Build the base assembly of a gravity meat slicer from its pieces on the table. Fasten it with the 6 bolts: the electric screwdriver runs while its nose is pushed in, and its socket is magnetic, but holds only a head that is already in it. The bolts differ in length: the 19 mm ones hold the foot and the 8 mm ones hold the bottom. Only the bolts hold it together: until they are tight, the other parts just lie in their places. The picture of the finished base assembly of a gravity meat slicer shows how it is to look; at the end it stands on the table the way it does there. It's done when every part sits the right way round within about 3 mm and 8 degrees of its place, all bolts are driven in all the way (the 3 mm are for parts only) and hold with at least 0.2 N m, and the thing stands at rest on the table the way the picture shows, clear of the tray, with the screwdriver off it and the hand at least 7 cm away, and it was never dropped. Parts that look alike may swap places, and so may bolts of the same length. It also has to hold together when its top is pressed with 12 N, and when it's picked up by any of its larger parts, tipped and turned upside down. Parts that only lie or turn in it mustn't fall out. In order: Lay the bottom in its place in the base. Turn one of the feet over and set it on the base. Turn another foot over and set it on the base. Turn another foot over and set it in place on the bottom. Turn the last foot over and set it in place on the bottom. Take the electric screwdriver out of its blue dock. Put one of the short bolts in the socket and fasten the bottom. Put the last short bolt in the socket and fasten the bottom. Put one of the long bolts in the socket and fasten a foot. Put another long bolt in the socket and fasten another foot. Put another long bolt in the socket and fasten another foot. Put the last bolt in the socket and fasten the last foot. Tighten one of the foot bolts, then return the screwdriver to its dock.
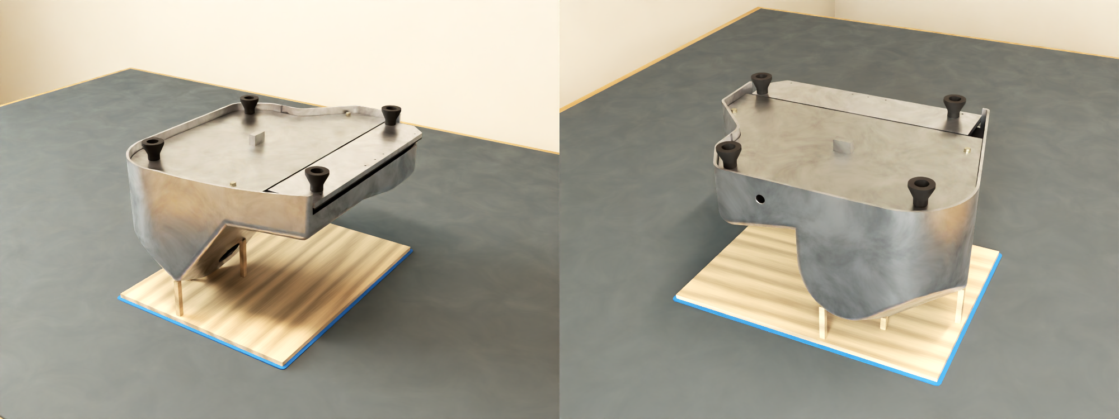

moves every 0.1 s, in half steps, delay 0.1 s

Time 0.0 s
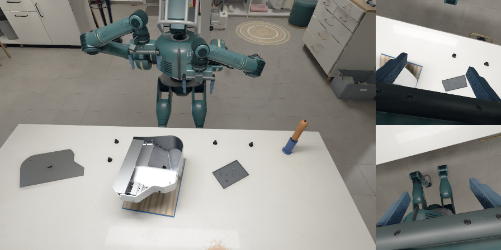C548 R451639465501600499400501503110e388620485 L513658444498600501600502497110e577635464

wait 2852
R500498500 L500498500
R500492500 L500492500
R500478500e500478500 L500478500e500478500
R500464500e498462500 L500464500e502462500
R500454500e498450500 L500454502e502452498
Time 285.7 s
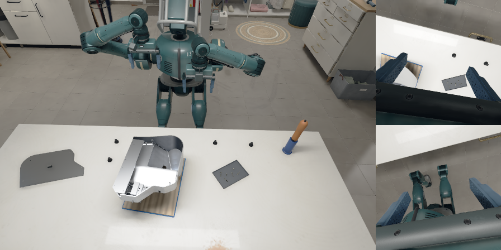C548 R451637465501600499400501503110e388618485 L513656443498600501600502498110e577633464

R500448500e498444500 L500448500e502446498
R500440500e498438498 L500440500e500438498
R500436500e497432495 L500436500e503434496
R500436500e495428495 L500436500e503432494
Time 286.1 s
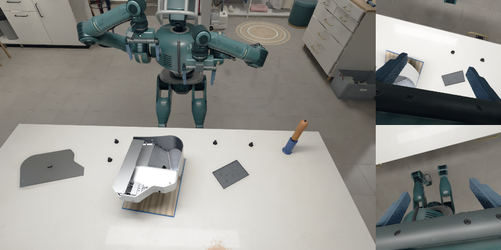C548 R451625465501600499400501503110e388607486 L513644444498600501600502498110e577622465

R500440500e492430490 L500440500e503434493
R500446500e490434488 L500446500e506440489
R500454500e489442484 L500454500e507450487
R500468500e487454481 L500468500e507462485
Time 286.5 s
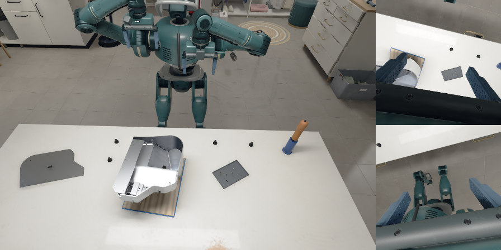C548 R451610465501600499400501503110e389591487 L513629444498600501600502497110e576606466

R500482500e487470481 L500482500e507476487
Re489482486
Le503496493
hold
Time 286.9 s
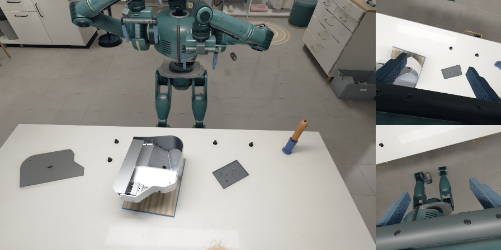C548 R451607465501600499400501503110e388587485 L513625444498600500600502497110e577602464

hold
hold
hold
hold
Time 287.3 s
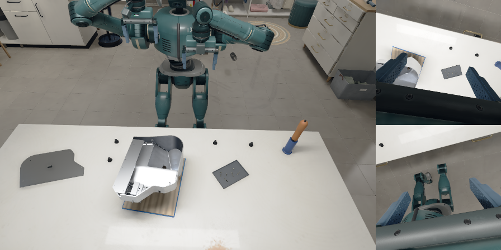C548 R451607465501600499400501503110e388588485 L513626444498600501600502497110e577603464

B501500500
B508498500
B520496500
B535493500
B547491500
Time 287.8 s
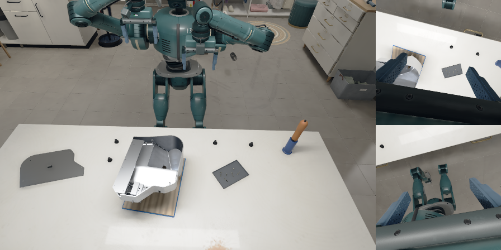C548 R451607462501600498400501503110e387587481 L513625441498600500600502497110e576603460

B554489500
B557488500
B556489500
B550490500
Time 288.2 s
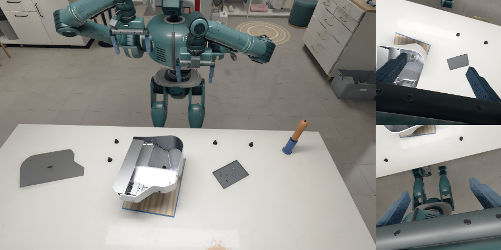C548 R445607439501600499400501503110e382587459 L507626417498600500600502497110e571603438

B541492500
B528494500
B514497500
hold
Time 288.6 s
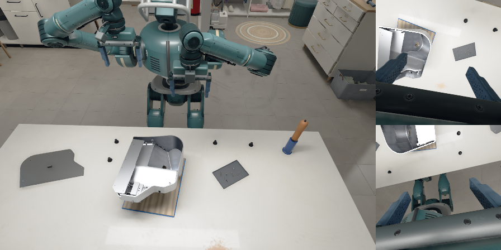C548 R441607419501600499400501503110e377587439 L503626397498600501600502497110e566603418

L501498504
hold
hold
hold
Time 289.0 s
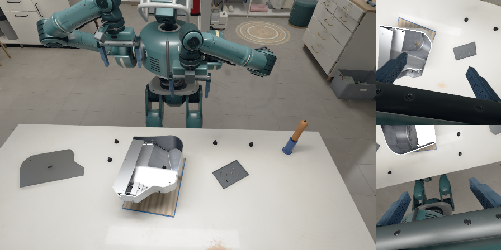C548 R441607420501600499400501503110e377587439 L503625398498600500600502497110e567603419

hold
hold
hold
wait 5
R502502500500500498500
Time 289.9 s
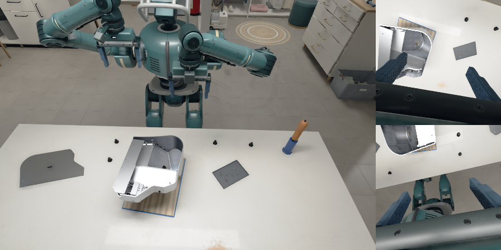C548 R441607419501600499400501503110e377587439 L503626398498600501600502497110e567603418

R504504499503500494500
R506506499506502491500
R511508498509504487500
R515510497512504482500
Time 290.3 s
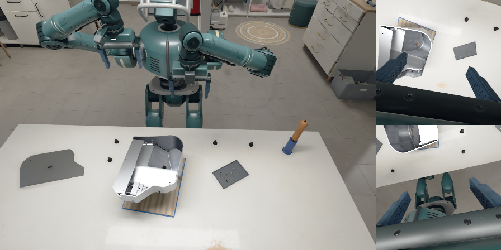C548 R442608419506600502400506504110e376589439 L503626398498600501600502497110e567603418

R517512497514504478500
R519512496517506475500
R524510494520510471500
R526510493523512468500
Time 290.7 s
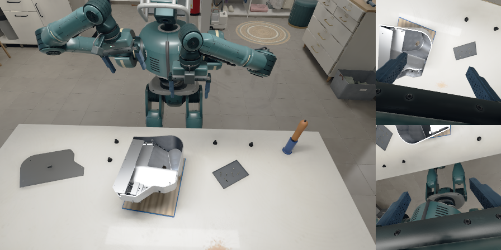C548 R447611418527595514404525511110e373596437 L503626398498600501600502497110e567603418

R524508490525514464500e479548492
R525502487528518461500
R524498482530520459500
R521496476533524457500
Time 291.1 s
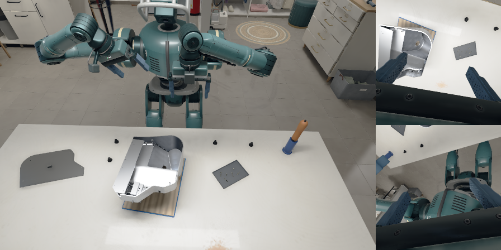C548 R451612416552582526415545527110e370604436 L503626398498600501600502497110e567603418

R517492467535528456500e476562508
R508488457537532454500
R500486447542534453500
R490486437544538452500
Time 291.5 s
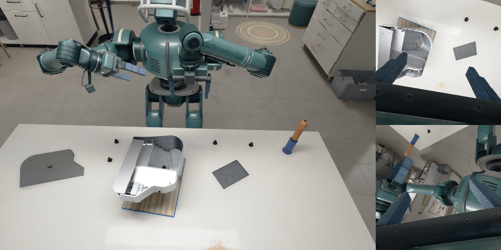C548 R454611408581550530443558558110e364616438 L503626398498600501600502498110e566604418

R476492422546544454500e472564529
R460500411550548455500 Le502498498
R444508399552552455500e474556540
R427522394551554457500
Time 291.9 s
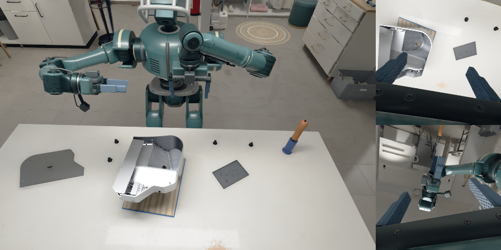C548 R446610388600505504495539592110e357631446 L503625398498600500600502497110e567603418

R407542390555558460500
R387556388556560462500
R370574395556562464500e479534557
R352594404555566468500
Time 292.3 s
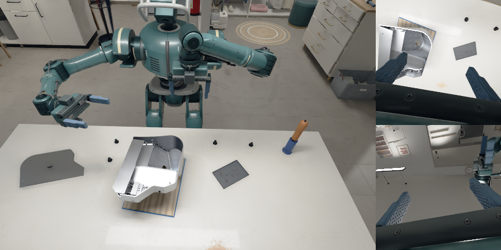C548 R426620367592485463538500593110e353638455 L503626398498600501600502497110e567603418

R342614414552572475500
R354620423533574496500
R385614431513568525500
R407606443505562546500
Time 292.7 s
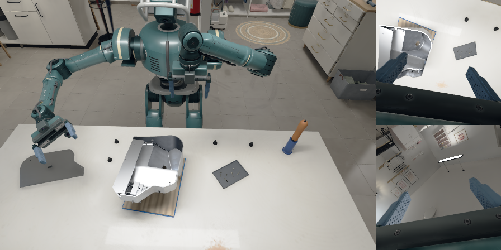C548 R394644349557494418578471556110e349643466 L503625398498600501600502497110e567603418

R411602456507558556500
R407600474510554561500
R404598489516550562500e503510496
R405596504522546563500
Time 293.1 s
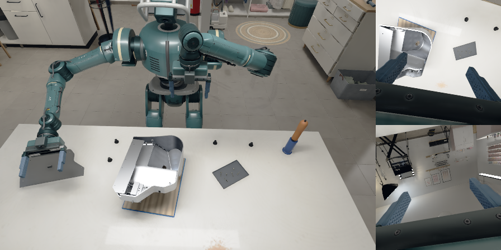C548 R373667341515515402599506516110e350646467 L503626398498600501600502497110e567603418

R406596520528542565500e505514497
R408584533531540563500
R412580546537538560500e504514499
R411570558539538548500
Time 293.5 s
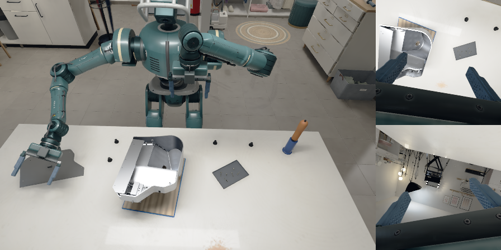C548 R352687347472533410586551492110e351649466 L503626398498600501600502497110e567603418

R412570566531550506500e506518501
R425560559507564453500
R450554547487570420500e506520503
R466546538480570415500
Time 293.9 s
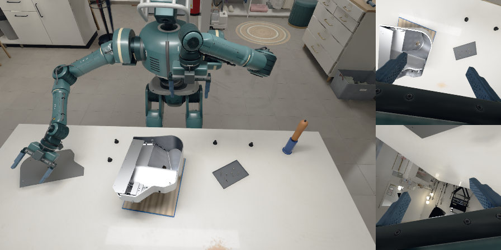C548 R333702361446555437584536459110e352653467 L503626398498600501600502497110e567603418

R474542538481570421500
R474536538490568435500e507516497
R474530542504560448500
R479522545518550459500
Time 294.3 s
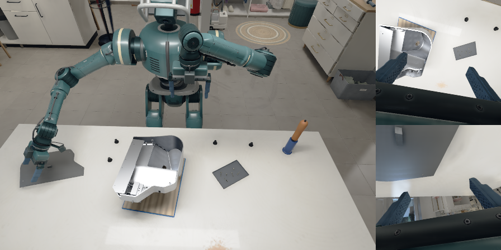C548 R328710368451575455563494423110e352655467 L503626398498600501600502497110e567603418

R490512541525538466500
R503510537524528470500
R512506533522522470500
R519502528520518471500
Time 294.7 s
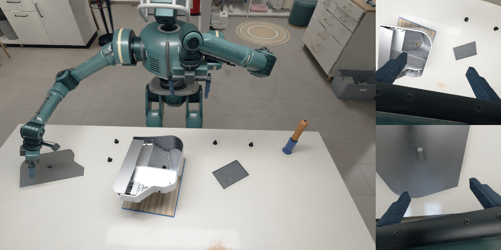C548 R327713377464592481538496407110e354656463 L503626398498600501600502497110e566603418

R524500525518514473500
R524500521515510474500
R523496517513508476500
R522494512510506480500
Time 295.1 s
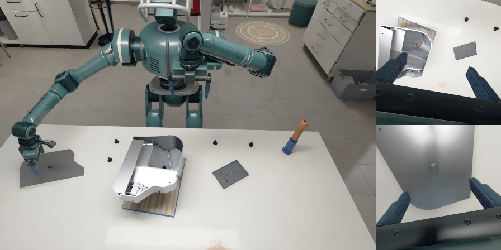C548 R331712382483598496527501404110e356656459 L503626398498600501600502497110e566603418

R518496510509504485500
R515496507506502489500
R509498504503502493500
R504498503
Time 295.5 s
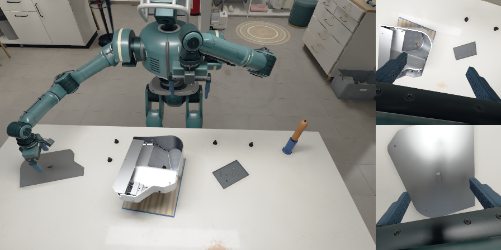C548 R335711384494600502525503403110e357655456 L503626398498600501600502497110e566603418

R502500500500500498500
hold
hold
hold
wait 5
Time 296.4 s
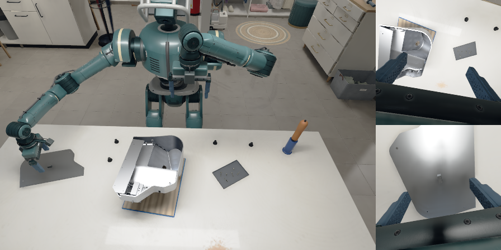C548 R336711384495600502525503403110e357655456 L503626398498600501600502497110e566603418

R500500500500500500460
R498498500500500500460
R498498500500500500460
R500500500500500500460
R500500500500500500460
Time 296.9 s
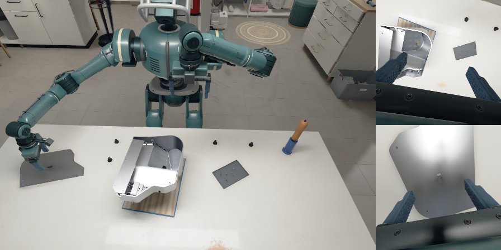C548 R335711384496600502525503403089e357655456 L503626398498600501600502497110e566603418

R500500500500500500460
R500500500500500500460
R500500500500500500464
hold
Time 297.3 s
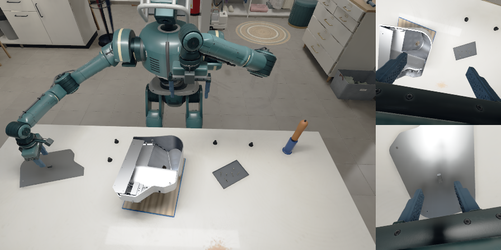C548 R335711384496600502525503403048e357655456 L503626398498600501600502497110e566603418

hold
hold
hold
hold
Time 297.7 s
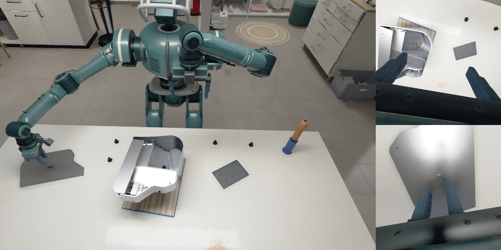C548 R335711384496600502525503403026e357655456 L503626398498600501600502497110e566603418

hold
hold
R500500498
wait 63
R500506500
R502516500
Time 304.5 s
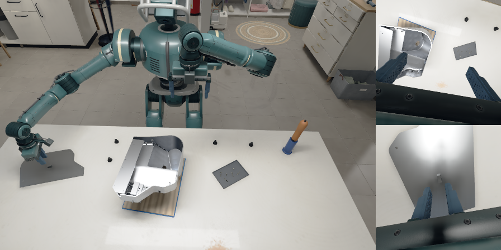C548 R335711384496600502525503403026e357655456 L503626398498600501600502497110e566603418

R502528500
R500538498
R498542498500500498500
R498538498
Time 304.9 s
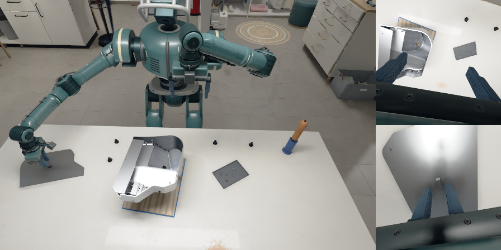C548 R336719383496600503525503403026e359658454 L503626398498600501600502497110e566603418

R500528500
R502522502
R502516500
R500510498
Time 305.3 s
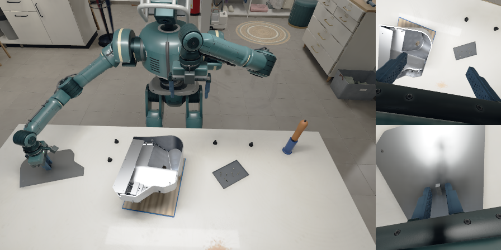C548 R336724384497600503525503403026e360660454 L503626398498600501600502497110e566603418

R500504500
hold
hold
hold
R500500500500502500474
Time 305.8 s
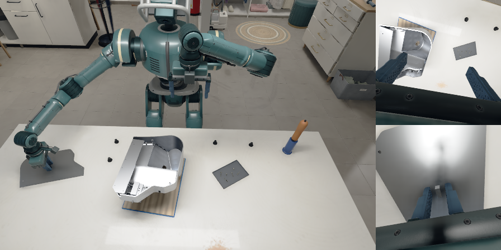C548 R336725383497600502525503403026e361660453 L503626398498600501600502497110e566603418

hold
hold
hold
hold
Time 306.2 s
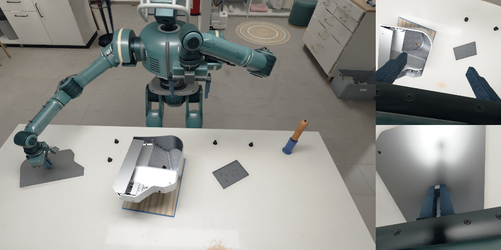C548 R336725383497600502524503403008e361660453 L503626398498600501600502497110e566603418

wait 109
L495504503502500502500
L488508508507502507500
L479514512511504514500
L470518517515504519500e505520495
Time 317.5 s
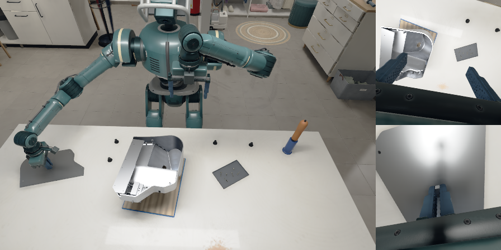C548 R336725383497600502524503403008e361660453 L501627399494600504600506496110e567605418

L463520521520504524500
L458520528525506529500
L450518535528504534500e509538496
L445512540533502539500
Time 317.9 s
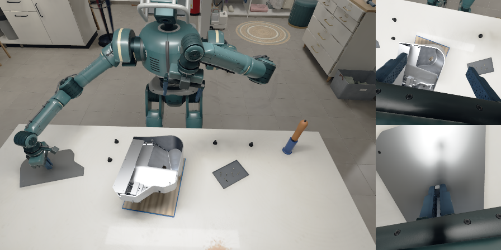C548 R336725383497600502524503403008e361660453 L494631404478596518597523495110e567611416

L442502546538500544500e511552496
L440490545546498548500
L443478542551494551500e514562501
Re502502502 L446462534555488553500
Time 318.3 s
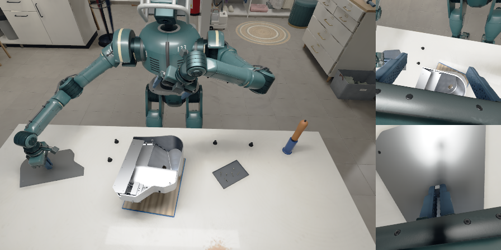C548 R336725383497600502524503403008e361660453 L479631415446570547582556510110e570625416

L455448524561482555500e516572511
L464438505567478554500
L475430483574474551500e517574520
L490434457580472550500e517576526
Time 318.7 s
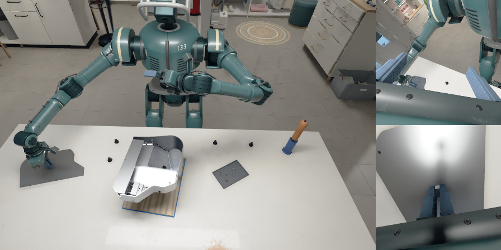C548 R336725383497600502524503403008e361660453 L469618418420516558551569551110e574641419

R500500500500500500500 L504442429585466547500
L519460404590462540500e519580540
L533488382595462535500e519576547
L544520366600462530500
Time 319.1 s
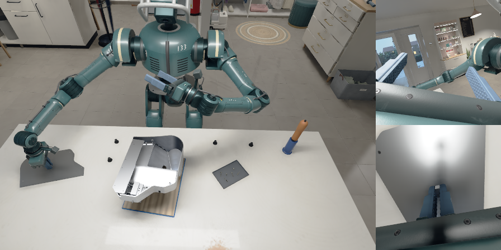C548 R336725383497600502524503403008e361660453 L470607405412464532518537591110e577654425

L553562362604462522500e517570558
L561606365607464517500
L561646384610468511500e519560571
L560682412613474508500
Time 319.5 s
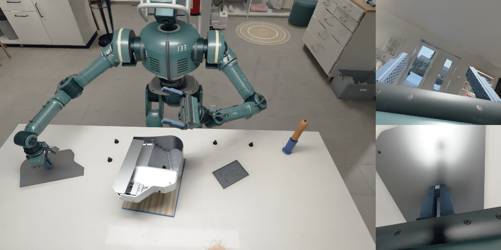C548 R336725383497600502524503403008e361660453 L483623372421451462488452587110e582672441

L557704446612478501500
L553700478603482496500e517534569
L555670501591484493500
L560642516585486494500e519508547
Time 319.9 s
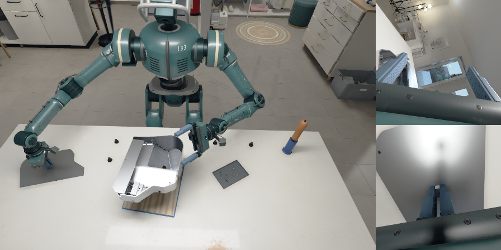C548 R336725383497600502524503403008e361660453 L494661361430492429479407531110e585678453

L568620528580486495500e521500541
L567608544576490495500e521496539
L562596559573492494500e519494536
L555584572569492493500e520492532
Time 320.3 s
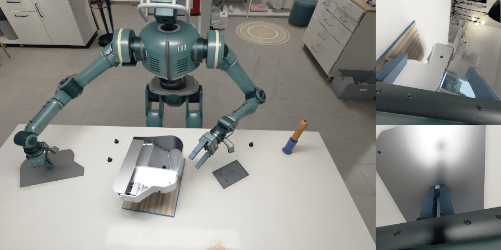C548 R336725383497600502524503403008e361660453 L508689367437539433475408470110e590679463

L552572579565494492500e519492530
L549560585561496491500e517490528
L544546588556498493500e515490525
L542536590553500492500e516490523
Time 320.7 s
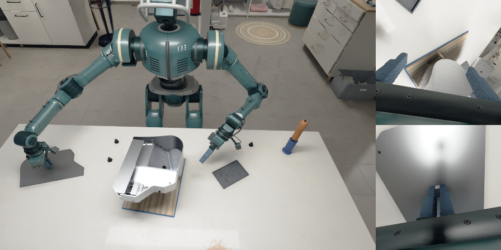C548 R336725383497600502524503403008e361660453 L520706384443570458473435428110e594677470

L538526587549500491500e512488521
L535516582544500492500e511488518
L532510576540502494500e509490514
L530506567536504493500e508492512
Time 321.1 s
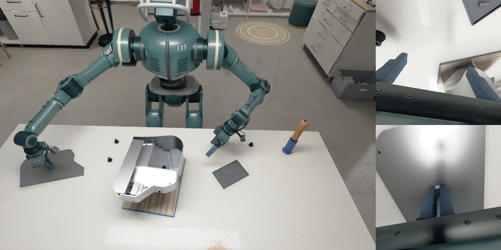C548 R336725383497600502524503403008e361660453 L528712403447584487471468410110e597675476

L525500558530504494500
L521498551525502495500e507492507
L518496542522502494500
L514496533517504495500e501498504
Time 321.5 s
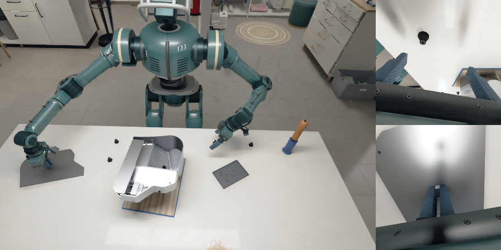C548 R336725383497600502524503403008e361660453 L534712417451587509468491406110e599672479

L510496522511502496500
L506500513506502499500
L503500505
hold
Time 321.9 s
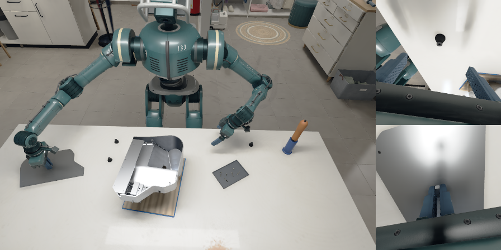C548 R336725383497600502524503403008e361660453 L536712423453587518466501406110e600671480

L500500500
hold
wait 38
L500500500500500500460
R500494500 L500506500500500498460
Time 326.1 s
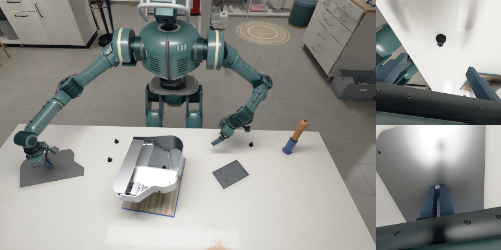C548 R336725383497600502524503403008e361660453 L537712423453587518466501406110e600671480

R500486500 L500514500500498498460
R500468500 L502520500500498500460
R504452499500502500500 L502522502502500500460
R514442501502508500500 L502520502502500500460
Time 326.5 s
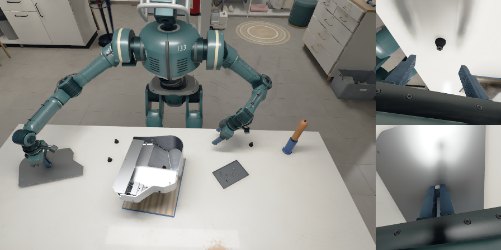C548 R336720384497600503524503403008e359658454 L537716423454587518467502406071e599672480

R526440503504516499500 L502516500500500500460
R537438509507524497500 L502510500498500500466
R549438512509528498500 L500504500
R555438511511532498500 L500500500500500500500
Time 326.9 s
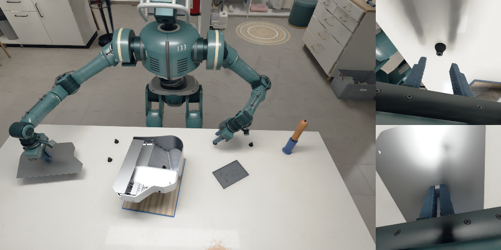C548 R342709385498600506509507401008e358656456 L537718423454587518467502406040e599673481

R559436510511534498500
R562438508511536498500
R562442506511536498500e501484486
R562448504508534500500e496474487
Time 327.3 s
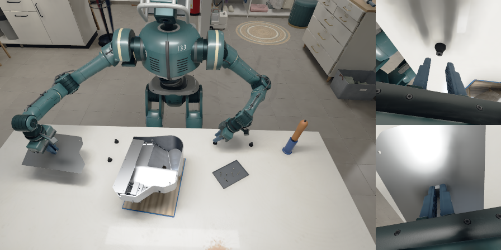C548 R355696386501599514482514403008e358655455 L537718423454587518467502406028e599673481

R564450504508534502500e496472487
R567452503508536502500e499472484
R569454499508536502500e502474480
R571456500507536503500e505474476
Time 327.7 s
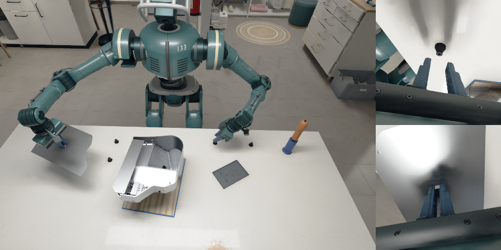C548 R370685387504598518453518414008e357648451 L537718423454587518467502406028e599673480

R576456498506536503500e507472475
R580458495505536505500e509466473
R583462494505536505500e512464470
R586464488503534505500e517462467
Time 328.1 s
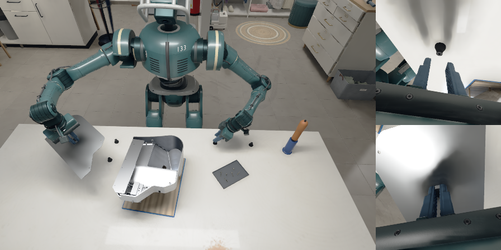C548 R387676386505598520430518431008e359641445 L537718423454587518467502406028e599674480

R591466485501534504500e522458461
R592466485501534506500e526454460
R594468486499534506500e530452461
R595472484497534506500e534458460 Le495500503
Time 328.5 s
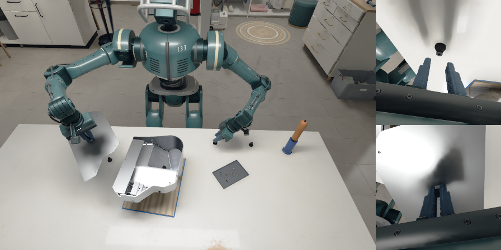C548 R404671383505598519415514449008e363634438 L537718423454587518467502406028e599673480

R595478484497534506500
R596482480495532505500
R596484478493530505500
R594490478493528505500e557488458
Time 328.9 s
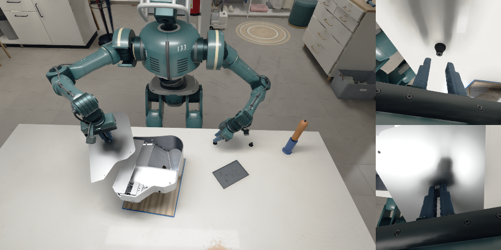C548 R424667379505599514404508472008e372629429 L537718423454587518467502406028e599674481

R594494476493528505500
R593500473491526504500
R593504473489526506500
R591506473487526506500e571492469
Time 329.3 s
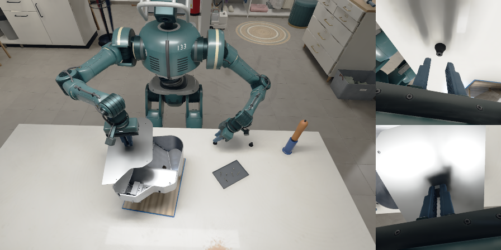C548 R448667373502600505400502496008e390627418 L537718423454587518467502406028e598673481

R589510473487524504500
R576516474487520504500
R561524479489516502500
R542528486494510501500
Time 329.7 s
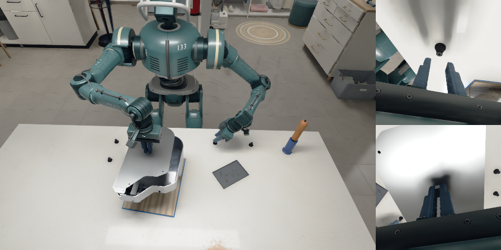C548 R465671368499600495401500512008e405627413 L537718423454587518467502406028e598673481

R524528490496506501500
R509522496
R502516500
hold
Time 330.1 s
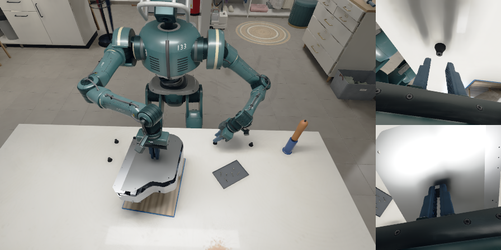C548 R468676366498600493401499515008e408629412 L537718423454587518467502406028e598673481

hold
R500496500
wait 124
R500502502500502498500 L500506500
R500510502 L500514502
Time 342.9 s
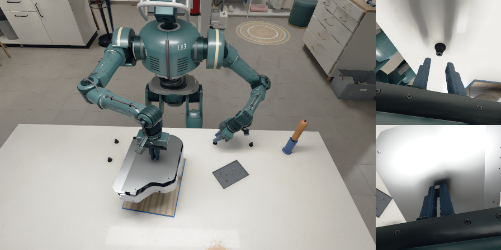C548 R468677366498600493401499515008e408630412 L537718423454587518467502406028e598673481

R499516504502500498500 L502522502
R501518504502500498500 L502524502
R502514502 L502518502
R500508500 L500510502
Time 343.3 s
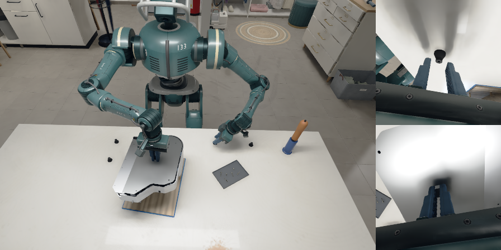C548 R468681367500600495401501515008e407632412 L537723423454587518467502406028e598674482

R500502500
hold
L500500500500500502472
hold
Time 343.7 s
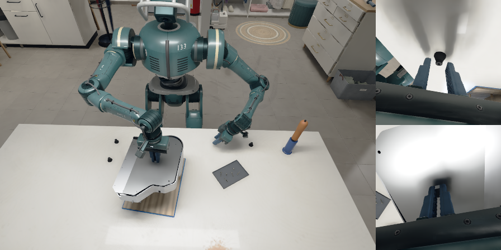C548 R468683367500600495401501515008e407633413 L537723423454587518467502406028e597674482

hold
hold
hold
hold
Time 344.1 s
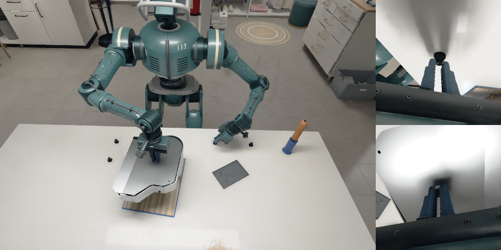C548 R468683367500600495401501515008e407633413 L537723423453586518467502406012e597674482

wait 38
R502496502
R501496504
R501496504
R501496504
hold
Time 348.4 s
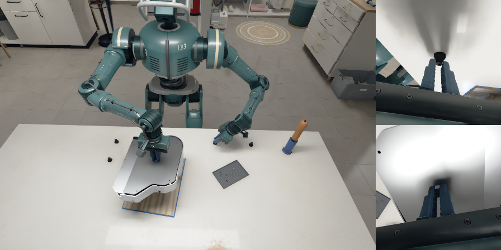C548 R468683368500600495401501515008e407633413 L537723423453586518467502406012e597674482

hold
R502498502
hold
R500496500
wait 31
R500498502
R500500500
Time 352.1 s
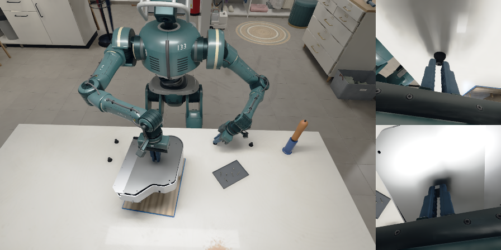C548 R468683368500600495401501515008e407633413 L537723423453586518467502406012e597674482

R502502500502500498500
R502502500504500499500
R502504500504500499500
R502504500504500499500
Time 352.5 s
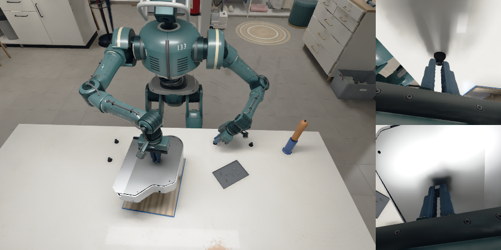C548 R469684368500600497401501515008e408634413 L537723423453586518467502406012e597674482

R500504500504500499500
R500504500
R500504500502500500500
hold
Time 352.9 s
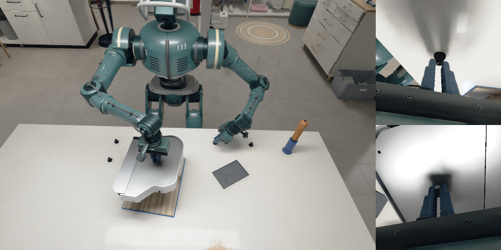C548 R469685367501600500401501515008e409635412 L537723423453586518467501406012e597674482

R498502500
hold
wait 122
R500506500500500500515 L500498500
L500492500
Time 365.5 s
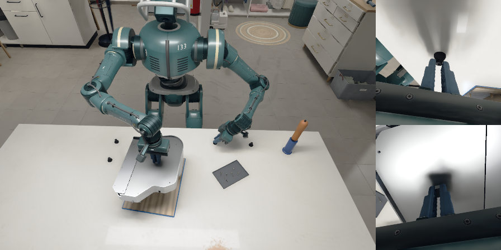C548 R469685367501600501401501516008e409635412 L537723423453586518467501406012e597674482

R500504500 L500484498
R500500500 L498472498500500502500
R500494500 L493460495500500508500
R500482500 L488452488501500516500
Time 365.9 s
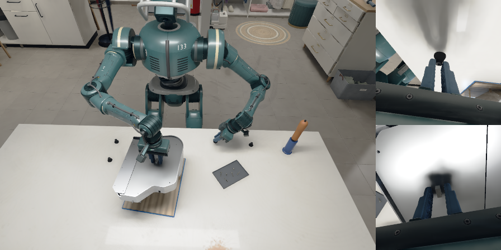C548 R469686367501600501401501516023e409635412 L536717423451585518467500406012e599673481

R502470500 L481448480501500525500
R504462503499502496500 L471446472501500537500
R509460506496504487518 L466444465501500545500
R515464509494506478500 L463442460501500549500
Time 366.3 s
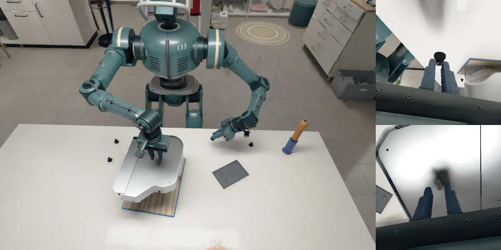C548 R469679368503600500401503517023e408633412 L532707418434573519467494406012e597674479

R522472512494508468500 L461442458501500549500
R529480518492510460500 L461444458501500549500
R533486521491514453500 L463444460500500551500
R535490521492514449500e439542529 L465442461500500551500
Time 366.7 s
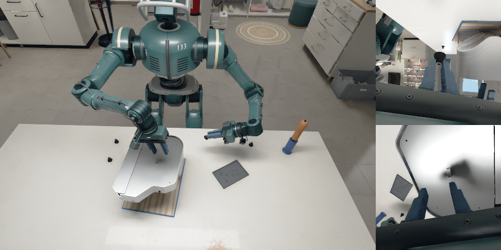C548 R475674371529595492407530522041e399636415 L523694409412543519471483406012e590681473

R535490521490512449500 L469442459503498549500
R533486521489514451500 L471440460503500549500
R530484522489514451500 L471440460500500551500
R530484522490512449500 L469442459500498551500
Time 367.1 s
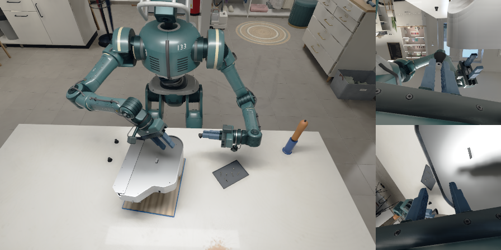C548 R483671377564574479431568527041e385649424 L516678399402501520481473406012e576689464

R531484520490512449500 L471442460501500549500
R531482520489514451500 L473442460501500549500
R528482522489514451500 L477448463501500545500
R526482523490514449500 L481458470501498537500
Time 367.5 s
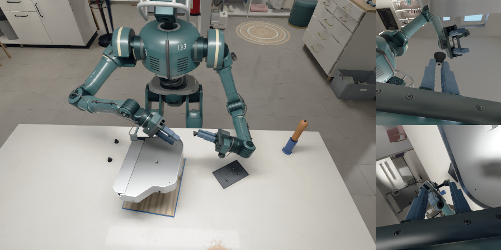C548 R489668381582547468460588526041e381659431 L511667391407469520490469405012e565693457

R526482521491512453500 L488468477501498527500
R527484519491510462500 L494482487501500516500
R530490514494508470500 L497490493500500508500
R533494508496506481500
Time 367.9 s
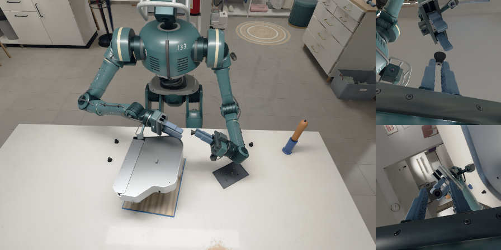C548 R495665386589516458492597521041e382673441 L508661387414453519496468405012e556694453

R534496505496504489500
R531498500
R525500499500500498500
R518500500
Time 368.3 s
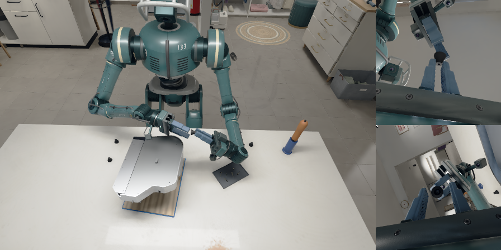C548 R502664386589508456500598519041e390682444 L508661387414452519497469405012e556694453

R510502500
hold
R500500500
hold
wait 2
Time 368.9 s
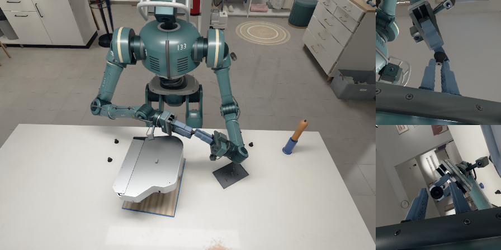C548 R504664386589508456500598519041e393683444 L508661387414452519496469405012e556694453

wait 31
R500500500500500500490
hold
R500498498500498500465
R498496498
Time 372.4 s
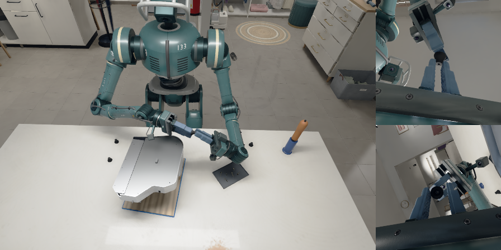C548 R504664386590508456501598519026e393683444 L508661387414452519496469405012e556694453

R498500498500498500500
hold
R500500500
hold
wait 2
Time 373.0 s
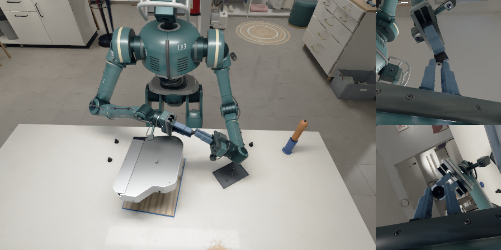C548 R504664386590508458501598519022e392681443 L508661387414452519497469405012e556694453

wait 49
L500500500500500500516
hold
hold
hold
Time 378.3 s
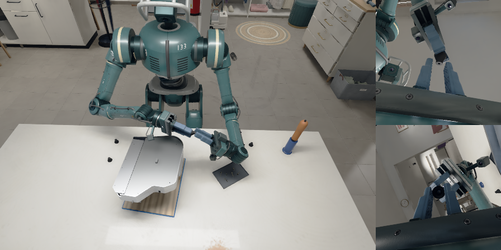C548 R504664386590508457500598519022e392681443 L508661387414452519497469405028e556694453

hold
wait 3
R496500499 L504502501
R492500500 L512504500500500498500
R482500497499500504500e478482496 L517512505497498493500
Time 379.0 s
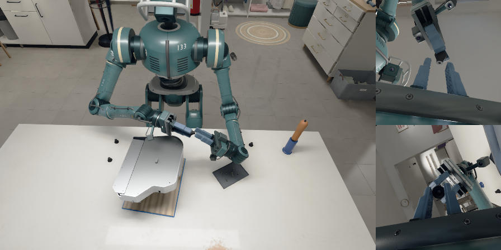C548 R503664386590508457500598519022e392681443 L509661387414453519496469405028e556694453

R471500490500500510500 L522524510495496485500
R461504478500500518500 L527542518493494474500
R452510464501500529500 L528558524490492466500
R442514452500500541500 L529570528490490457500
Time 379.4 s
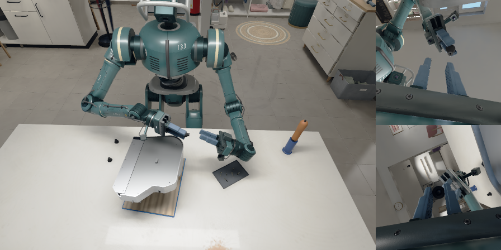C548 R496664382589517457490598519022e385675441 L514668390407467517495465406028e562693456

R435514445501500549500 L531578530487490451500e563488545
R436514441502500553500 L537580532485492450500
R438512441502500553500 L541576532488492449500
R436512443500500553500 L546572534490494449500
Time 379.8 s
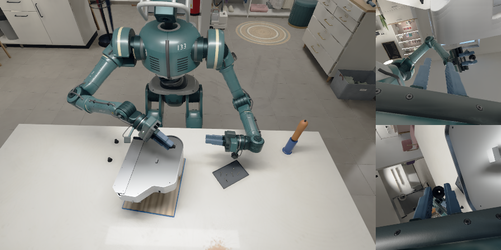C548 R480667369574553458451585520022e379655430 L523687397401509510487459410028e577690468

R432512442500502553500 L554570535490498449500
R432512440502502553500e517438467 L561568534488500449500
R432512440501500555500 L567562533490500447500
R432508442499500555500 L571556532490502447500
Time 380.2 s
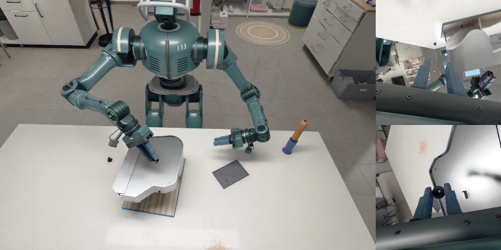C548 R467669357550575458425562521022e381645425 L534701404410543507473459413028e586686475

R430506442500502553500 L575550531490504447500
R430508442500502553500 L577542531492504447500
R432508442500500553500 L581534532493506450500
R437510445501500547500 L584526531493508450500
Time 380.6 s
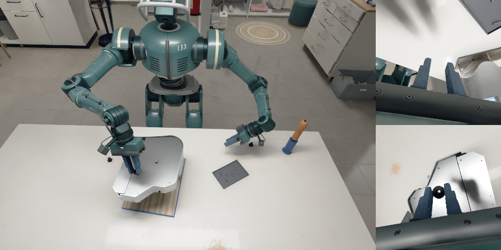C548 R451670344516589458406527522022e389635419 L551712411434575505456467416028e596676483

R450516454501502539500 L586518527492508447500
R464524466499502528500 L589508523494510448500
R478528479499500518500 L589500523494510448500
R490528490 L582498520495510452500
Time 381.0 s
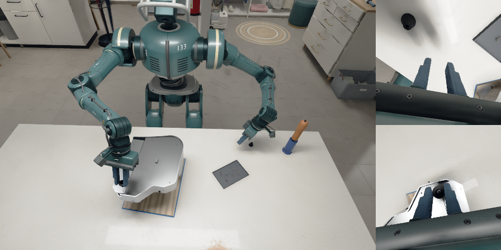C548 R441673336491591459403501523022e398630415 L570715417469595503441483421028e604664489

R498522498500500502500e502502500 L570498516496510458500
R500512500 L555504513496510467500
L535512509498506477500
L520516504500504488500
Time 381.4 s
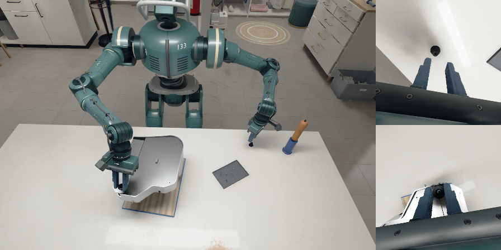C548 R441677335489591459403499523022e399631415 L584716420497600501432499426028e608655492

L508516502
L500514500500500498500
R500500500
hold
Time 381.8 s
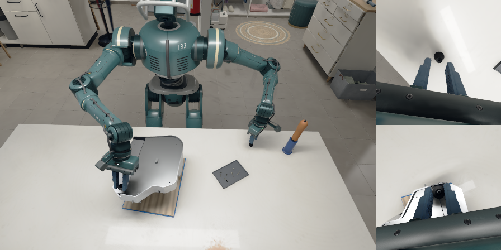C548 R441677335490591459403499523022e399631415 L586719420501600501432502427028e608655492

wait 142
R500502500 L500502500
R500508500 L500510500
R500514502 L500516500
R500518502 L500522500
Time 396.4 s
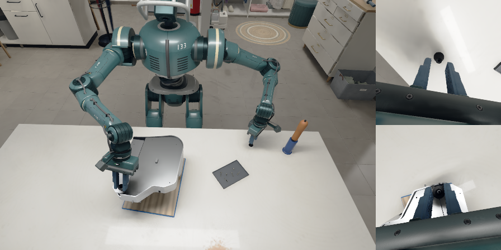C548 R441678335490591459403499523022e399632415 L586720420501600501432502427028e608655492

R498518502 L500522500
R498512502 L500516500
R500506500 L500508498
hold
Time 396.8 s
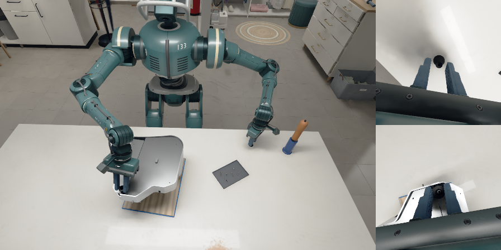C548 R440681335490591459403499523022e398633415 L586724420501600501432502427028e607657492

L500500500
R500500500500500502515 L500500500498500500472
R500500500500500502511
hold
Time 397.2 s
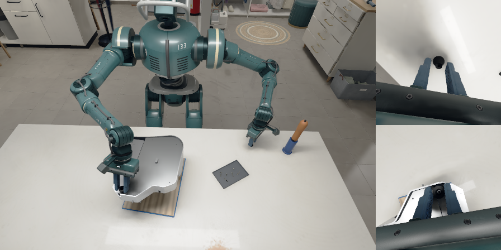C548 R440682335489590459403499523027e399634415 L586724420501600501432501427025e607657492

hold
hold
hold
hold
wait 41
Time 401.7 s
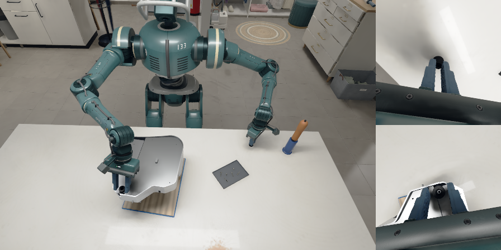C548 R440682335489590459403498523033e399634415 L586724420501600500432501427011e607657492

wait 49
R500498500 L500498500
R500494500 L500492500
R500488500 L500484500
R500478500 L496474499502500502500
R502472502500498498500 L491466496500500508500
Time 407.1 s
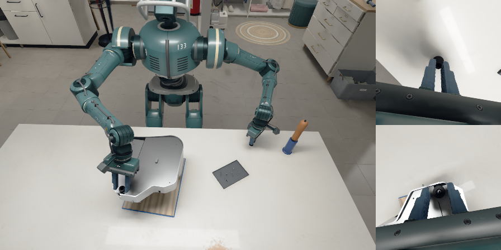C548 R440680335489590459403498523033e399632415 L586722420501600501432501427011e608655492

R505468507499496496500 L477460491501500516500
R512468511495492495507 L462456484501500527500
R523472519492486490500 L445456477501500537500
R532478527489482484500 L434460473501500547500
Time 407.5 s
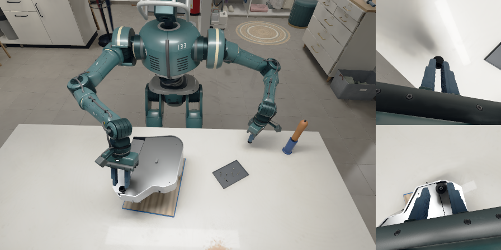C548 R442673337494590456402502518039e394631416 L579713418486599501432491427011e608656490

R540482536485476481500 L428460472500500551500
R549484542484472479500e453512523 L426458471500500553500e483542474
R553486543484472477500 L426456471502500553500
R555488543484472477500 L426454471502500553500
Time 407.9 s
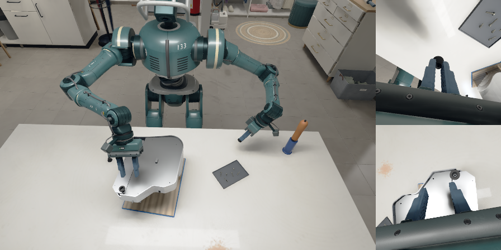C548 R450669344513584448401516501040e387633420 L565704412454589502439469427011e606661486

R555488543484470477500 L428456472500500553500
R553486543482470476500 L428456472500500553500
R550486544482470476500 L428454472502500551500
R548486544484470479500 L428450472502498551500
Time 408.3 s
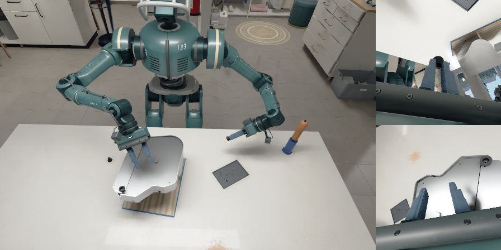C548 R462667353539573444408531476040e379638425 L549694406422563503456448427011e599672479

R548484544484472479500e480518519 L430452472502498553500
R548482546482472476500 L434452471500500553500
R550482546482470476500 L437452469500500553500
R550482546484470477500 L437450469502500553500
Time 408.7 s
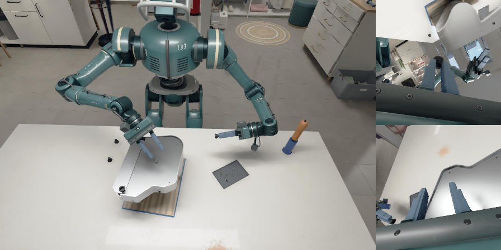C548 R473663363563557447422541452040e375643429 L534683400404527504479436426011e589682473

R552482549484470477500 L437452469502500551500
R552482549482472476500 L439452470500498551500
R549484550482472476500 L439452470500498553500
R547486552484470479500 L442456472502500551500
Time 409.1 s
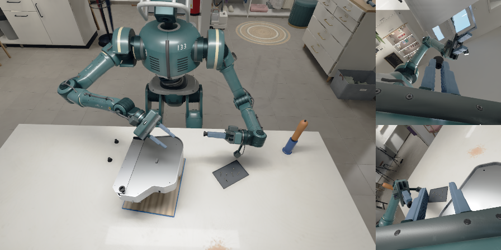C548 R485660373582537457443545431040e374648431 L520672393401488504506434425011e574692466

R544486547483472480500 L452462476502500543500
R543488539485478481500e514506492 L465472481502500533500
R539496530491484486500 L478480488500498520500
R533502519494488491500 L489488494500498512500
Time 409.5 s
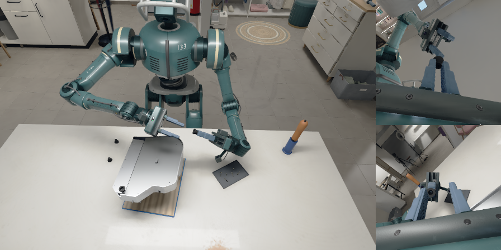C548 R495657384594519472466543416040e376650431 L510663388410456503527440424011e558697462

R529508510
R526512503498498500500
R522510500 L500500500
R518510500
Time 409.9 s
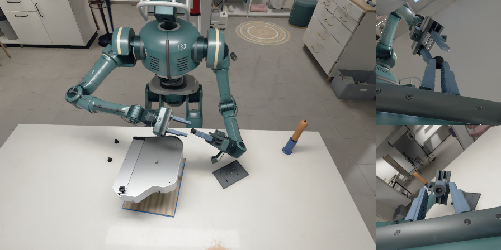C548 R502658386596515477473542413040e381654429 L508661387413451503531442425011e555698461

R513508498
R508506500
hold
hold
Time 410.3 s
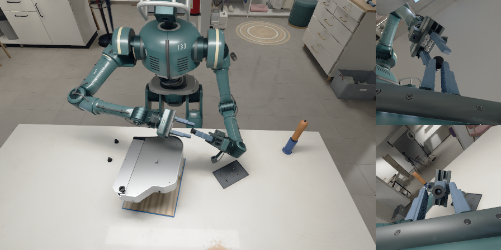C548 R505660386596515477473541413040e383655428 L508661387413451503531442425011e555697461

hold
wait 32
R500500500500500500490
R500498500
R500498500500500498463
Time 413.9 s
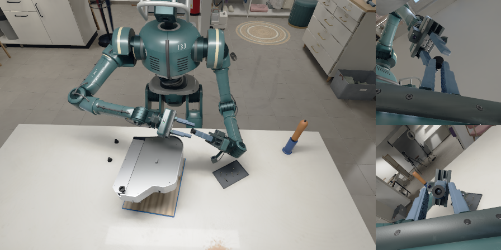C548 R505660386596515477473541413033e383655428 L508661387413451503531442425011e555697461

R498498500
R498498500
R500498500500498500500
hold
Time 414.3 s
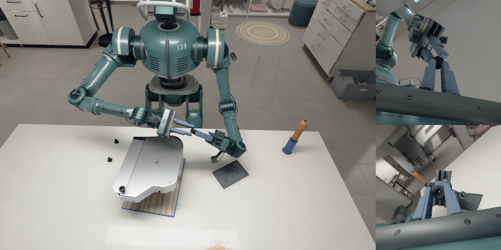C548 R505660386596514477473542413022e383655428 L508661387413451503531442425011e555697461

hold
R500498502
hold
hold
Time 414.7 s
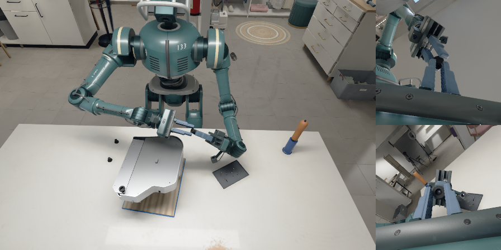C548 R505660386596514478474542413022e383655428 L508661387413451503531442425011e555698461

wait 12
L500502500500502500517
hold
hold
hold
hold
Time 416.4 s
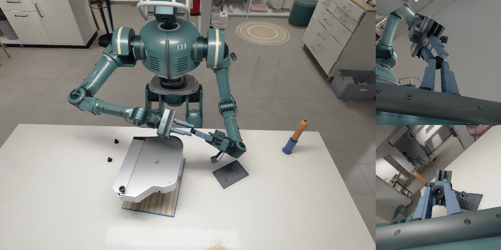C548 R505660386596514478474542413022e383655428 L508661387413451503530442425011e555697461

hold
hold
hold
hold
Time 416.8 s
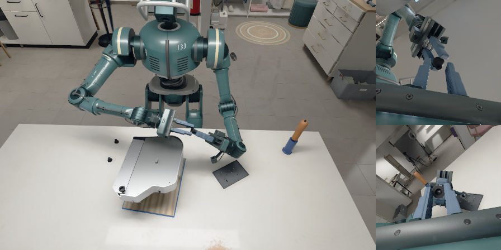C548 R505659386597514478474542413022e383655428 L508662387413451503530442425028e555697461

hold
R498502500
R494498499 L504502499
R488496500 L510504500
R471496501500500508500 L514506501e514498503
R455498501501500516500 L514506501
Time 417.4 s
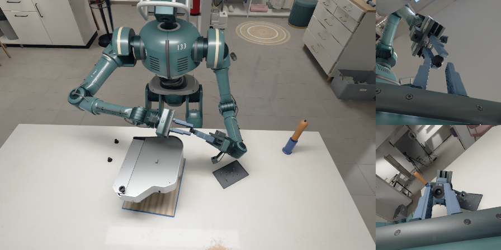C548 R504659386597514478474542413022e382656429 L509662387413451503530442425028e555697461

R436504504501500529500 L512506500
R422516505501500539500e448436518 L512506500
R407522506501500547500
R398526509502500553500 L502502500
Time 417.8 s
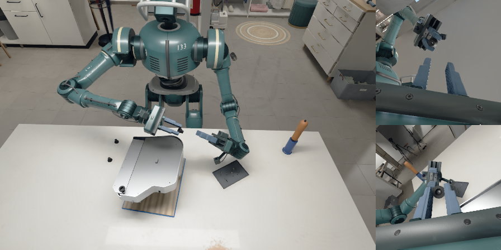C548 R487661387590537477464534413022e369642433 L512663387413451503530442425028e557697461

R395528506501500557500
R393526504501500557500
R393526504503500556500e478450520
R395526504503500556500
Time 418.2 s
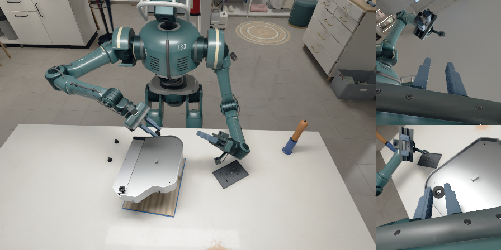C548 R467665388570567477453519414022e363633438 L512664387413451503530442425028e557697461

R408530502501500549500
R422536501500500541500
R447536502501498529500
R471534501501500516500
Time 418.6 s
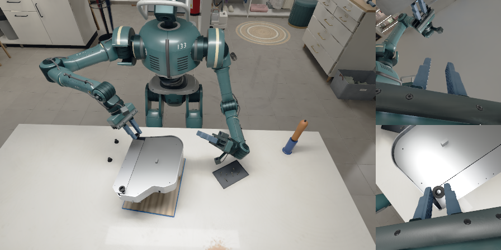C548 R447672388542588477448502414022e360627442 L512664387413451503530442425028e557696461

R488528500
R498518500500500502500
R500510498
R502504500
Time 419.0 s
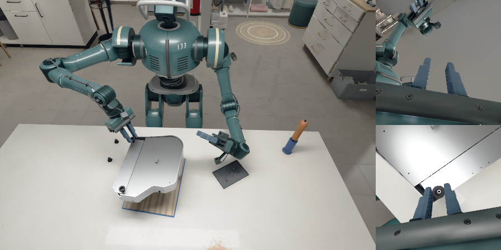C548 R443677388535591477448498414022e360628442 L512664387413451503530442425028e557696461

hold
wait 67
R500502500
R500508502502500502500
R500514502
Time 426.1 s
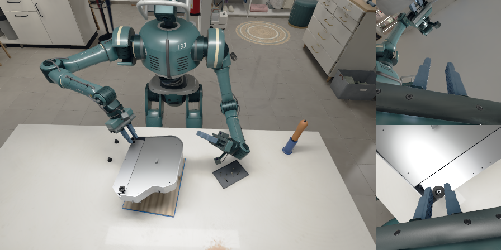C548 R443678389535591478449498414022e360628441 L512664387413451503530442425028e557696461

R500516502
R500516502
R500510500
R500506498502500502515
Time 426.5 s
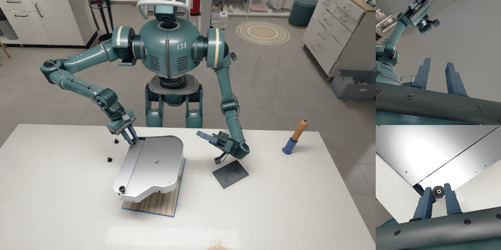C548 R443681389534592478449499414022e360630441 L512664387413451503530442425028e557696461

R500502500502500502511
R500500500500500500500
hold
hold
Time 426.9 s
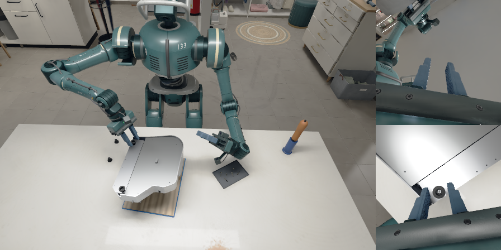C548 R443682389533592479449499414033e361630441 L512664387413451503530442425028e557696461

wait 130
R500496500
R500490500
R500482502e498486500
R497472504502502500500 Le502508502
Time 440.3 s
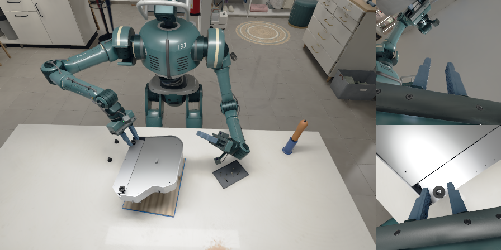C548 R443681389533592478449498414033e361629441 L512664387413451503530442425028e557696461

R490468508506506503495
R479472516509512506500
R464488530514520511500
R453504542520530514500
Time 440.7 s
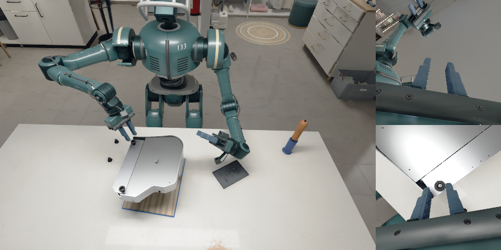C548 R440675391530593480444500417028e360625442 L512664387413451503530442425028e557697461

R446522549525534517500
R439536551527536519500
R439548551527536519500
R443556552527536518500
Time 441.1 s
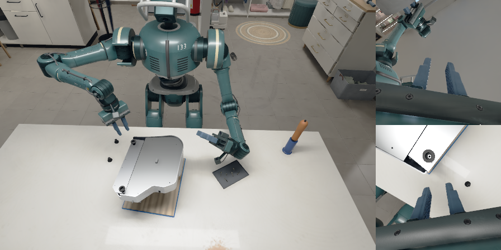C548 R427680402513599493423505437028e356625448 L512664387413451503530442425028e557697461

R445560552525534517500
R449564551523532517500
R452570550522530514500
R454572546520526514500
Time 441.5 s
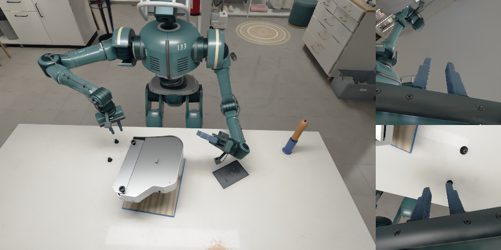C548 R416692413502600508410505457028e354628451 L512664387413451503530442425028e557697461

R460572539518524514500
R468572530514520511500
R477564524511516508500e502514498 L500500500
R484552517507510505500
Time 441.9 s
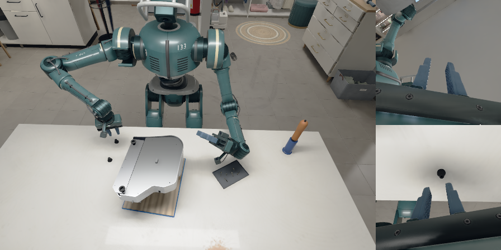C548 R407708421495598521403501475028e353633454 L512664387413451503530442425028e557697461

R490538508504506503500
R496524501502502500500
R498512498
hold
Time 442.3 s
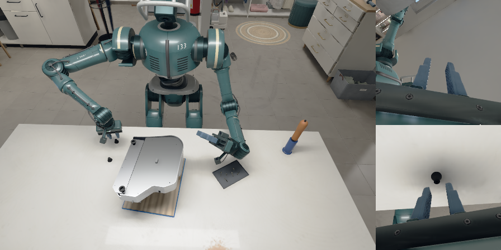C548 R405717424494597525402499481028e354636453 L512664387413451503530442425028e557697461

hold
hold
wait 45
R500502500
R502508500
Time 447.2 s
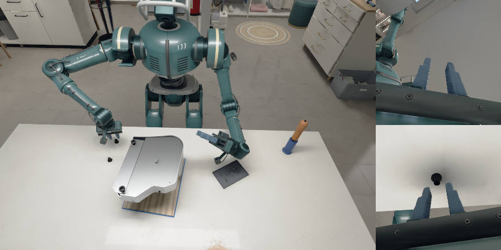C548 R405718424494597525402499480028e354636453 L512664387413451503530442425028e557697461

R502516502
R502522502
R502522502
R502516500
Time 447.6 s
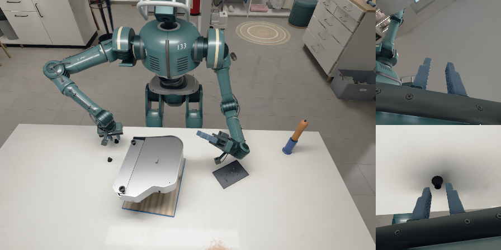C548 R405722424494597525402499480028e354638452 L512664387413451503530442425028e557697461

R500508500
hold
hold
R500500500500500500472
hold
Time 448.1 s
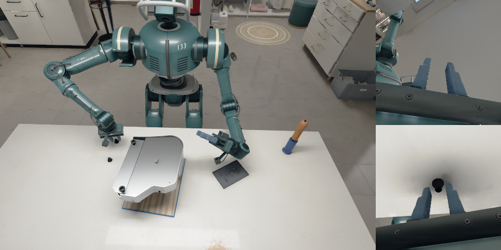C548 R405723424494597525402499480028e355638452 L512664387413451503530442425028e557697461

hold
hold
hold
hold
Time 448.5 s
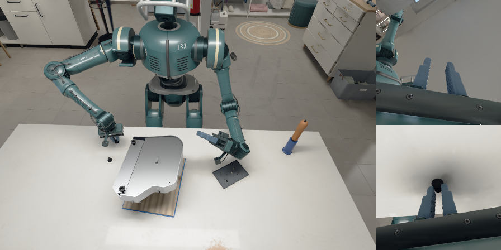C548 R405723424494597525402499480012e355638452 L512664387413451503530442425028e557697461

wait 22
R500496500 L498500500498498498512
R500490500 L496500501496496497500
R502480498 L494500501493494495500
R506470499500500498500 L488500500490492490500
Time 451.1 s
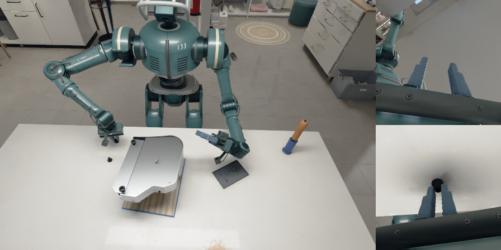C548 R405721424494597525402499480012e354637452 L511664387412453502531439427040e557697462

R515460497503498493500 L484498499486488487500
R526450493505496487500 L482498500484486487500
R541444488506496481500 L482498500483484484500
R556442482507496473500 L480500500481484482500
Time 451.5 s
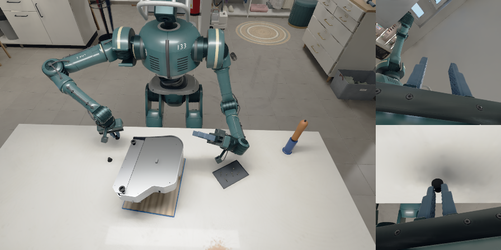C548 R411710422503596528403509478012e354635452 L507663387407463498530427438040e558697463

R569440479508494467500e510486478 L480500500481484482500
R576440478507494465500 L480498500483484484500
R578440476507494463500 L482498499483484484500
R581442473505494462500 L480498498481484482500
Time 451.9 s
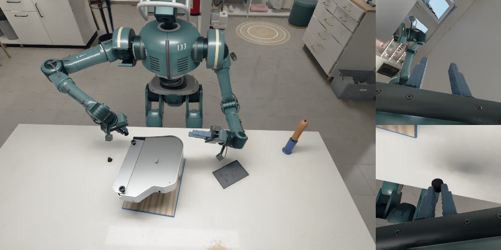C548 R425699418523592533408531475012e356633448 L503663387404473492528417451040e558698465

R581442471504496460500 L480500498481484482500
R580440475504498458500 L480498500483484484500
R580442475504500458500 L480498500483484484500
R579444471503500456500e519512477 L480498498481484484500
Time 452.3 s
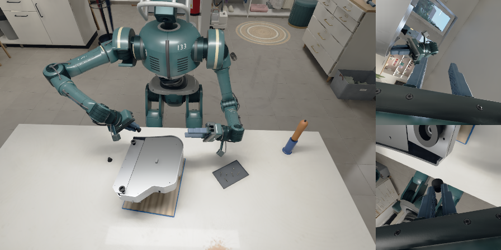C548 R443686413548579538423559474012e360634442 L499663387403484483521408467040e558698467

R578446466501502451500 L482500499481484482500
R575450462499504451500 L482498499483484482500
R573454459500506449500 L482496499483484484500
R570458457500510449500 L482498499481484484500
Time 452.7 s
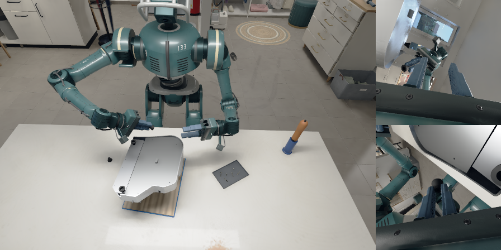C548 R460675405573557537449582475012e365639437 L494662387404493472512402482040e559699469

R562462453500512449500 L484498499483486484500e504496511
R553464449498512449500 L484498501484486487500
R542472451499514455500e533562498 L482500500488488489500
R530480459499514463500e532566504 L480500500491492492500
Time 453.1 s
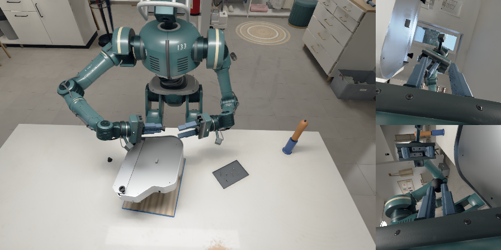C548 R473667394592524531482596477012e372650434 L490662387407500462502400496040e559699471

R518486471499510471500 L478500500495496495500
R510492482500506482500e519536506 L479500502
R506496491 L479500502
R503498496500502498500 L480500500
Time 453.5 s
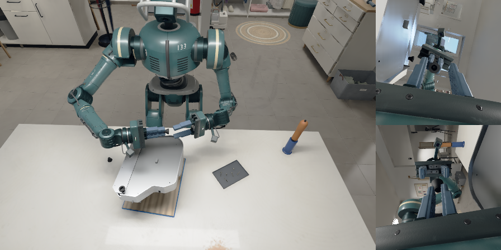C548 R477665389597507525499598478012e377661435 L486662387409501460499400499040e557700471

L480498500
L482500500
L488500500
L492500498
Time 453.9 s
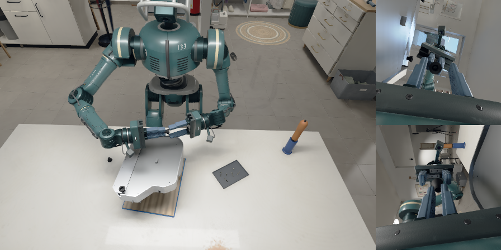C548 R477665389597506524499598478012e378662435 L481662387409501460499400499040e555700470

hold
L498500500
hold
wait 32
L500502500500500500490
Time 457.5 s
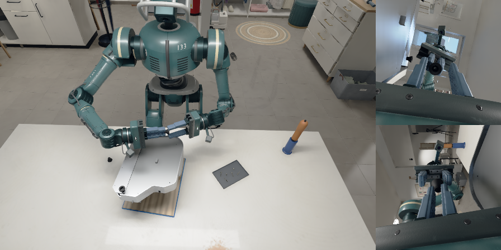C548 R477665389597506524499598478012e378661435 L481662387409501460499400499040e554700470

L502502502500498498500
L502504502500496498465
L502504502
L502502502500496500500
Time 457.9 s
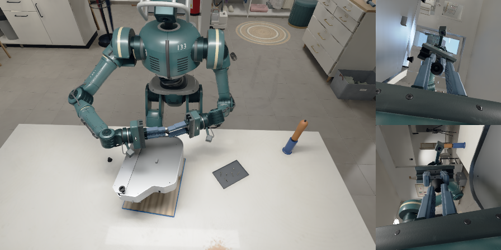C548 R478664389597506524499598478012e378661435 L481663387409502458498400499023e554700471

R500502500500500500500
hold
hold
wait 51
R498500498500500500516
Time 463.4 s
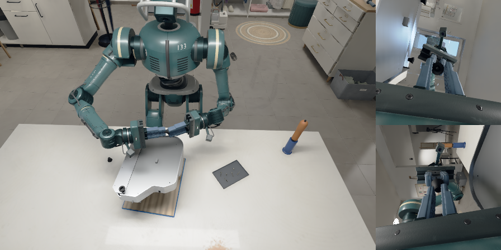C548 R478665389597506524499598478012e378662435 L481663387410502457498400498022e554701472

hold
hold
hold
hold
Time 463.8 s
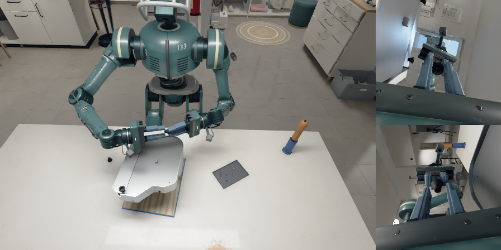C548 R477665388597506524499598478028e378662435 L481663387410502457498400499022e554701472

hold
R500500502e503510505
R493500503 L504500501
R485502505500500502500e494510511 L508500500
R473504513498502510500 L511502494499500494500
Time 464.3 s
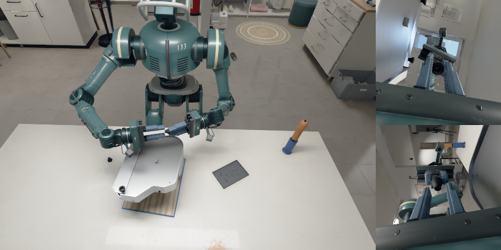C548 R476665389597506524499597478028e378663436 L482663387410502457498400499022e555701472

R461510525497504518500 L514504489498500487500
R449514541493508527500 L514506480500502478500
R443522554491510537500 L510508469500502467500
R436528555490512543500 L500510459500500459500
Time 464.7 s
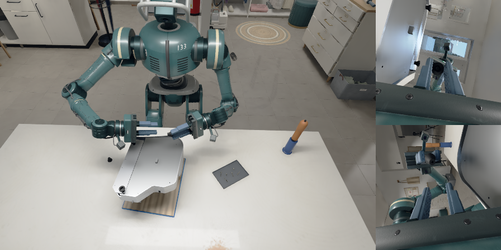C548 R467667396595524519482595474028e369659442 L484664384411514457485401499022e558699468

R431534550489512547500 L495512452499500451500e511460411
R425542540488512549500 L496512448500500447500
R420546533488512551500 L498512447500500447500
R416550524488512551500 L498510449500500447500
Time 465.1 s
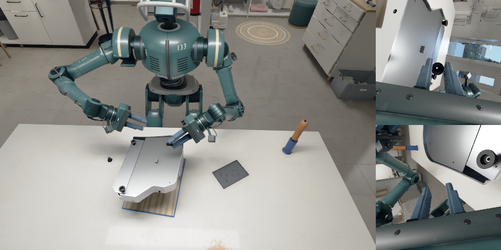C548 R450675406582557506447579470028e355646455 L483667373421545458450413500022e562690449

R416554512488514549500 L499508451500500447500
R416558500488514549500 L499508451500502447500
R419562488488512549500 L502508449500502447500e467436430
R423566479489510545500 L500506449498500449500
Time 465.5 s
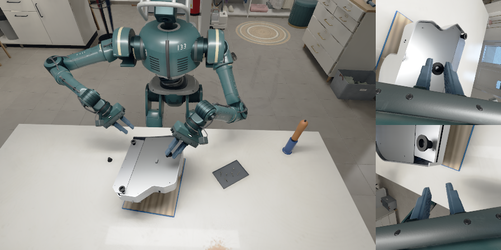C548 R432686408555583491419551471028e349639465 L483669362445573458420440501022e559675430

R424568473490510543500 L498506449498500449500
R425566467490512541500 L500506449500500447500
R428564462490512539500 L501504451500500449500
R436564463492508533500e508510481 L500510457498502457500
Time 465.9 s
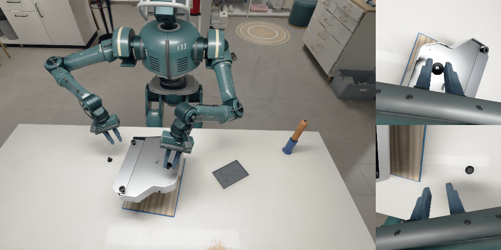C548 R415700401525595481405520476028e349639465 L483671351478588458403476501022e549661417

R447562469493506527500 L501518465499502465500
R462552474494506521500 L503524476499500475500
R476546485495504513500 L503526486499500485500
R487534491498502508500 L501524494
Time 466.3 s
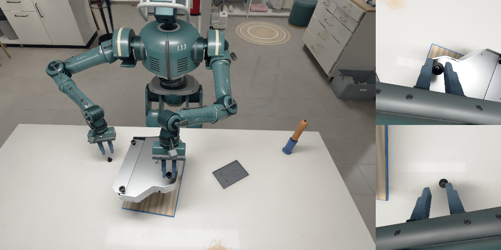C548 R404714395505597475402500481028e351643461 L483676343500590457400501502022e539652412

R496524497 L500518500
R500512500 L500512500
hold
hold
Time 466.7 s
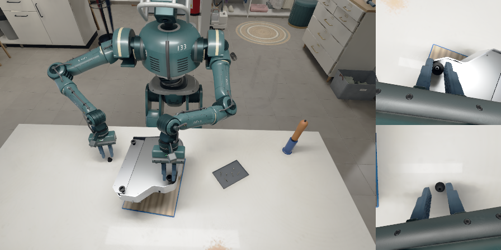C548 R404717394504597475402499481028e352645460 L483679343500590457400501502022e539653413

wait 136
R500508500 L500506500
R500516502 L500514498
R500522502 L500518498
R500524502 L500516498
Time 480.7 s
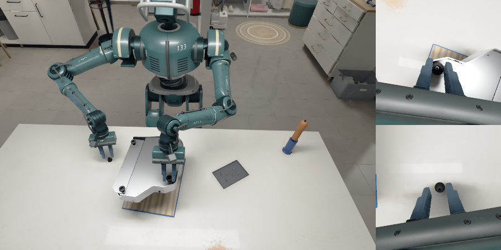C548 R404719394504597475402499481028e352645460 L483681343500590457400501502022e539654413

R500518500498500500500 L500512498
R500512500 L500506500
L500502502
hold
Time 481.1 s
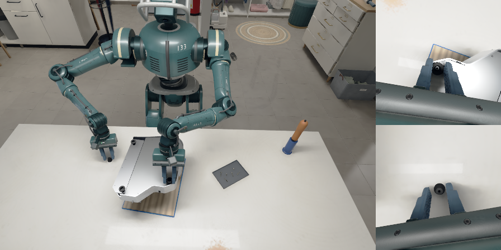C548 R404723395504597475402499481028e352647460 L483683343500590457400501502022e539655413

hold
R500500500500500500472 L500500500500500500514
L500500500500500500511
hold
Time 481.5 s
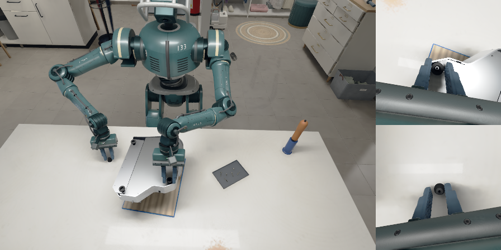C548 R404723395504597474402499481020e352647460 L483683343500590457400501502030e540655413

R500500500
hold
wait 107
R500494500 L502496500
R500486500 L502488500
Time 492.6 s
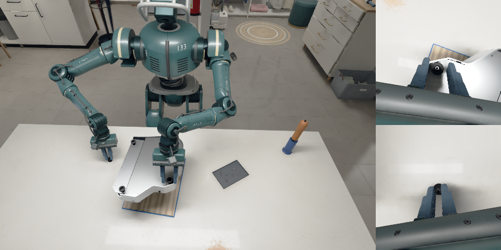C548 R404723395504597474402499481012e352647460 L483683343500590457400501502033e540655413

R502474498500500498500 L500478500
R506462499503500494500 L498470502500500502507
R515446499509500487500 L494466509495504505500
R525432499512500478500 L492466519490510508500
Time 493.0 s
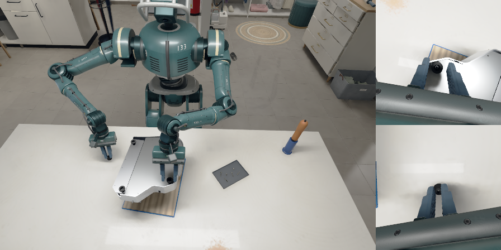C548 R404717394506597475402501481012e352645461 L483679343499590457400500502033e540653412

R535422497516500469500 L484476531483516515500
R544416494522500461500 L474482542478520520500
R550416493525500456500 L468488549475524522500
R550420495526500452500 L463490552473526525500
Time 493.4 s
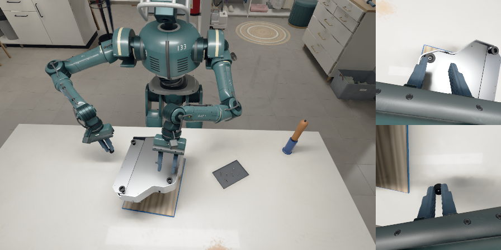C548 R411701394527595487405525483012e351641460 L480673350485584447401491514040e547658415

R550426495526500450500 L463492554471526525500
R552428494526498450500e513502474 L465490556471526525500e539552548
R552432494528498452500 L466490559471526525500
R552436494528500452500 L466488561470528527500
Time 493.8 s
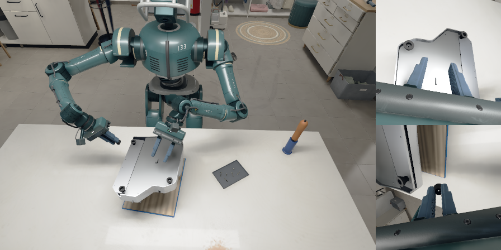C548 R422685393560580506421560491012e353641456 L472670362459565436409478536040e557669424

R552446496526500452500 L465488563470528527500
R550450493526502452500 L467488563471526525500
R546456493528502450500 L467488565471526525500
R544460492526500452500 L467486565470528527500
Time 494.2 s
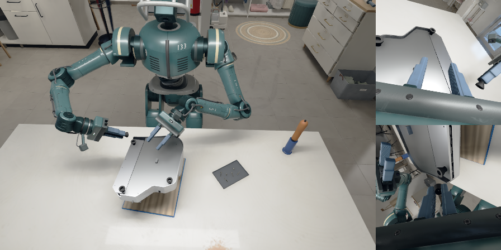C548 R434673391584551519447585506012e357646450 L465667376435540435424473559040e565678435

R538468491523500458500 L468484561471526525500e519530549
R532476492519500465500e527542489 L469484557473524523500
R522486494513500474500 L468490547478522520500
R513492496509500483500e516530499 L471494533482518517500
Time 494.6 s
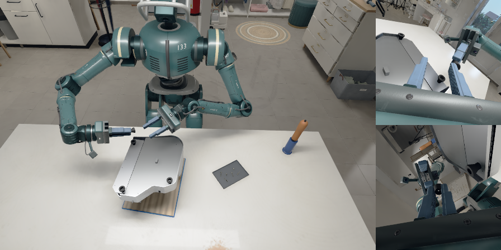C548 R443666390595517525477595522012e363654446 L458664390418512443442475578040e569684445

L471496513488510510500
R502500500502500498500 L470496498493506505500
L471496490
L476500487
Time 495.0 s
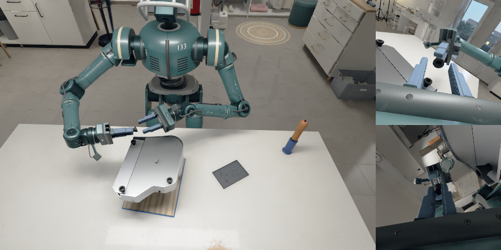C548 R445665390596509526484595526012e365658446 L451662394413500451452479585040e567686446

R500500500 L484502489
L489500492
hold
hold
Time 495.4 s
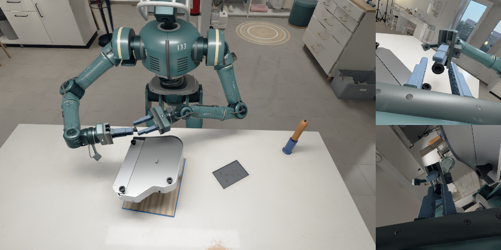C548 R445665390596509526484595527012e365658446 L447662391413500451452479585040e563686443

L500500500
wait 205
L500500500500500500490
L500502502
L499506504502498500464
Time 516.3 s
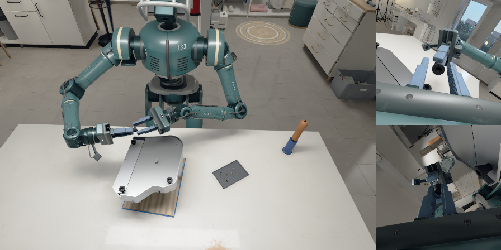C548 R445665390596509526484595527012e365658446 L447663391413500451452479585030e563686443

L499506504502498498500
L500508502
hold
hold
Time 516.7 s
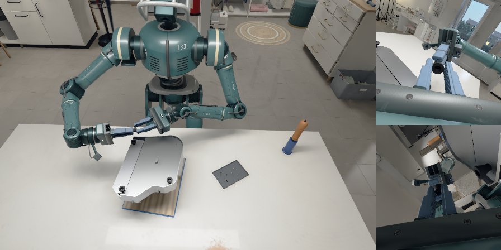C548 R445666390596509526484595526012e365658446 L447663392413500450451478585022e562687444

hold
hold
hold
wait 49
R500498500500500498516
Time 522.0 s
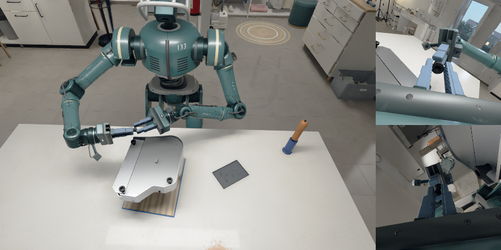C548 R445665390596509526484595526012e365658446 L447663392413500450451479585022e562687444

hold
R500500500
hold
hold
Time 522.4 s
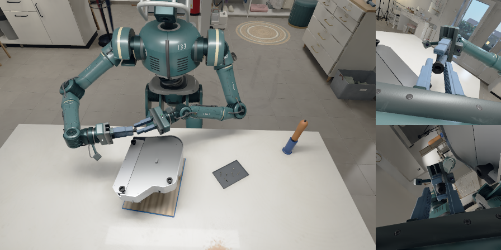C548 R445665390596509526484595526028e365658446 L447664392413501450451478584022e562687444

hold
R498500500 L502500500
R494500497 L506500503
R491500496e504508501 L513500507500500498500
R489500494 L521502506503500493500
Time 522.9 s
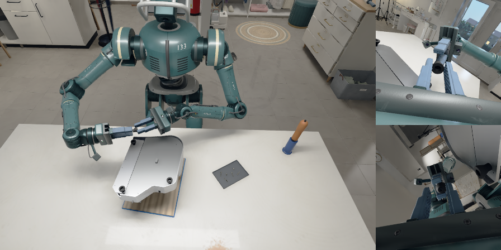C548 R444665389596509526484595526028e365658446 L448664393413501450451479585022e563687445

R487500493 L527504505509500485500
R487498493 L532506504513500476500e534460472
R489500494 L536510501519500467500
L537512497525500458500
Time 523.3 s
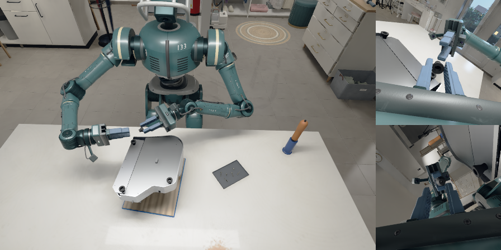C548 R441665388596509526484595527028e366659446 L454665394415517451448479583022e569681442

L538512495525502454500e518422440
L540512494525502454500
L542510494525500454500
L544510494526500452500
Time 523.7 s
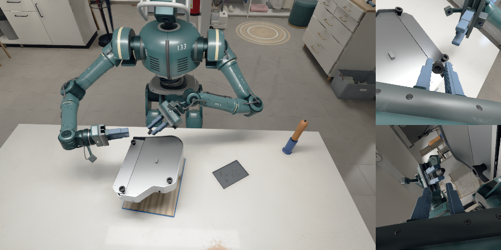C548 R441665388596509526484595527028e366659445 L464668392429557459441484579022e574661427

L545510497526500452500
L545510497525500454500
L545508497527500454500
L545508497528500452500
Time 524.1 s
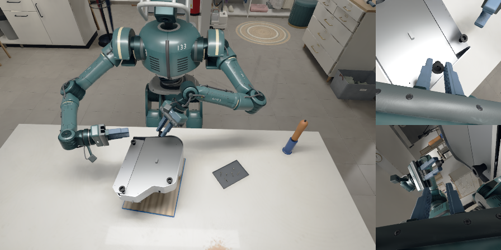C548 R441665388596509526484595527028e366659445 L473670392451582471437490577022e571651421

L545506499525500454500
L545506499525500454500
L541508498523500458500
L535516499519500465500e474466485
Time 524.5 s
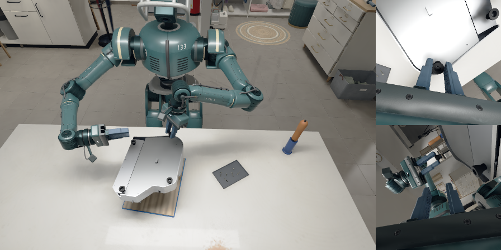C548 R441665388596509526484595527028e366659445 L483672391483598489435497576022e564641414

L527522499513500474500e487466491
Re504506503 L516526499507500485500e495472495
L508528500503500493500
L502522498e500498500
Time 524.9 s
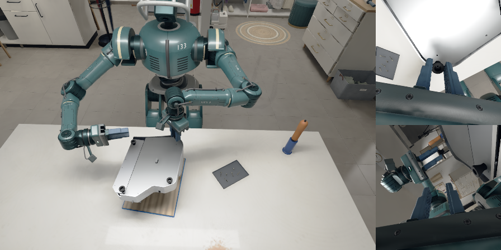C548 R441665388596509526484595527028e367659446 L488677391500600498435502576022e560634412

L500514498
hold
L500502500
hold
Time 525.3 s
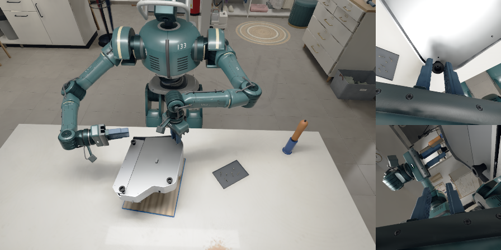C548 R441665388596509526484595527028e367660446 L489680391501600498435502576022e560634412

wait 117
L498504500
L496510497
L495514495
L495516495
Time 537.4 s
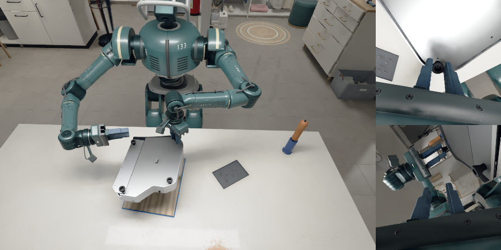C548 R441665388596509526484595527028e367659446 L488681391501600498435502576022e560634412

L496514497
L500510500500500502514
L500506500500500500511
hold
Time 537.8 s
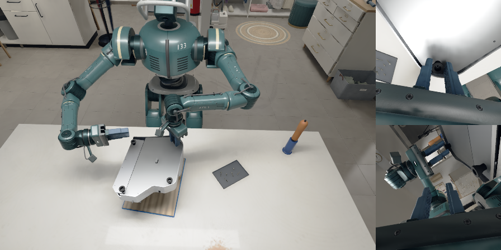C548 R441665388596509526484595527028e367659446 L487683390500600498435501576027e559636412

L500500500500500500500
hold
hold
hold
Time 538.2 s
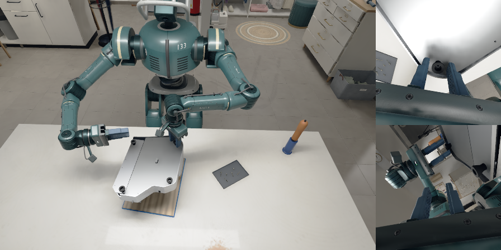C548 R441665388596509526484595527028e367659446 L487684390500600498435502576033e559636412

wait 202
R502500500498500500538 L500498500
R509500504494498501500 L500492500
R523498509487496504500 L500486500
R540496516478490506500 L502476500500498500500
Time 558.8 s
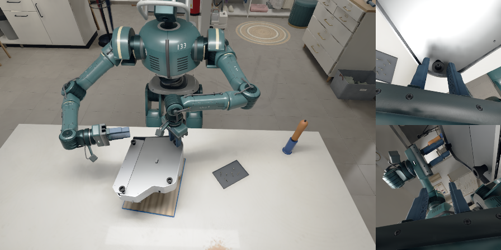C548 R442665388596510527484596523043e367660446 L487683390500600498435502576033e559636412

R557496523468486508500 L506466503500494500500
R570498528459482510500 L517460505500486500500
R577500531455480512500 L532462512500478500500
R584498531453480513500 L547468519500466500500
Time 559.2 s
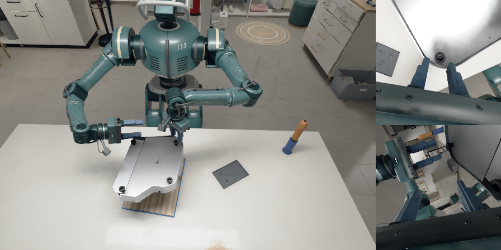C548 R455664393591524533476597495066e370660442 L490675391500600498429502570033e561633412

R585496533451480513500 L558470526502456500500
R581494532451480513500e530482459 L564474529502450500500e562480528
R580494530453480513500 L566480529500446500500e567466533
R580494528453480511500 L568482529500446498500
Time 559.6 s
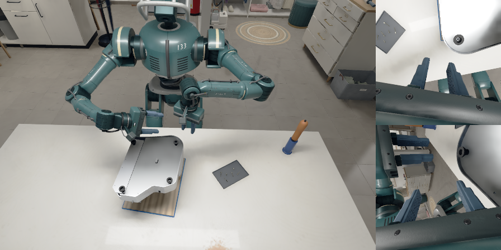C548 R476663400581548533471582452066e379657431 L505669397501600498407501537033e576627419

R581494526451480511500 L570482530502448498500
R581496526451478513500 L570484530502448500500
R582496526453478513500 L568486528500446500500e559488550
R582494526453480511500 L568488528500446500500
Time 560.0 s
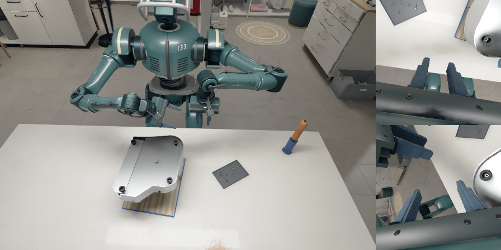C548 R495661405570567525475556421066e391650422 L520665403501600499400501497033e590625429

R579494526451480511500 L570492530502446500500
R580494528451480513500 L570496530502446498500
R580490528453480513500 L570492530500448498500
R573492524459482510500 L569492532500448500500
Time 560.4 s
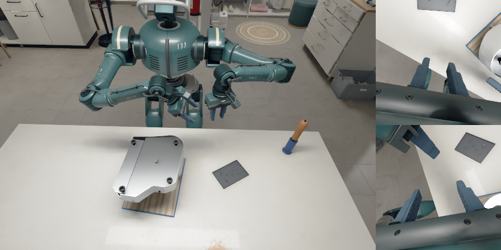C548 R513659411561579508486520403066e408641414 L535663409501600500410501457033e602624443

R560494518464486507500 L568494529502448500500
R543496510475490505500 L566498529502446498500
R527498507485494505500 L566500529500446498500
R514498503491496502500 L566500527500448500500
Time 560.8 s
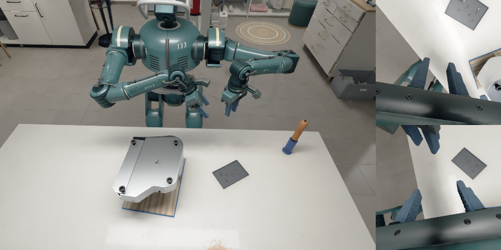C548 R523657414557582497493501400066e418635412 L549662415501600501431501428033e608624456

L566502527500448500500
R500500500 L566504527500446498500e516506576
Re496496499 L566506527500446498500
L568506528502448500500e507504577
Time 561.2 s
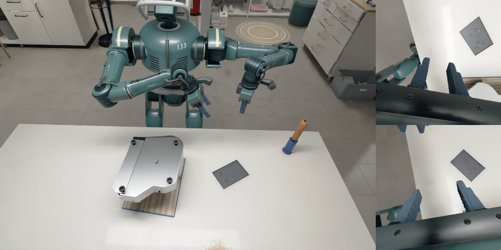C548 R524657414556582495494498400066e421634411 L563663421501600501466501406033e613624474

L570508530502448500500
L570510530500448500500
L570508530500448498500
L570510530500446498500
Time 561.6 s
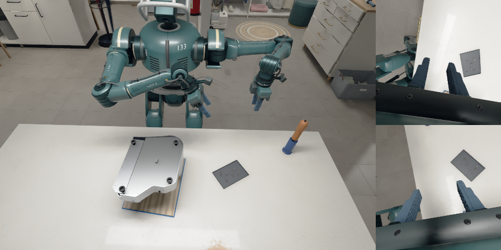C548 R524657414556582495494498400066e420634411 L581665428500600502511502401033e613624495

L570512530500446500500e488502563
Re498496500 L568514529500448500500
L566516527500448500500e487500548
L561516524500452498500
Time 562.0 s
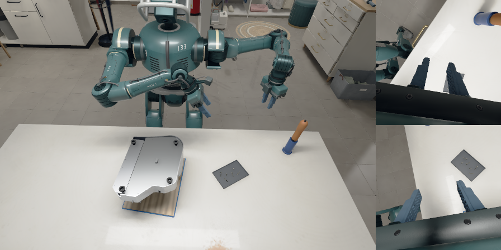C548 R524657414557582495494498400066e420634411 L597668434499600501550502413033e611623508

L551514522500460498500
L538508516500472500500
L524506511500484500500
L511504504500492500500
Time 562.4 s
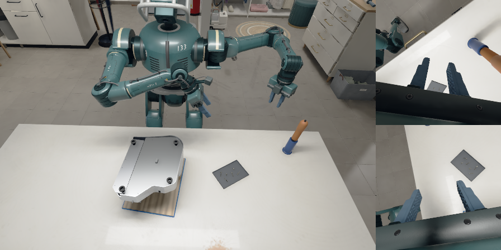C548 R524657414556582495494498400066e420634411 L605670438498600501567502426033e609623513

hold
hold
hold
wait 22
B500503500
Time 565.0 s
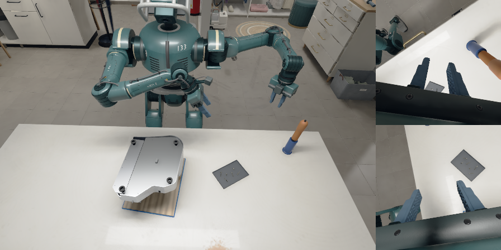C548 R524657414556582495494498400066e420634411 L606671438498600501569502427033e609623514

B500506500
B500509500
L500500500 B500513500
B500516500
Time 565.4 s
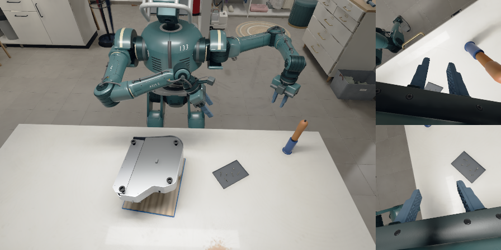C548 R527657414556582495494498400066e423634411 L609671438498600501569502428033e611623514

B500519500
B501521500
B501524500
B500526499
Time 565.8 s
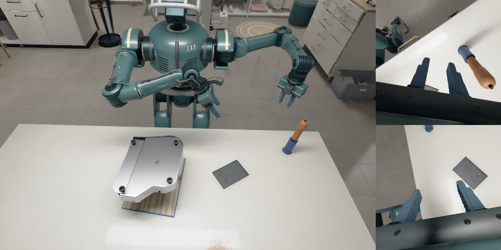C548 R535657414556582495494498400066e431634411 L617671437498600501569502427033e619623513

B500529499
B500531500
B500533500
B500534500
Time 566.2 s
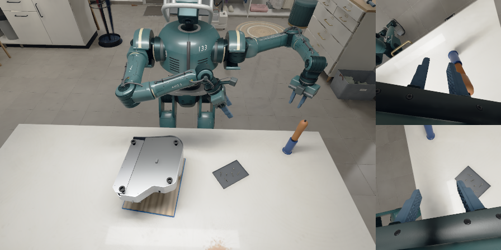C548 R549657413556582495494498400066e443634410 L631671437498600501569502427033e632623513

B501536500
B501537500
B501537499
B500538499
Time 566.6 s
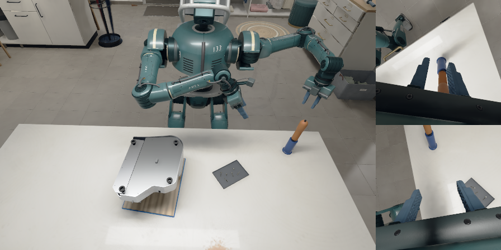C548 R565657412556582495494498400066e459634410 L647671436498600501569502427033e647623512

B500539500
B500539500
B501538500
B501537500
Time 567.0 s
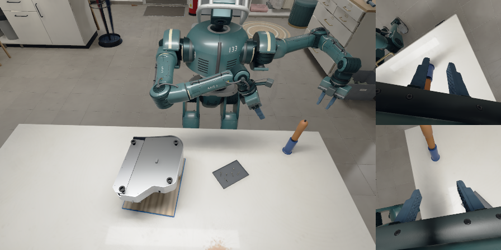C548 R582657412556582495494498400066e476634409 L664671435498600501569502427033e665623511

B500536500
B500536499
B500535499
B500533500
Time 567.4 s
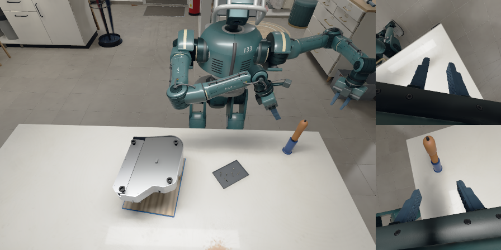C548 R600657411556582495494498400066e496634409 L682671434498600501568502427033e685623510

B500530500
B501528500
B501526500
B500524500
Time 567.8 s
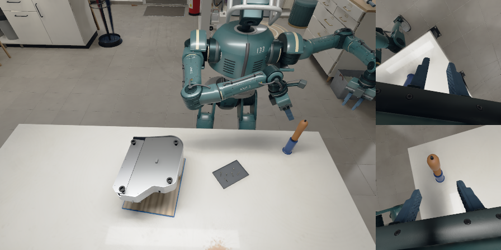C548 R611657410556582495494498400066e506634408 L693671434498600501569502427033e695623510

B500521500
B500519500
B500516499
B500512499
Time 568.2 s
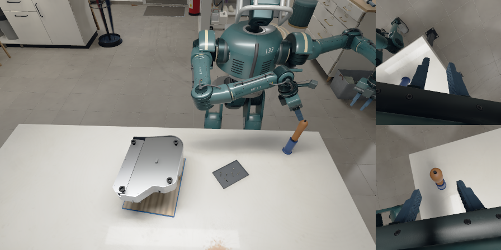C548 R620657410556582495494498400066e516634408 L702671433498600501568502427033e704623509

B500509500
B500506500
hold
hold
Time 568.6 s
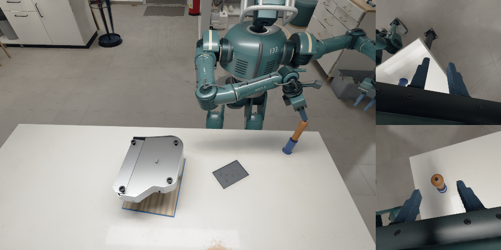C548 R623657410556582495494498400066e520634408 L706671433498600501568502427033e709623509

hold
hold
hold
hold
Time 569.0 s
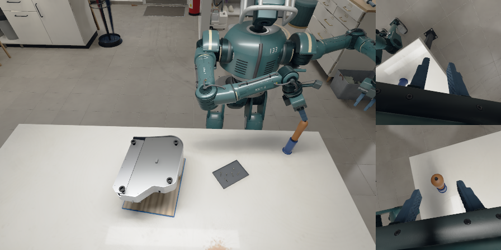C548 R623657410556582495494498400066e520634408 L705671433498600501568502427033e709623509

hold
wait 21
R502510500
R502520502 L500500502
R504530503 L499500504
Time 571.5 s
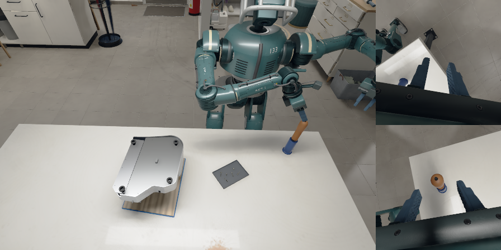C548 R623659410556582495494498400066e520634408 L705671433498600501568502427033e709623509

R504536503 L499500506500498500500
R503534505 L501502504
R501528504 L502502502
R502518502
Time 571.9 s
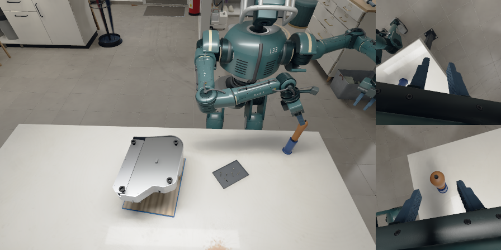C548 R624666411556582495494498400066e520638408 L705671434498600501569502428033e708623510

hold
hold
hold
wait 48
R506508499
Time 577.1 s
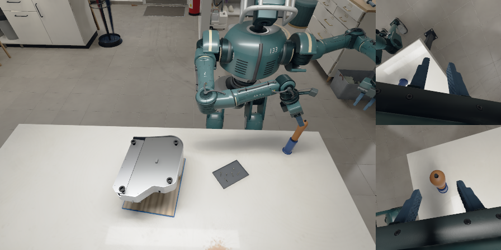C548 R624667411556582495494498400066e520639408 L705671434498600501569502428033e708623510

R513520498
R521534498
R525544499
R529546499
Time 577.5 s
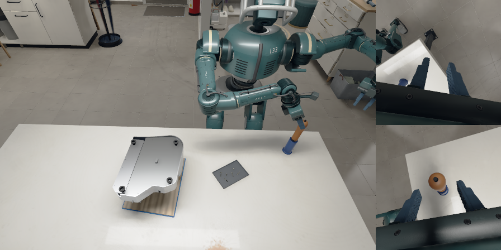C548 R628673411556583495494499400066e522642409 L705671434498600501569502428033e708623510

R529544498
R525536499
R518526500
R511514498
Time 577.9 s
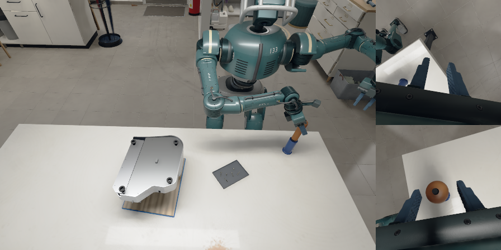C548 R634682410556583495494499400066e527646410 L705671434498600501569502428033e708623510

R504504499
hold
hold
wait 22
R500500500500498500460
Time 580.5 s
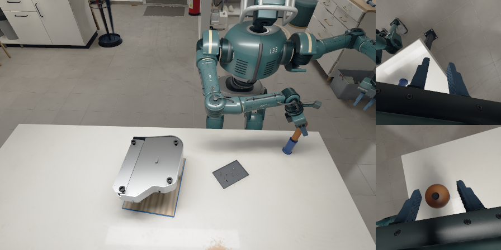C548 R635683410556582495494498400066e529647410 L705671434498600501569502428033e708623510

R498500500500500500460
R498502498500500500460
R500502498500500500460
R500500500500500500460
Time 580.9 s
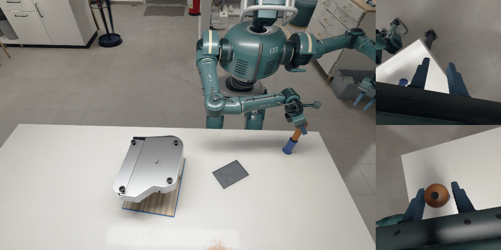C548 R634683410556582495494498400043e528647410 L705671434498600501569502428033e708623510

R500500500500500500461
hold
hold
L500500500
hold
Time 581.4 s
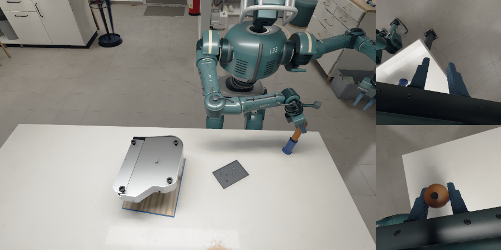C548 R634683410557582496494499400034e528648410 L705671434498600501569502428033e708623510

hold
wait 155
R501500496 L496502497500498498476
R501496496 L492506490500494498500
R501486496 L483514480500490500500
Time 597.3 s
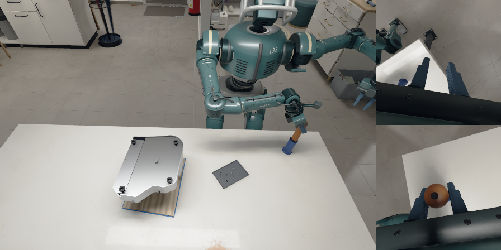C548 R635683410556583496494499400034e529648410 L705671433499600501571501429023e709623509

R499470496 L471524470500482500500
R498454500 L459532459500474500500
R498440502 L452538452500468500500
R500430502e503458493 L447542447500466500500
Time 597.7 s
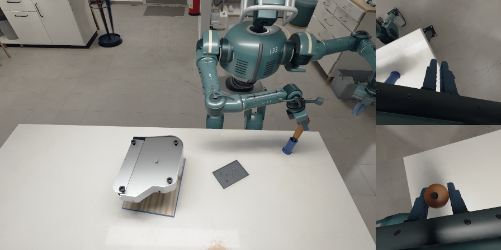C548 R634676410556583495494499400034e529645410 L698677426499600501580501441008e711623503

R500424502 L444544444500464500500
R498422502 L444544440500464500500
R491422502 L444546440500464500500
R479422502 L444546440498464502500
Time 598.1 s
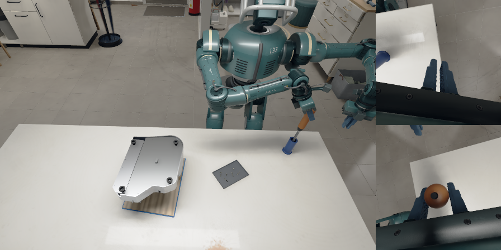C548 R634659410556583495494498400034e530636408 L686687414499600502593502464008e714625486

R464422499 L444544440498464502500
R454426497 L445544438500464500500
R449436498 L445544436500464500500
R453450499 L445544438498464500500
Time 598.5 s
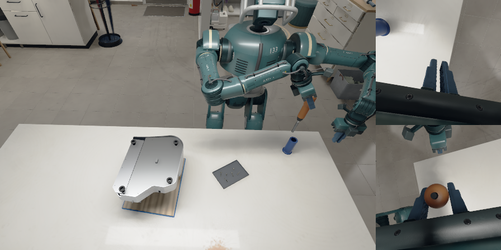C548 R625643410556582495494498400034e526628407 L673697401498600501600502491008e712630467

R467466500 L446544441498464500500
R482480500 L446544443500464500500e466524422
R492492500 L446544443500464500500
Re494494501 L448540443498466500500
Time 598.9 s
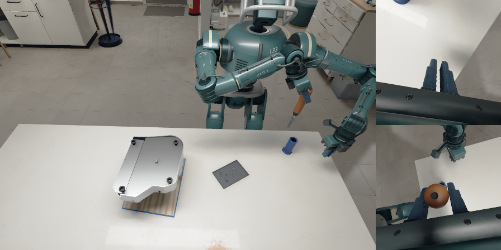C548 R619637410556583495494499400034e520624407 L661707388498600501598502519008e706636448

L453538450498470500500e460524443
L461530460498476500500
L473520472500484500500
L485512485500490500500
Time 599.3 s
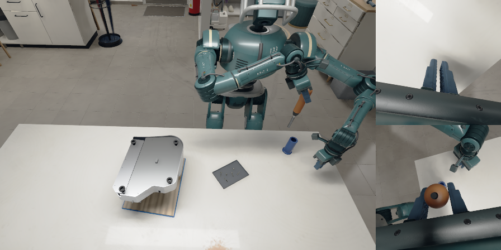C548 R619636410556583495494498400034e519623408 L651715378498600500592502539008e697641435

L493504493
hold
hold
hold
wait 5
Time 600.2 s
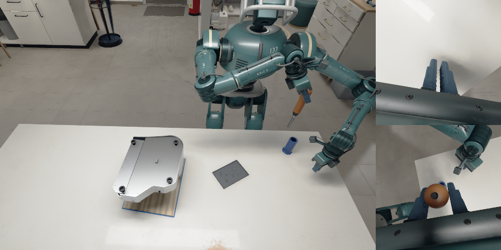C548 R619637410556583495494498400034e519623408 L650716376498600500591502542008e695642433

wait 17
B500499500
B500496500
B500493500
B500489500
B500486500
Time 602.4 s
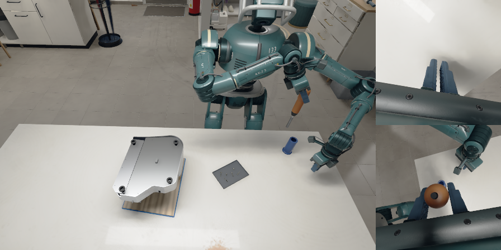C548 R617637410556583495494498400034e518623408 L648716376498600500591502542008e694642433

B500483500
B500480500
B500476501
B500474501
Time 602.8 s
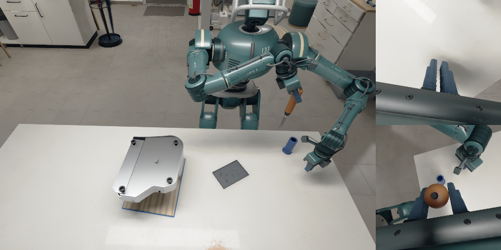C548 R609637411556583495494498400034e510623408 L640716377498600500591502542008e686642434

B501471500
B501469500
B500467500
B500466500
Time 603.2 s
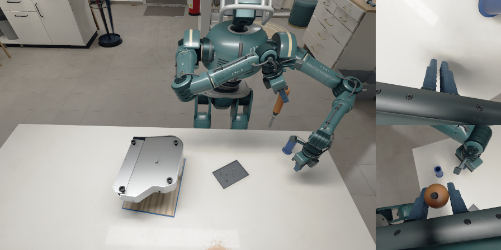C548 R596637411556583495494499400034e498623408 L627716377498600500591502542008e674642434

B500465501
B500463501
B500462500
B500462500
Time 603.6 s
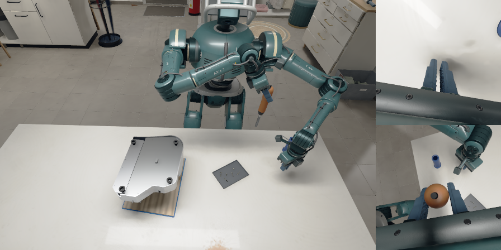C548 R580637411556583495494499400034e482623408 L611716377498600500591502542008e658642435

B500462500
B501462501
B501463501
B500464500
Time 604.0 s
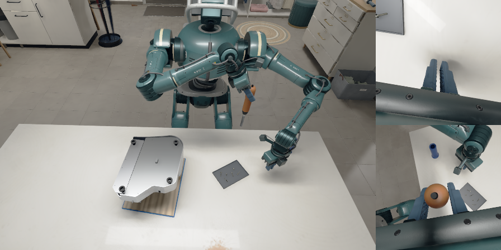C548 R561637412556582496494499400034e461623408 L592716378498600500591502542008e637642435

B500465500
B500466500
B500468501
B500470501
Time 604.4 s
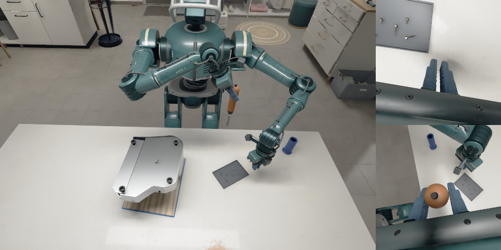C548 R548637412556582496494499400034e450623409 L579716378498600500591502542008e626642435

B500472500
B500475500
B501478500
B501481500
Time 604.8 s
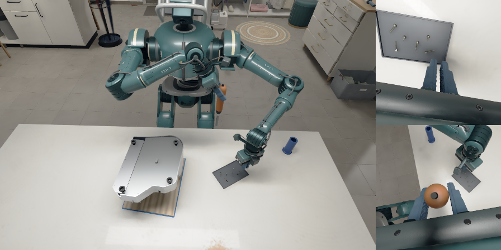C548 R536636412556582496494498400034e437623409 L567716379498600500591502542008e613642436

L500500500 B500484500
B500488500
B500491500
B500495500
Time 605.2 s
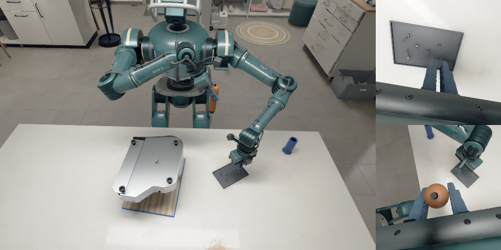C548 R529636413556582496494498400034e430623409 L561715379498600500591502542008e606642436

hold
hold
hold
hold
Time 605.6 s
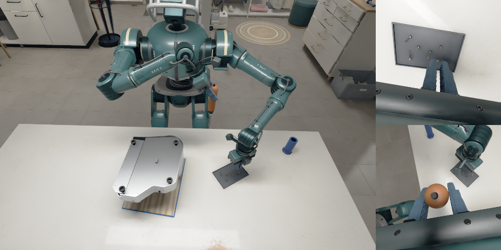C548 R529637412556583496494499400034e429623409 L560716379498600500591502542008e605642436

hold
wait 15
R500498500 L500504500
R502498500 L502508498
R504498501 L502514498
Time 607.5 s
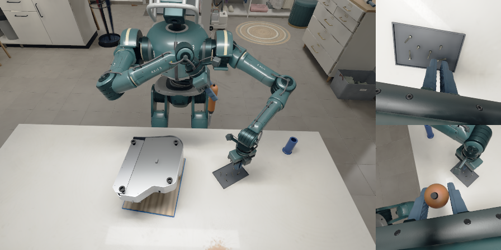C548 R529637412556583496494499400034e429623409 L560716379498600500591502542008e605643436

R504498501 L502518500
R504498501500502500500 L502520500
R502500500 L500516498
L500512498
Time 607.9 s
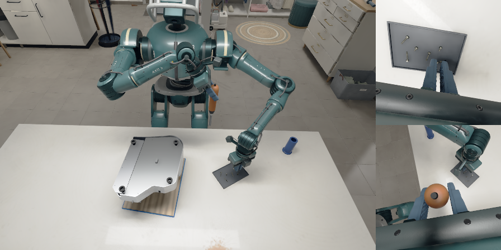C548 R530636413556583495494499400034e430623409 L561720379498600500591502542008e604644436

L500508500
hold
hold
hold
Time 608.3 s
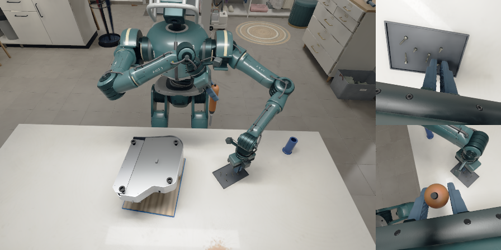C548 R530637413556583495494499400034e430623409 L561721378498600500591502542008e604645436

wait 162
L499504504498502500500
L497510506498504502500
L494514509500506502500
L494516511500506500500
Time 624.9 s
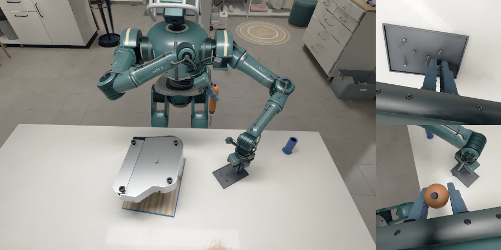C548 R530637413556583495494499400034e430623409 L560723379497600499592503540008e604646436

L495516507500506500500
L497516504
L500514502
L500512502
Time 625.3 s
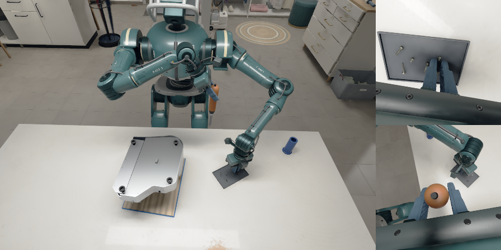C548 R530637413556583495494499400034e430623409 L559727381497600499593503538008e604647436

L500508500
L500506500
L500506500
L500506500500500500492
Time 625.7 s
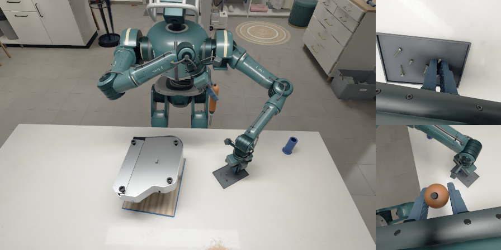C548 R530637413556583495494498400034e430623409 L559728381497600499593503538008e603647436

hold
hold
hold
hold
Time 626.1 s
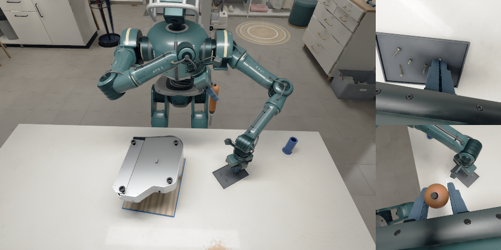C548 R530637413556583495494498400034e430623409 L560728381498600500593502538002e604647436

hold
hold
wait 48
L498504502
R498500498500502500500 L498498502
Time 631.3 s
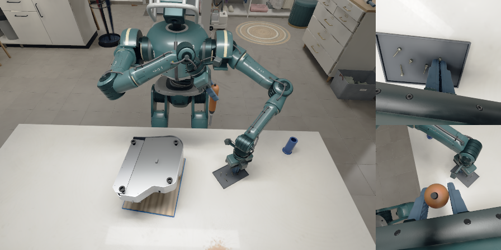C548 R530637413556583495494498400034e430623409 L559728381498600499593502538002e603647436

R495502495500506500500 L498488502
R491504492500508500500 L498472502502498502500
R489504492500512500500 L493464505503494507500
R488506489500514500500 L484464511508488514500
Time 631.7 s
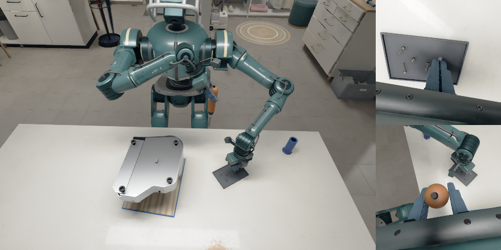C548 R528638411556583492489499401034e429623409 L559724381496600500592504539002e604646437

R488508488500516500500 L474468519514482521500
R486508487500516500500 L467472524519474528500
R486508487500516500500 L462476529522470535500
R488508488500514500500 L459480531523466537500
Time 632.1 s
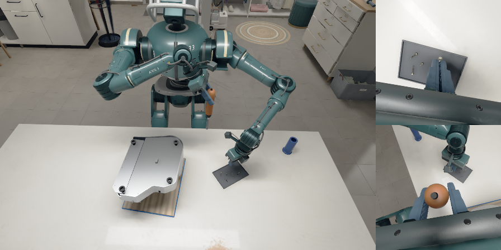C548 R525640408555582485475499403034e425623409 L551716387474596510581516557002e607645440

R488508488500514500500 L457480530523466539500e514500521
R486506487500516500500 L456478528523466539500
R486506487500516500500 L456478528523466539500
R486508487500516500500 L456478528523466539500
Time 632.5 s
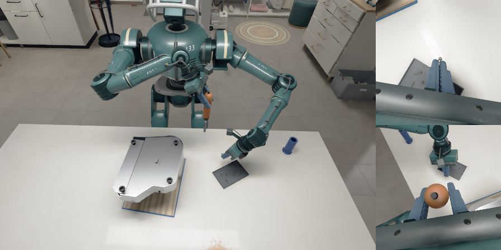C548 R522641406553582479465499406034e424623409 L543712393448584515560523576002e609646444

R488508488500516500500 L459476525523466539500
R488506488500516500500 L460474527523466537500
R490506490500514500500 L460474527523466537500
R491504492500510500500 L461474525523466539500
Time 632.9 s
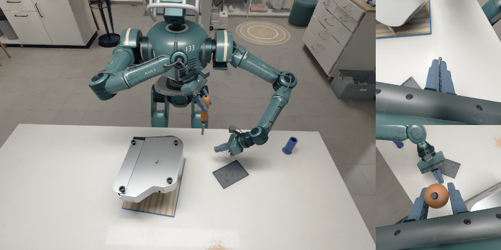C548 R520643403550582473454499411034e422624410 L533707399423562511531521593002e613648451

R495502495500506500500 L461474525523468539500
R496500497 L461472523521468539500
R498500500500502500500 L464474517520470534500
L467474512517476526500
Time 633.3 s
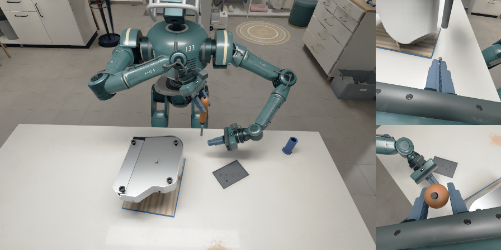C548 R519644402549582471451499413034e421624410 L524701404407536498502509600002e615650459

L468476508511484518500
L471480504506490511500e498514510
L477484502503494507500
L485490501e497512504
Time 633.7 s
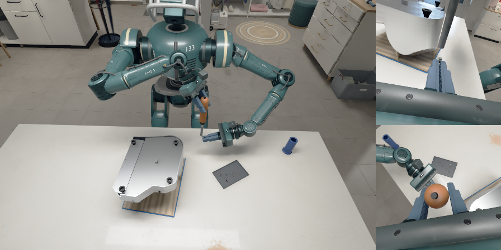C548 R519644402549582471450499413034e421624410 L518696405404525490490501599002e616652462

L490494498
hold
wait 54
L500498500
L500496500
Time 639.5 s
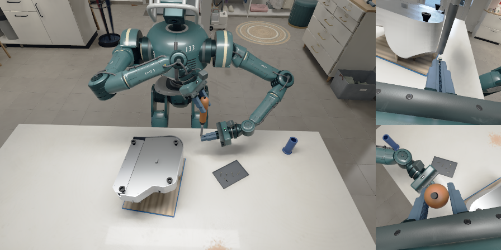C548 R519644402549582471450499413034e421624410 L516695405404524489489501599002e615654463

L500492498
L501490496e499504504
L501486496
L500490498
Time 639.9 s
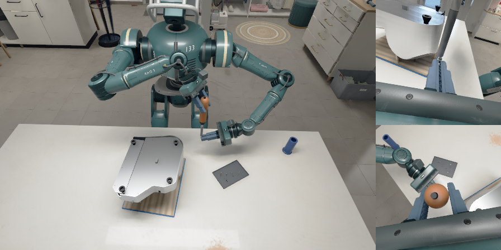C548 R519644402549582471450499413034e421624410 L516693404404524489489501599002e615654463

L500494498
hold
hold
hold
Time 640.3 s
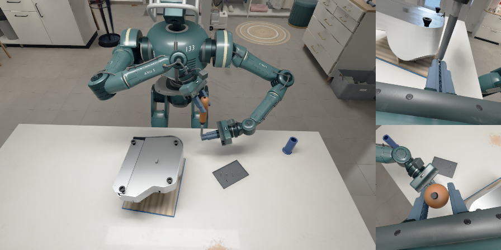C548 R519644402549582471450499413034e421624410 L516692404404525489489501599002e616653463

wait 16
L502498498
L503496496
L502498500
L499498504
L499498506
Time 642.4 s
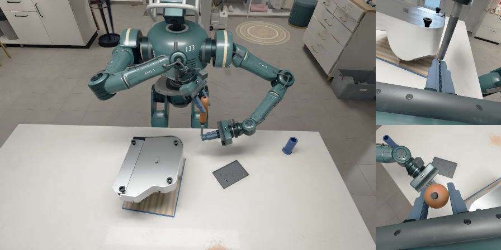C548 R519644402549582470450499413034e421624410 L516692404404525489489501599002e616653463

hold
L498498500
L499498496
L499498494
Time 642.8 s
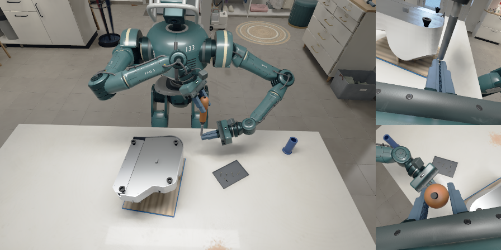C548 R519644402549582471450499413034e421624410 L516692404404525489489501599002e616653463

hold
L500498500
L500498502500506502500
L500498502500520500500
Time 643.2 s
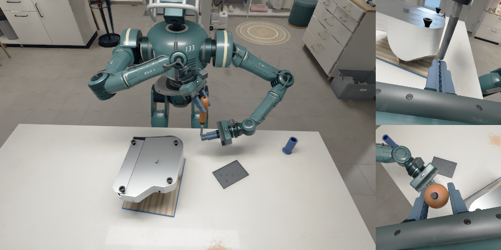C548 R519644402549582470450498413034e421623410 L516692404404525489489501599002e615653463

L500498500500532500500
L500498500500534502500
L500498500500534502500
L500498500500536500500
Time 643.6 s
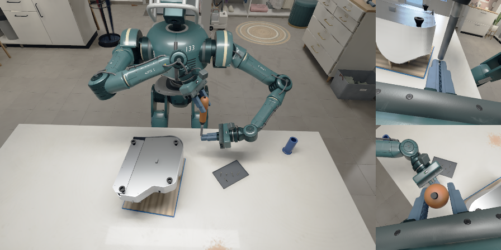C548 R519644402549582470450498413034e421623410 L516692404404524512513501599002e610658454

L498498500500536500500
L498498502500534500500
L500498502500534500500
L502498500500534502500
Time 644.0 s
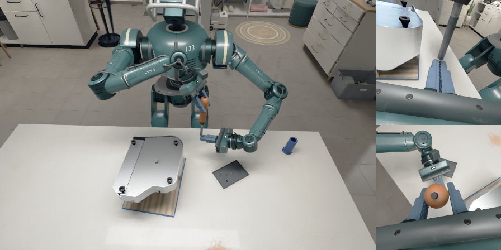C548 R519644402549582470450498413034e421623410 L516692404410525535536501593002e604660446

L502500500500534500500
L500498500500534500500
L500498500500536500500
L500500502500536500500
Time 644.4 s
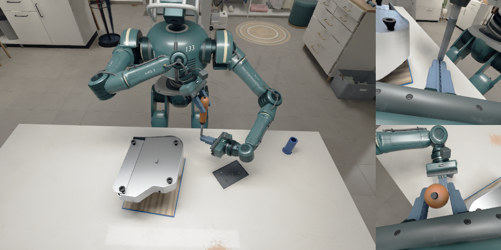C548 R519644402549582470450499413034e421624410 L517691404422525557559501581001e595662436

L500500502500534500500
L500500500500534500500
L500500500500526500500
L500500502500506500500
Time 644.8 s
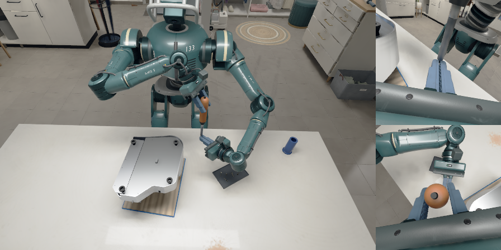C548 R519644402549582471450499413034e421624410 L517691404442525578580502560001e582662425

L502500502500492500500
L502500500500492500500
R498498500498500500500 L500500500
R498498500
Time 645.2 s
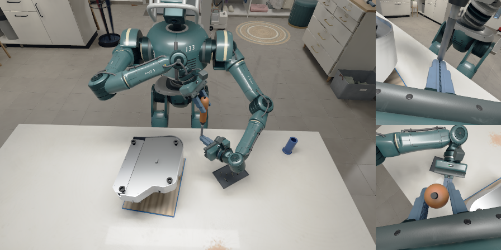C548 R519644402549582471450499413034e421624410 L517691404440525576579501561001e584662426

hold
hold
hold
hold
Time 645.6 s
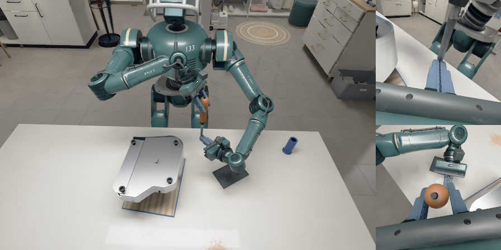C548 R519644402549582471450499413034e421624410 L517691404440525576579501562001e584662426

hold
hold
hold
hold
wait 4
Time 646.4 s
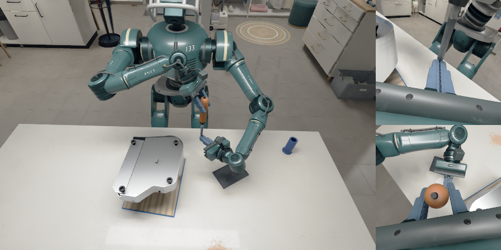C548 R519644402549582471450499413034e421624410 L517691404440525576579501562001e584662426

hold
hold
hold
hold
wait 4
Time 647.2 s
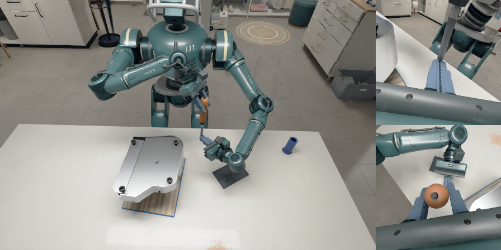C548 R519644402549582471450499413034e421624410 L517691404440525576579501562001e584662426

hold
hold
hold
hold
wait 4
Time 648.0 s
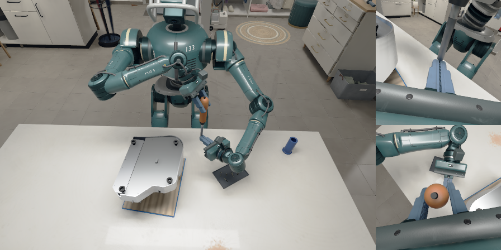C548 R519644402549582471450499413034e421624410 L517691404440525576579501562001e584662426

hold
hold
hold
hold
hold
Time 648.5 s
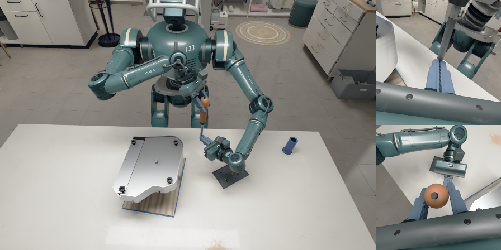C548 R519644402549582471450499413034e421624410 L517691404440525576579501562001e584662426

hold
hold
hold
hold
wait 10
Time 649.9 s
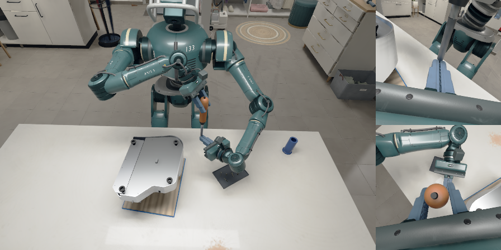C548 R519644402549582471450499413034e421624410 L517691404440525576579501562001e584662426

hold
hold
hold
hold
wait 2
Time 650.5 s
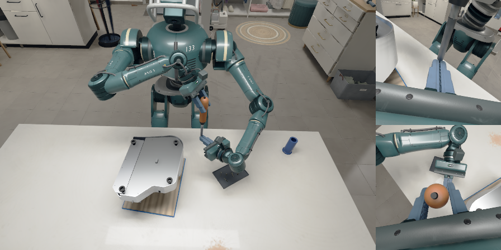C548 R519644402549582471450499413034e421624410 L517691404440525576579501562001e584662426

hold
hold
hold
hold
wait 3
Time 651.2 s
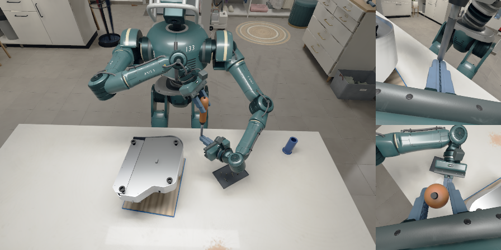C548 R519644402549582471450499413034e421624410 L517691404440525576579501562001e584662426

hold
hold
hold
hold
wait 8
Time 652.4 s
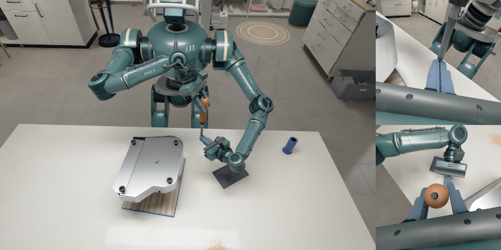C548 R519644402549582471450499413034e421624410 L517691404440525576579501562001e584662426

hold
hold
hold
hold
hold
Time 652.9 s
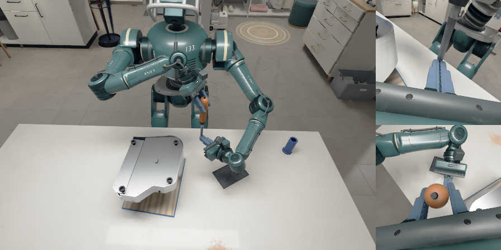C548 R519644402549582471450499413034e421624410 L517691404440525576579501562001e584662426

hold
hold
hold
hold
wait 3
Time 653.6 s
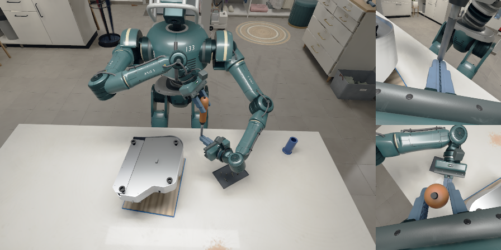C548 R519644402549582471450499413034e421624410 L517691404440525576579501562001e584662426

hold
hold
hold
hold
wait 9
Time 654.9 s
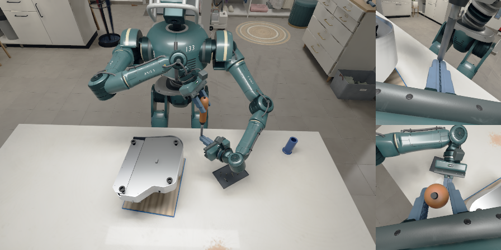C548 R519644402549582471450499413034e421624410 L517691404440525576579501562001e584662426

hold
hold
hold
hold
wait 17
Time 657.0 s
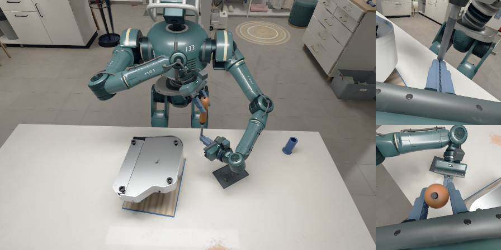C548 R519644402549582471450499413034e421624410 L517691404440525576579501562001e584662426

hold
hold
hold
hold
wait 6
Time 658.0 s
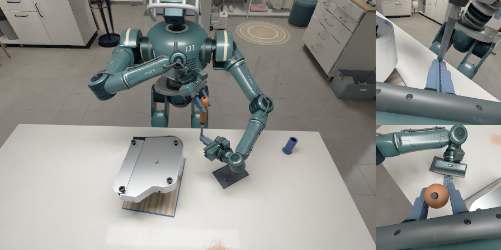C548 R519644402549582471450499413034e421624410 L517691404440525576579501562001e584662426

hold
hold
hold
hold
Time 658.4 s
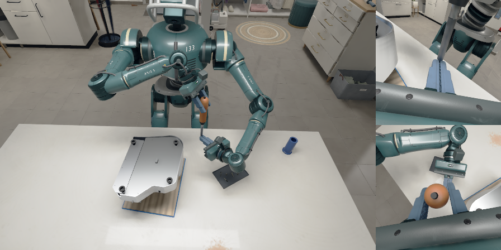C548 R519644402549582471450499413034e421624410 L517691404440525576579501562001e584662426

hold
hold
hold
hold
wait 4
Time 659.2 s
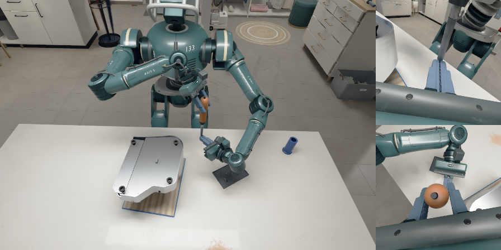C548 R519644402549582471450499413034e421624410 L517691404440525576579501562001e584662426

hold
hold
hold
hold
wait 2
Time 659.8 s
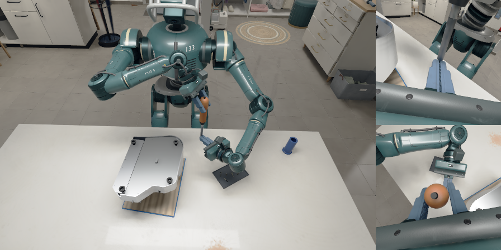C548 R519644402549582471450499413034e421624410 L517691404440525576579501562001e584662426

hold
hold
hold
hold
hold
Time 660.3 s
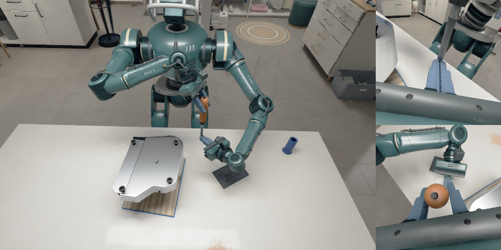C548 R519644402549582471450499413034e421624410 L517691404440525576579501562001e584662426

hold
hold
hold
hold
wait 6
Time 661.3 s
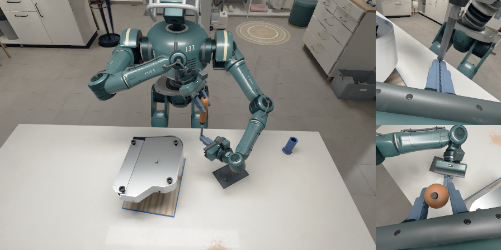C548 R519644402549582471450499413034e421624410 L517691404440525576579501562001e584662426

hold
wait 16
L500500500500500500514
L500500500500500500510
L498500500
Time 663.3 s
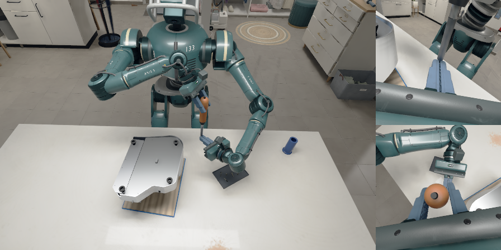C548 R519644402549582471450499413034e421624410 L517691404440525576579501562004e584662426

hold
hold
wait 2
L502502500
L505502497
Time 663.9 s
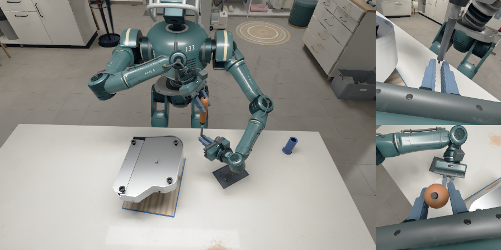C548 R519644402549582470450498413034e421624410 L517691404440525576579501562011e584662426

L510504490
R498496498 L516504481498500498503
R494488487500500502500 L522508472494502497500
R491478474 L527512467487506495496
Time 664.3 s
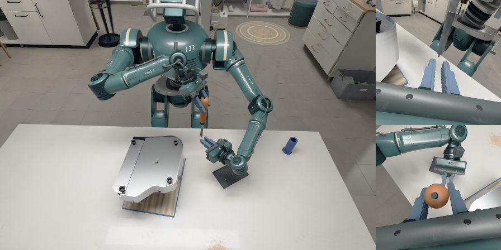C548 R518643401549582470450498413034e421623410 L520693400441527576579502561014e582661424

R486468457499502504500 L531518467475510491500
R481460441501502504500 L532524470466514487500
R477454430501502504500 L532530470460516484500
R472452425499502506500 L532532470456518483500e510468492
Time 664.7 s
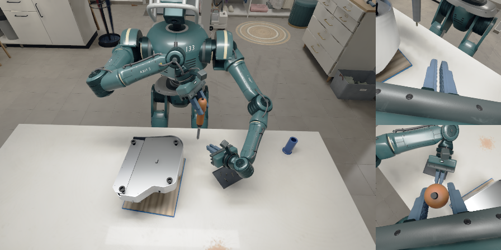C548 R515636391546584471450497414034e420620410 L527697394449545573584507554007e580658422

R466452426499502506500 L535532468452520483500
R461454427501500504500 L537532466452520483500
R457458426502500502500 L535532466452518483500
R455464428 L533530466452518483500
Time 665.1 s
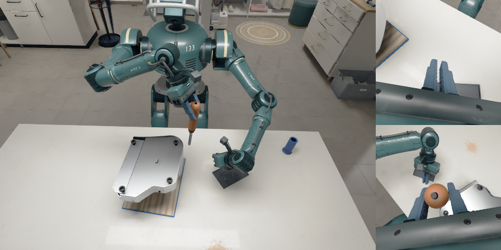C548 R506625372542586472449496414034e420614411 L535705385469578555593512535007e584651421

R451470429500502502500 L533530466454518483500
R447474428502502500500e495480505 L534528464454518483500
R442484432 L534526464452518483500
R435494434 L533526466454518483500
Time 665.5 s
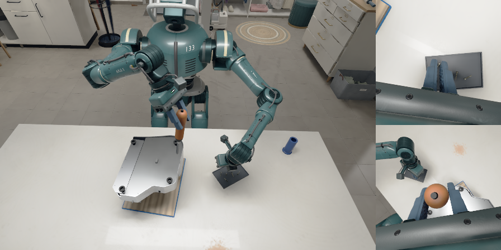C548 R496621358541587473449498414034e419611411 L542711378484594531598510520007e589649423

R435502438498500498500 L528528469460516486500
R432510440499500496500 L524530472467514490500
R430518443499500496500 L518530481477510491500
R429524447499500496500 L510528490485504495500
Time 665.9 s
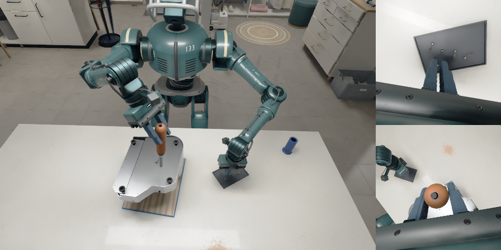C548 R481622345543586473449499414034e416612412 L548717371496600504600504506007e594649427

R426528451497500495500 L505522497e502500502
R429530458497500495500 L500514500498500500500
R439534466497500495500 L498506500
R452536474497500495500
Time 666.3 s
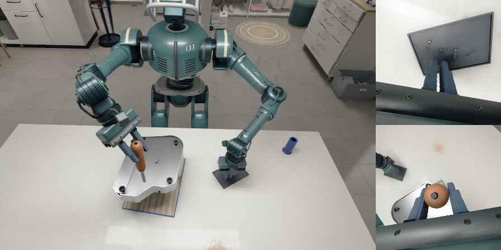C548 R463631334547584472450499413034e410617412 L549722370498600500600502505007e594650428

R467532483
R479526494
R492518498
R498512500
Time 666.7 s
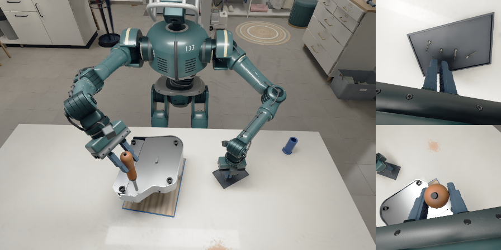C548 R458637332548583471450499414034e408621413 L549722370498600500600502505007e594650428

R500506500500500498500
hold
hold
hold
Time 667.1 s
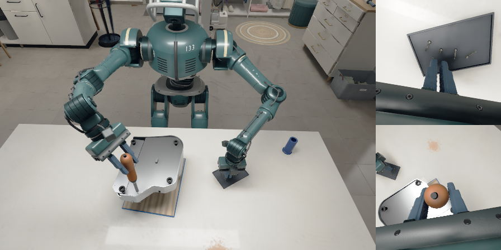C548 R458638331548583472450500414034e407622413 L549722370498600500600502505007e594650428

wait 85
R500500502
R498504502
R498506500
R498508500
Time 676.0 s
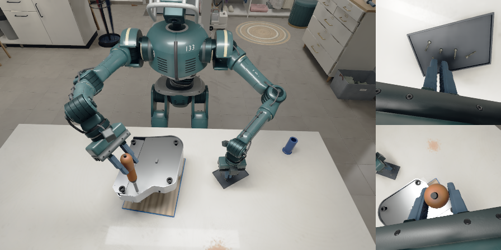C548 R458639332548583472450500414034e407623413 L549722370498600500600502505007e594650428

R500508500
R498508500
R498506500
R500504500
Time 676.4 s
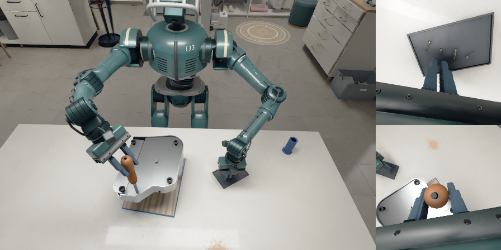C548 R458641331548583472450500414034e406624413 L549722370498600500600502505007e594650428

R500502500
hold
hold
hold
hold
R500502500
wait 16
R502502502
R503502505
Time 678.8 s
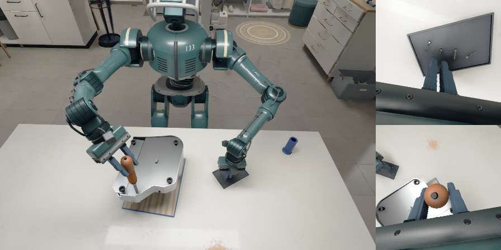C548 R458641331548583471450499414034e406624413 L549722370498600500600502505007e594650428

hold
R500502500
R496496497
R496494499
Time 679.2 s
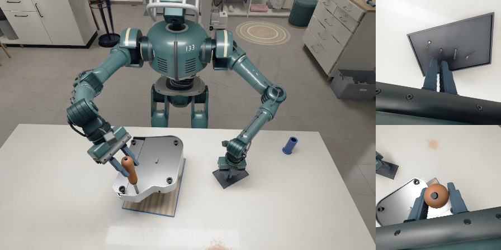C548 R458642332548583472450500414034e405625413 L549722370498600500600502505007e594650428

hold
R500496500500500502500
R504496501
R506498501
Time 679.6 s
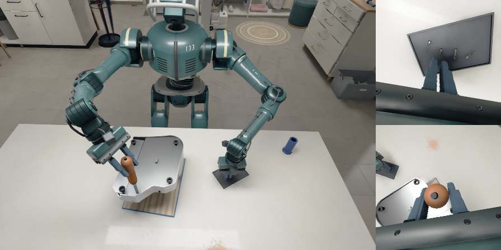C548 R458642331548583472450499413034e406625413 L549722370498600500600502505007e594650428

R502498502
R498498502
R496498501
hold
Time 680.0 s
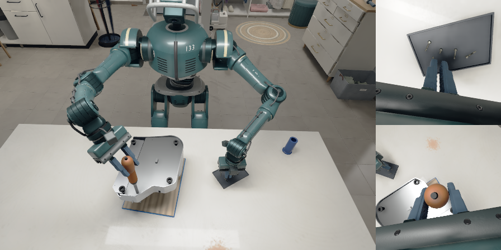C548 R458642332548583471450499413034e406625413 L549722370498600500600502505007e594650428

hold
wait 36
R500500500e498494502
R500504500
R502504500
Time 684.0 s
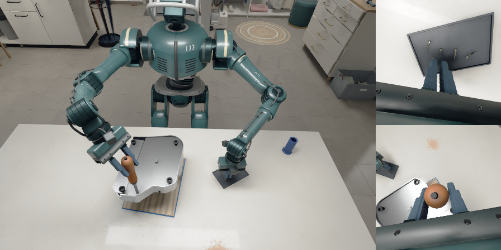C548 R458642331548583471450499413034e406624413 L549722370498600500600502505007e594649428

R502504498
R500502500
R498502502
hold
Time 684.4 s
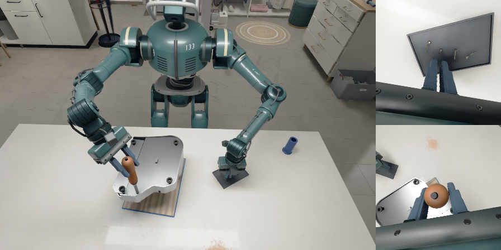C548 R458642331548583471450499413034e406624413 L549722370498600500600502505007e594649428

hold
hold
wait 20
R500500498
hold
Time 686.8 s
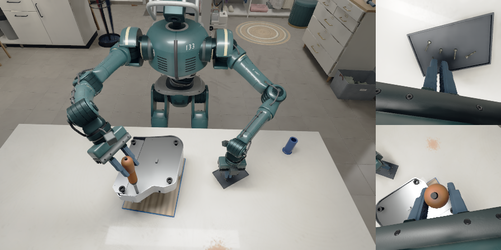C548 R458642332548583471450499413034e405625413 L549722370498600500600502505007e594649428

R502500498
hold
R500500500
R498500500
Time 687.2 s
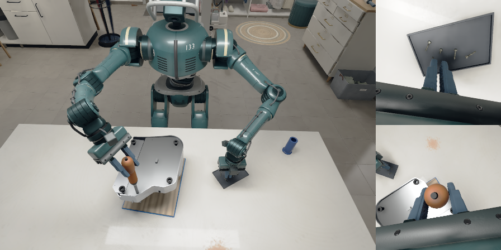C548 R458642331548583472450499413034e406624413 L549722370498600500600502505007e594649428

hold
hold
hold
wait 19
R502500498
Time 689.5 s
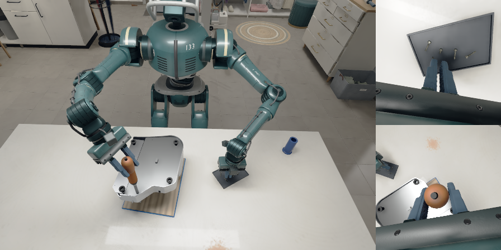C548 R458642331548583472450499413034e406624413 L549722370498600500600502505007e594649428

hold
R500500500
R498500502
R497500504
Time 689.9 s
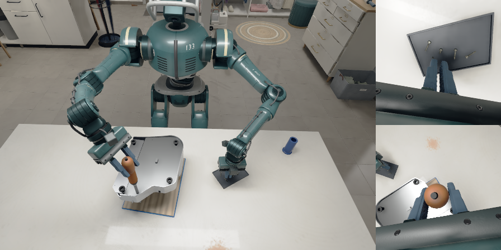C548 R458642331548583472450499413034e406624413 L549722370498600500600502505007e594649428

R497500504
R498500502
R500500498
R501500494
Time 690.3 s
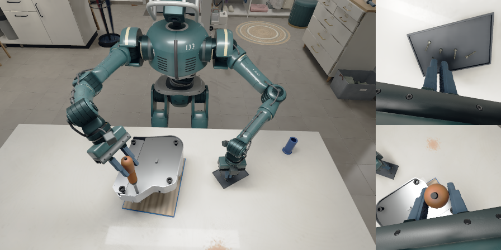C548 R458642332549583471450499413034e405625414 L549722370498600500600502505007e594649428

hold
R500500500
R500500502
R500500502
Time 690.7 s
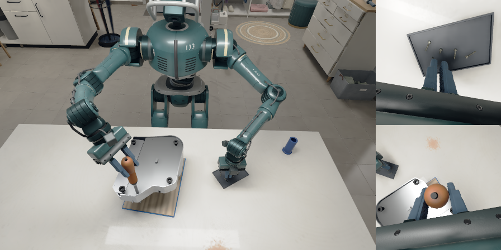C548 R458642331548583472450499413034e406624413 L549722370498600500600502505007e594649428

hold
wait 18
R502500500
R504500499
hold
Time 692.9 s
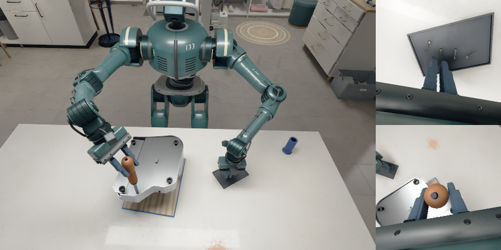C548 R458642331548583471450499413034e406624413 L549722370498600500600502505007e594649428

R500500500
R497500504
R495498503
hold
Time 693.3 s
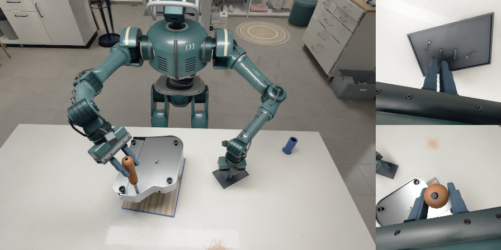C548 R458642332548583471450499413034e405625413 L549722370498600500600502505007e594649428

R500498498
R501498496
R501500494
R500500498
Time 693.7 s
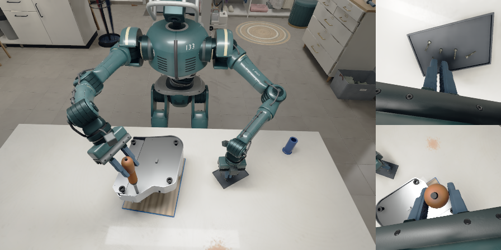C548 R458642331548583472450500413034e406624413 L549722370498600500600502505007e594649428

R500500502
R499500504
hold
hold
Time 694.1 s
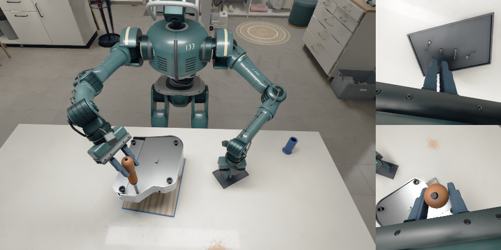C548 R458642332548583471450499413034e406625413 L549722370498600500600502505007e594649428

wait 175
L500500502500502500505
R500502500 L498502508
R500504500 L500504510500502500500
L500504510
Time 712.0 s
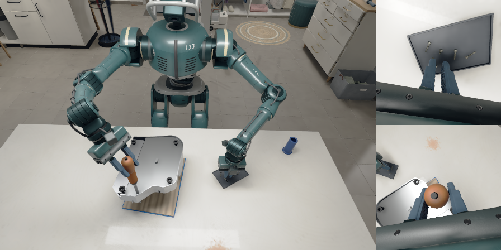C548 R458642332548583471450499413034e406625413 L548722371498600500600502504012e594649428

R500506500 L500504510500502500500
R500508500 L500504510500504500500
L498502510
R500508498 L498502510502502500500
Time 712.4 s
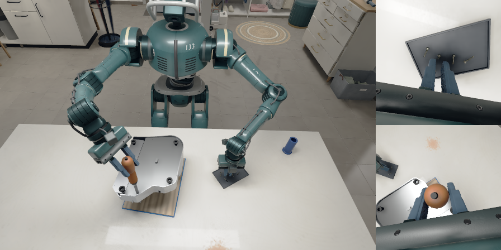C548 R458642332548583471450499413034e405625413 L549723373498600499600502502012e596649430

L500504510502502500500
R500510498 L500504510500504500500
L500502510
R500510498 L498504510500502500500
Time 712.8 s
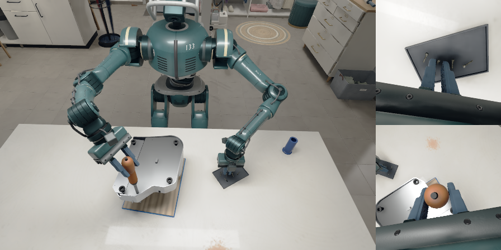C548 R458643332548583471450499413034e405625413 L548723376497600500600503500012e597650431

R500512498 L498508508
L501510506500502500500
L501510504
L500512502
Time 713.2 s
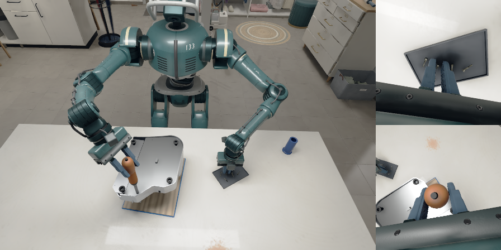C548 R458643332548583471450499413034e405625413 L548725378497600500600503498012e598650432

L500512500
R500512500 L500510498
L500508498
hold
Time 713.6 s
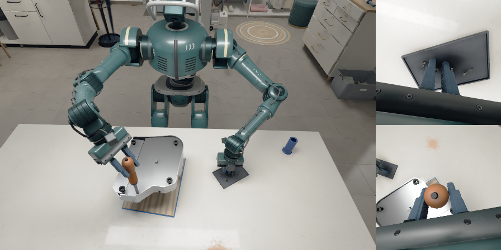C548 R458643332548583471450498413034e405625413 L548727378497600500600503498012e597651432

L500502500
L500502500500500500495
hold
hold
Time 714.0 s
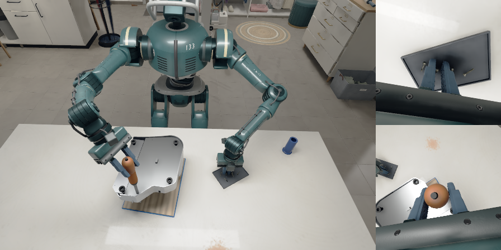C548 R458643332548583471450498413034e405626413 L548727378497600500600503498011e597651432

hold
hold
L500500500502500500497
hold
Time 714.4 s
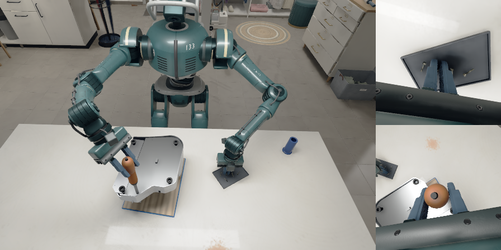C548 R458643332548583471450498413034e405626413 L548727378497600500600503498006e597651432

L499500504
R500512498 L500500508
L500500510
L500500510
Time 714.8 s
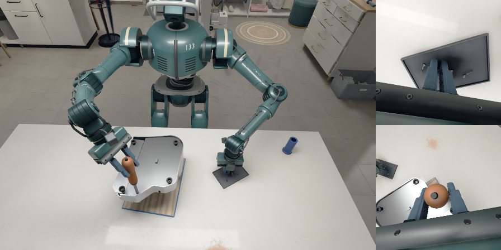C548 R458643332548583471450499413034e405625413 L549727379497600500600503498006e598651432

L500500508
L501500506500500498506
L499502504
R500514498 L500502500500500500500
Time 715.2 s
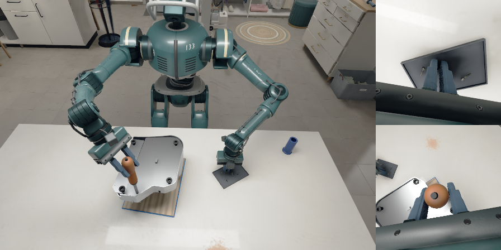C548 R458643332548583471450499413034e405625413 L549727381498600500600502498010e599651433

hold
R502514498 L500500498
L498498498
L498494498
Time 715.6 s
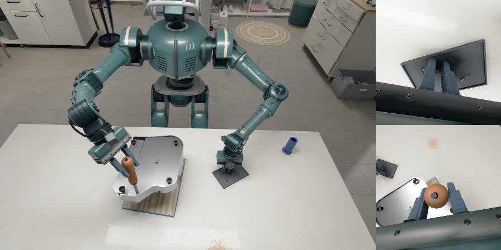C548 R458643332548583471450499413034e405625413 L549727381498600500600502498012e599651433

L499490496
R501514496 L501490494
L500492492
L500492492
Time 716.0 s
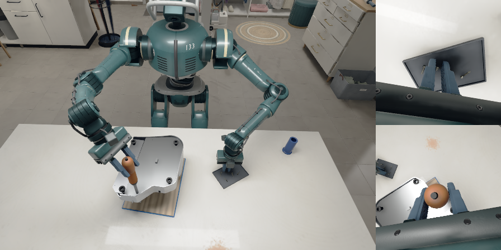C548 R458643332548583471450499413034e405625413 L548725381498600500600502498012e599651433

L500492490
R502516498 L500492490
L500494490
L500498488
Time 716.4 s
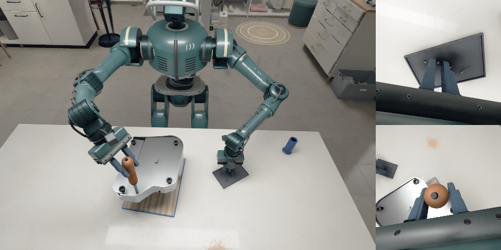C548 R458643332548583471450499413034e405625413 L548723379498600500600502498012e598650432

L500500488
L500498488
L500498488
L500498488
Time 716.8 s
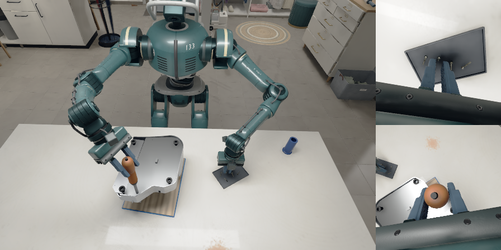C548 R458643332548583471450499413034e405625413 L549722376498600500600502498012e597650431

L500498490
L500496490
L498496487
hold
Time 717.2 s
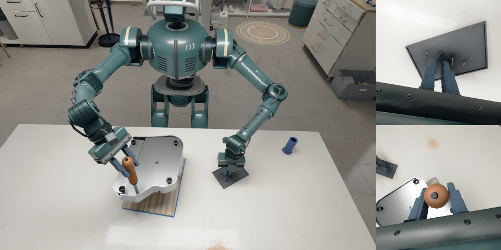C548 R458643332548583471450499413034e405625413 L549722374498600500600502498012e596650430

hold
L500502498
hold
hold
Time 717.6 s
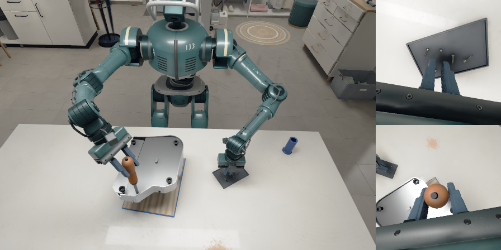C548 R458643332548583471450499413034e405625413 L548721373498600500600502498012e596650430

hold
hold
hold
hold
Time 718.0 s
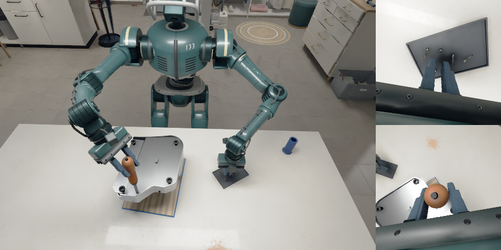C548 R458643332548583471450499413034e405625413 L548721373498600500600502498012e596650430

hold
hold
hold
hold
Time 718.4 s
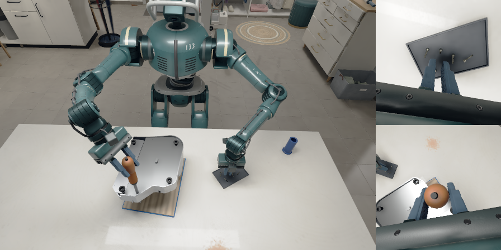C548 R458643332548583471450499413034e405625413 L548721373498600500600502498012e596650430

hold
hold
hold
hold
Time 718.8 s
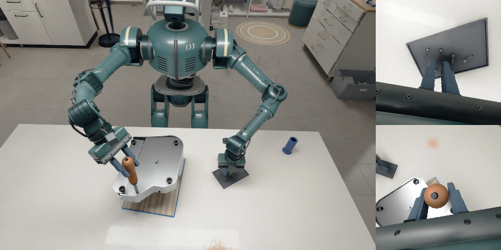C548 R458643332548583471450499413034e405625413 L548721373498600500600502498012e596650430

hold
hold
hold
hold
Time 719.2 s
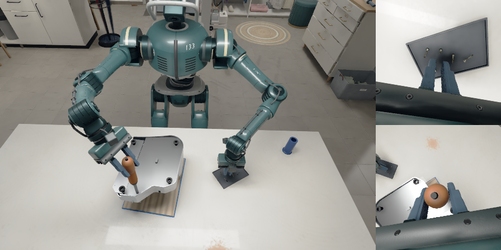C548 R458643332548583471450499413034e405625413 L548721373498600500600502498012e596650430

hold
hold
hold
hold
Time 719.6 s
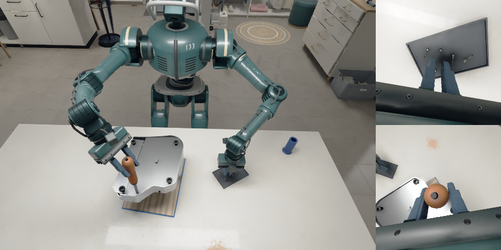C548 R458643332548583471450499413034e405625413 L548721373498600500600502498012e596650430

hold
hold
hold
hold
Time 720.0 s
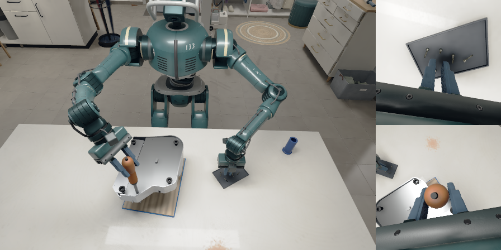C548 R458643332548583471450499413034e405625413 L548721373498600500600502498012e596650430

hold
hold
hold
hold
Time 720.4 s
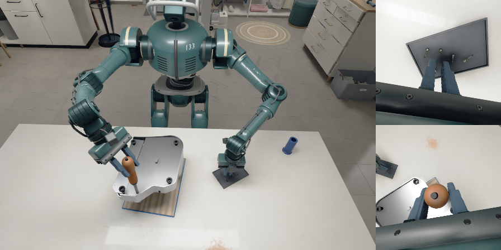C548 R458643332548583471450499413034e405625413 L548721373498600500600502498012e596650430

hold
hold
hold
hold
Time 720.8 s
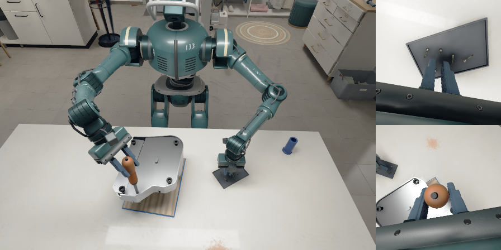C548 R458643332548583471450499413034e405625413 L548721373498600500600502498012e596650430

hold
hold
hold
hold
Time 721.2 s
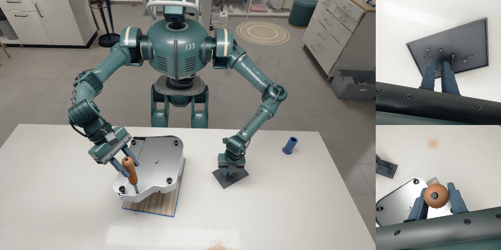C548 R458643332548583471450499413034e405625413 L548721373498600500600502498012e596650430

hold
hold
hold
hold
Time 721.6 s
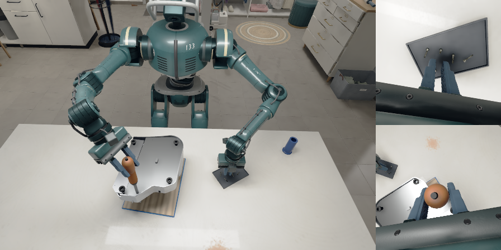C548 R458643332548583471450499413034e405625413 L548721373498600500600502498012e596650430

hold
hold
hold
hold
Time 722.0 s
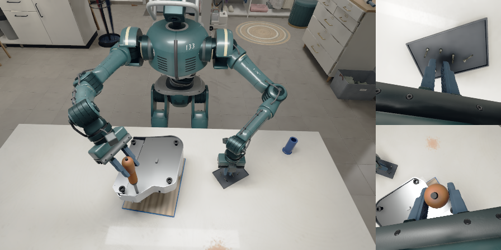C548 R458643332548583471450499413034e405625413 L548721373498600500600502498012e596650430

hold
hold
hold
hold
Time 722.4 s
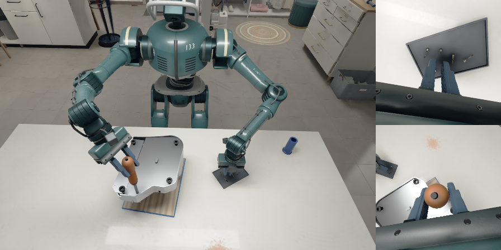C548 R458643332548583471450499413034e405625413 L548721373498600500600502498012e596650430

hold
hold
hold
hold
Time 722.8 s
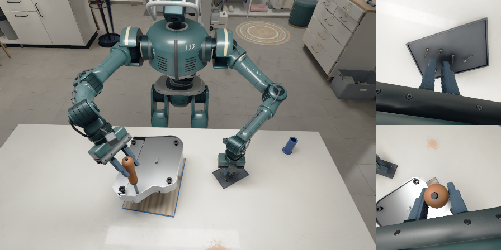C548 R458643332548583471450499413034e405625413 L548721373498600500600502498012e596650430

hold
hold
hold
hold
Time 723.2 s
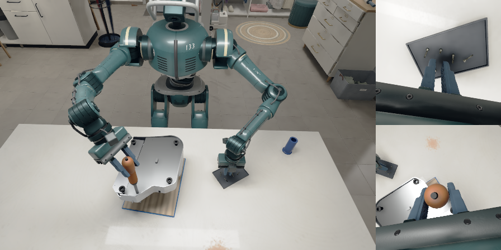C548 R458643332548583471450499413034e405625413 L548721373498600500600502498012e596650430

hold
hold
hold
hold
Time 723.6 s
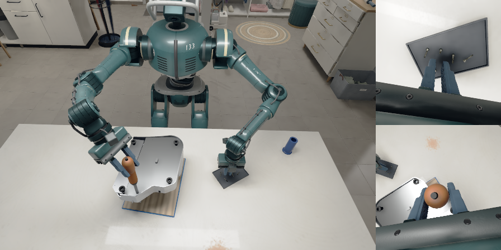C548 R458643332548583471450499413034e405625413 L548721373498600500600502498012e596650430

hold
hold
hold
hold
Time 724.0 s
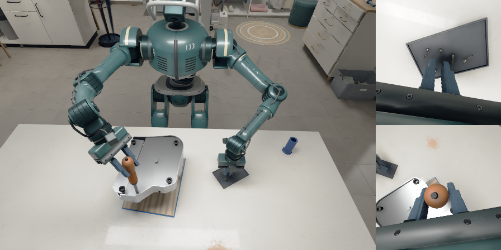C548 R458643332548583471450499413034e405625413 L548721373498600500600502498012e596650430

hold
hold
hold
R501514496
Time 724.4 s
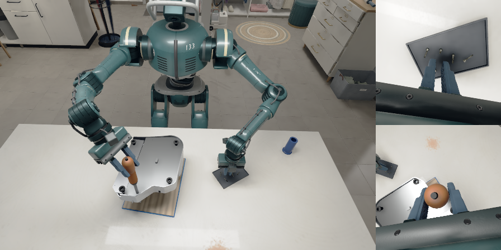C548 R458643332548583471450499413034e405625413 L548721373498600500600502498012e596650430

hold
R500510498
R500506498
R500504498
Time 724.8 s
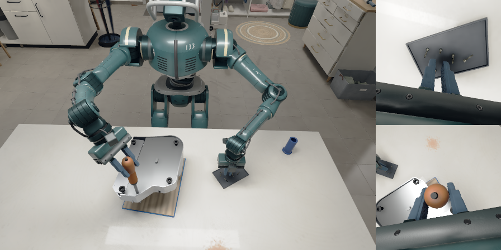C548 R458643332548583471450499413034e405625413 L548721373498600500600502498012e596650430

R500502498
R500500498
R500500498
R500500498
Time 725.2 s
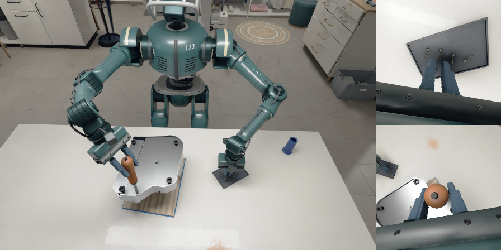C548 R458642332548583471450499413034e406625413 L548721373498600500600502498012e596650430

hold
hold
hold
hold
hold
hold
hold
hold
L500500500
hold
R500500500
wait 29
R502498500
R504498499
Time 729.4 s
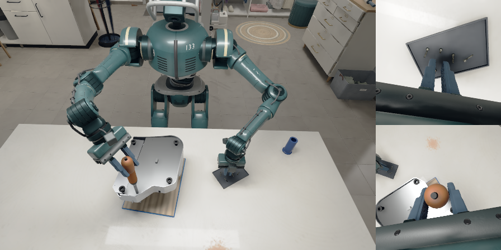C548 R458642332548583472450499413034e406625413 L548721373498600500600502498012e596650430

hold
R502498498
R500498500
hold
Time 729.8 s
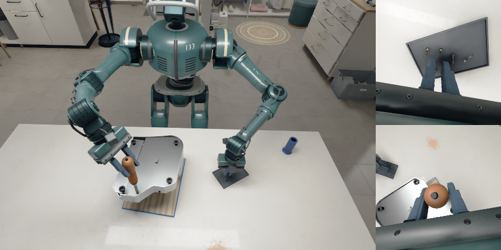C548 R458642331547583472450499413034e406624413 L548721373498600500600502498012e596650430

hold
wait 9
R500498500498500498500
hold
hold
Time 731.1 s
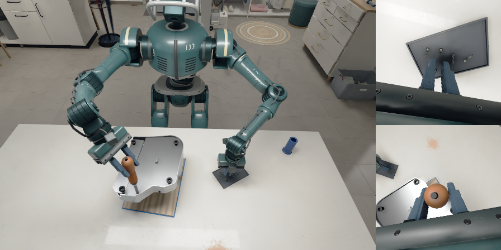C548 R458642331548583472450499413034e406624413 L548721373498600500600502498012e596650430

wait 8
R500500500
R502500500
R502500498
hold
R500500500
hold
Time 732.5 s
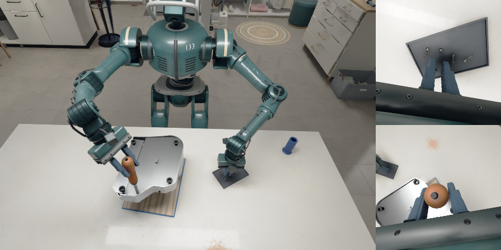C548 R458642331548583472450499413034e406625413 L548721373498600500600502498012e596650430

hold
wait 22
R500502500
R498504500
R498508498
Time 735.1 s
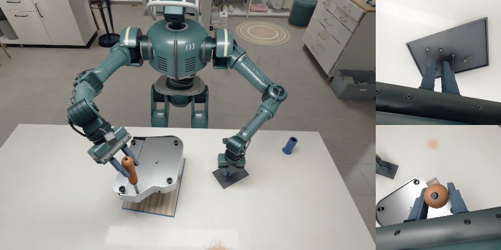C548 R458642332548583471450499413034e406625413 L548721373498600500600502498012e596650430

R500510498
R500510498
hold
hold
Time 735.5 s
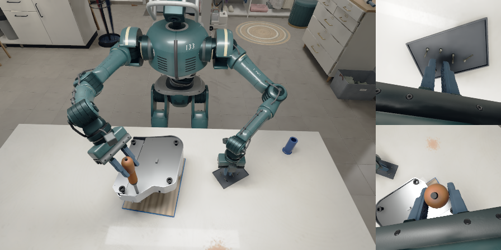C548 R458643332548583471450499413034e406625413 L548721373498600500600502498012e596650430

R500510498
hold
hold
hold
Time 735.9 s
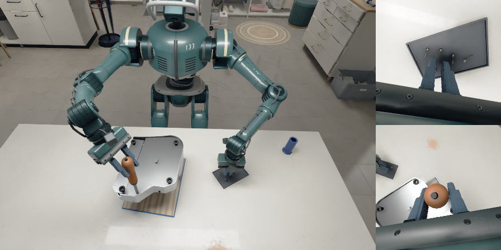C548 R458643332548583471450499413034e405625413 L548721373498600500600502498012e596650430

hold
hold
hold
hold
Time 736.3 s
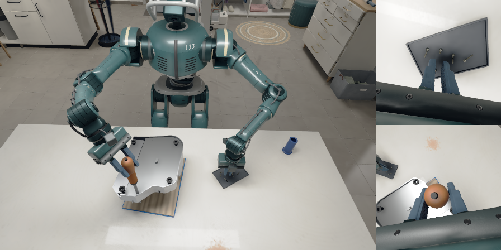C548 R458643332548583471450499413034e405625413 L548721373498600500600502498012e596650430

R500510500
hold
hold
hold
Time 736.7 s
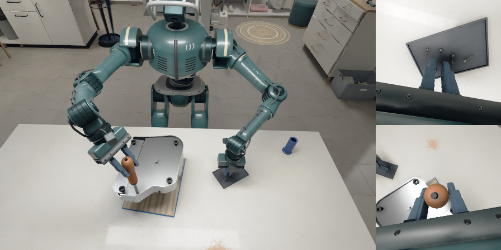C548 R458643332548583471450499413034e405626414 L548721373498600500600502498012e596650430

R502510498
hold
hold
hold
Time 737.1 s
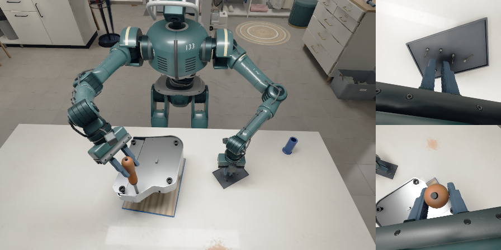C548 R458643332548583471450499413034e405626413 L548721373498600500600502498012e596650430

hold
hold
R502512498
hold
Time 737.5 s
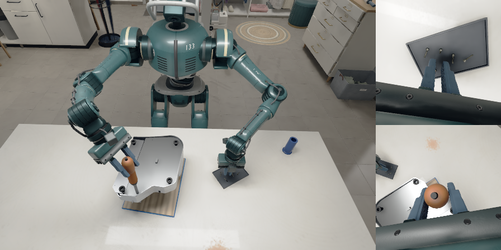C548 R458643332548583471450499413034e405626413 L548721373498600500600502498012e596650430

hold
R500512498
hold
hold
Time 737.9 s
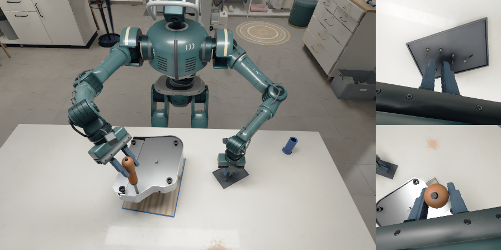C548 R458643332548583471450498413034e405626413 L548721373498600500600502498012e596650430

hold
R502512498
hold
hold
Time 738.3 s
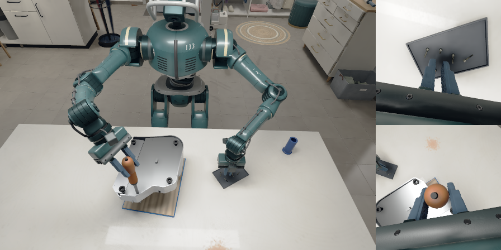C548 R458643332548583471450498413034e405626413 L548721373498600500600502498012e596650430

hold
hold
hold
hold
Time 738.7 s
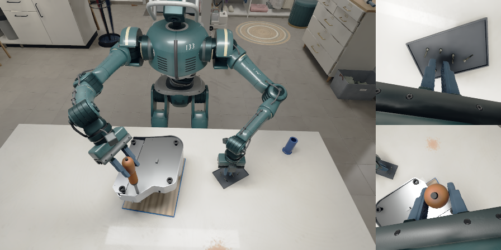C548 R458643332548583471450499413034e405626413 L548721373498600500600502498012e596650430

hold
hold
R500510498
hold
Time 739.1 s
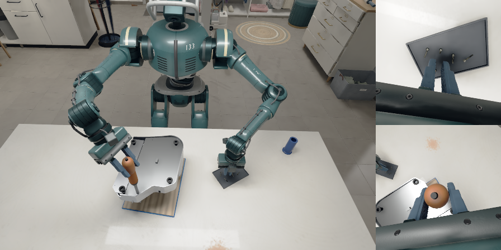C548 R458643332548583471450499413034e405626413 L548721373498600500600502498012e596650430

hold
hold
hold
hold
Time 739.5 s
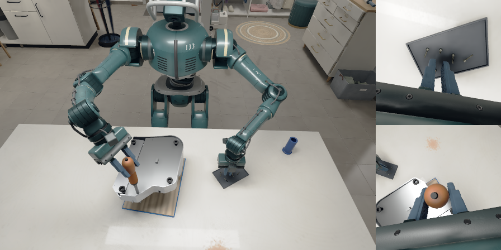C548 R458643332548583471450499413034e405626413 L548721373498600500600502498012e596650430

hold
hold
hold
hold
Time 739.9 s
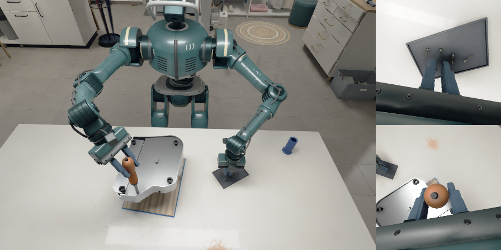C548 R458643332548583471450499413034e405626413 L548721373498600500600502498012e596650430

hold
hold
hold
hold
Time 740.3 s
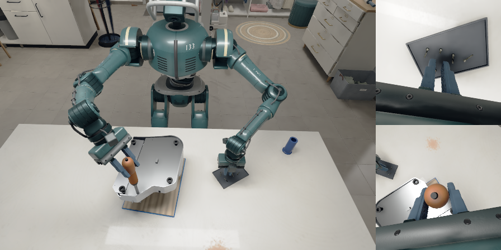C548 R458643332548583471450499413034e405626413 L548721373498600500600502498012e596650430

hold
hold
hold
hold
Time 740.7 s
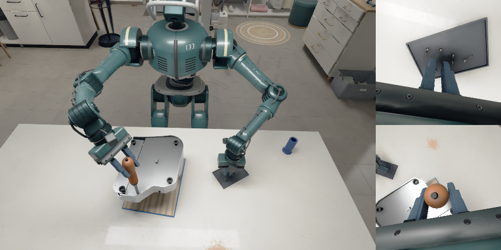C548 R458643332548583471450499413034e405626413 L548721373498600500600502498012e596650430

hold
hold
hold
hold
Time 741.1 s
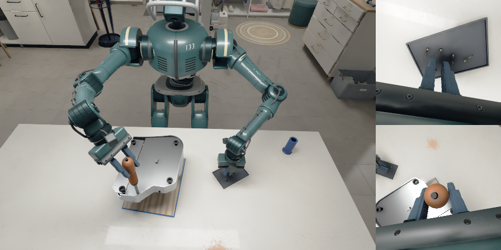C548 R458644332548583471450499413034e405626413 L548721373498600500600502498012e596650430

hold
hold
hold
hold
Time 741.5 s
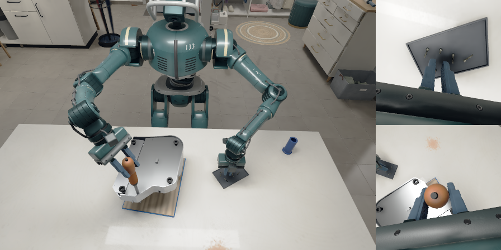C548 R458644332548583471450499413034e405626413 L548721373498600500600502498012e596650430

hold
hold
hold
hold
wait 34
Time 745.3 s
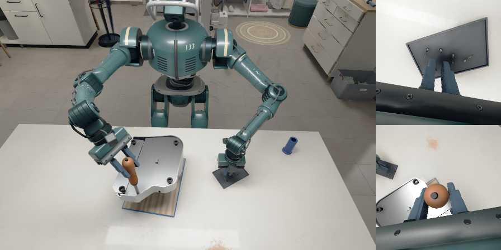C548 R458644332548583471450499413034e405626413 L548721373498600500600502498012e596650430

hold
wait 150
L500502500500500500497
L500504502500500500505
L501510506
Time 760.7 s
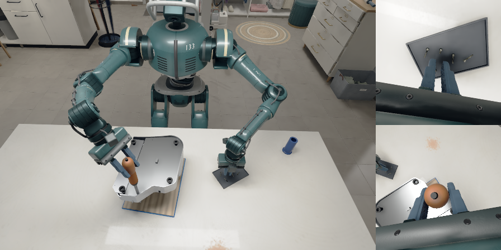C548 R458644332548583471450499413034e405626413 L548722373498600500600502498007e596650430

L500514510
L500518512
L500518508
L502516502
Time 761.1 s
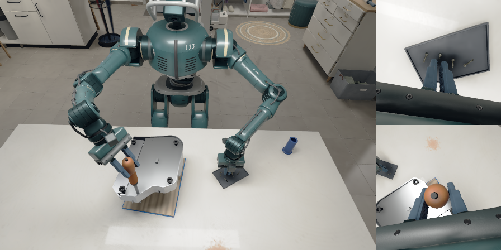C548 R458644332548583471450499413034e405626413 L548724375498600500600502498007e596651431

L502512500
L500510500
L500510500e498496498
L500510500
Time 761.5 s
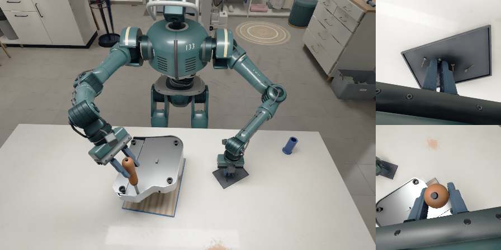C548 R458644332548583471450499413034e405626413 L549727376498600500600502498007e596651431

hold
hold
L498504498500500500493
hold
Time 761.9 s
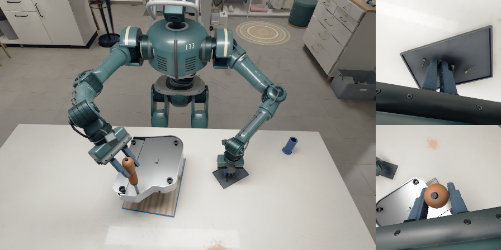C548 R458644332548582471450499413034e405626414 L549728376498600500600502498007e596651431

L498504500
hold
hold
hold
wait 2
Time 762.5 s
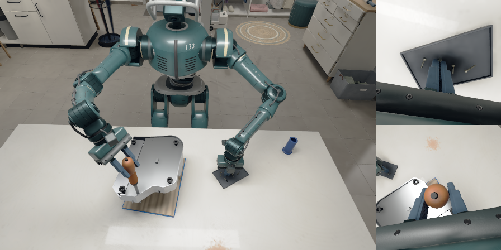C548 R458644332548582471450499413034e405626414 L549728376498600500600502498002e596651431

hold
hold
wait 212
R500504498 L498498500
R500498498 L498492500
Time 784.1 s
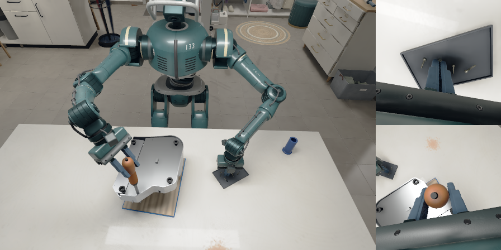C548 R458644332548582471450499413034e405626413 L549728376498600500600502498002e596651431

R500490498 L500480500
R502480500 L498472500502500500500
R504462501 L491464496504498503500
R509448504 L481458494509494504500
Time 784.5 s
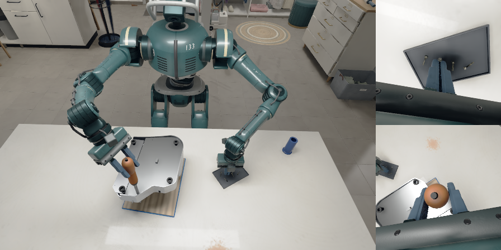C548 R458641331548583471450499413034e407623413 L548723376498600501600502498002e596649430

R522446510500502502500 L471458492517490507500
R539446518501502504500 L461460492522488510500
R554448527501500504500 L455460491526486511500
R563452535499500504500e523468498 L453462493530482512500
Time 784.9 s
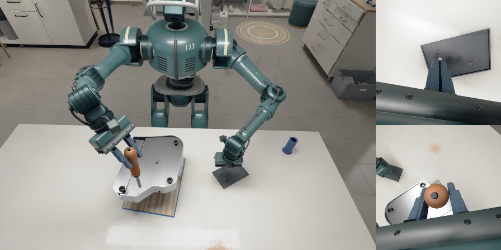C548 R463631333547584471449499414034e410618412 L542715374492599512600508505002e592648426

R567458542499502504500 L452464495532482514500e454496466
R572462549501502504500 L455466499532482514500
R576468558499500504500 L458466504532482514500
R574478561 L461472511532480514500
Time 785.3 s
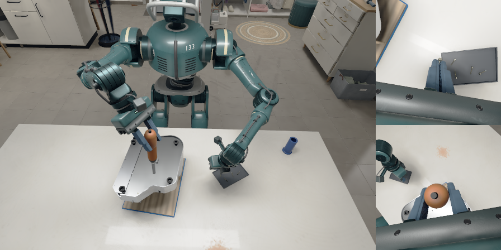C548 R480620344543585471448497415034e416611412 L530706374477591536596515524002e579648417

R567486564500502502500 L467476514532480514500
R564498568 L470480519532482512500
R563510571498500500500 L473480523532482514500
R559518575 L477482526532482514500
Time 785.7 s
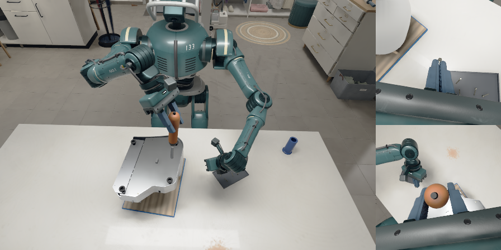C548 R494618356542585469447495415034e418611411 L524701377464579550590517539002e575649416

R552524577500498498500 L482488531534482515500
R548532579500498498500 L487490534534480515500
R544540576501498496500 L492492539532480514500
R540544577501498496500e500520498 L496494544532482514500
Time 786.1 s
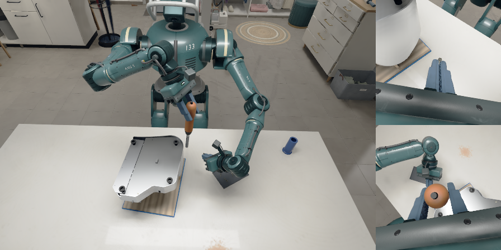C548 R506624373543584468447495415034e419615411 L520698384448559561582514556002e575654418

R534548578501498496500 L501500549534482515500e534528533
R528546577501498496500 L504502552532482514500
R524546576501498496500 L505502550528484512500
R522544567501498496500 L500500543522486510500
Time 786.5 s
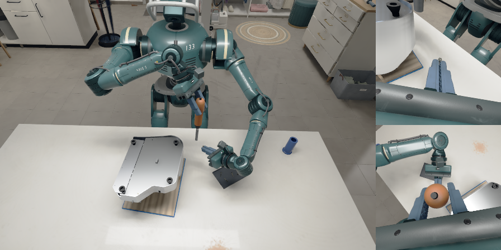C548 R514634390547583468448497414034e419620410 L519697394434537565572507569002e583660425

R514536552503498496500 L495496536517490507500
R507524536503498496500 L492494529509494504500
R504514521 L490490518
R500506508 L489490512502500500500
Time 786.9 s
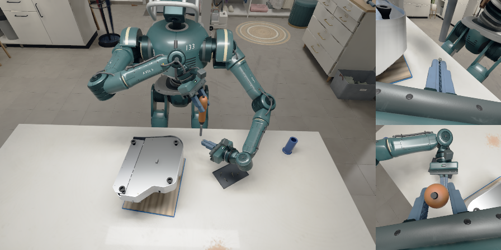C548 R518642401550581470449499414034e420625410 L518696402427525563566501575002e589664432

L493492507
L495494503
R500498500
hold
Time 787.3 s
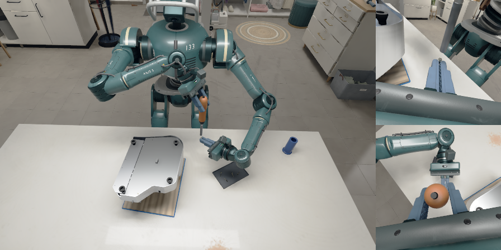C548 R518644403550581470450499414034e420625410 L517694404427524564566500576002e590664433

hold
R500498500
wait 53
L500496502
L497492504
L498490502
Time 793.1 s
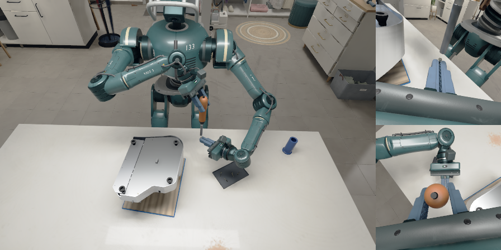C548 R518643402550581470450499414034e420625410 L517694405427524564566500575002e590664433

L500486502
L500488502
L500492502
L500494500
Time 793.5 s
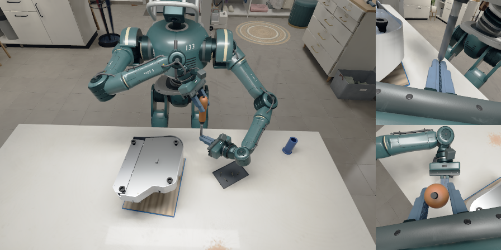C548 R518643402550581470450499414034e420625410 L516691405427524564566500575002e591663434

L500494500
hold
hold
hold
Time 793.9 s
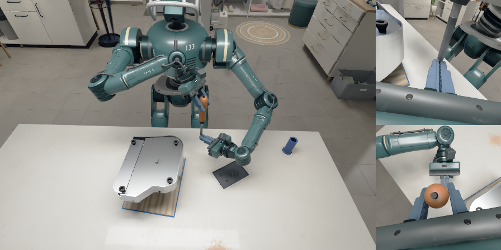C548 R518643402550581470450499414034e420625410 L516691405427525563566500575002e591663434

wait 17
L500498498
L503498496
hold
hold
L499498504
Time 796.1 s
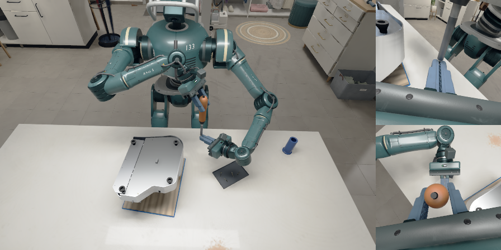C548 R518643402550581470450499414034e420625410 L517691405427525564566500575002e591663433

L497498506
L497498504
L498498500
L499498496
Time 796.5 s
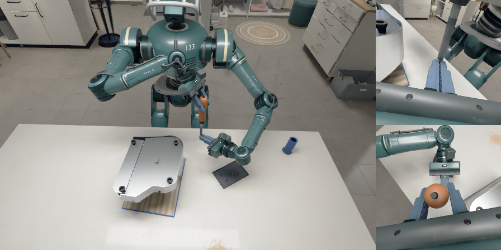C548 R518643403550581471450500414034e420625410 L516691405427525563566500576002e591663434

L499498494
hold
L500500500
L501498504500496502500
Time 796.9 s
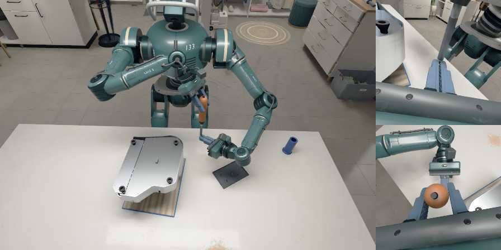C548 R518643402550581469449499414034e420625410 L516691404427525564566500575002e591663433

L502498502500482502500
L500498500502470500500
L500498500502466500500
L500496500500464500500
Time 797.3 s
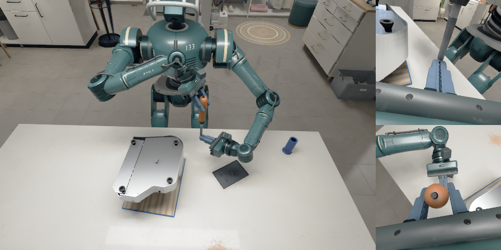C548 R518643402550581470450499414034e420625410 L516691405420525554556501583002e596663438

L500496500500464500500
L500496500500466502500
L502500500500466500500
L502500500502464500500e536478546
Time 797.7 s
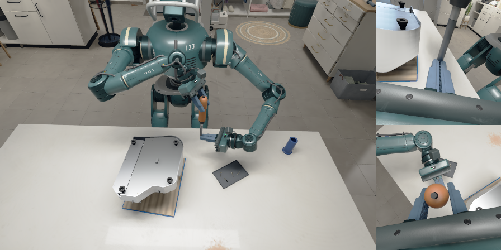C548 R518643402550581470450499414034e420625410 L516690405408525530532501595001e605662449

L500500500500464502500
L500500500500466500500
L500500500500466500500
L500500500500466500500
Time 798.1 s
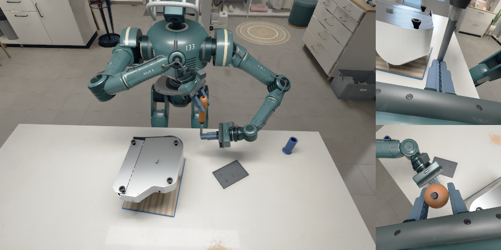C548 R518643402550581470450499414034e420625410 L516691405403524505505500600001e612657459

L500500500500464500500
L500500498500464500500
L500502500500466500500
L500502500500472500500e504500529
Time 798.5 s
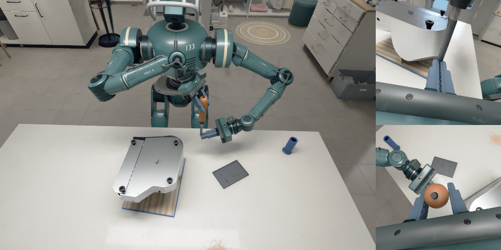C548 R518643402550581470450499414034e420625410 L516691405405524478478500598001e616653468

L498500500500492502500
L500500498500508500500
L500500498500508500500
hold
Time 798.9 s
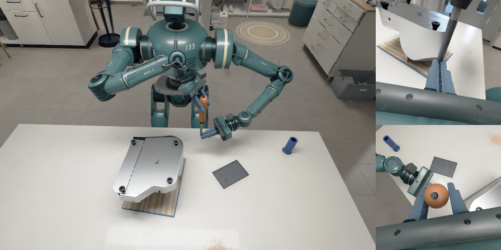C548 R518643402550581470449499414034e420625410 L516691404407524471470501595002e617653471

hold
hold
hold
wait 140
L500500502500500500514
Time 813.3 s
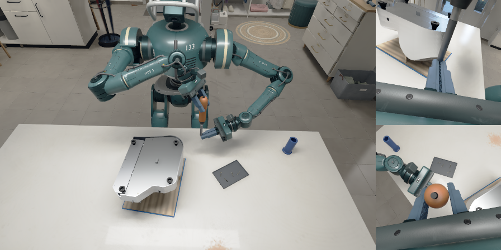C548 R518644402550581470450499414034e420625410 L516691404407524471471500596002e617653471

L500500502500500500509
hold
hold
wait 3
L500500498
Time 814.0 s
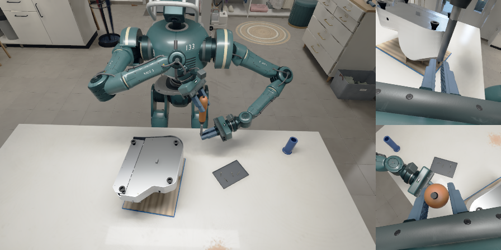C548 R518643402550581470450499414034e420625410 L516691405407524471471500596011e617653471

L502502498
L506504501
L513504505
R494494499 L526506505498504498500e503496515
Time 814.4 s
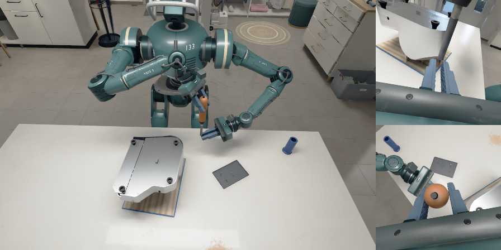C548 R518644402550581470450499414034e420625410 L517691405407524471471500596011e617653471

R486488497 L531508506497506495503
R473476495500498500500 L530510502492512490500
R459466492500496500500 L527512495487522485497
R441458490500496500500 L521516486481530480500
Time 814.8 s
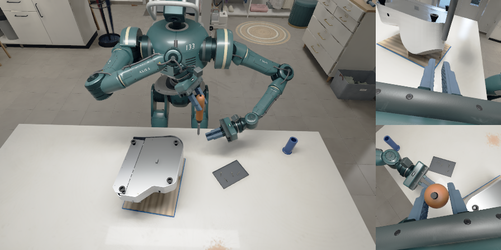C548 R514640402550581471450500413034e418624410 L523693405407528477478507597014e618651473

R429452490500494500500 L514520482478536475500
R421454489500494500500 L510520480477540473500
R417462488500494500500 L510518478475540473500
R413474485500492500500 L513520476475540471500
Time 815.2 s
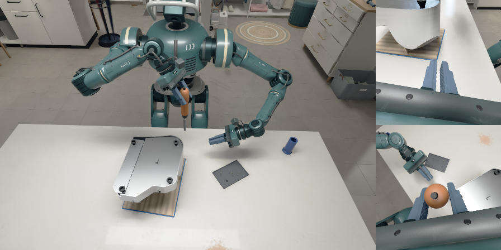C548 R495630399551582473455500411034e401622415 L527698400411545499513527595008e614656463

R409484484500492500500 L513522476475540471500
R407496484500492500500 L513522476475540473500
R411506485500492500500 L515520474475540473500
R421518487500494500500 L515520474475540471500
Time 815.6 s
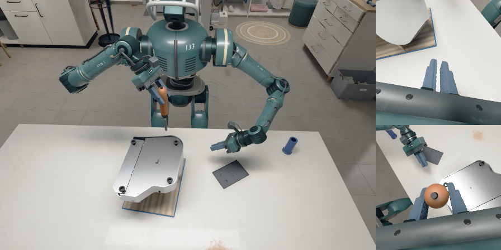C548 R477628396553582476460500408034e389625421 L530702396423562513543537582008e609658454

R435528487500496502500 L513520474475540471500
R455532491e461518535 L512520472475540473500
R473530495500498500500 L514520470477540473500
R486524497 L516520471475540473500
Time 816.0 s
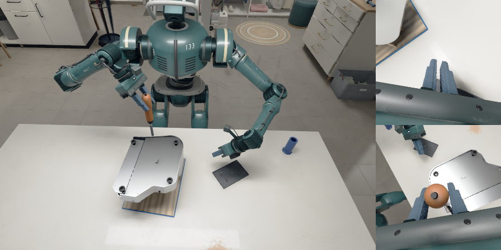C548 R464635394553582478463499407034e377632431 L534707388446582521576537553008e601657441

R496516499 L514520470475542473500
L514518468475540471500
R500500502 L514518468475540471500
L514518468475540473500
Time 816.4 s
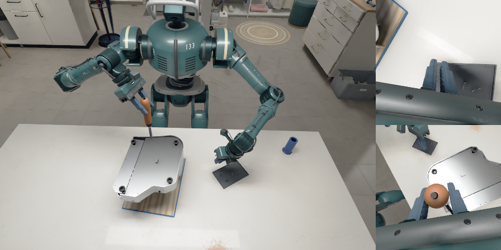C548 R464638393553582478463499407034e376633432 L537711382468593518593527524008e597656435

L514518468475540473500
L514520468476536475500
L514524472480532480500
L510526480487524485500
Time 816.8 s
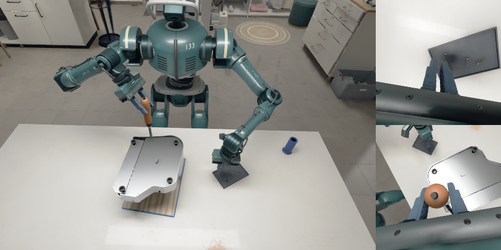C548 R464638393553582478463500407034e376633432 L540715375491599506599510492008e592655430

L505526487492514490500
L502524492495506495500
L500518498
L500510500
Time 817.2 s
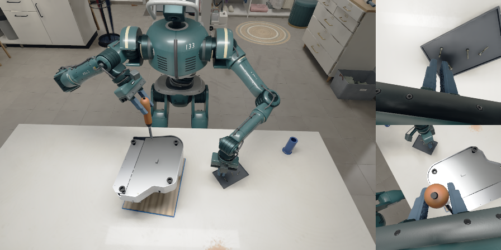C548 R464638393553582478463500407034e376633432 L541721372498600501598503482008e590657429

hold
hold
hold
hold
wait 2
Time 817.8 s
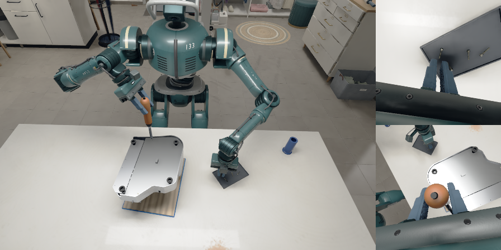C548 R464638393553582478463500407034e376633432 L541722372497600501598503482008e590657429

hold
hold
hold
hold
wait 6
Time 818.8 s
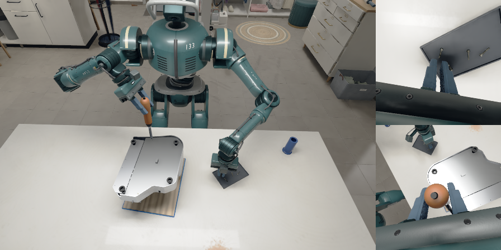C548 R464638393553582478463500407034e376633432 L541722372497600501598503482008e590657429

hold
hold
hold
hold
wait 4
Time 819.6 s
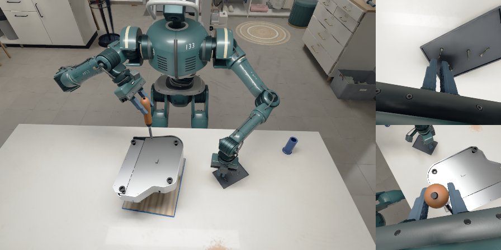C548 R464638393553582478463500407034e376633432 L541722372497600501598503482008e590657429

hold
hold
hold
hold
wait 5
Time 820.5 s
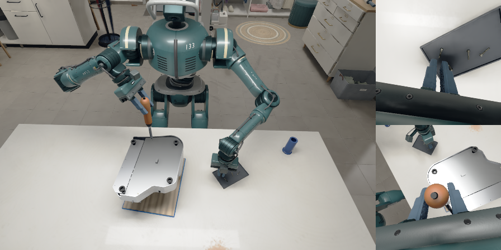C548 R464638393553582478463500407034e376633432 L541722372497600501598503482008e590657429

hold
hold
hold
hold
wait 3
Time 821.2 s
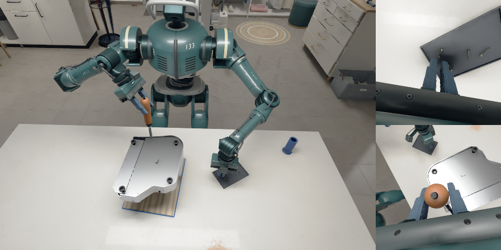C548 R464638393553582478463500407034e376633432 L541722372497600501598503482008e590657429

hold
hold
hold
hold
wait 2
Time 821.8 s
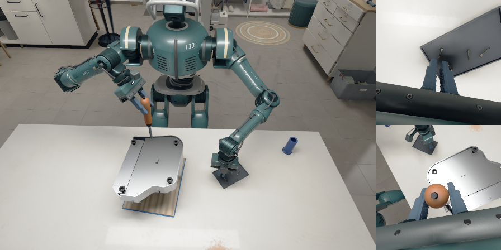C548 R464638393553582478463500407034e376633432 L541722372497600501598503482008e590657429

hold
hold
hold
hold
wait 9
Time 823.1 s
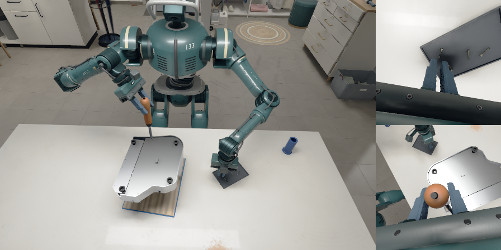C548 R464638393553582478463500407034e376633432 L541722372497600501598503482008e590657429

hold
hold
hold
hold
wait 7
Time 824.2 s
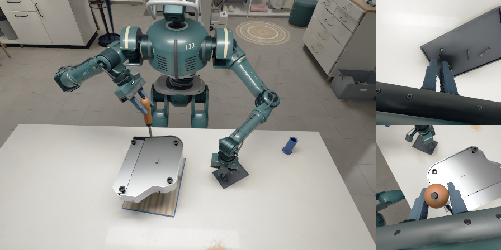C548 R464638393553582478463500407034e376633432 L541722372497600501598503482008e590657429

hold
hold
hold
hold
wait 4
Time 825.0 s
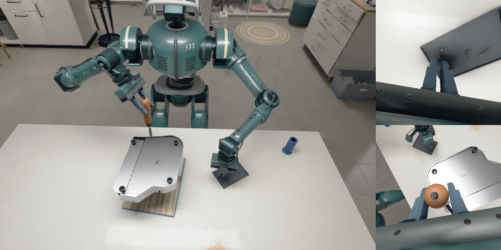C548 R464638393553582478463500407034e376633432 L541722372497600501598503482008e590657429

hold
hold
hold
hold
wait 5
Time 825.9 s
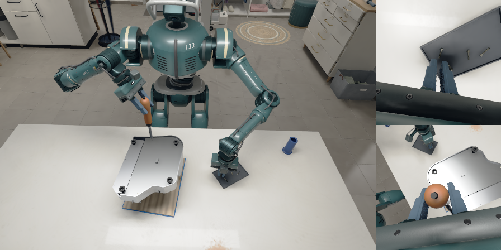C548 R464638393553582478463500407034e376633432 L541722372497600501598503482008e590657429

hold
hold
hold
hold
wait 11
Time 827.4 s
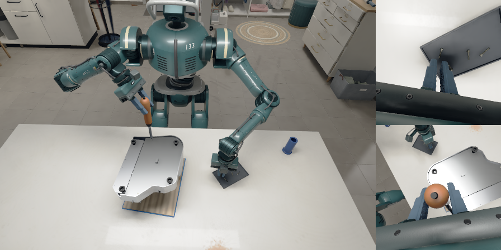C548 R464638393553582478463500407034e376633432 L541722372497600501598503482008e590657429

hold
hold
hold
hold
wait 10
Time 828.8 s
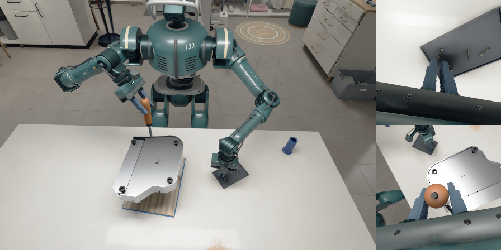C548 R464638393553582478463500407034e376633432 L541722372497600501598503482008e590657429

hold
hold
hold
hold
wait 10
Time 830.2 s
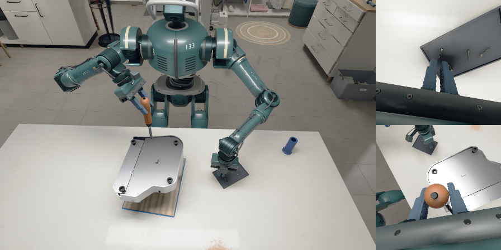C548 R464638393553582478463500407034e376633432 L541722372497600501598503482008e590657429

hold
hold
hold
hold
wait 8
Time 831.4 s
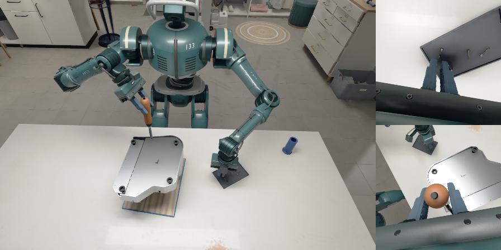C548 R464638393553582478463500407034e376633432 L541722372497600501598503482008e590657429

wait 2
R500500500
R500502502
R499504504
R499506504
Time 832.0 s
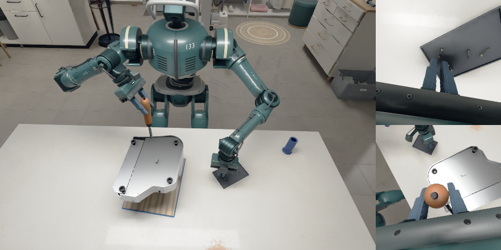C548 R464638394553582478463499407034e376633433 L541722372497600501598503482008e590657429

R499508504
R500508502
R500506500
R500504500
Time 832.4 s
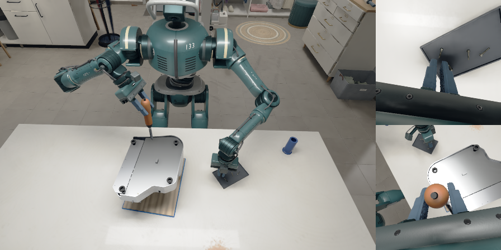C548 R464640394553582478463500407034e375634433 L541722372497600501598503482008e590657429

R500504502
hold
R500498500
hold
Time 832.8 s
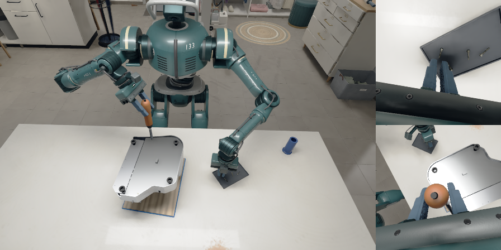C548 R464641394553582478463499407034e375635434 L541722372497600501598503482008e590657429

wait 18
R500500500
R500502500
hold
hold
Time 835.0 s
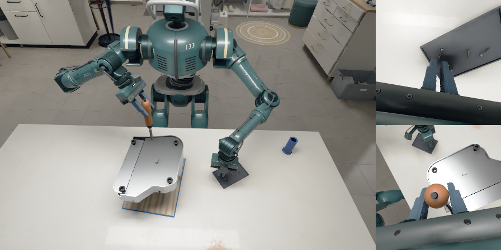C548 R464641394553582478463499407034e375635434 L541722372497600501598503482008e590657429

hold
hold
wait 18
R500502502
hold
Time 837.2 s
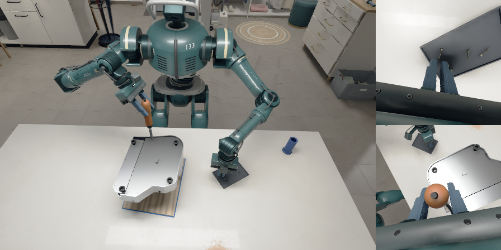C548 R464641394553582478463499407034e375635434 L541722372497600501598503482008e590657429

R499502504
R499500504
hold
R501500496
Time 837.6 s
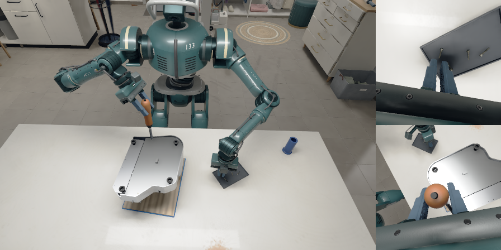C548 R464641395553582478463499407034e375635434 L541722372497600501598503482008e590657429

R501500494
R499500494
R500500498
R502500500
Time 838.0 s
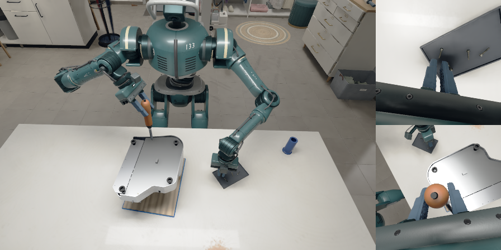C548 R464641394553582479463500407034e375635434 L541722372497600501598503482008e590657429

R504500503
R503500505
R502500502
R498500500
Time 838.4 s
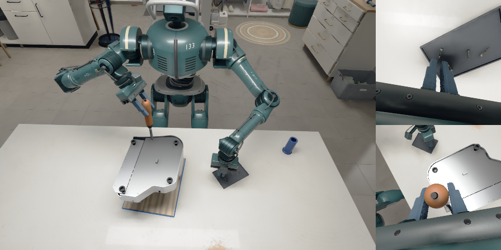C548 R464641395553582478463499407034e375635433 L541722372497600501598503482008e590657429

hold
R498496500
hold
hold
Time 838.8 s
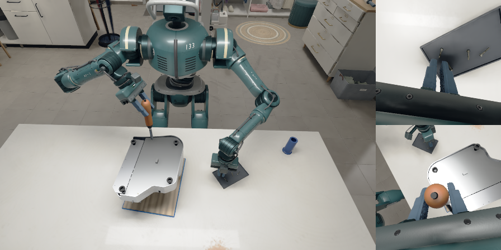C548 R464641395553582479463500407034e375635434 L541722372497600501598503482008e590657429

hold
hold
hold
hold
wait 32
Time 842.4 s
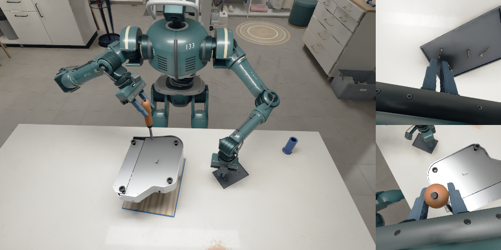C548 R464641394553582479463500407034e375635434 L541722372497600501598503482008e590657429

hold
hold
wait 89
R500500500 L500504502
R500502500 L501508506
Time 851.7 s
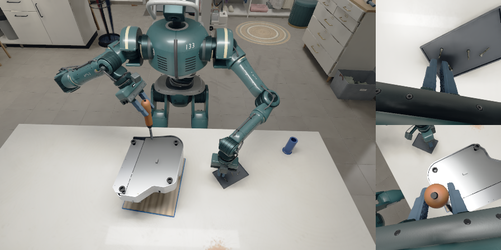C548 R464641394553582479463500407034e375635434 L541722372497600501598503482008e590657429

R498502500 L502510509
R498502500 L503510507
L503510507
R498502500 L503510507
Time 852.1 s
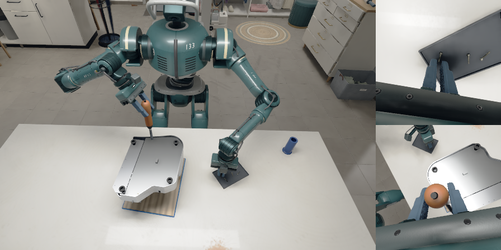C548 R464642394553582479463500407034e375635434 L541724373497600501598503482008e590658430

R500502500498500502500 L501510506
R500504500 L501510504
R500506498 L502510502
R498510498 L502510500
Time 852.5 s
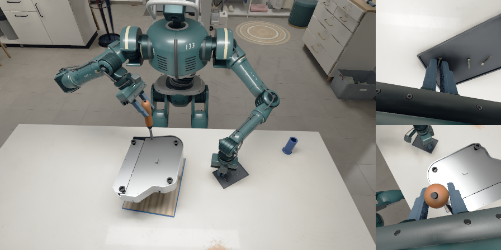C548 R464642395553582479463500407034e375635434 L542726375497600501598503482008e591659431

R498512498 L500510500
R498512500 L500508500
R500512498 L500506500
hold
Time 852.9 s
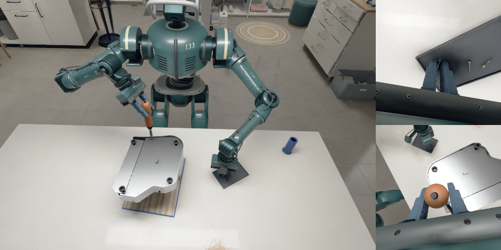C548 R464643395553582478463499407034e374636435 L542728375497600501598503482008e590659431

R498510498 L500506500500500498492
hold
L500504500500500500500
hold
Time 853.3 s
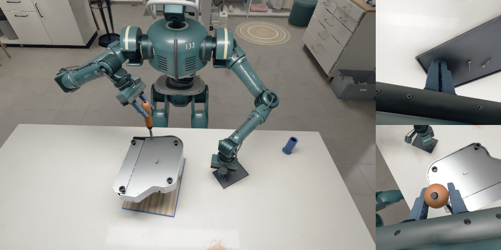C548 R464643395554582478463499407034e374636435 L542728375498600500598502482002e590659431

hold
R500510498
hold
hold
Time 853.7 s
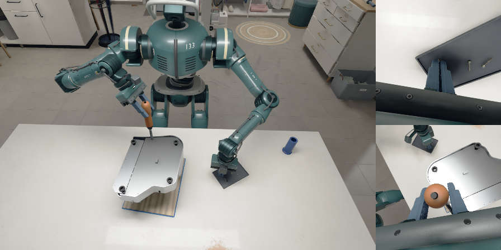C548 R464643395554582478463499407034e374636435 L542728375498600500598502482002e590659431

hold
R501510496
hold
hold
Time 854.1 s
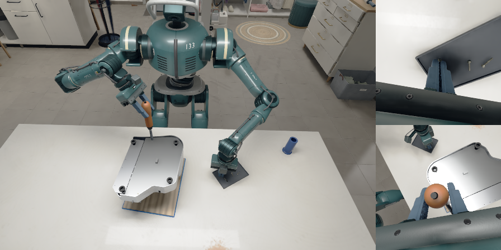C548 R464644395553582478463499407034e375636435 L542728375498600500598502482002e590659431

hold
hold
R498510498
hold
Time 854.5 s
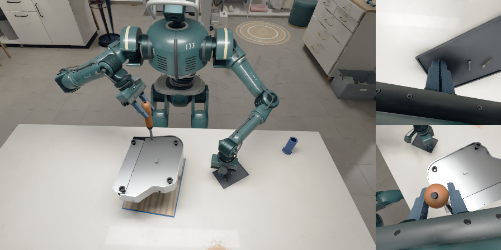C548 R464644395553582478463499407034e375636435 L542728375498600500598502482002e590659431

hold
R500510498
hold
hold
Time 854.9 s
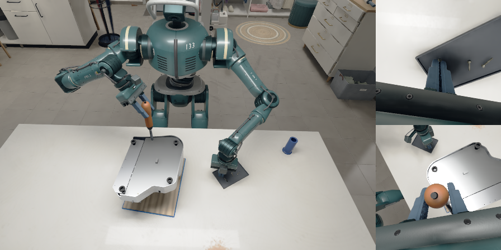C548 R464644395553582478463499407034e374636435 L542728375498600500598502482002e590659431

R500510498
hold
hold
R500510498
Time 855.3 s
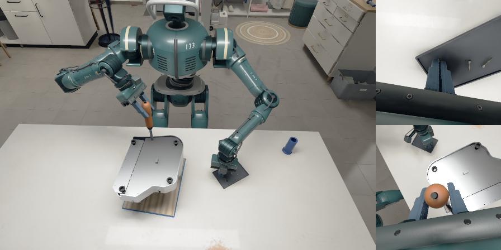C548 R464644395553582478463499407034e374636435 L542728375498600500598502482002e590659431

hold
hold
hold
hold
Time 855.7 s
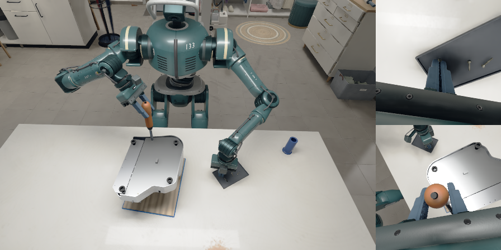C548 R464644395553582478463499407034e374636435 L542728375498600500598502482002e590659431

hold
hold
hold
hold
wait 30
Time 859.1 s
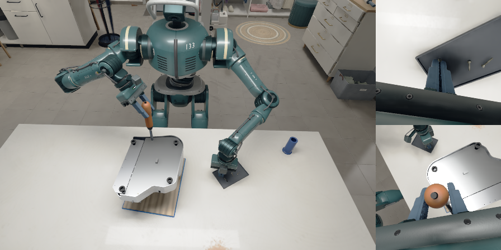C548 R464644395553582478463499407034e374636435 L542728375498600500598502482002e590659431

hold
hold
hold
hold
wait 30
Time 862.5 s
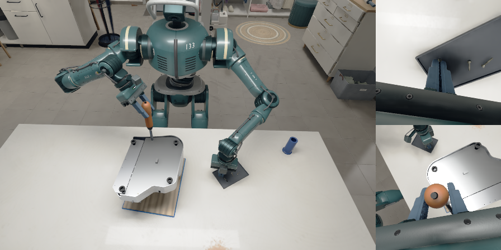C548 R464644395553582478463499407034e374636435 L542728375498600500598502482002e590659431

hold
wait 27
R500508498 L500500500
R500504498 L500492500
R500498498 L500478502
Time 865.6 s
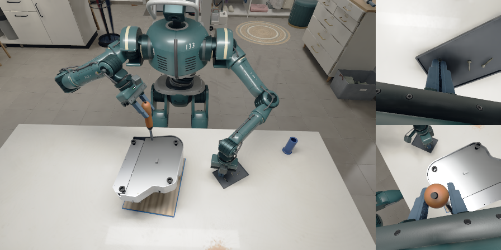C548 R464644395553582478463499407034e374636435 L542728375498600500598502482002e590659431

R500492498 L501466504502498502500e515482497
R500484498 L505458515509492508500
R502472498e506482491 L511452529514488513500
R506460501 L515450540521482518500
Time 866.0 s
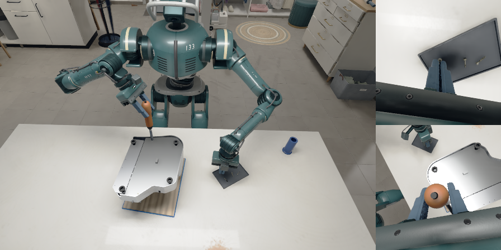C548 R464641394553582478463499407034e376634433 L543720377494600504599507486002e595655432

R513460505 L515452548528476524500
R528462503500502500500 L512456551532472525500
R544462504500504500500 L510458551536472525500
R560470508500506498500 L505462548538474524500
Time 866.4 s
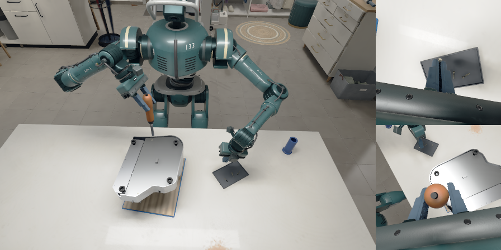C548 R468633395552582477462499408034e381629427 L545709388475594522597524508002e602652438

R569480509500506498500 L498466542538474524500
R575488511500506500500 L490472539541474522500
R577494513500506500500 L485476534543476519500
R577502513500506500500 L479480526543478519500
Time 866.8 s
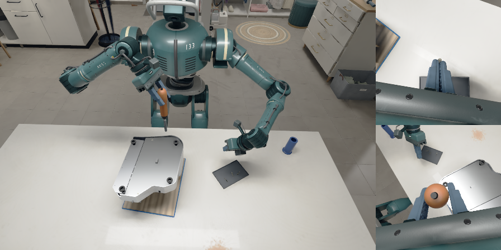C548 R482629397552582475458499409034e391625420 L545703397456581539589533532002e604653441

R575510511500506500500e558482473 L473482523544480517500
R571520510500506498500 L468486516546482515500
R569528511500506498500 L461490511546482515500
R565536511500506500500 L454494505546484515500
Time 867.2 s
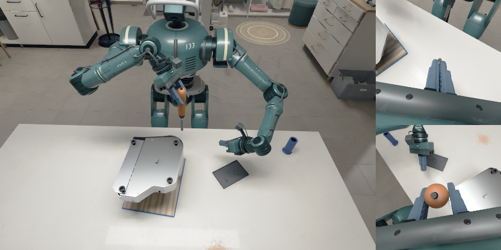C548 R499631399551582473454499411034e404622414 L539698402439558555578529556002e601656440

R563538510500506500500 L449496500546488513500
R555538509 L445500499546490513500
R546534507500504500500 L444502497545492511500
R533524507 L447498498535494509500
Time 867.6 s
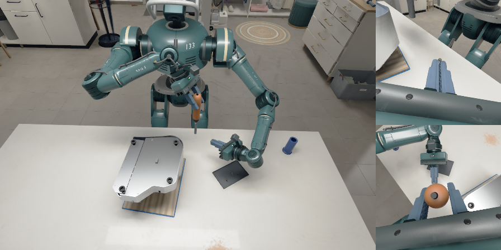C548 R513640401550582471450499413034e416624410 L528697403429529564569513571002e592663435

R522516504 L455494503525496507500
R510508502 L468490508514496503500
R502500500 L479488512506498501500e509504504
Re498496500 L488490512
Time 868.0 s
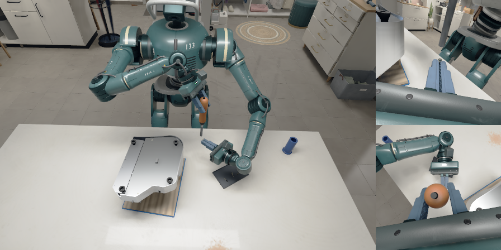C548 R518644402549582470449499414034e421626410 L518695404425512565566501575002e586668433

L493494507
hold
L498500502
hold
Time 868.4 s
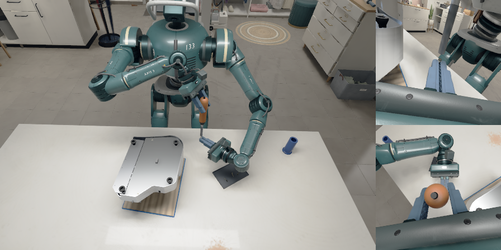C548 R518644402549582470449499414034e421625410 L516694405425511565566501575002e586668434

L500500500
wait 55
L500498500
L500494498
L500488498
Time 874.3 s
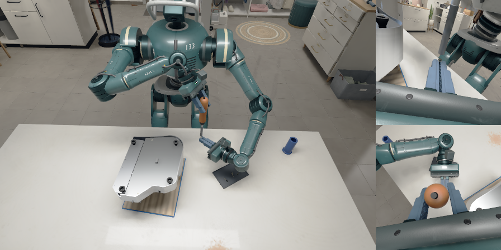C548 R518644402549582470449499414034e421625410 L516694405425511565566501575002e586668434

L500484498
L500486498
L500492500
L500496500
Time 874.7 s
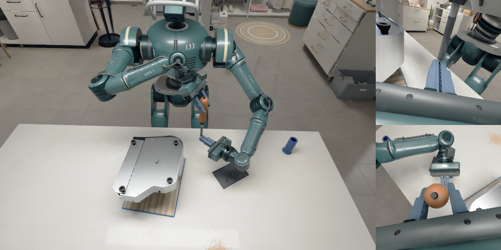C548 R518644402549582470449499414034e421625410 L516691405425512565566501575002e587667434

hold
hold
hold
hold
hold
hold
hold
hold
L500498500502500500500
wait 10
L502498498
L503498496
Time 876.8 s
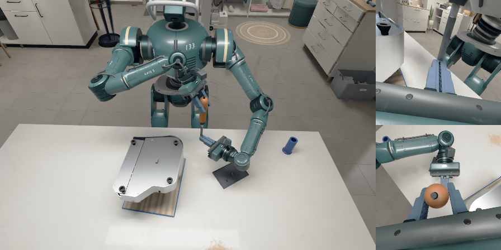C548 R518644402550581470449499414034e421625410 L516691405425511566566500575002e587667434

L502498500
L499498504
L499498504
L498498502
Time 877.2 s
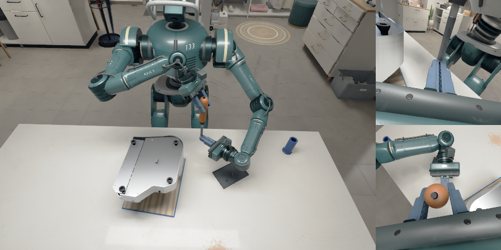C548 R518644402550581470449499414034e421625410 L516691405425511565566500575002e587667434

hold
L500500498
L501500494
hold
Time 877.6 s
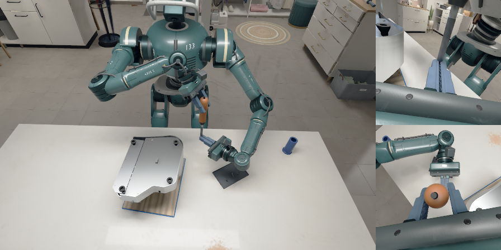C548 R518644402550581470449499414034e421625410 L516691404425511566566500575002e587667434

L500500500
L502500502500496500500
L502498502500482500500
L500498500500468500500
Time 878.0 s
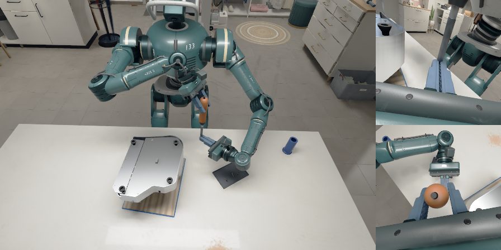C548 R518644402550581470449499414034e421625410 L516691404423511563564500577002e588667434

L500498500500464500500
L500498500500466500500
L500498500500466502500
L500498500500464502500
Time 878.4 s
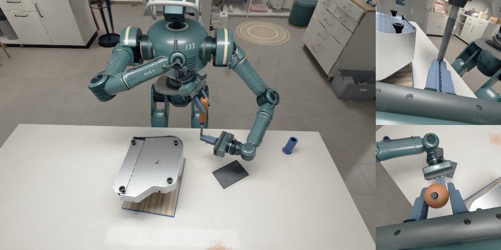C548 R518644402550581470449499414034e421625410 L516691404410512541541500591001e597667444

L500500500502464500500
R500500500500502500500 L500500500502466500500
L500500498500466500500
L500498498500466500500
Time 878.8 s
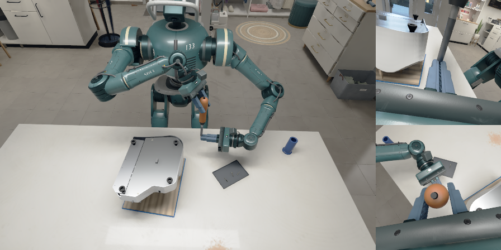C548 R518644402550582470449500414034e421625410 L516691404401511512512500599002e607665459

R500498502 L500498500500464500500e524494554
L500498500500464500500
L500498498500466500500e512502555
L500498498500466500500
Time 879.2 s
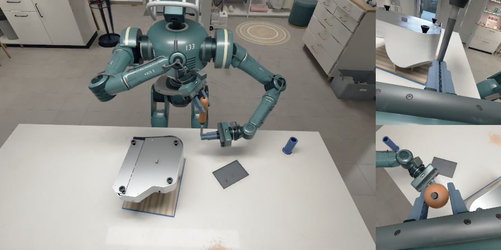C548 R518644402550581470449500414034e421625410 L516691404401512488488500599001e611663467

L500500498500464502500e501510555
L500500498500472502500
L500500500500492502500e494514519
L500498500500508500500
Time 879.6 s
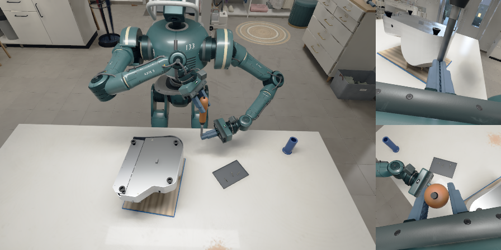C548 R518644402550581470449499414034e421625410 L516691404406511467467500594001e612665478

hold
hold
L500500500
hold
hold
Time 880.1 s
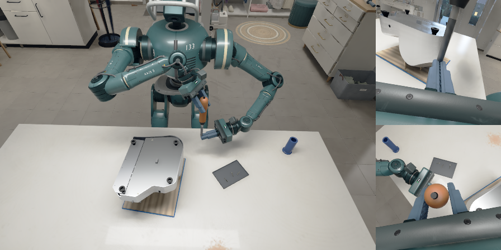C548 R518644402550581469449499414034e421625410 L516691404405511471471500596001e611666477

hold
hold
hold
hold
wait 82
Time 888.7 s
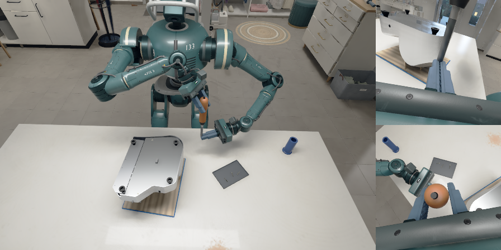C548 R518644402550581470449499414034e421625410 L516691404405511471471500596001e611666477

hold
hold
hold
hold
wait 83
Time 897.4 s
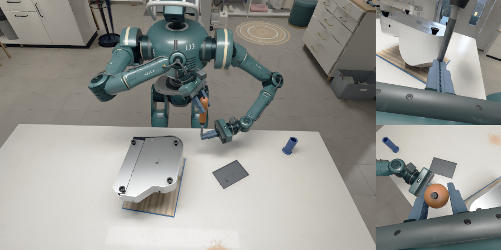C548 R518644402550581470449499414034e421625410 L516691404405511471471500596001e611666477

hold
hold
hold
hold
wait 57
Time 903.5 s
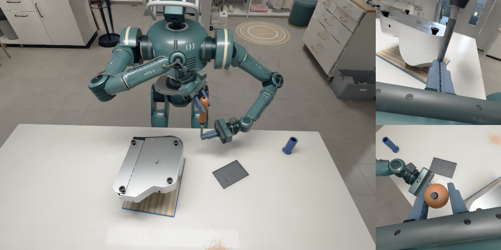C548 R518644402550581470449499414034e421625410 L516691404405511471471500596001e611666477

hold
hold
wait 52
L500500500500500500514
L500500500500500500510
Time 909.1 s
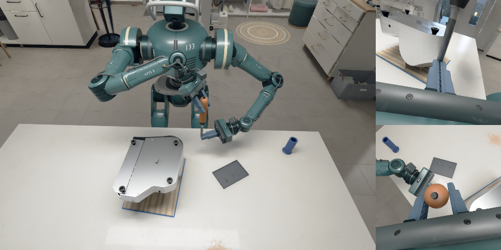C548 R518644402550581470449499414034e421625410 L516691404405511471471500596001e611666477

hold
hold
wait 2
L502500502
L506502503
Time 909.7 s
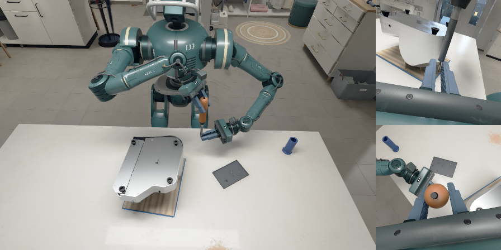C548 R518644402549582470449500414034e421625410 L516691404405511471471500596010e611666477

L511504504498502500500e498506512
L521504506e496508522
R496490499 L527504507494502499503
R491478496 L527502509485504495500
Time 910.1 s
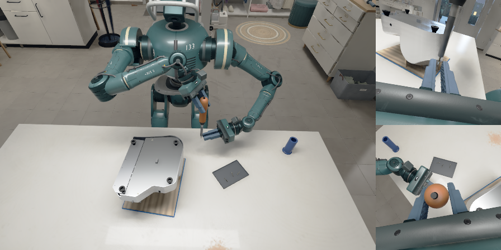C548 R518644402549582470449500414034e421625410 L519691405405511472472501596011e611666480

R479464492 L521498508475508491500
R468448486 L511494508466514487495
R458438477500498500500 L501492506458518484500
R449436470 L493490505452518483500
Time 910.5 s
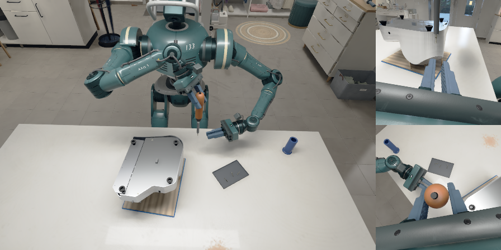C548 R513635399549582470449500414034e418622410 L523691407404513477480524595008e612665482

R441444466 L489492504450520482500
R436460465 L491494502450522482500
R437480465 L494496501452522485500
R445500471 L494498501452522485500
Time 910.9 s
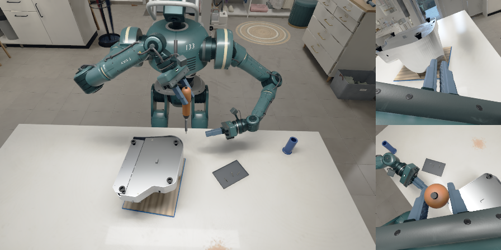C548 R499625392549582471449500414034e409618413 L521689407403519486500559580007e611667480

R457516479500498500500 L494498501452522485500
R472526486 L496500501452524485500
R485526493 L498502500452524485500
R494518499 L498504498454524485500
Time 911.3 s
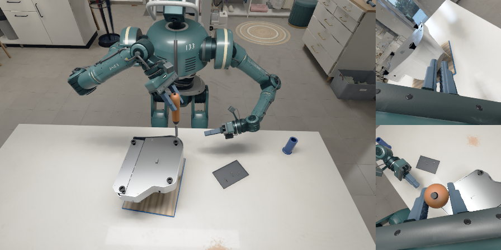C548 R491629388550582471450500413034e401623415 L520689407404527494520583552007e609669476

R500510502 L498506498454526485500
L501508496454528485500
L502510492454528485500
L502510492456528485500
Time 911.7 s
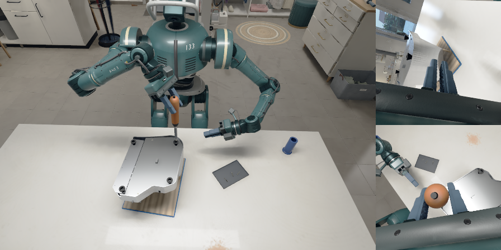C548 R491631388549582471450500413034e400625416 L520691405408538503539592508007e607671470

L502512492456530485500
L504514491456530485500
L506514489456532485500
L506516489458534486500
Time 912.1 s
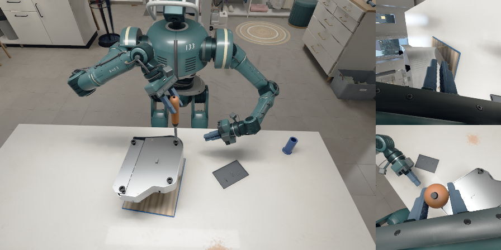C548 R491631388549582471450500413034e400625416 L521694404413549508545585473007e605671466

L507518487460534486500
L507518487460534486500
L509518485460536486500
L511522484460536484500
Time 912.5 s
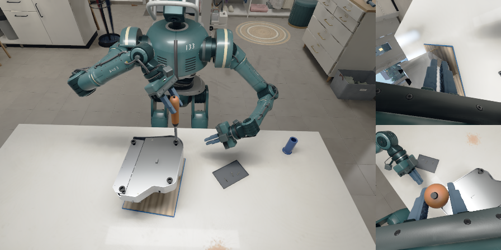C548 R491631388549582471450500413034e400625416 L523698400423563514539563433007e602672459

L512522480462538484500
L514520480464540485500
L514520478465540483500
L517522477465540483500
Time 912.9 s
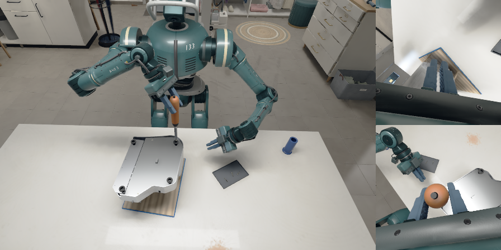C548 R491631388549582471450500413034e400625416 L525702396434574515524540411007e600672454

L519524477467542483500
L521524476469542482500
L521522474471542480500
L521520474473544481500
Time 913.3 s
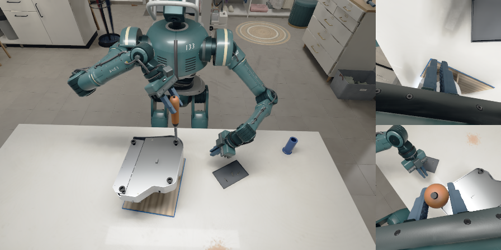C548 R491631388549582471450500413034e400625416 L529707391450585514497514401007e598670448

L522518472473546481500
L524518470475546481500
L525518468478546479500
L523518468480546478500
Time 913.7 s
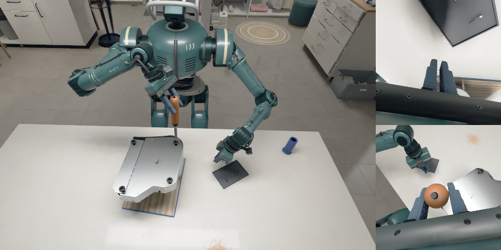C548 R491631388549582471450500413034e400625416 L534712384468594511463498407007e595668443

L523514466480546476500
L527510467482548476500
L527510468486546477500
L524516470488538477500
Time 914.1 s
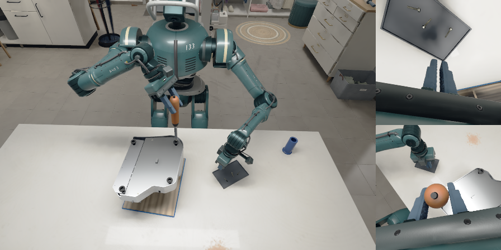C548 R491631388549582471450500413034e400625416 L540715376490599505429497430007e591665435

L519520475491530482500
L514522482494522489500
L508522489497512493500
L503518496498504498500
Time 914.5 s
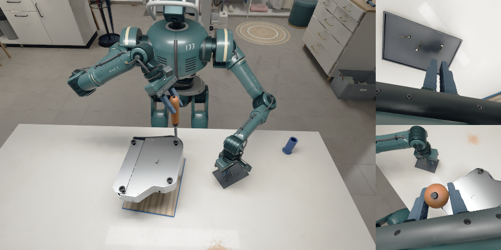C548 R491631388549582471450500413034e400625416 L543719372500600501418501443007e590664433

L500514500
hold
hold
hold
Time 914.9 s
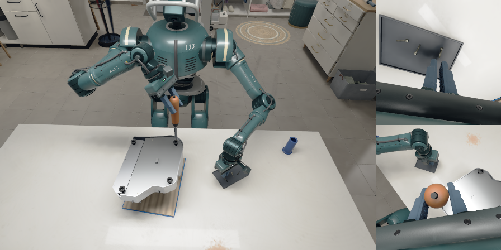C548 R491631388549582471450500413034e400625416 L544722372501600501418501443007e589665433

hold
hold
hold
hold
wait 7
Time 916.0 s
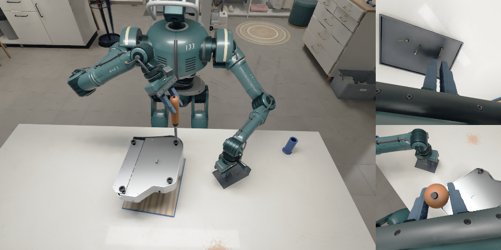C548 R491631388549582471450500413034e400625416 L544722372501600501418501443007e589665433

hold
hold
hold
hold
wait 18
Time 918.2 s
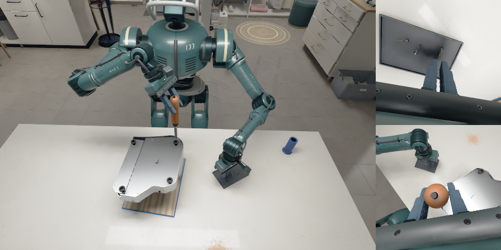C548 R491631388549582471450500413034e400625416 L544722372501600501418501443007e589665433

hold
hold
hold
hold
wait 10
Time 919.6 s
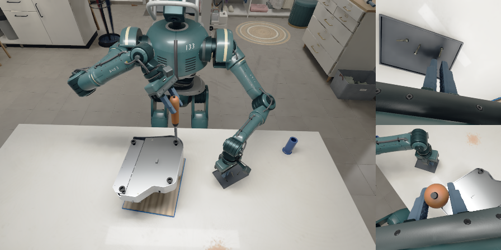C548 R491631388549582471450500413034e400625416 L544722372501600501418501443007e589665433

hold
hold
hold
hold
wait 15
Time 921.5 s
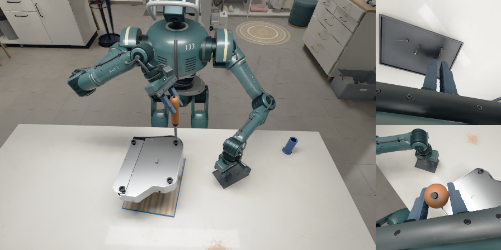C548 R491631388549582471450500413034e400625416 L544722372501600501418501443007e589665433

hold
hold
hold
hold
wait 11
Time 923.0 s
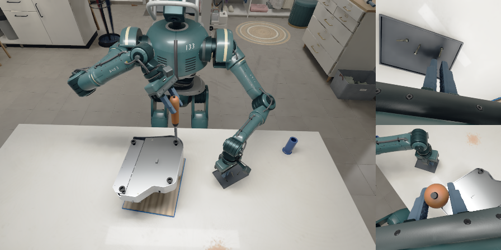C548 R491631388549582471450500413034e400625416 L544722372501600501418501443007e589665433

hold
hold
hold
hold
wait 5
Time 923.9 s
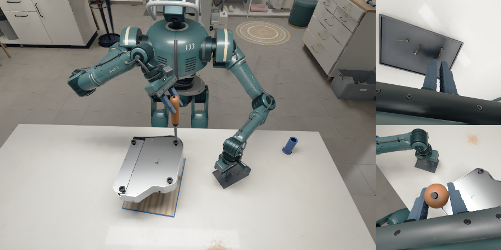C548 R491631388549582471450500413034e400625416 L544722372501600501418501443007e589665433

hold
hold
hold
hold
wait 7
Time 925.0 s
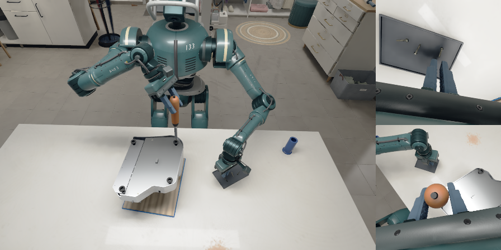C548 R491631388549582471450500413034e400625416 L544722372501600501418501443007e589665433

hold
hold
hold
hold
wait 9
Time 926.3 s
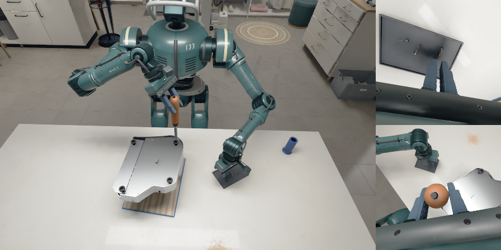C548 R491631388549582471450500413034e400625416 L544722372501600501418501443007e589665433

hold
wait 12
R498500500
R498504500
R498508502
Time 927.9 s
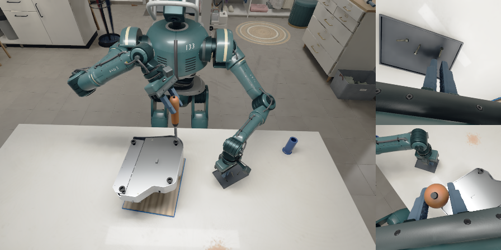C548 R491631388549582471450500413034e400625416 L544722372501600501418501443007e589665433

R498510502
R498508500
R498508500
R498508500
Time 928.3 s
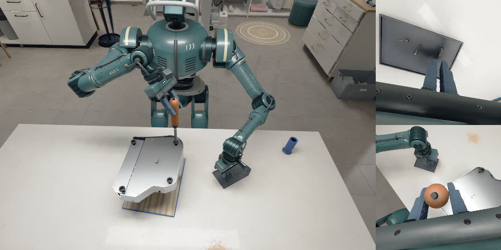C548 R490634388549582471450500413034e399626416 L544722372501600501418501443007e589665433

R498508500
R500506500
R500504502
hold
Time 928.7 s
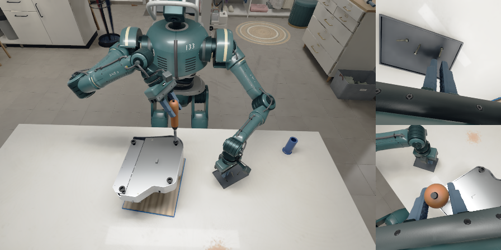C548 R490636387549582471450500413034e398627416 L544722372501600501418501443007e589665433

R500500500
hold
hold
hold
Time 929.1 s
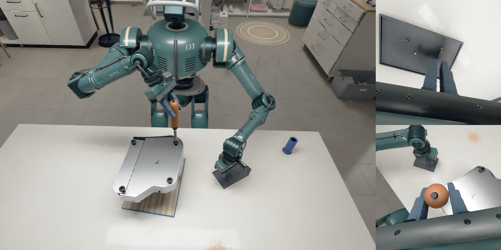C548 R490636388549582471450500413034e398628416 L544722372501600501418501443007e589665433

hold
hold
hold
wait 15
R500498500
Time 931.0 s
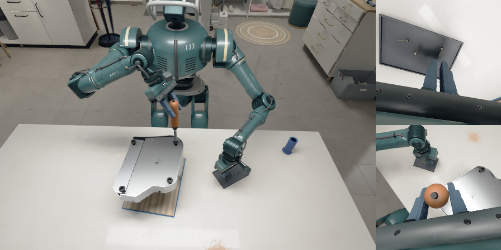C548 R490636388549582471450500413034e398628416 L544722372501600501418501443007e589665433

R500494500
R500494502
R501496504e498492502
Le500498498
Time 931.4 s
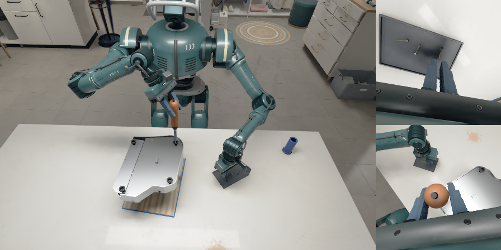C548 R490635388549582471450500413034e398627416 L544722372501600501418501443007e589665433

R502500502e498498500
R502502500
R500500498
hold
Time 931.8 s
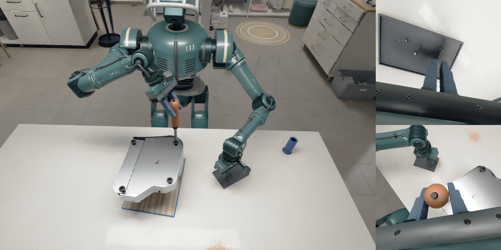C548 R491636388549582471450500413034e398627416 L543722372501600501418501443007e589665433

hold
hold
hold
hold
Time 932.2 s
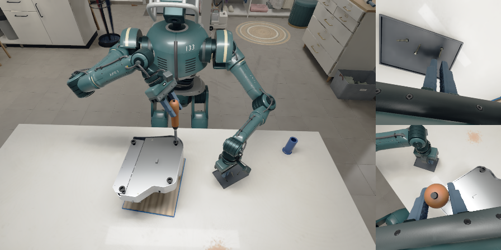C548 R491636388549582471450500413034e398627416 L544722372501600501418501443007e589665433

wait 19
R500498500
R500496500
hold
hold
hold
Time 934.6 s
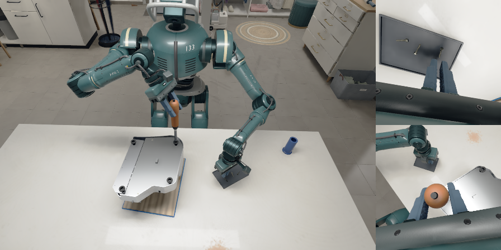C548 R490636388549582471450500413034e398627416 L544722372501600501418501443007e589665433

R500500500
R500502500
R500502502
R500502502
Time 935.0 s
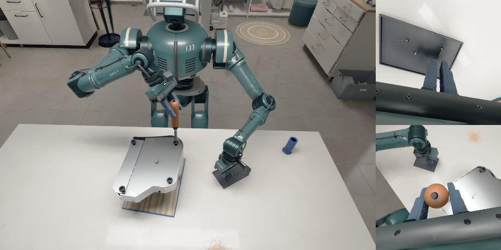C548 R491636388549582471450499413034e398627416 L544722372501600501418501443007e589665433

hold
hold
hold
hold
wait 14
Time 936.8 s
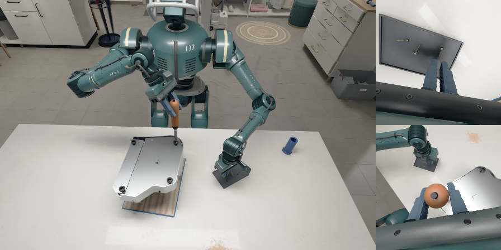C548 R490636388550582471450499413034e398627416 L544722372501600501418501443007e589665433

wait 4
R500498500
R500496500
R500494500
hold
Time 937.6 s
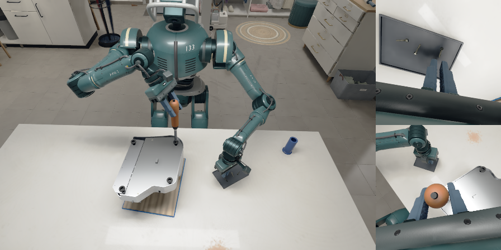C548 R490636388549582471450500413034e398627416 L544722372501600501418501443007e589665433

R500498500
hold
R498502500
hold
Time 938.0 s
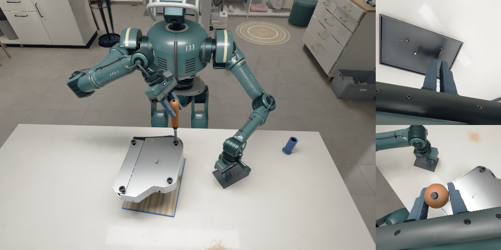C548 R490636388549582471450500413034e398627416 L544722372501600501418501443007e589665433

hold
hold
hold
hold
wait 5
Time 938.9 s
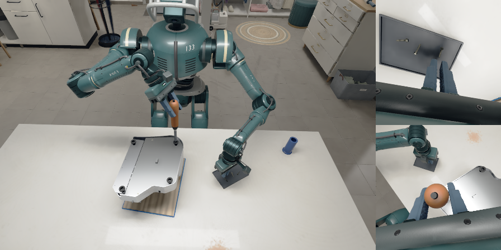C548 R490636388549582471450500413034e398627416 L544722372501600501418501443007e589665433

hold
hold
hold
hold
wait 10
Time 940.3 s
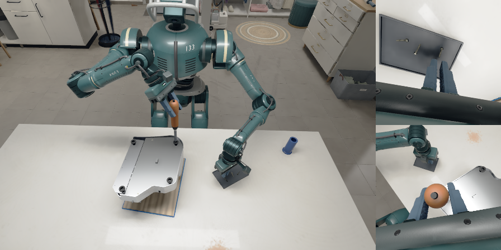C548 R490636388549582471450500413034e398627416 L544722372501600501418501443007e589665433

hold
R500500500
R500504500
R502506500
R502506500
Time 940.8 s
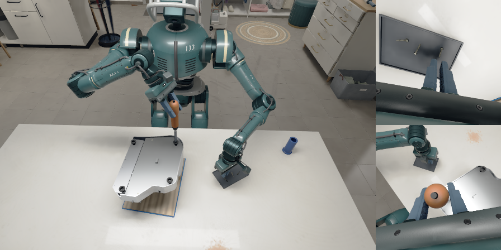C548 R490637388549582471450500413034e398627416 L544722372501600501418501443007e589665433

R502506500
R500508500
R500506500
R500504500
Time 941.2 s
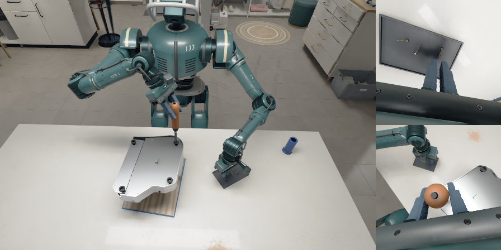C548 R491639388549582471450500413034e398629417 L544722372501600501418501443007e589665433

hold
R500502500
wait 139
R500504500 L503504496
R500506500 L503508494
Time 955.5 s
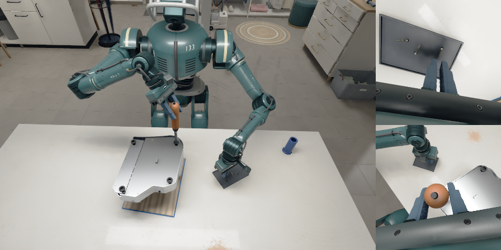C548 R491639388550582471450500413034e398629417 L544722372501600501418501443007e589665433

R500506500 L503510494
R500506500 L503510493
R500508500 L503510493500502500500
L503510493
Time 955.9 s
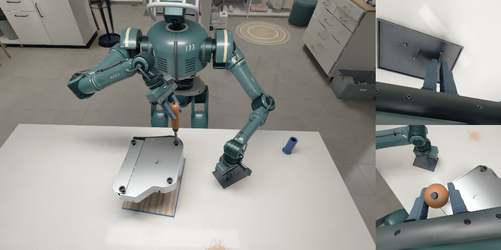C548 R491639388550582471450499413034e397629417 L545724370501600501417501444007e588666432

R500508500 L503510493
R500510500 L501510494
R500510498 L500510498
L500510500
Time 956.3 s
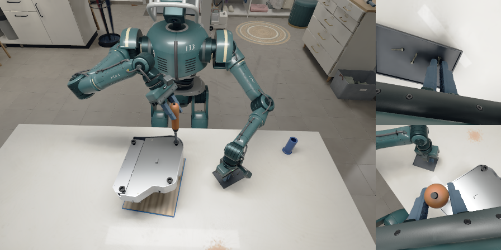C548 R491640388550582471450499413034e397629417 L545726369501600501417501444007e588666432

L502510498
R500508498 L500510498
hold
L500506500
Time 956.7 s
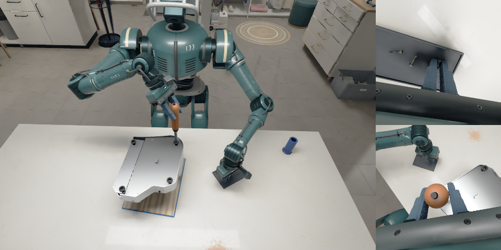C548 R491640388550582471450499413034e397629417 L545728369501600501417501444007e587667432

L500506500500500500493
hold
R500510498
L496506499500500500500
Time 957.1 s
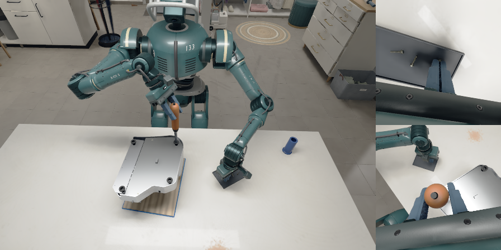C548 R491640388550582471450499413034e397629417 L545728369501600501417501444001e587667432

hold
hold
hold
hold
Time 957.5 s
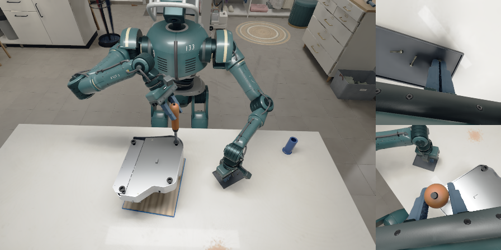C548 R491640388550582471450499413034e397630417 L545728369502600500417502444002e587667432

hold
hold
R500508498
hold
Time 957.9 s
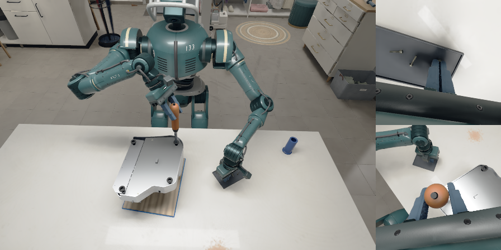C548 R491640388550582471450499413034e397630417 L545728369502600500417502444002e587667432

hold
R500508498
hold
R500510498
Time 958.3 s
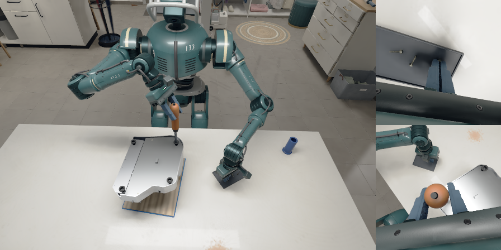C548 R491640388550582471450499413034e397630417 L545728369502600500417502444002e587667432

hold
hold
hold
hold
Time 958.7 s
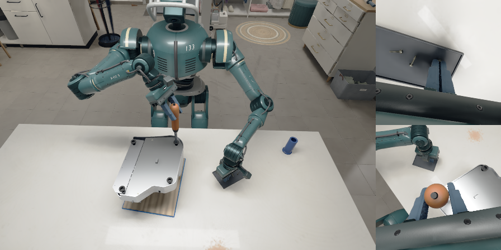C548 R491640388550582471450499413034e397630417 L545728369502600500417502444002e587667432

hold
hold
hold
hold
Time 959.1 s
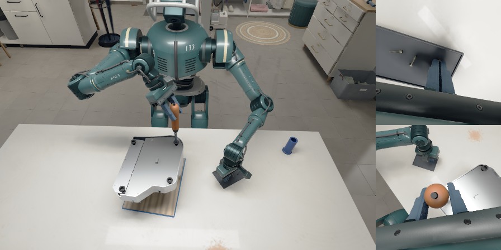C548 R491640388550582471450499413034e397630417 L545728369502600500417502444002e587667432

R502508498
hold
R500508498
hold
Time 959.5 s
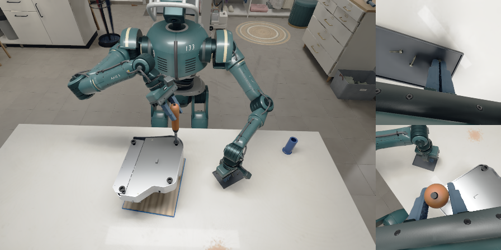C548 R491641388549582471450499413034e397630417 L545728369502600500417501444002e587667432

hold
R500508498
hold
hold
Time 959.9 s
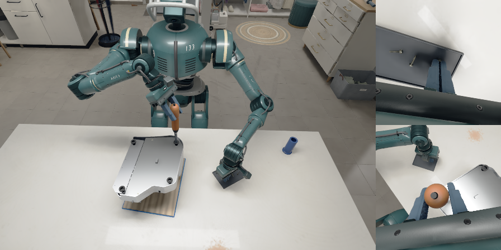C548 R491641388550582471450499413034e397630417 L545728369502600500417501444002e587667432

hold
R501508496
hold
hold
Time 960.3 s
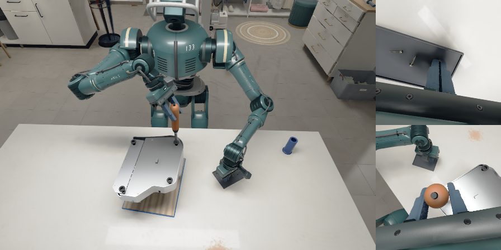C548 R491641388550582471450500413034e397630417 L545728369502600500417501444002e587667432

R500508498
hold
R500508498
hold
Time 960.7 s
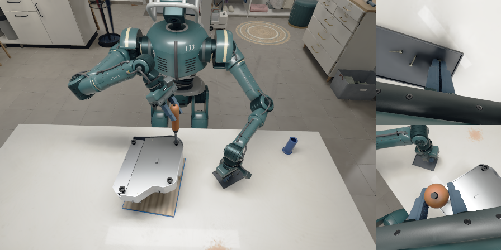C548 R491641388550582471450500413034e397630417 L545728369502600500417501444002e587667432

hold
R500508498
hold
R500508498
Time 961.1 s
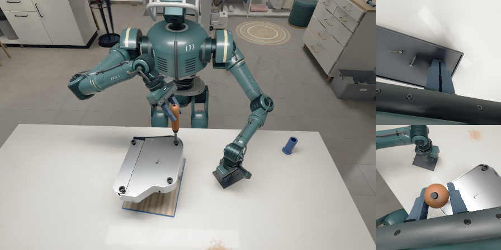C548 R491641388550582471450499413034e397630417 L545728369502600500417501444002e587667432

hold
hold
hold
hold
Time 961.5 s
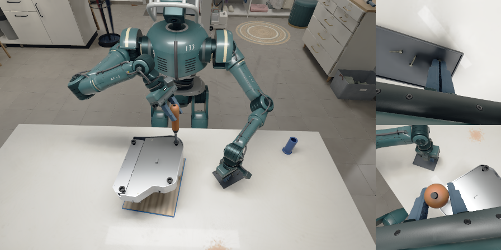C548 R491641388550582472452499413034e397630417 L545728369502600500417501444002e587667432

hold
R500508498
hold
hold
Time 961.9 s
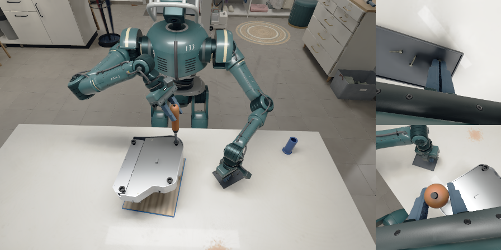C548 R491641388550582471450499413034e397630417 L545728369502600500417501444002e587667432

hold
hold
hold
hold
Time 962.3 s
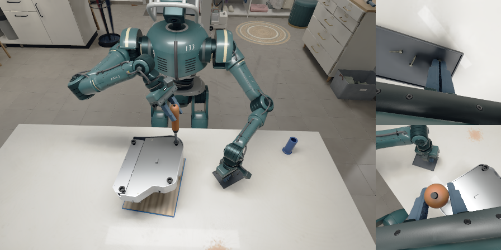C548 R491641388550582471450499413034e397630417 L545728369502600500417501444002e587667432

hold
hold
hold
hold
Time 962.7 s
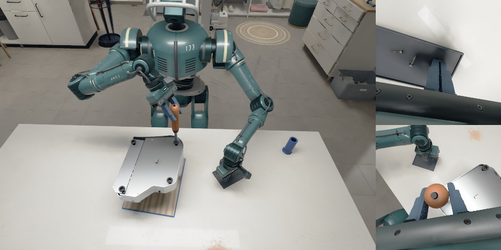C548 R491641388550582471450499413034e397630417 L545728369502600500417501444002e587667432

hold
hold
hold
hold
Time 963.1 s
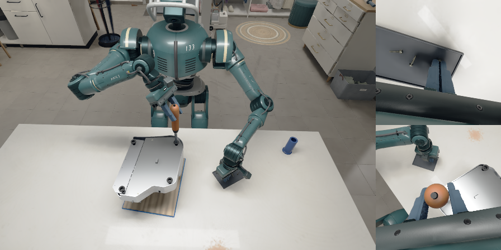C548 R491641388550582471450499413034e397630417 L545728369502600500417501444002e587667432

hold
hold
hold
hold
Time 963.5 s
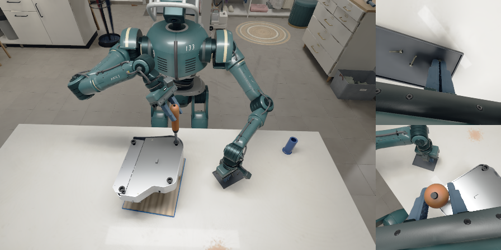C548 R491641388550582471450499413034e397630417 L545728369502600500417501444002e587667432

hold
hold
hold
hold
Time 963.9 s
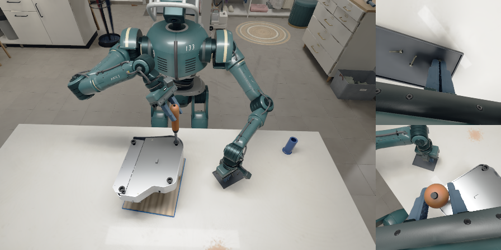C548 R491641388550582471450499413034e397630417 L545728369502600500417501444002e587667432

hold
hold
hold
hold
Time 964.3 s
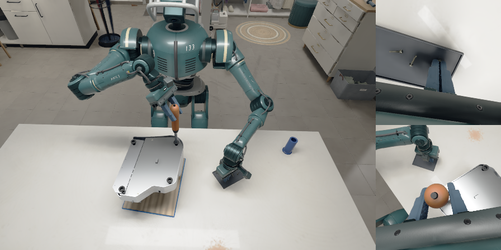C548 R491641388550582471450499413034e397630417 L545728369502600500417501444002e587667432

hold
hold
hold
hold
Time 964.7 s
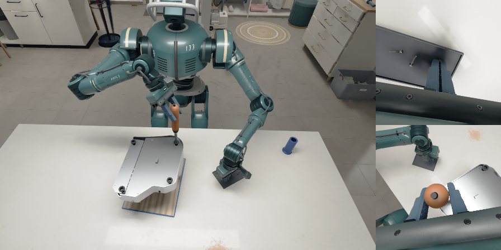C548 R491641388550582471450499413034e397630417 L545728369502600500417501444002e587667432

hold
hold
hold
hold
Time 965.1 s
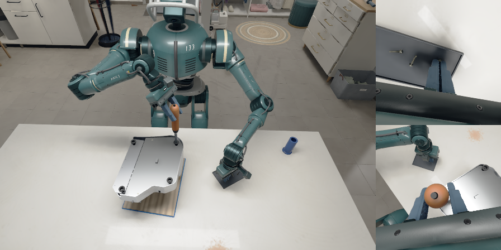C548 R491641388550582471450499413034e397630417 L545728369502600500417501444002e587667432

hold
hold
hold
hold
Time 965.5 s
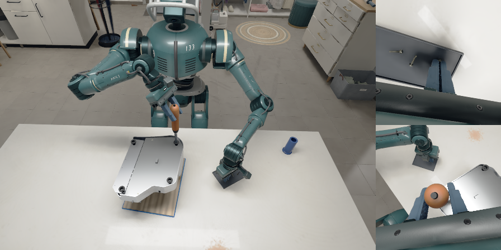C548 R491641388550582471450499413034e397630417 L545728369502600500417501444002e587667432

hold
hold
hold
hold
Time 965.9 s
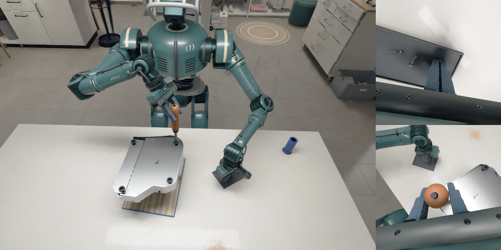C548 R491641388550582471450499413034e397630417 L545728369502600500417501444002e587667432

hold
hold
hold
hold
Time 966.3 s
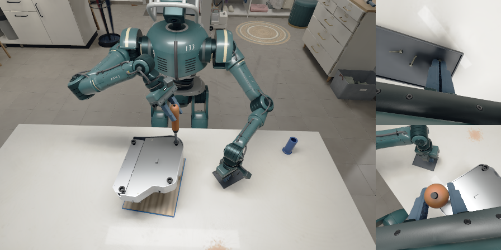C548 R491641388550582471450499413034e397630417 L545728369502600500417501444002e587667432

hold
hold
hold
hold
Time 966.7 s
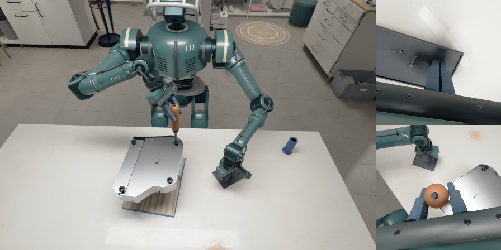C548 R491641388550582471450499413034e397630417 L545728369502600500417501444002e587667432

hold
hold
hold
hold
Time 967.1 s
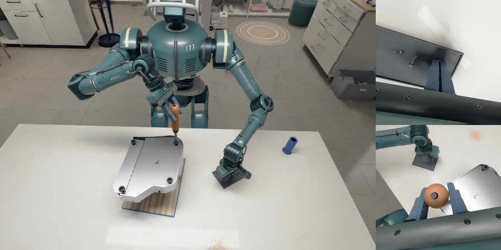C548 R491641388550582471450499413034e397630417 L545728369502600500417501444002e587667432

hold
hold
hold
hold
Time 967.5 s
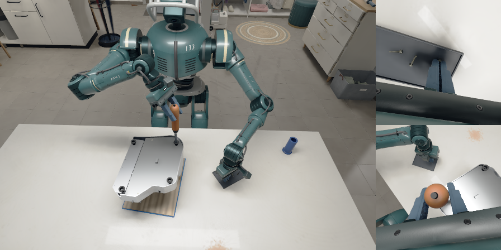C548 R491641388550582471450499413034e397630417 L545728369502600500417501444002e587667432

hold
hold
hold
hold
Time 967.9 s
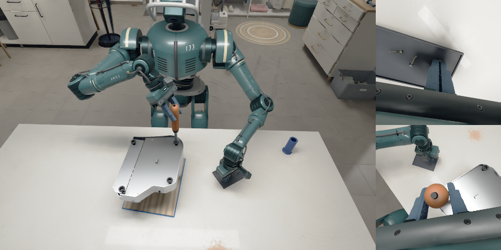C548 R491641388550582471450500413034e397630417 L545728369502600500417501444002e587667432

hold
hold
hold
hold
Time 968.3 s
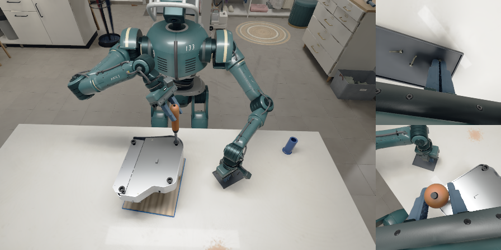C548 R491641388550582471450499413034e397630417 L545728369502600500417501444002e587667432

hold
hold
hold
hold
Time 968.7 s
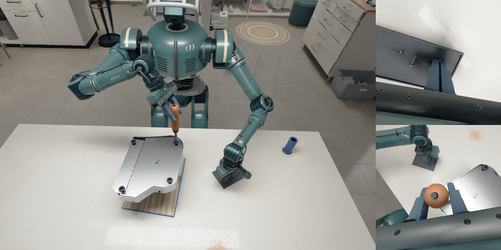C548 R491641388550582471450499413034e397630417 L545728369502600500417501444002e587667432

hold
hold
hold
hold
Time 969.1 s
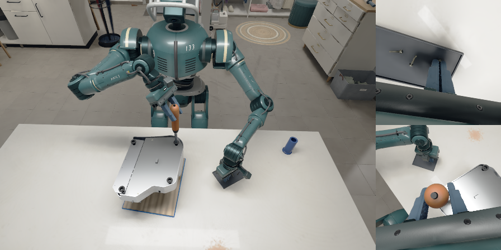C548 R491641388550582471450499413034e397630417 L545728369502600500417501444002e587667432

hold
hold
hold
hold
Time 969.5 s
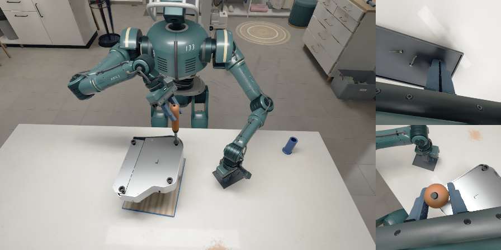C548 R491641388550582471450499413034e397630417 L545728369502600500417501444002e587667432

hold
hold
hold
hold
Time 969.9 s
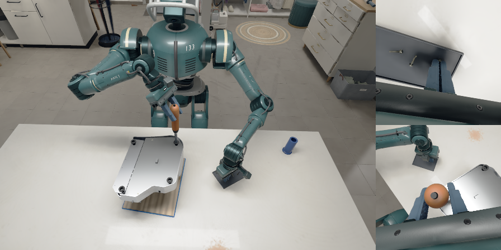C548 R491641388550582471450499413034e397630417 L545728369502600500417501444002e587667432

hold
hold
hold
hold
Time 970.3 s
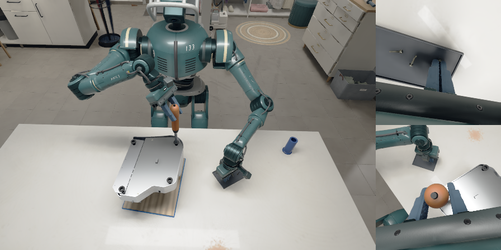C548 R491641388550582471450499413034e397630417 L545728369502600500417501444002e587667432

hold
hold
hold
hold
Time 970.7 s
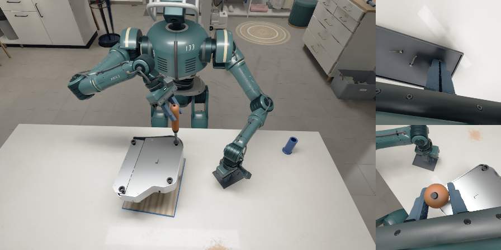C548 R491641388550582471450499413034e397630417 L545728369502600500417501444002e587667432

hold
hold
hold
hold
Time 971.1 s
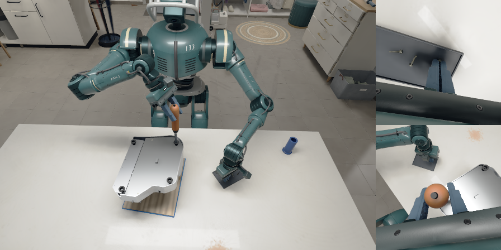C548 R491641388550582471450499413034e397630417 L545728369502600500417501444002e587667432

hold
hold
R500506498 L500500502
R500504498 L500494502
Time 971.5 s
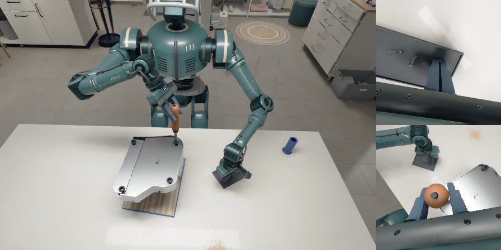C548 R491641388550582471450499413034e397630417 L545728369501600500417501444002e587667432

R500500498 L500482500
R500498500 L500470500498502502500
R500494500 L497468504491508502500
R500488500 L492468509487514504500
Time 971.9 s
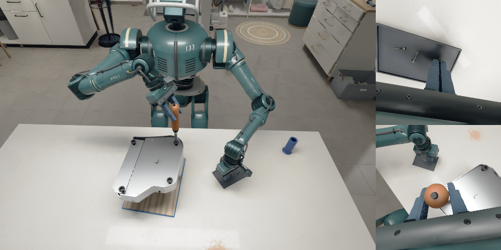C548 R491640388550582471450500413034e397630417 L545723369501600499417500445002e589666432

R500480500 L489474514478520506500
R498472502 L484480519469528510500
R500470502 L481484523467532512500
R504468501 L481486523465534514500
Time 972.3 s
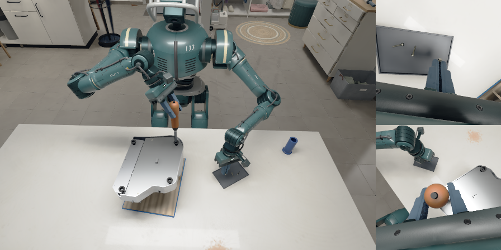C548 R490637388549582471450500413034e398628416 L542718373493598480409486462002e596664439

R509466504 L479486522463534513500
R517464509 L479484524463534513500
R524470513 L479482526463534513500
R534476515 L478482528463536511500
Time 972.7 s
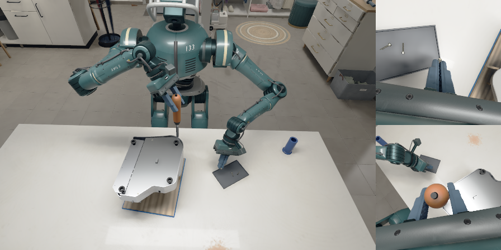C548 R493629389549582471450500413034e401623415 L537714378476587458405471493002e606662451

R541486520 L476482528463536511500
R542494523500502500500 L476482528463534513500
R542506523 L478482528463534513500
R542516523 L480482531463536513500
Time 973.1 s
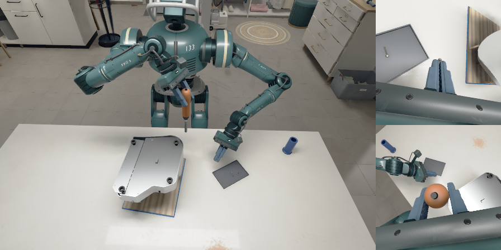C548 R503628394549582471449500414034e410619412 L532709386453568443412465532002e615655464

R541526522 L480480531463536513500
R537532521500500498500 L478478530463534513500
R533534519 L477480532463534513500
R531538516 L477480532463534513500
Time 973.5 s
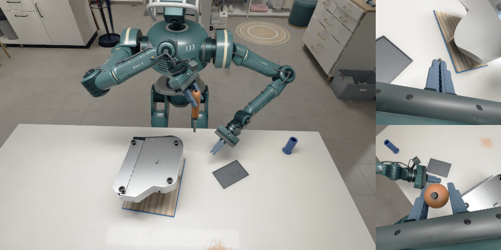C548 R511633398550582471449500414034e415621411 L528705392435548442425470559002e618651469

R528540516e519510496 L480480531463534513500
R524540515500502500500 L479480535463536513500e500488488
R518532514e513510498 L476480538465534512500
R513522509 L477482536467532512500
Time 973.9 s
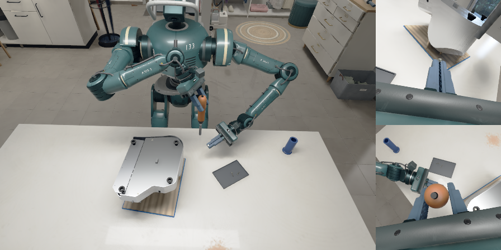C548 R518643402550582470448500414034e420625410 L523701401415523453449486585002e619646467

R506504503 L479478526472528509500
R502502502 L476482518478520506500
L476484508487512506500
R500498500 L478486500493506503500
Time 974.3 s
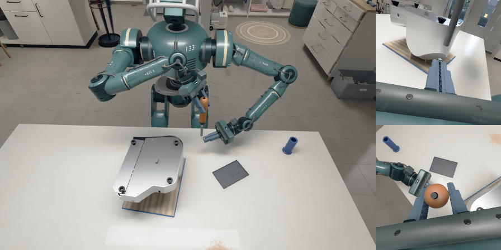C548 R518644402550581470449500414034e421625410 L518696405407511464464499593002e618648465

L484488497
L489492496
L493496497
hold
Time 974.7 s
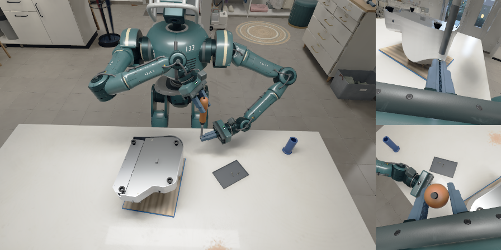C548 R518644402550581470449500414034e421625410 L515694404407511465465500593002e617649463

hold
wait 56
L502496500
L504490501
L506486501
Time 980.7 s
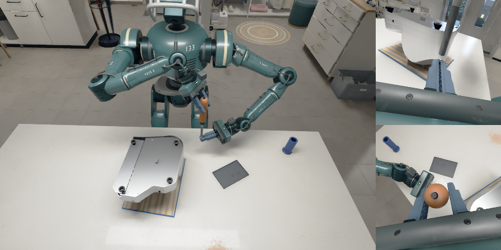C548 R518644402550581470449500414034e421625410 L515694404407511465464500593002e617648464

L504486501
L502490500
L502492500
hold
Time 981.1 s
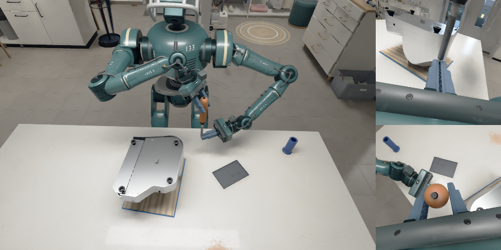C548 R518644402550581470449500414034e421625410 L516692404407511465464500593002e618647464

hold
R500502500500500502500
hold
hold
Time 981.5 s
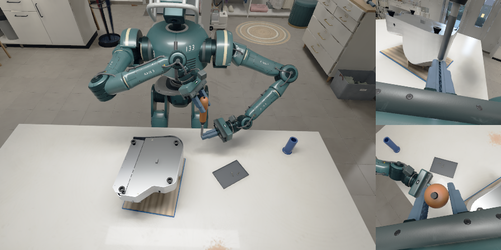C548 R519644402550581470449500414034e421625410 L516691404407511465464500593002e618647464

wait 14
L498498500
L494498499
hold
L500498500
L504498501
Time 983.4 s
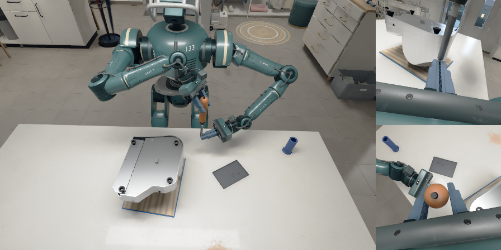C548 R518644402549582470449500414034e421625410 L516691404407511465464500593002e618647464

L506498499
hold
L498498500
L495498503
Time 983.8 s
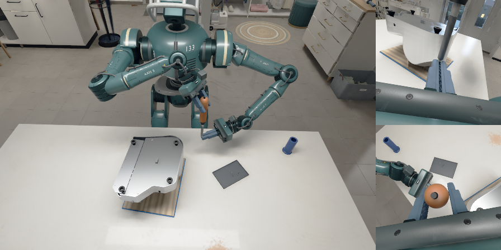C548 R519644402550581470449500414034e421625410 L516691404407511465464500593002e618647464

L495496505
hold
L500496498
L501496496500508502500
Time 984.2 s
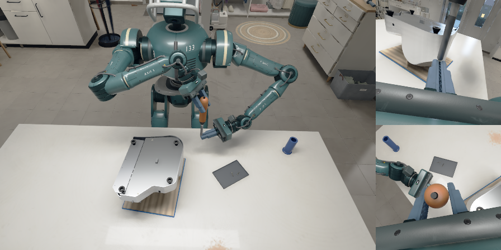C548 R518644402549582471449500414034e421625410 L516691405407511465464500593002e618647464

L500496500500522502500
L500498502500532502500e489490461
L498498502500536502500
L498498502500536500500
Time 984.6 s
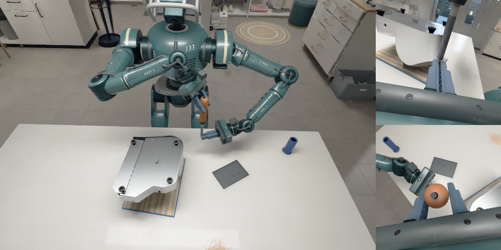C548 R518644402550581470448500414034e421625410 L516691405403511478478500598002e617646460

L500498502500536500500
L502498502500536500500
L502500502500534500500
L500498502500534500500
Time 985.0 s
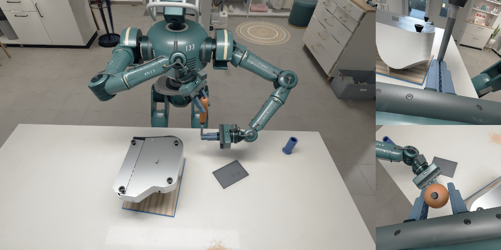C548 R519644402550582470449500414034e421625410 L516691405401511506506500600002e612646450

L500498500500536500500
L500498500500536500500
L500500502500534502500
L500500502500534502500
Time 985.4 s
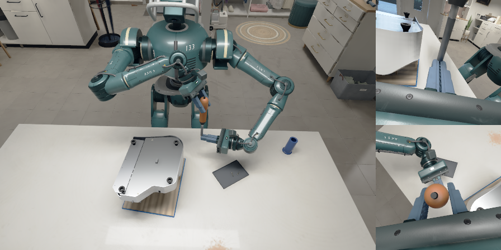C548 R519644402550582470448500414034e421625410 L516691405407511535535500593001e604649438

L502500502500536500500e457502451
L502500502500536500500
L500500502500534500500
L500500502500522500500
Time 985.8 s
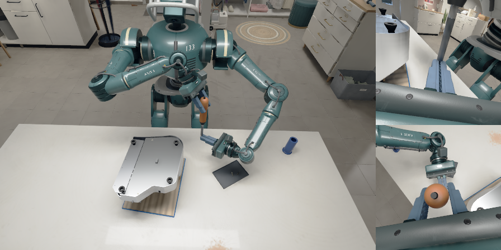C548 R519644402550582471449500414034e421625410 L517691405420511559559501581001e593650427

L500500500500502500500
L502498500500490500500
hold
hold
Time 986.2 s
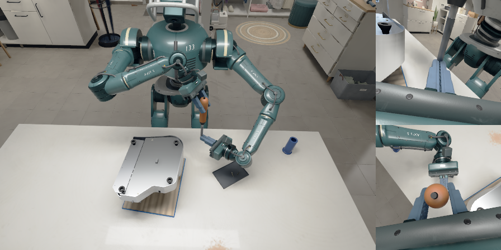C548 R519644402550582471449501414034e421625410 L517691405421511561561500579001e594650428

hold
hold
hold
hold
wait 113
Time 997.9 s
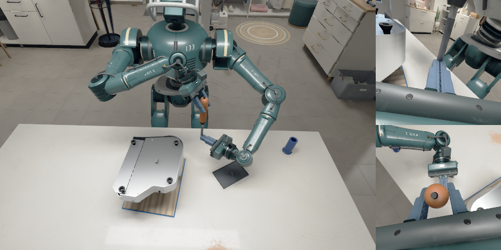C548 R519644402550582471449501414034e421625410 L517691405421511560560500580001e594650428

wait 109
L500502502500500500514
L500502502500500500510
L500500500
hold
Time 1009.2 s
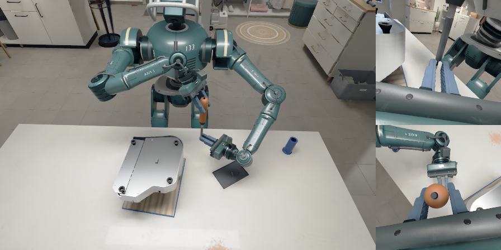C548 R518644402549582470449500414034e421625410 L517691405421511560560500580011e594650428

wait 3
L502502498
L505504497
R496496501 L512506490
R494494501 L520506483498502500503
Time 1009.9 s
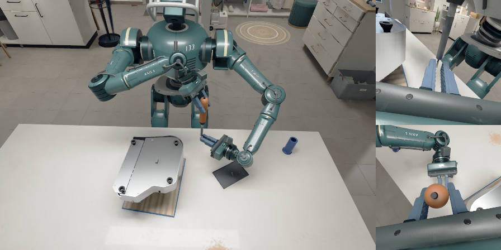C548 R518644402549582470449500414034e421625410 L518692404421511560560500580011e594650428

R482486497 L527508477493504495500
R469476494 L534512472486506489496
R449462490 L538520471476510485500
R434454485500502500500 L538524471467514479500
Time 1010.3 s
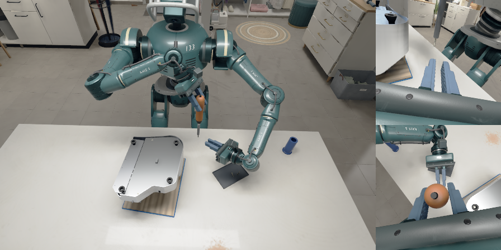C548 R511639401549582470449500414034e415623411 L526695398425523562564504576008e592649425

R424450481 L538528473460516474500e499462485
R420450482 L538530475457518471500
R416454482500502500500 L540530473457518469500
R412462481 L541530469457518469500
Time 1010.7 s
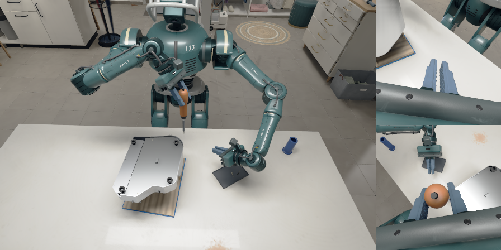C548 R496630397549582470448500415034e405621414 L533701393439552560574512566008e592643423

R408470480498502500500 L541530467457518471500
R402476479 L541528465457518471500
R400482480500504500500 L541526465455518471500
R402486481 L541524465455518471500
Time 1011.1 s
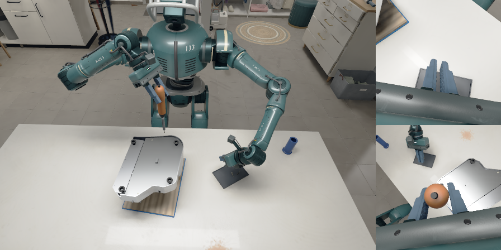C548 R475624393549582469446500416034e389622421 L543707385461581544585513551008e593636423

R404492481 L539524465457518471500
R404500481500502500500 L539526465457518469500e509474506
R416510484 L537528466461518472500
R429520486500502502500 L532528470466516477500
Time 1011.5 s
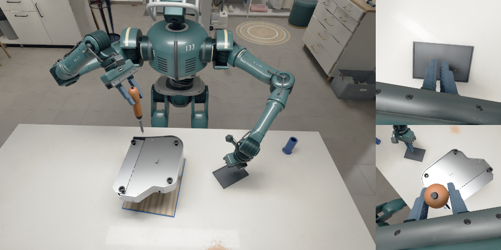C548 R451624389548582468445500417034e373626435 L552714376488598514594506532008e596630425

R451528488 L525530476475510483500
R471528492500502500500 L517528485482506488500
R484524497 L509524494491504494500
R496516501 L504518499
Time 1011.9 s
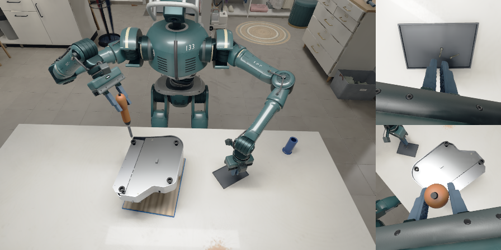C548 R444630387547582468444500417034e369629440 L556719372498600501596502526008e597630426

R500508502 L502512500498500500500
hold
L500500502
hold
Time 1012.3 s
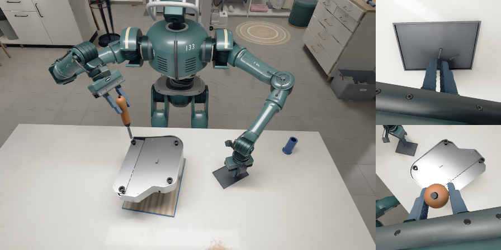C548 R444631387547582468444500417034e368631442 L556721372498600500597502526008e597631426

hold
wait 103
R502502502
R504506503
R503510505
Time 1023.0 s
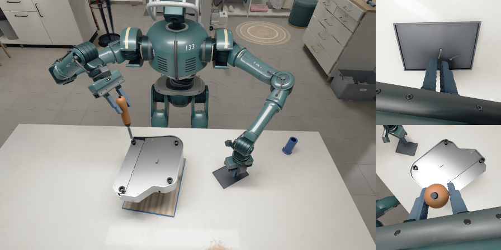C548 R444632387547582468444500417034e368631442 L557721372498600500597502526008e597631426

R501510504
R502510502
R502508500
R500508500
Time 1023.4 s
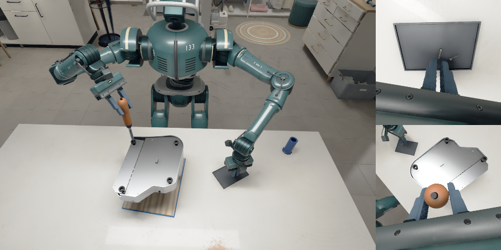C548 R444635388547582468444500417034e368632442 L557721372498600500597502526008e597631426

R500506502
R500504502
R500504502
hold
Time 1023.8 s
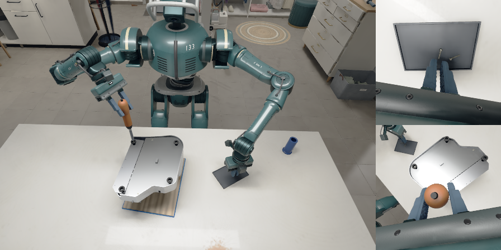C548 R444636388547582468444500417034e367633443 L557721372498600500597502526008e597631426

hold
hold
hold
hold
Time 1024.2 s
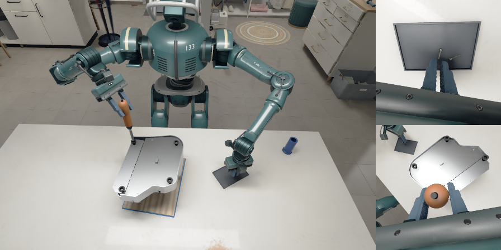C548 R444637388547582468444500417034e367633443 L557721372498600500597502526008e597631426

hold
hold
hold
R500498500
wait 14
R500500500
R500502498
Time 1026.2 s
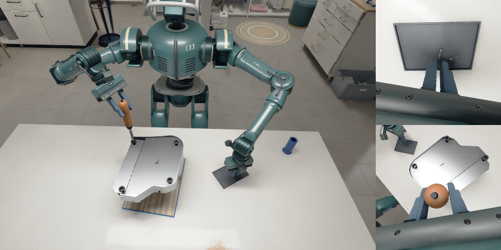C548 R444636388547582468444500417034e367633443 L557721372498600500597502526008e597631426

R500506498
R498510498
R498510500
R500506502
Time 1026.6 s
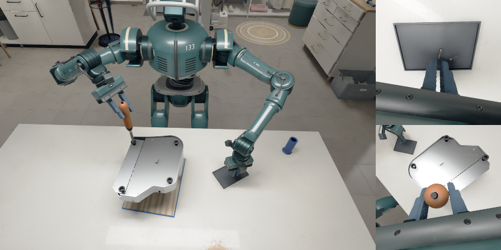C548 R444638388547582468444500417034e367633444 L557721372498600500597502526008e597631426

hold
R500502500
hold
hold
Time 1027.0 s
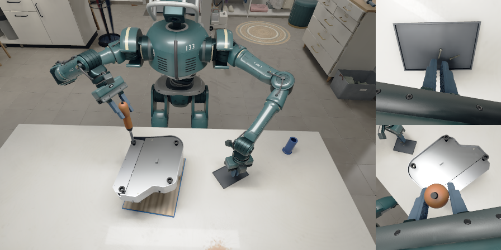C548 R444639388547582468444500417034e367634444 L557721372498600500597502526008e597631426

hold
hold
hold
hold
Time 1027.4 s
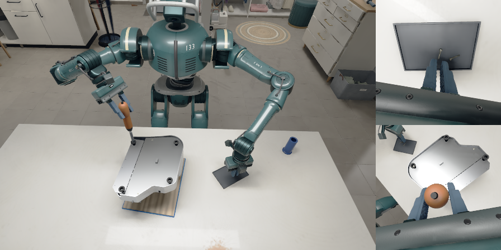C548 R444639388547582468444500417034e367634444 L557721373498600500597502526008e597631426

hold
hold
hold
hold
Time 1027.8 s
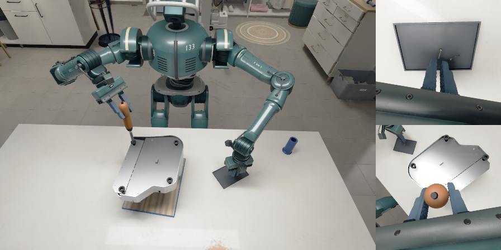C548 R444639388547582468444500417034e367634444 L557721373498600500597502526008e597631426

hold
hold
hold
hold
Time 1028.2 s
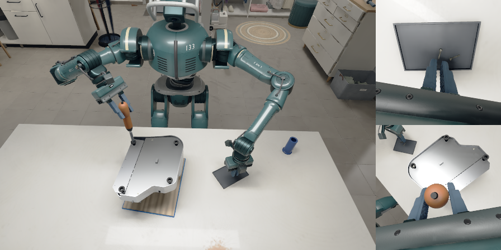C548 R444639388547582468444499417034e367634444 L557721372498600500597502526008e597631426

hold
hold
hold
hold
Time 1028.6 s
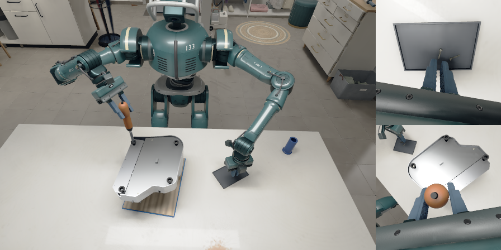C548 R444639388547582468444499417034e367634444 L557721372498600500597502526008e597631426

hold
hold
hold
hold
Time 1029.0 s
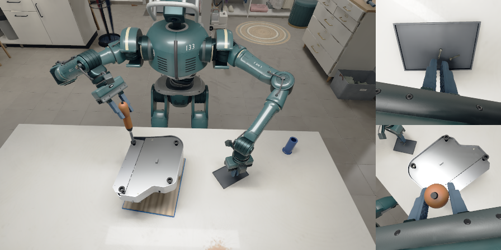C548 R444639388547582468444499417034e367634444 L557721372498600500597502526008e597631426

R500500500
hold
R498500502
hold
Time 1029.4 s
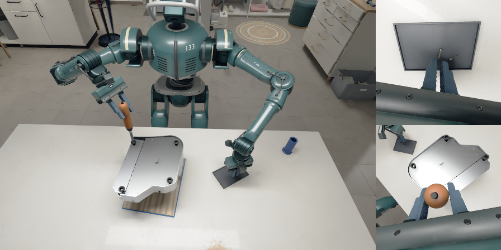C548 R444639388547582468444500417034e367634444 L557721372498600500597502526008e597631426

hold
R500500500
R502500498
hold
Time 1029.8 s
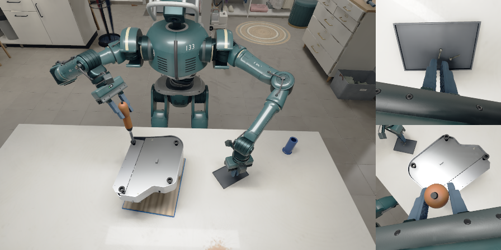C548 R444639388547582468444500417034e367634444 L557721372498600500597502526008e597631426

hold
hold
hold
hold
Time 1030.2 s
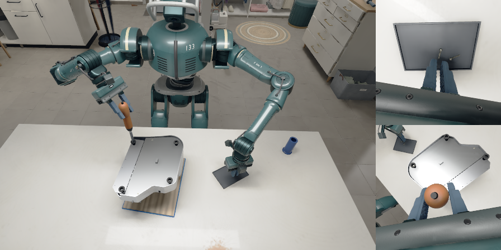C548 R444639388547582468444500417034e367634444 L557721372498600500597502526008e597631426

hold
hold
hold
hold
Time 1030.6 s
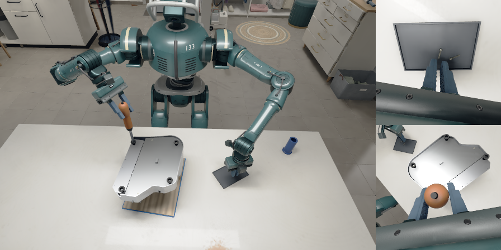C548 R444639388547582468444500417034e367634444 L557721372498600500597502526008e597631426

hold
hold
hold
hold
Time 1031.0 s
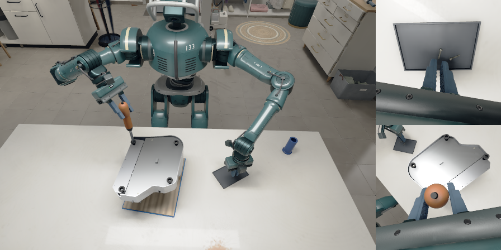C548 R444639388547582468444500417034e367634444 L557721372498600500597502526008e597631426

hold
hold
hold
hold
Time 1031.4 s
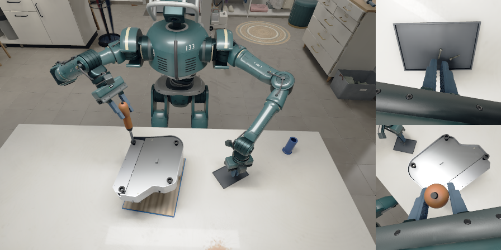C548 R444639388547582468444500417034e367634444 L557721372498600500597502526008e597631426

hold
hold
hold
hold
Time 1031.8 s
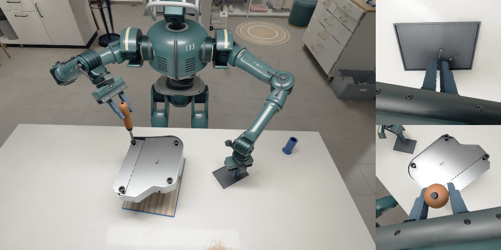C548 R444639388547582468444500417034e367634444 L557721372498600500597502526008e597631426

hold
hold
hold
hold
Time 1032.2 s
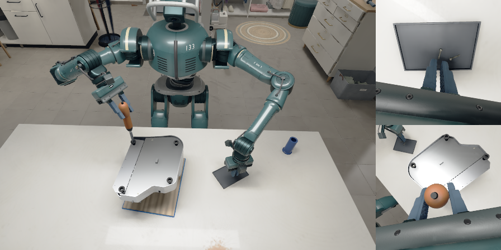C548 R444639388547582468444500417034e367634444 L557721372498600500597502526008e597631426

hold
hold
hold
hold
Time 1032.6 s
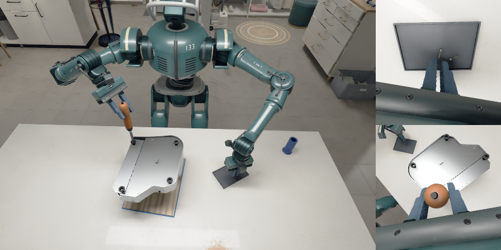C548 R444639388547582468444500417034e367634444 L557721372498600500597502526008e597631426

hold
hold
hold
hold
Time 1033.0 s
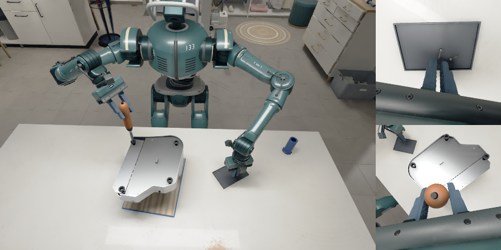C548 R444639388547582468444500417034e367634444 L557721372498600500597502526008e597631426

hold
hold
hold
hold
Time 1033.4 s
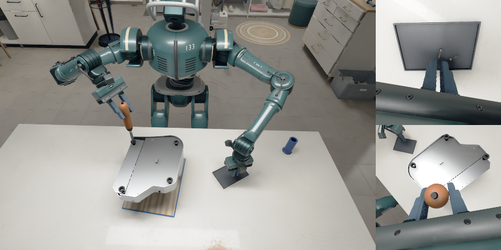C548 R444639388547582468444500417034e367634444 L557721372498600500597502526008e597631426

hold
hold
hold
hold
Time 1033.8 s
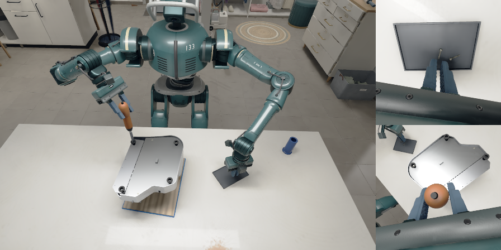C548 R444639388547582468444500417034e367634444 L557721372498600500597502526008e597631426

hold
hold
hold
hold
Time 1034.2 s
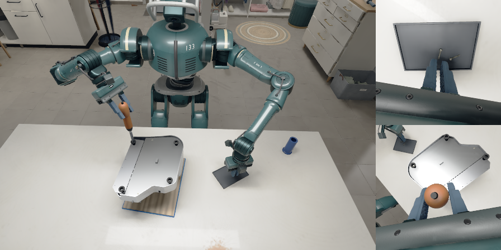C548 R444639388547582468444500417034e367634444 L557721372498600500597502526008e597631426

hold
hold
hold
hold
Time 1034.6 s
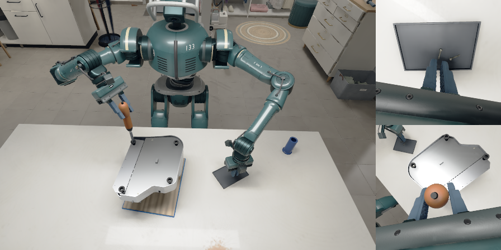C548 R444639388547582468444500417034e367634444 L557721372498600500597502526008e597631426

hold
hold
hold
hold
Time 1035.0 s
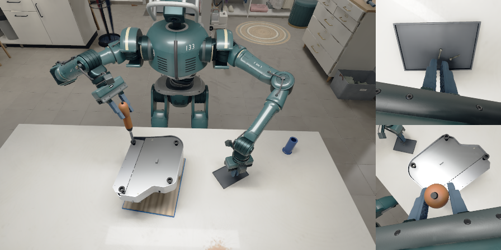C548 R444639388547582468444500417034e367634444 L557721372498600500597502526008e597631426

hold
hold
hold
hold
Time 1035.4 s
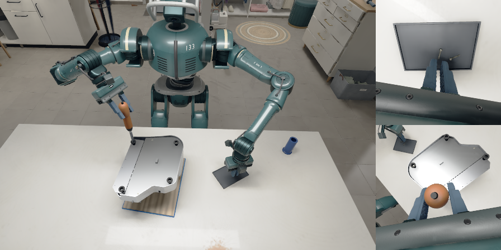C548 R444639388547582468444500417034e367634444 L557721372498600500597502526008e597631426

hold
hold
hold
hold
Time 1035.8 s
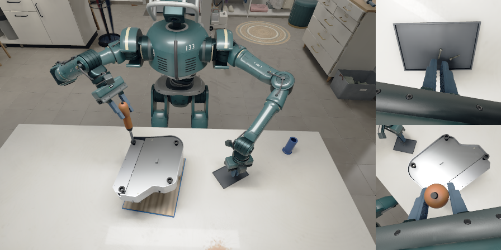C548 R444639388547582468444500417034e367634444 L557721372498600500597502526008e597631426

hold
hold
hold
hold
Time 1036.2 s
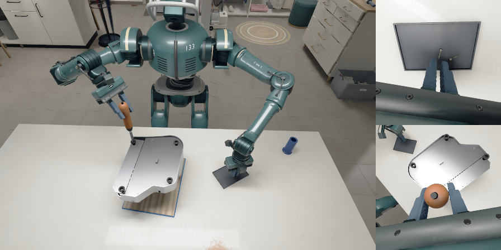C548 R444639388547582468444500417034e367634444 L557721372498600500597502526008e597631426

hold
hold
hold
hold
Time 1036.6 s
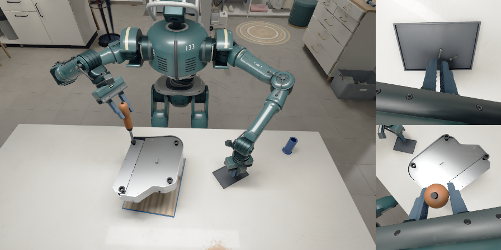C548 R444639388547582468444500417034e367634444 L557721372498600500597502526008e597631426

hold
hold
hold
hold
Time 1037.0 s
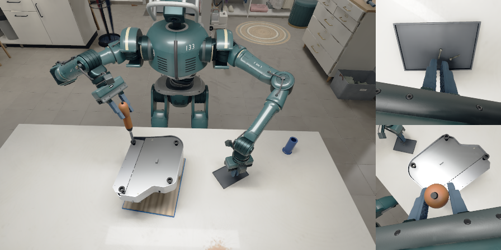C548 R444639388547582468444500417034e367634444 L557721372498600500597502526008e597631426

hold
hold
hold
hold
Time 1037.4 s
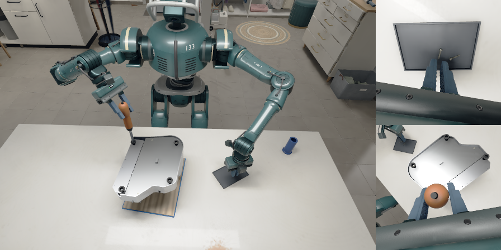C548 R444639388547582468444500417034e367634444 L557721372498600500597502526008e597631426

hold
hold
hold
hold
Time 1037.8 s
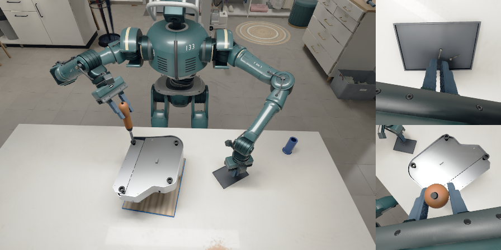C548 R444639388547582468444500417034e367634444 L557721372498600500597502526008e597631426

hold
hold
hold
hold
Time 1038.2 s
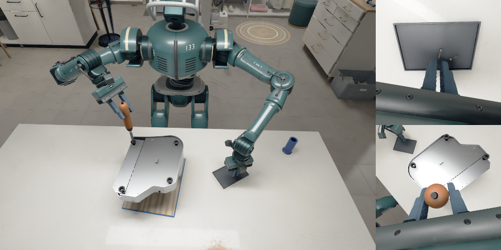C548 R444639388547582468444500417034e367634444 L557721372498600500597502526008e597631426

hold
hold
hold
hold
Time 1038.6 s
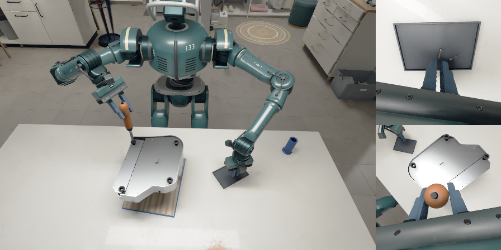C548 R444639388547582468444500417034e367634444 L557721372498600500597502526008e597631426

hold
hold
hold
hold
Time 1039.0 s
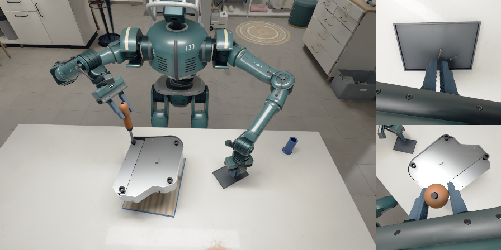C548 R444639388547582468444500417034e367634444 L557721372498600500597502526008e597631426

hold
hold
hold
hold
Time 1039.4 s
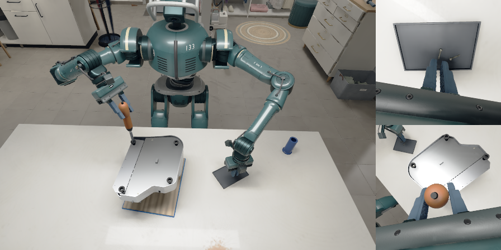C548 R444639388547582468444500417034e367634444 L557721372498600500597502526008e597631426

hold
hold
hold
hold
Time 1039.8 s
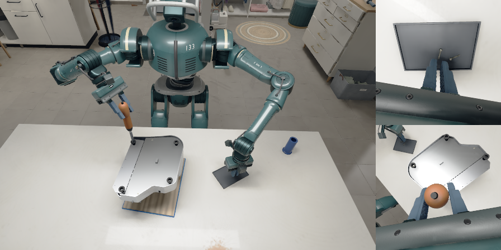C548 R444639388547582468444500417034e367634444 L557721372498600500597502526008e597631426

hold
hold
hold
hold
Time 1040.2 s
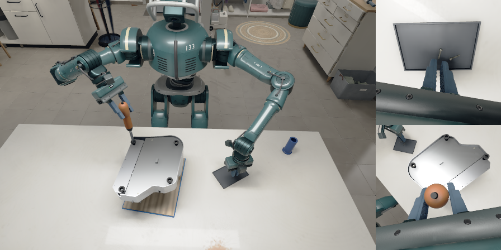C548 R444639388547582468444500417034e367634444 L557721372498600500597502526008e597631426

hold
hold
hold
hold
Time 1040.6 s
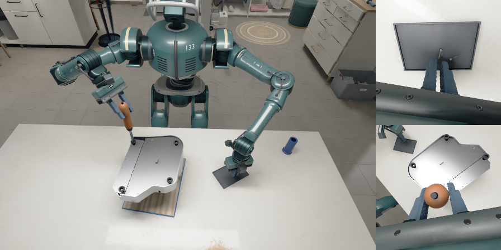C548 R444639388547582468444500417034e367634444 L557721372498600500597502526008e597631426

hold
hold
hold
hold
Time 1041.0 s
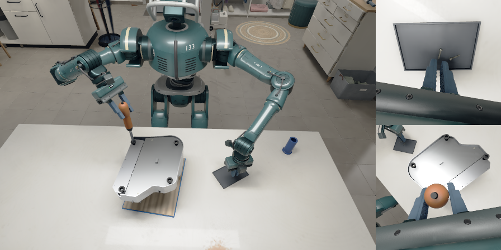C548 R444639388547582468444500417034e367634444 L557721372498600500597502526008e597631426

hold
hold
hold
hold
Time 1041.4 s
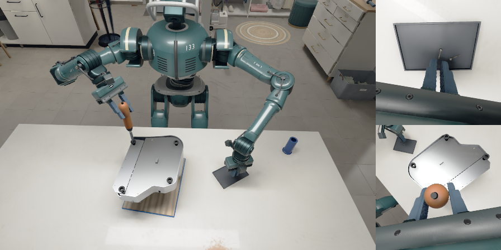C548 R444639388547582468444500417034e367634444 L557721372498600500597502526008e597631426

hold
hold
hold
hold
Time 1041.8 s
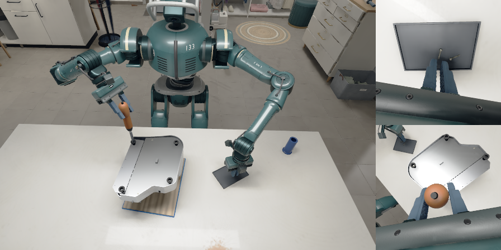C548 R444639388547582468444500417034e367634444 L557721372498600500597502526008e597631426

hold
hold
hold
hold
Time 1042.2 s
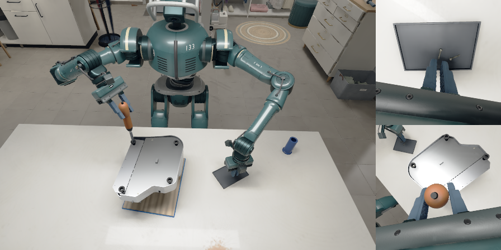C548 R444639388547582468444500417034e367634444 L557721372498600500597502526008e597631426

hold
hold
hold
hold
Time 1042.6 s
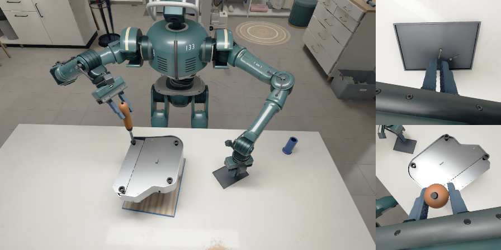C548 R444639388547582468444500417034e367634444 L557721372498600500597502526008e597631426

hold
hold
hold
hold
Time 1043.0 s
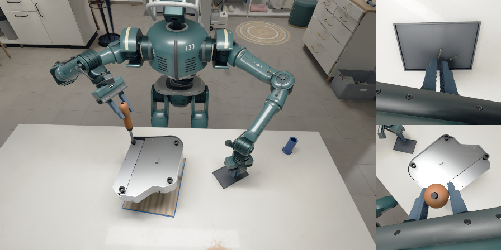C548 R444639388547582468444500417034e367634444 L557721372498600500597502526008e597631426

hold
hold
hold
hold
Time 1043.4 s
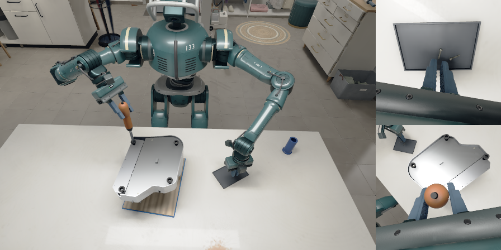C548 R444639388547582468444500417034e367634444 L557721372498600500597502526008e597631426

hold
hold
hold
hold
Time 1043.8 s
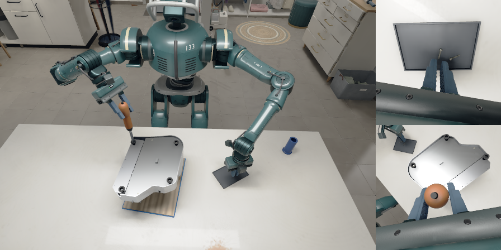C548 R444639388547582468444500417034e367634444 L557721372498600500597502526008e597631426

hold
hold
hold
hold
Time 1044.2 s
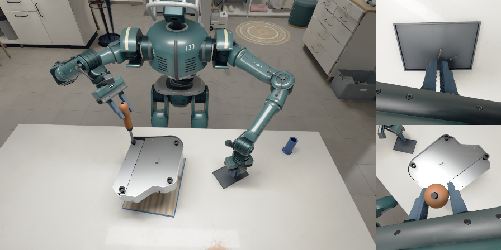C548 R444639388547582468444500417034e367634444 L557721372498600500597502526008e597631426

hold
hold
hold
hold
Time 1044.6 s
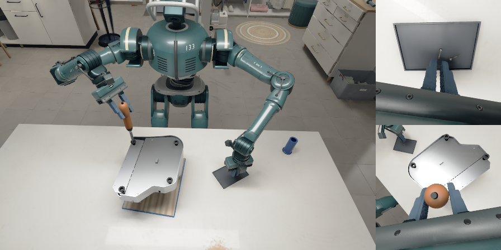C548 R444639388547582468444500417034e367634444 L557721372498600500597502526008e597631426

hold
hold
hold
hold
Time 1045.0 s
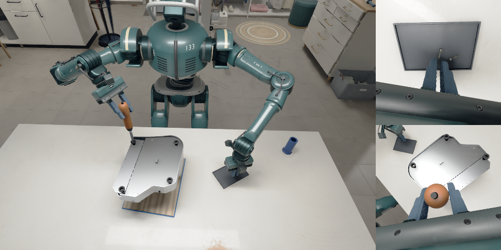C548 R444639388547582468444500417034e367634444 L557721372498600500597502526008e597631426

L500502500
R500502500 L499506504
L499510506
R500504500 L499510506
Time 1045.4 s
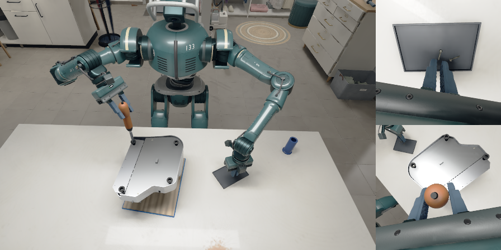C548 R444639388547582468444500417034e367634444 L556722373498600500597502526008e597631426

R500506500 L497510506500498500500
R500508500 L497510506
R500508498 L499510506
R500508498 L499512504
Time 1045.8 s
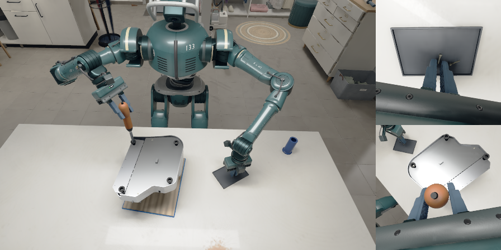C548 R444639388547582468444500417034e366634444 L556725374498600500596502527008e597633426

R500510498 L500514502
R500510498 L500512500
L500510500
R500510498 L500510498
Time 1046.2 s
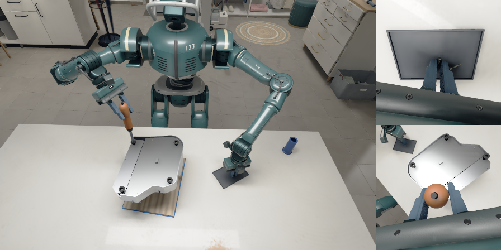C548 R444640388547582468444500417034e366634444 L556727375498600500596502527008e596634425

L500508498
L500506500
hold
L500506500502500500492
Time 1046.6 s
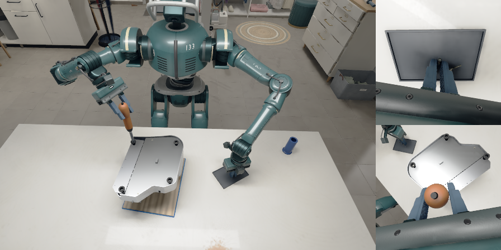C548 R444640388547582468444500417034e366634445 L556728375498600500596502527008e596634425

R500510498
L500506500500500500500
hold
hold
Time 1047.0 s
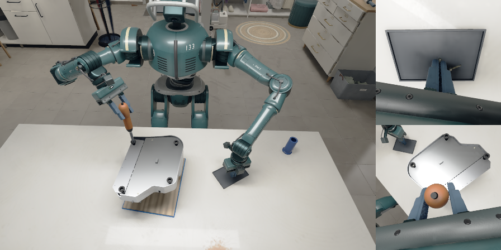C548 R444640388547582468444500417034e366634445 L556728375498600500596502527002e596634425

hold
hold
hold
hold
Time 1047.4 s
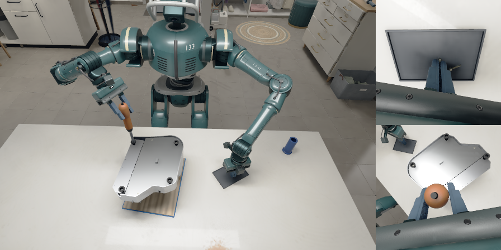C548 R444640388547582468444500417034e366634445 L556728375498600500596502527002e596634425

R500510498
hold
hold
hold
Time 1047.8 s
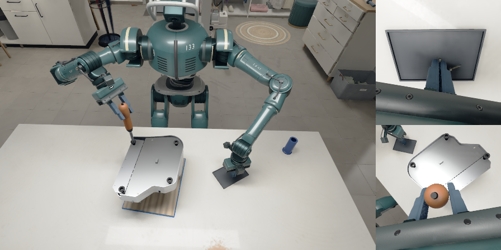C548 R444640388547582468444500417034e366634445 L556728375498600500596502527002e596634425

hold
hold
R500510498
hold
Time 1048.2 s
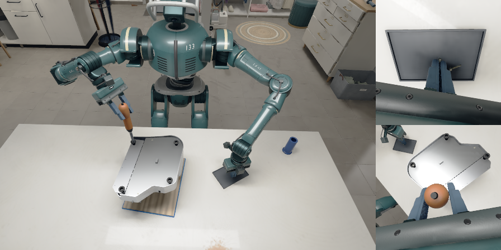C548 R444640388547582468444500417034e366634445 L556728375498600500596502527002e596634425

hold
hold
hold
hold
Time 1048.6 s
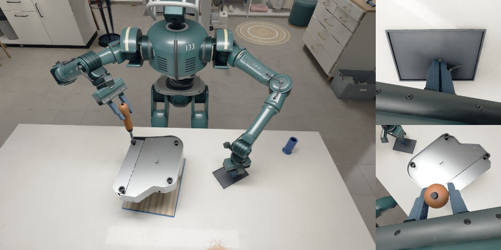C548 R444640388547582468444500417034e366635445 L556728375498600500596502527002e596634425

hold
R500510498
hold
hold
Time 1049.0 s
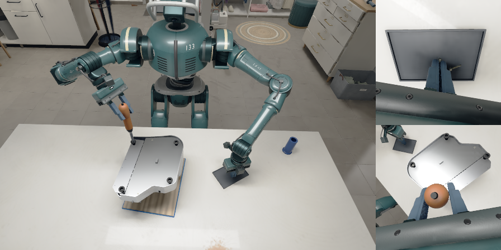C548 R444641388547582468444500417034e366635445 L556728375498600500596502527002e596634425

hold
hold
hold
hold
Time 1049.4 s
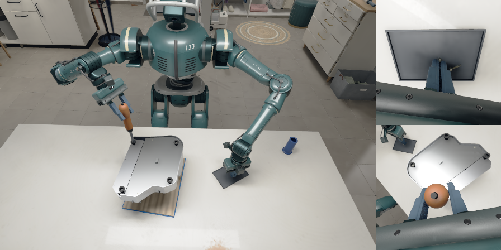C548 R444641388547582468444500417034e366635445 L556728375498600500596502527002e596634425

hold
hold
R501510496
hold
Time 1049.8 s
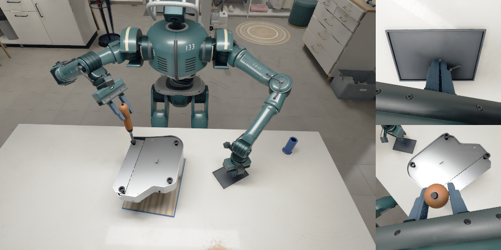C548 R444641388547582468444500417034e366635445 L556728375498600500596502527002e596634425

hold
R500508498
hold
hold
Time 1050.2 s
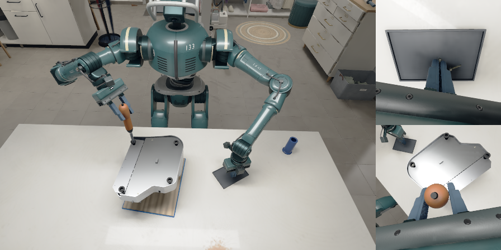C548 R444641388547582468444500417034e366635445 L556728375498600500596502527002e596634425

R500510498
hold
R500508498
hold
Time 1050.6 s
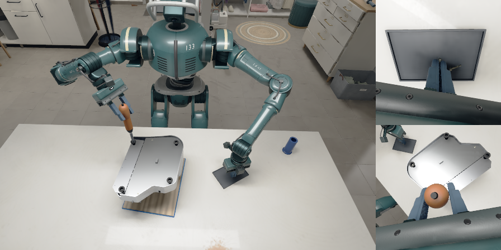C548 R444641388547582468444500417034e366635445 L556728375498600500596502527002e596634425

hold
hold
hold
hold
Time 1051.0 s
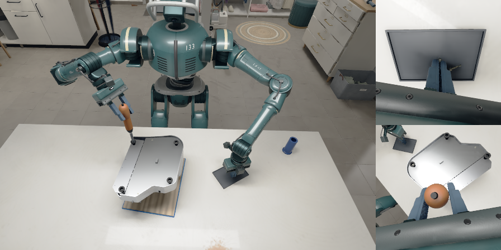C548 R444641388547582468444500417034e366635445 L556728375498600500596502527002e596634425

hold
R500510498
hold
hold
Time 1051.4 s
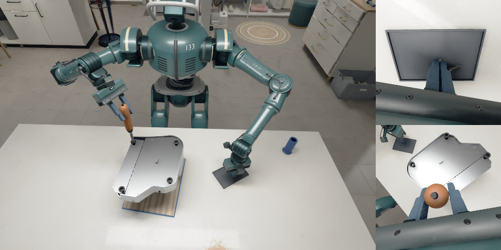C548 R444641388547582468444500417034e366635445 L556728375498600500596502527002e596634425

hold
hold
hold
hold
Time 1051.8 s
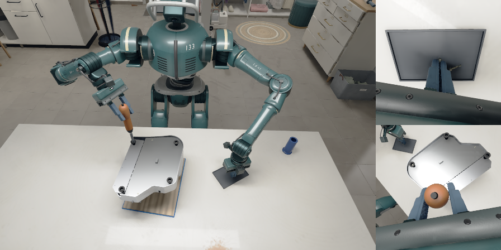C548 R444641388547582468444500417034e366635445 L556728375498600500596502527002e596634425

hold
hold
hold
hold
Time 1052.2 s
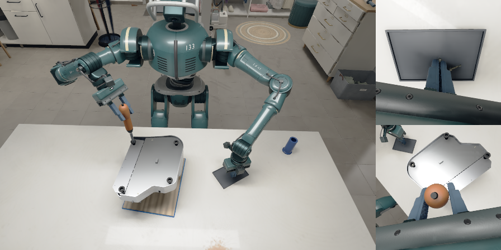C548 R444641388547582468444500417034e366635445 L556728375498600500596502527002e596634425

hold
hold
hold
hold
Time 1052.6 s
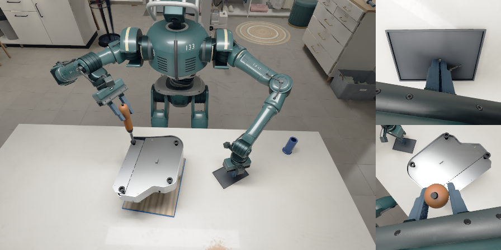C548 R444641388547582468444500417034e366635445 L556728375498600500596502527002e596634425

hold
hold
hold
hold
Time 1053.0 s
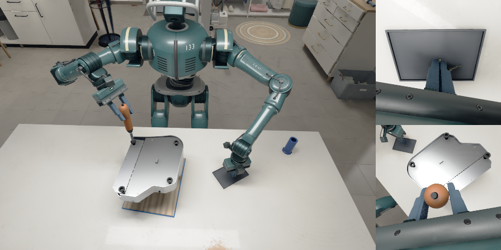C548 R444641388547582468444500417034e366635445 L556728375498600500596502527002e596634425

hold
hold
hold
hold
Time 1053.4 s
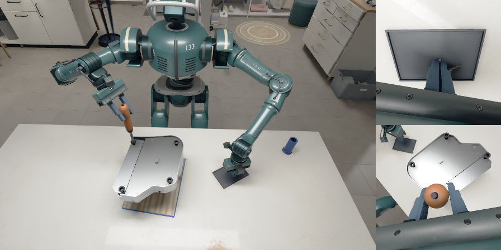C548 R444641388547582468444500417034e366635445 L556728375498600500596502527002e596634425

hold
hold
hold
hold
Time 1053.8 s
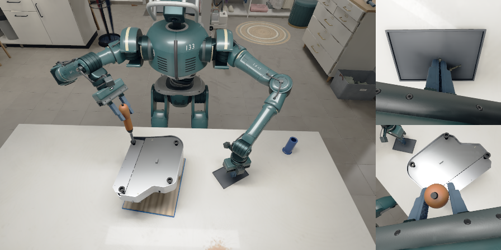C548 R444641388547582468444500417034e366635445 L556728375498600500596502527002e596634425

hold
hold
hold
hold
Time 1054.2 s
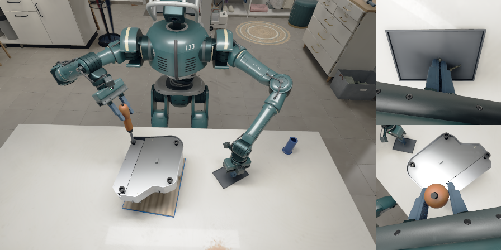C548 R444641388547582468444500417034e366635445 L556728375498600500596502527002e596634425

hold
hold
hold
hold
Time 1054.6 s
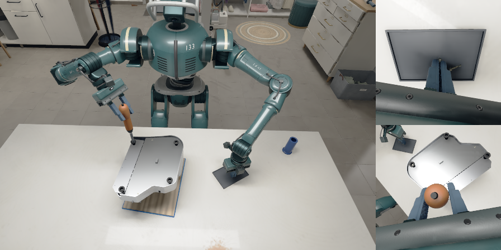C548 R444641388547582468444500417034e366635445 L556728375498600500596502527002e596634425

hold
hold
hold
hold
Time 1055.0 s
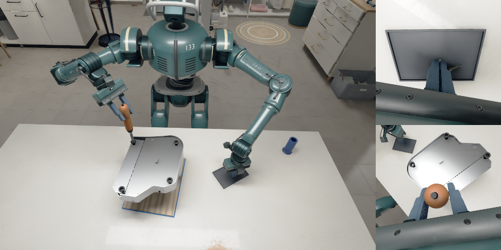C548 R444641388547582468444500417034e366635445 L556728375498600500596502527002e596634425

hold
hold
hold
hold
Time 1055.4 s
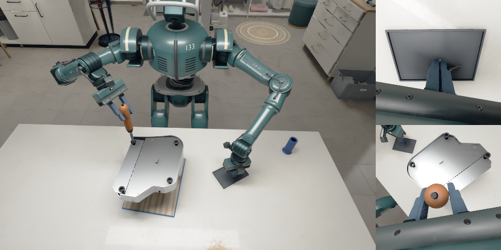C548 R444641388547582468444500417034e366635445 L556728375498600500596502527002e596634425

hold
hold
hold
hold
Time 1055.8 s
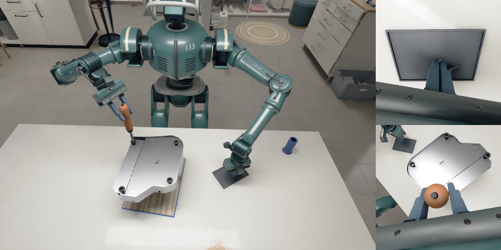C548 R444641388547582468444500417034e366635445 L556728375498600500596502527002e596634425

hold
hold
hold
hold
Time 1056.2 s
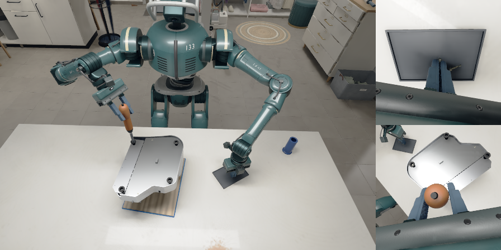C548 R444641388547582468444500417034e366635445 L556728375498600500596502527002e596634425

hold
hold
hold
hold
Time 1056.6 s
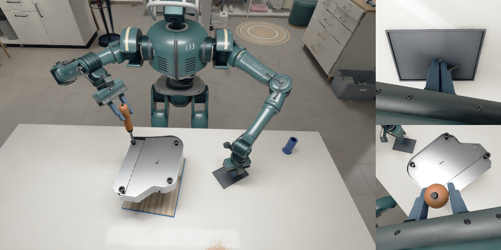C548 R444641388547582468444500417034e366635445 L556728375498600500596502527002e596634425

hold
hold
hold
hold
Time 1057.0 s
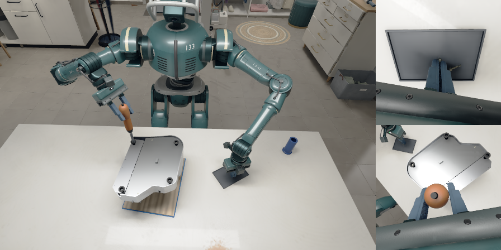C548 R444641388547582468444500417034e366635445 L556728375498600500596502527002e596634425

hold
hold
hold
hold
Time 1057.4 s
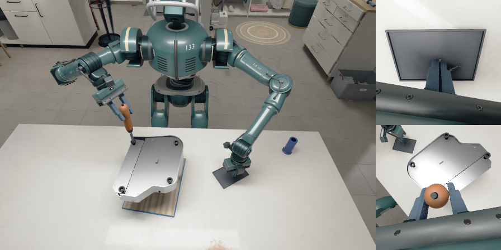C548 R444641388547582468444500417034e366635445 L556728375498600500596502527002e596634425

hold
hold
hold
hold
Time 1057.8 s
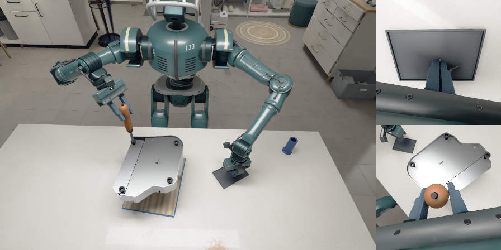C548 R444641388547582468444500417034e366635445 L556728375498600500596502527002e596634425

hold
hold
hold
hold
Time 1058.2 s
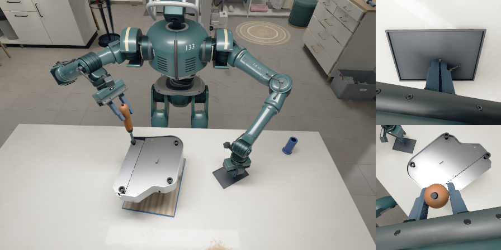C548 R444641388547582468444500417034e366635445 L556728375498600500596502527002e596634425

hold
hold
hold
hold
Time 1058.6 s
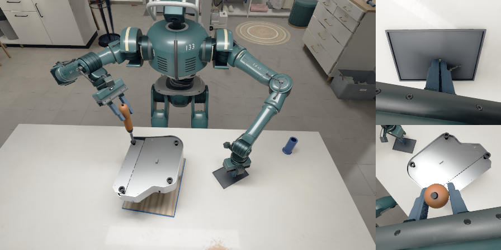C548 R444641388547582468444500417034e366635445 L556728375498600500596502527002e596634425

hold
hold
hold
hold
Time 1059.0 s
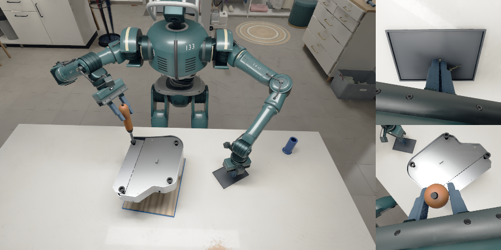C548 R444641388547582468444500417034e366635445 L556728375498600500596502527002e596634425

hold
hold
hold
hold
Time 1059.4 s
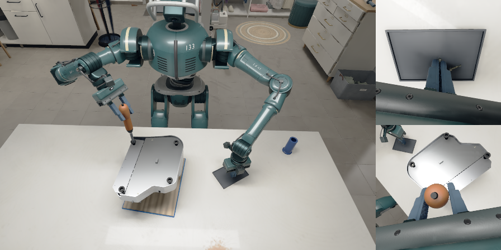C548 R444641388547582468444500417034e366635445 L556728375498600500596502527002e596634425

hold
hold
hold
hold
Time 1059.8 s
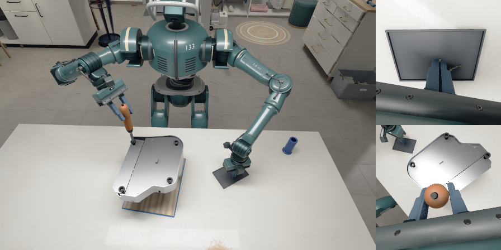C548 R444641388547582468444500417034e366635445 L556728375498600500596502527002e596634425

hold
hold
hold
hold
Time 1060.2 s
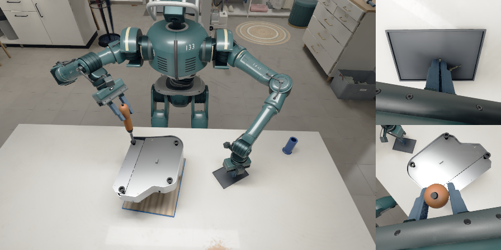C548 R444641388547582468444500417034e366635445 L556728375498600500596502527002e596634425

hold
hold
hold
hold
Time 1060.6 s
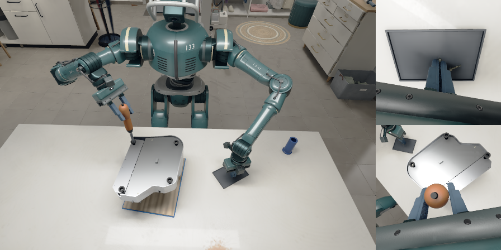C548 R444641388547582468444500417034e366635445 L556728375498600500596502527002e596634425

hold
hold
hold
hold
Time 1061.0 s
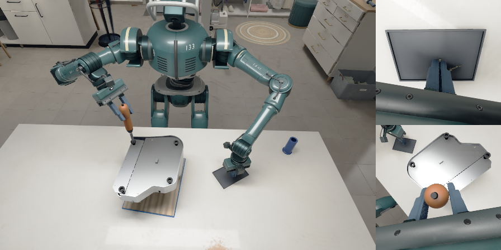C548 R444641388547582468444500417034e366635445 L556728375498600500596502527002e596634425

R501508496
R501506496 L500502502
R501500496 L500494502
R500492498 L500480500
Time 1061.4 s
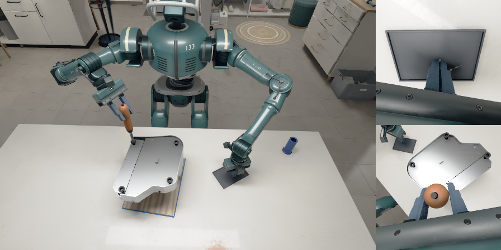C548 R444641388547582468444500417034e366635445 L556728375498600500596502527002e596634425

R500482498 L498468500502498502500
R503466496 L491464506509496506500
R511452498 L483466513517496509500
R525450497500500500500e521472467 L476472518524492515500
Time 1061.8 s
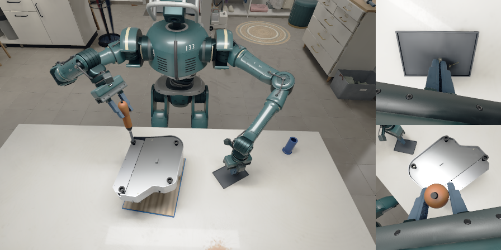C548 R445636387547582468444500417034e367633443 L555721376495600505596503529002e597632426

R540450494 L471478525531488518500e490500490
R561452491502500498500 L466478528535488521500
R577456493502500498500 L462478529536488523500
R588466497502500500500 L461482531538486524500
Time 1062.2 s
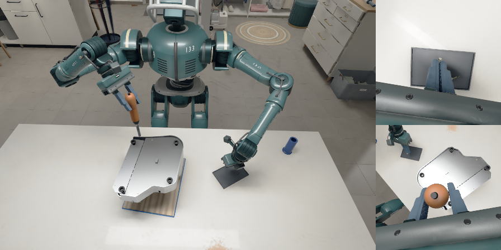C548 R458624385547583470444502417034e378625430 L546715382477593530591510540002e595633424

R593476502502498500500 L463482532540486524500
R596486509 L462480529538486524500
R595498512 L462478529538486524500
R593510516500498498500 L464478530538486524500
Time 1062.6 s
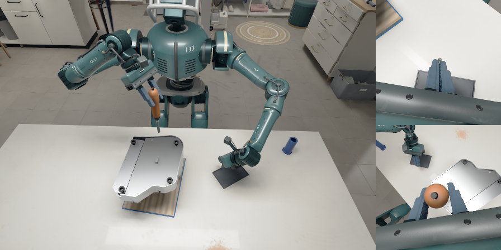C548 R476621386547583471445502417034e390621421 L539711389460577549585512551002e592637422

R588520521 L464478528538486524500
R582528526498498500500e551496477 L462476525538486524500
R580536530 L462476527538486524500
R577544535498498500500 L462476525538486524500
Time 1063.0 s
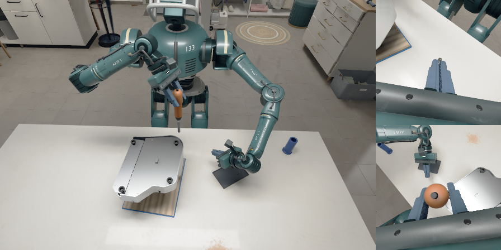C548 R496626391548583471446502416034e403619415 L531705395442551563577510563002e589643422

R572550537498496500500 L465478524538486524500
R567550533498496500500 L467476522534488523500
R557550530498498500500 L469476523531488520500
R546542527498498500500 L471476521524490515500
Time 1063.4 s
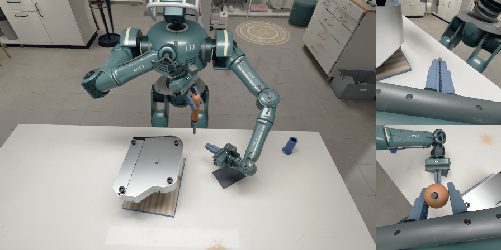C548 R513639399549582470448500415034e417623410 L522699401428519567568503573002e587652423

R533532521 L476478520515494509500
R518516512 L479482516507498505500
R507506505 L483486515
L488492510
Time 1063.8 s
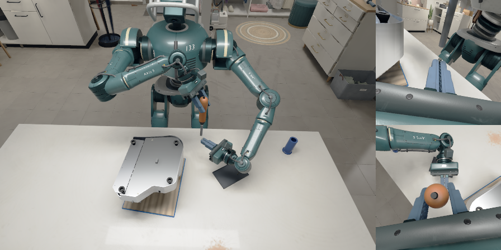C548 R518644402549582470448500414034e421625410 L518695404426511566566501575002e588653425

L493494505
hold
hold
hold
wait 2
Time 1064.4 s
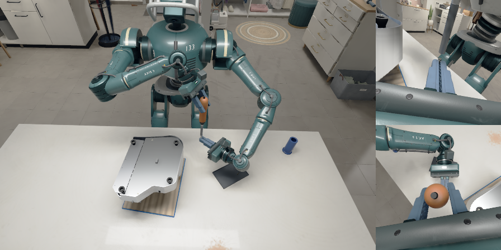C548 R518644402549582470448500414034e421625410 L516694405426511566566501575002e589652425

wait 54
L500496500
L500494500
L500490498
L500486498
L498488498
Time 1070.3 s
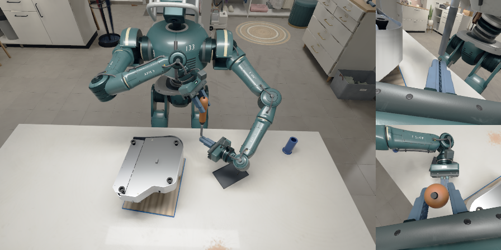C548 R518644402549582470448500414034e421625410 L516693405426511566566501575002e590652425

L498492500
L500494500
L502496500e502492498
hold
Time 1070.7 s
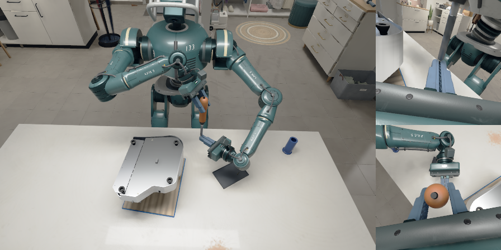C548 R518644402549582470448500414034e421625410 L516691405426511566566501575002e590651425

L500498500
hold
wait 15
L502498498
L503498496
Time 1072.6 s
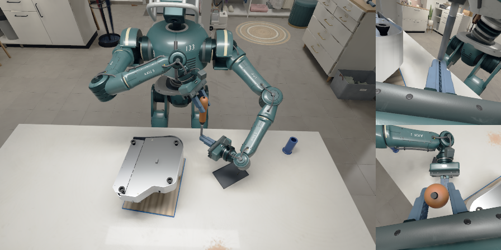C548 R518643402550581470448500414034e421625410 L516691405426511566566501575002e590650425

L502498498
L500498502
L497498506
L497498506502500500500
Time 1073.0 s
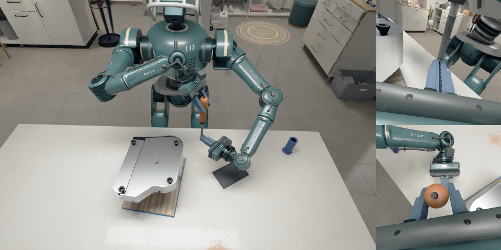C548 R518643402550581470448500414034e421625410 L517691405426511566566501575002e591650425

L500498500
L501498496
L501498494
hold
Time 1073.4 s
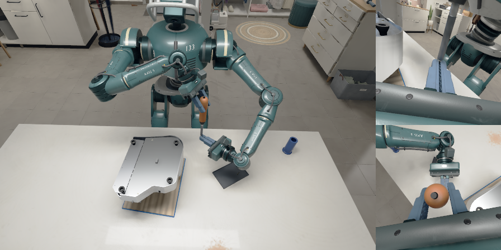C548 R518643402550581470448500414034e421625410 L516691405426511566566500575002e590650425

hold
L500500500500498502500
L500498500500486500500
L500496500502472500500
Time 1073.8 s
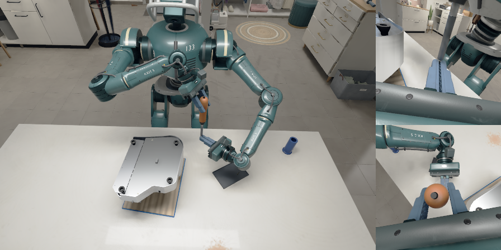C548 R518643402550581469448500414034e421625410 L516691405425511566566501575002e590650425

L500496500502464502500
L500496500500464502500
L500496500500466500500
L500498500502464500500
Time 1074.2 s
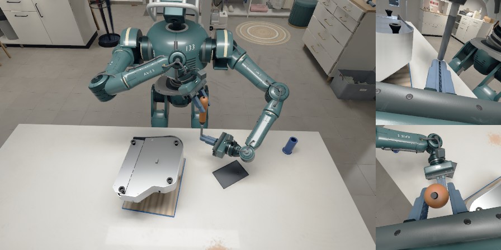C548 R518643402550581470448500414034e421625410 L516691405412511546546500589002e600650434

L500498500502464502500e538488544
R500502500500500500500 L502498500500466502500
L500496498500466500500
L500496500500466500500
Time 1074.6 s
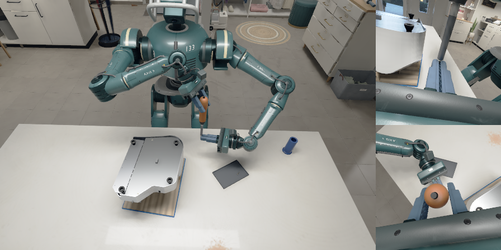C548 R518643402550581470448500414034e421626410 L516691405403511521521500598002e609647444

L500496500500464502500
L500498500500464502500
L500498500500466502500
L500498498500466502500
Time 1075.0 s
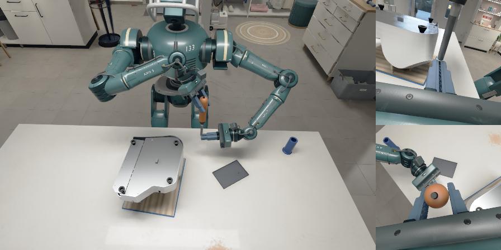C548 R518643402550581470448500414034e421626410 L516691404401511493493500600002e615646454

L500498498500466502500
L502498500500468502500
L502496500500486500500
L500498500500506500500
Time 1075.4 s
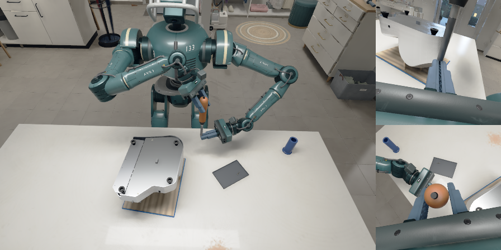C548 R518644402550581470448500414034e421626410 L516691404406510467467500594001e618647463

L500500500500510500500
R500500500
hold
L500498500
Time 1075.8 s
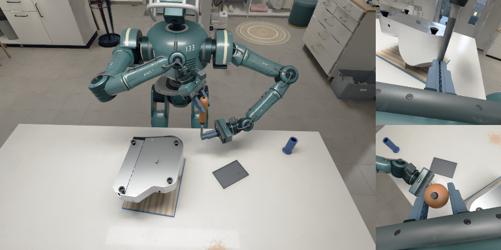C548 R518644402550581470448500414034e421626410 L516691404405511471471500596002e617646462

hold
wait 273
L500500500500500500515
L500500500500500500509
hold
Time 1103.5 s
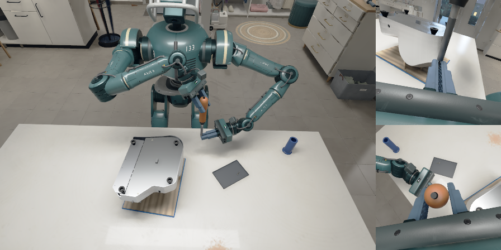C548 R518644402550581470448500414034e421626410 L516691404405511471471500596012e617646462

hold
hold
hold
L500502500
L504504501
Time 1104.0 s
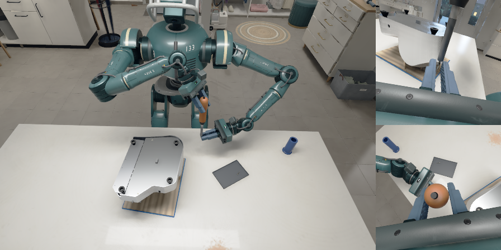C548 R518644402550581470448500414034e421626410 L516691404405511471471500596011e617646462

L510504502
R498496498 L520504504
R496492491 L529506506503500496503
R490482476500502502500 L538510501506496491500
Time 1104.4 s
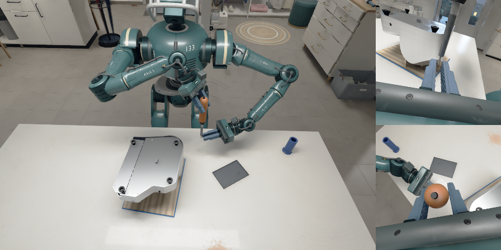C548 R518643401550581470448500414034e421626410 L519692404405511471471500596011e618646463

R483474460499502504500e491476502 L544514494510494482496
R476464444501502506500 L546522484516492471500
R470456435501504506500 L545530476521490465500
R466456436499504506500 L542530474523488464500
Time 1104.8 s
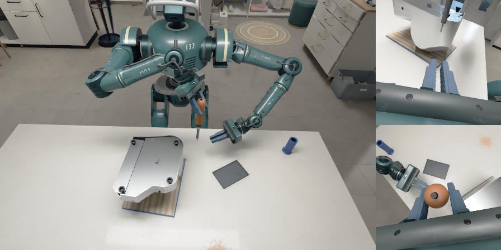C548 R514637391546584470447499415034e419621410 L529696402410530469466496594009e620638466

R463456440499504504500 L542526472522488461500
R460458441499504504500 L540524473522488461500
R457462441501502504500 L542526474522488461500
R453464438502502502500 L544528472524486460500
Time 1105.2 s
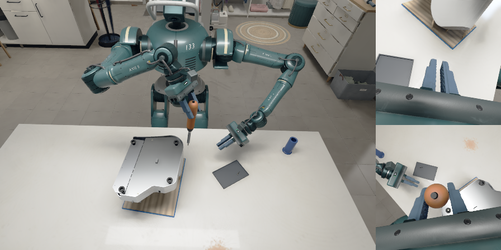C548 R504627376541586469445497417034e417616411 L539702396428562469455492589009e620631463

R446464432502504502500 L551530469527484456500
R440466433 L553530470528484452500
R435470434500504502500 L555530470526484452500
R433476436500504500500 L555528470526486452500
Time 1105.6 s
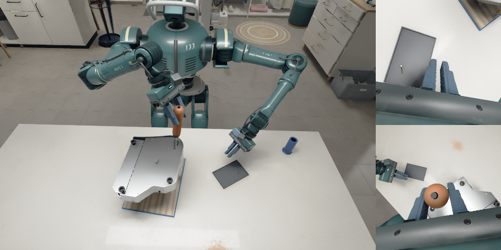C548 R493621363539587470443497418034e415613412 L549708390453585476444492583009e618628456

R431482438 L552528472527486454500
R426488439500502498500 L548526473525486456500e459484429
R423494444501502496500 L541528477522488461500
R421500448499502496500 L532530484518490469500
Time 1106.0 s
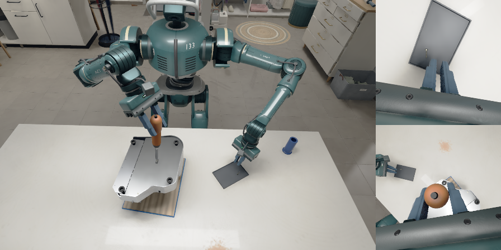C548 R477618350539587470442498419034e411611413 L560714383487599491434498575009e611625441

R418510449499502496500 L525530489512492478500
R417516455497502495500 L516526493506496489500
R416520461497504493500 L506520499
R423524469497502493500 L500512502500500498500
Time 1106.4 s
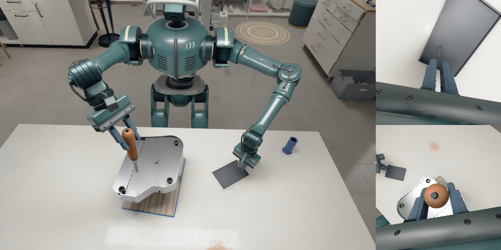C548 R458621339542585469441500419034e405613414 L565720381500600499431501572009e604626433

R434528475497502495500 L500506500
R449530480497502495500
R467530490
R482526497
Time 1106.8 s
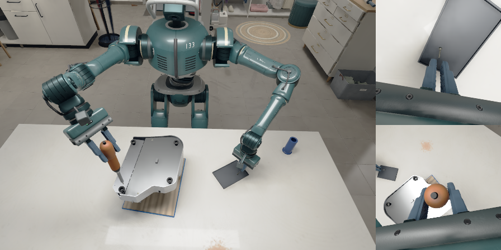C548 R445628334546583467440501420034e399618416 L565722381501600499431502572009e603627432

R492518498
R498508500
R500502502
hold
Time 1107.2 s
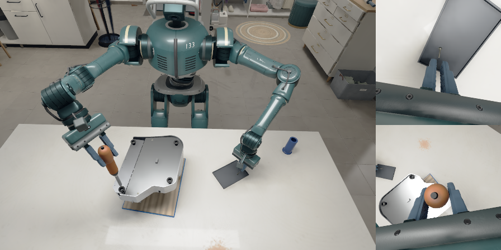C548 R443632334545583467440501420034e397621417 L565722381501600499431502572009e603627432

hold
hold
hold
hold
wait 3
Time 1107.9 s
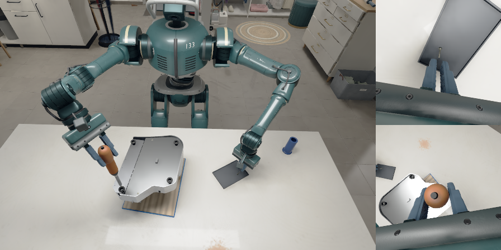C548 R443632334545583467440501420034e397621417 L565722381501600499431502572009e603627432

hold
R500498500
hold
hold
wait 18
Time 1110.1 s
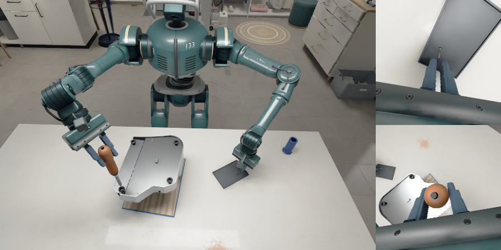C548 R443632334545583467440501420034e397621417 L565722381501600499431502572009e603627432

hold
hold
hold
hold
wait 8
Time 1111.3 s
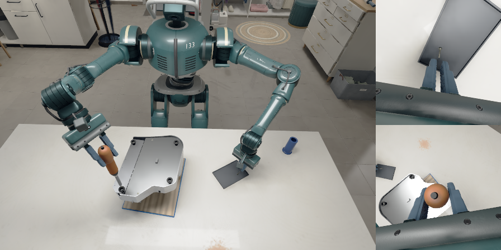C548 R443632334545583467440501420034e397621417 L565722381501600499431502572009e603627432

hold
hold
hold
hold
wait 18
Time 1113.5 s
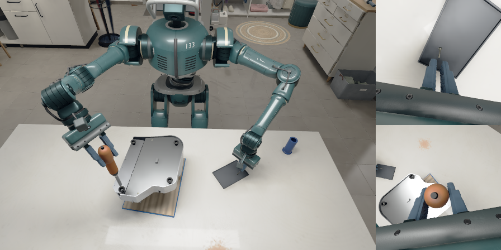C548 R443632334545583467440501420034e397621417 L565722381501600499431502572009e603627432

hold
hold
hold
hold
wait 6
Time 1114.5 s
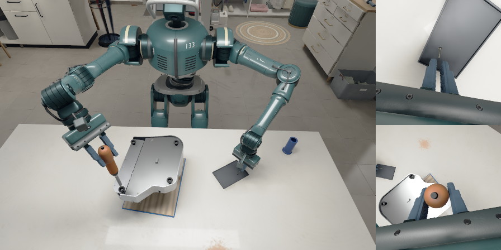C548 R443632334545583467440501420034e397621417 L565722381501600499431502572009e603627432

hold
hold
hold
hold
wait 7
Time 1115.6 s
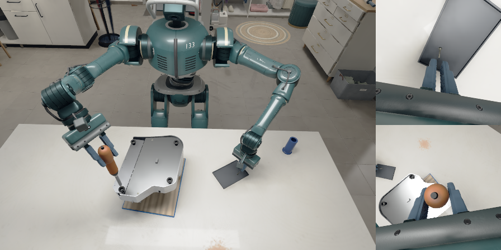C548 R443632334545583467440501420034e397621417 L565722381501600499431502572009e603627432

hold
hold
hold
hold
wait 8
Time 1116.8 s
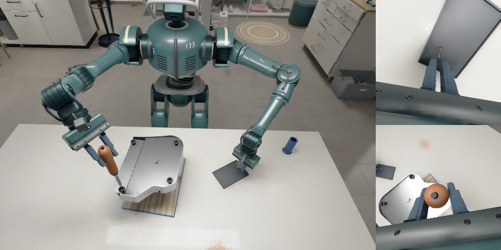C548 R443632334545583467440501420034e397621417 L565722381501600499431502572009e603627432

hold
hold
hold
hold
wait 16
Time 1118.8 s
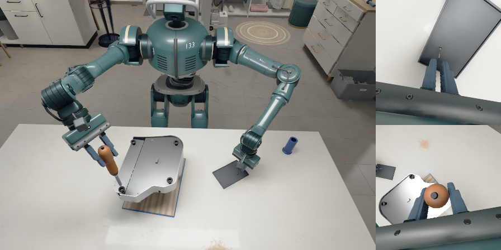C548 R443632334545583467440501420034e397621417 L565722381501600499431502572009e603627432

hold
hold
hold
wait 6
R500500500
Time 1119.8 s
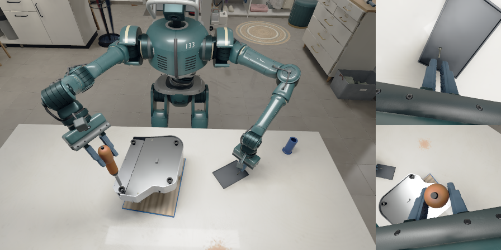C548 R443632334545583467440501420034e397621417 L565722381501600499431502572009e603627432

R498502498
R497506495
R497510495
R498510498
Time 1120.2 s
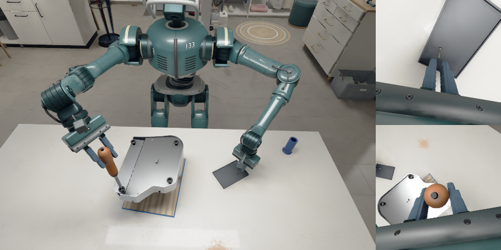C548 R443633333545583467440501420034e398621417 L565722381501600499431502572009e603627432

R500508500
R500506500
R500508500
R500506502
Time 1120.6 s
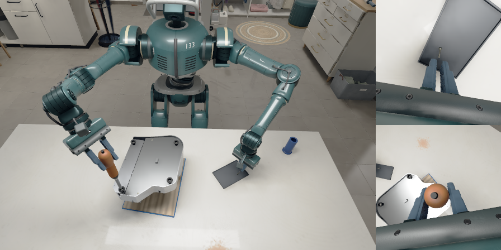C548 R443636332545583467440501420034e397623417 L565722381501600499431502572009e603627432

R500504502
hold
hold
R500498500
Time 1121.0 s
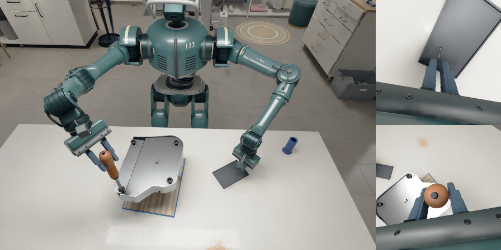C548 R443637333545583467440501420034e397623417 L565722381501600499431502572009e603627432

hold
hold
hold
hold
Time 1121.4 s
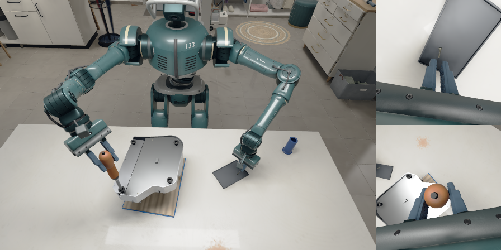C548 R443637333545583467440501420034e397623417 L565722381501600499431502572009e603627432

hold
hold
hold
hold
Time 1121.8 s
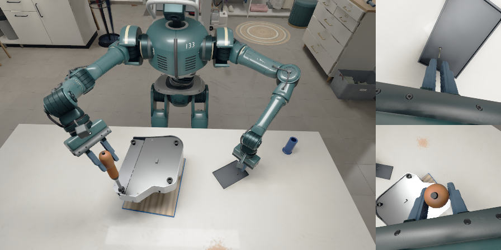C548 R443637333545583467440501420034e397623417 L565722381501600499431502572009e603627432

hold
hold
hold
hold
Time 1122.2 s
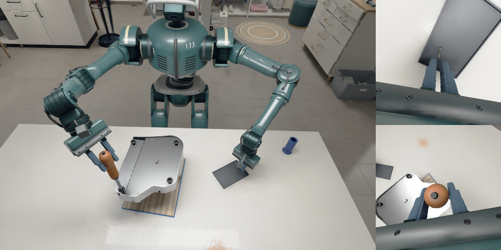C548 R443637333545583467440501420034e397623417 L565722381501600499431502572009e603627432

hold
hold
hold
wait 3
R500500502
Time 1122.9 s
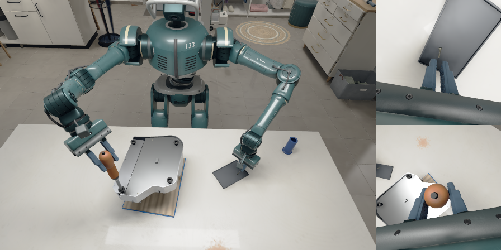C548 R443637333545583467440501420034e397623417 L565722381501600499431502572009e603627432

R502502502
R501504504
R501506504
R500506502
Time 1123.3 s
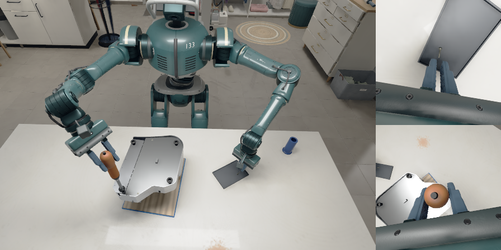C548 R443638333545583467440501420034e397624417 L565722381501600499431502572009e603627432

R500504500
R500504500
hold
R500502502
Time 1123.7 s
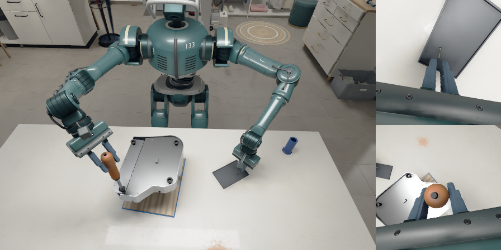C548 R443639333545583467440501420034e396625417 L565722381501600499431502572009e603627432

hold
R498502500
hold
R500502500
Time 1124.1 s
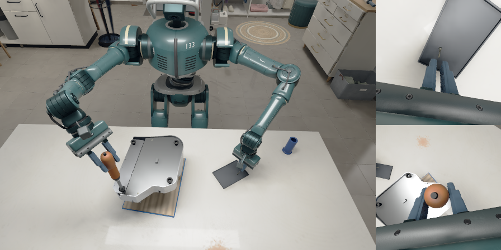C548 R443639333546582467440501420034e396625417 L565722381501600499431502572009e603627432

hold
hold
hold
hold
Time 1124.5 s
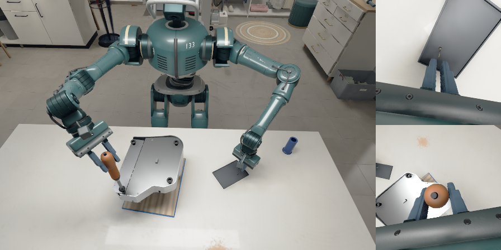C548 R443639333546582467440501420034e396625417 L565722381501600499431502572009e603627432

hold
hold
hold
hold
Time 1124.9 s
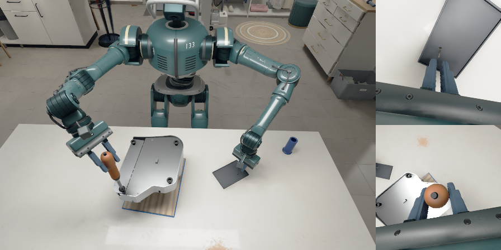C548 R443639333546582467440501420034e396625417 L565722381501600499431502572009e603627432

hold
hold
hold
hold
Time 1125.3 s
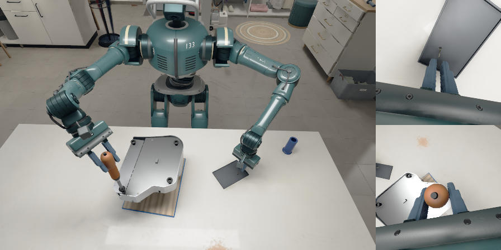C548 R443639333546582466440501420034e396625417 L565722381501600499431502572009e603627432

hold
hold
hold
hold
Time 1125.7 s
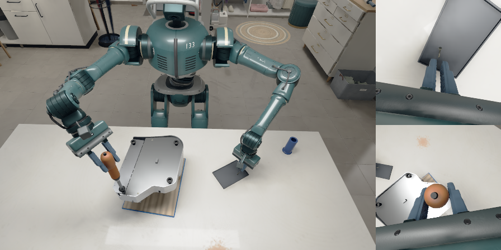C548 R443639333546582466440501420034e396625417 L565722381501600499431502572009e603627432

hold
hold
R498500500
R498500502
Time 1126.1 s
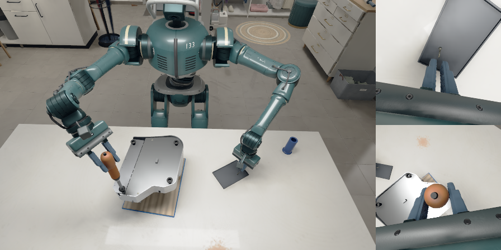C548 R443639333546582467440501420034e396625417 L565722381501600499431502572009e603627432

hold
R500502500
hold
hold
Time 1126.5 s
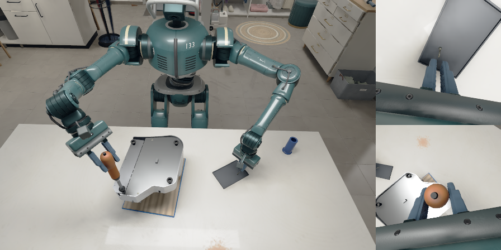C548 R443639333546582466440501420034e396625417 L565722381501600499431502572009e603627432

hold
R500502500
hold
hold
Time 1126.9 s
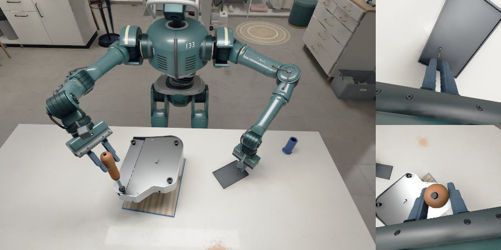C548 R443639333546582466440501420034e396625417 L565722381501600499431502572009e603627432

hold
hold
hold
hold
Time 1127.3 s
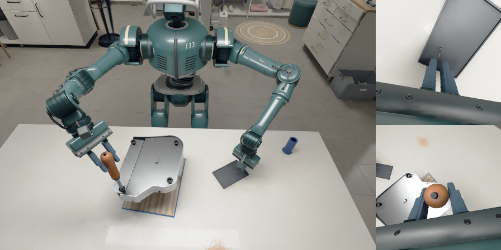C548 R443639333546582466440501420034e396625417 L565722381501600499431502572009e603627432

hold
hold
hold
hold
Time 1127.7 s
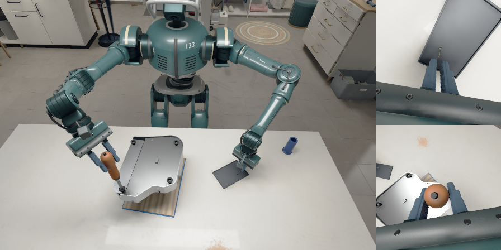C548 R443639333546582466440501420034e396625417 L565722381501600499431502572009e603627432

hold
hold
hold
hold
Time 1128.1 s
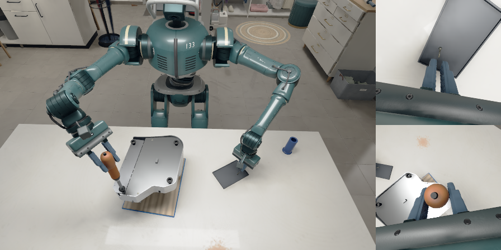C548 R443639333546582466440501420034e396625417 L565722381501600499431502572009e603627432

hold
hold
hold
hold
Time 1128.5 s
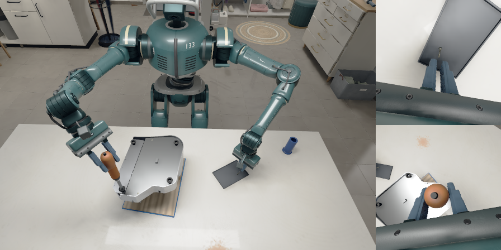C548 R443639333546582466440501420034e396625417 L565722381501600499431502572009e603627432

hold
R498500502
R496500501
R498500500
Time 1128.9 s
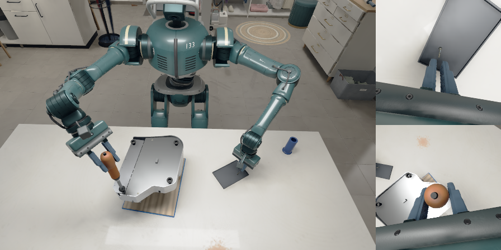C548 R443639333546582467440501420034e396625417 L565722381501600499431502572009e603627432

R501500496
R503500494
R505500495
R502500500
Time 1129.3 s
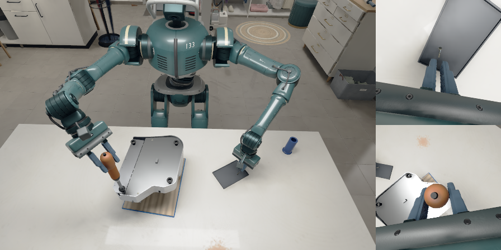C548 R443639333546583467440501420034e397625417 L565722381501600499431502572009e603627432

R499498504
R499498506
R499500506
R500500502
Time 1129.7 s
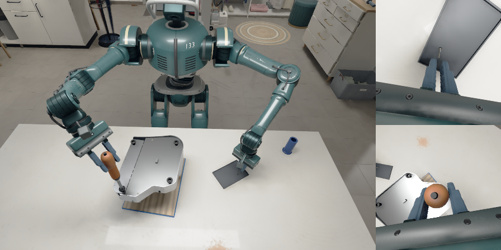C548 R443639333546582466440500420034e396625417 L565722381501600499431502572009e603627432

R498500498
R501500496
hold
hold
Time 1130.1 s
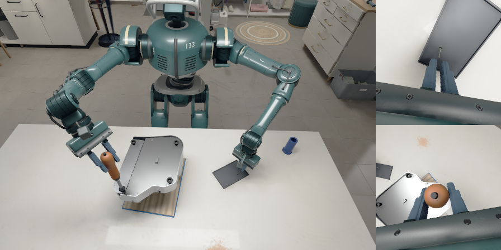C548 R443639333546583467440501420034e396625417 L565722381501600499431502572009e603627432

hold
hold
hold
hold
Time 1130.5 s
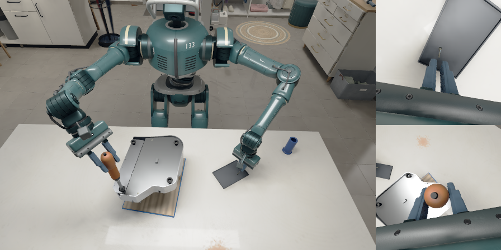C548 R443639333546583467440501420034e396625417 L565722381501600499431502572009e603627432

hold
hold
hold
hold
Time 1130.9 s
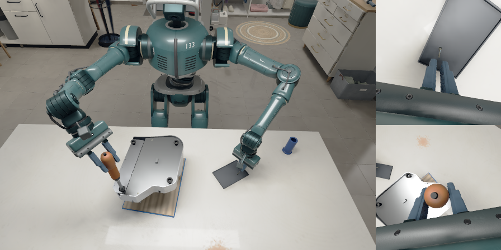C548 R443639333546583467440501420034e396625417 L565722381501600499431502572009e603627432

hold
hold
hold
hold
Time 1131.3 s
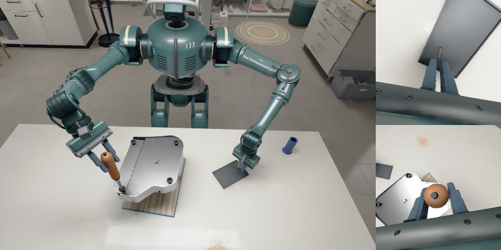C548 R443639333546583467440501420034e396625417 L565722381501600499431502572009e603627432

hold
hold
hold
hold
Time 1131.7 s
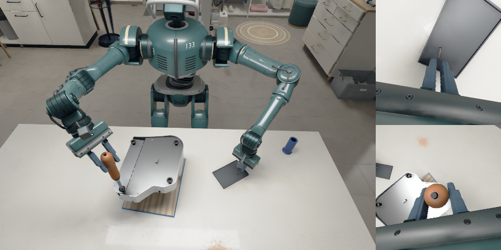C548 R443639333546583467440501420034e396625417 L565722381501600499431502572009e603627432

hold
hold
hold
R498500502
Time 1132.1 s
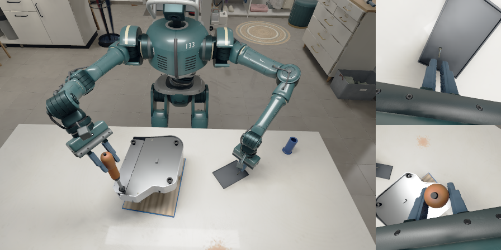C548 R443639333546583467440501420034e396625417 L565722381501600499431502572009e603627432

hold
R495500503
hold
hold
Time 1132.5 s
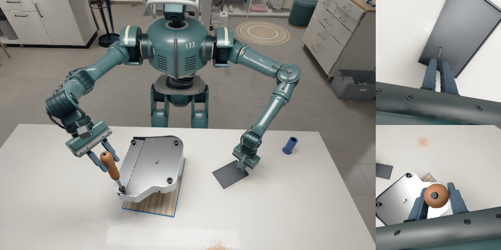C548 R443639333546582466440501420034e396626418 L565722381501600499431502572009e603627432

R502502498
R505502497
R503502496
R503500496
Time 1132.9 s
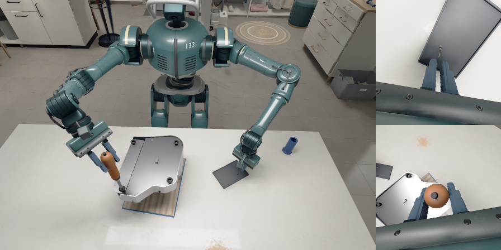C548 R443639333546583467440501420034e396625417 L565722381501600499431502572009e603627432

hold
hold
R500500500
R499500504
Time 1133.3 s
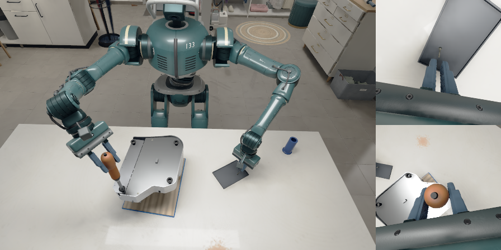C548 R443639333545583467440501420034e397625417 L565722381501600499431502572009e603627432

R499500506
R499500506
R499500506
R500500500
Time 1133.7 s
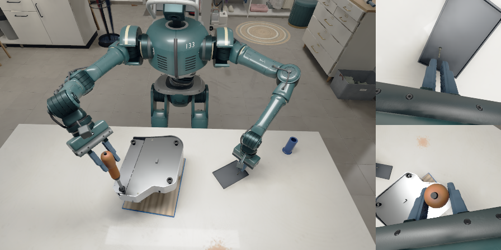C548 R443639334546582466440500420034e396626418 L565722381501600499431502572009e603627432

R499502496
R501502496
hold
hold
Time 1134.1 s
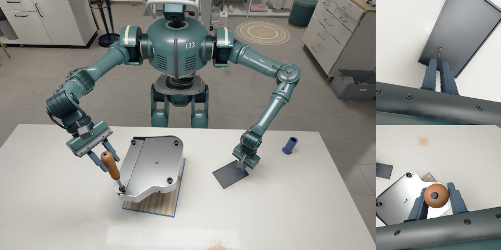C548 R443639333545583467440501420034e396625417 L565722381501600499431502572009e603627432

hold
hold
hold
hold
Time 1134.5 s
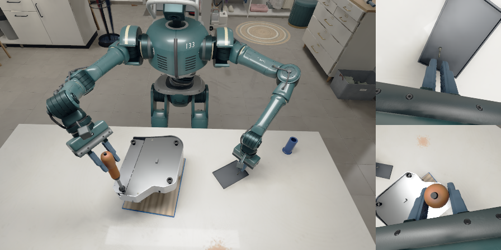C548 R443639333545583467440501420034e396625417 L565722381501600499431502572009e603627432

hold
hold
hold
hold
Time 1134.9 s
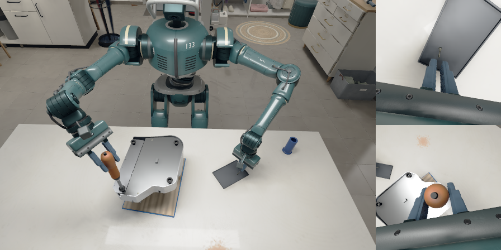C548 R443639333545583467440501420034e396625417 L565722381501600499431502572009e603627432

hold
hold
hold
hold
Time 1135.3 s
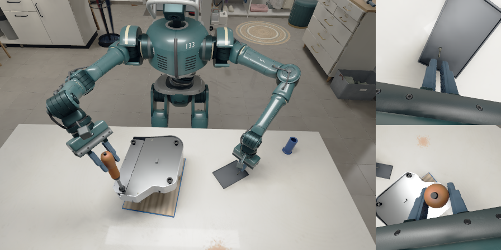C548 R443639333546583467440501420034e396625417 L565722381501600499431502572009e603627432

hold
hold
hold
hold
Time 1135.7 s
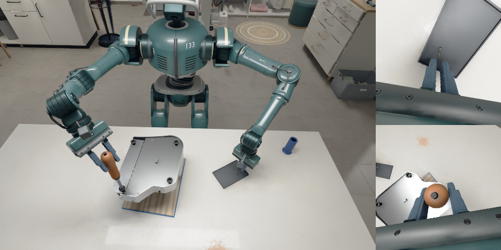C548 R443639333546583467440501420034e396625417 L565722381501600499431502572009e603627432

hold
hold
R501500496
R499502494
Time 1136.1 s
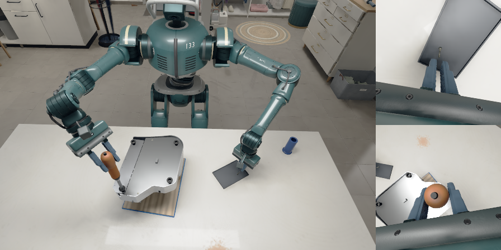C548 R443639333546583467440501420034e396625417 L565722381501600499431502572009e603627432

hold
hold
hold
R500500502
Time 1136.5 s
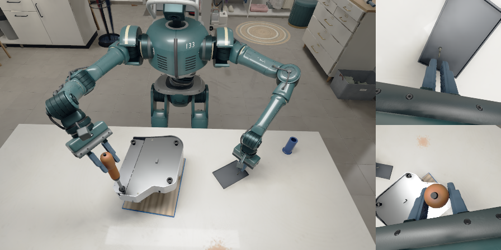C548 R443639333546583467440501420034e397625417 L565722381501600499431502572009e603627432

R501500504
R501500504
R501500504
R501500504
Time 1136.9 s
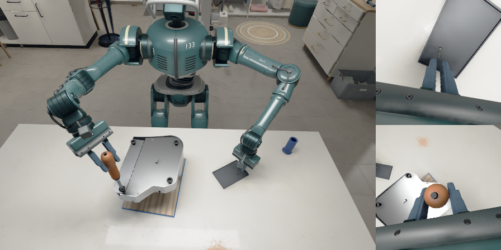C548 R443639333545582466440500420034e396626417 L565722381501600499431502572009e603627432

R500500502
R496500497
R497500495
R496500497
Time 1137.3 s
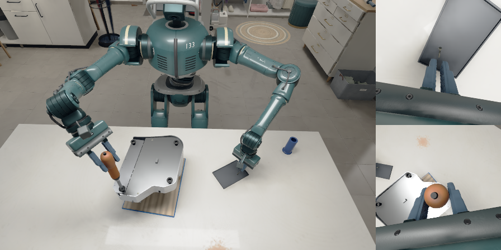C548 R443639333546582467440501420034e396626417 L565722381501600499431502572009e603627432

R494500497
hold
R500500500
R502500500
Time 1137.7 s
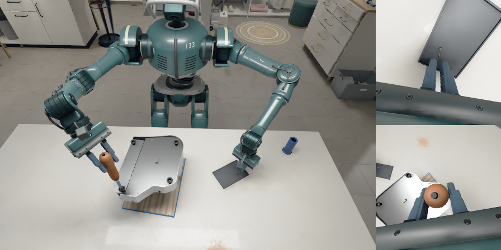C548 R443639333546582467440501420034e396625417 L565722381501600499431502572009e603627432

R502500502
R502500502
hold
hold
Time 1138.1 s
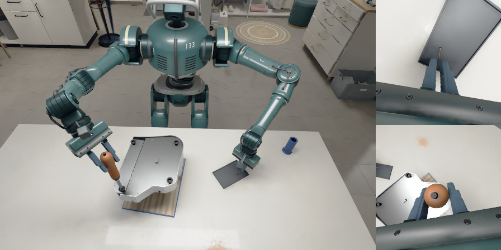C548 R443639333546582467440501420034e396626417 L565722381501600499431502572009e603627432

R500500500
hold
hold
hold
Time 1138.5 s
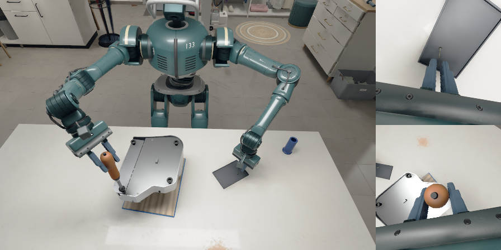C548 R443639333546582467440501420034e396626417 L565722381501600499431502572009e603627432

hold
hold
hold
hold
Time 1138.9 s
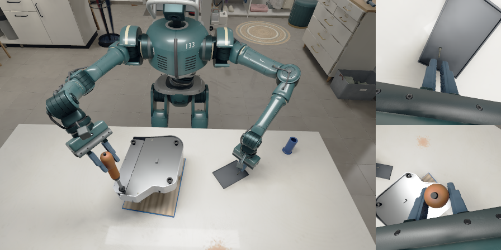C548 R443639333546582467440501420034e396626417 L565722381501600499431502572009e603627432

hold
hold
hold
hold
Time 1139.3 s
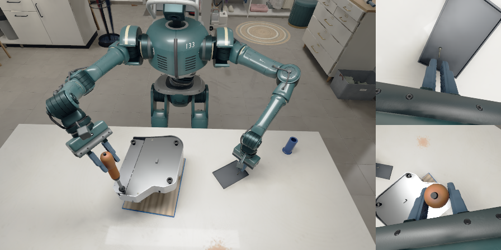C548 R443639333546582467440501420034e396626417 L565722381501600499431502572009e603627432

hold
hold
hold
hold
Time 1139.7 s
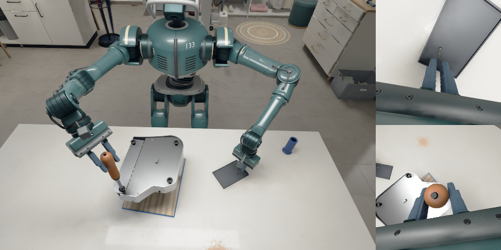C548 R443639333546582467440501420034e396626417 L565722381501600499431502572009e603627432

hold
hold
hold
hold
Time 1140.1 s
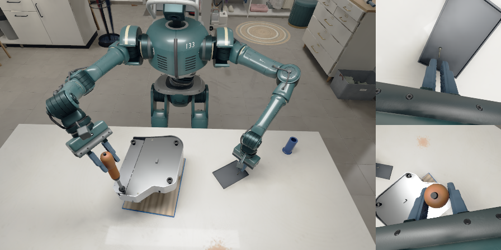C548 R443639333546582467440501420034e396626417 L565722381501600499431502572009e603627432

hold
hold
hold
hold
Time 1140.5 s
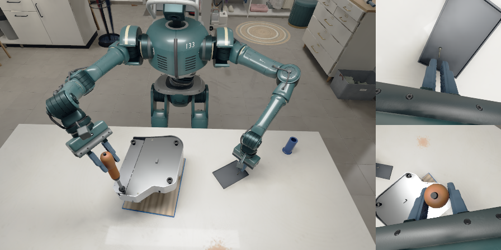C548 R443639333546582467440501420034e396626417 L565722381501600499431502572009e603627432

hold
hold
hold
hold
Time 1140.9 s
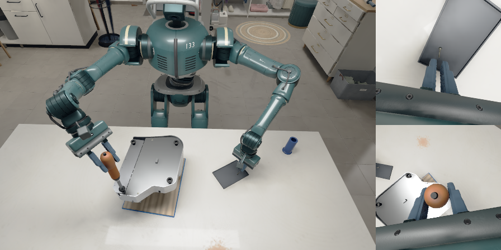C548 R443639333546582467440501420034e396626417 L565722381501600499431502572009e603627432

hold
hold
hold
hold
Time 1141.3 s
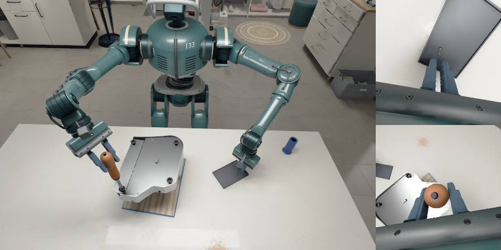C548 R443639333546582467440501420034e396626417 L565722381501600499431502572009e603627432

hold
hold
hold
hold
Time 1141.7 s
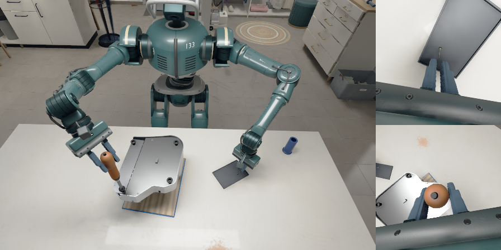C548 R443639333546582467440501420034e396626417 L565722381501600499431502572009e603627432

hold
hold
hold
hold
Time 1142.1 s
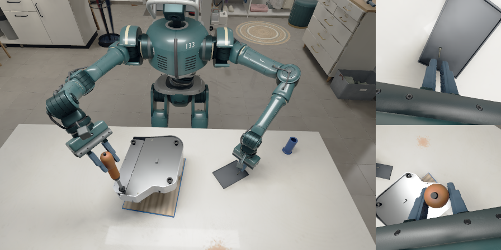C548 R443639333546582467440501420034e396626417 L565722381501600499431502572009e603627432

hold
hold
hold
hold
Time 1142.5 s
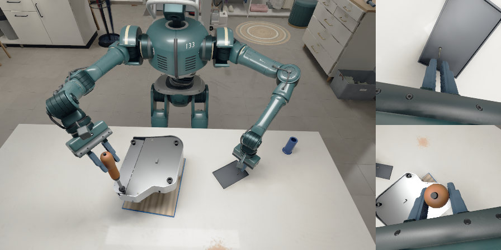C548 R443639333546582467440501420034e396626417 L565722381501600499431502572009e603627432

hold
hold
hold
hold
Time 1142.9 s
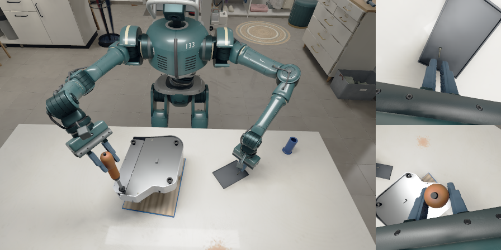C548 R443639333546582467440501420034e396626417 L565722381501600499431502572009e603627432

hold
hold
hold
hold
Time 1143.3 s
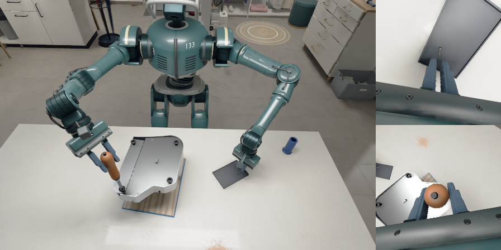C548 R443639333546582467440501420034e396626417 L565722381501600499431502572009e603627432

hold
hold
hold
hold
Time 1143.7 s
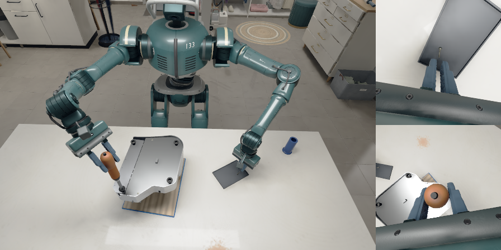C548 R443639333546582467440501420034e396626417 L565722381501600499431502572009e603627432

hold
hold
hold
hold
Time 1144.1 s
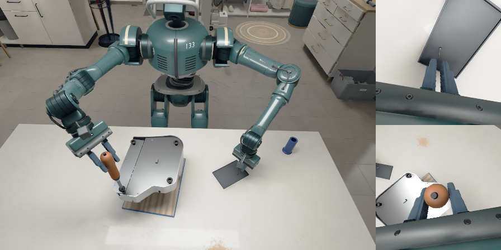C548 R443639333546582467440501420034e396626417 L565722381501600499431502572009e603627432

hold
hold
hold
hold
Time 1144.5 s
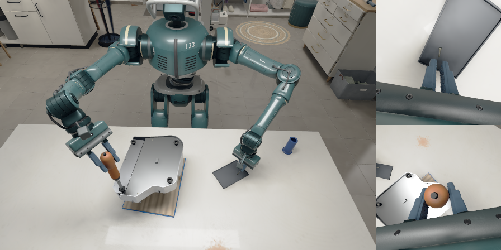C548 R443639333546582467440501420034e396626417 L565722381501600499431502572009e603627432

hold
hold
hold
hold
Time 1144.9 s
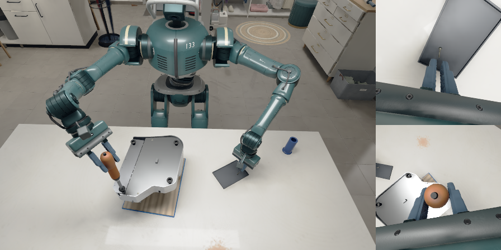C548 R443639333546582467440501420034e396626417 L565722381501600499431502572009e603627432

hold
hold
hold
hold
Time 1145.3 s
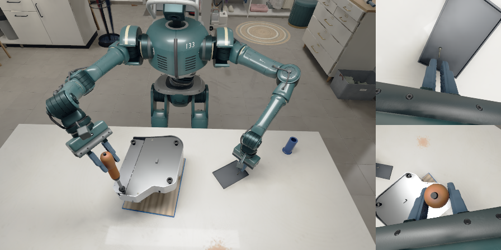C548 R443639333546582467440501420034e396626417 L565722381501600499431502572009e603627432

hold
hold
hold
hold
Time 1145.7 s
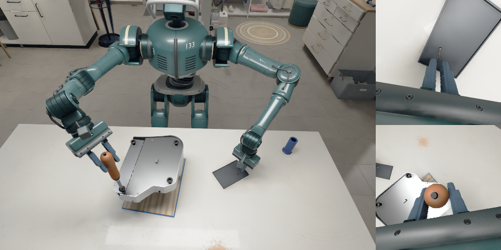C548 R443639333546582467440501420034e396626417 L565722381501600499431502572009e603627432

hold
hold
hold
hold
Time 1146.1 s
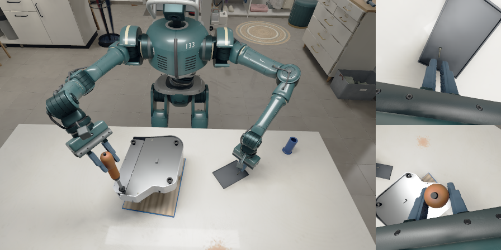C548 R443639333546582467440501420034e396626417 L565722381501600499431502572009e603627432

hold
hold
hold
hold
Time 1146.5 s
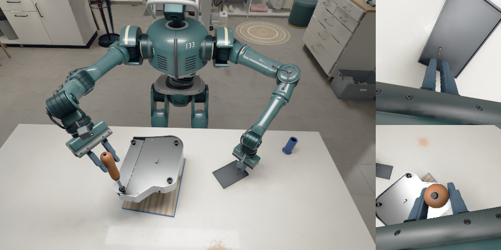C548 R443639333546582467440501420034e396626417 L565722381501600499431502572009e603627432

hold
hold
hold
hold
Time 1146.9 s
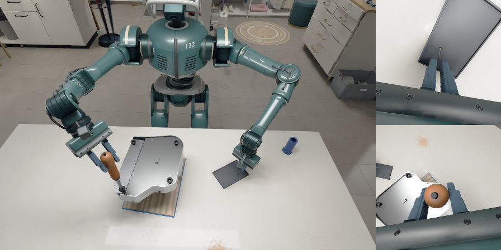C548 R443639333546582467440501420034e396626417 L565722381501600499431502572009e603627432

hold
hold
hold
hold
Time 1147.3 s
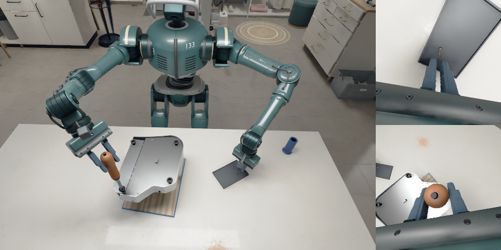C548 R443639333546582467440501420034e396626417 L565722381501600499431502572009e603627432

hold
hold
hold
hold
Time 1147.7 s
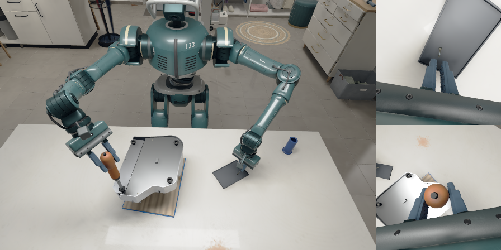C548 R443639333546582467440501420034e396626417 L565722381501600499431502572009e603627432

hold
hold
hold
hold
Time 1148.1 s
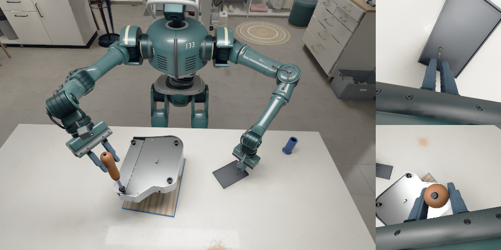C548 R443639333546582467440501420034e396626417 L565722381501600499431502572009e603627432

hold
hold
hold
hold
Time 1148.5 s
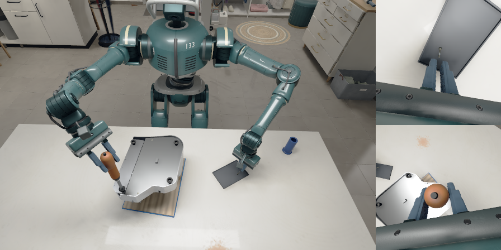C548 R443639333546582467440501420034e396626417 L565722381501600499431502572009e603627432

hold
hold
hold
hold
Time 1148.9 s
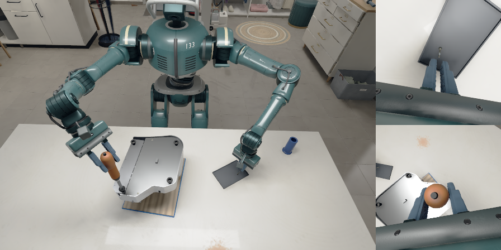C548 R443639333546582467440501420034e396626417 L565722381501600499431502572009e603627432

hold
hold
R500502500 L498504498500498500500
R500504500 L497508495500494500500
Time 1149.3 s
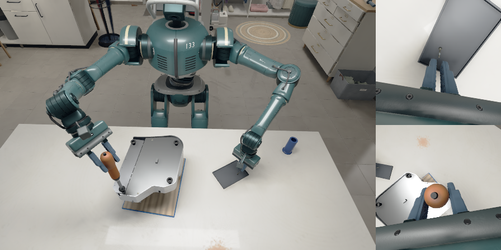C548 R443639333546582467440501420034e396626417 L565722381501600499430502572009e603627432

R500506500 L495508495500492500500
L493510495500494500500
R500508498 L495510495500494500500
L495510495500492500500
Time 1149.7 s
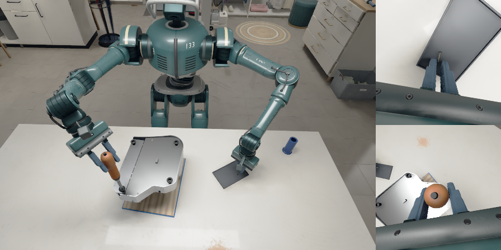C548 R443639333546582466440501420034e396626417 L564724380501600499427502568009e602628430

R500510498 L495510495500494500500
R498510500 L496510497500496500500
R498512500 L498510498500496500500
L500512498
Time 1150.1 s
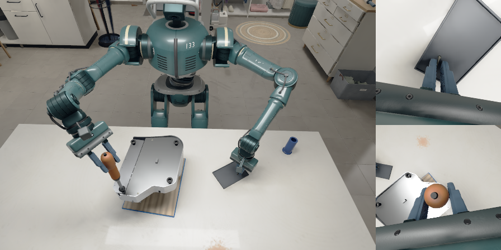C548 R443639333546582466440501420034e396626417 L563726379501600499424502565009e600629429

R500512498 L500512498
R500512498 L500508498
L500506500
L500506500
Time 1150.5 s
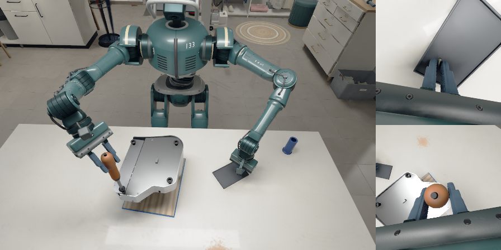C548 R443640333546582466440501420034e396626417 L563728379501600498424502564009e600630429

R500512498
L500506500500500500491
hold
hold
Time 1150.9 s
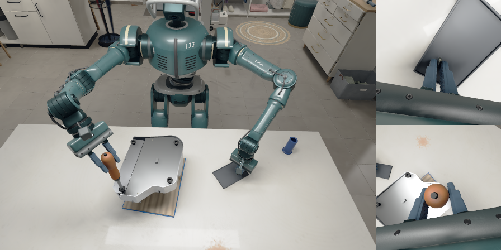C548 R443640333546582466440500420034e396626417 L563728379501600498424502564003e600630429

hold
hold
R500510500
hold
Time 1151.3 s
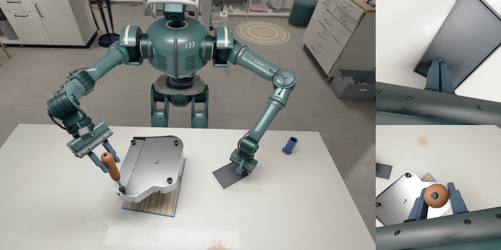C548 R443640333546582466440500420034e396626418 L563728379501600498424502564002e600630429

hold
hold
R500512498
hold
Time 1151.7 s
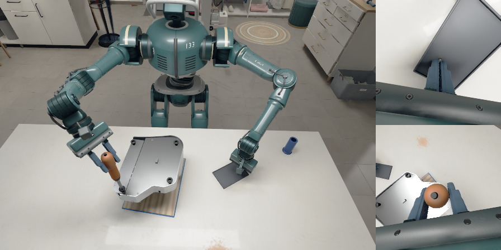C548 R443640334546582466440500420034e396627418 L563728379501600498424502564002e600630429

hold
hold
hold
hold
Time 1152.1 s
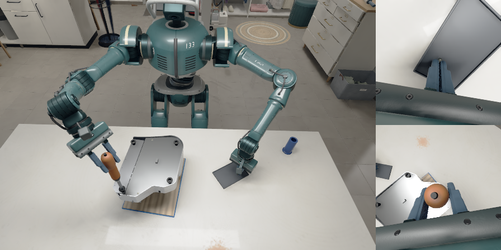C548 R443640333546582466440500420034e396627418 L563728379501600498424502564002e600630429

hold
hold
hold
R502512498
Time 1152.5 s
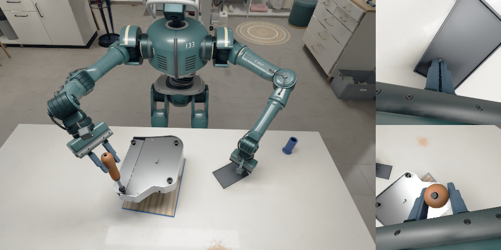C548 R443640333546582466440500420034e396627418 L563728379501600498424502564002e600630429

hold
hold
hold
hold
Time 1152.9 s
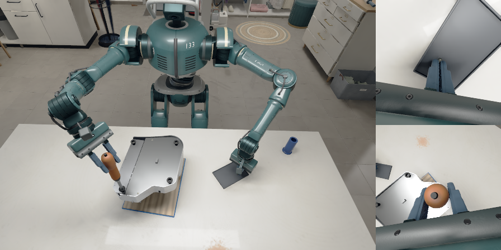C548 R443640333546582466440500420034e396627418 L563728379501600498424502564002e600630429

hold
R500512498
hold
hold
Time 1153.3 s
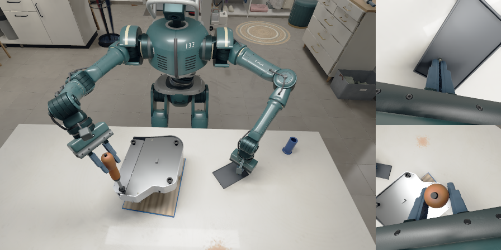C548 R443641333546582466440500420034e396627418 L563728379501600498424502564002e600630429

hold
R500510498
hold
hold
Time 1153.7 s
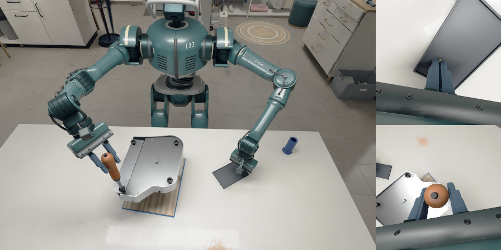C548 R443641333546582466440500420034e396627418 L563728379501600498424502564002e600630429

hold
hold
hold
R500512498
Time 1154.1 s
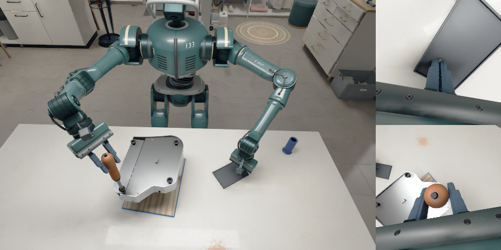C548 R443641333546582466440501420034e396627418 L563728379501600498424502564002e600630429

hold
hold
R500510500
hold
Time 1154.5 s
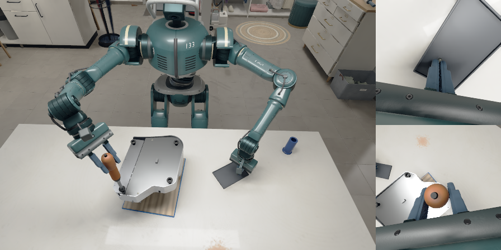C548 R443641333546582466440500420034e396627418 L563728379501600498424502564002e600630429

hold
R500512498
hold
hold
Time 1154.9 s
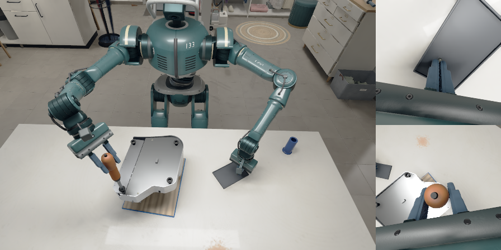C548 R443641333546582466440500420034e395627418 L563728379501600498424502564002e600630429

hold
hold
hold
hold
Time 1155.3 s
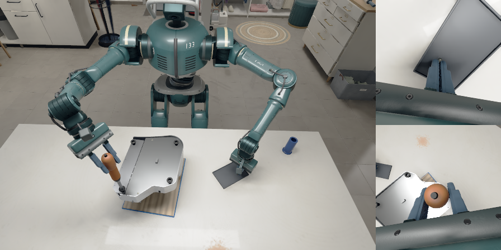C548 R443641333546582466440500420034e396627418 L563728379501600498424502564002e600630429

hold
hold
hold
hold
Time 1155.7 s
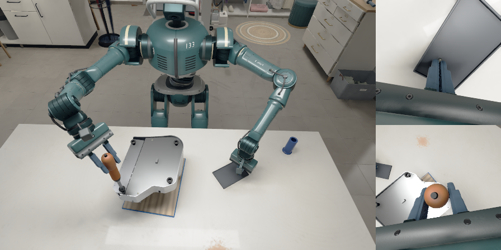C548 R443641333546582466440500420034e396627418 L563728379501600498424502564002e600630429

hold
hold
hold
hold
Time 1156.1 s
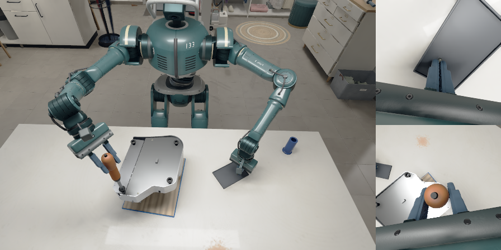C548 R443641333546582466440500420034e396627418 L563728379501600498424502564002e600630429

hold
hold
hold
hold
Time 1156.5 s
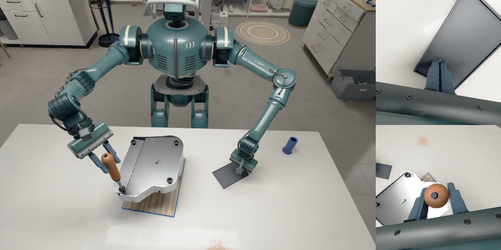C548 R443641333546582466440500420034e396627418 L563728379501600498424502564002e600630429

hold
hold
hold
hold
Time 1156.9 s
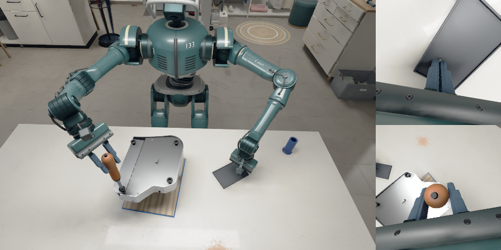C548 R443641333546582466440500420034e396627418 L563728379501600498424502564002e600630429

hold
hold
hold
hold
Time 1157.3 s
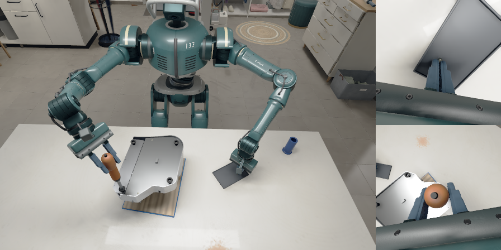C548 R443641333546582466440500420034e396627418 L563728379501600498424502564002e600630429

hold
hold
hold
hold
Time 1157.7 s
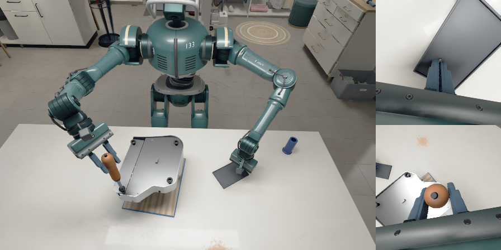C548 R443641333546582466440500420034e396627418 L563728379501600498424502564002e600630429

hold
hold
hold
hold
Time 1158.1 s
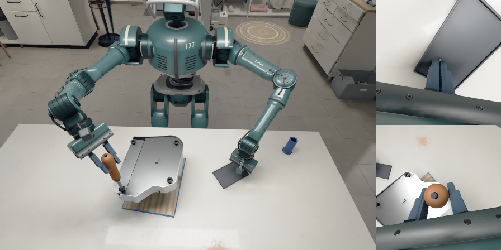C548 R443641333546582466440500420034e396627418 L563728379501600498424502564002e600630429

hold
hold
hold
hold
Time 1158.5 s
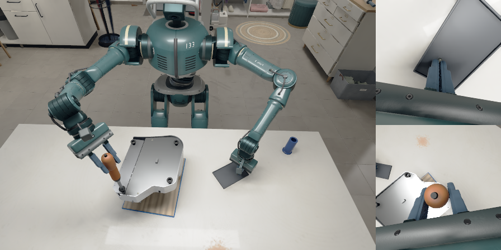C548 R443641333546582466440500420034e396627418 L563728379501600498424502564002e600630429

hold
hold
hold
hold
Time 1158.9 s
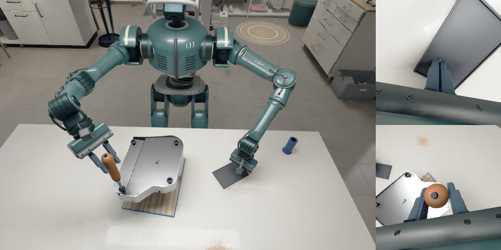C548 R443641333546582466440500420034e396627418 L563728379501600498424502564002e600630429

hold
hold
hold
hold
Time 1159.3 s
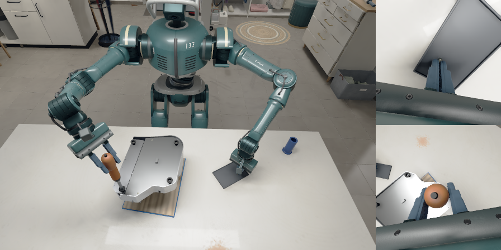C548 R443641333546582466440500420034e396627418 L563728379501600498424502564002e600630429

hold
hold
hold
hold
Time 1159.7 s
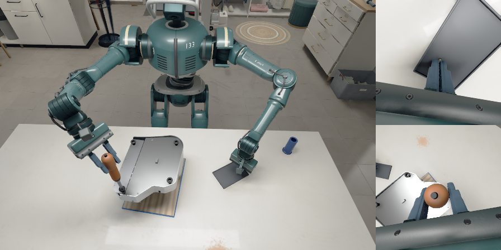C548 R443641333546582466440500420034e396627418 L563728379501600498424502564002e600630429

hold
hold
hold
hold
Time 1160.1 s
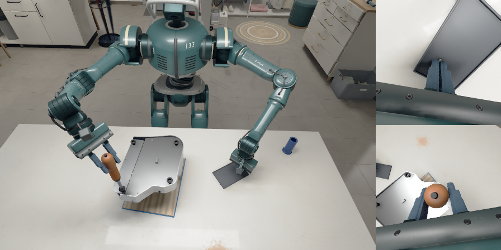C548 R443641333546582466440500420034e396627418 L563728379501600498424502564002e600630429

hold
hold
hold
hold
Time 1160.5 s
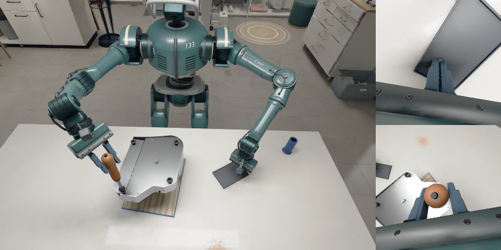C548 R443641333546582466440500420034e396627418 L563728379501600498424502564002e600630429

hold
hold
hold
hold
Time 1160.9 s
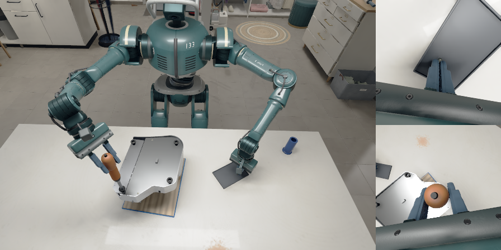C548 R443641333546582466440500420034e396627418 L563728379501600498424502564002e600630429

hold
hold
hold
hold
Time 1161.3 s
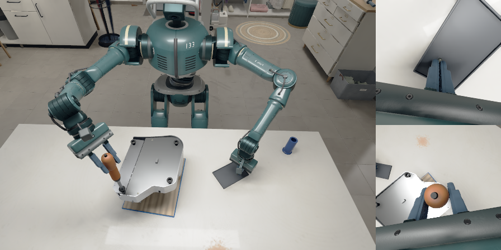C548 R443641333546582466440500420034e396627418 L563728379501600498424502564002e600630429

hold
hold
hold
hold
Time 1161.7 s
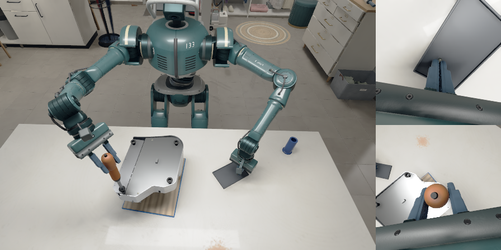C548 R443641333546582466440500420034e396627418 L563728379501600498424502564002e600630429

hold
hold
hold
hold
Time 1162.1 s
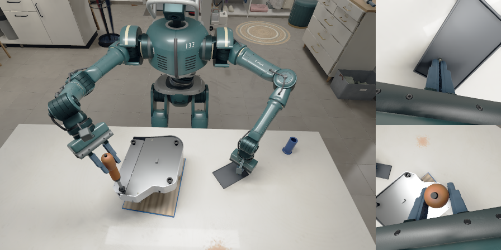C548 R443641333546582466440500420034e396627418 L563728379501600498424502564002e600630429

hold
hold
hold
hold
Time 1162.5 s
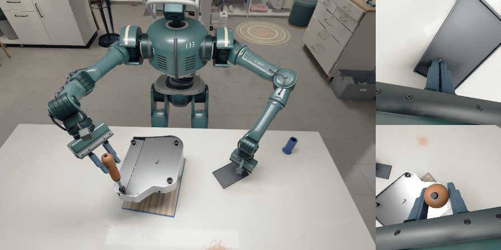C548 R443641333546582466440500420034e396627418 L563728379501600498424502564002e600630429

hold
hold
hold
hold
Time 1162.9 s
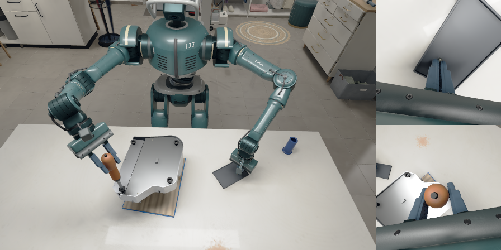C548 R443641333546582466440500420034e396627418 L563728379501600498424502564002e600630429

hold
hold
hold
hold
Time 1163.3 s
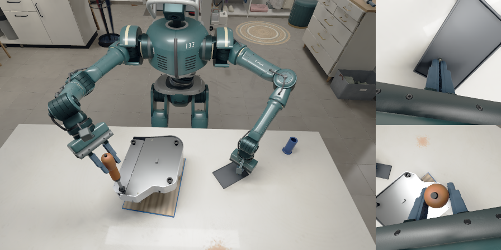C548 R443641333546582466440500420034e396627418 L563728379501600498424502564002e600630429

hold
hold
hold
hold
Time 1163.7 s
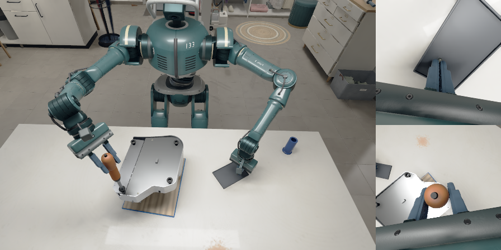C548 R443641333546582466440500420034e396627418 L563728379501600498424502564002e600630429

hold
hold
hold
hold
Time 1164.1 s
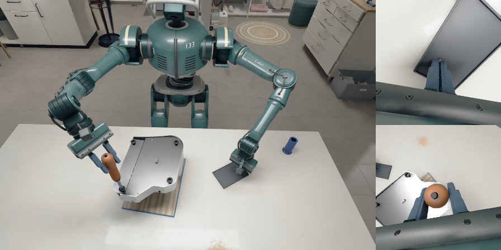C548 R443641333546582466440500420034e396627418 L563728379501600498424502564002e600630429

hold
hold
hold
hold
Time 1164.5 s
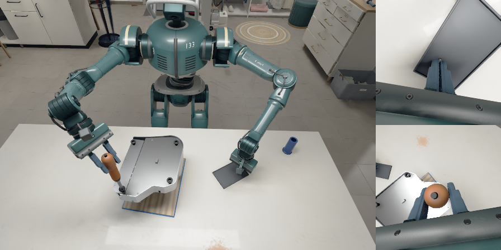C548 R443641333546582466440500420034e396627418 L563728379501600498424502564002e600630429

hold
hold
hold
hold
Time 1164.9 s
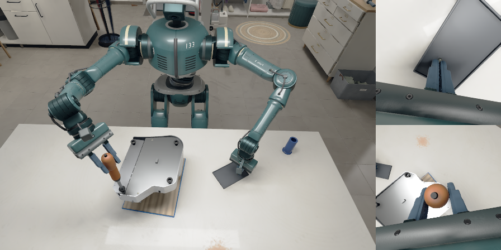C548 R443641333546582466440500420034e396627418 L563728379501600498424502564002e600630429

hold
hold
hold
hold
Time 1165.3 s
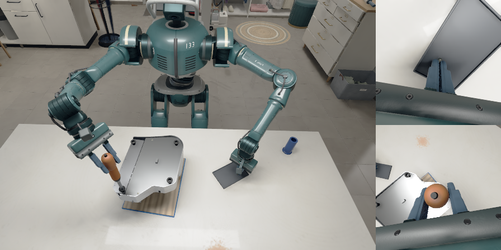C548 R443641333546582466440500420034e396627418 L563728379501600498424502564002e600630429

hold
hold
hold
hold
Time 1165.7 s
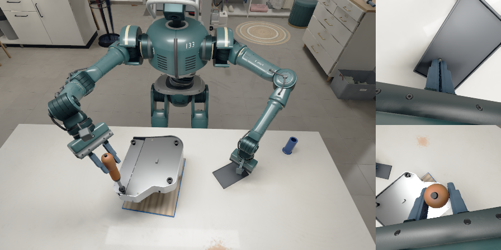C548 R443641333546582466440500420034e396627418 L563728379501600498424502564002e600630429

hold
hold
hold
hold
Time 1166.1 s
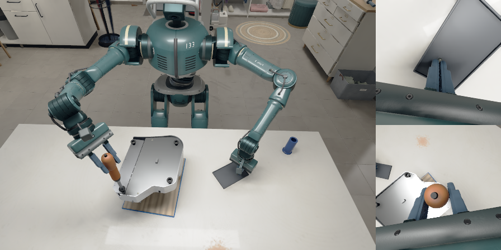C548 R443641333546582466440500420034e396627418 L563728379501600498424502564002e600630429

R500508498 L500500500
R500506498 L500494500
R502498500 L500480500
R502490500 L498470500500500502500
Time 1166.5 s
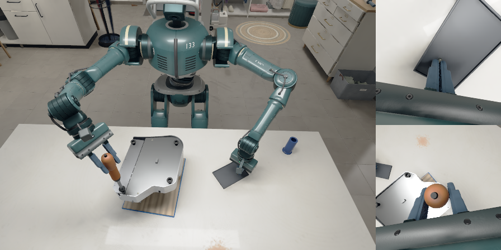C548 R443641333546582466440501420034e396627418 L563727379501600498424502565002e600630429

R502478500 L491468502497502506500
R506460501 L486470509492504511500
R519448506 L481472513489506516500
R535456511 L475480515486508522500
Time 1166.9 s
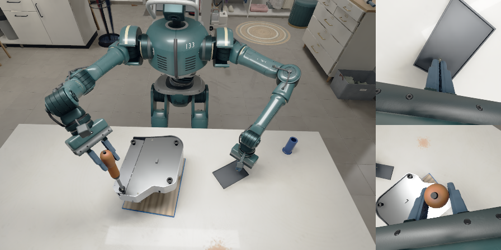C548 R444635333545583467440501420034e397624417 L561720380495600494425500566002e604627432

R555466513498498500500e518478493 L468486516483508525500
R571472520 L466490520482508527500e529502540
R583478524500498500500 L468488520482510527500
R586482527500496500500 L468484518481510527500
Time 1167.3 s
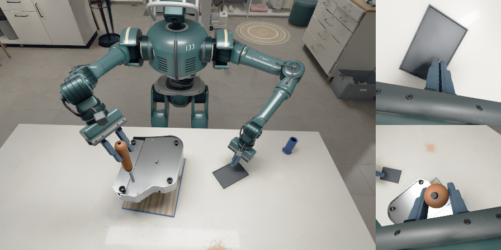C548 R460627337546582467441500419034e403619415 L553716384473595481431495572002e612627443

R585494533 L468488520482510527500
R584494539500498498500 L466484518482510527500
R581496544500496498500 L466484520482510527500
R578498548 L466484520481508527500
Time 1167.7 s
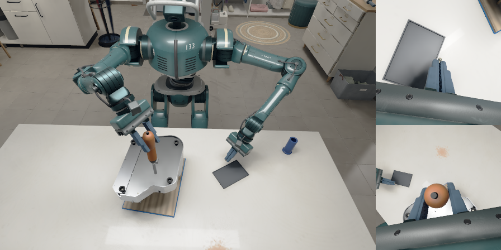C548 R479626345547582468443500418034e409619412 L545713389453584472438492578002e616629452

R575504553500498500500 L467484522481508527500
R572510559500496500500 L467484522482510527500
R565514564 L467484522482510527500
R560516567500498500500 L465484522481510527500
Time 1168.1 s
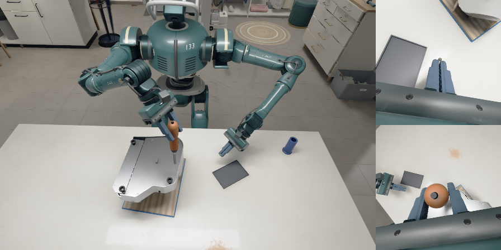C548 R493628356547582468444500417034e412620411 L539709393437570466444491583002e618631457

R556516570500496500500 L467482522481510527500
R553518573 L467482522481510527500
R548522577 L467480522481510527500
R544526578500498500500 L469480523481510527500
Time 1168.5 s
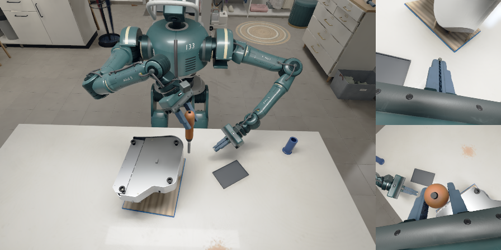C548 R507633374548582468446500416034e416624410 L530705398421548462453492588002e619639465

R542528579500496500500 L469480523481510527500
R537528581 L469480523481510527500
R530528577502496500500 L471480521481508527500
R524526574e513506498 L472482519483508525500
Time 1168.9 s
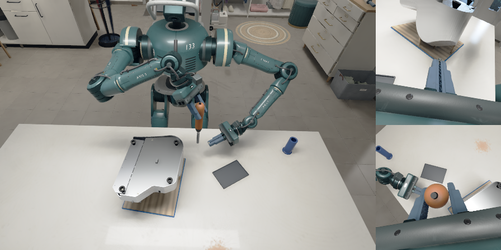C548 R514638389549582469447500415034e419626410 L525701402412528462460496591002e619646469

R517522560 L471482515486508520500e487528506
R509516547e508504500 L470478508489506514500
R504508529 L473482501494502509500
R502508513500498500500 L476488499
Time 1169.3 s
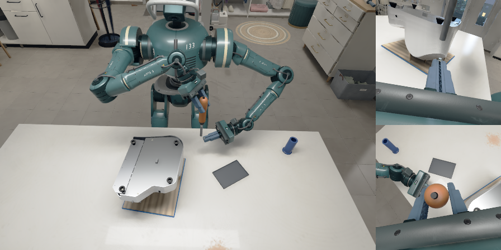C548 R518643402550582470448500415034e422628410 L518696405407511464464500593002e616653470

R502500502 L484488497
L491492496498500500500
L494498499
L498500500
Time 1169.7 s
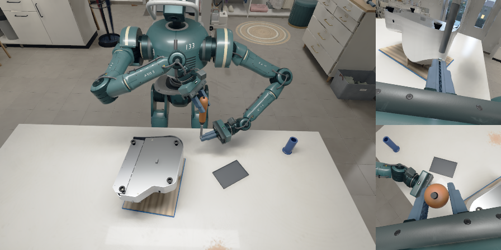C548 R518644402550582470449500414034e422628410 L515694404407510464464500593002e616654469

L500500500
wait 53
L500498500
L500496500
L500492498
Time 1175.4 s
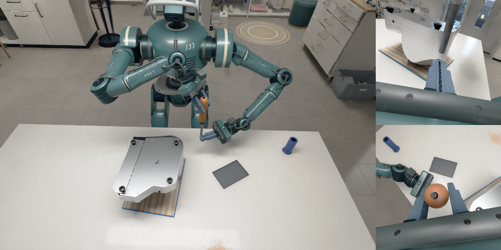C548 R518644402550582470449500414034e422628410 L515694404407510464464500593002e616654469

L502490498
L502488498
L500488498
L500490500
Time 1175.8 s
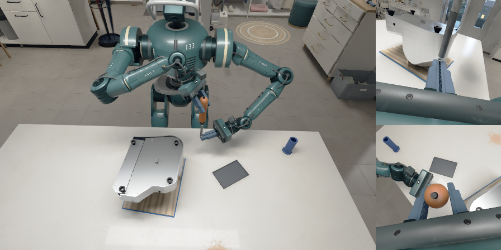C548 R518644402550582470449500414034e422628410 L516692404407510464464500593002e616652469

L500494502
hold
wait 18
L498498502
L497498504
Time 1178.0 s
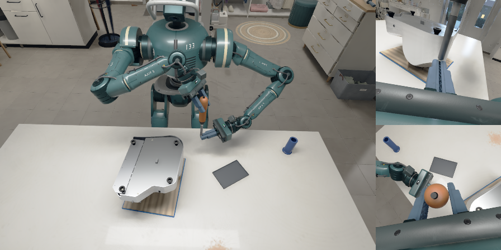C548 R518643402550582470449500414034e422628410 L515691404407511464464500593002e617652469

hold
L502500498
L503500496
L501500494
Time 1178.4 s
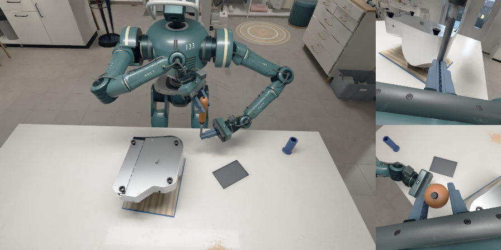C548 R518644402550582471449500414034e422628410 L515691404407510464464500593002e617652469

L500500498
L502502502
L501502506
L501500506
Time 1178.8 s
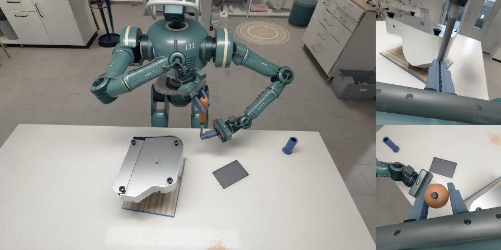C548 R518644402550581470449500414034e422628410 L515691404407510464464500593002e617652469

L500500502
L498500498500502500500
L498498498500514500500
L498498500500528500500
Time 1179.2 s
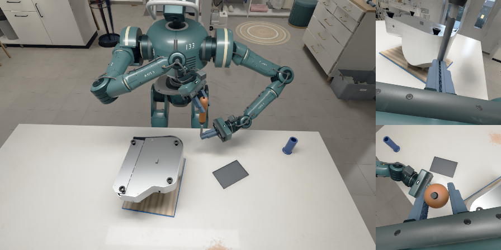C548 R518644402550582471449500414034e422628410 L515691404407510465465500594002e617652469

L498498500500536500500
L500500500500536500500
L500500502500534500500
L500500502500534500500
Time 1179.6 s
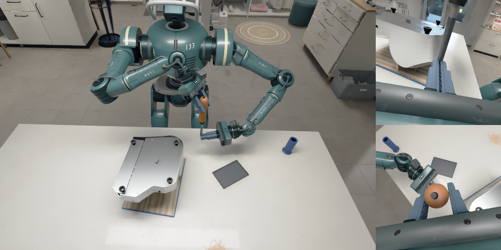C548 R518644402550581470449500414034e422628410 L515691404401510488488500599001e614652461

L500500502500536500500
L502500500500536500500
L502500500500534500500
L500500500500534500500e469506449
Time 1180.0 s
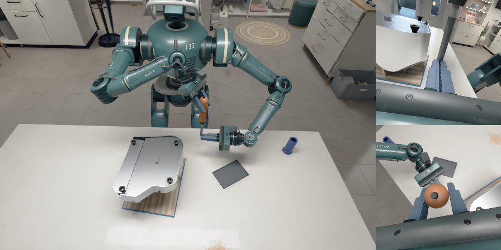C548 R518644402550581470449500414034e422628410 L516691405402510515515500599002e609655452

L500500500500534500500
L500498500500534500500
L498500502500536500500
L498500502500536500500
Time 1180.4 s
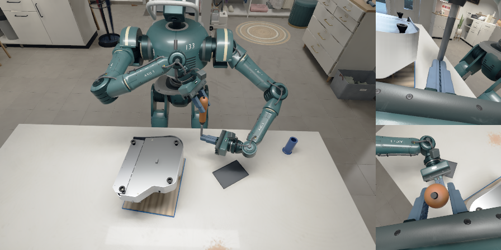C548 R518644402550581470449500414034e422628410 L516691405409510540541500591001e602657441

L500500500500534500500
L500500502500532500500
L500500502498514500500
L500498502498494500500
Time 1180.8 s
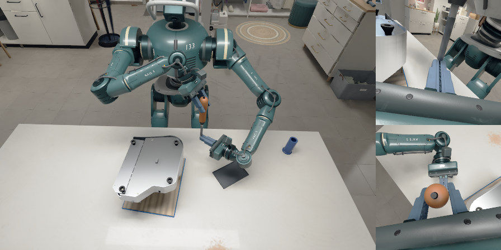C548 R518644402550582470449500414034e422628410 L516691405423510563563500577001e591659431

L502498500500490500500
hold
hold
hold
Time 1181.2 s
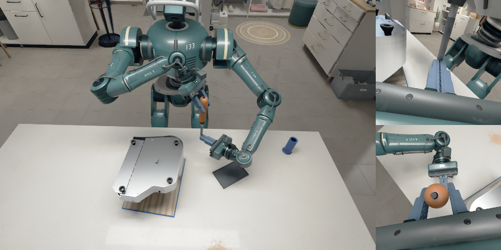C548 R518644402550581470449500414034e422628410 L516691405421511560561500580001e593658432

hold
hold
hold
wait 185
L500502502500500500514
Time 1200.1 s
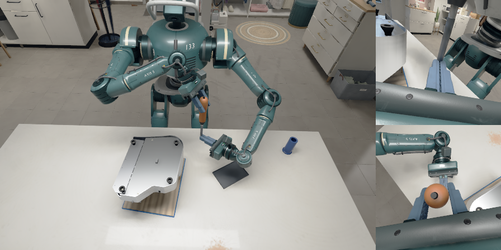C548 R518644402550582470449500414034e422628410 L516690405421510560561500580001e593658432

L500502502500500500510
hold
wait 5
L500502498
L507504493
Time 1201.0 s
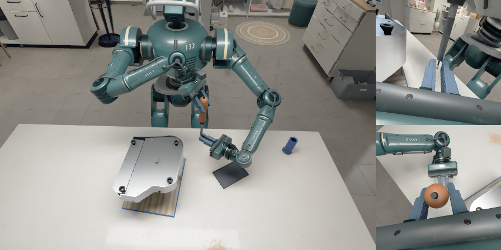C548 R518644402550582470449500414034e422628410 L516691405421510560561500580011e593659432

R498498498 L514504489
R494490491 L521502488
R490480480 L525502495
R483468464 L524502513
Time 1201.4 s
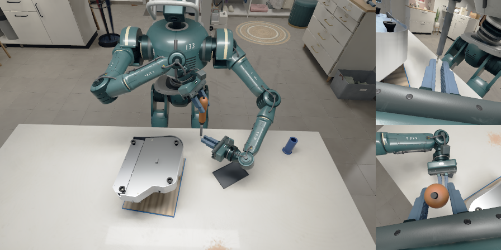C548 R518643401550582470449500414034e421628410 L519692403421510560561500580011e592659432

R475458450 L518502534
R467452439 L511502549
R464450432 L505502556e536488534
R463454428 L503502549
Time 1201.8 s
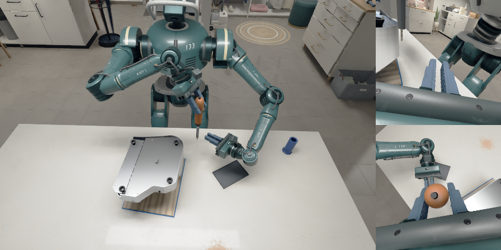C548 R512635391549582471449500414034e418625410 L523692409421511560560500580011e598658437

R460458425 L500502533
R458464423 L499500516
R458468421
R458476421
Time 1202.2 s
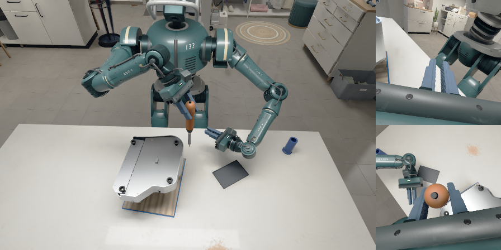C548 R503626374549582471449500414034e415621411 L523692417421511560560501580011e602656441

R456486420
R457496418
R456504420
R462512432
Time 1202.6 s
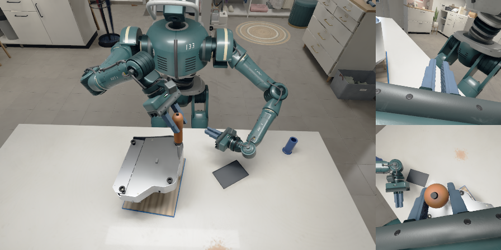C548 R494623356549582471449501414034e416619411 L523692417421511560561500580011e602656441

R470520443
R481524462
R490526478
R496520491
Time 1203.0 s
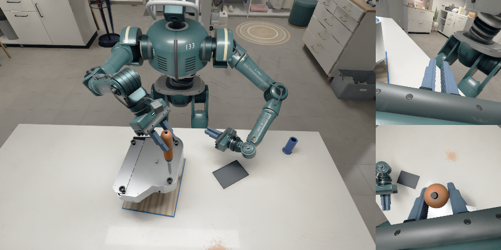C548 R487628344549582472449501414034e417619410 L523692417421510560561500580011e602656441

R498514500e494504501
R500506502
R500500502500498500500
hold
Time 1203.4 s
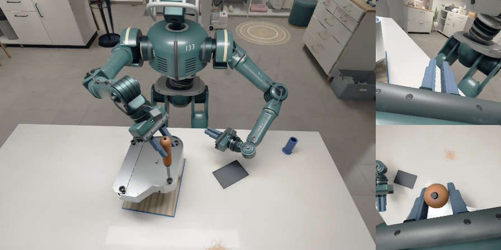C548 R486632342549582471449500414034e416621411 L523692417421511560561500580011e603657442

hold
hold
R500498500
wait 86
R500500500
R500504500
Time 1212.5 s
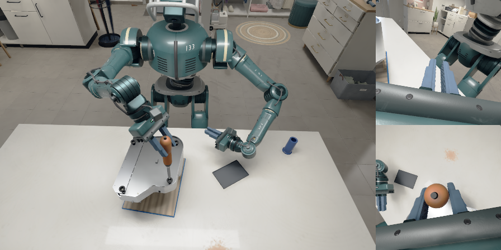C548 R486631342549582472450500413034e417621411 L523692417421510560561500580011e603657442

R500508500
R500510500
R500510500
R502508500
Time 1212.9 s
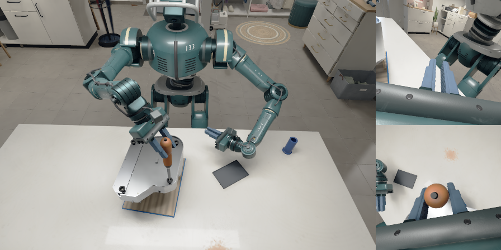C548 R486633342549582472450500413034e416622411 L523692417421510560561500580011e603657442

R502508502
R500508502
R498508502
R498504500
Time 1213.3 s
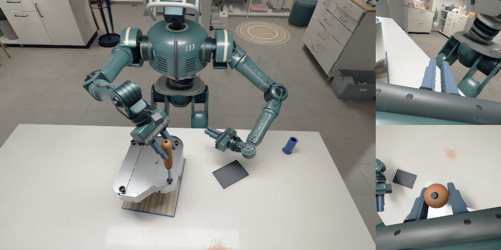C548 R487635342549582472450500413034e416624411 L524692417421510560561500580011e603657442

R500504500
hold
hold
hold
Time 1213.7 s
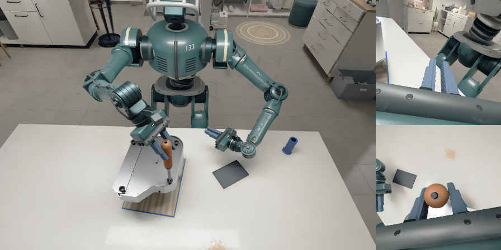C548 R487636342549582472450500413034e416624411 L523692417421511560561501580011e603657442

hold
hold
hold
hold
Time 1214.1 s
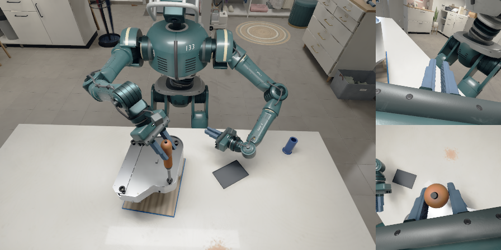C548 R487636342549582472450500413034e416624411 L523692417421511560561500580011e603657442

hold
hold
hold
hold
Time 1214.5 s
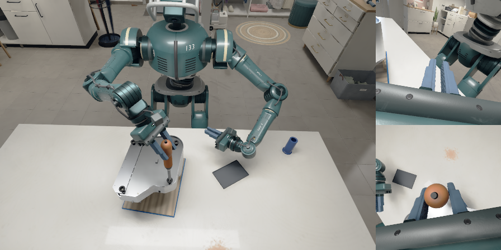C548 R487636342549582472450500413034e416624411 L523692417421511560561500580011e603657442

hold
hold
hold
hold
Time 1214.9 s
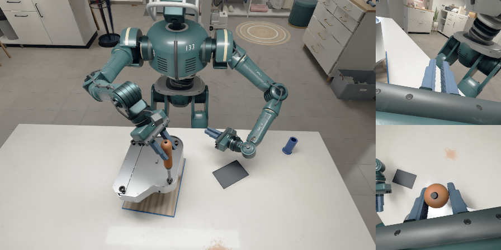C548 R487636342549582472450500413034e416624411 L523692417421511560561501580011e603657442

hold
hold
hold
hold
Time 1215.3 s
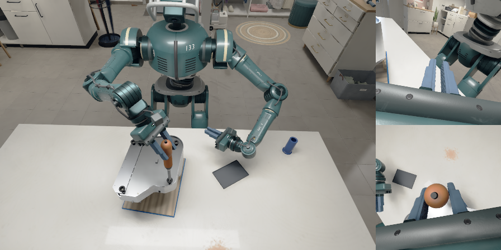C548 R487636342549582472450500413034e416624411 L523692417421511560561500580011e603657442

hold
R500500500
R498496498
R498494498
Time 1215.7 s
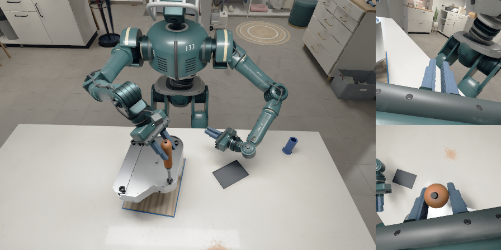C548 R487636342549582472450500413034e416624411 L523692417421511560561500580011e603657442

hold
R500496502
R500500502
hold
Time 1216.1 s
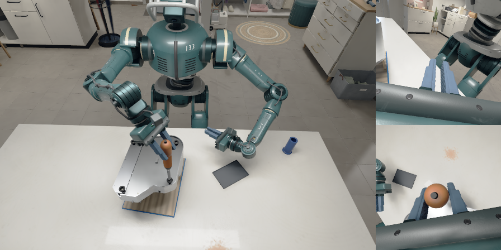C548 R486635342549582472450500413034e416624411 L523692417421510560561500580011e603657442

R500502500
hold
hold
hold
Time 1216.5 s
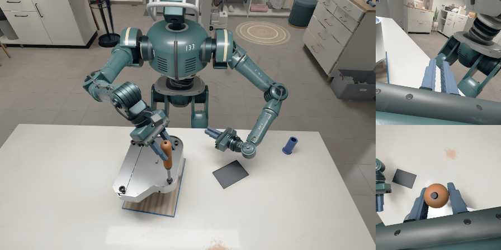C548 R486636342549582472450501413034e416624411 L523692417421510560561500580011e603657442

hold
hold
hold
hold
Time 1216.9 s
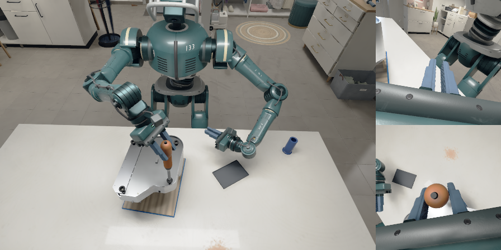C548 R486636342549582472450500413034e416624411 L523692417421510560561500580011e603657442

hold
hold
hold
hold
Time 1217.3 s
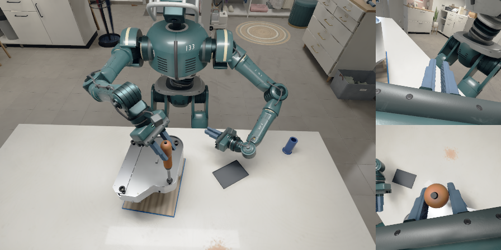C548 R486636342549582472450500413034e416624411 L523692417421510560561500580011e603657442

hold
hold
hold
hold
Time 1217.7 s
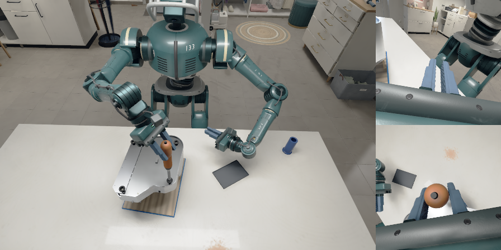C548 R486636342549582472450500413034e416624411 L523692417421510560561500580011e603657442

hold
hold
hold
hold
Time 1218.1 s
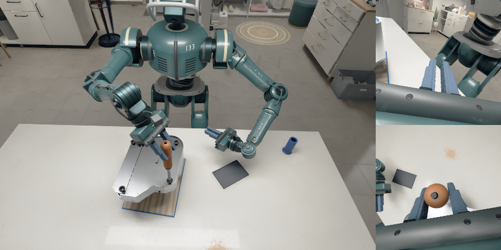C548 R486636342549582472450500413034e416624411 L523692417421510560561500580011e603657442

hold
hold
hold
hold
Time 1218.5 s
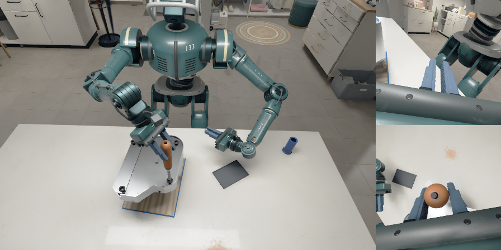C548 R486636342549582472450500413034e416624411 L523692417421510560561500580011e603657442

R500502502
R500504502
R500506500
R500506500
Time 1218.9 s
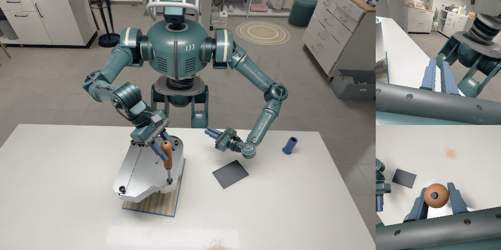C548 R486637342549582472450500413034e415625411 L523692417421510560561500580011e603657442

R500508500
R500506500
R500504500
R500502502
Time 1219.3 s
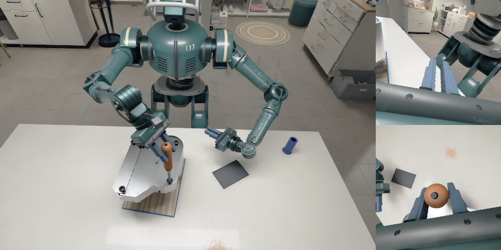C548 R486639342549582472450500413034e415626411 L523692417421510560561500580011e603657442

hold
hold
hold
hold
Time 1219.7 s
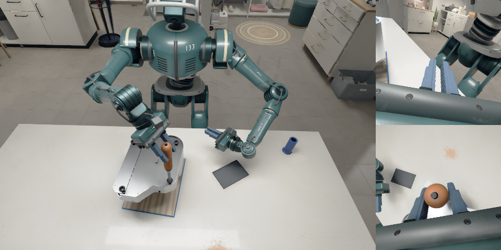C548 R486639342549582472450500413034e415626411 L523692417421511560561500580011e603657442

hold
hold
hold
hold
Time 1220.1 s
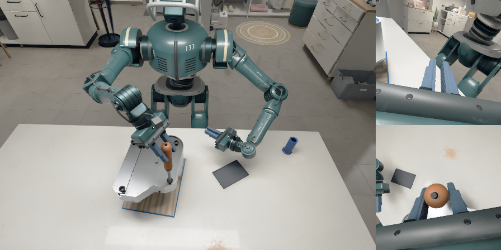C548 R486639342549582472450500413034e415626411 L523692417421511560561500580011e603657442

hold
hold
hold
hold
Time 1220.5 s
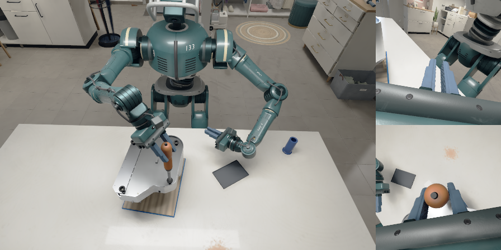C548 R486639342549582472450500413034e415626411 L523692417421511560561500580011e603657442

hold
hold
hold
hold
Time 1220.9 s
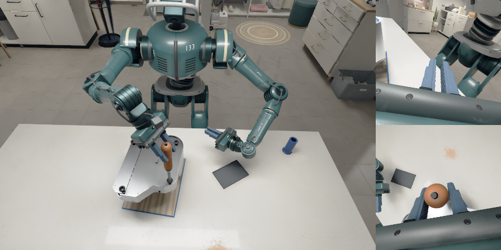C548 R486639342549582472450500413034e415626411 L523692417421511560561500580011e603657442

hold
hold
hold
hold
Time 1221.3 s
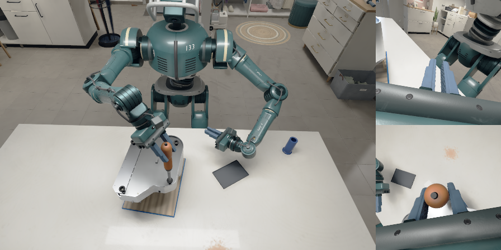C548 R486639342549582472450500413034e415626411 L523692417421511560561500580011e603657442

R498502500
hold
R498502500
R498502500
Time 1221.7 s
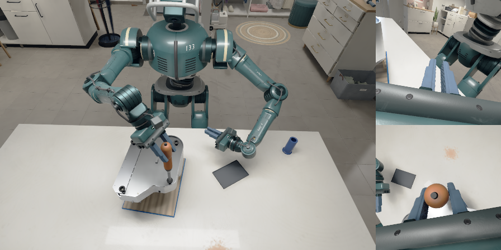C548 R486639342550582472450500413034e415626411 L524692417421511560561501580011e603657442

hold
R500502500
hold
hold
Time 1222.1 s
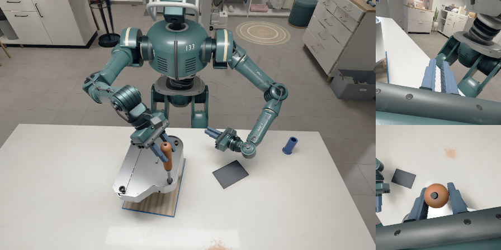C548 R486639342550582472450500413034e415626411 L523692417421511560561501580011e603657442

hold
hold
hold
hold
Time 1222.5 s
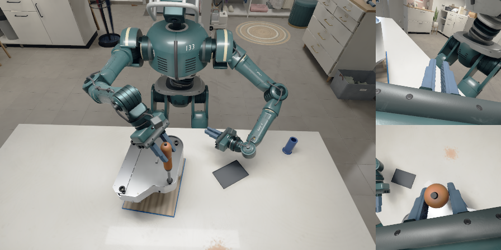C548 R486639342550582472450500413034e415626411 L523692417421511560561500580011e603657442

hold
hold
hold
hold
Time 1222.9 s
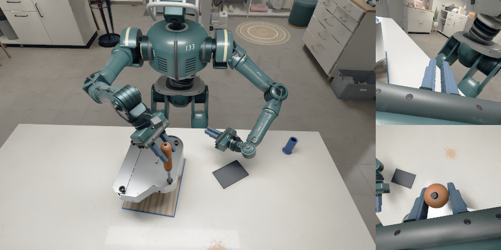C548 R486639342550582472450500413034e415626411 L523692417421511560561501580011e603657442

hold
hold
hold
hold
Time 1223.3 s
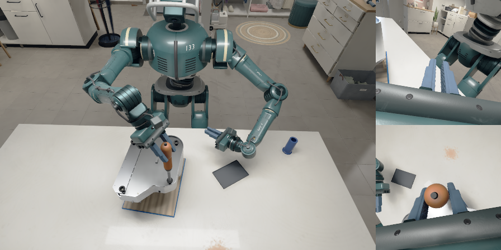C548 R486639342550582472450500413034e415626411 L523692417421511560561501580011e603657442

hold
hold
hold
hold
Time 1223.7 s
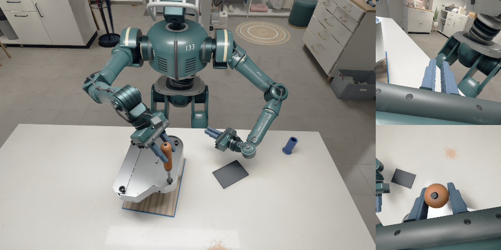C548 R486639342550582472450500413034e415626411 L523692417421511560561501580011e603657442

hold
hold
hold
hold
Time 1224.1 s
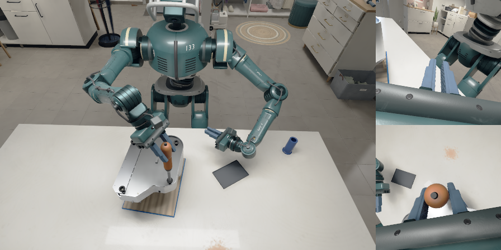C548 R486639342550582472450500413034e415626411 L523692417421511560561501580011e603657442

R496502497
hold
R502500498
R506500501
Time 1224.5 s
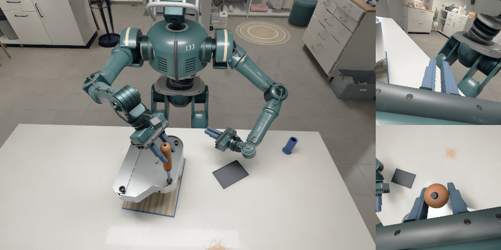C548 R486639342550582472450501413034e415626411 L523692417421511560561500580011e603657442

R506500501
hold
R500500500
R498500502
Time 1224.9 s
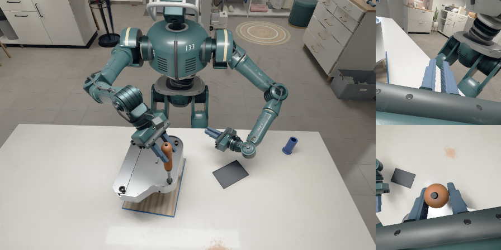C548 R487639342549583472450500413034e415626411 L523692417421511560561500580011e603657442

R496500501
R496500501
R498500498
R502500498
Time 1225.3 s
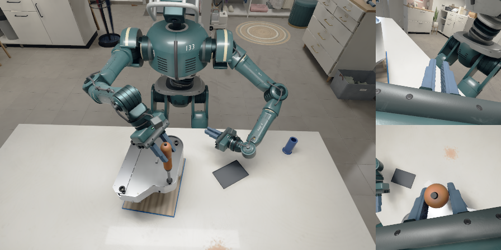C548 R486639342550582472450500413034e414626411 L524692417421510560561500580011e603657442

R502500498
hold
hold
hold
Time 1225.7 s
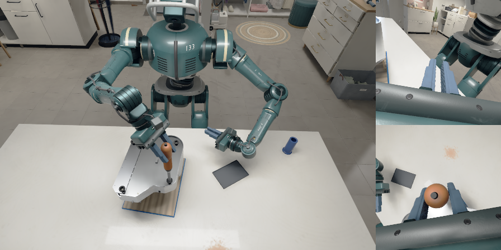C548 R486639342549582472450501413034e415626411 L524692417421511560561500580011e603657442

hold
hold
hold
hold
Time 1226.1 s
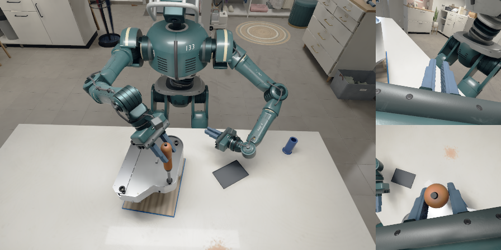C548 R486639342549582472450501413034e415626411 L523692417421511560561500580011e603657442

hold
hold
hold
hold
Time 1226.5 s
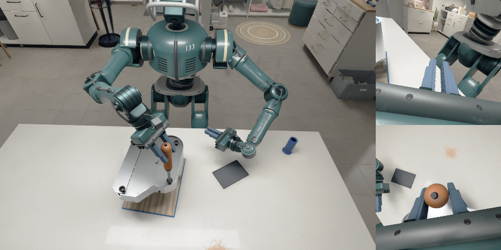C548 R486639342549582472450501413034e415626411 L523692417421511560561500580011e603657442

hold
hold
hold
hold
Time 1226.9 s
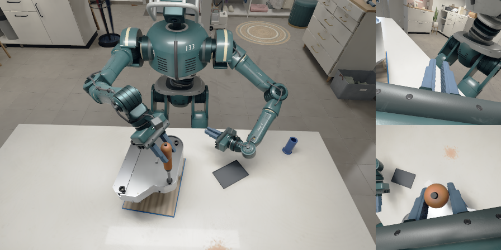C548 R486639342549582472450501413034e415626411 L523692417421511560561500580011e603657442

hold
hold
hold
hold
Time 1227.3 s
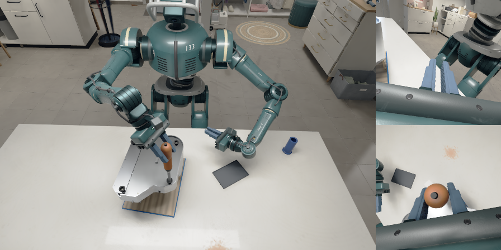C548 R486639342549582472450501413034e415626411 L523692417421511560561500580011e603657442

R500502500
hold
R500506500
R500508500
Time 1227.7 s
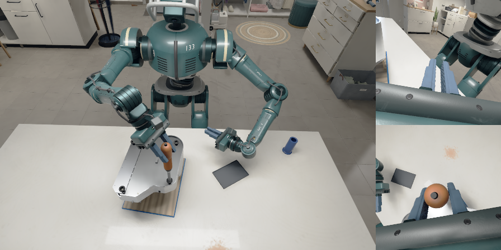C548 R486639342549582472450500413034e415626411 L523692417421511560561501580011e603657442

R500510498
R500512498 L500502500
hold
R500512500
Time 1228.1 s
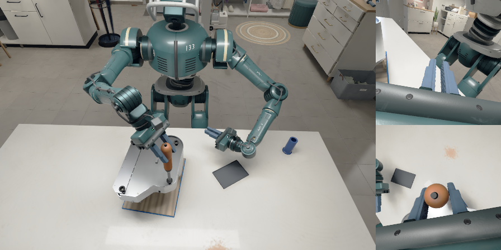C548 R486639342549582472450500413034e415626411 L523692417421511560561501580011e603657442

hold
hold
hold
hold
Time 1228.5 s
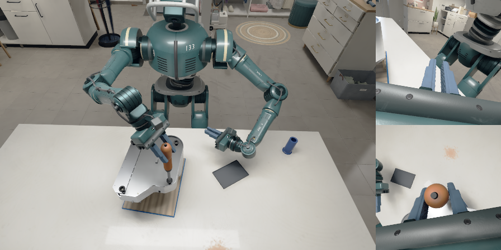C548 R486640342549582471450500413034e415627411 L523692417421511560561501580011e603657442

hold
hold
hold
R502510500
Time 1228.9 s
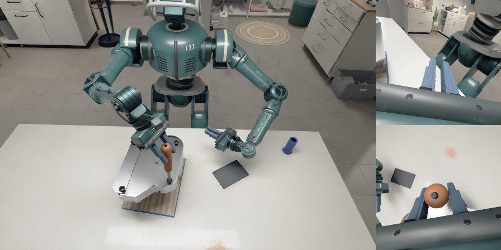C548 R486640342549582472450500413034e415627411 L523692417421511560561501580011e603657442

R502512500
R500512498
hold
hold
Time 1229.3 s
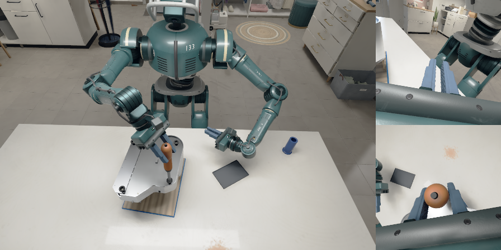C548 R486640342549582471450500413034e414627411 L523692417421511560561501580011e603657442

hold
hold
hold
hold
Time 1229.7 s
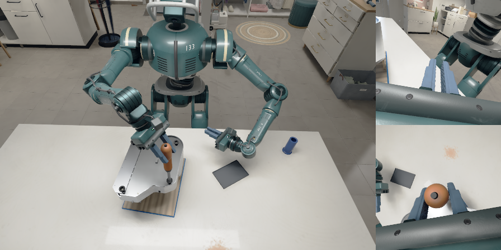C548 R486640342549582471450500413034e415627411 L523692417421511560561501580011e603657442

hold
hold
hold
hold
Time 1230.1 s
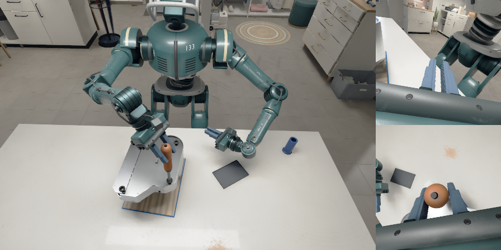C548 R486640342549582472450500413034e415627411 L523692417421511560561501580011e603657442

hold
hold
R500510500
hold
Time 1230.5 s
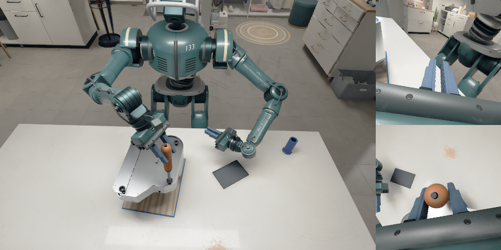C548 R486640342549582472450500413034e414627411 L523692417421511560561501580011e603657442

R500510498
hold
hold
R500510498
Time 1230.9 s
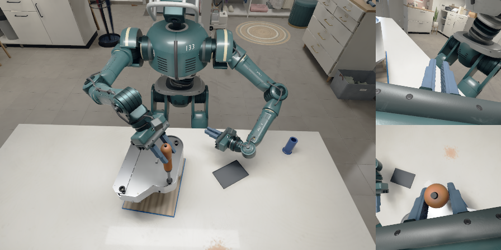C548 R486640342549582472450500413034e414627411 L523692417421511560561501580011e603657442

hold
R502510500
hold
hold
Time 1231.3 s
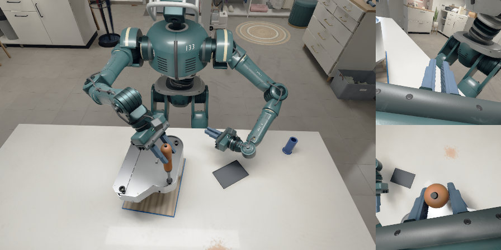C548 R486640342549582472450500413034e414627411 L523692417421511560561501580011e603657442

R500510498
R500512498
hold
hold
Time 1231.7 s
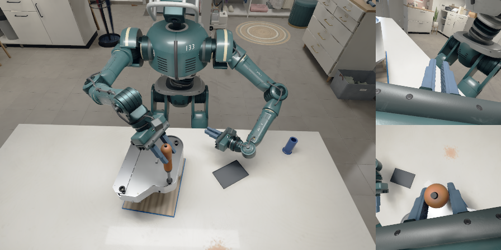C548 R486641342549582472450500413034e414627411 L523692417421511560561501580011e603657442

hold
hold
hold
hold
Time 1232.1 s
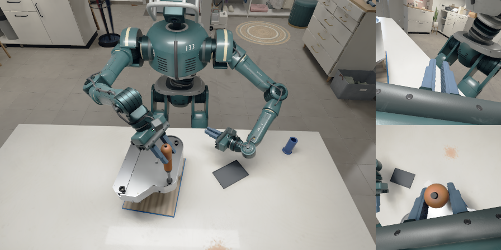C548 R486641342549582472450500413034e414627411 L523692417421511560561501580011e603657442

hold
hold
R500510498
hold
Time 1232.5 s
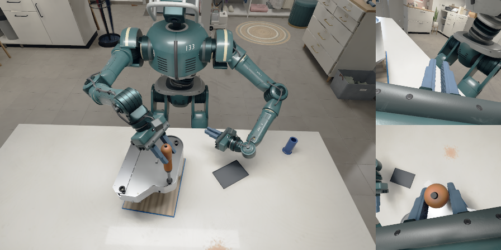C548 R486641342549582472450500413034e414628411 L523692417421511560561501580011e603657442

R502510498
hold
R500510498
hold
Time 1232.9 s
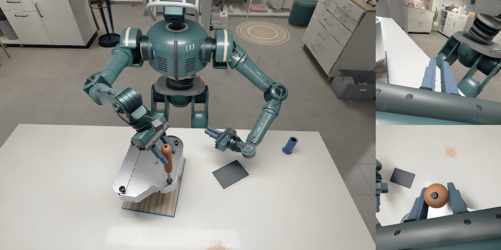C548 R486641342549582472450500413034e415628411 L523692417421511560561501580011e603657442

R500510500
hold
hold
hold
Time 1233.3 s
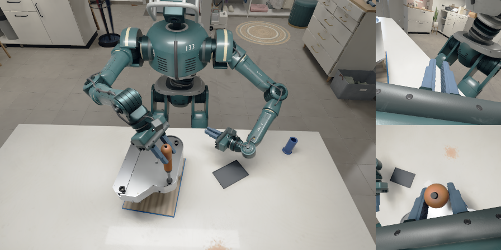C548 R486641342550582472450500413034e414628411 L523692417421511560561501580011e603657442

hold
hold
hold
hold
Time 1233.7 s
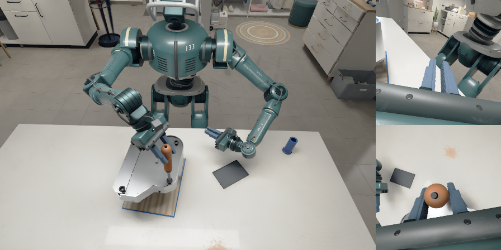C548 R486641342549582471450500413034e414628411 L523692417421511560561501580011e603657442

hold
hold
hold
hold
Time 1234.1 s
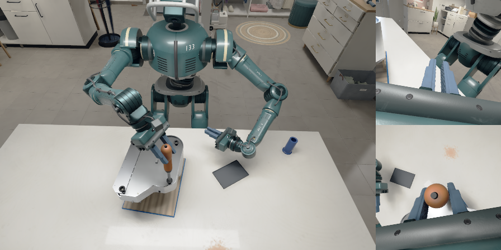C548 R486641342549582471450500413034e414628411 L523692417421511560561501580011e603657442

hold
hold
hold
hold
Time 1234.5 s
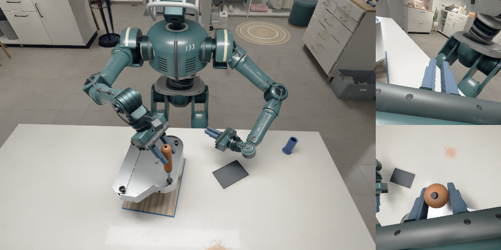C548 R486641342549582471450500413034e414628411 L523692417421511560561501580011e603657442

hold
hold
hold
hold
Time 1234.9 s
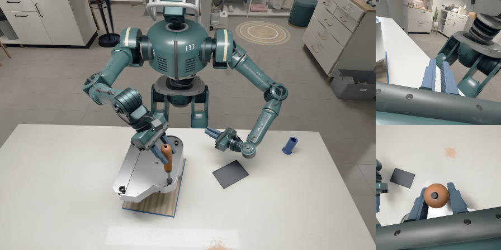C548 R486641342549582471450500413034e414628411 L523692417421511560561501580011e603657442

hold
hold
hold
hold
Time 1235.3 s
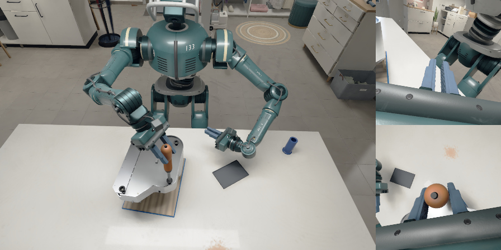C548 R486641342549582471450500413034e414628411 L523692417421511560561501580011e603657442

hold
hold
hold
hold
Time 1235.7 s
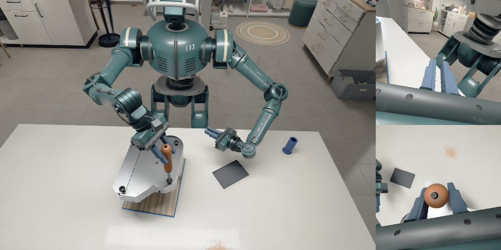C548 R486641342549582471450500413034e414628411 L523692417421511560561501580011e603657442

hold
hold
hold
hold
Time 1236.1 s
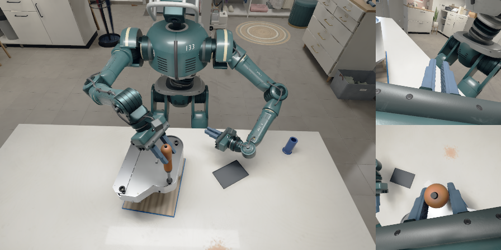C548 R486641342549582471450500413034e414628411 L523692417421511560561501580011e603657442

hold
hold
hold
hold
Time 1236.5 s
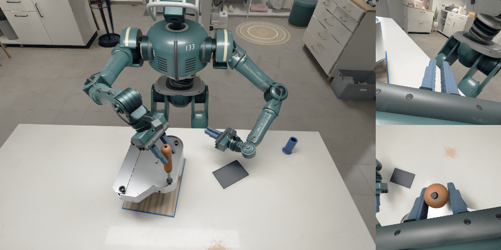C548 R486641342549582471450500413034e414628411 L523692417421511560561501580011e603657442

hold
hold
hold
hold
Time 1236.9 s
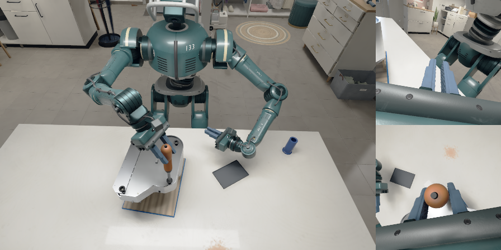C548 R486641342549582471450500413034e414628411 L523692417421511560561501580011e603657442

hold
hold
hold
hold
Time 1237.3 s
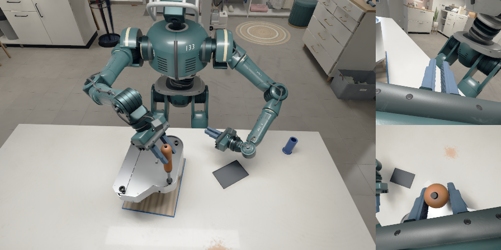C548 R486641342549582471450500413034e414628411 L523692417421511560561501580011e603657442

hold
hold
hold
hold
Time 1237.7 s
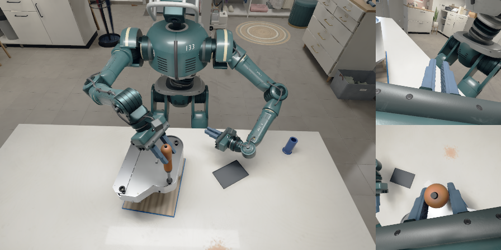C548 R486641342549582471450500413034e414628411 L523692417421511560561501580011e603657442

hold
hold
hold
hold
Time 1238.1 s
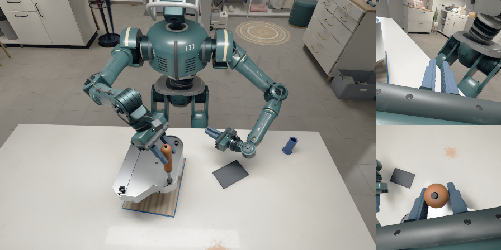C548 R486641342549582471450500413034e414628411 L523692417421511560561501580011e603657442

hold
hold
hold
hold
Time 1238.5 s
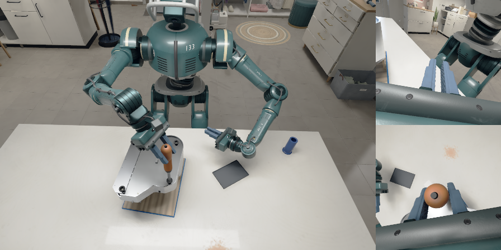C548 R486641342549582471450500413034e414628411 L523692417421511560561501580011e603657442

hold
hold
hold
hold
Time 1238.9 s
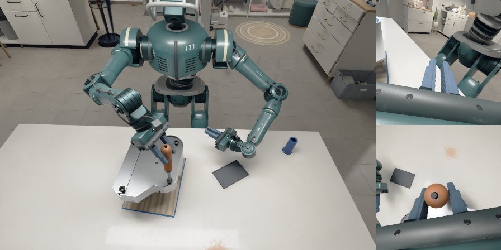C548 R486641342549582471450500413034e414628411 L523692417421511560561501580011e603657442

hold
hold
hold
hold
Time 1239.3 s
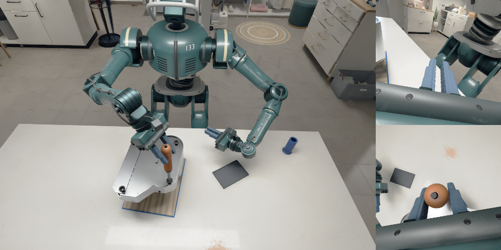C548 R486641342549582471450500413034e414628411 L523692417421511560561501580011e603657442

hold
hold
hold
hold
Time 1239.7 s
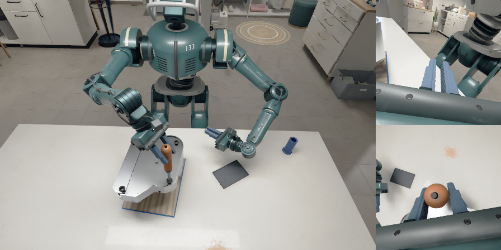C548 R486641342549582471450500413034e414628411 L523692417421511560561501580011e603657442

hold
hold
hold
hold
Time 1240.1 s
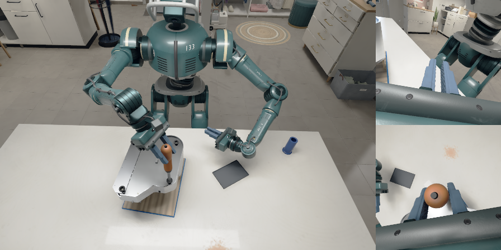C548 R486641342549582471450500413034e414628411 L523692417421511560561501580011e603657442

hold
hold
hold
hold
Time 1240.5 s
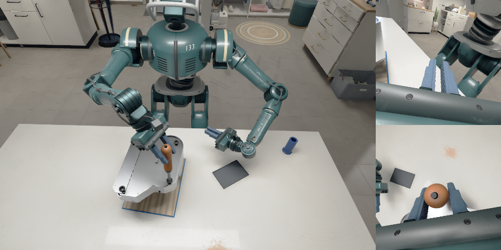C548 R486641342549582471450500413034e414628411 L523692417421511560561501580011e603657442

hold
hold
hold
hold
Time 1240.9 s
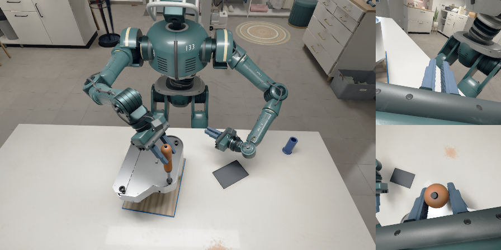C548 R486641342549582471450500413034e414628411 L523692417421511560561501580011e603657442

hold
hold
hold
hold
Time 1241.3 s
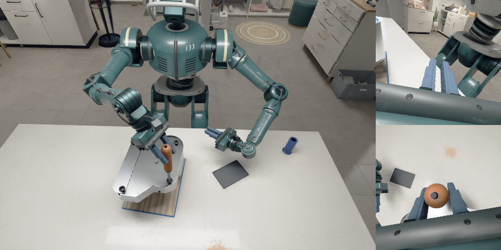C548 R486641342549582471450500413034e414628411 L523692417421511560561501580011e603657442

hold
hold
hold
hold
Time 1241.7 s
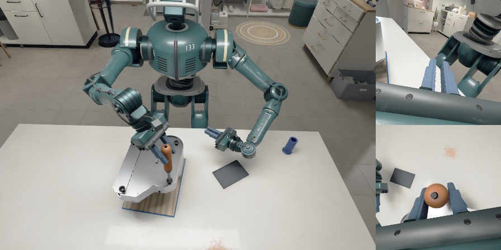C548 R486641342549582471450500413034e414628411 L523692417421511560561501580011e603657442

hold
hold
hold
hold
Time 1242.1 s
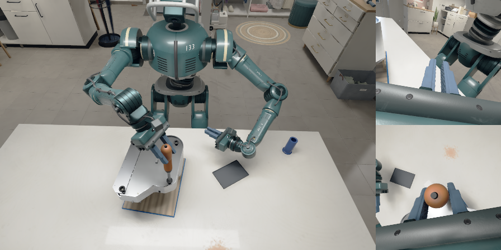C548 R486641342549582471450500413034e414628411 L523692417421511560561501580011e603657442

hold
hold
hold
hold
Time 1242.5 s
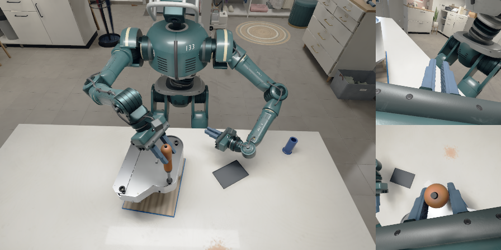C548 R486641342549582471450500413034e414628411 L523692417421511560561501580011e603657442

R502508498
R502504498
R502496500
R502486500
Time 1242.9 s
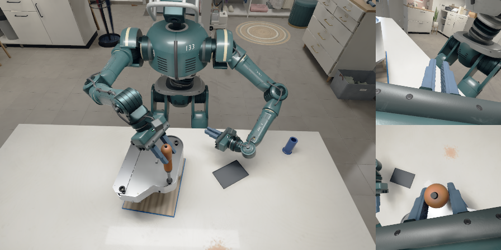C548 R486641342549582472450500413034e415627411 L523692417421511560561501580011e603657442

R504472503
R504454509
R508450524
R511456539498500498500e483482505
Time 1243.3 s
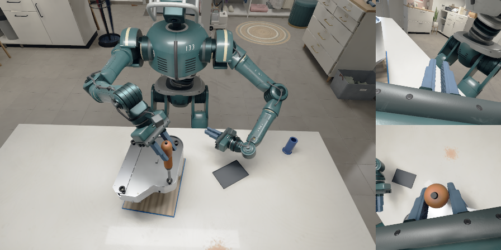C548 R487634344549583472450500414034e416623411 L524692417421510560561500580011e603657442

R513462560 L500500500
R513472578498500498500
R513482590498500498500
R510494596
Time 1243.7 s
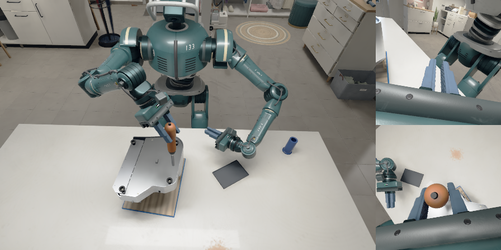C548 R490627355550581470449500414034e411622412 L524692417421510560561501580011e603657442

R506504595
R505510591e469508510
R501518580502498500500
R497524569
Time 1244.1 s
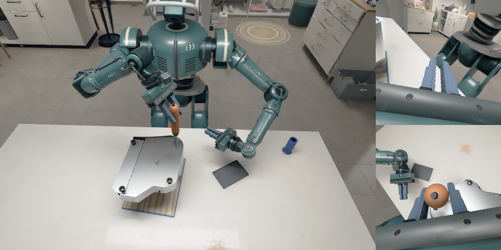C548 R491628376551581469449499414034e404625414 L524692417421510560561500580011e603657442

R496528550504500501500
R498526532
R497520516
R497514504
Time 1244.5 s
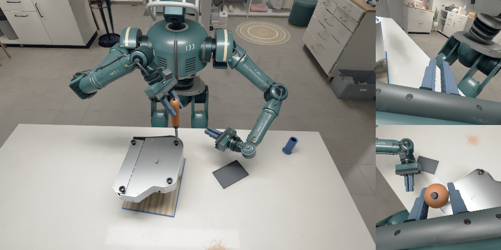C548 R491634387551581471449501414034e399629416 L524692417421510560561500580011e603657442

R498508500
hold
hold
hold
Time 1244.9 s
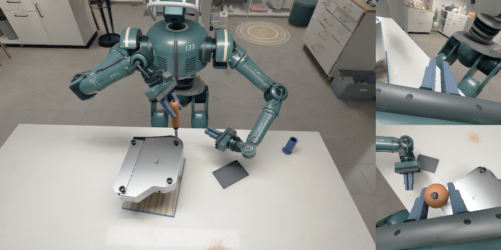C548 R491636387551581471449501414034e399630416 L524692417421510560561500580011e603657442

hold
hold
hold
hold
hold
R500498500
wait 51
R500500500
R500502502500500502500
R500506502
R500506500500500502500
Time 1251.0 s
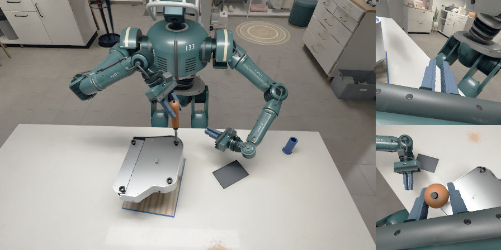C548 R491636388550582471449500414034e399630416 L524692417421510560561500580011e603657442

R498508500
R498508502
R500506502
R500504502
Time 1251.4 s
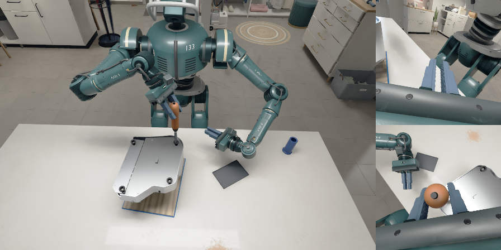C548 R490638388549582471449500414034e399630416 L523692417421510560561500580011e603657442

hold
hold
hold
hold
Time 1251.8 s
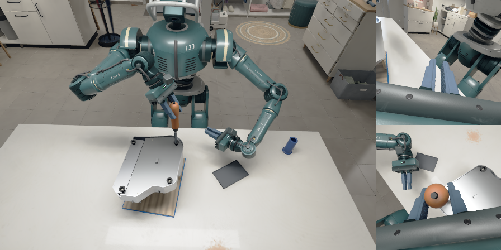C548 R490638388549582470449499414034e399631416 L524692417421511560561500580011e603657442

hold
hold
hold
hold
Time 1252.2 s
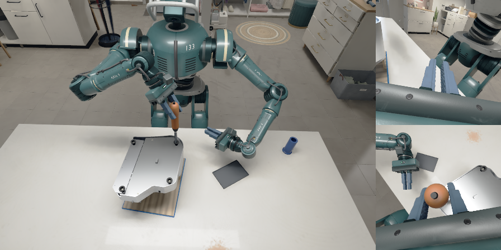C548 R490638388549582470449499414034e399631416 L524692417421511560561500580011e603657442

hold
hold
hold
hold
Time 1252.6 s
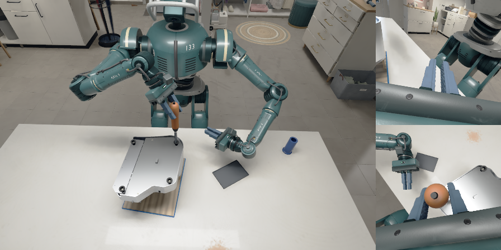C548 R490638388549582470449499414034e399631416 L523692417421511560561500580011e603657442

hold
hold
hold
hold
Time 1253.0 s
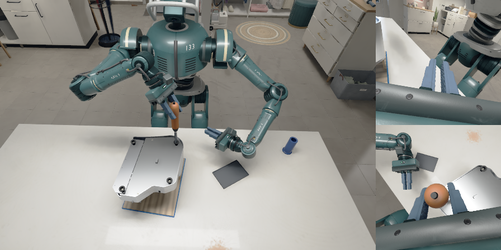C548 R490638388549582470449499414034e399631416 L524692417421511560561500580011e603657442

hold
hold
hold
hold
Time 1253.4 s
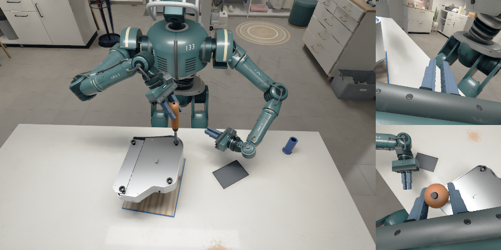C548 R490638388549582470449499414034e399631416 L524692417421511560561500580011e603657442

hold
R500500500
R500496500
R500494500
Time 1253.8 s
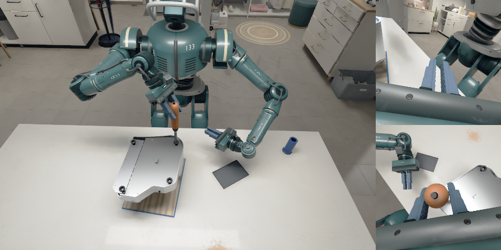C548 R490638388549582471449500414034e399631416 L524692417421511560561500580011e603657442

R502494500
R502496502
R502500502
R500502502
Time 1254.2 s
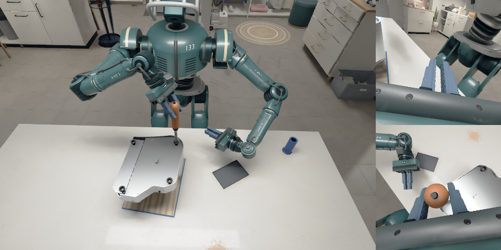C548 R491638388549582471449500414034e399630416 L524692417421510560561500580011e603657442

R498502500
R498502500
hold
hold
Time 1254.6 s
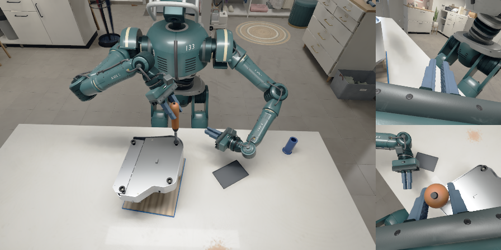C548 R491639388549582471449500414034e399631416 L524692417421511560561500580011e603657442

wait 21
R500502500
R500504500
R500506500
R500506500
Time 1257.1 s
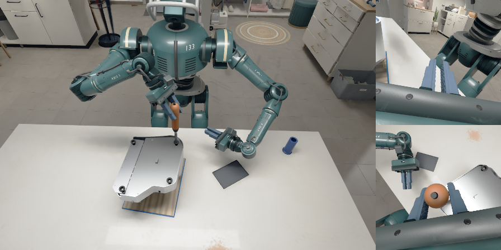C548 R491640388549582471449500414034e399631416 L524692417421510560561500580011e603657442

R500506500
R500510500
R500512500
R500512500
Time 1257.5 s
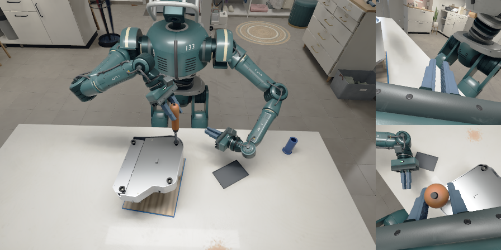C548 R491640388549582471449500414034e398632417 L524692417421511560561501580011e603657442

hold
hold
hold
hold
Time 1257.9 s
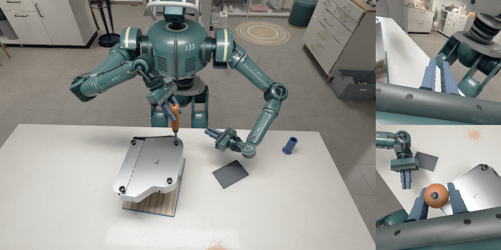C548 R491641388550582471450500414034e398632417 L524692417421511560561501580011e603657442

R500508498
hold
hold
hold
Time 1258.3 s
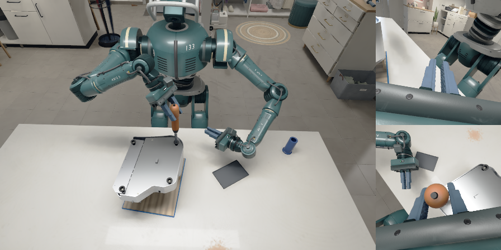C548 R490641388550582471450500414034e398632417 L523692417421511560561501580011e603657442

hold
hold
hold
hold
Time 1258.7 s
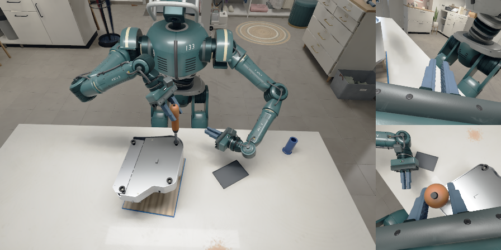C548 R490641388550582471450500414034e398632417 L523692417421511560561501580011e603657442

hold
hold
hold
hold
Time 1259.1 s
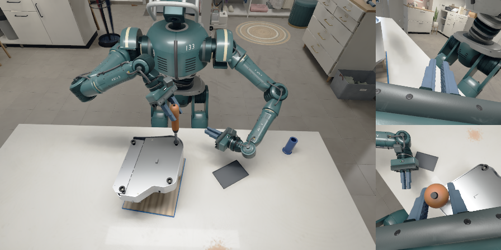C548 R490641388550582471450500414034e398632417 L523692417421511560561501580011e603657442

hold
hold
hold
hold
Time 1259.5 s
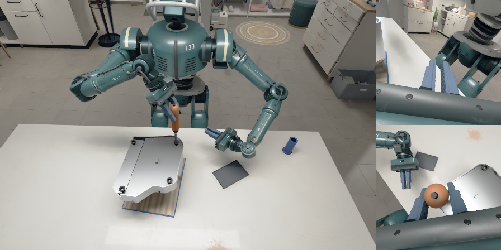C548 R490641388550582471449500414034e398632417 L524692417421511560561501580011e603657442

hold
hold
hold
hold
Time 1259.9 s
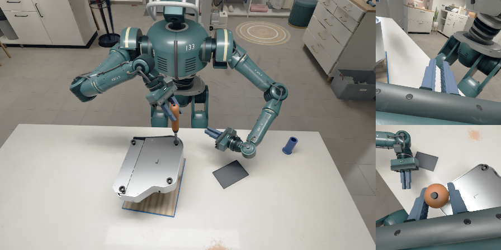C548 R490641388550582471449500414034e398632417 L524692417421511560561501580011e603657442

hold
hold
hold
hold
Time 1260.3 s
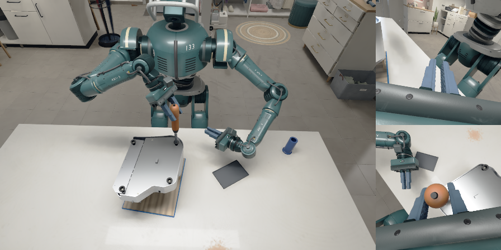C548 R490641388550582471449500414034e398632417 L524692417421511560561501580011e603657442

hold
hold
hold
hold
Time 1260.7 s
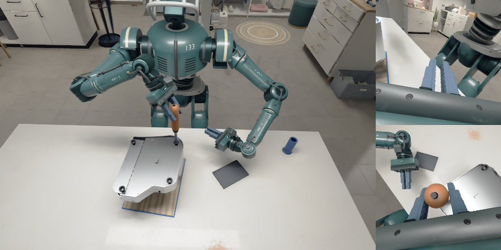C548 R490641388550582471449500414034e398632417 L524692417421511560561501580011e603657442

hold
hold
hold
hold
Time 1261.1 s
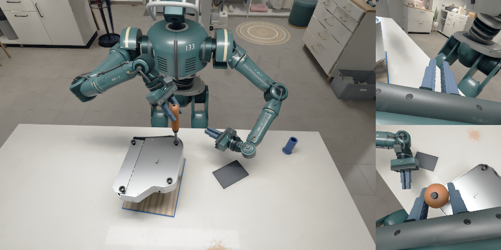C548 R490641388550582471449500414034e398632417 L524692417421511560561501580011e603657442

hold
hold
hold
hold
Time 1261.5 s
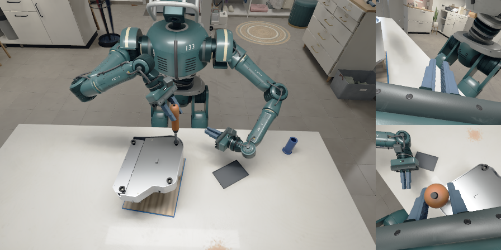C548 R490641388550582471449500414034e398632417 L524692417421511560561501580011e603657442

hold
hold
hold
hold
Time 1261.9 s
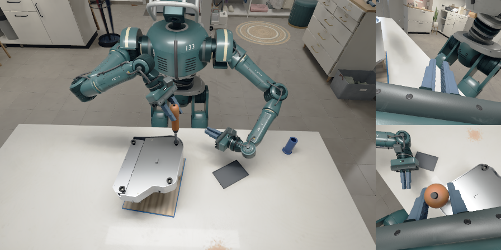C548 R490641388550582471449500414034e398632417 L524692417421511560561501580011e603657442

hold
hold
hold
hold
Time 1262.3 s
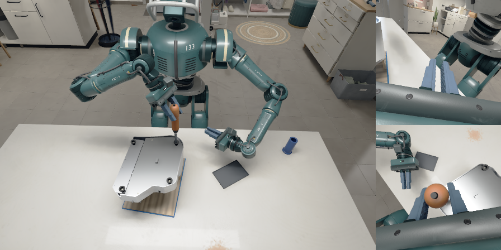C548 R490641388550582471449500414034e398632417 L524692417421511560561501580011e603657442

hold
hold
hold
hold
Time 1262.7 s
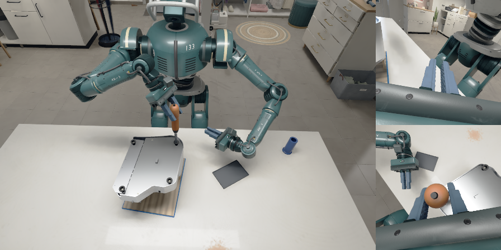C548 R490641388550582471449500414034e398632417 L524692417421511560561501580011e603657442

hold
hold
hold
hold
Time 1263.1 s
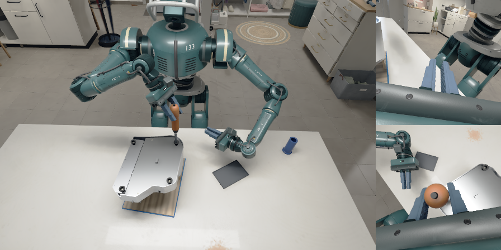C548 R490641388550582471449500414034e398632417 L524692417421511560561501580011e603657442

hold
hold
hold
hold
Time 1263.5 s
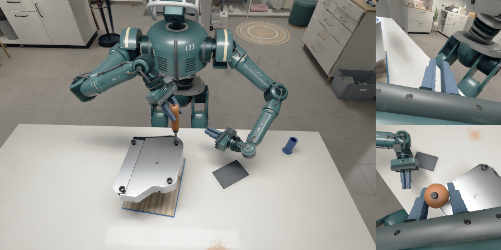C548 R490641388550582471449500414034e398632417 L524692417421511560561501580011e603657442

hold
hold
hold
hold
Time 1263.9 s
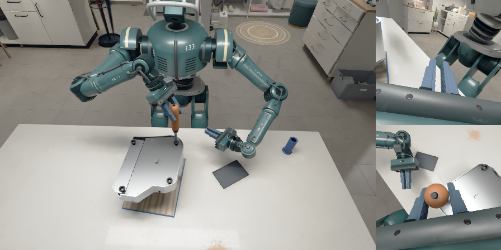C548 R490641388550582471449500414034e398632417 L524692417421511560561501580011e603657442

hold
hold
hold
hold
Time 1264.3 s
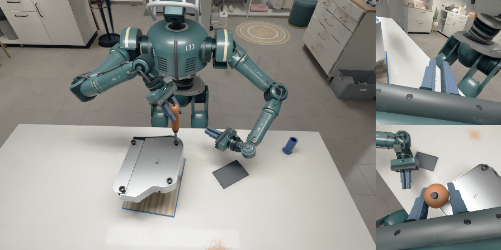C548 R490641388550582471449500414034e398632417 L524692417421511560561501580011e603657442

hold
hold
hold
hold
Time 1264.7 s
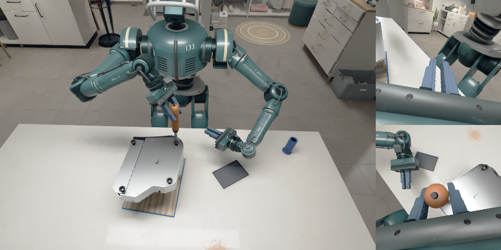C548 R490641388550582471449500414034e398632417 L524692417421511560561501580011e603657442

hold
hold
hold
hold
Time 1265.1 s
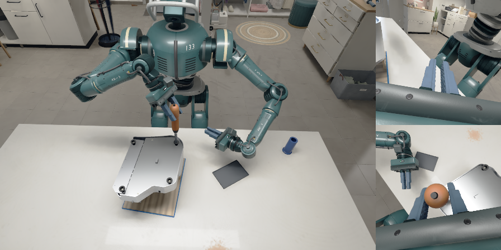C548 R490641388550582471449500414034e398632417 L524692417421511560561501580011e603657442

hold
hold
hold
hold
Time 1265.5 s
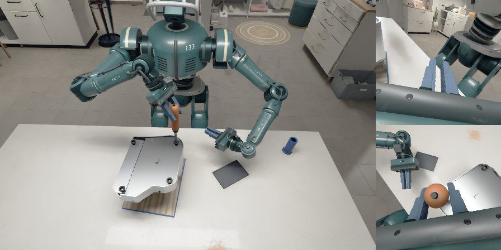C548 R490641388550582471449500414034e398632417 L524692417421511560561501580011e603657442

hold
hold
hold
hold
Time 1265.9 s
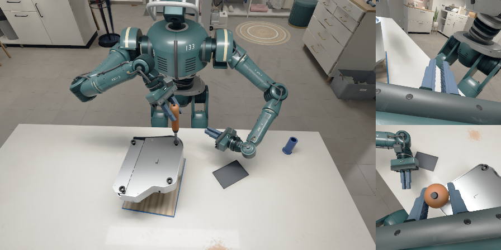C548 R490641388550582471449500414034e398632417 L524692417421511560561501580011e603657442

hold
hold
hold
hold
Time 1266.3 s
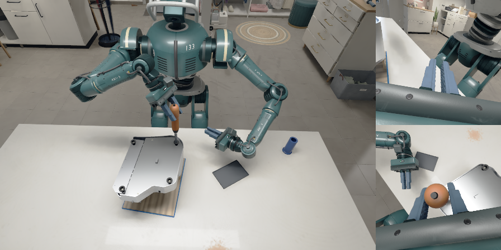C548 R490641388550582471449500414034e398632417 L524692417421511560561501580011e603657442

hold
hold
hold
hold
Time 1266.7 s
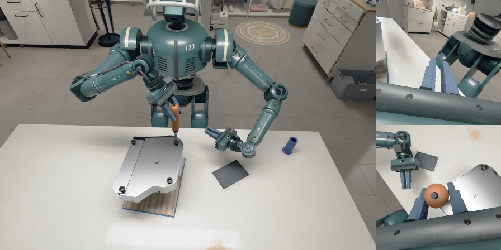C548 R490641388550582471449500414034e398632417 L524692417421511560561501580011e603657442

hold
hold
hold
hold
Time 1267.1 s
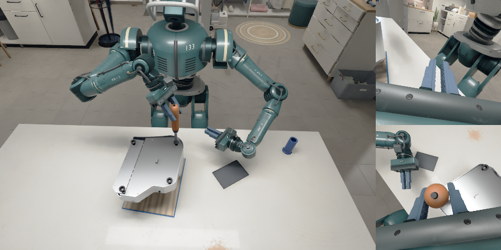C548 R490641388550582471449500414034e398632417 L524692417421511560561501580011e603657442

hold
hold
hold
hold
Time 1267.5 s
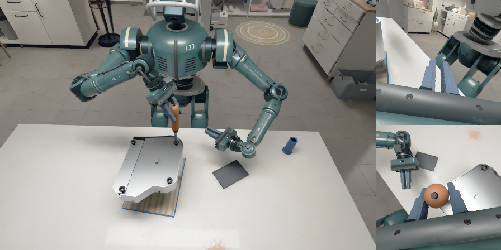C548 R490641388550582471449500414034e398632417 L524692417421511560561501580011e603657442

hold
hold
hold
hold
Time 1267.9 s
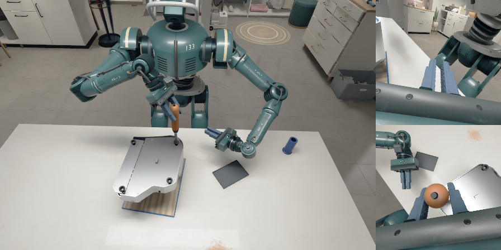C548 R490641388550582471449500414034e398632417 L524692417421511560561501580011e603657442

hold
hold
hold
hold
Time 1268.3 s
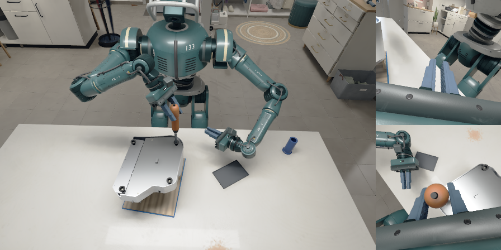C548 R490641388550582471449500414034e398632417 L524692417421511560561501580011e603657442

hold
hold
hold
hold
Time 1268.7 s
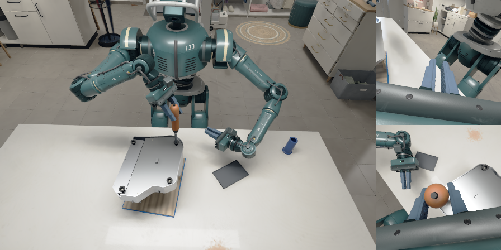C548 R490641388550582471449500414034e398632417 L524692417421511560561501580011e603657442

hold
hold
hold
hold
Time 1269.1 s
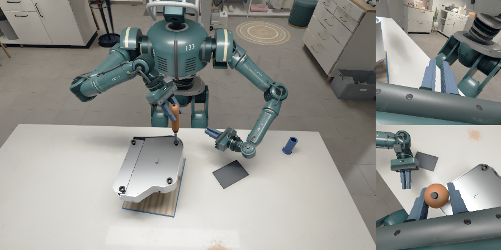C548 R490641388550582471449500414034e398632417 L524692417421511560561501580011e603657442

hold
hold
hold
hold
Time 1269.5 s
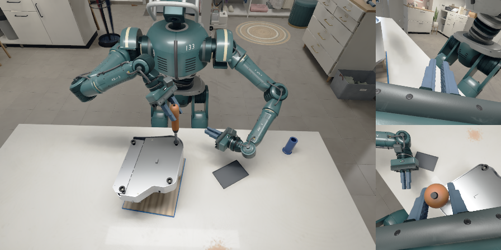C548 R490641388550582471449500414034e398632417 L524692417421511560561501580011e603657442

hold
hold
hold
hold
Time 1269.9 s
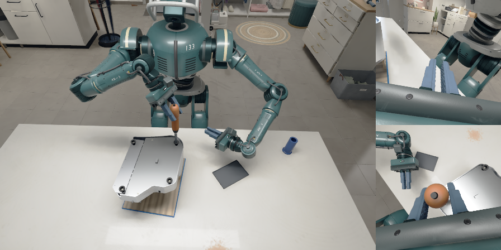C548 R490641388550582471449500414034e398632417 L524692417421511560561501580011e603657442

hold
hold
hold
hold
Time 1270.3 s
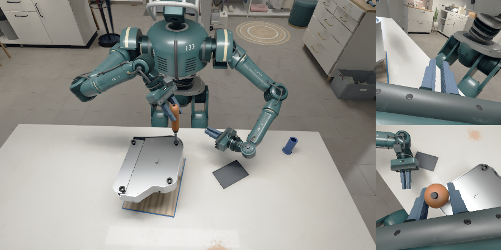C548 R490641388550582471449500414034e398632417 L524692417421511560561501580011e603657442

hold
hold
hold
hold
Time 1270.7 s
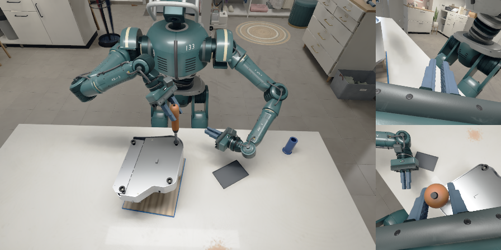C548 R490641388550582471449500414034e398632417 L524692417421511560561501580011e603657442

hold
hold
hold
hold
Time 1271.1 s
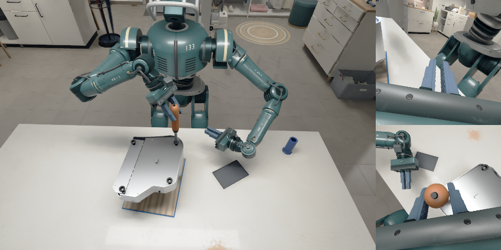C548 R490641388550582471449500414034e398632417 L524692417421511560561501580011e603657442

hold
hold
hold
hold
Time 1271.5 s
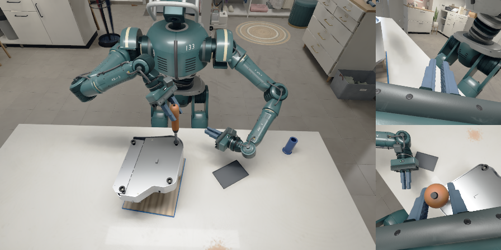C548 R490641388550582471449500414034e398632417 L524692417421511560561501580011e603657442

hold
hold
hold
hold
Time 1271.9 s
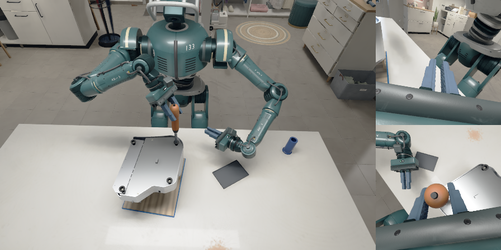C548 R490641388550582471449500414034e398632417 L524692417421511560561501580011e603657442

hold
hold
hold
hold
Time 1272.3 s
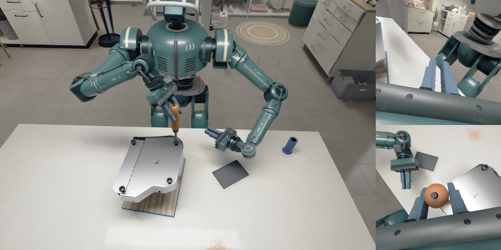C548 R490641388550582471449500414034e398632417 L524692417421511560561501580011e603657442

hold
hold
hold
hold
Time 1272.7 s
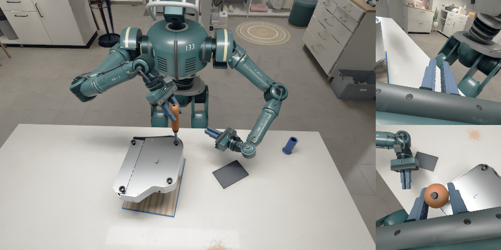C548 R490641388550582471449500414034e398632417 L524692417421511560561501580011e603657442

hold
hold
hold
hold
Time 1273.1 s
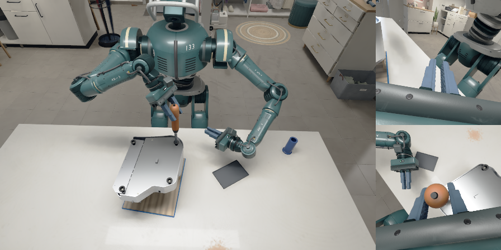C548 R490641388550582471449500414034e398632417 L524692417421511560561501580011e603657442

hold
hold
hold
hold
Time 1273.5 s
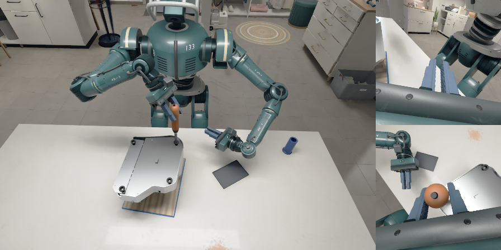C548 R490641388550582471449500414034e398632417 L524692417421511560561501580011e603657442

hold
hold
hold
hold
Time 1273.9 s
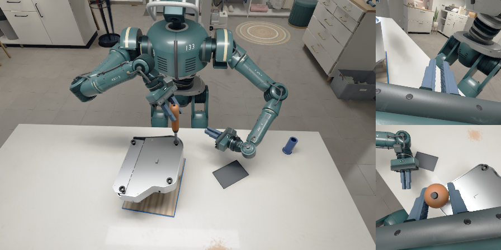C548 R490641388550582471449500414034e398632417 L524692417421511560561501580011e603657442

hold
hold
hold
hold
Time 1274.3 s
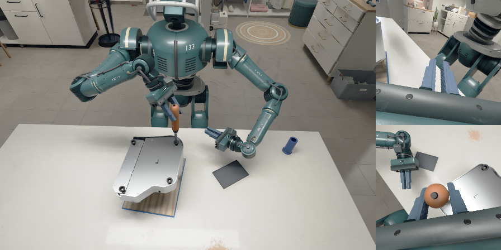C548 R490641388550582471449500414034e398632417 L524692417421511560561501580011e603657442

hold
hold
hold
hold
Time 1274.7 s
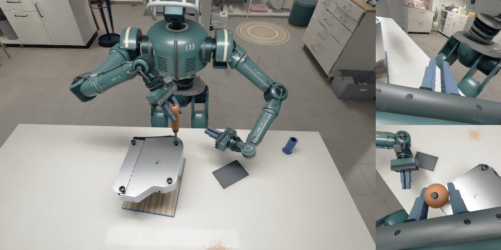C548 R490641388550582471449500414034e398632417 L524692417421511560561501580011e603657442

hold
hold
hold
hold
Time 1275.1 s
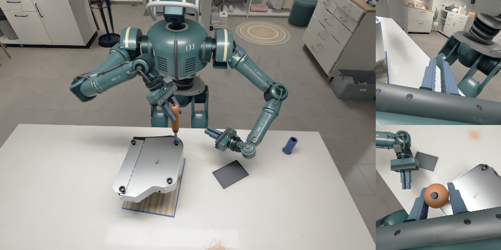C548 R490641388550582471449500414034e398632417 L524692417421511560561501580011e603657442

hold
hold
hold
hold
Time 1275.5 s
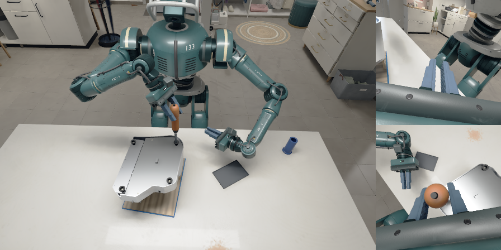C548 R490641388550582471449500414034e398632417 L524692417421511560561501580011e603657442

hold
hold
hold
hold
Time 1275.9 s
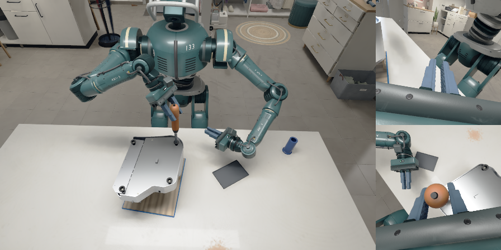C548 R490641388550582471449500414034e398632417 L524692417421511560561501580011e603657442

hold
hold
hold
hold
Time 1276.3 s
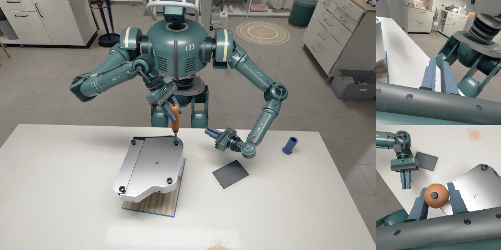C548 R490641388550582471449500414034e398632417 L524692417421511560561501580011e603657442

hold
hold
hold
R500506500 L505498505
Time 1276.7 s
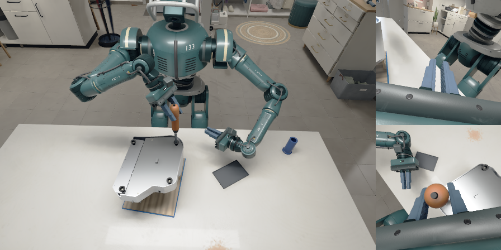C548 R490641388550582471449500414034e398632417 L524692417421511560561501580011e603657442

R500502500 L512494512
R502496500 L523490527
R502488500 L535488539
R504474503500498500500 L547486552
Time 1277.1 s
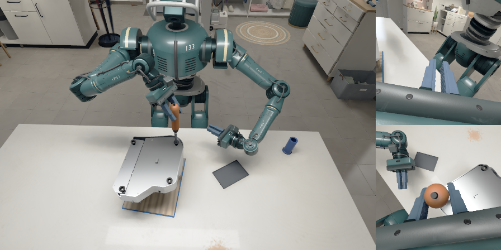C548 R491640388549582471449500414034e399632416 L528691423421511560560500580011e608654447

R507460507500496500500 L554484559
R517460518500492500500 L555484562
R530462526500488500500 L555482562
R544474537500482500500 L555482564
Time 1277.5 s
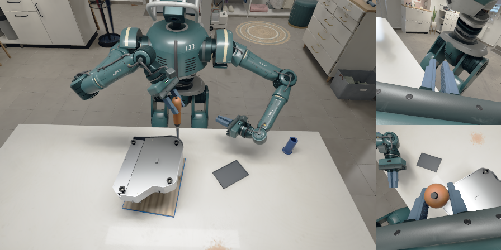C548 R494633390550582474454500411034e401628415 L539687434421511560560501580011e615648456

R558490548500476500500 L553480563
R565510553500472500500 L548482556
R563528551500472498500 L542486547
R560546548500474498500 L530490534
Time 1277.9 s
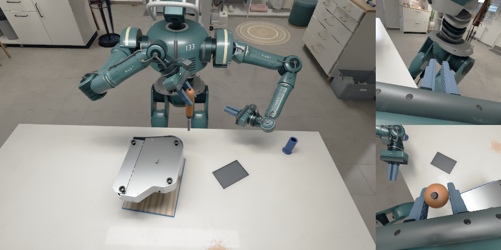C548 R507633401554582483471500404034e411626412 L550683447421511560560501580011e621638469

R554556545500478500500e534528494 L520494522
R545556539500480500500 L512498512
R537550532500484500500
R524538521500490500500
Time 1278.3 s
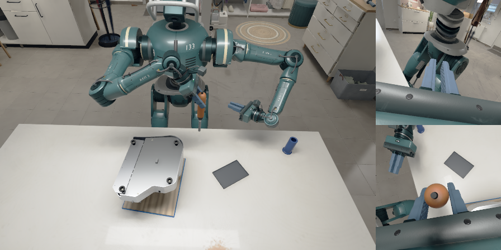C548 R518645410556582493487500401034e419632410 L554682452421510560560501580011e622633474

R516526513500494500500
R507514505500496500500
hold
R500498500
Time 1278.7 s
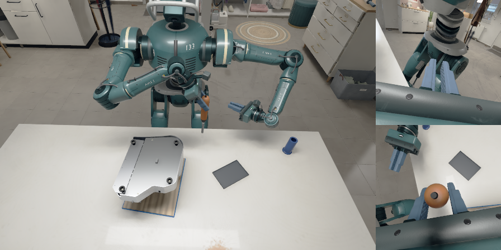C548 R522650412557582495492500400034e421636410 L554682452421510560561500580011e622633474

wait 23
B500502500
B500505500
B500509500
B500513500
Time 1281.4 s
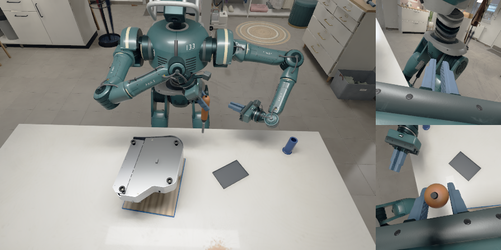C548 R522650412557582495492500400034e422636410 L555682451421511560561500580011e623633473

B500516500
B500519500
B499522500
B499525500
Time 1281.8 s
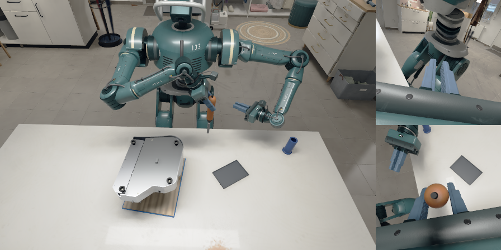C548 R529650412557582495492500400034e429636410 L562682451421511560561500580011e630633473

B500527500
B500530500
B500532501
B499534501
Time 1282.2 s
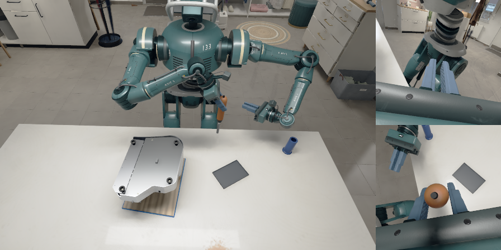C548 R541650412557582495492500400034e441636410 L574682451421511560561500580011e642633473

B499535500
B500536500
B500537500
B500538500
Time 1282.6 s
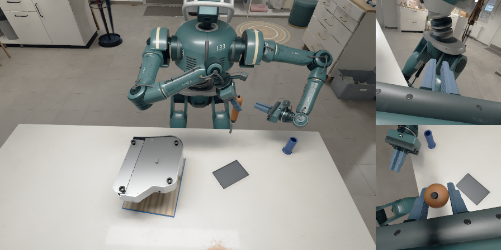C548 R559650412557582495492500400034e461636410 L591682451421511560560500580011e661633473

B499538500
B499538500
B499538500
B500537500
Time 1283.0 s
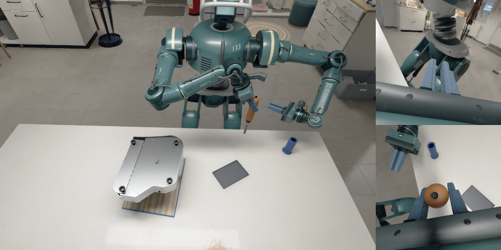C548 R574650411557582495492500400034e474636410 L606682451421511560560501580011e674633473

B500536501
B500534501
B499532500
B499530500
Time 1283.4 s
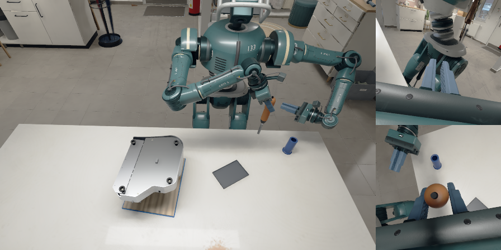C548 R590650411557582495492500400034e490636409 L622682451421510560560501580011e690633473

B500529500
B500526500
B500523500
B500520500
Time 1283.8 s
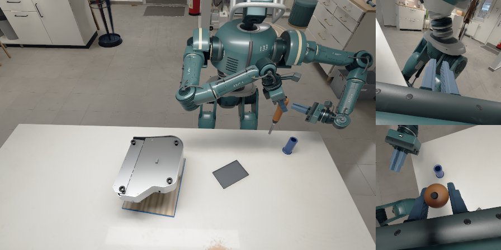C548 R603650411557582495492500400034e503636409 L635682451421510560560501580011e703633473

B500517500
B500514500
B500511500
B500507500
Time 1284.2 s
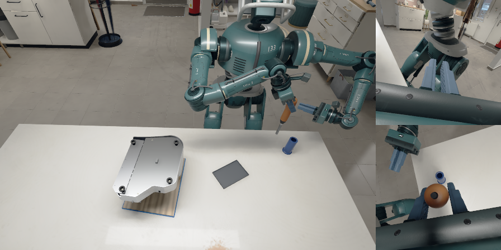C548 R611650411557582495492500400034e510636409 L643682450421510560560501580011e711633473

B499503500
hold
hold
hold
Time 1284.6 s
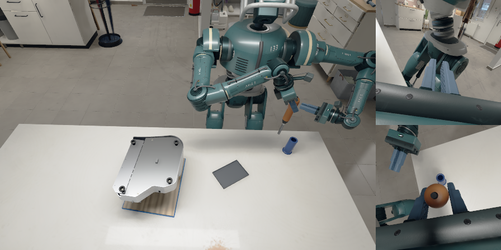C548 R612650411557582495492500400034e512636409 L645682451421510560560500580011e713633473

hold
hold
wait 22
R504498501 L500506500
R513498498 L500516498
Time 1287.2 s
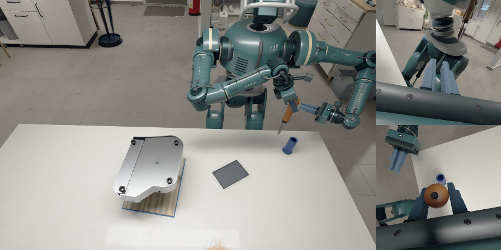C548 R612650411557582495492500400034e513636409 L645682451421511560560501580011e713633473

R527498497 L498526498
R543498498 L496534497
R555498499 L497536495
R564500496 L498530498
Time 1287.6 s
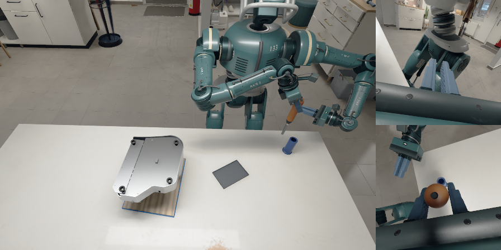C548 R620650411557582495492500400034e521635408 L644688450421510560560500580011e712638470

R560506495 L498520500
R549514497
R533520498 L500502502
R518524500
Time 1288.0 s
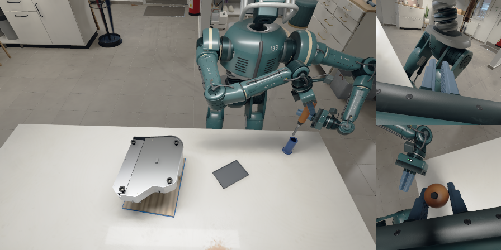C548 R631652410557582495492500400034e530635409 L644692450421510560560501580011e711639469

R508522502 L500500500
R502516500
R498510500
R498504500
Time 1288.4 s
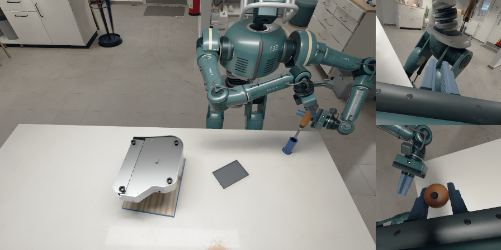C548 R634657410557582495492500400034e531637409 L644692450421510560560500580011e711639469

hold
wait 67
R500506500
R502518502
R502532502
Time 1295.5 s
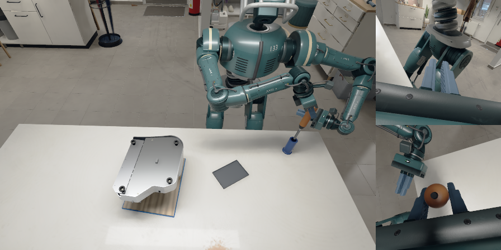C548 R634658410557582495492500400034e531638409 L644692450421510560560501580011e711639469

R502542500
R502548498
R502552498
R500552500
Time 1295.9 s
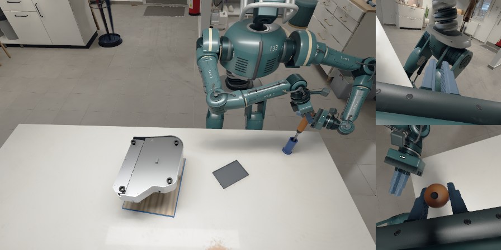C548 R635668410557582495492500400034e530645411 L644692450421510560560500580011e711639469

R498550500
R498542500
R500530500
R500522502
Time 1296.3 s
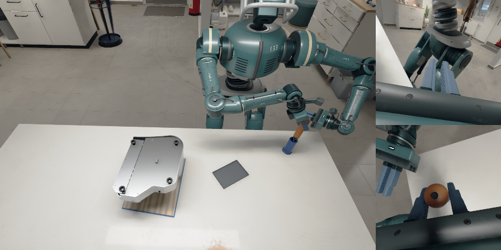C548 R635678410557582495492500400034e529649412 L644692450421510560560500580011e711639469

R500516502
R500510500
R498506498
R498504498500500500500
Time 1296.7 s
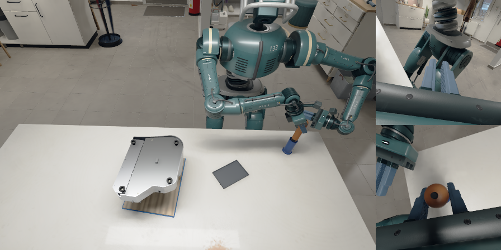C548 R635682410557582496492500400034e529651413 L644692450421511560560501580011e711639469

hold
R500500498
hold
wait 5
R500502498498500500528
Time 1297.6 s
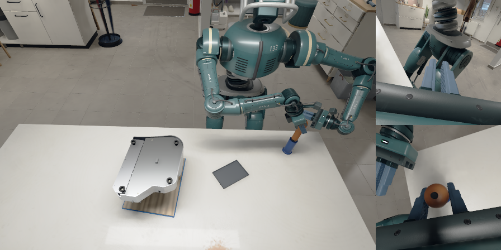C548 R634683410557582496492501400034e529652413 L644692450421510560560501580011e711639469

hold
R500500500
hold
hold
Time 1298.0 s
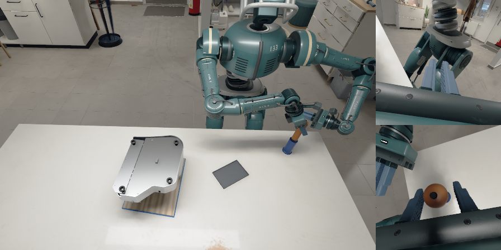C548 R635683410557582496492500400062e529652413 L644692450421510560560501580011e711639469

hold
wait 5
R498496502
R492490500
R484480499e485484493
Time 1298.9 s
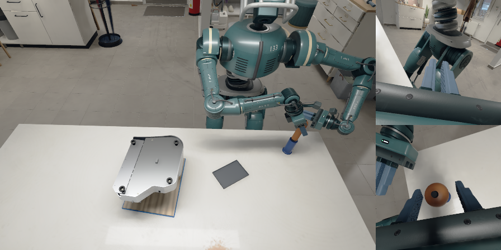C548 R634682410557582496492500400062e528651413 L644692450421510560560501580011e711639469

R478468500
R471458502
R465454501
R467456504
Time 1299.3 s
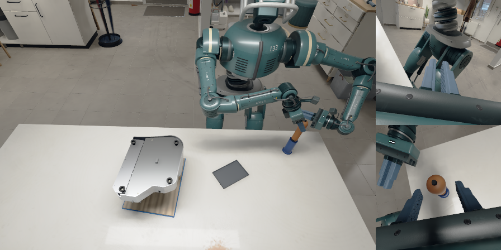C548 R628675410557582496492500400062e524648411 L644692450421510560560501580011e711639469

R473462503
R481474502
R490484500
hold
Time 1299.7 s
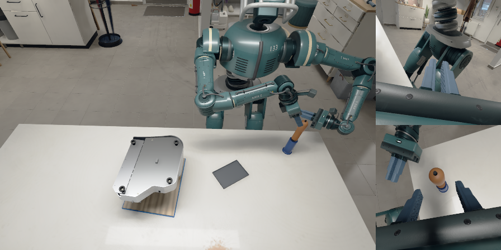C548 R623667411557582496492500400062e519644410 L644692450421510560560501580011e711639469

R500498500
hold
hold
hold
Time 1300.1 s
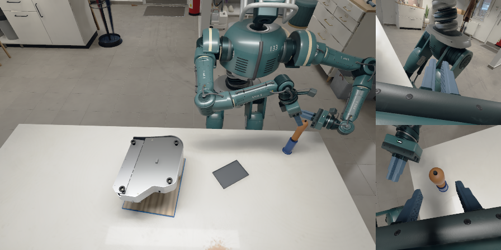C548 R623667411557582496492500400062e519644410 L644692450421510560560501580011e711639469

hold
hold
hold
hold
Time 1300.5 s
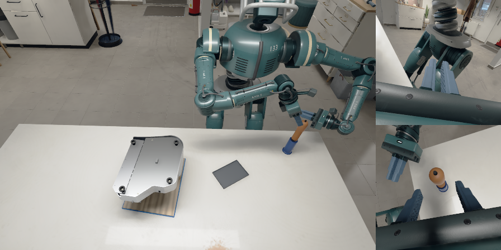C548 R623667411557582496492500400062e519644410 L644692450421510560560501580011e711639469

done
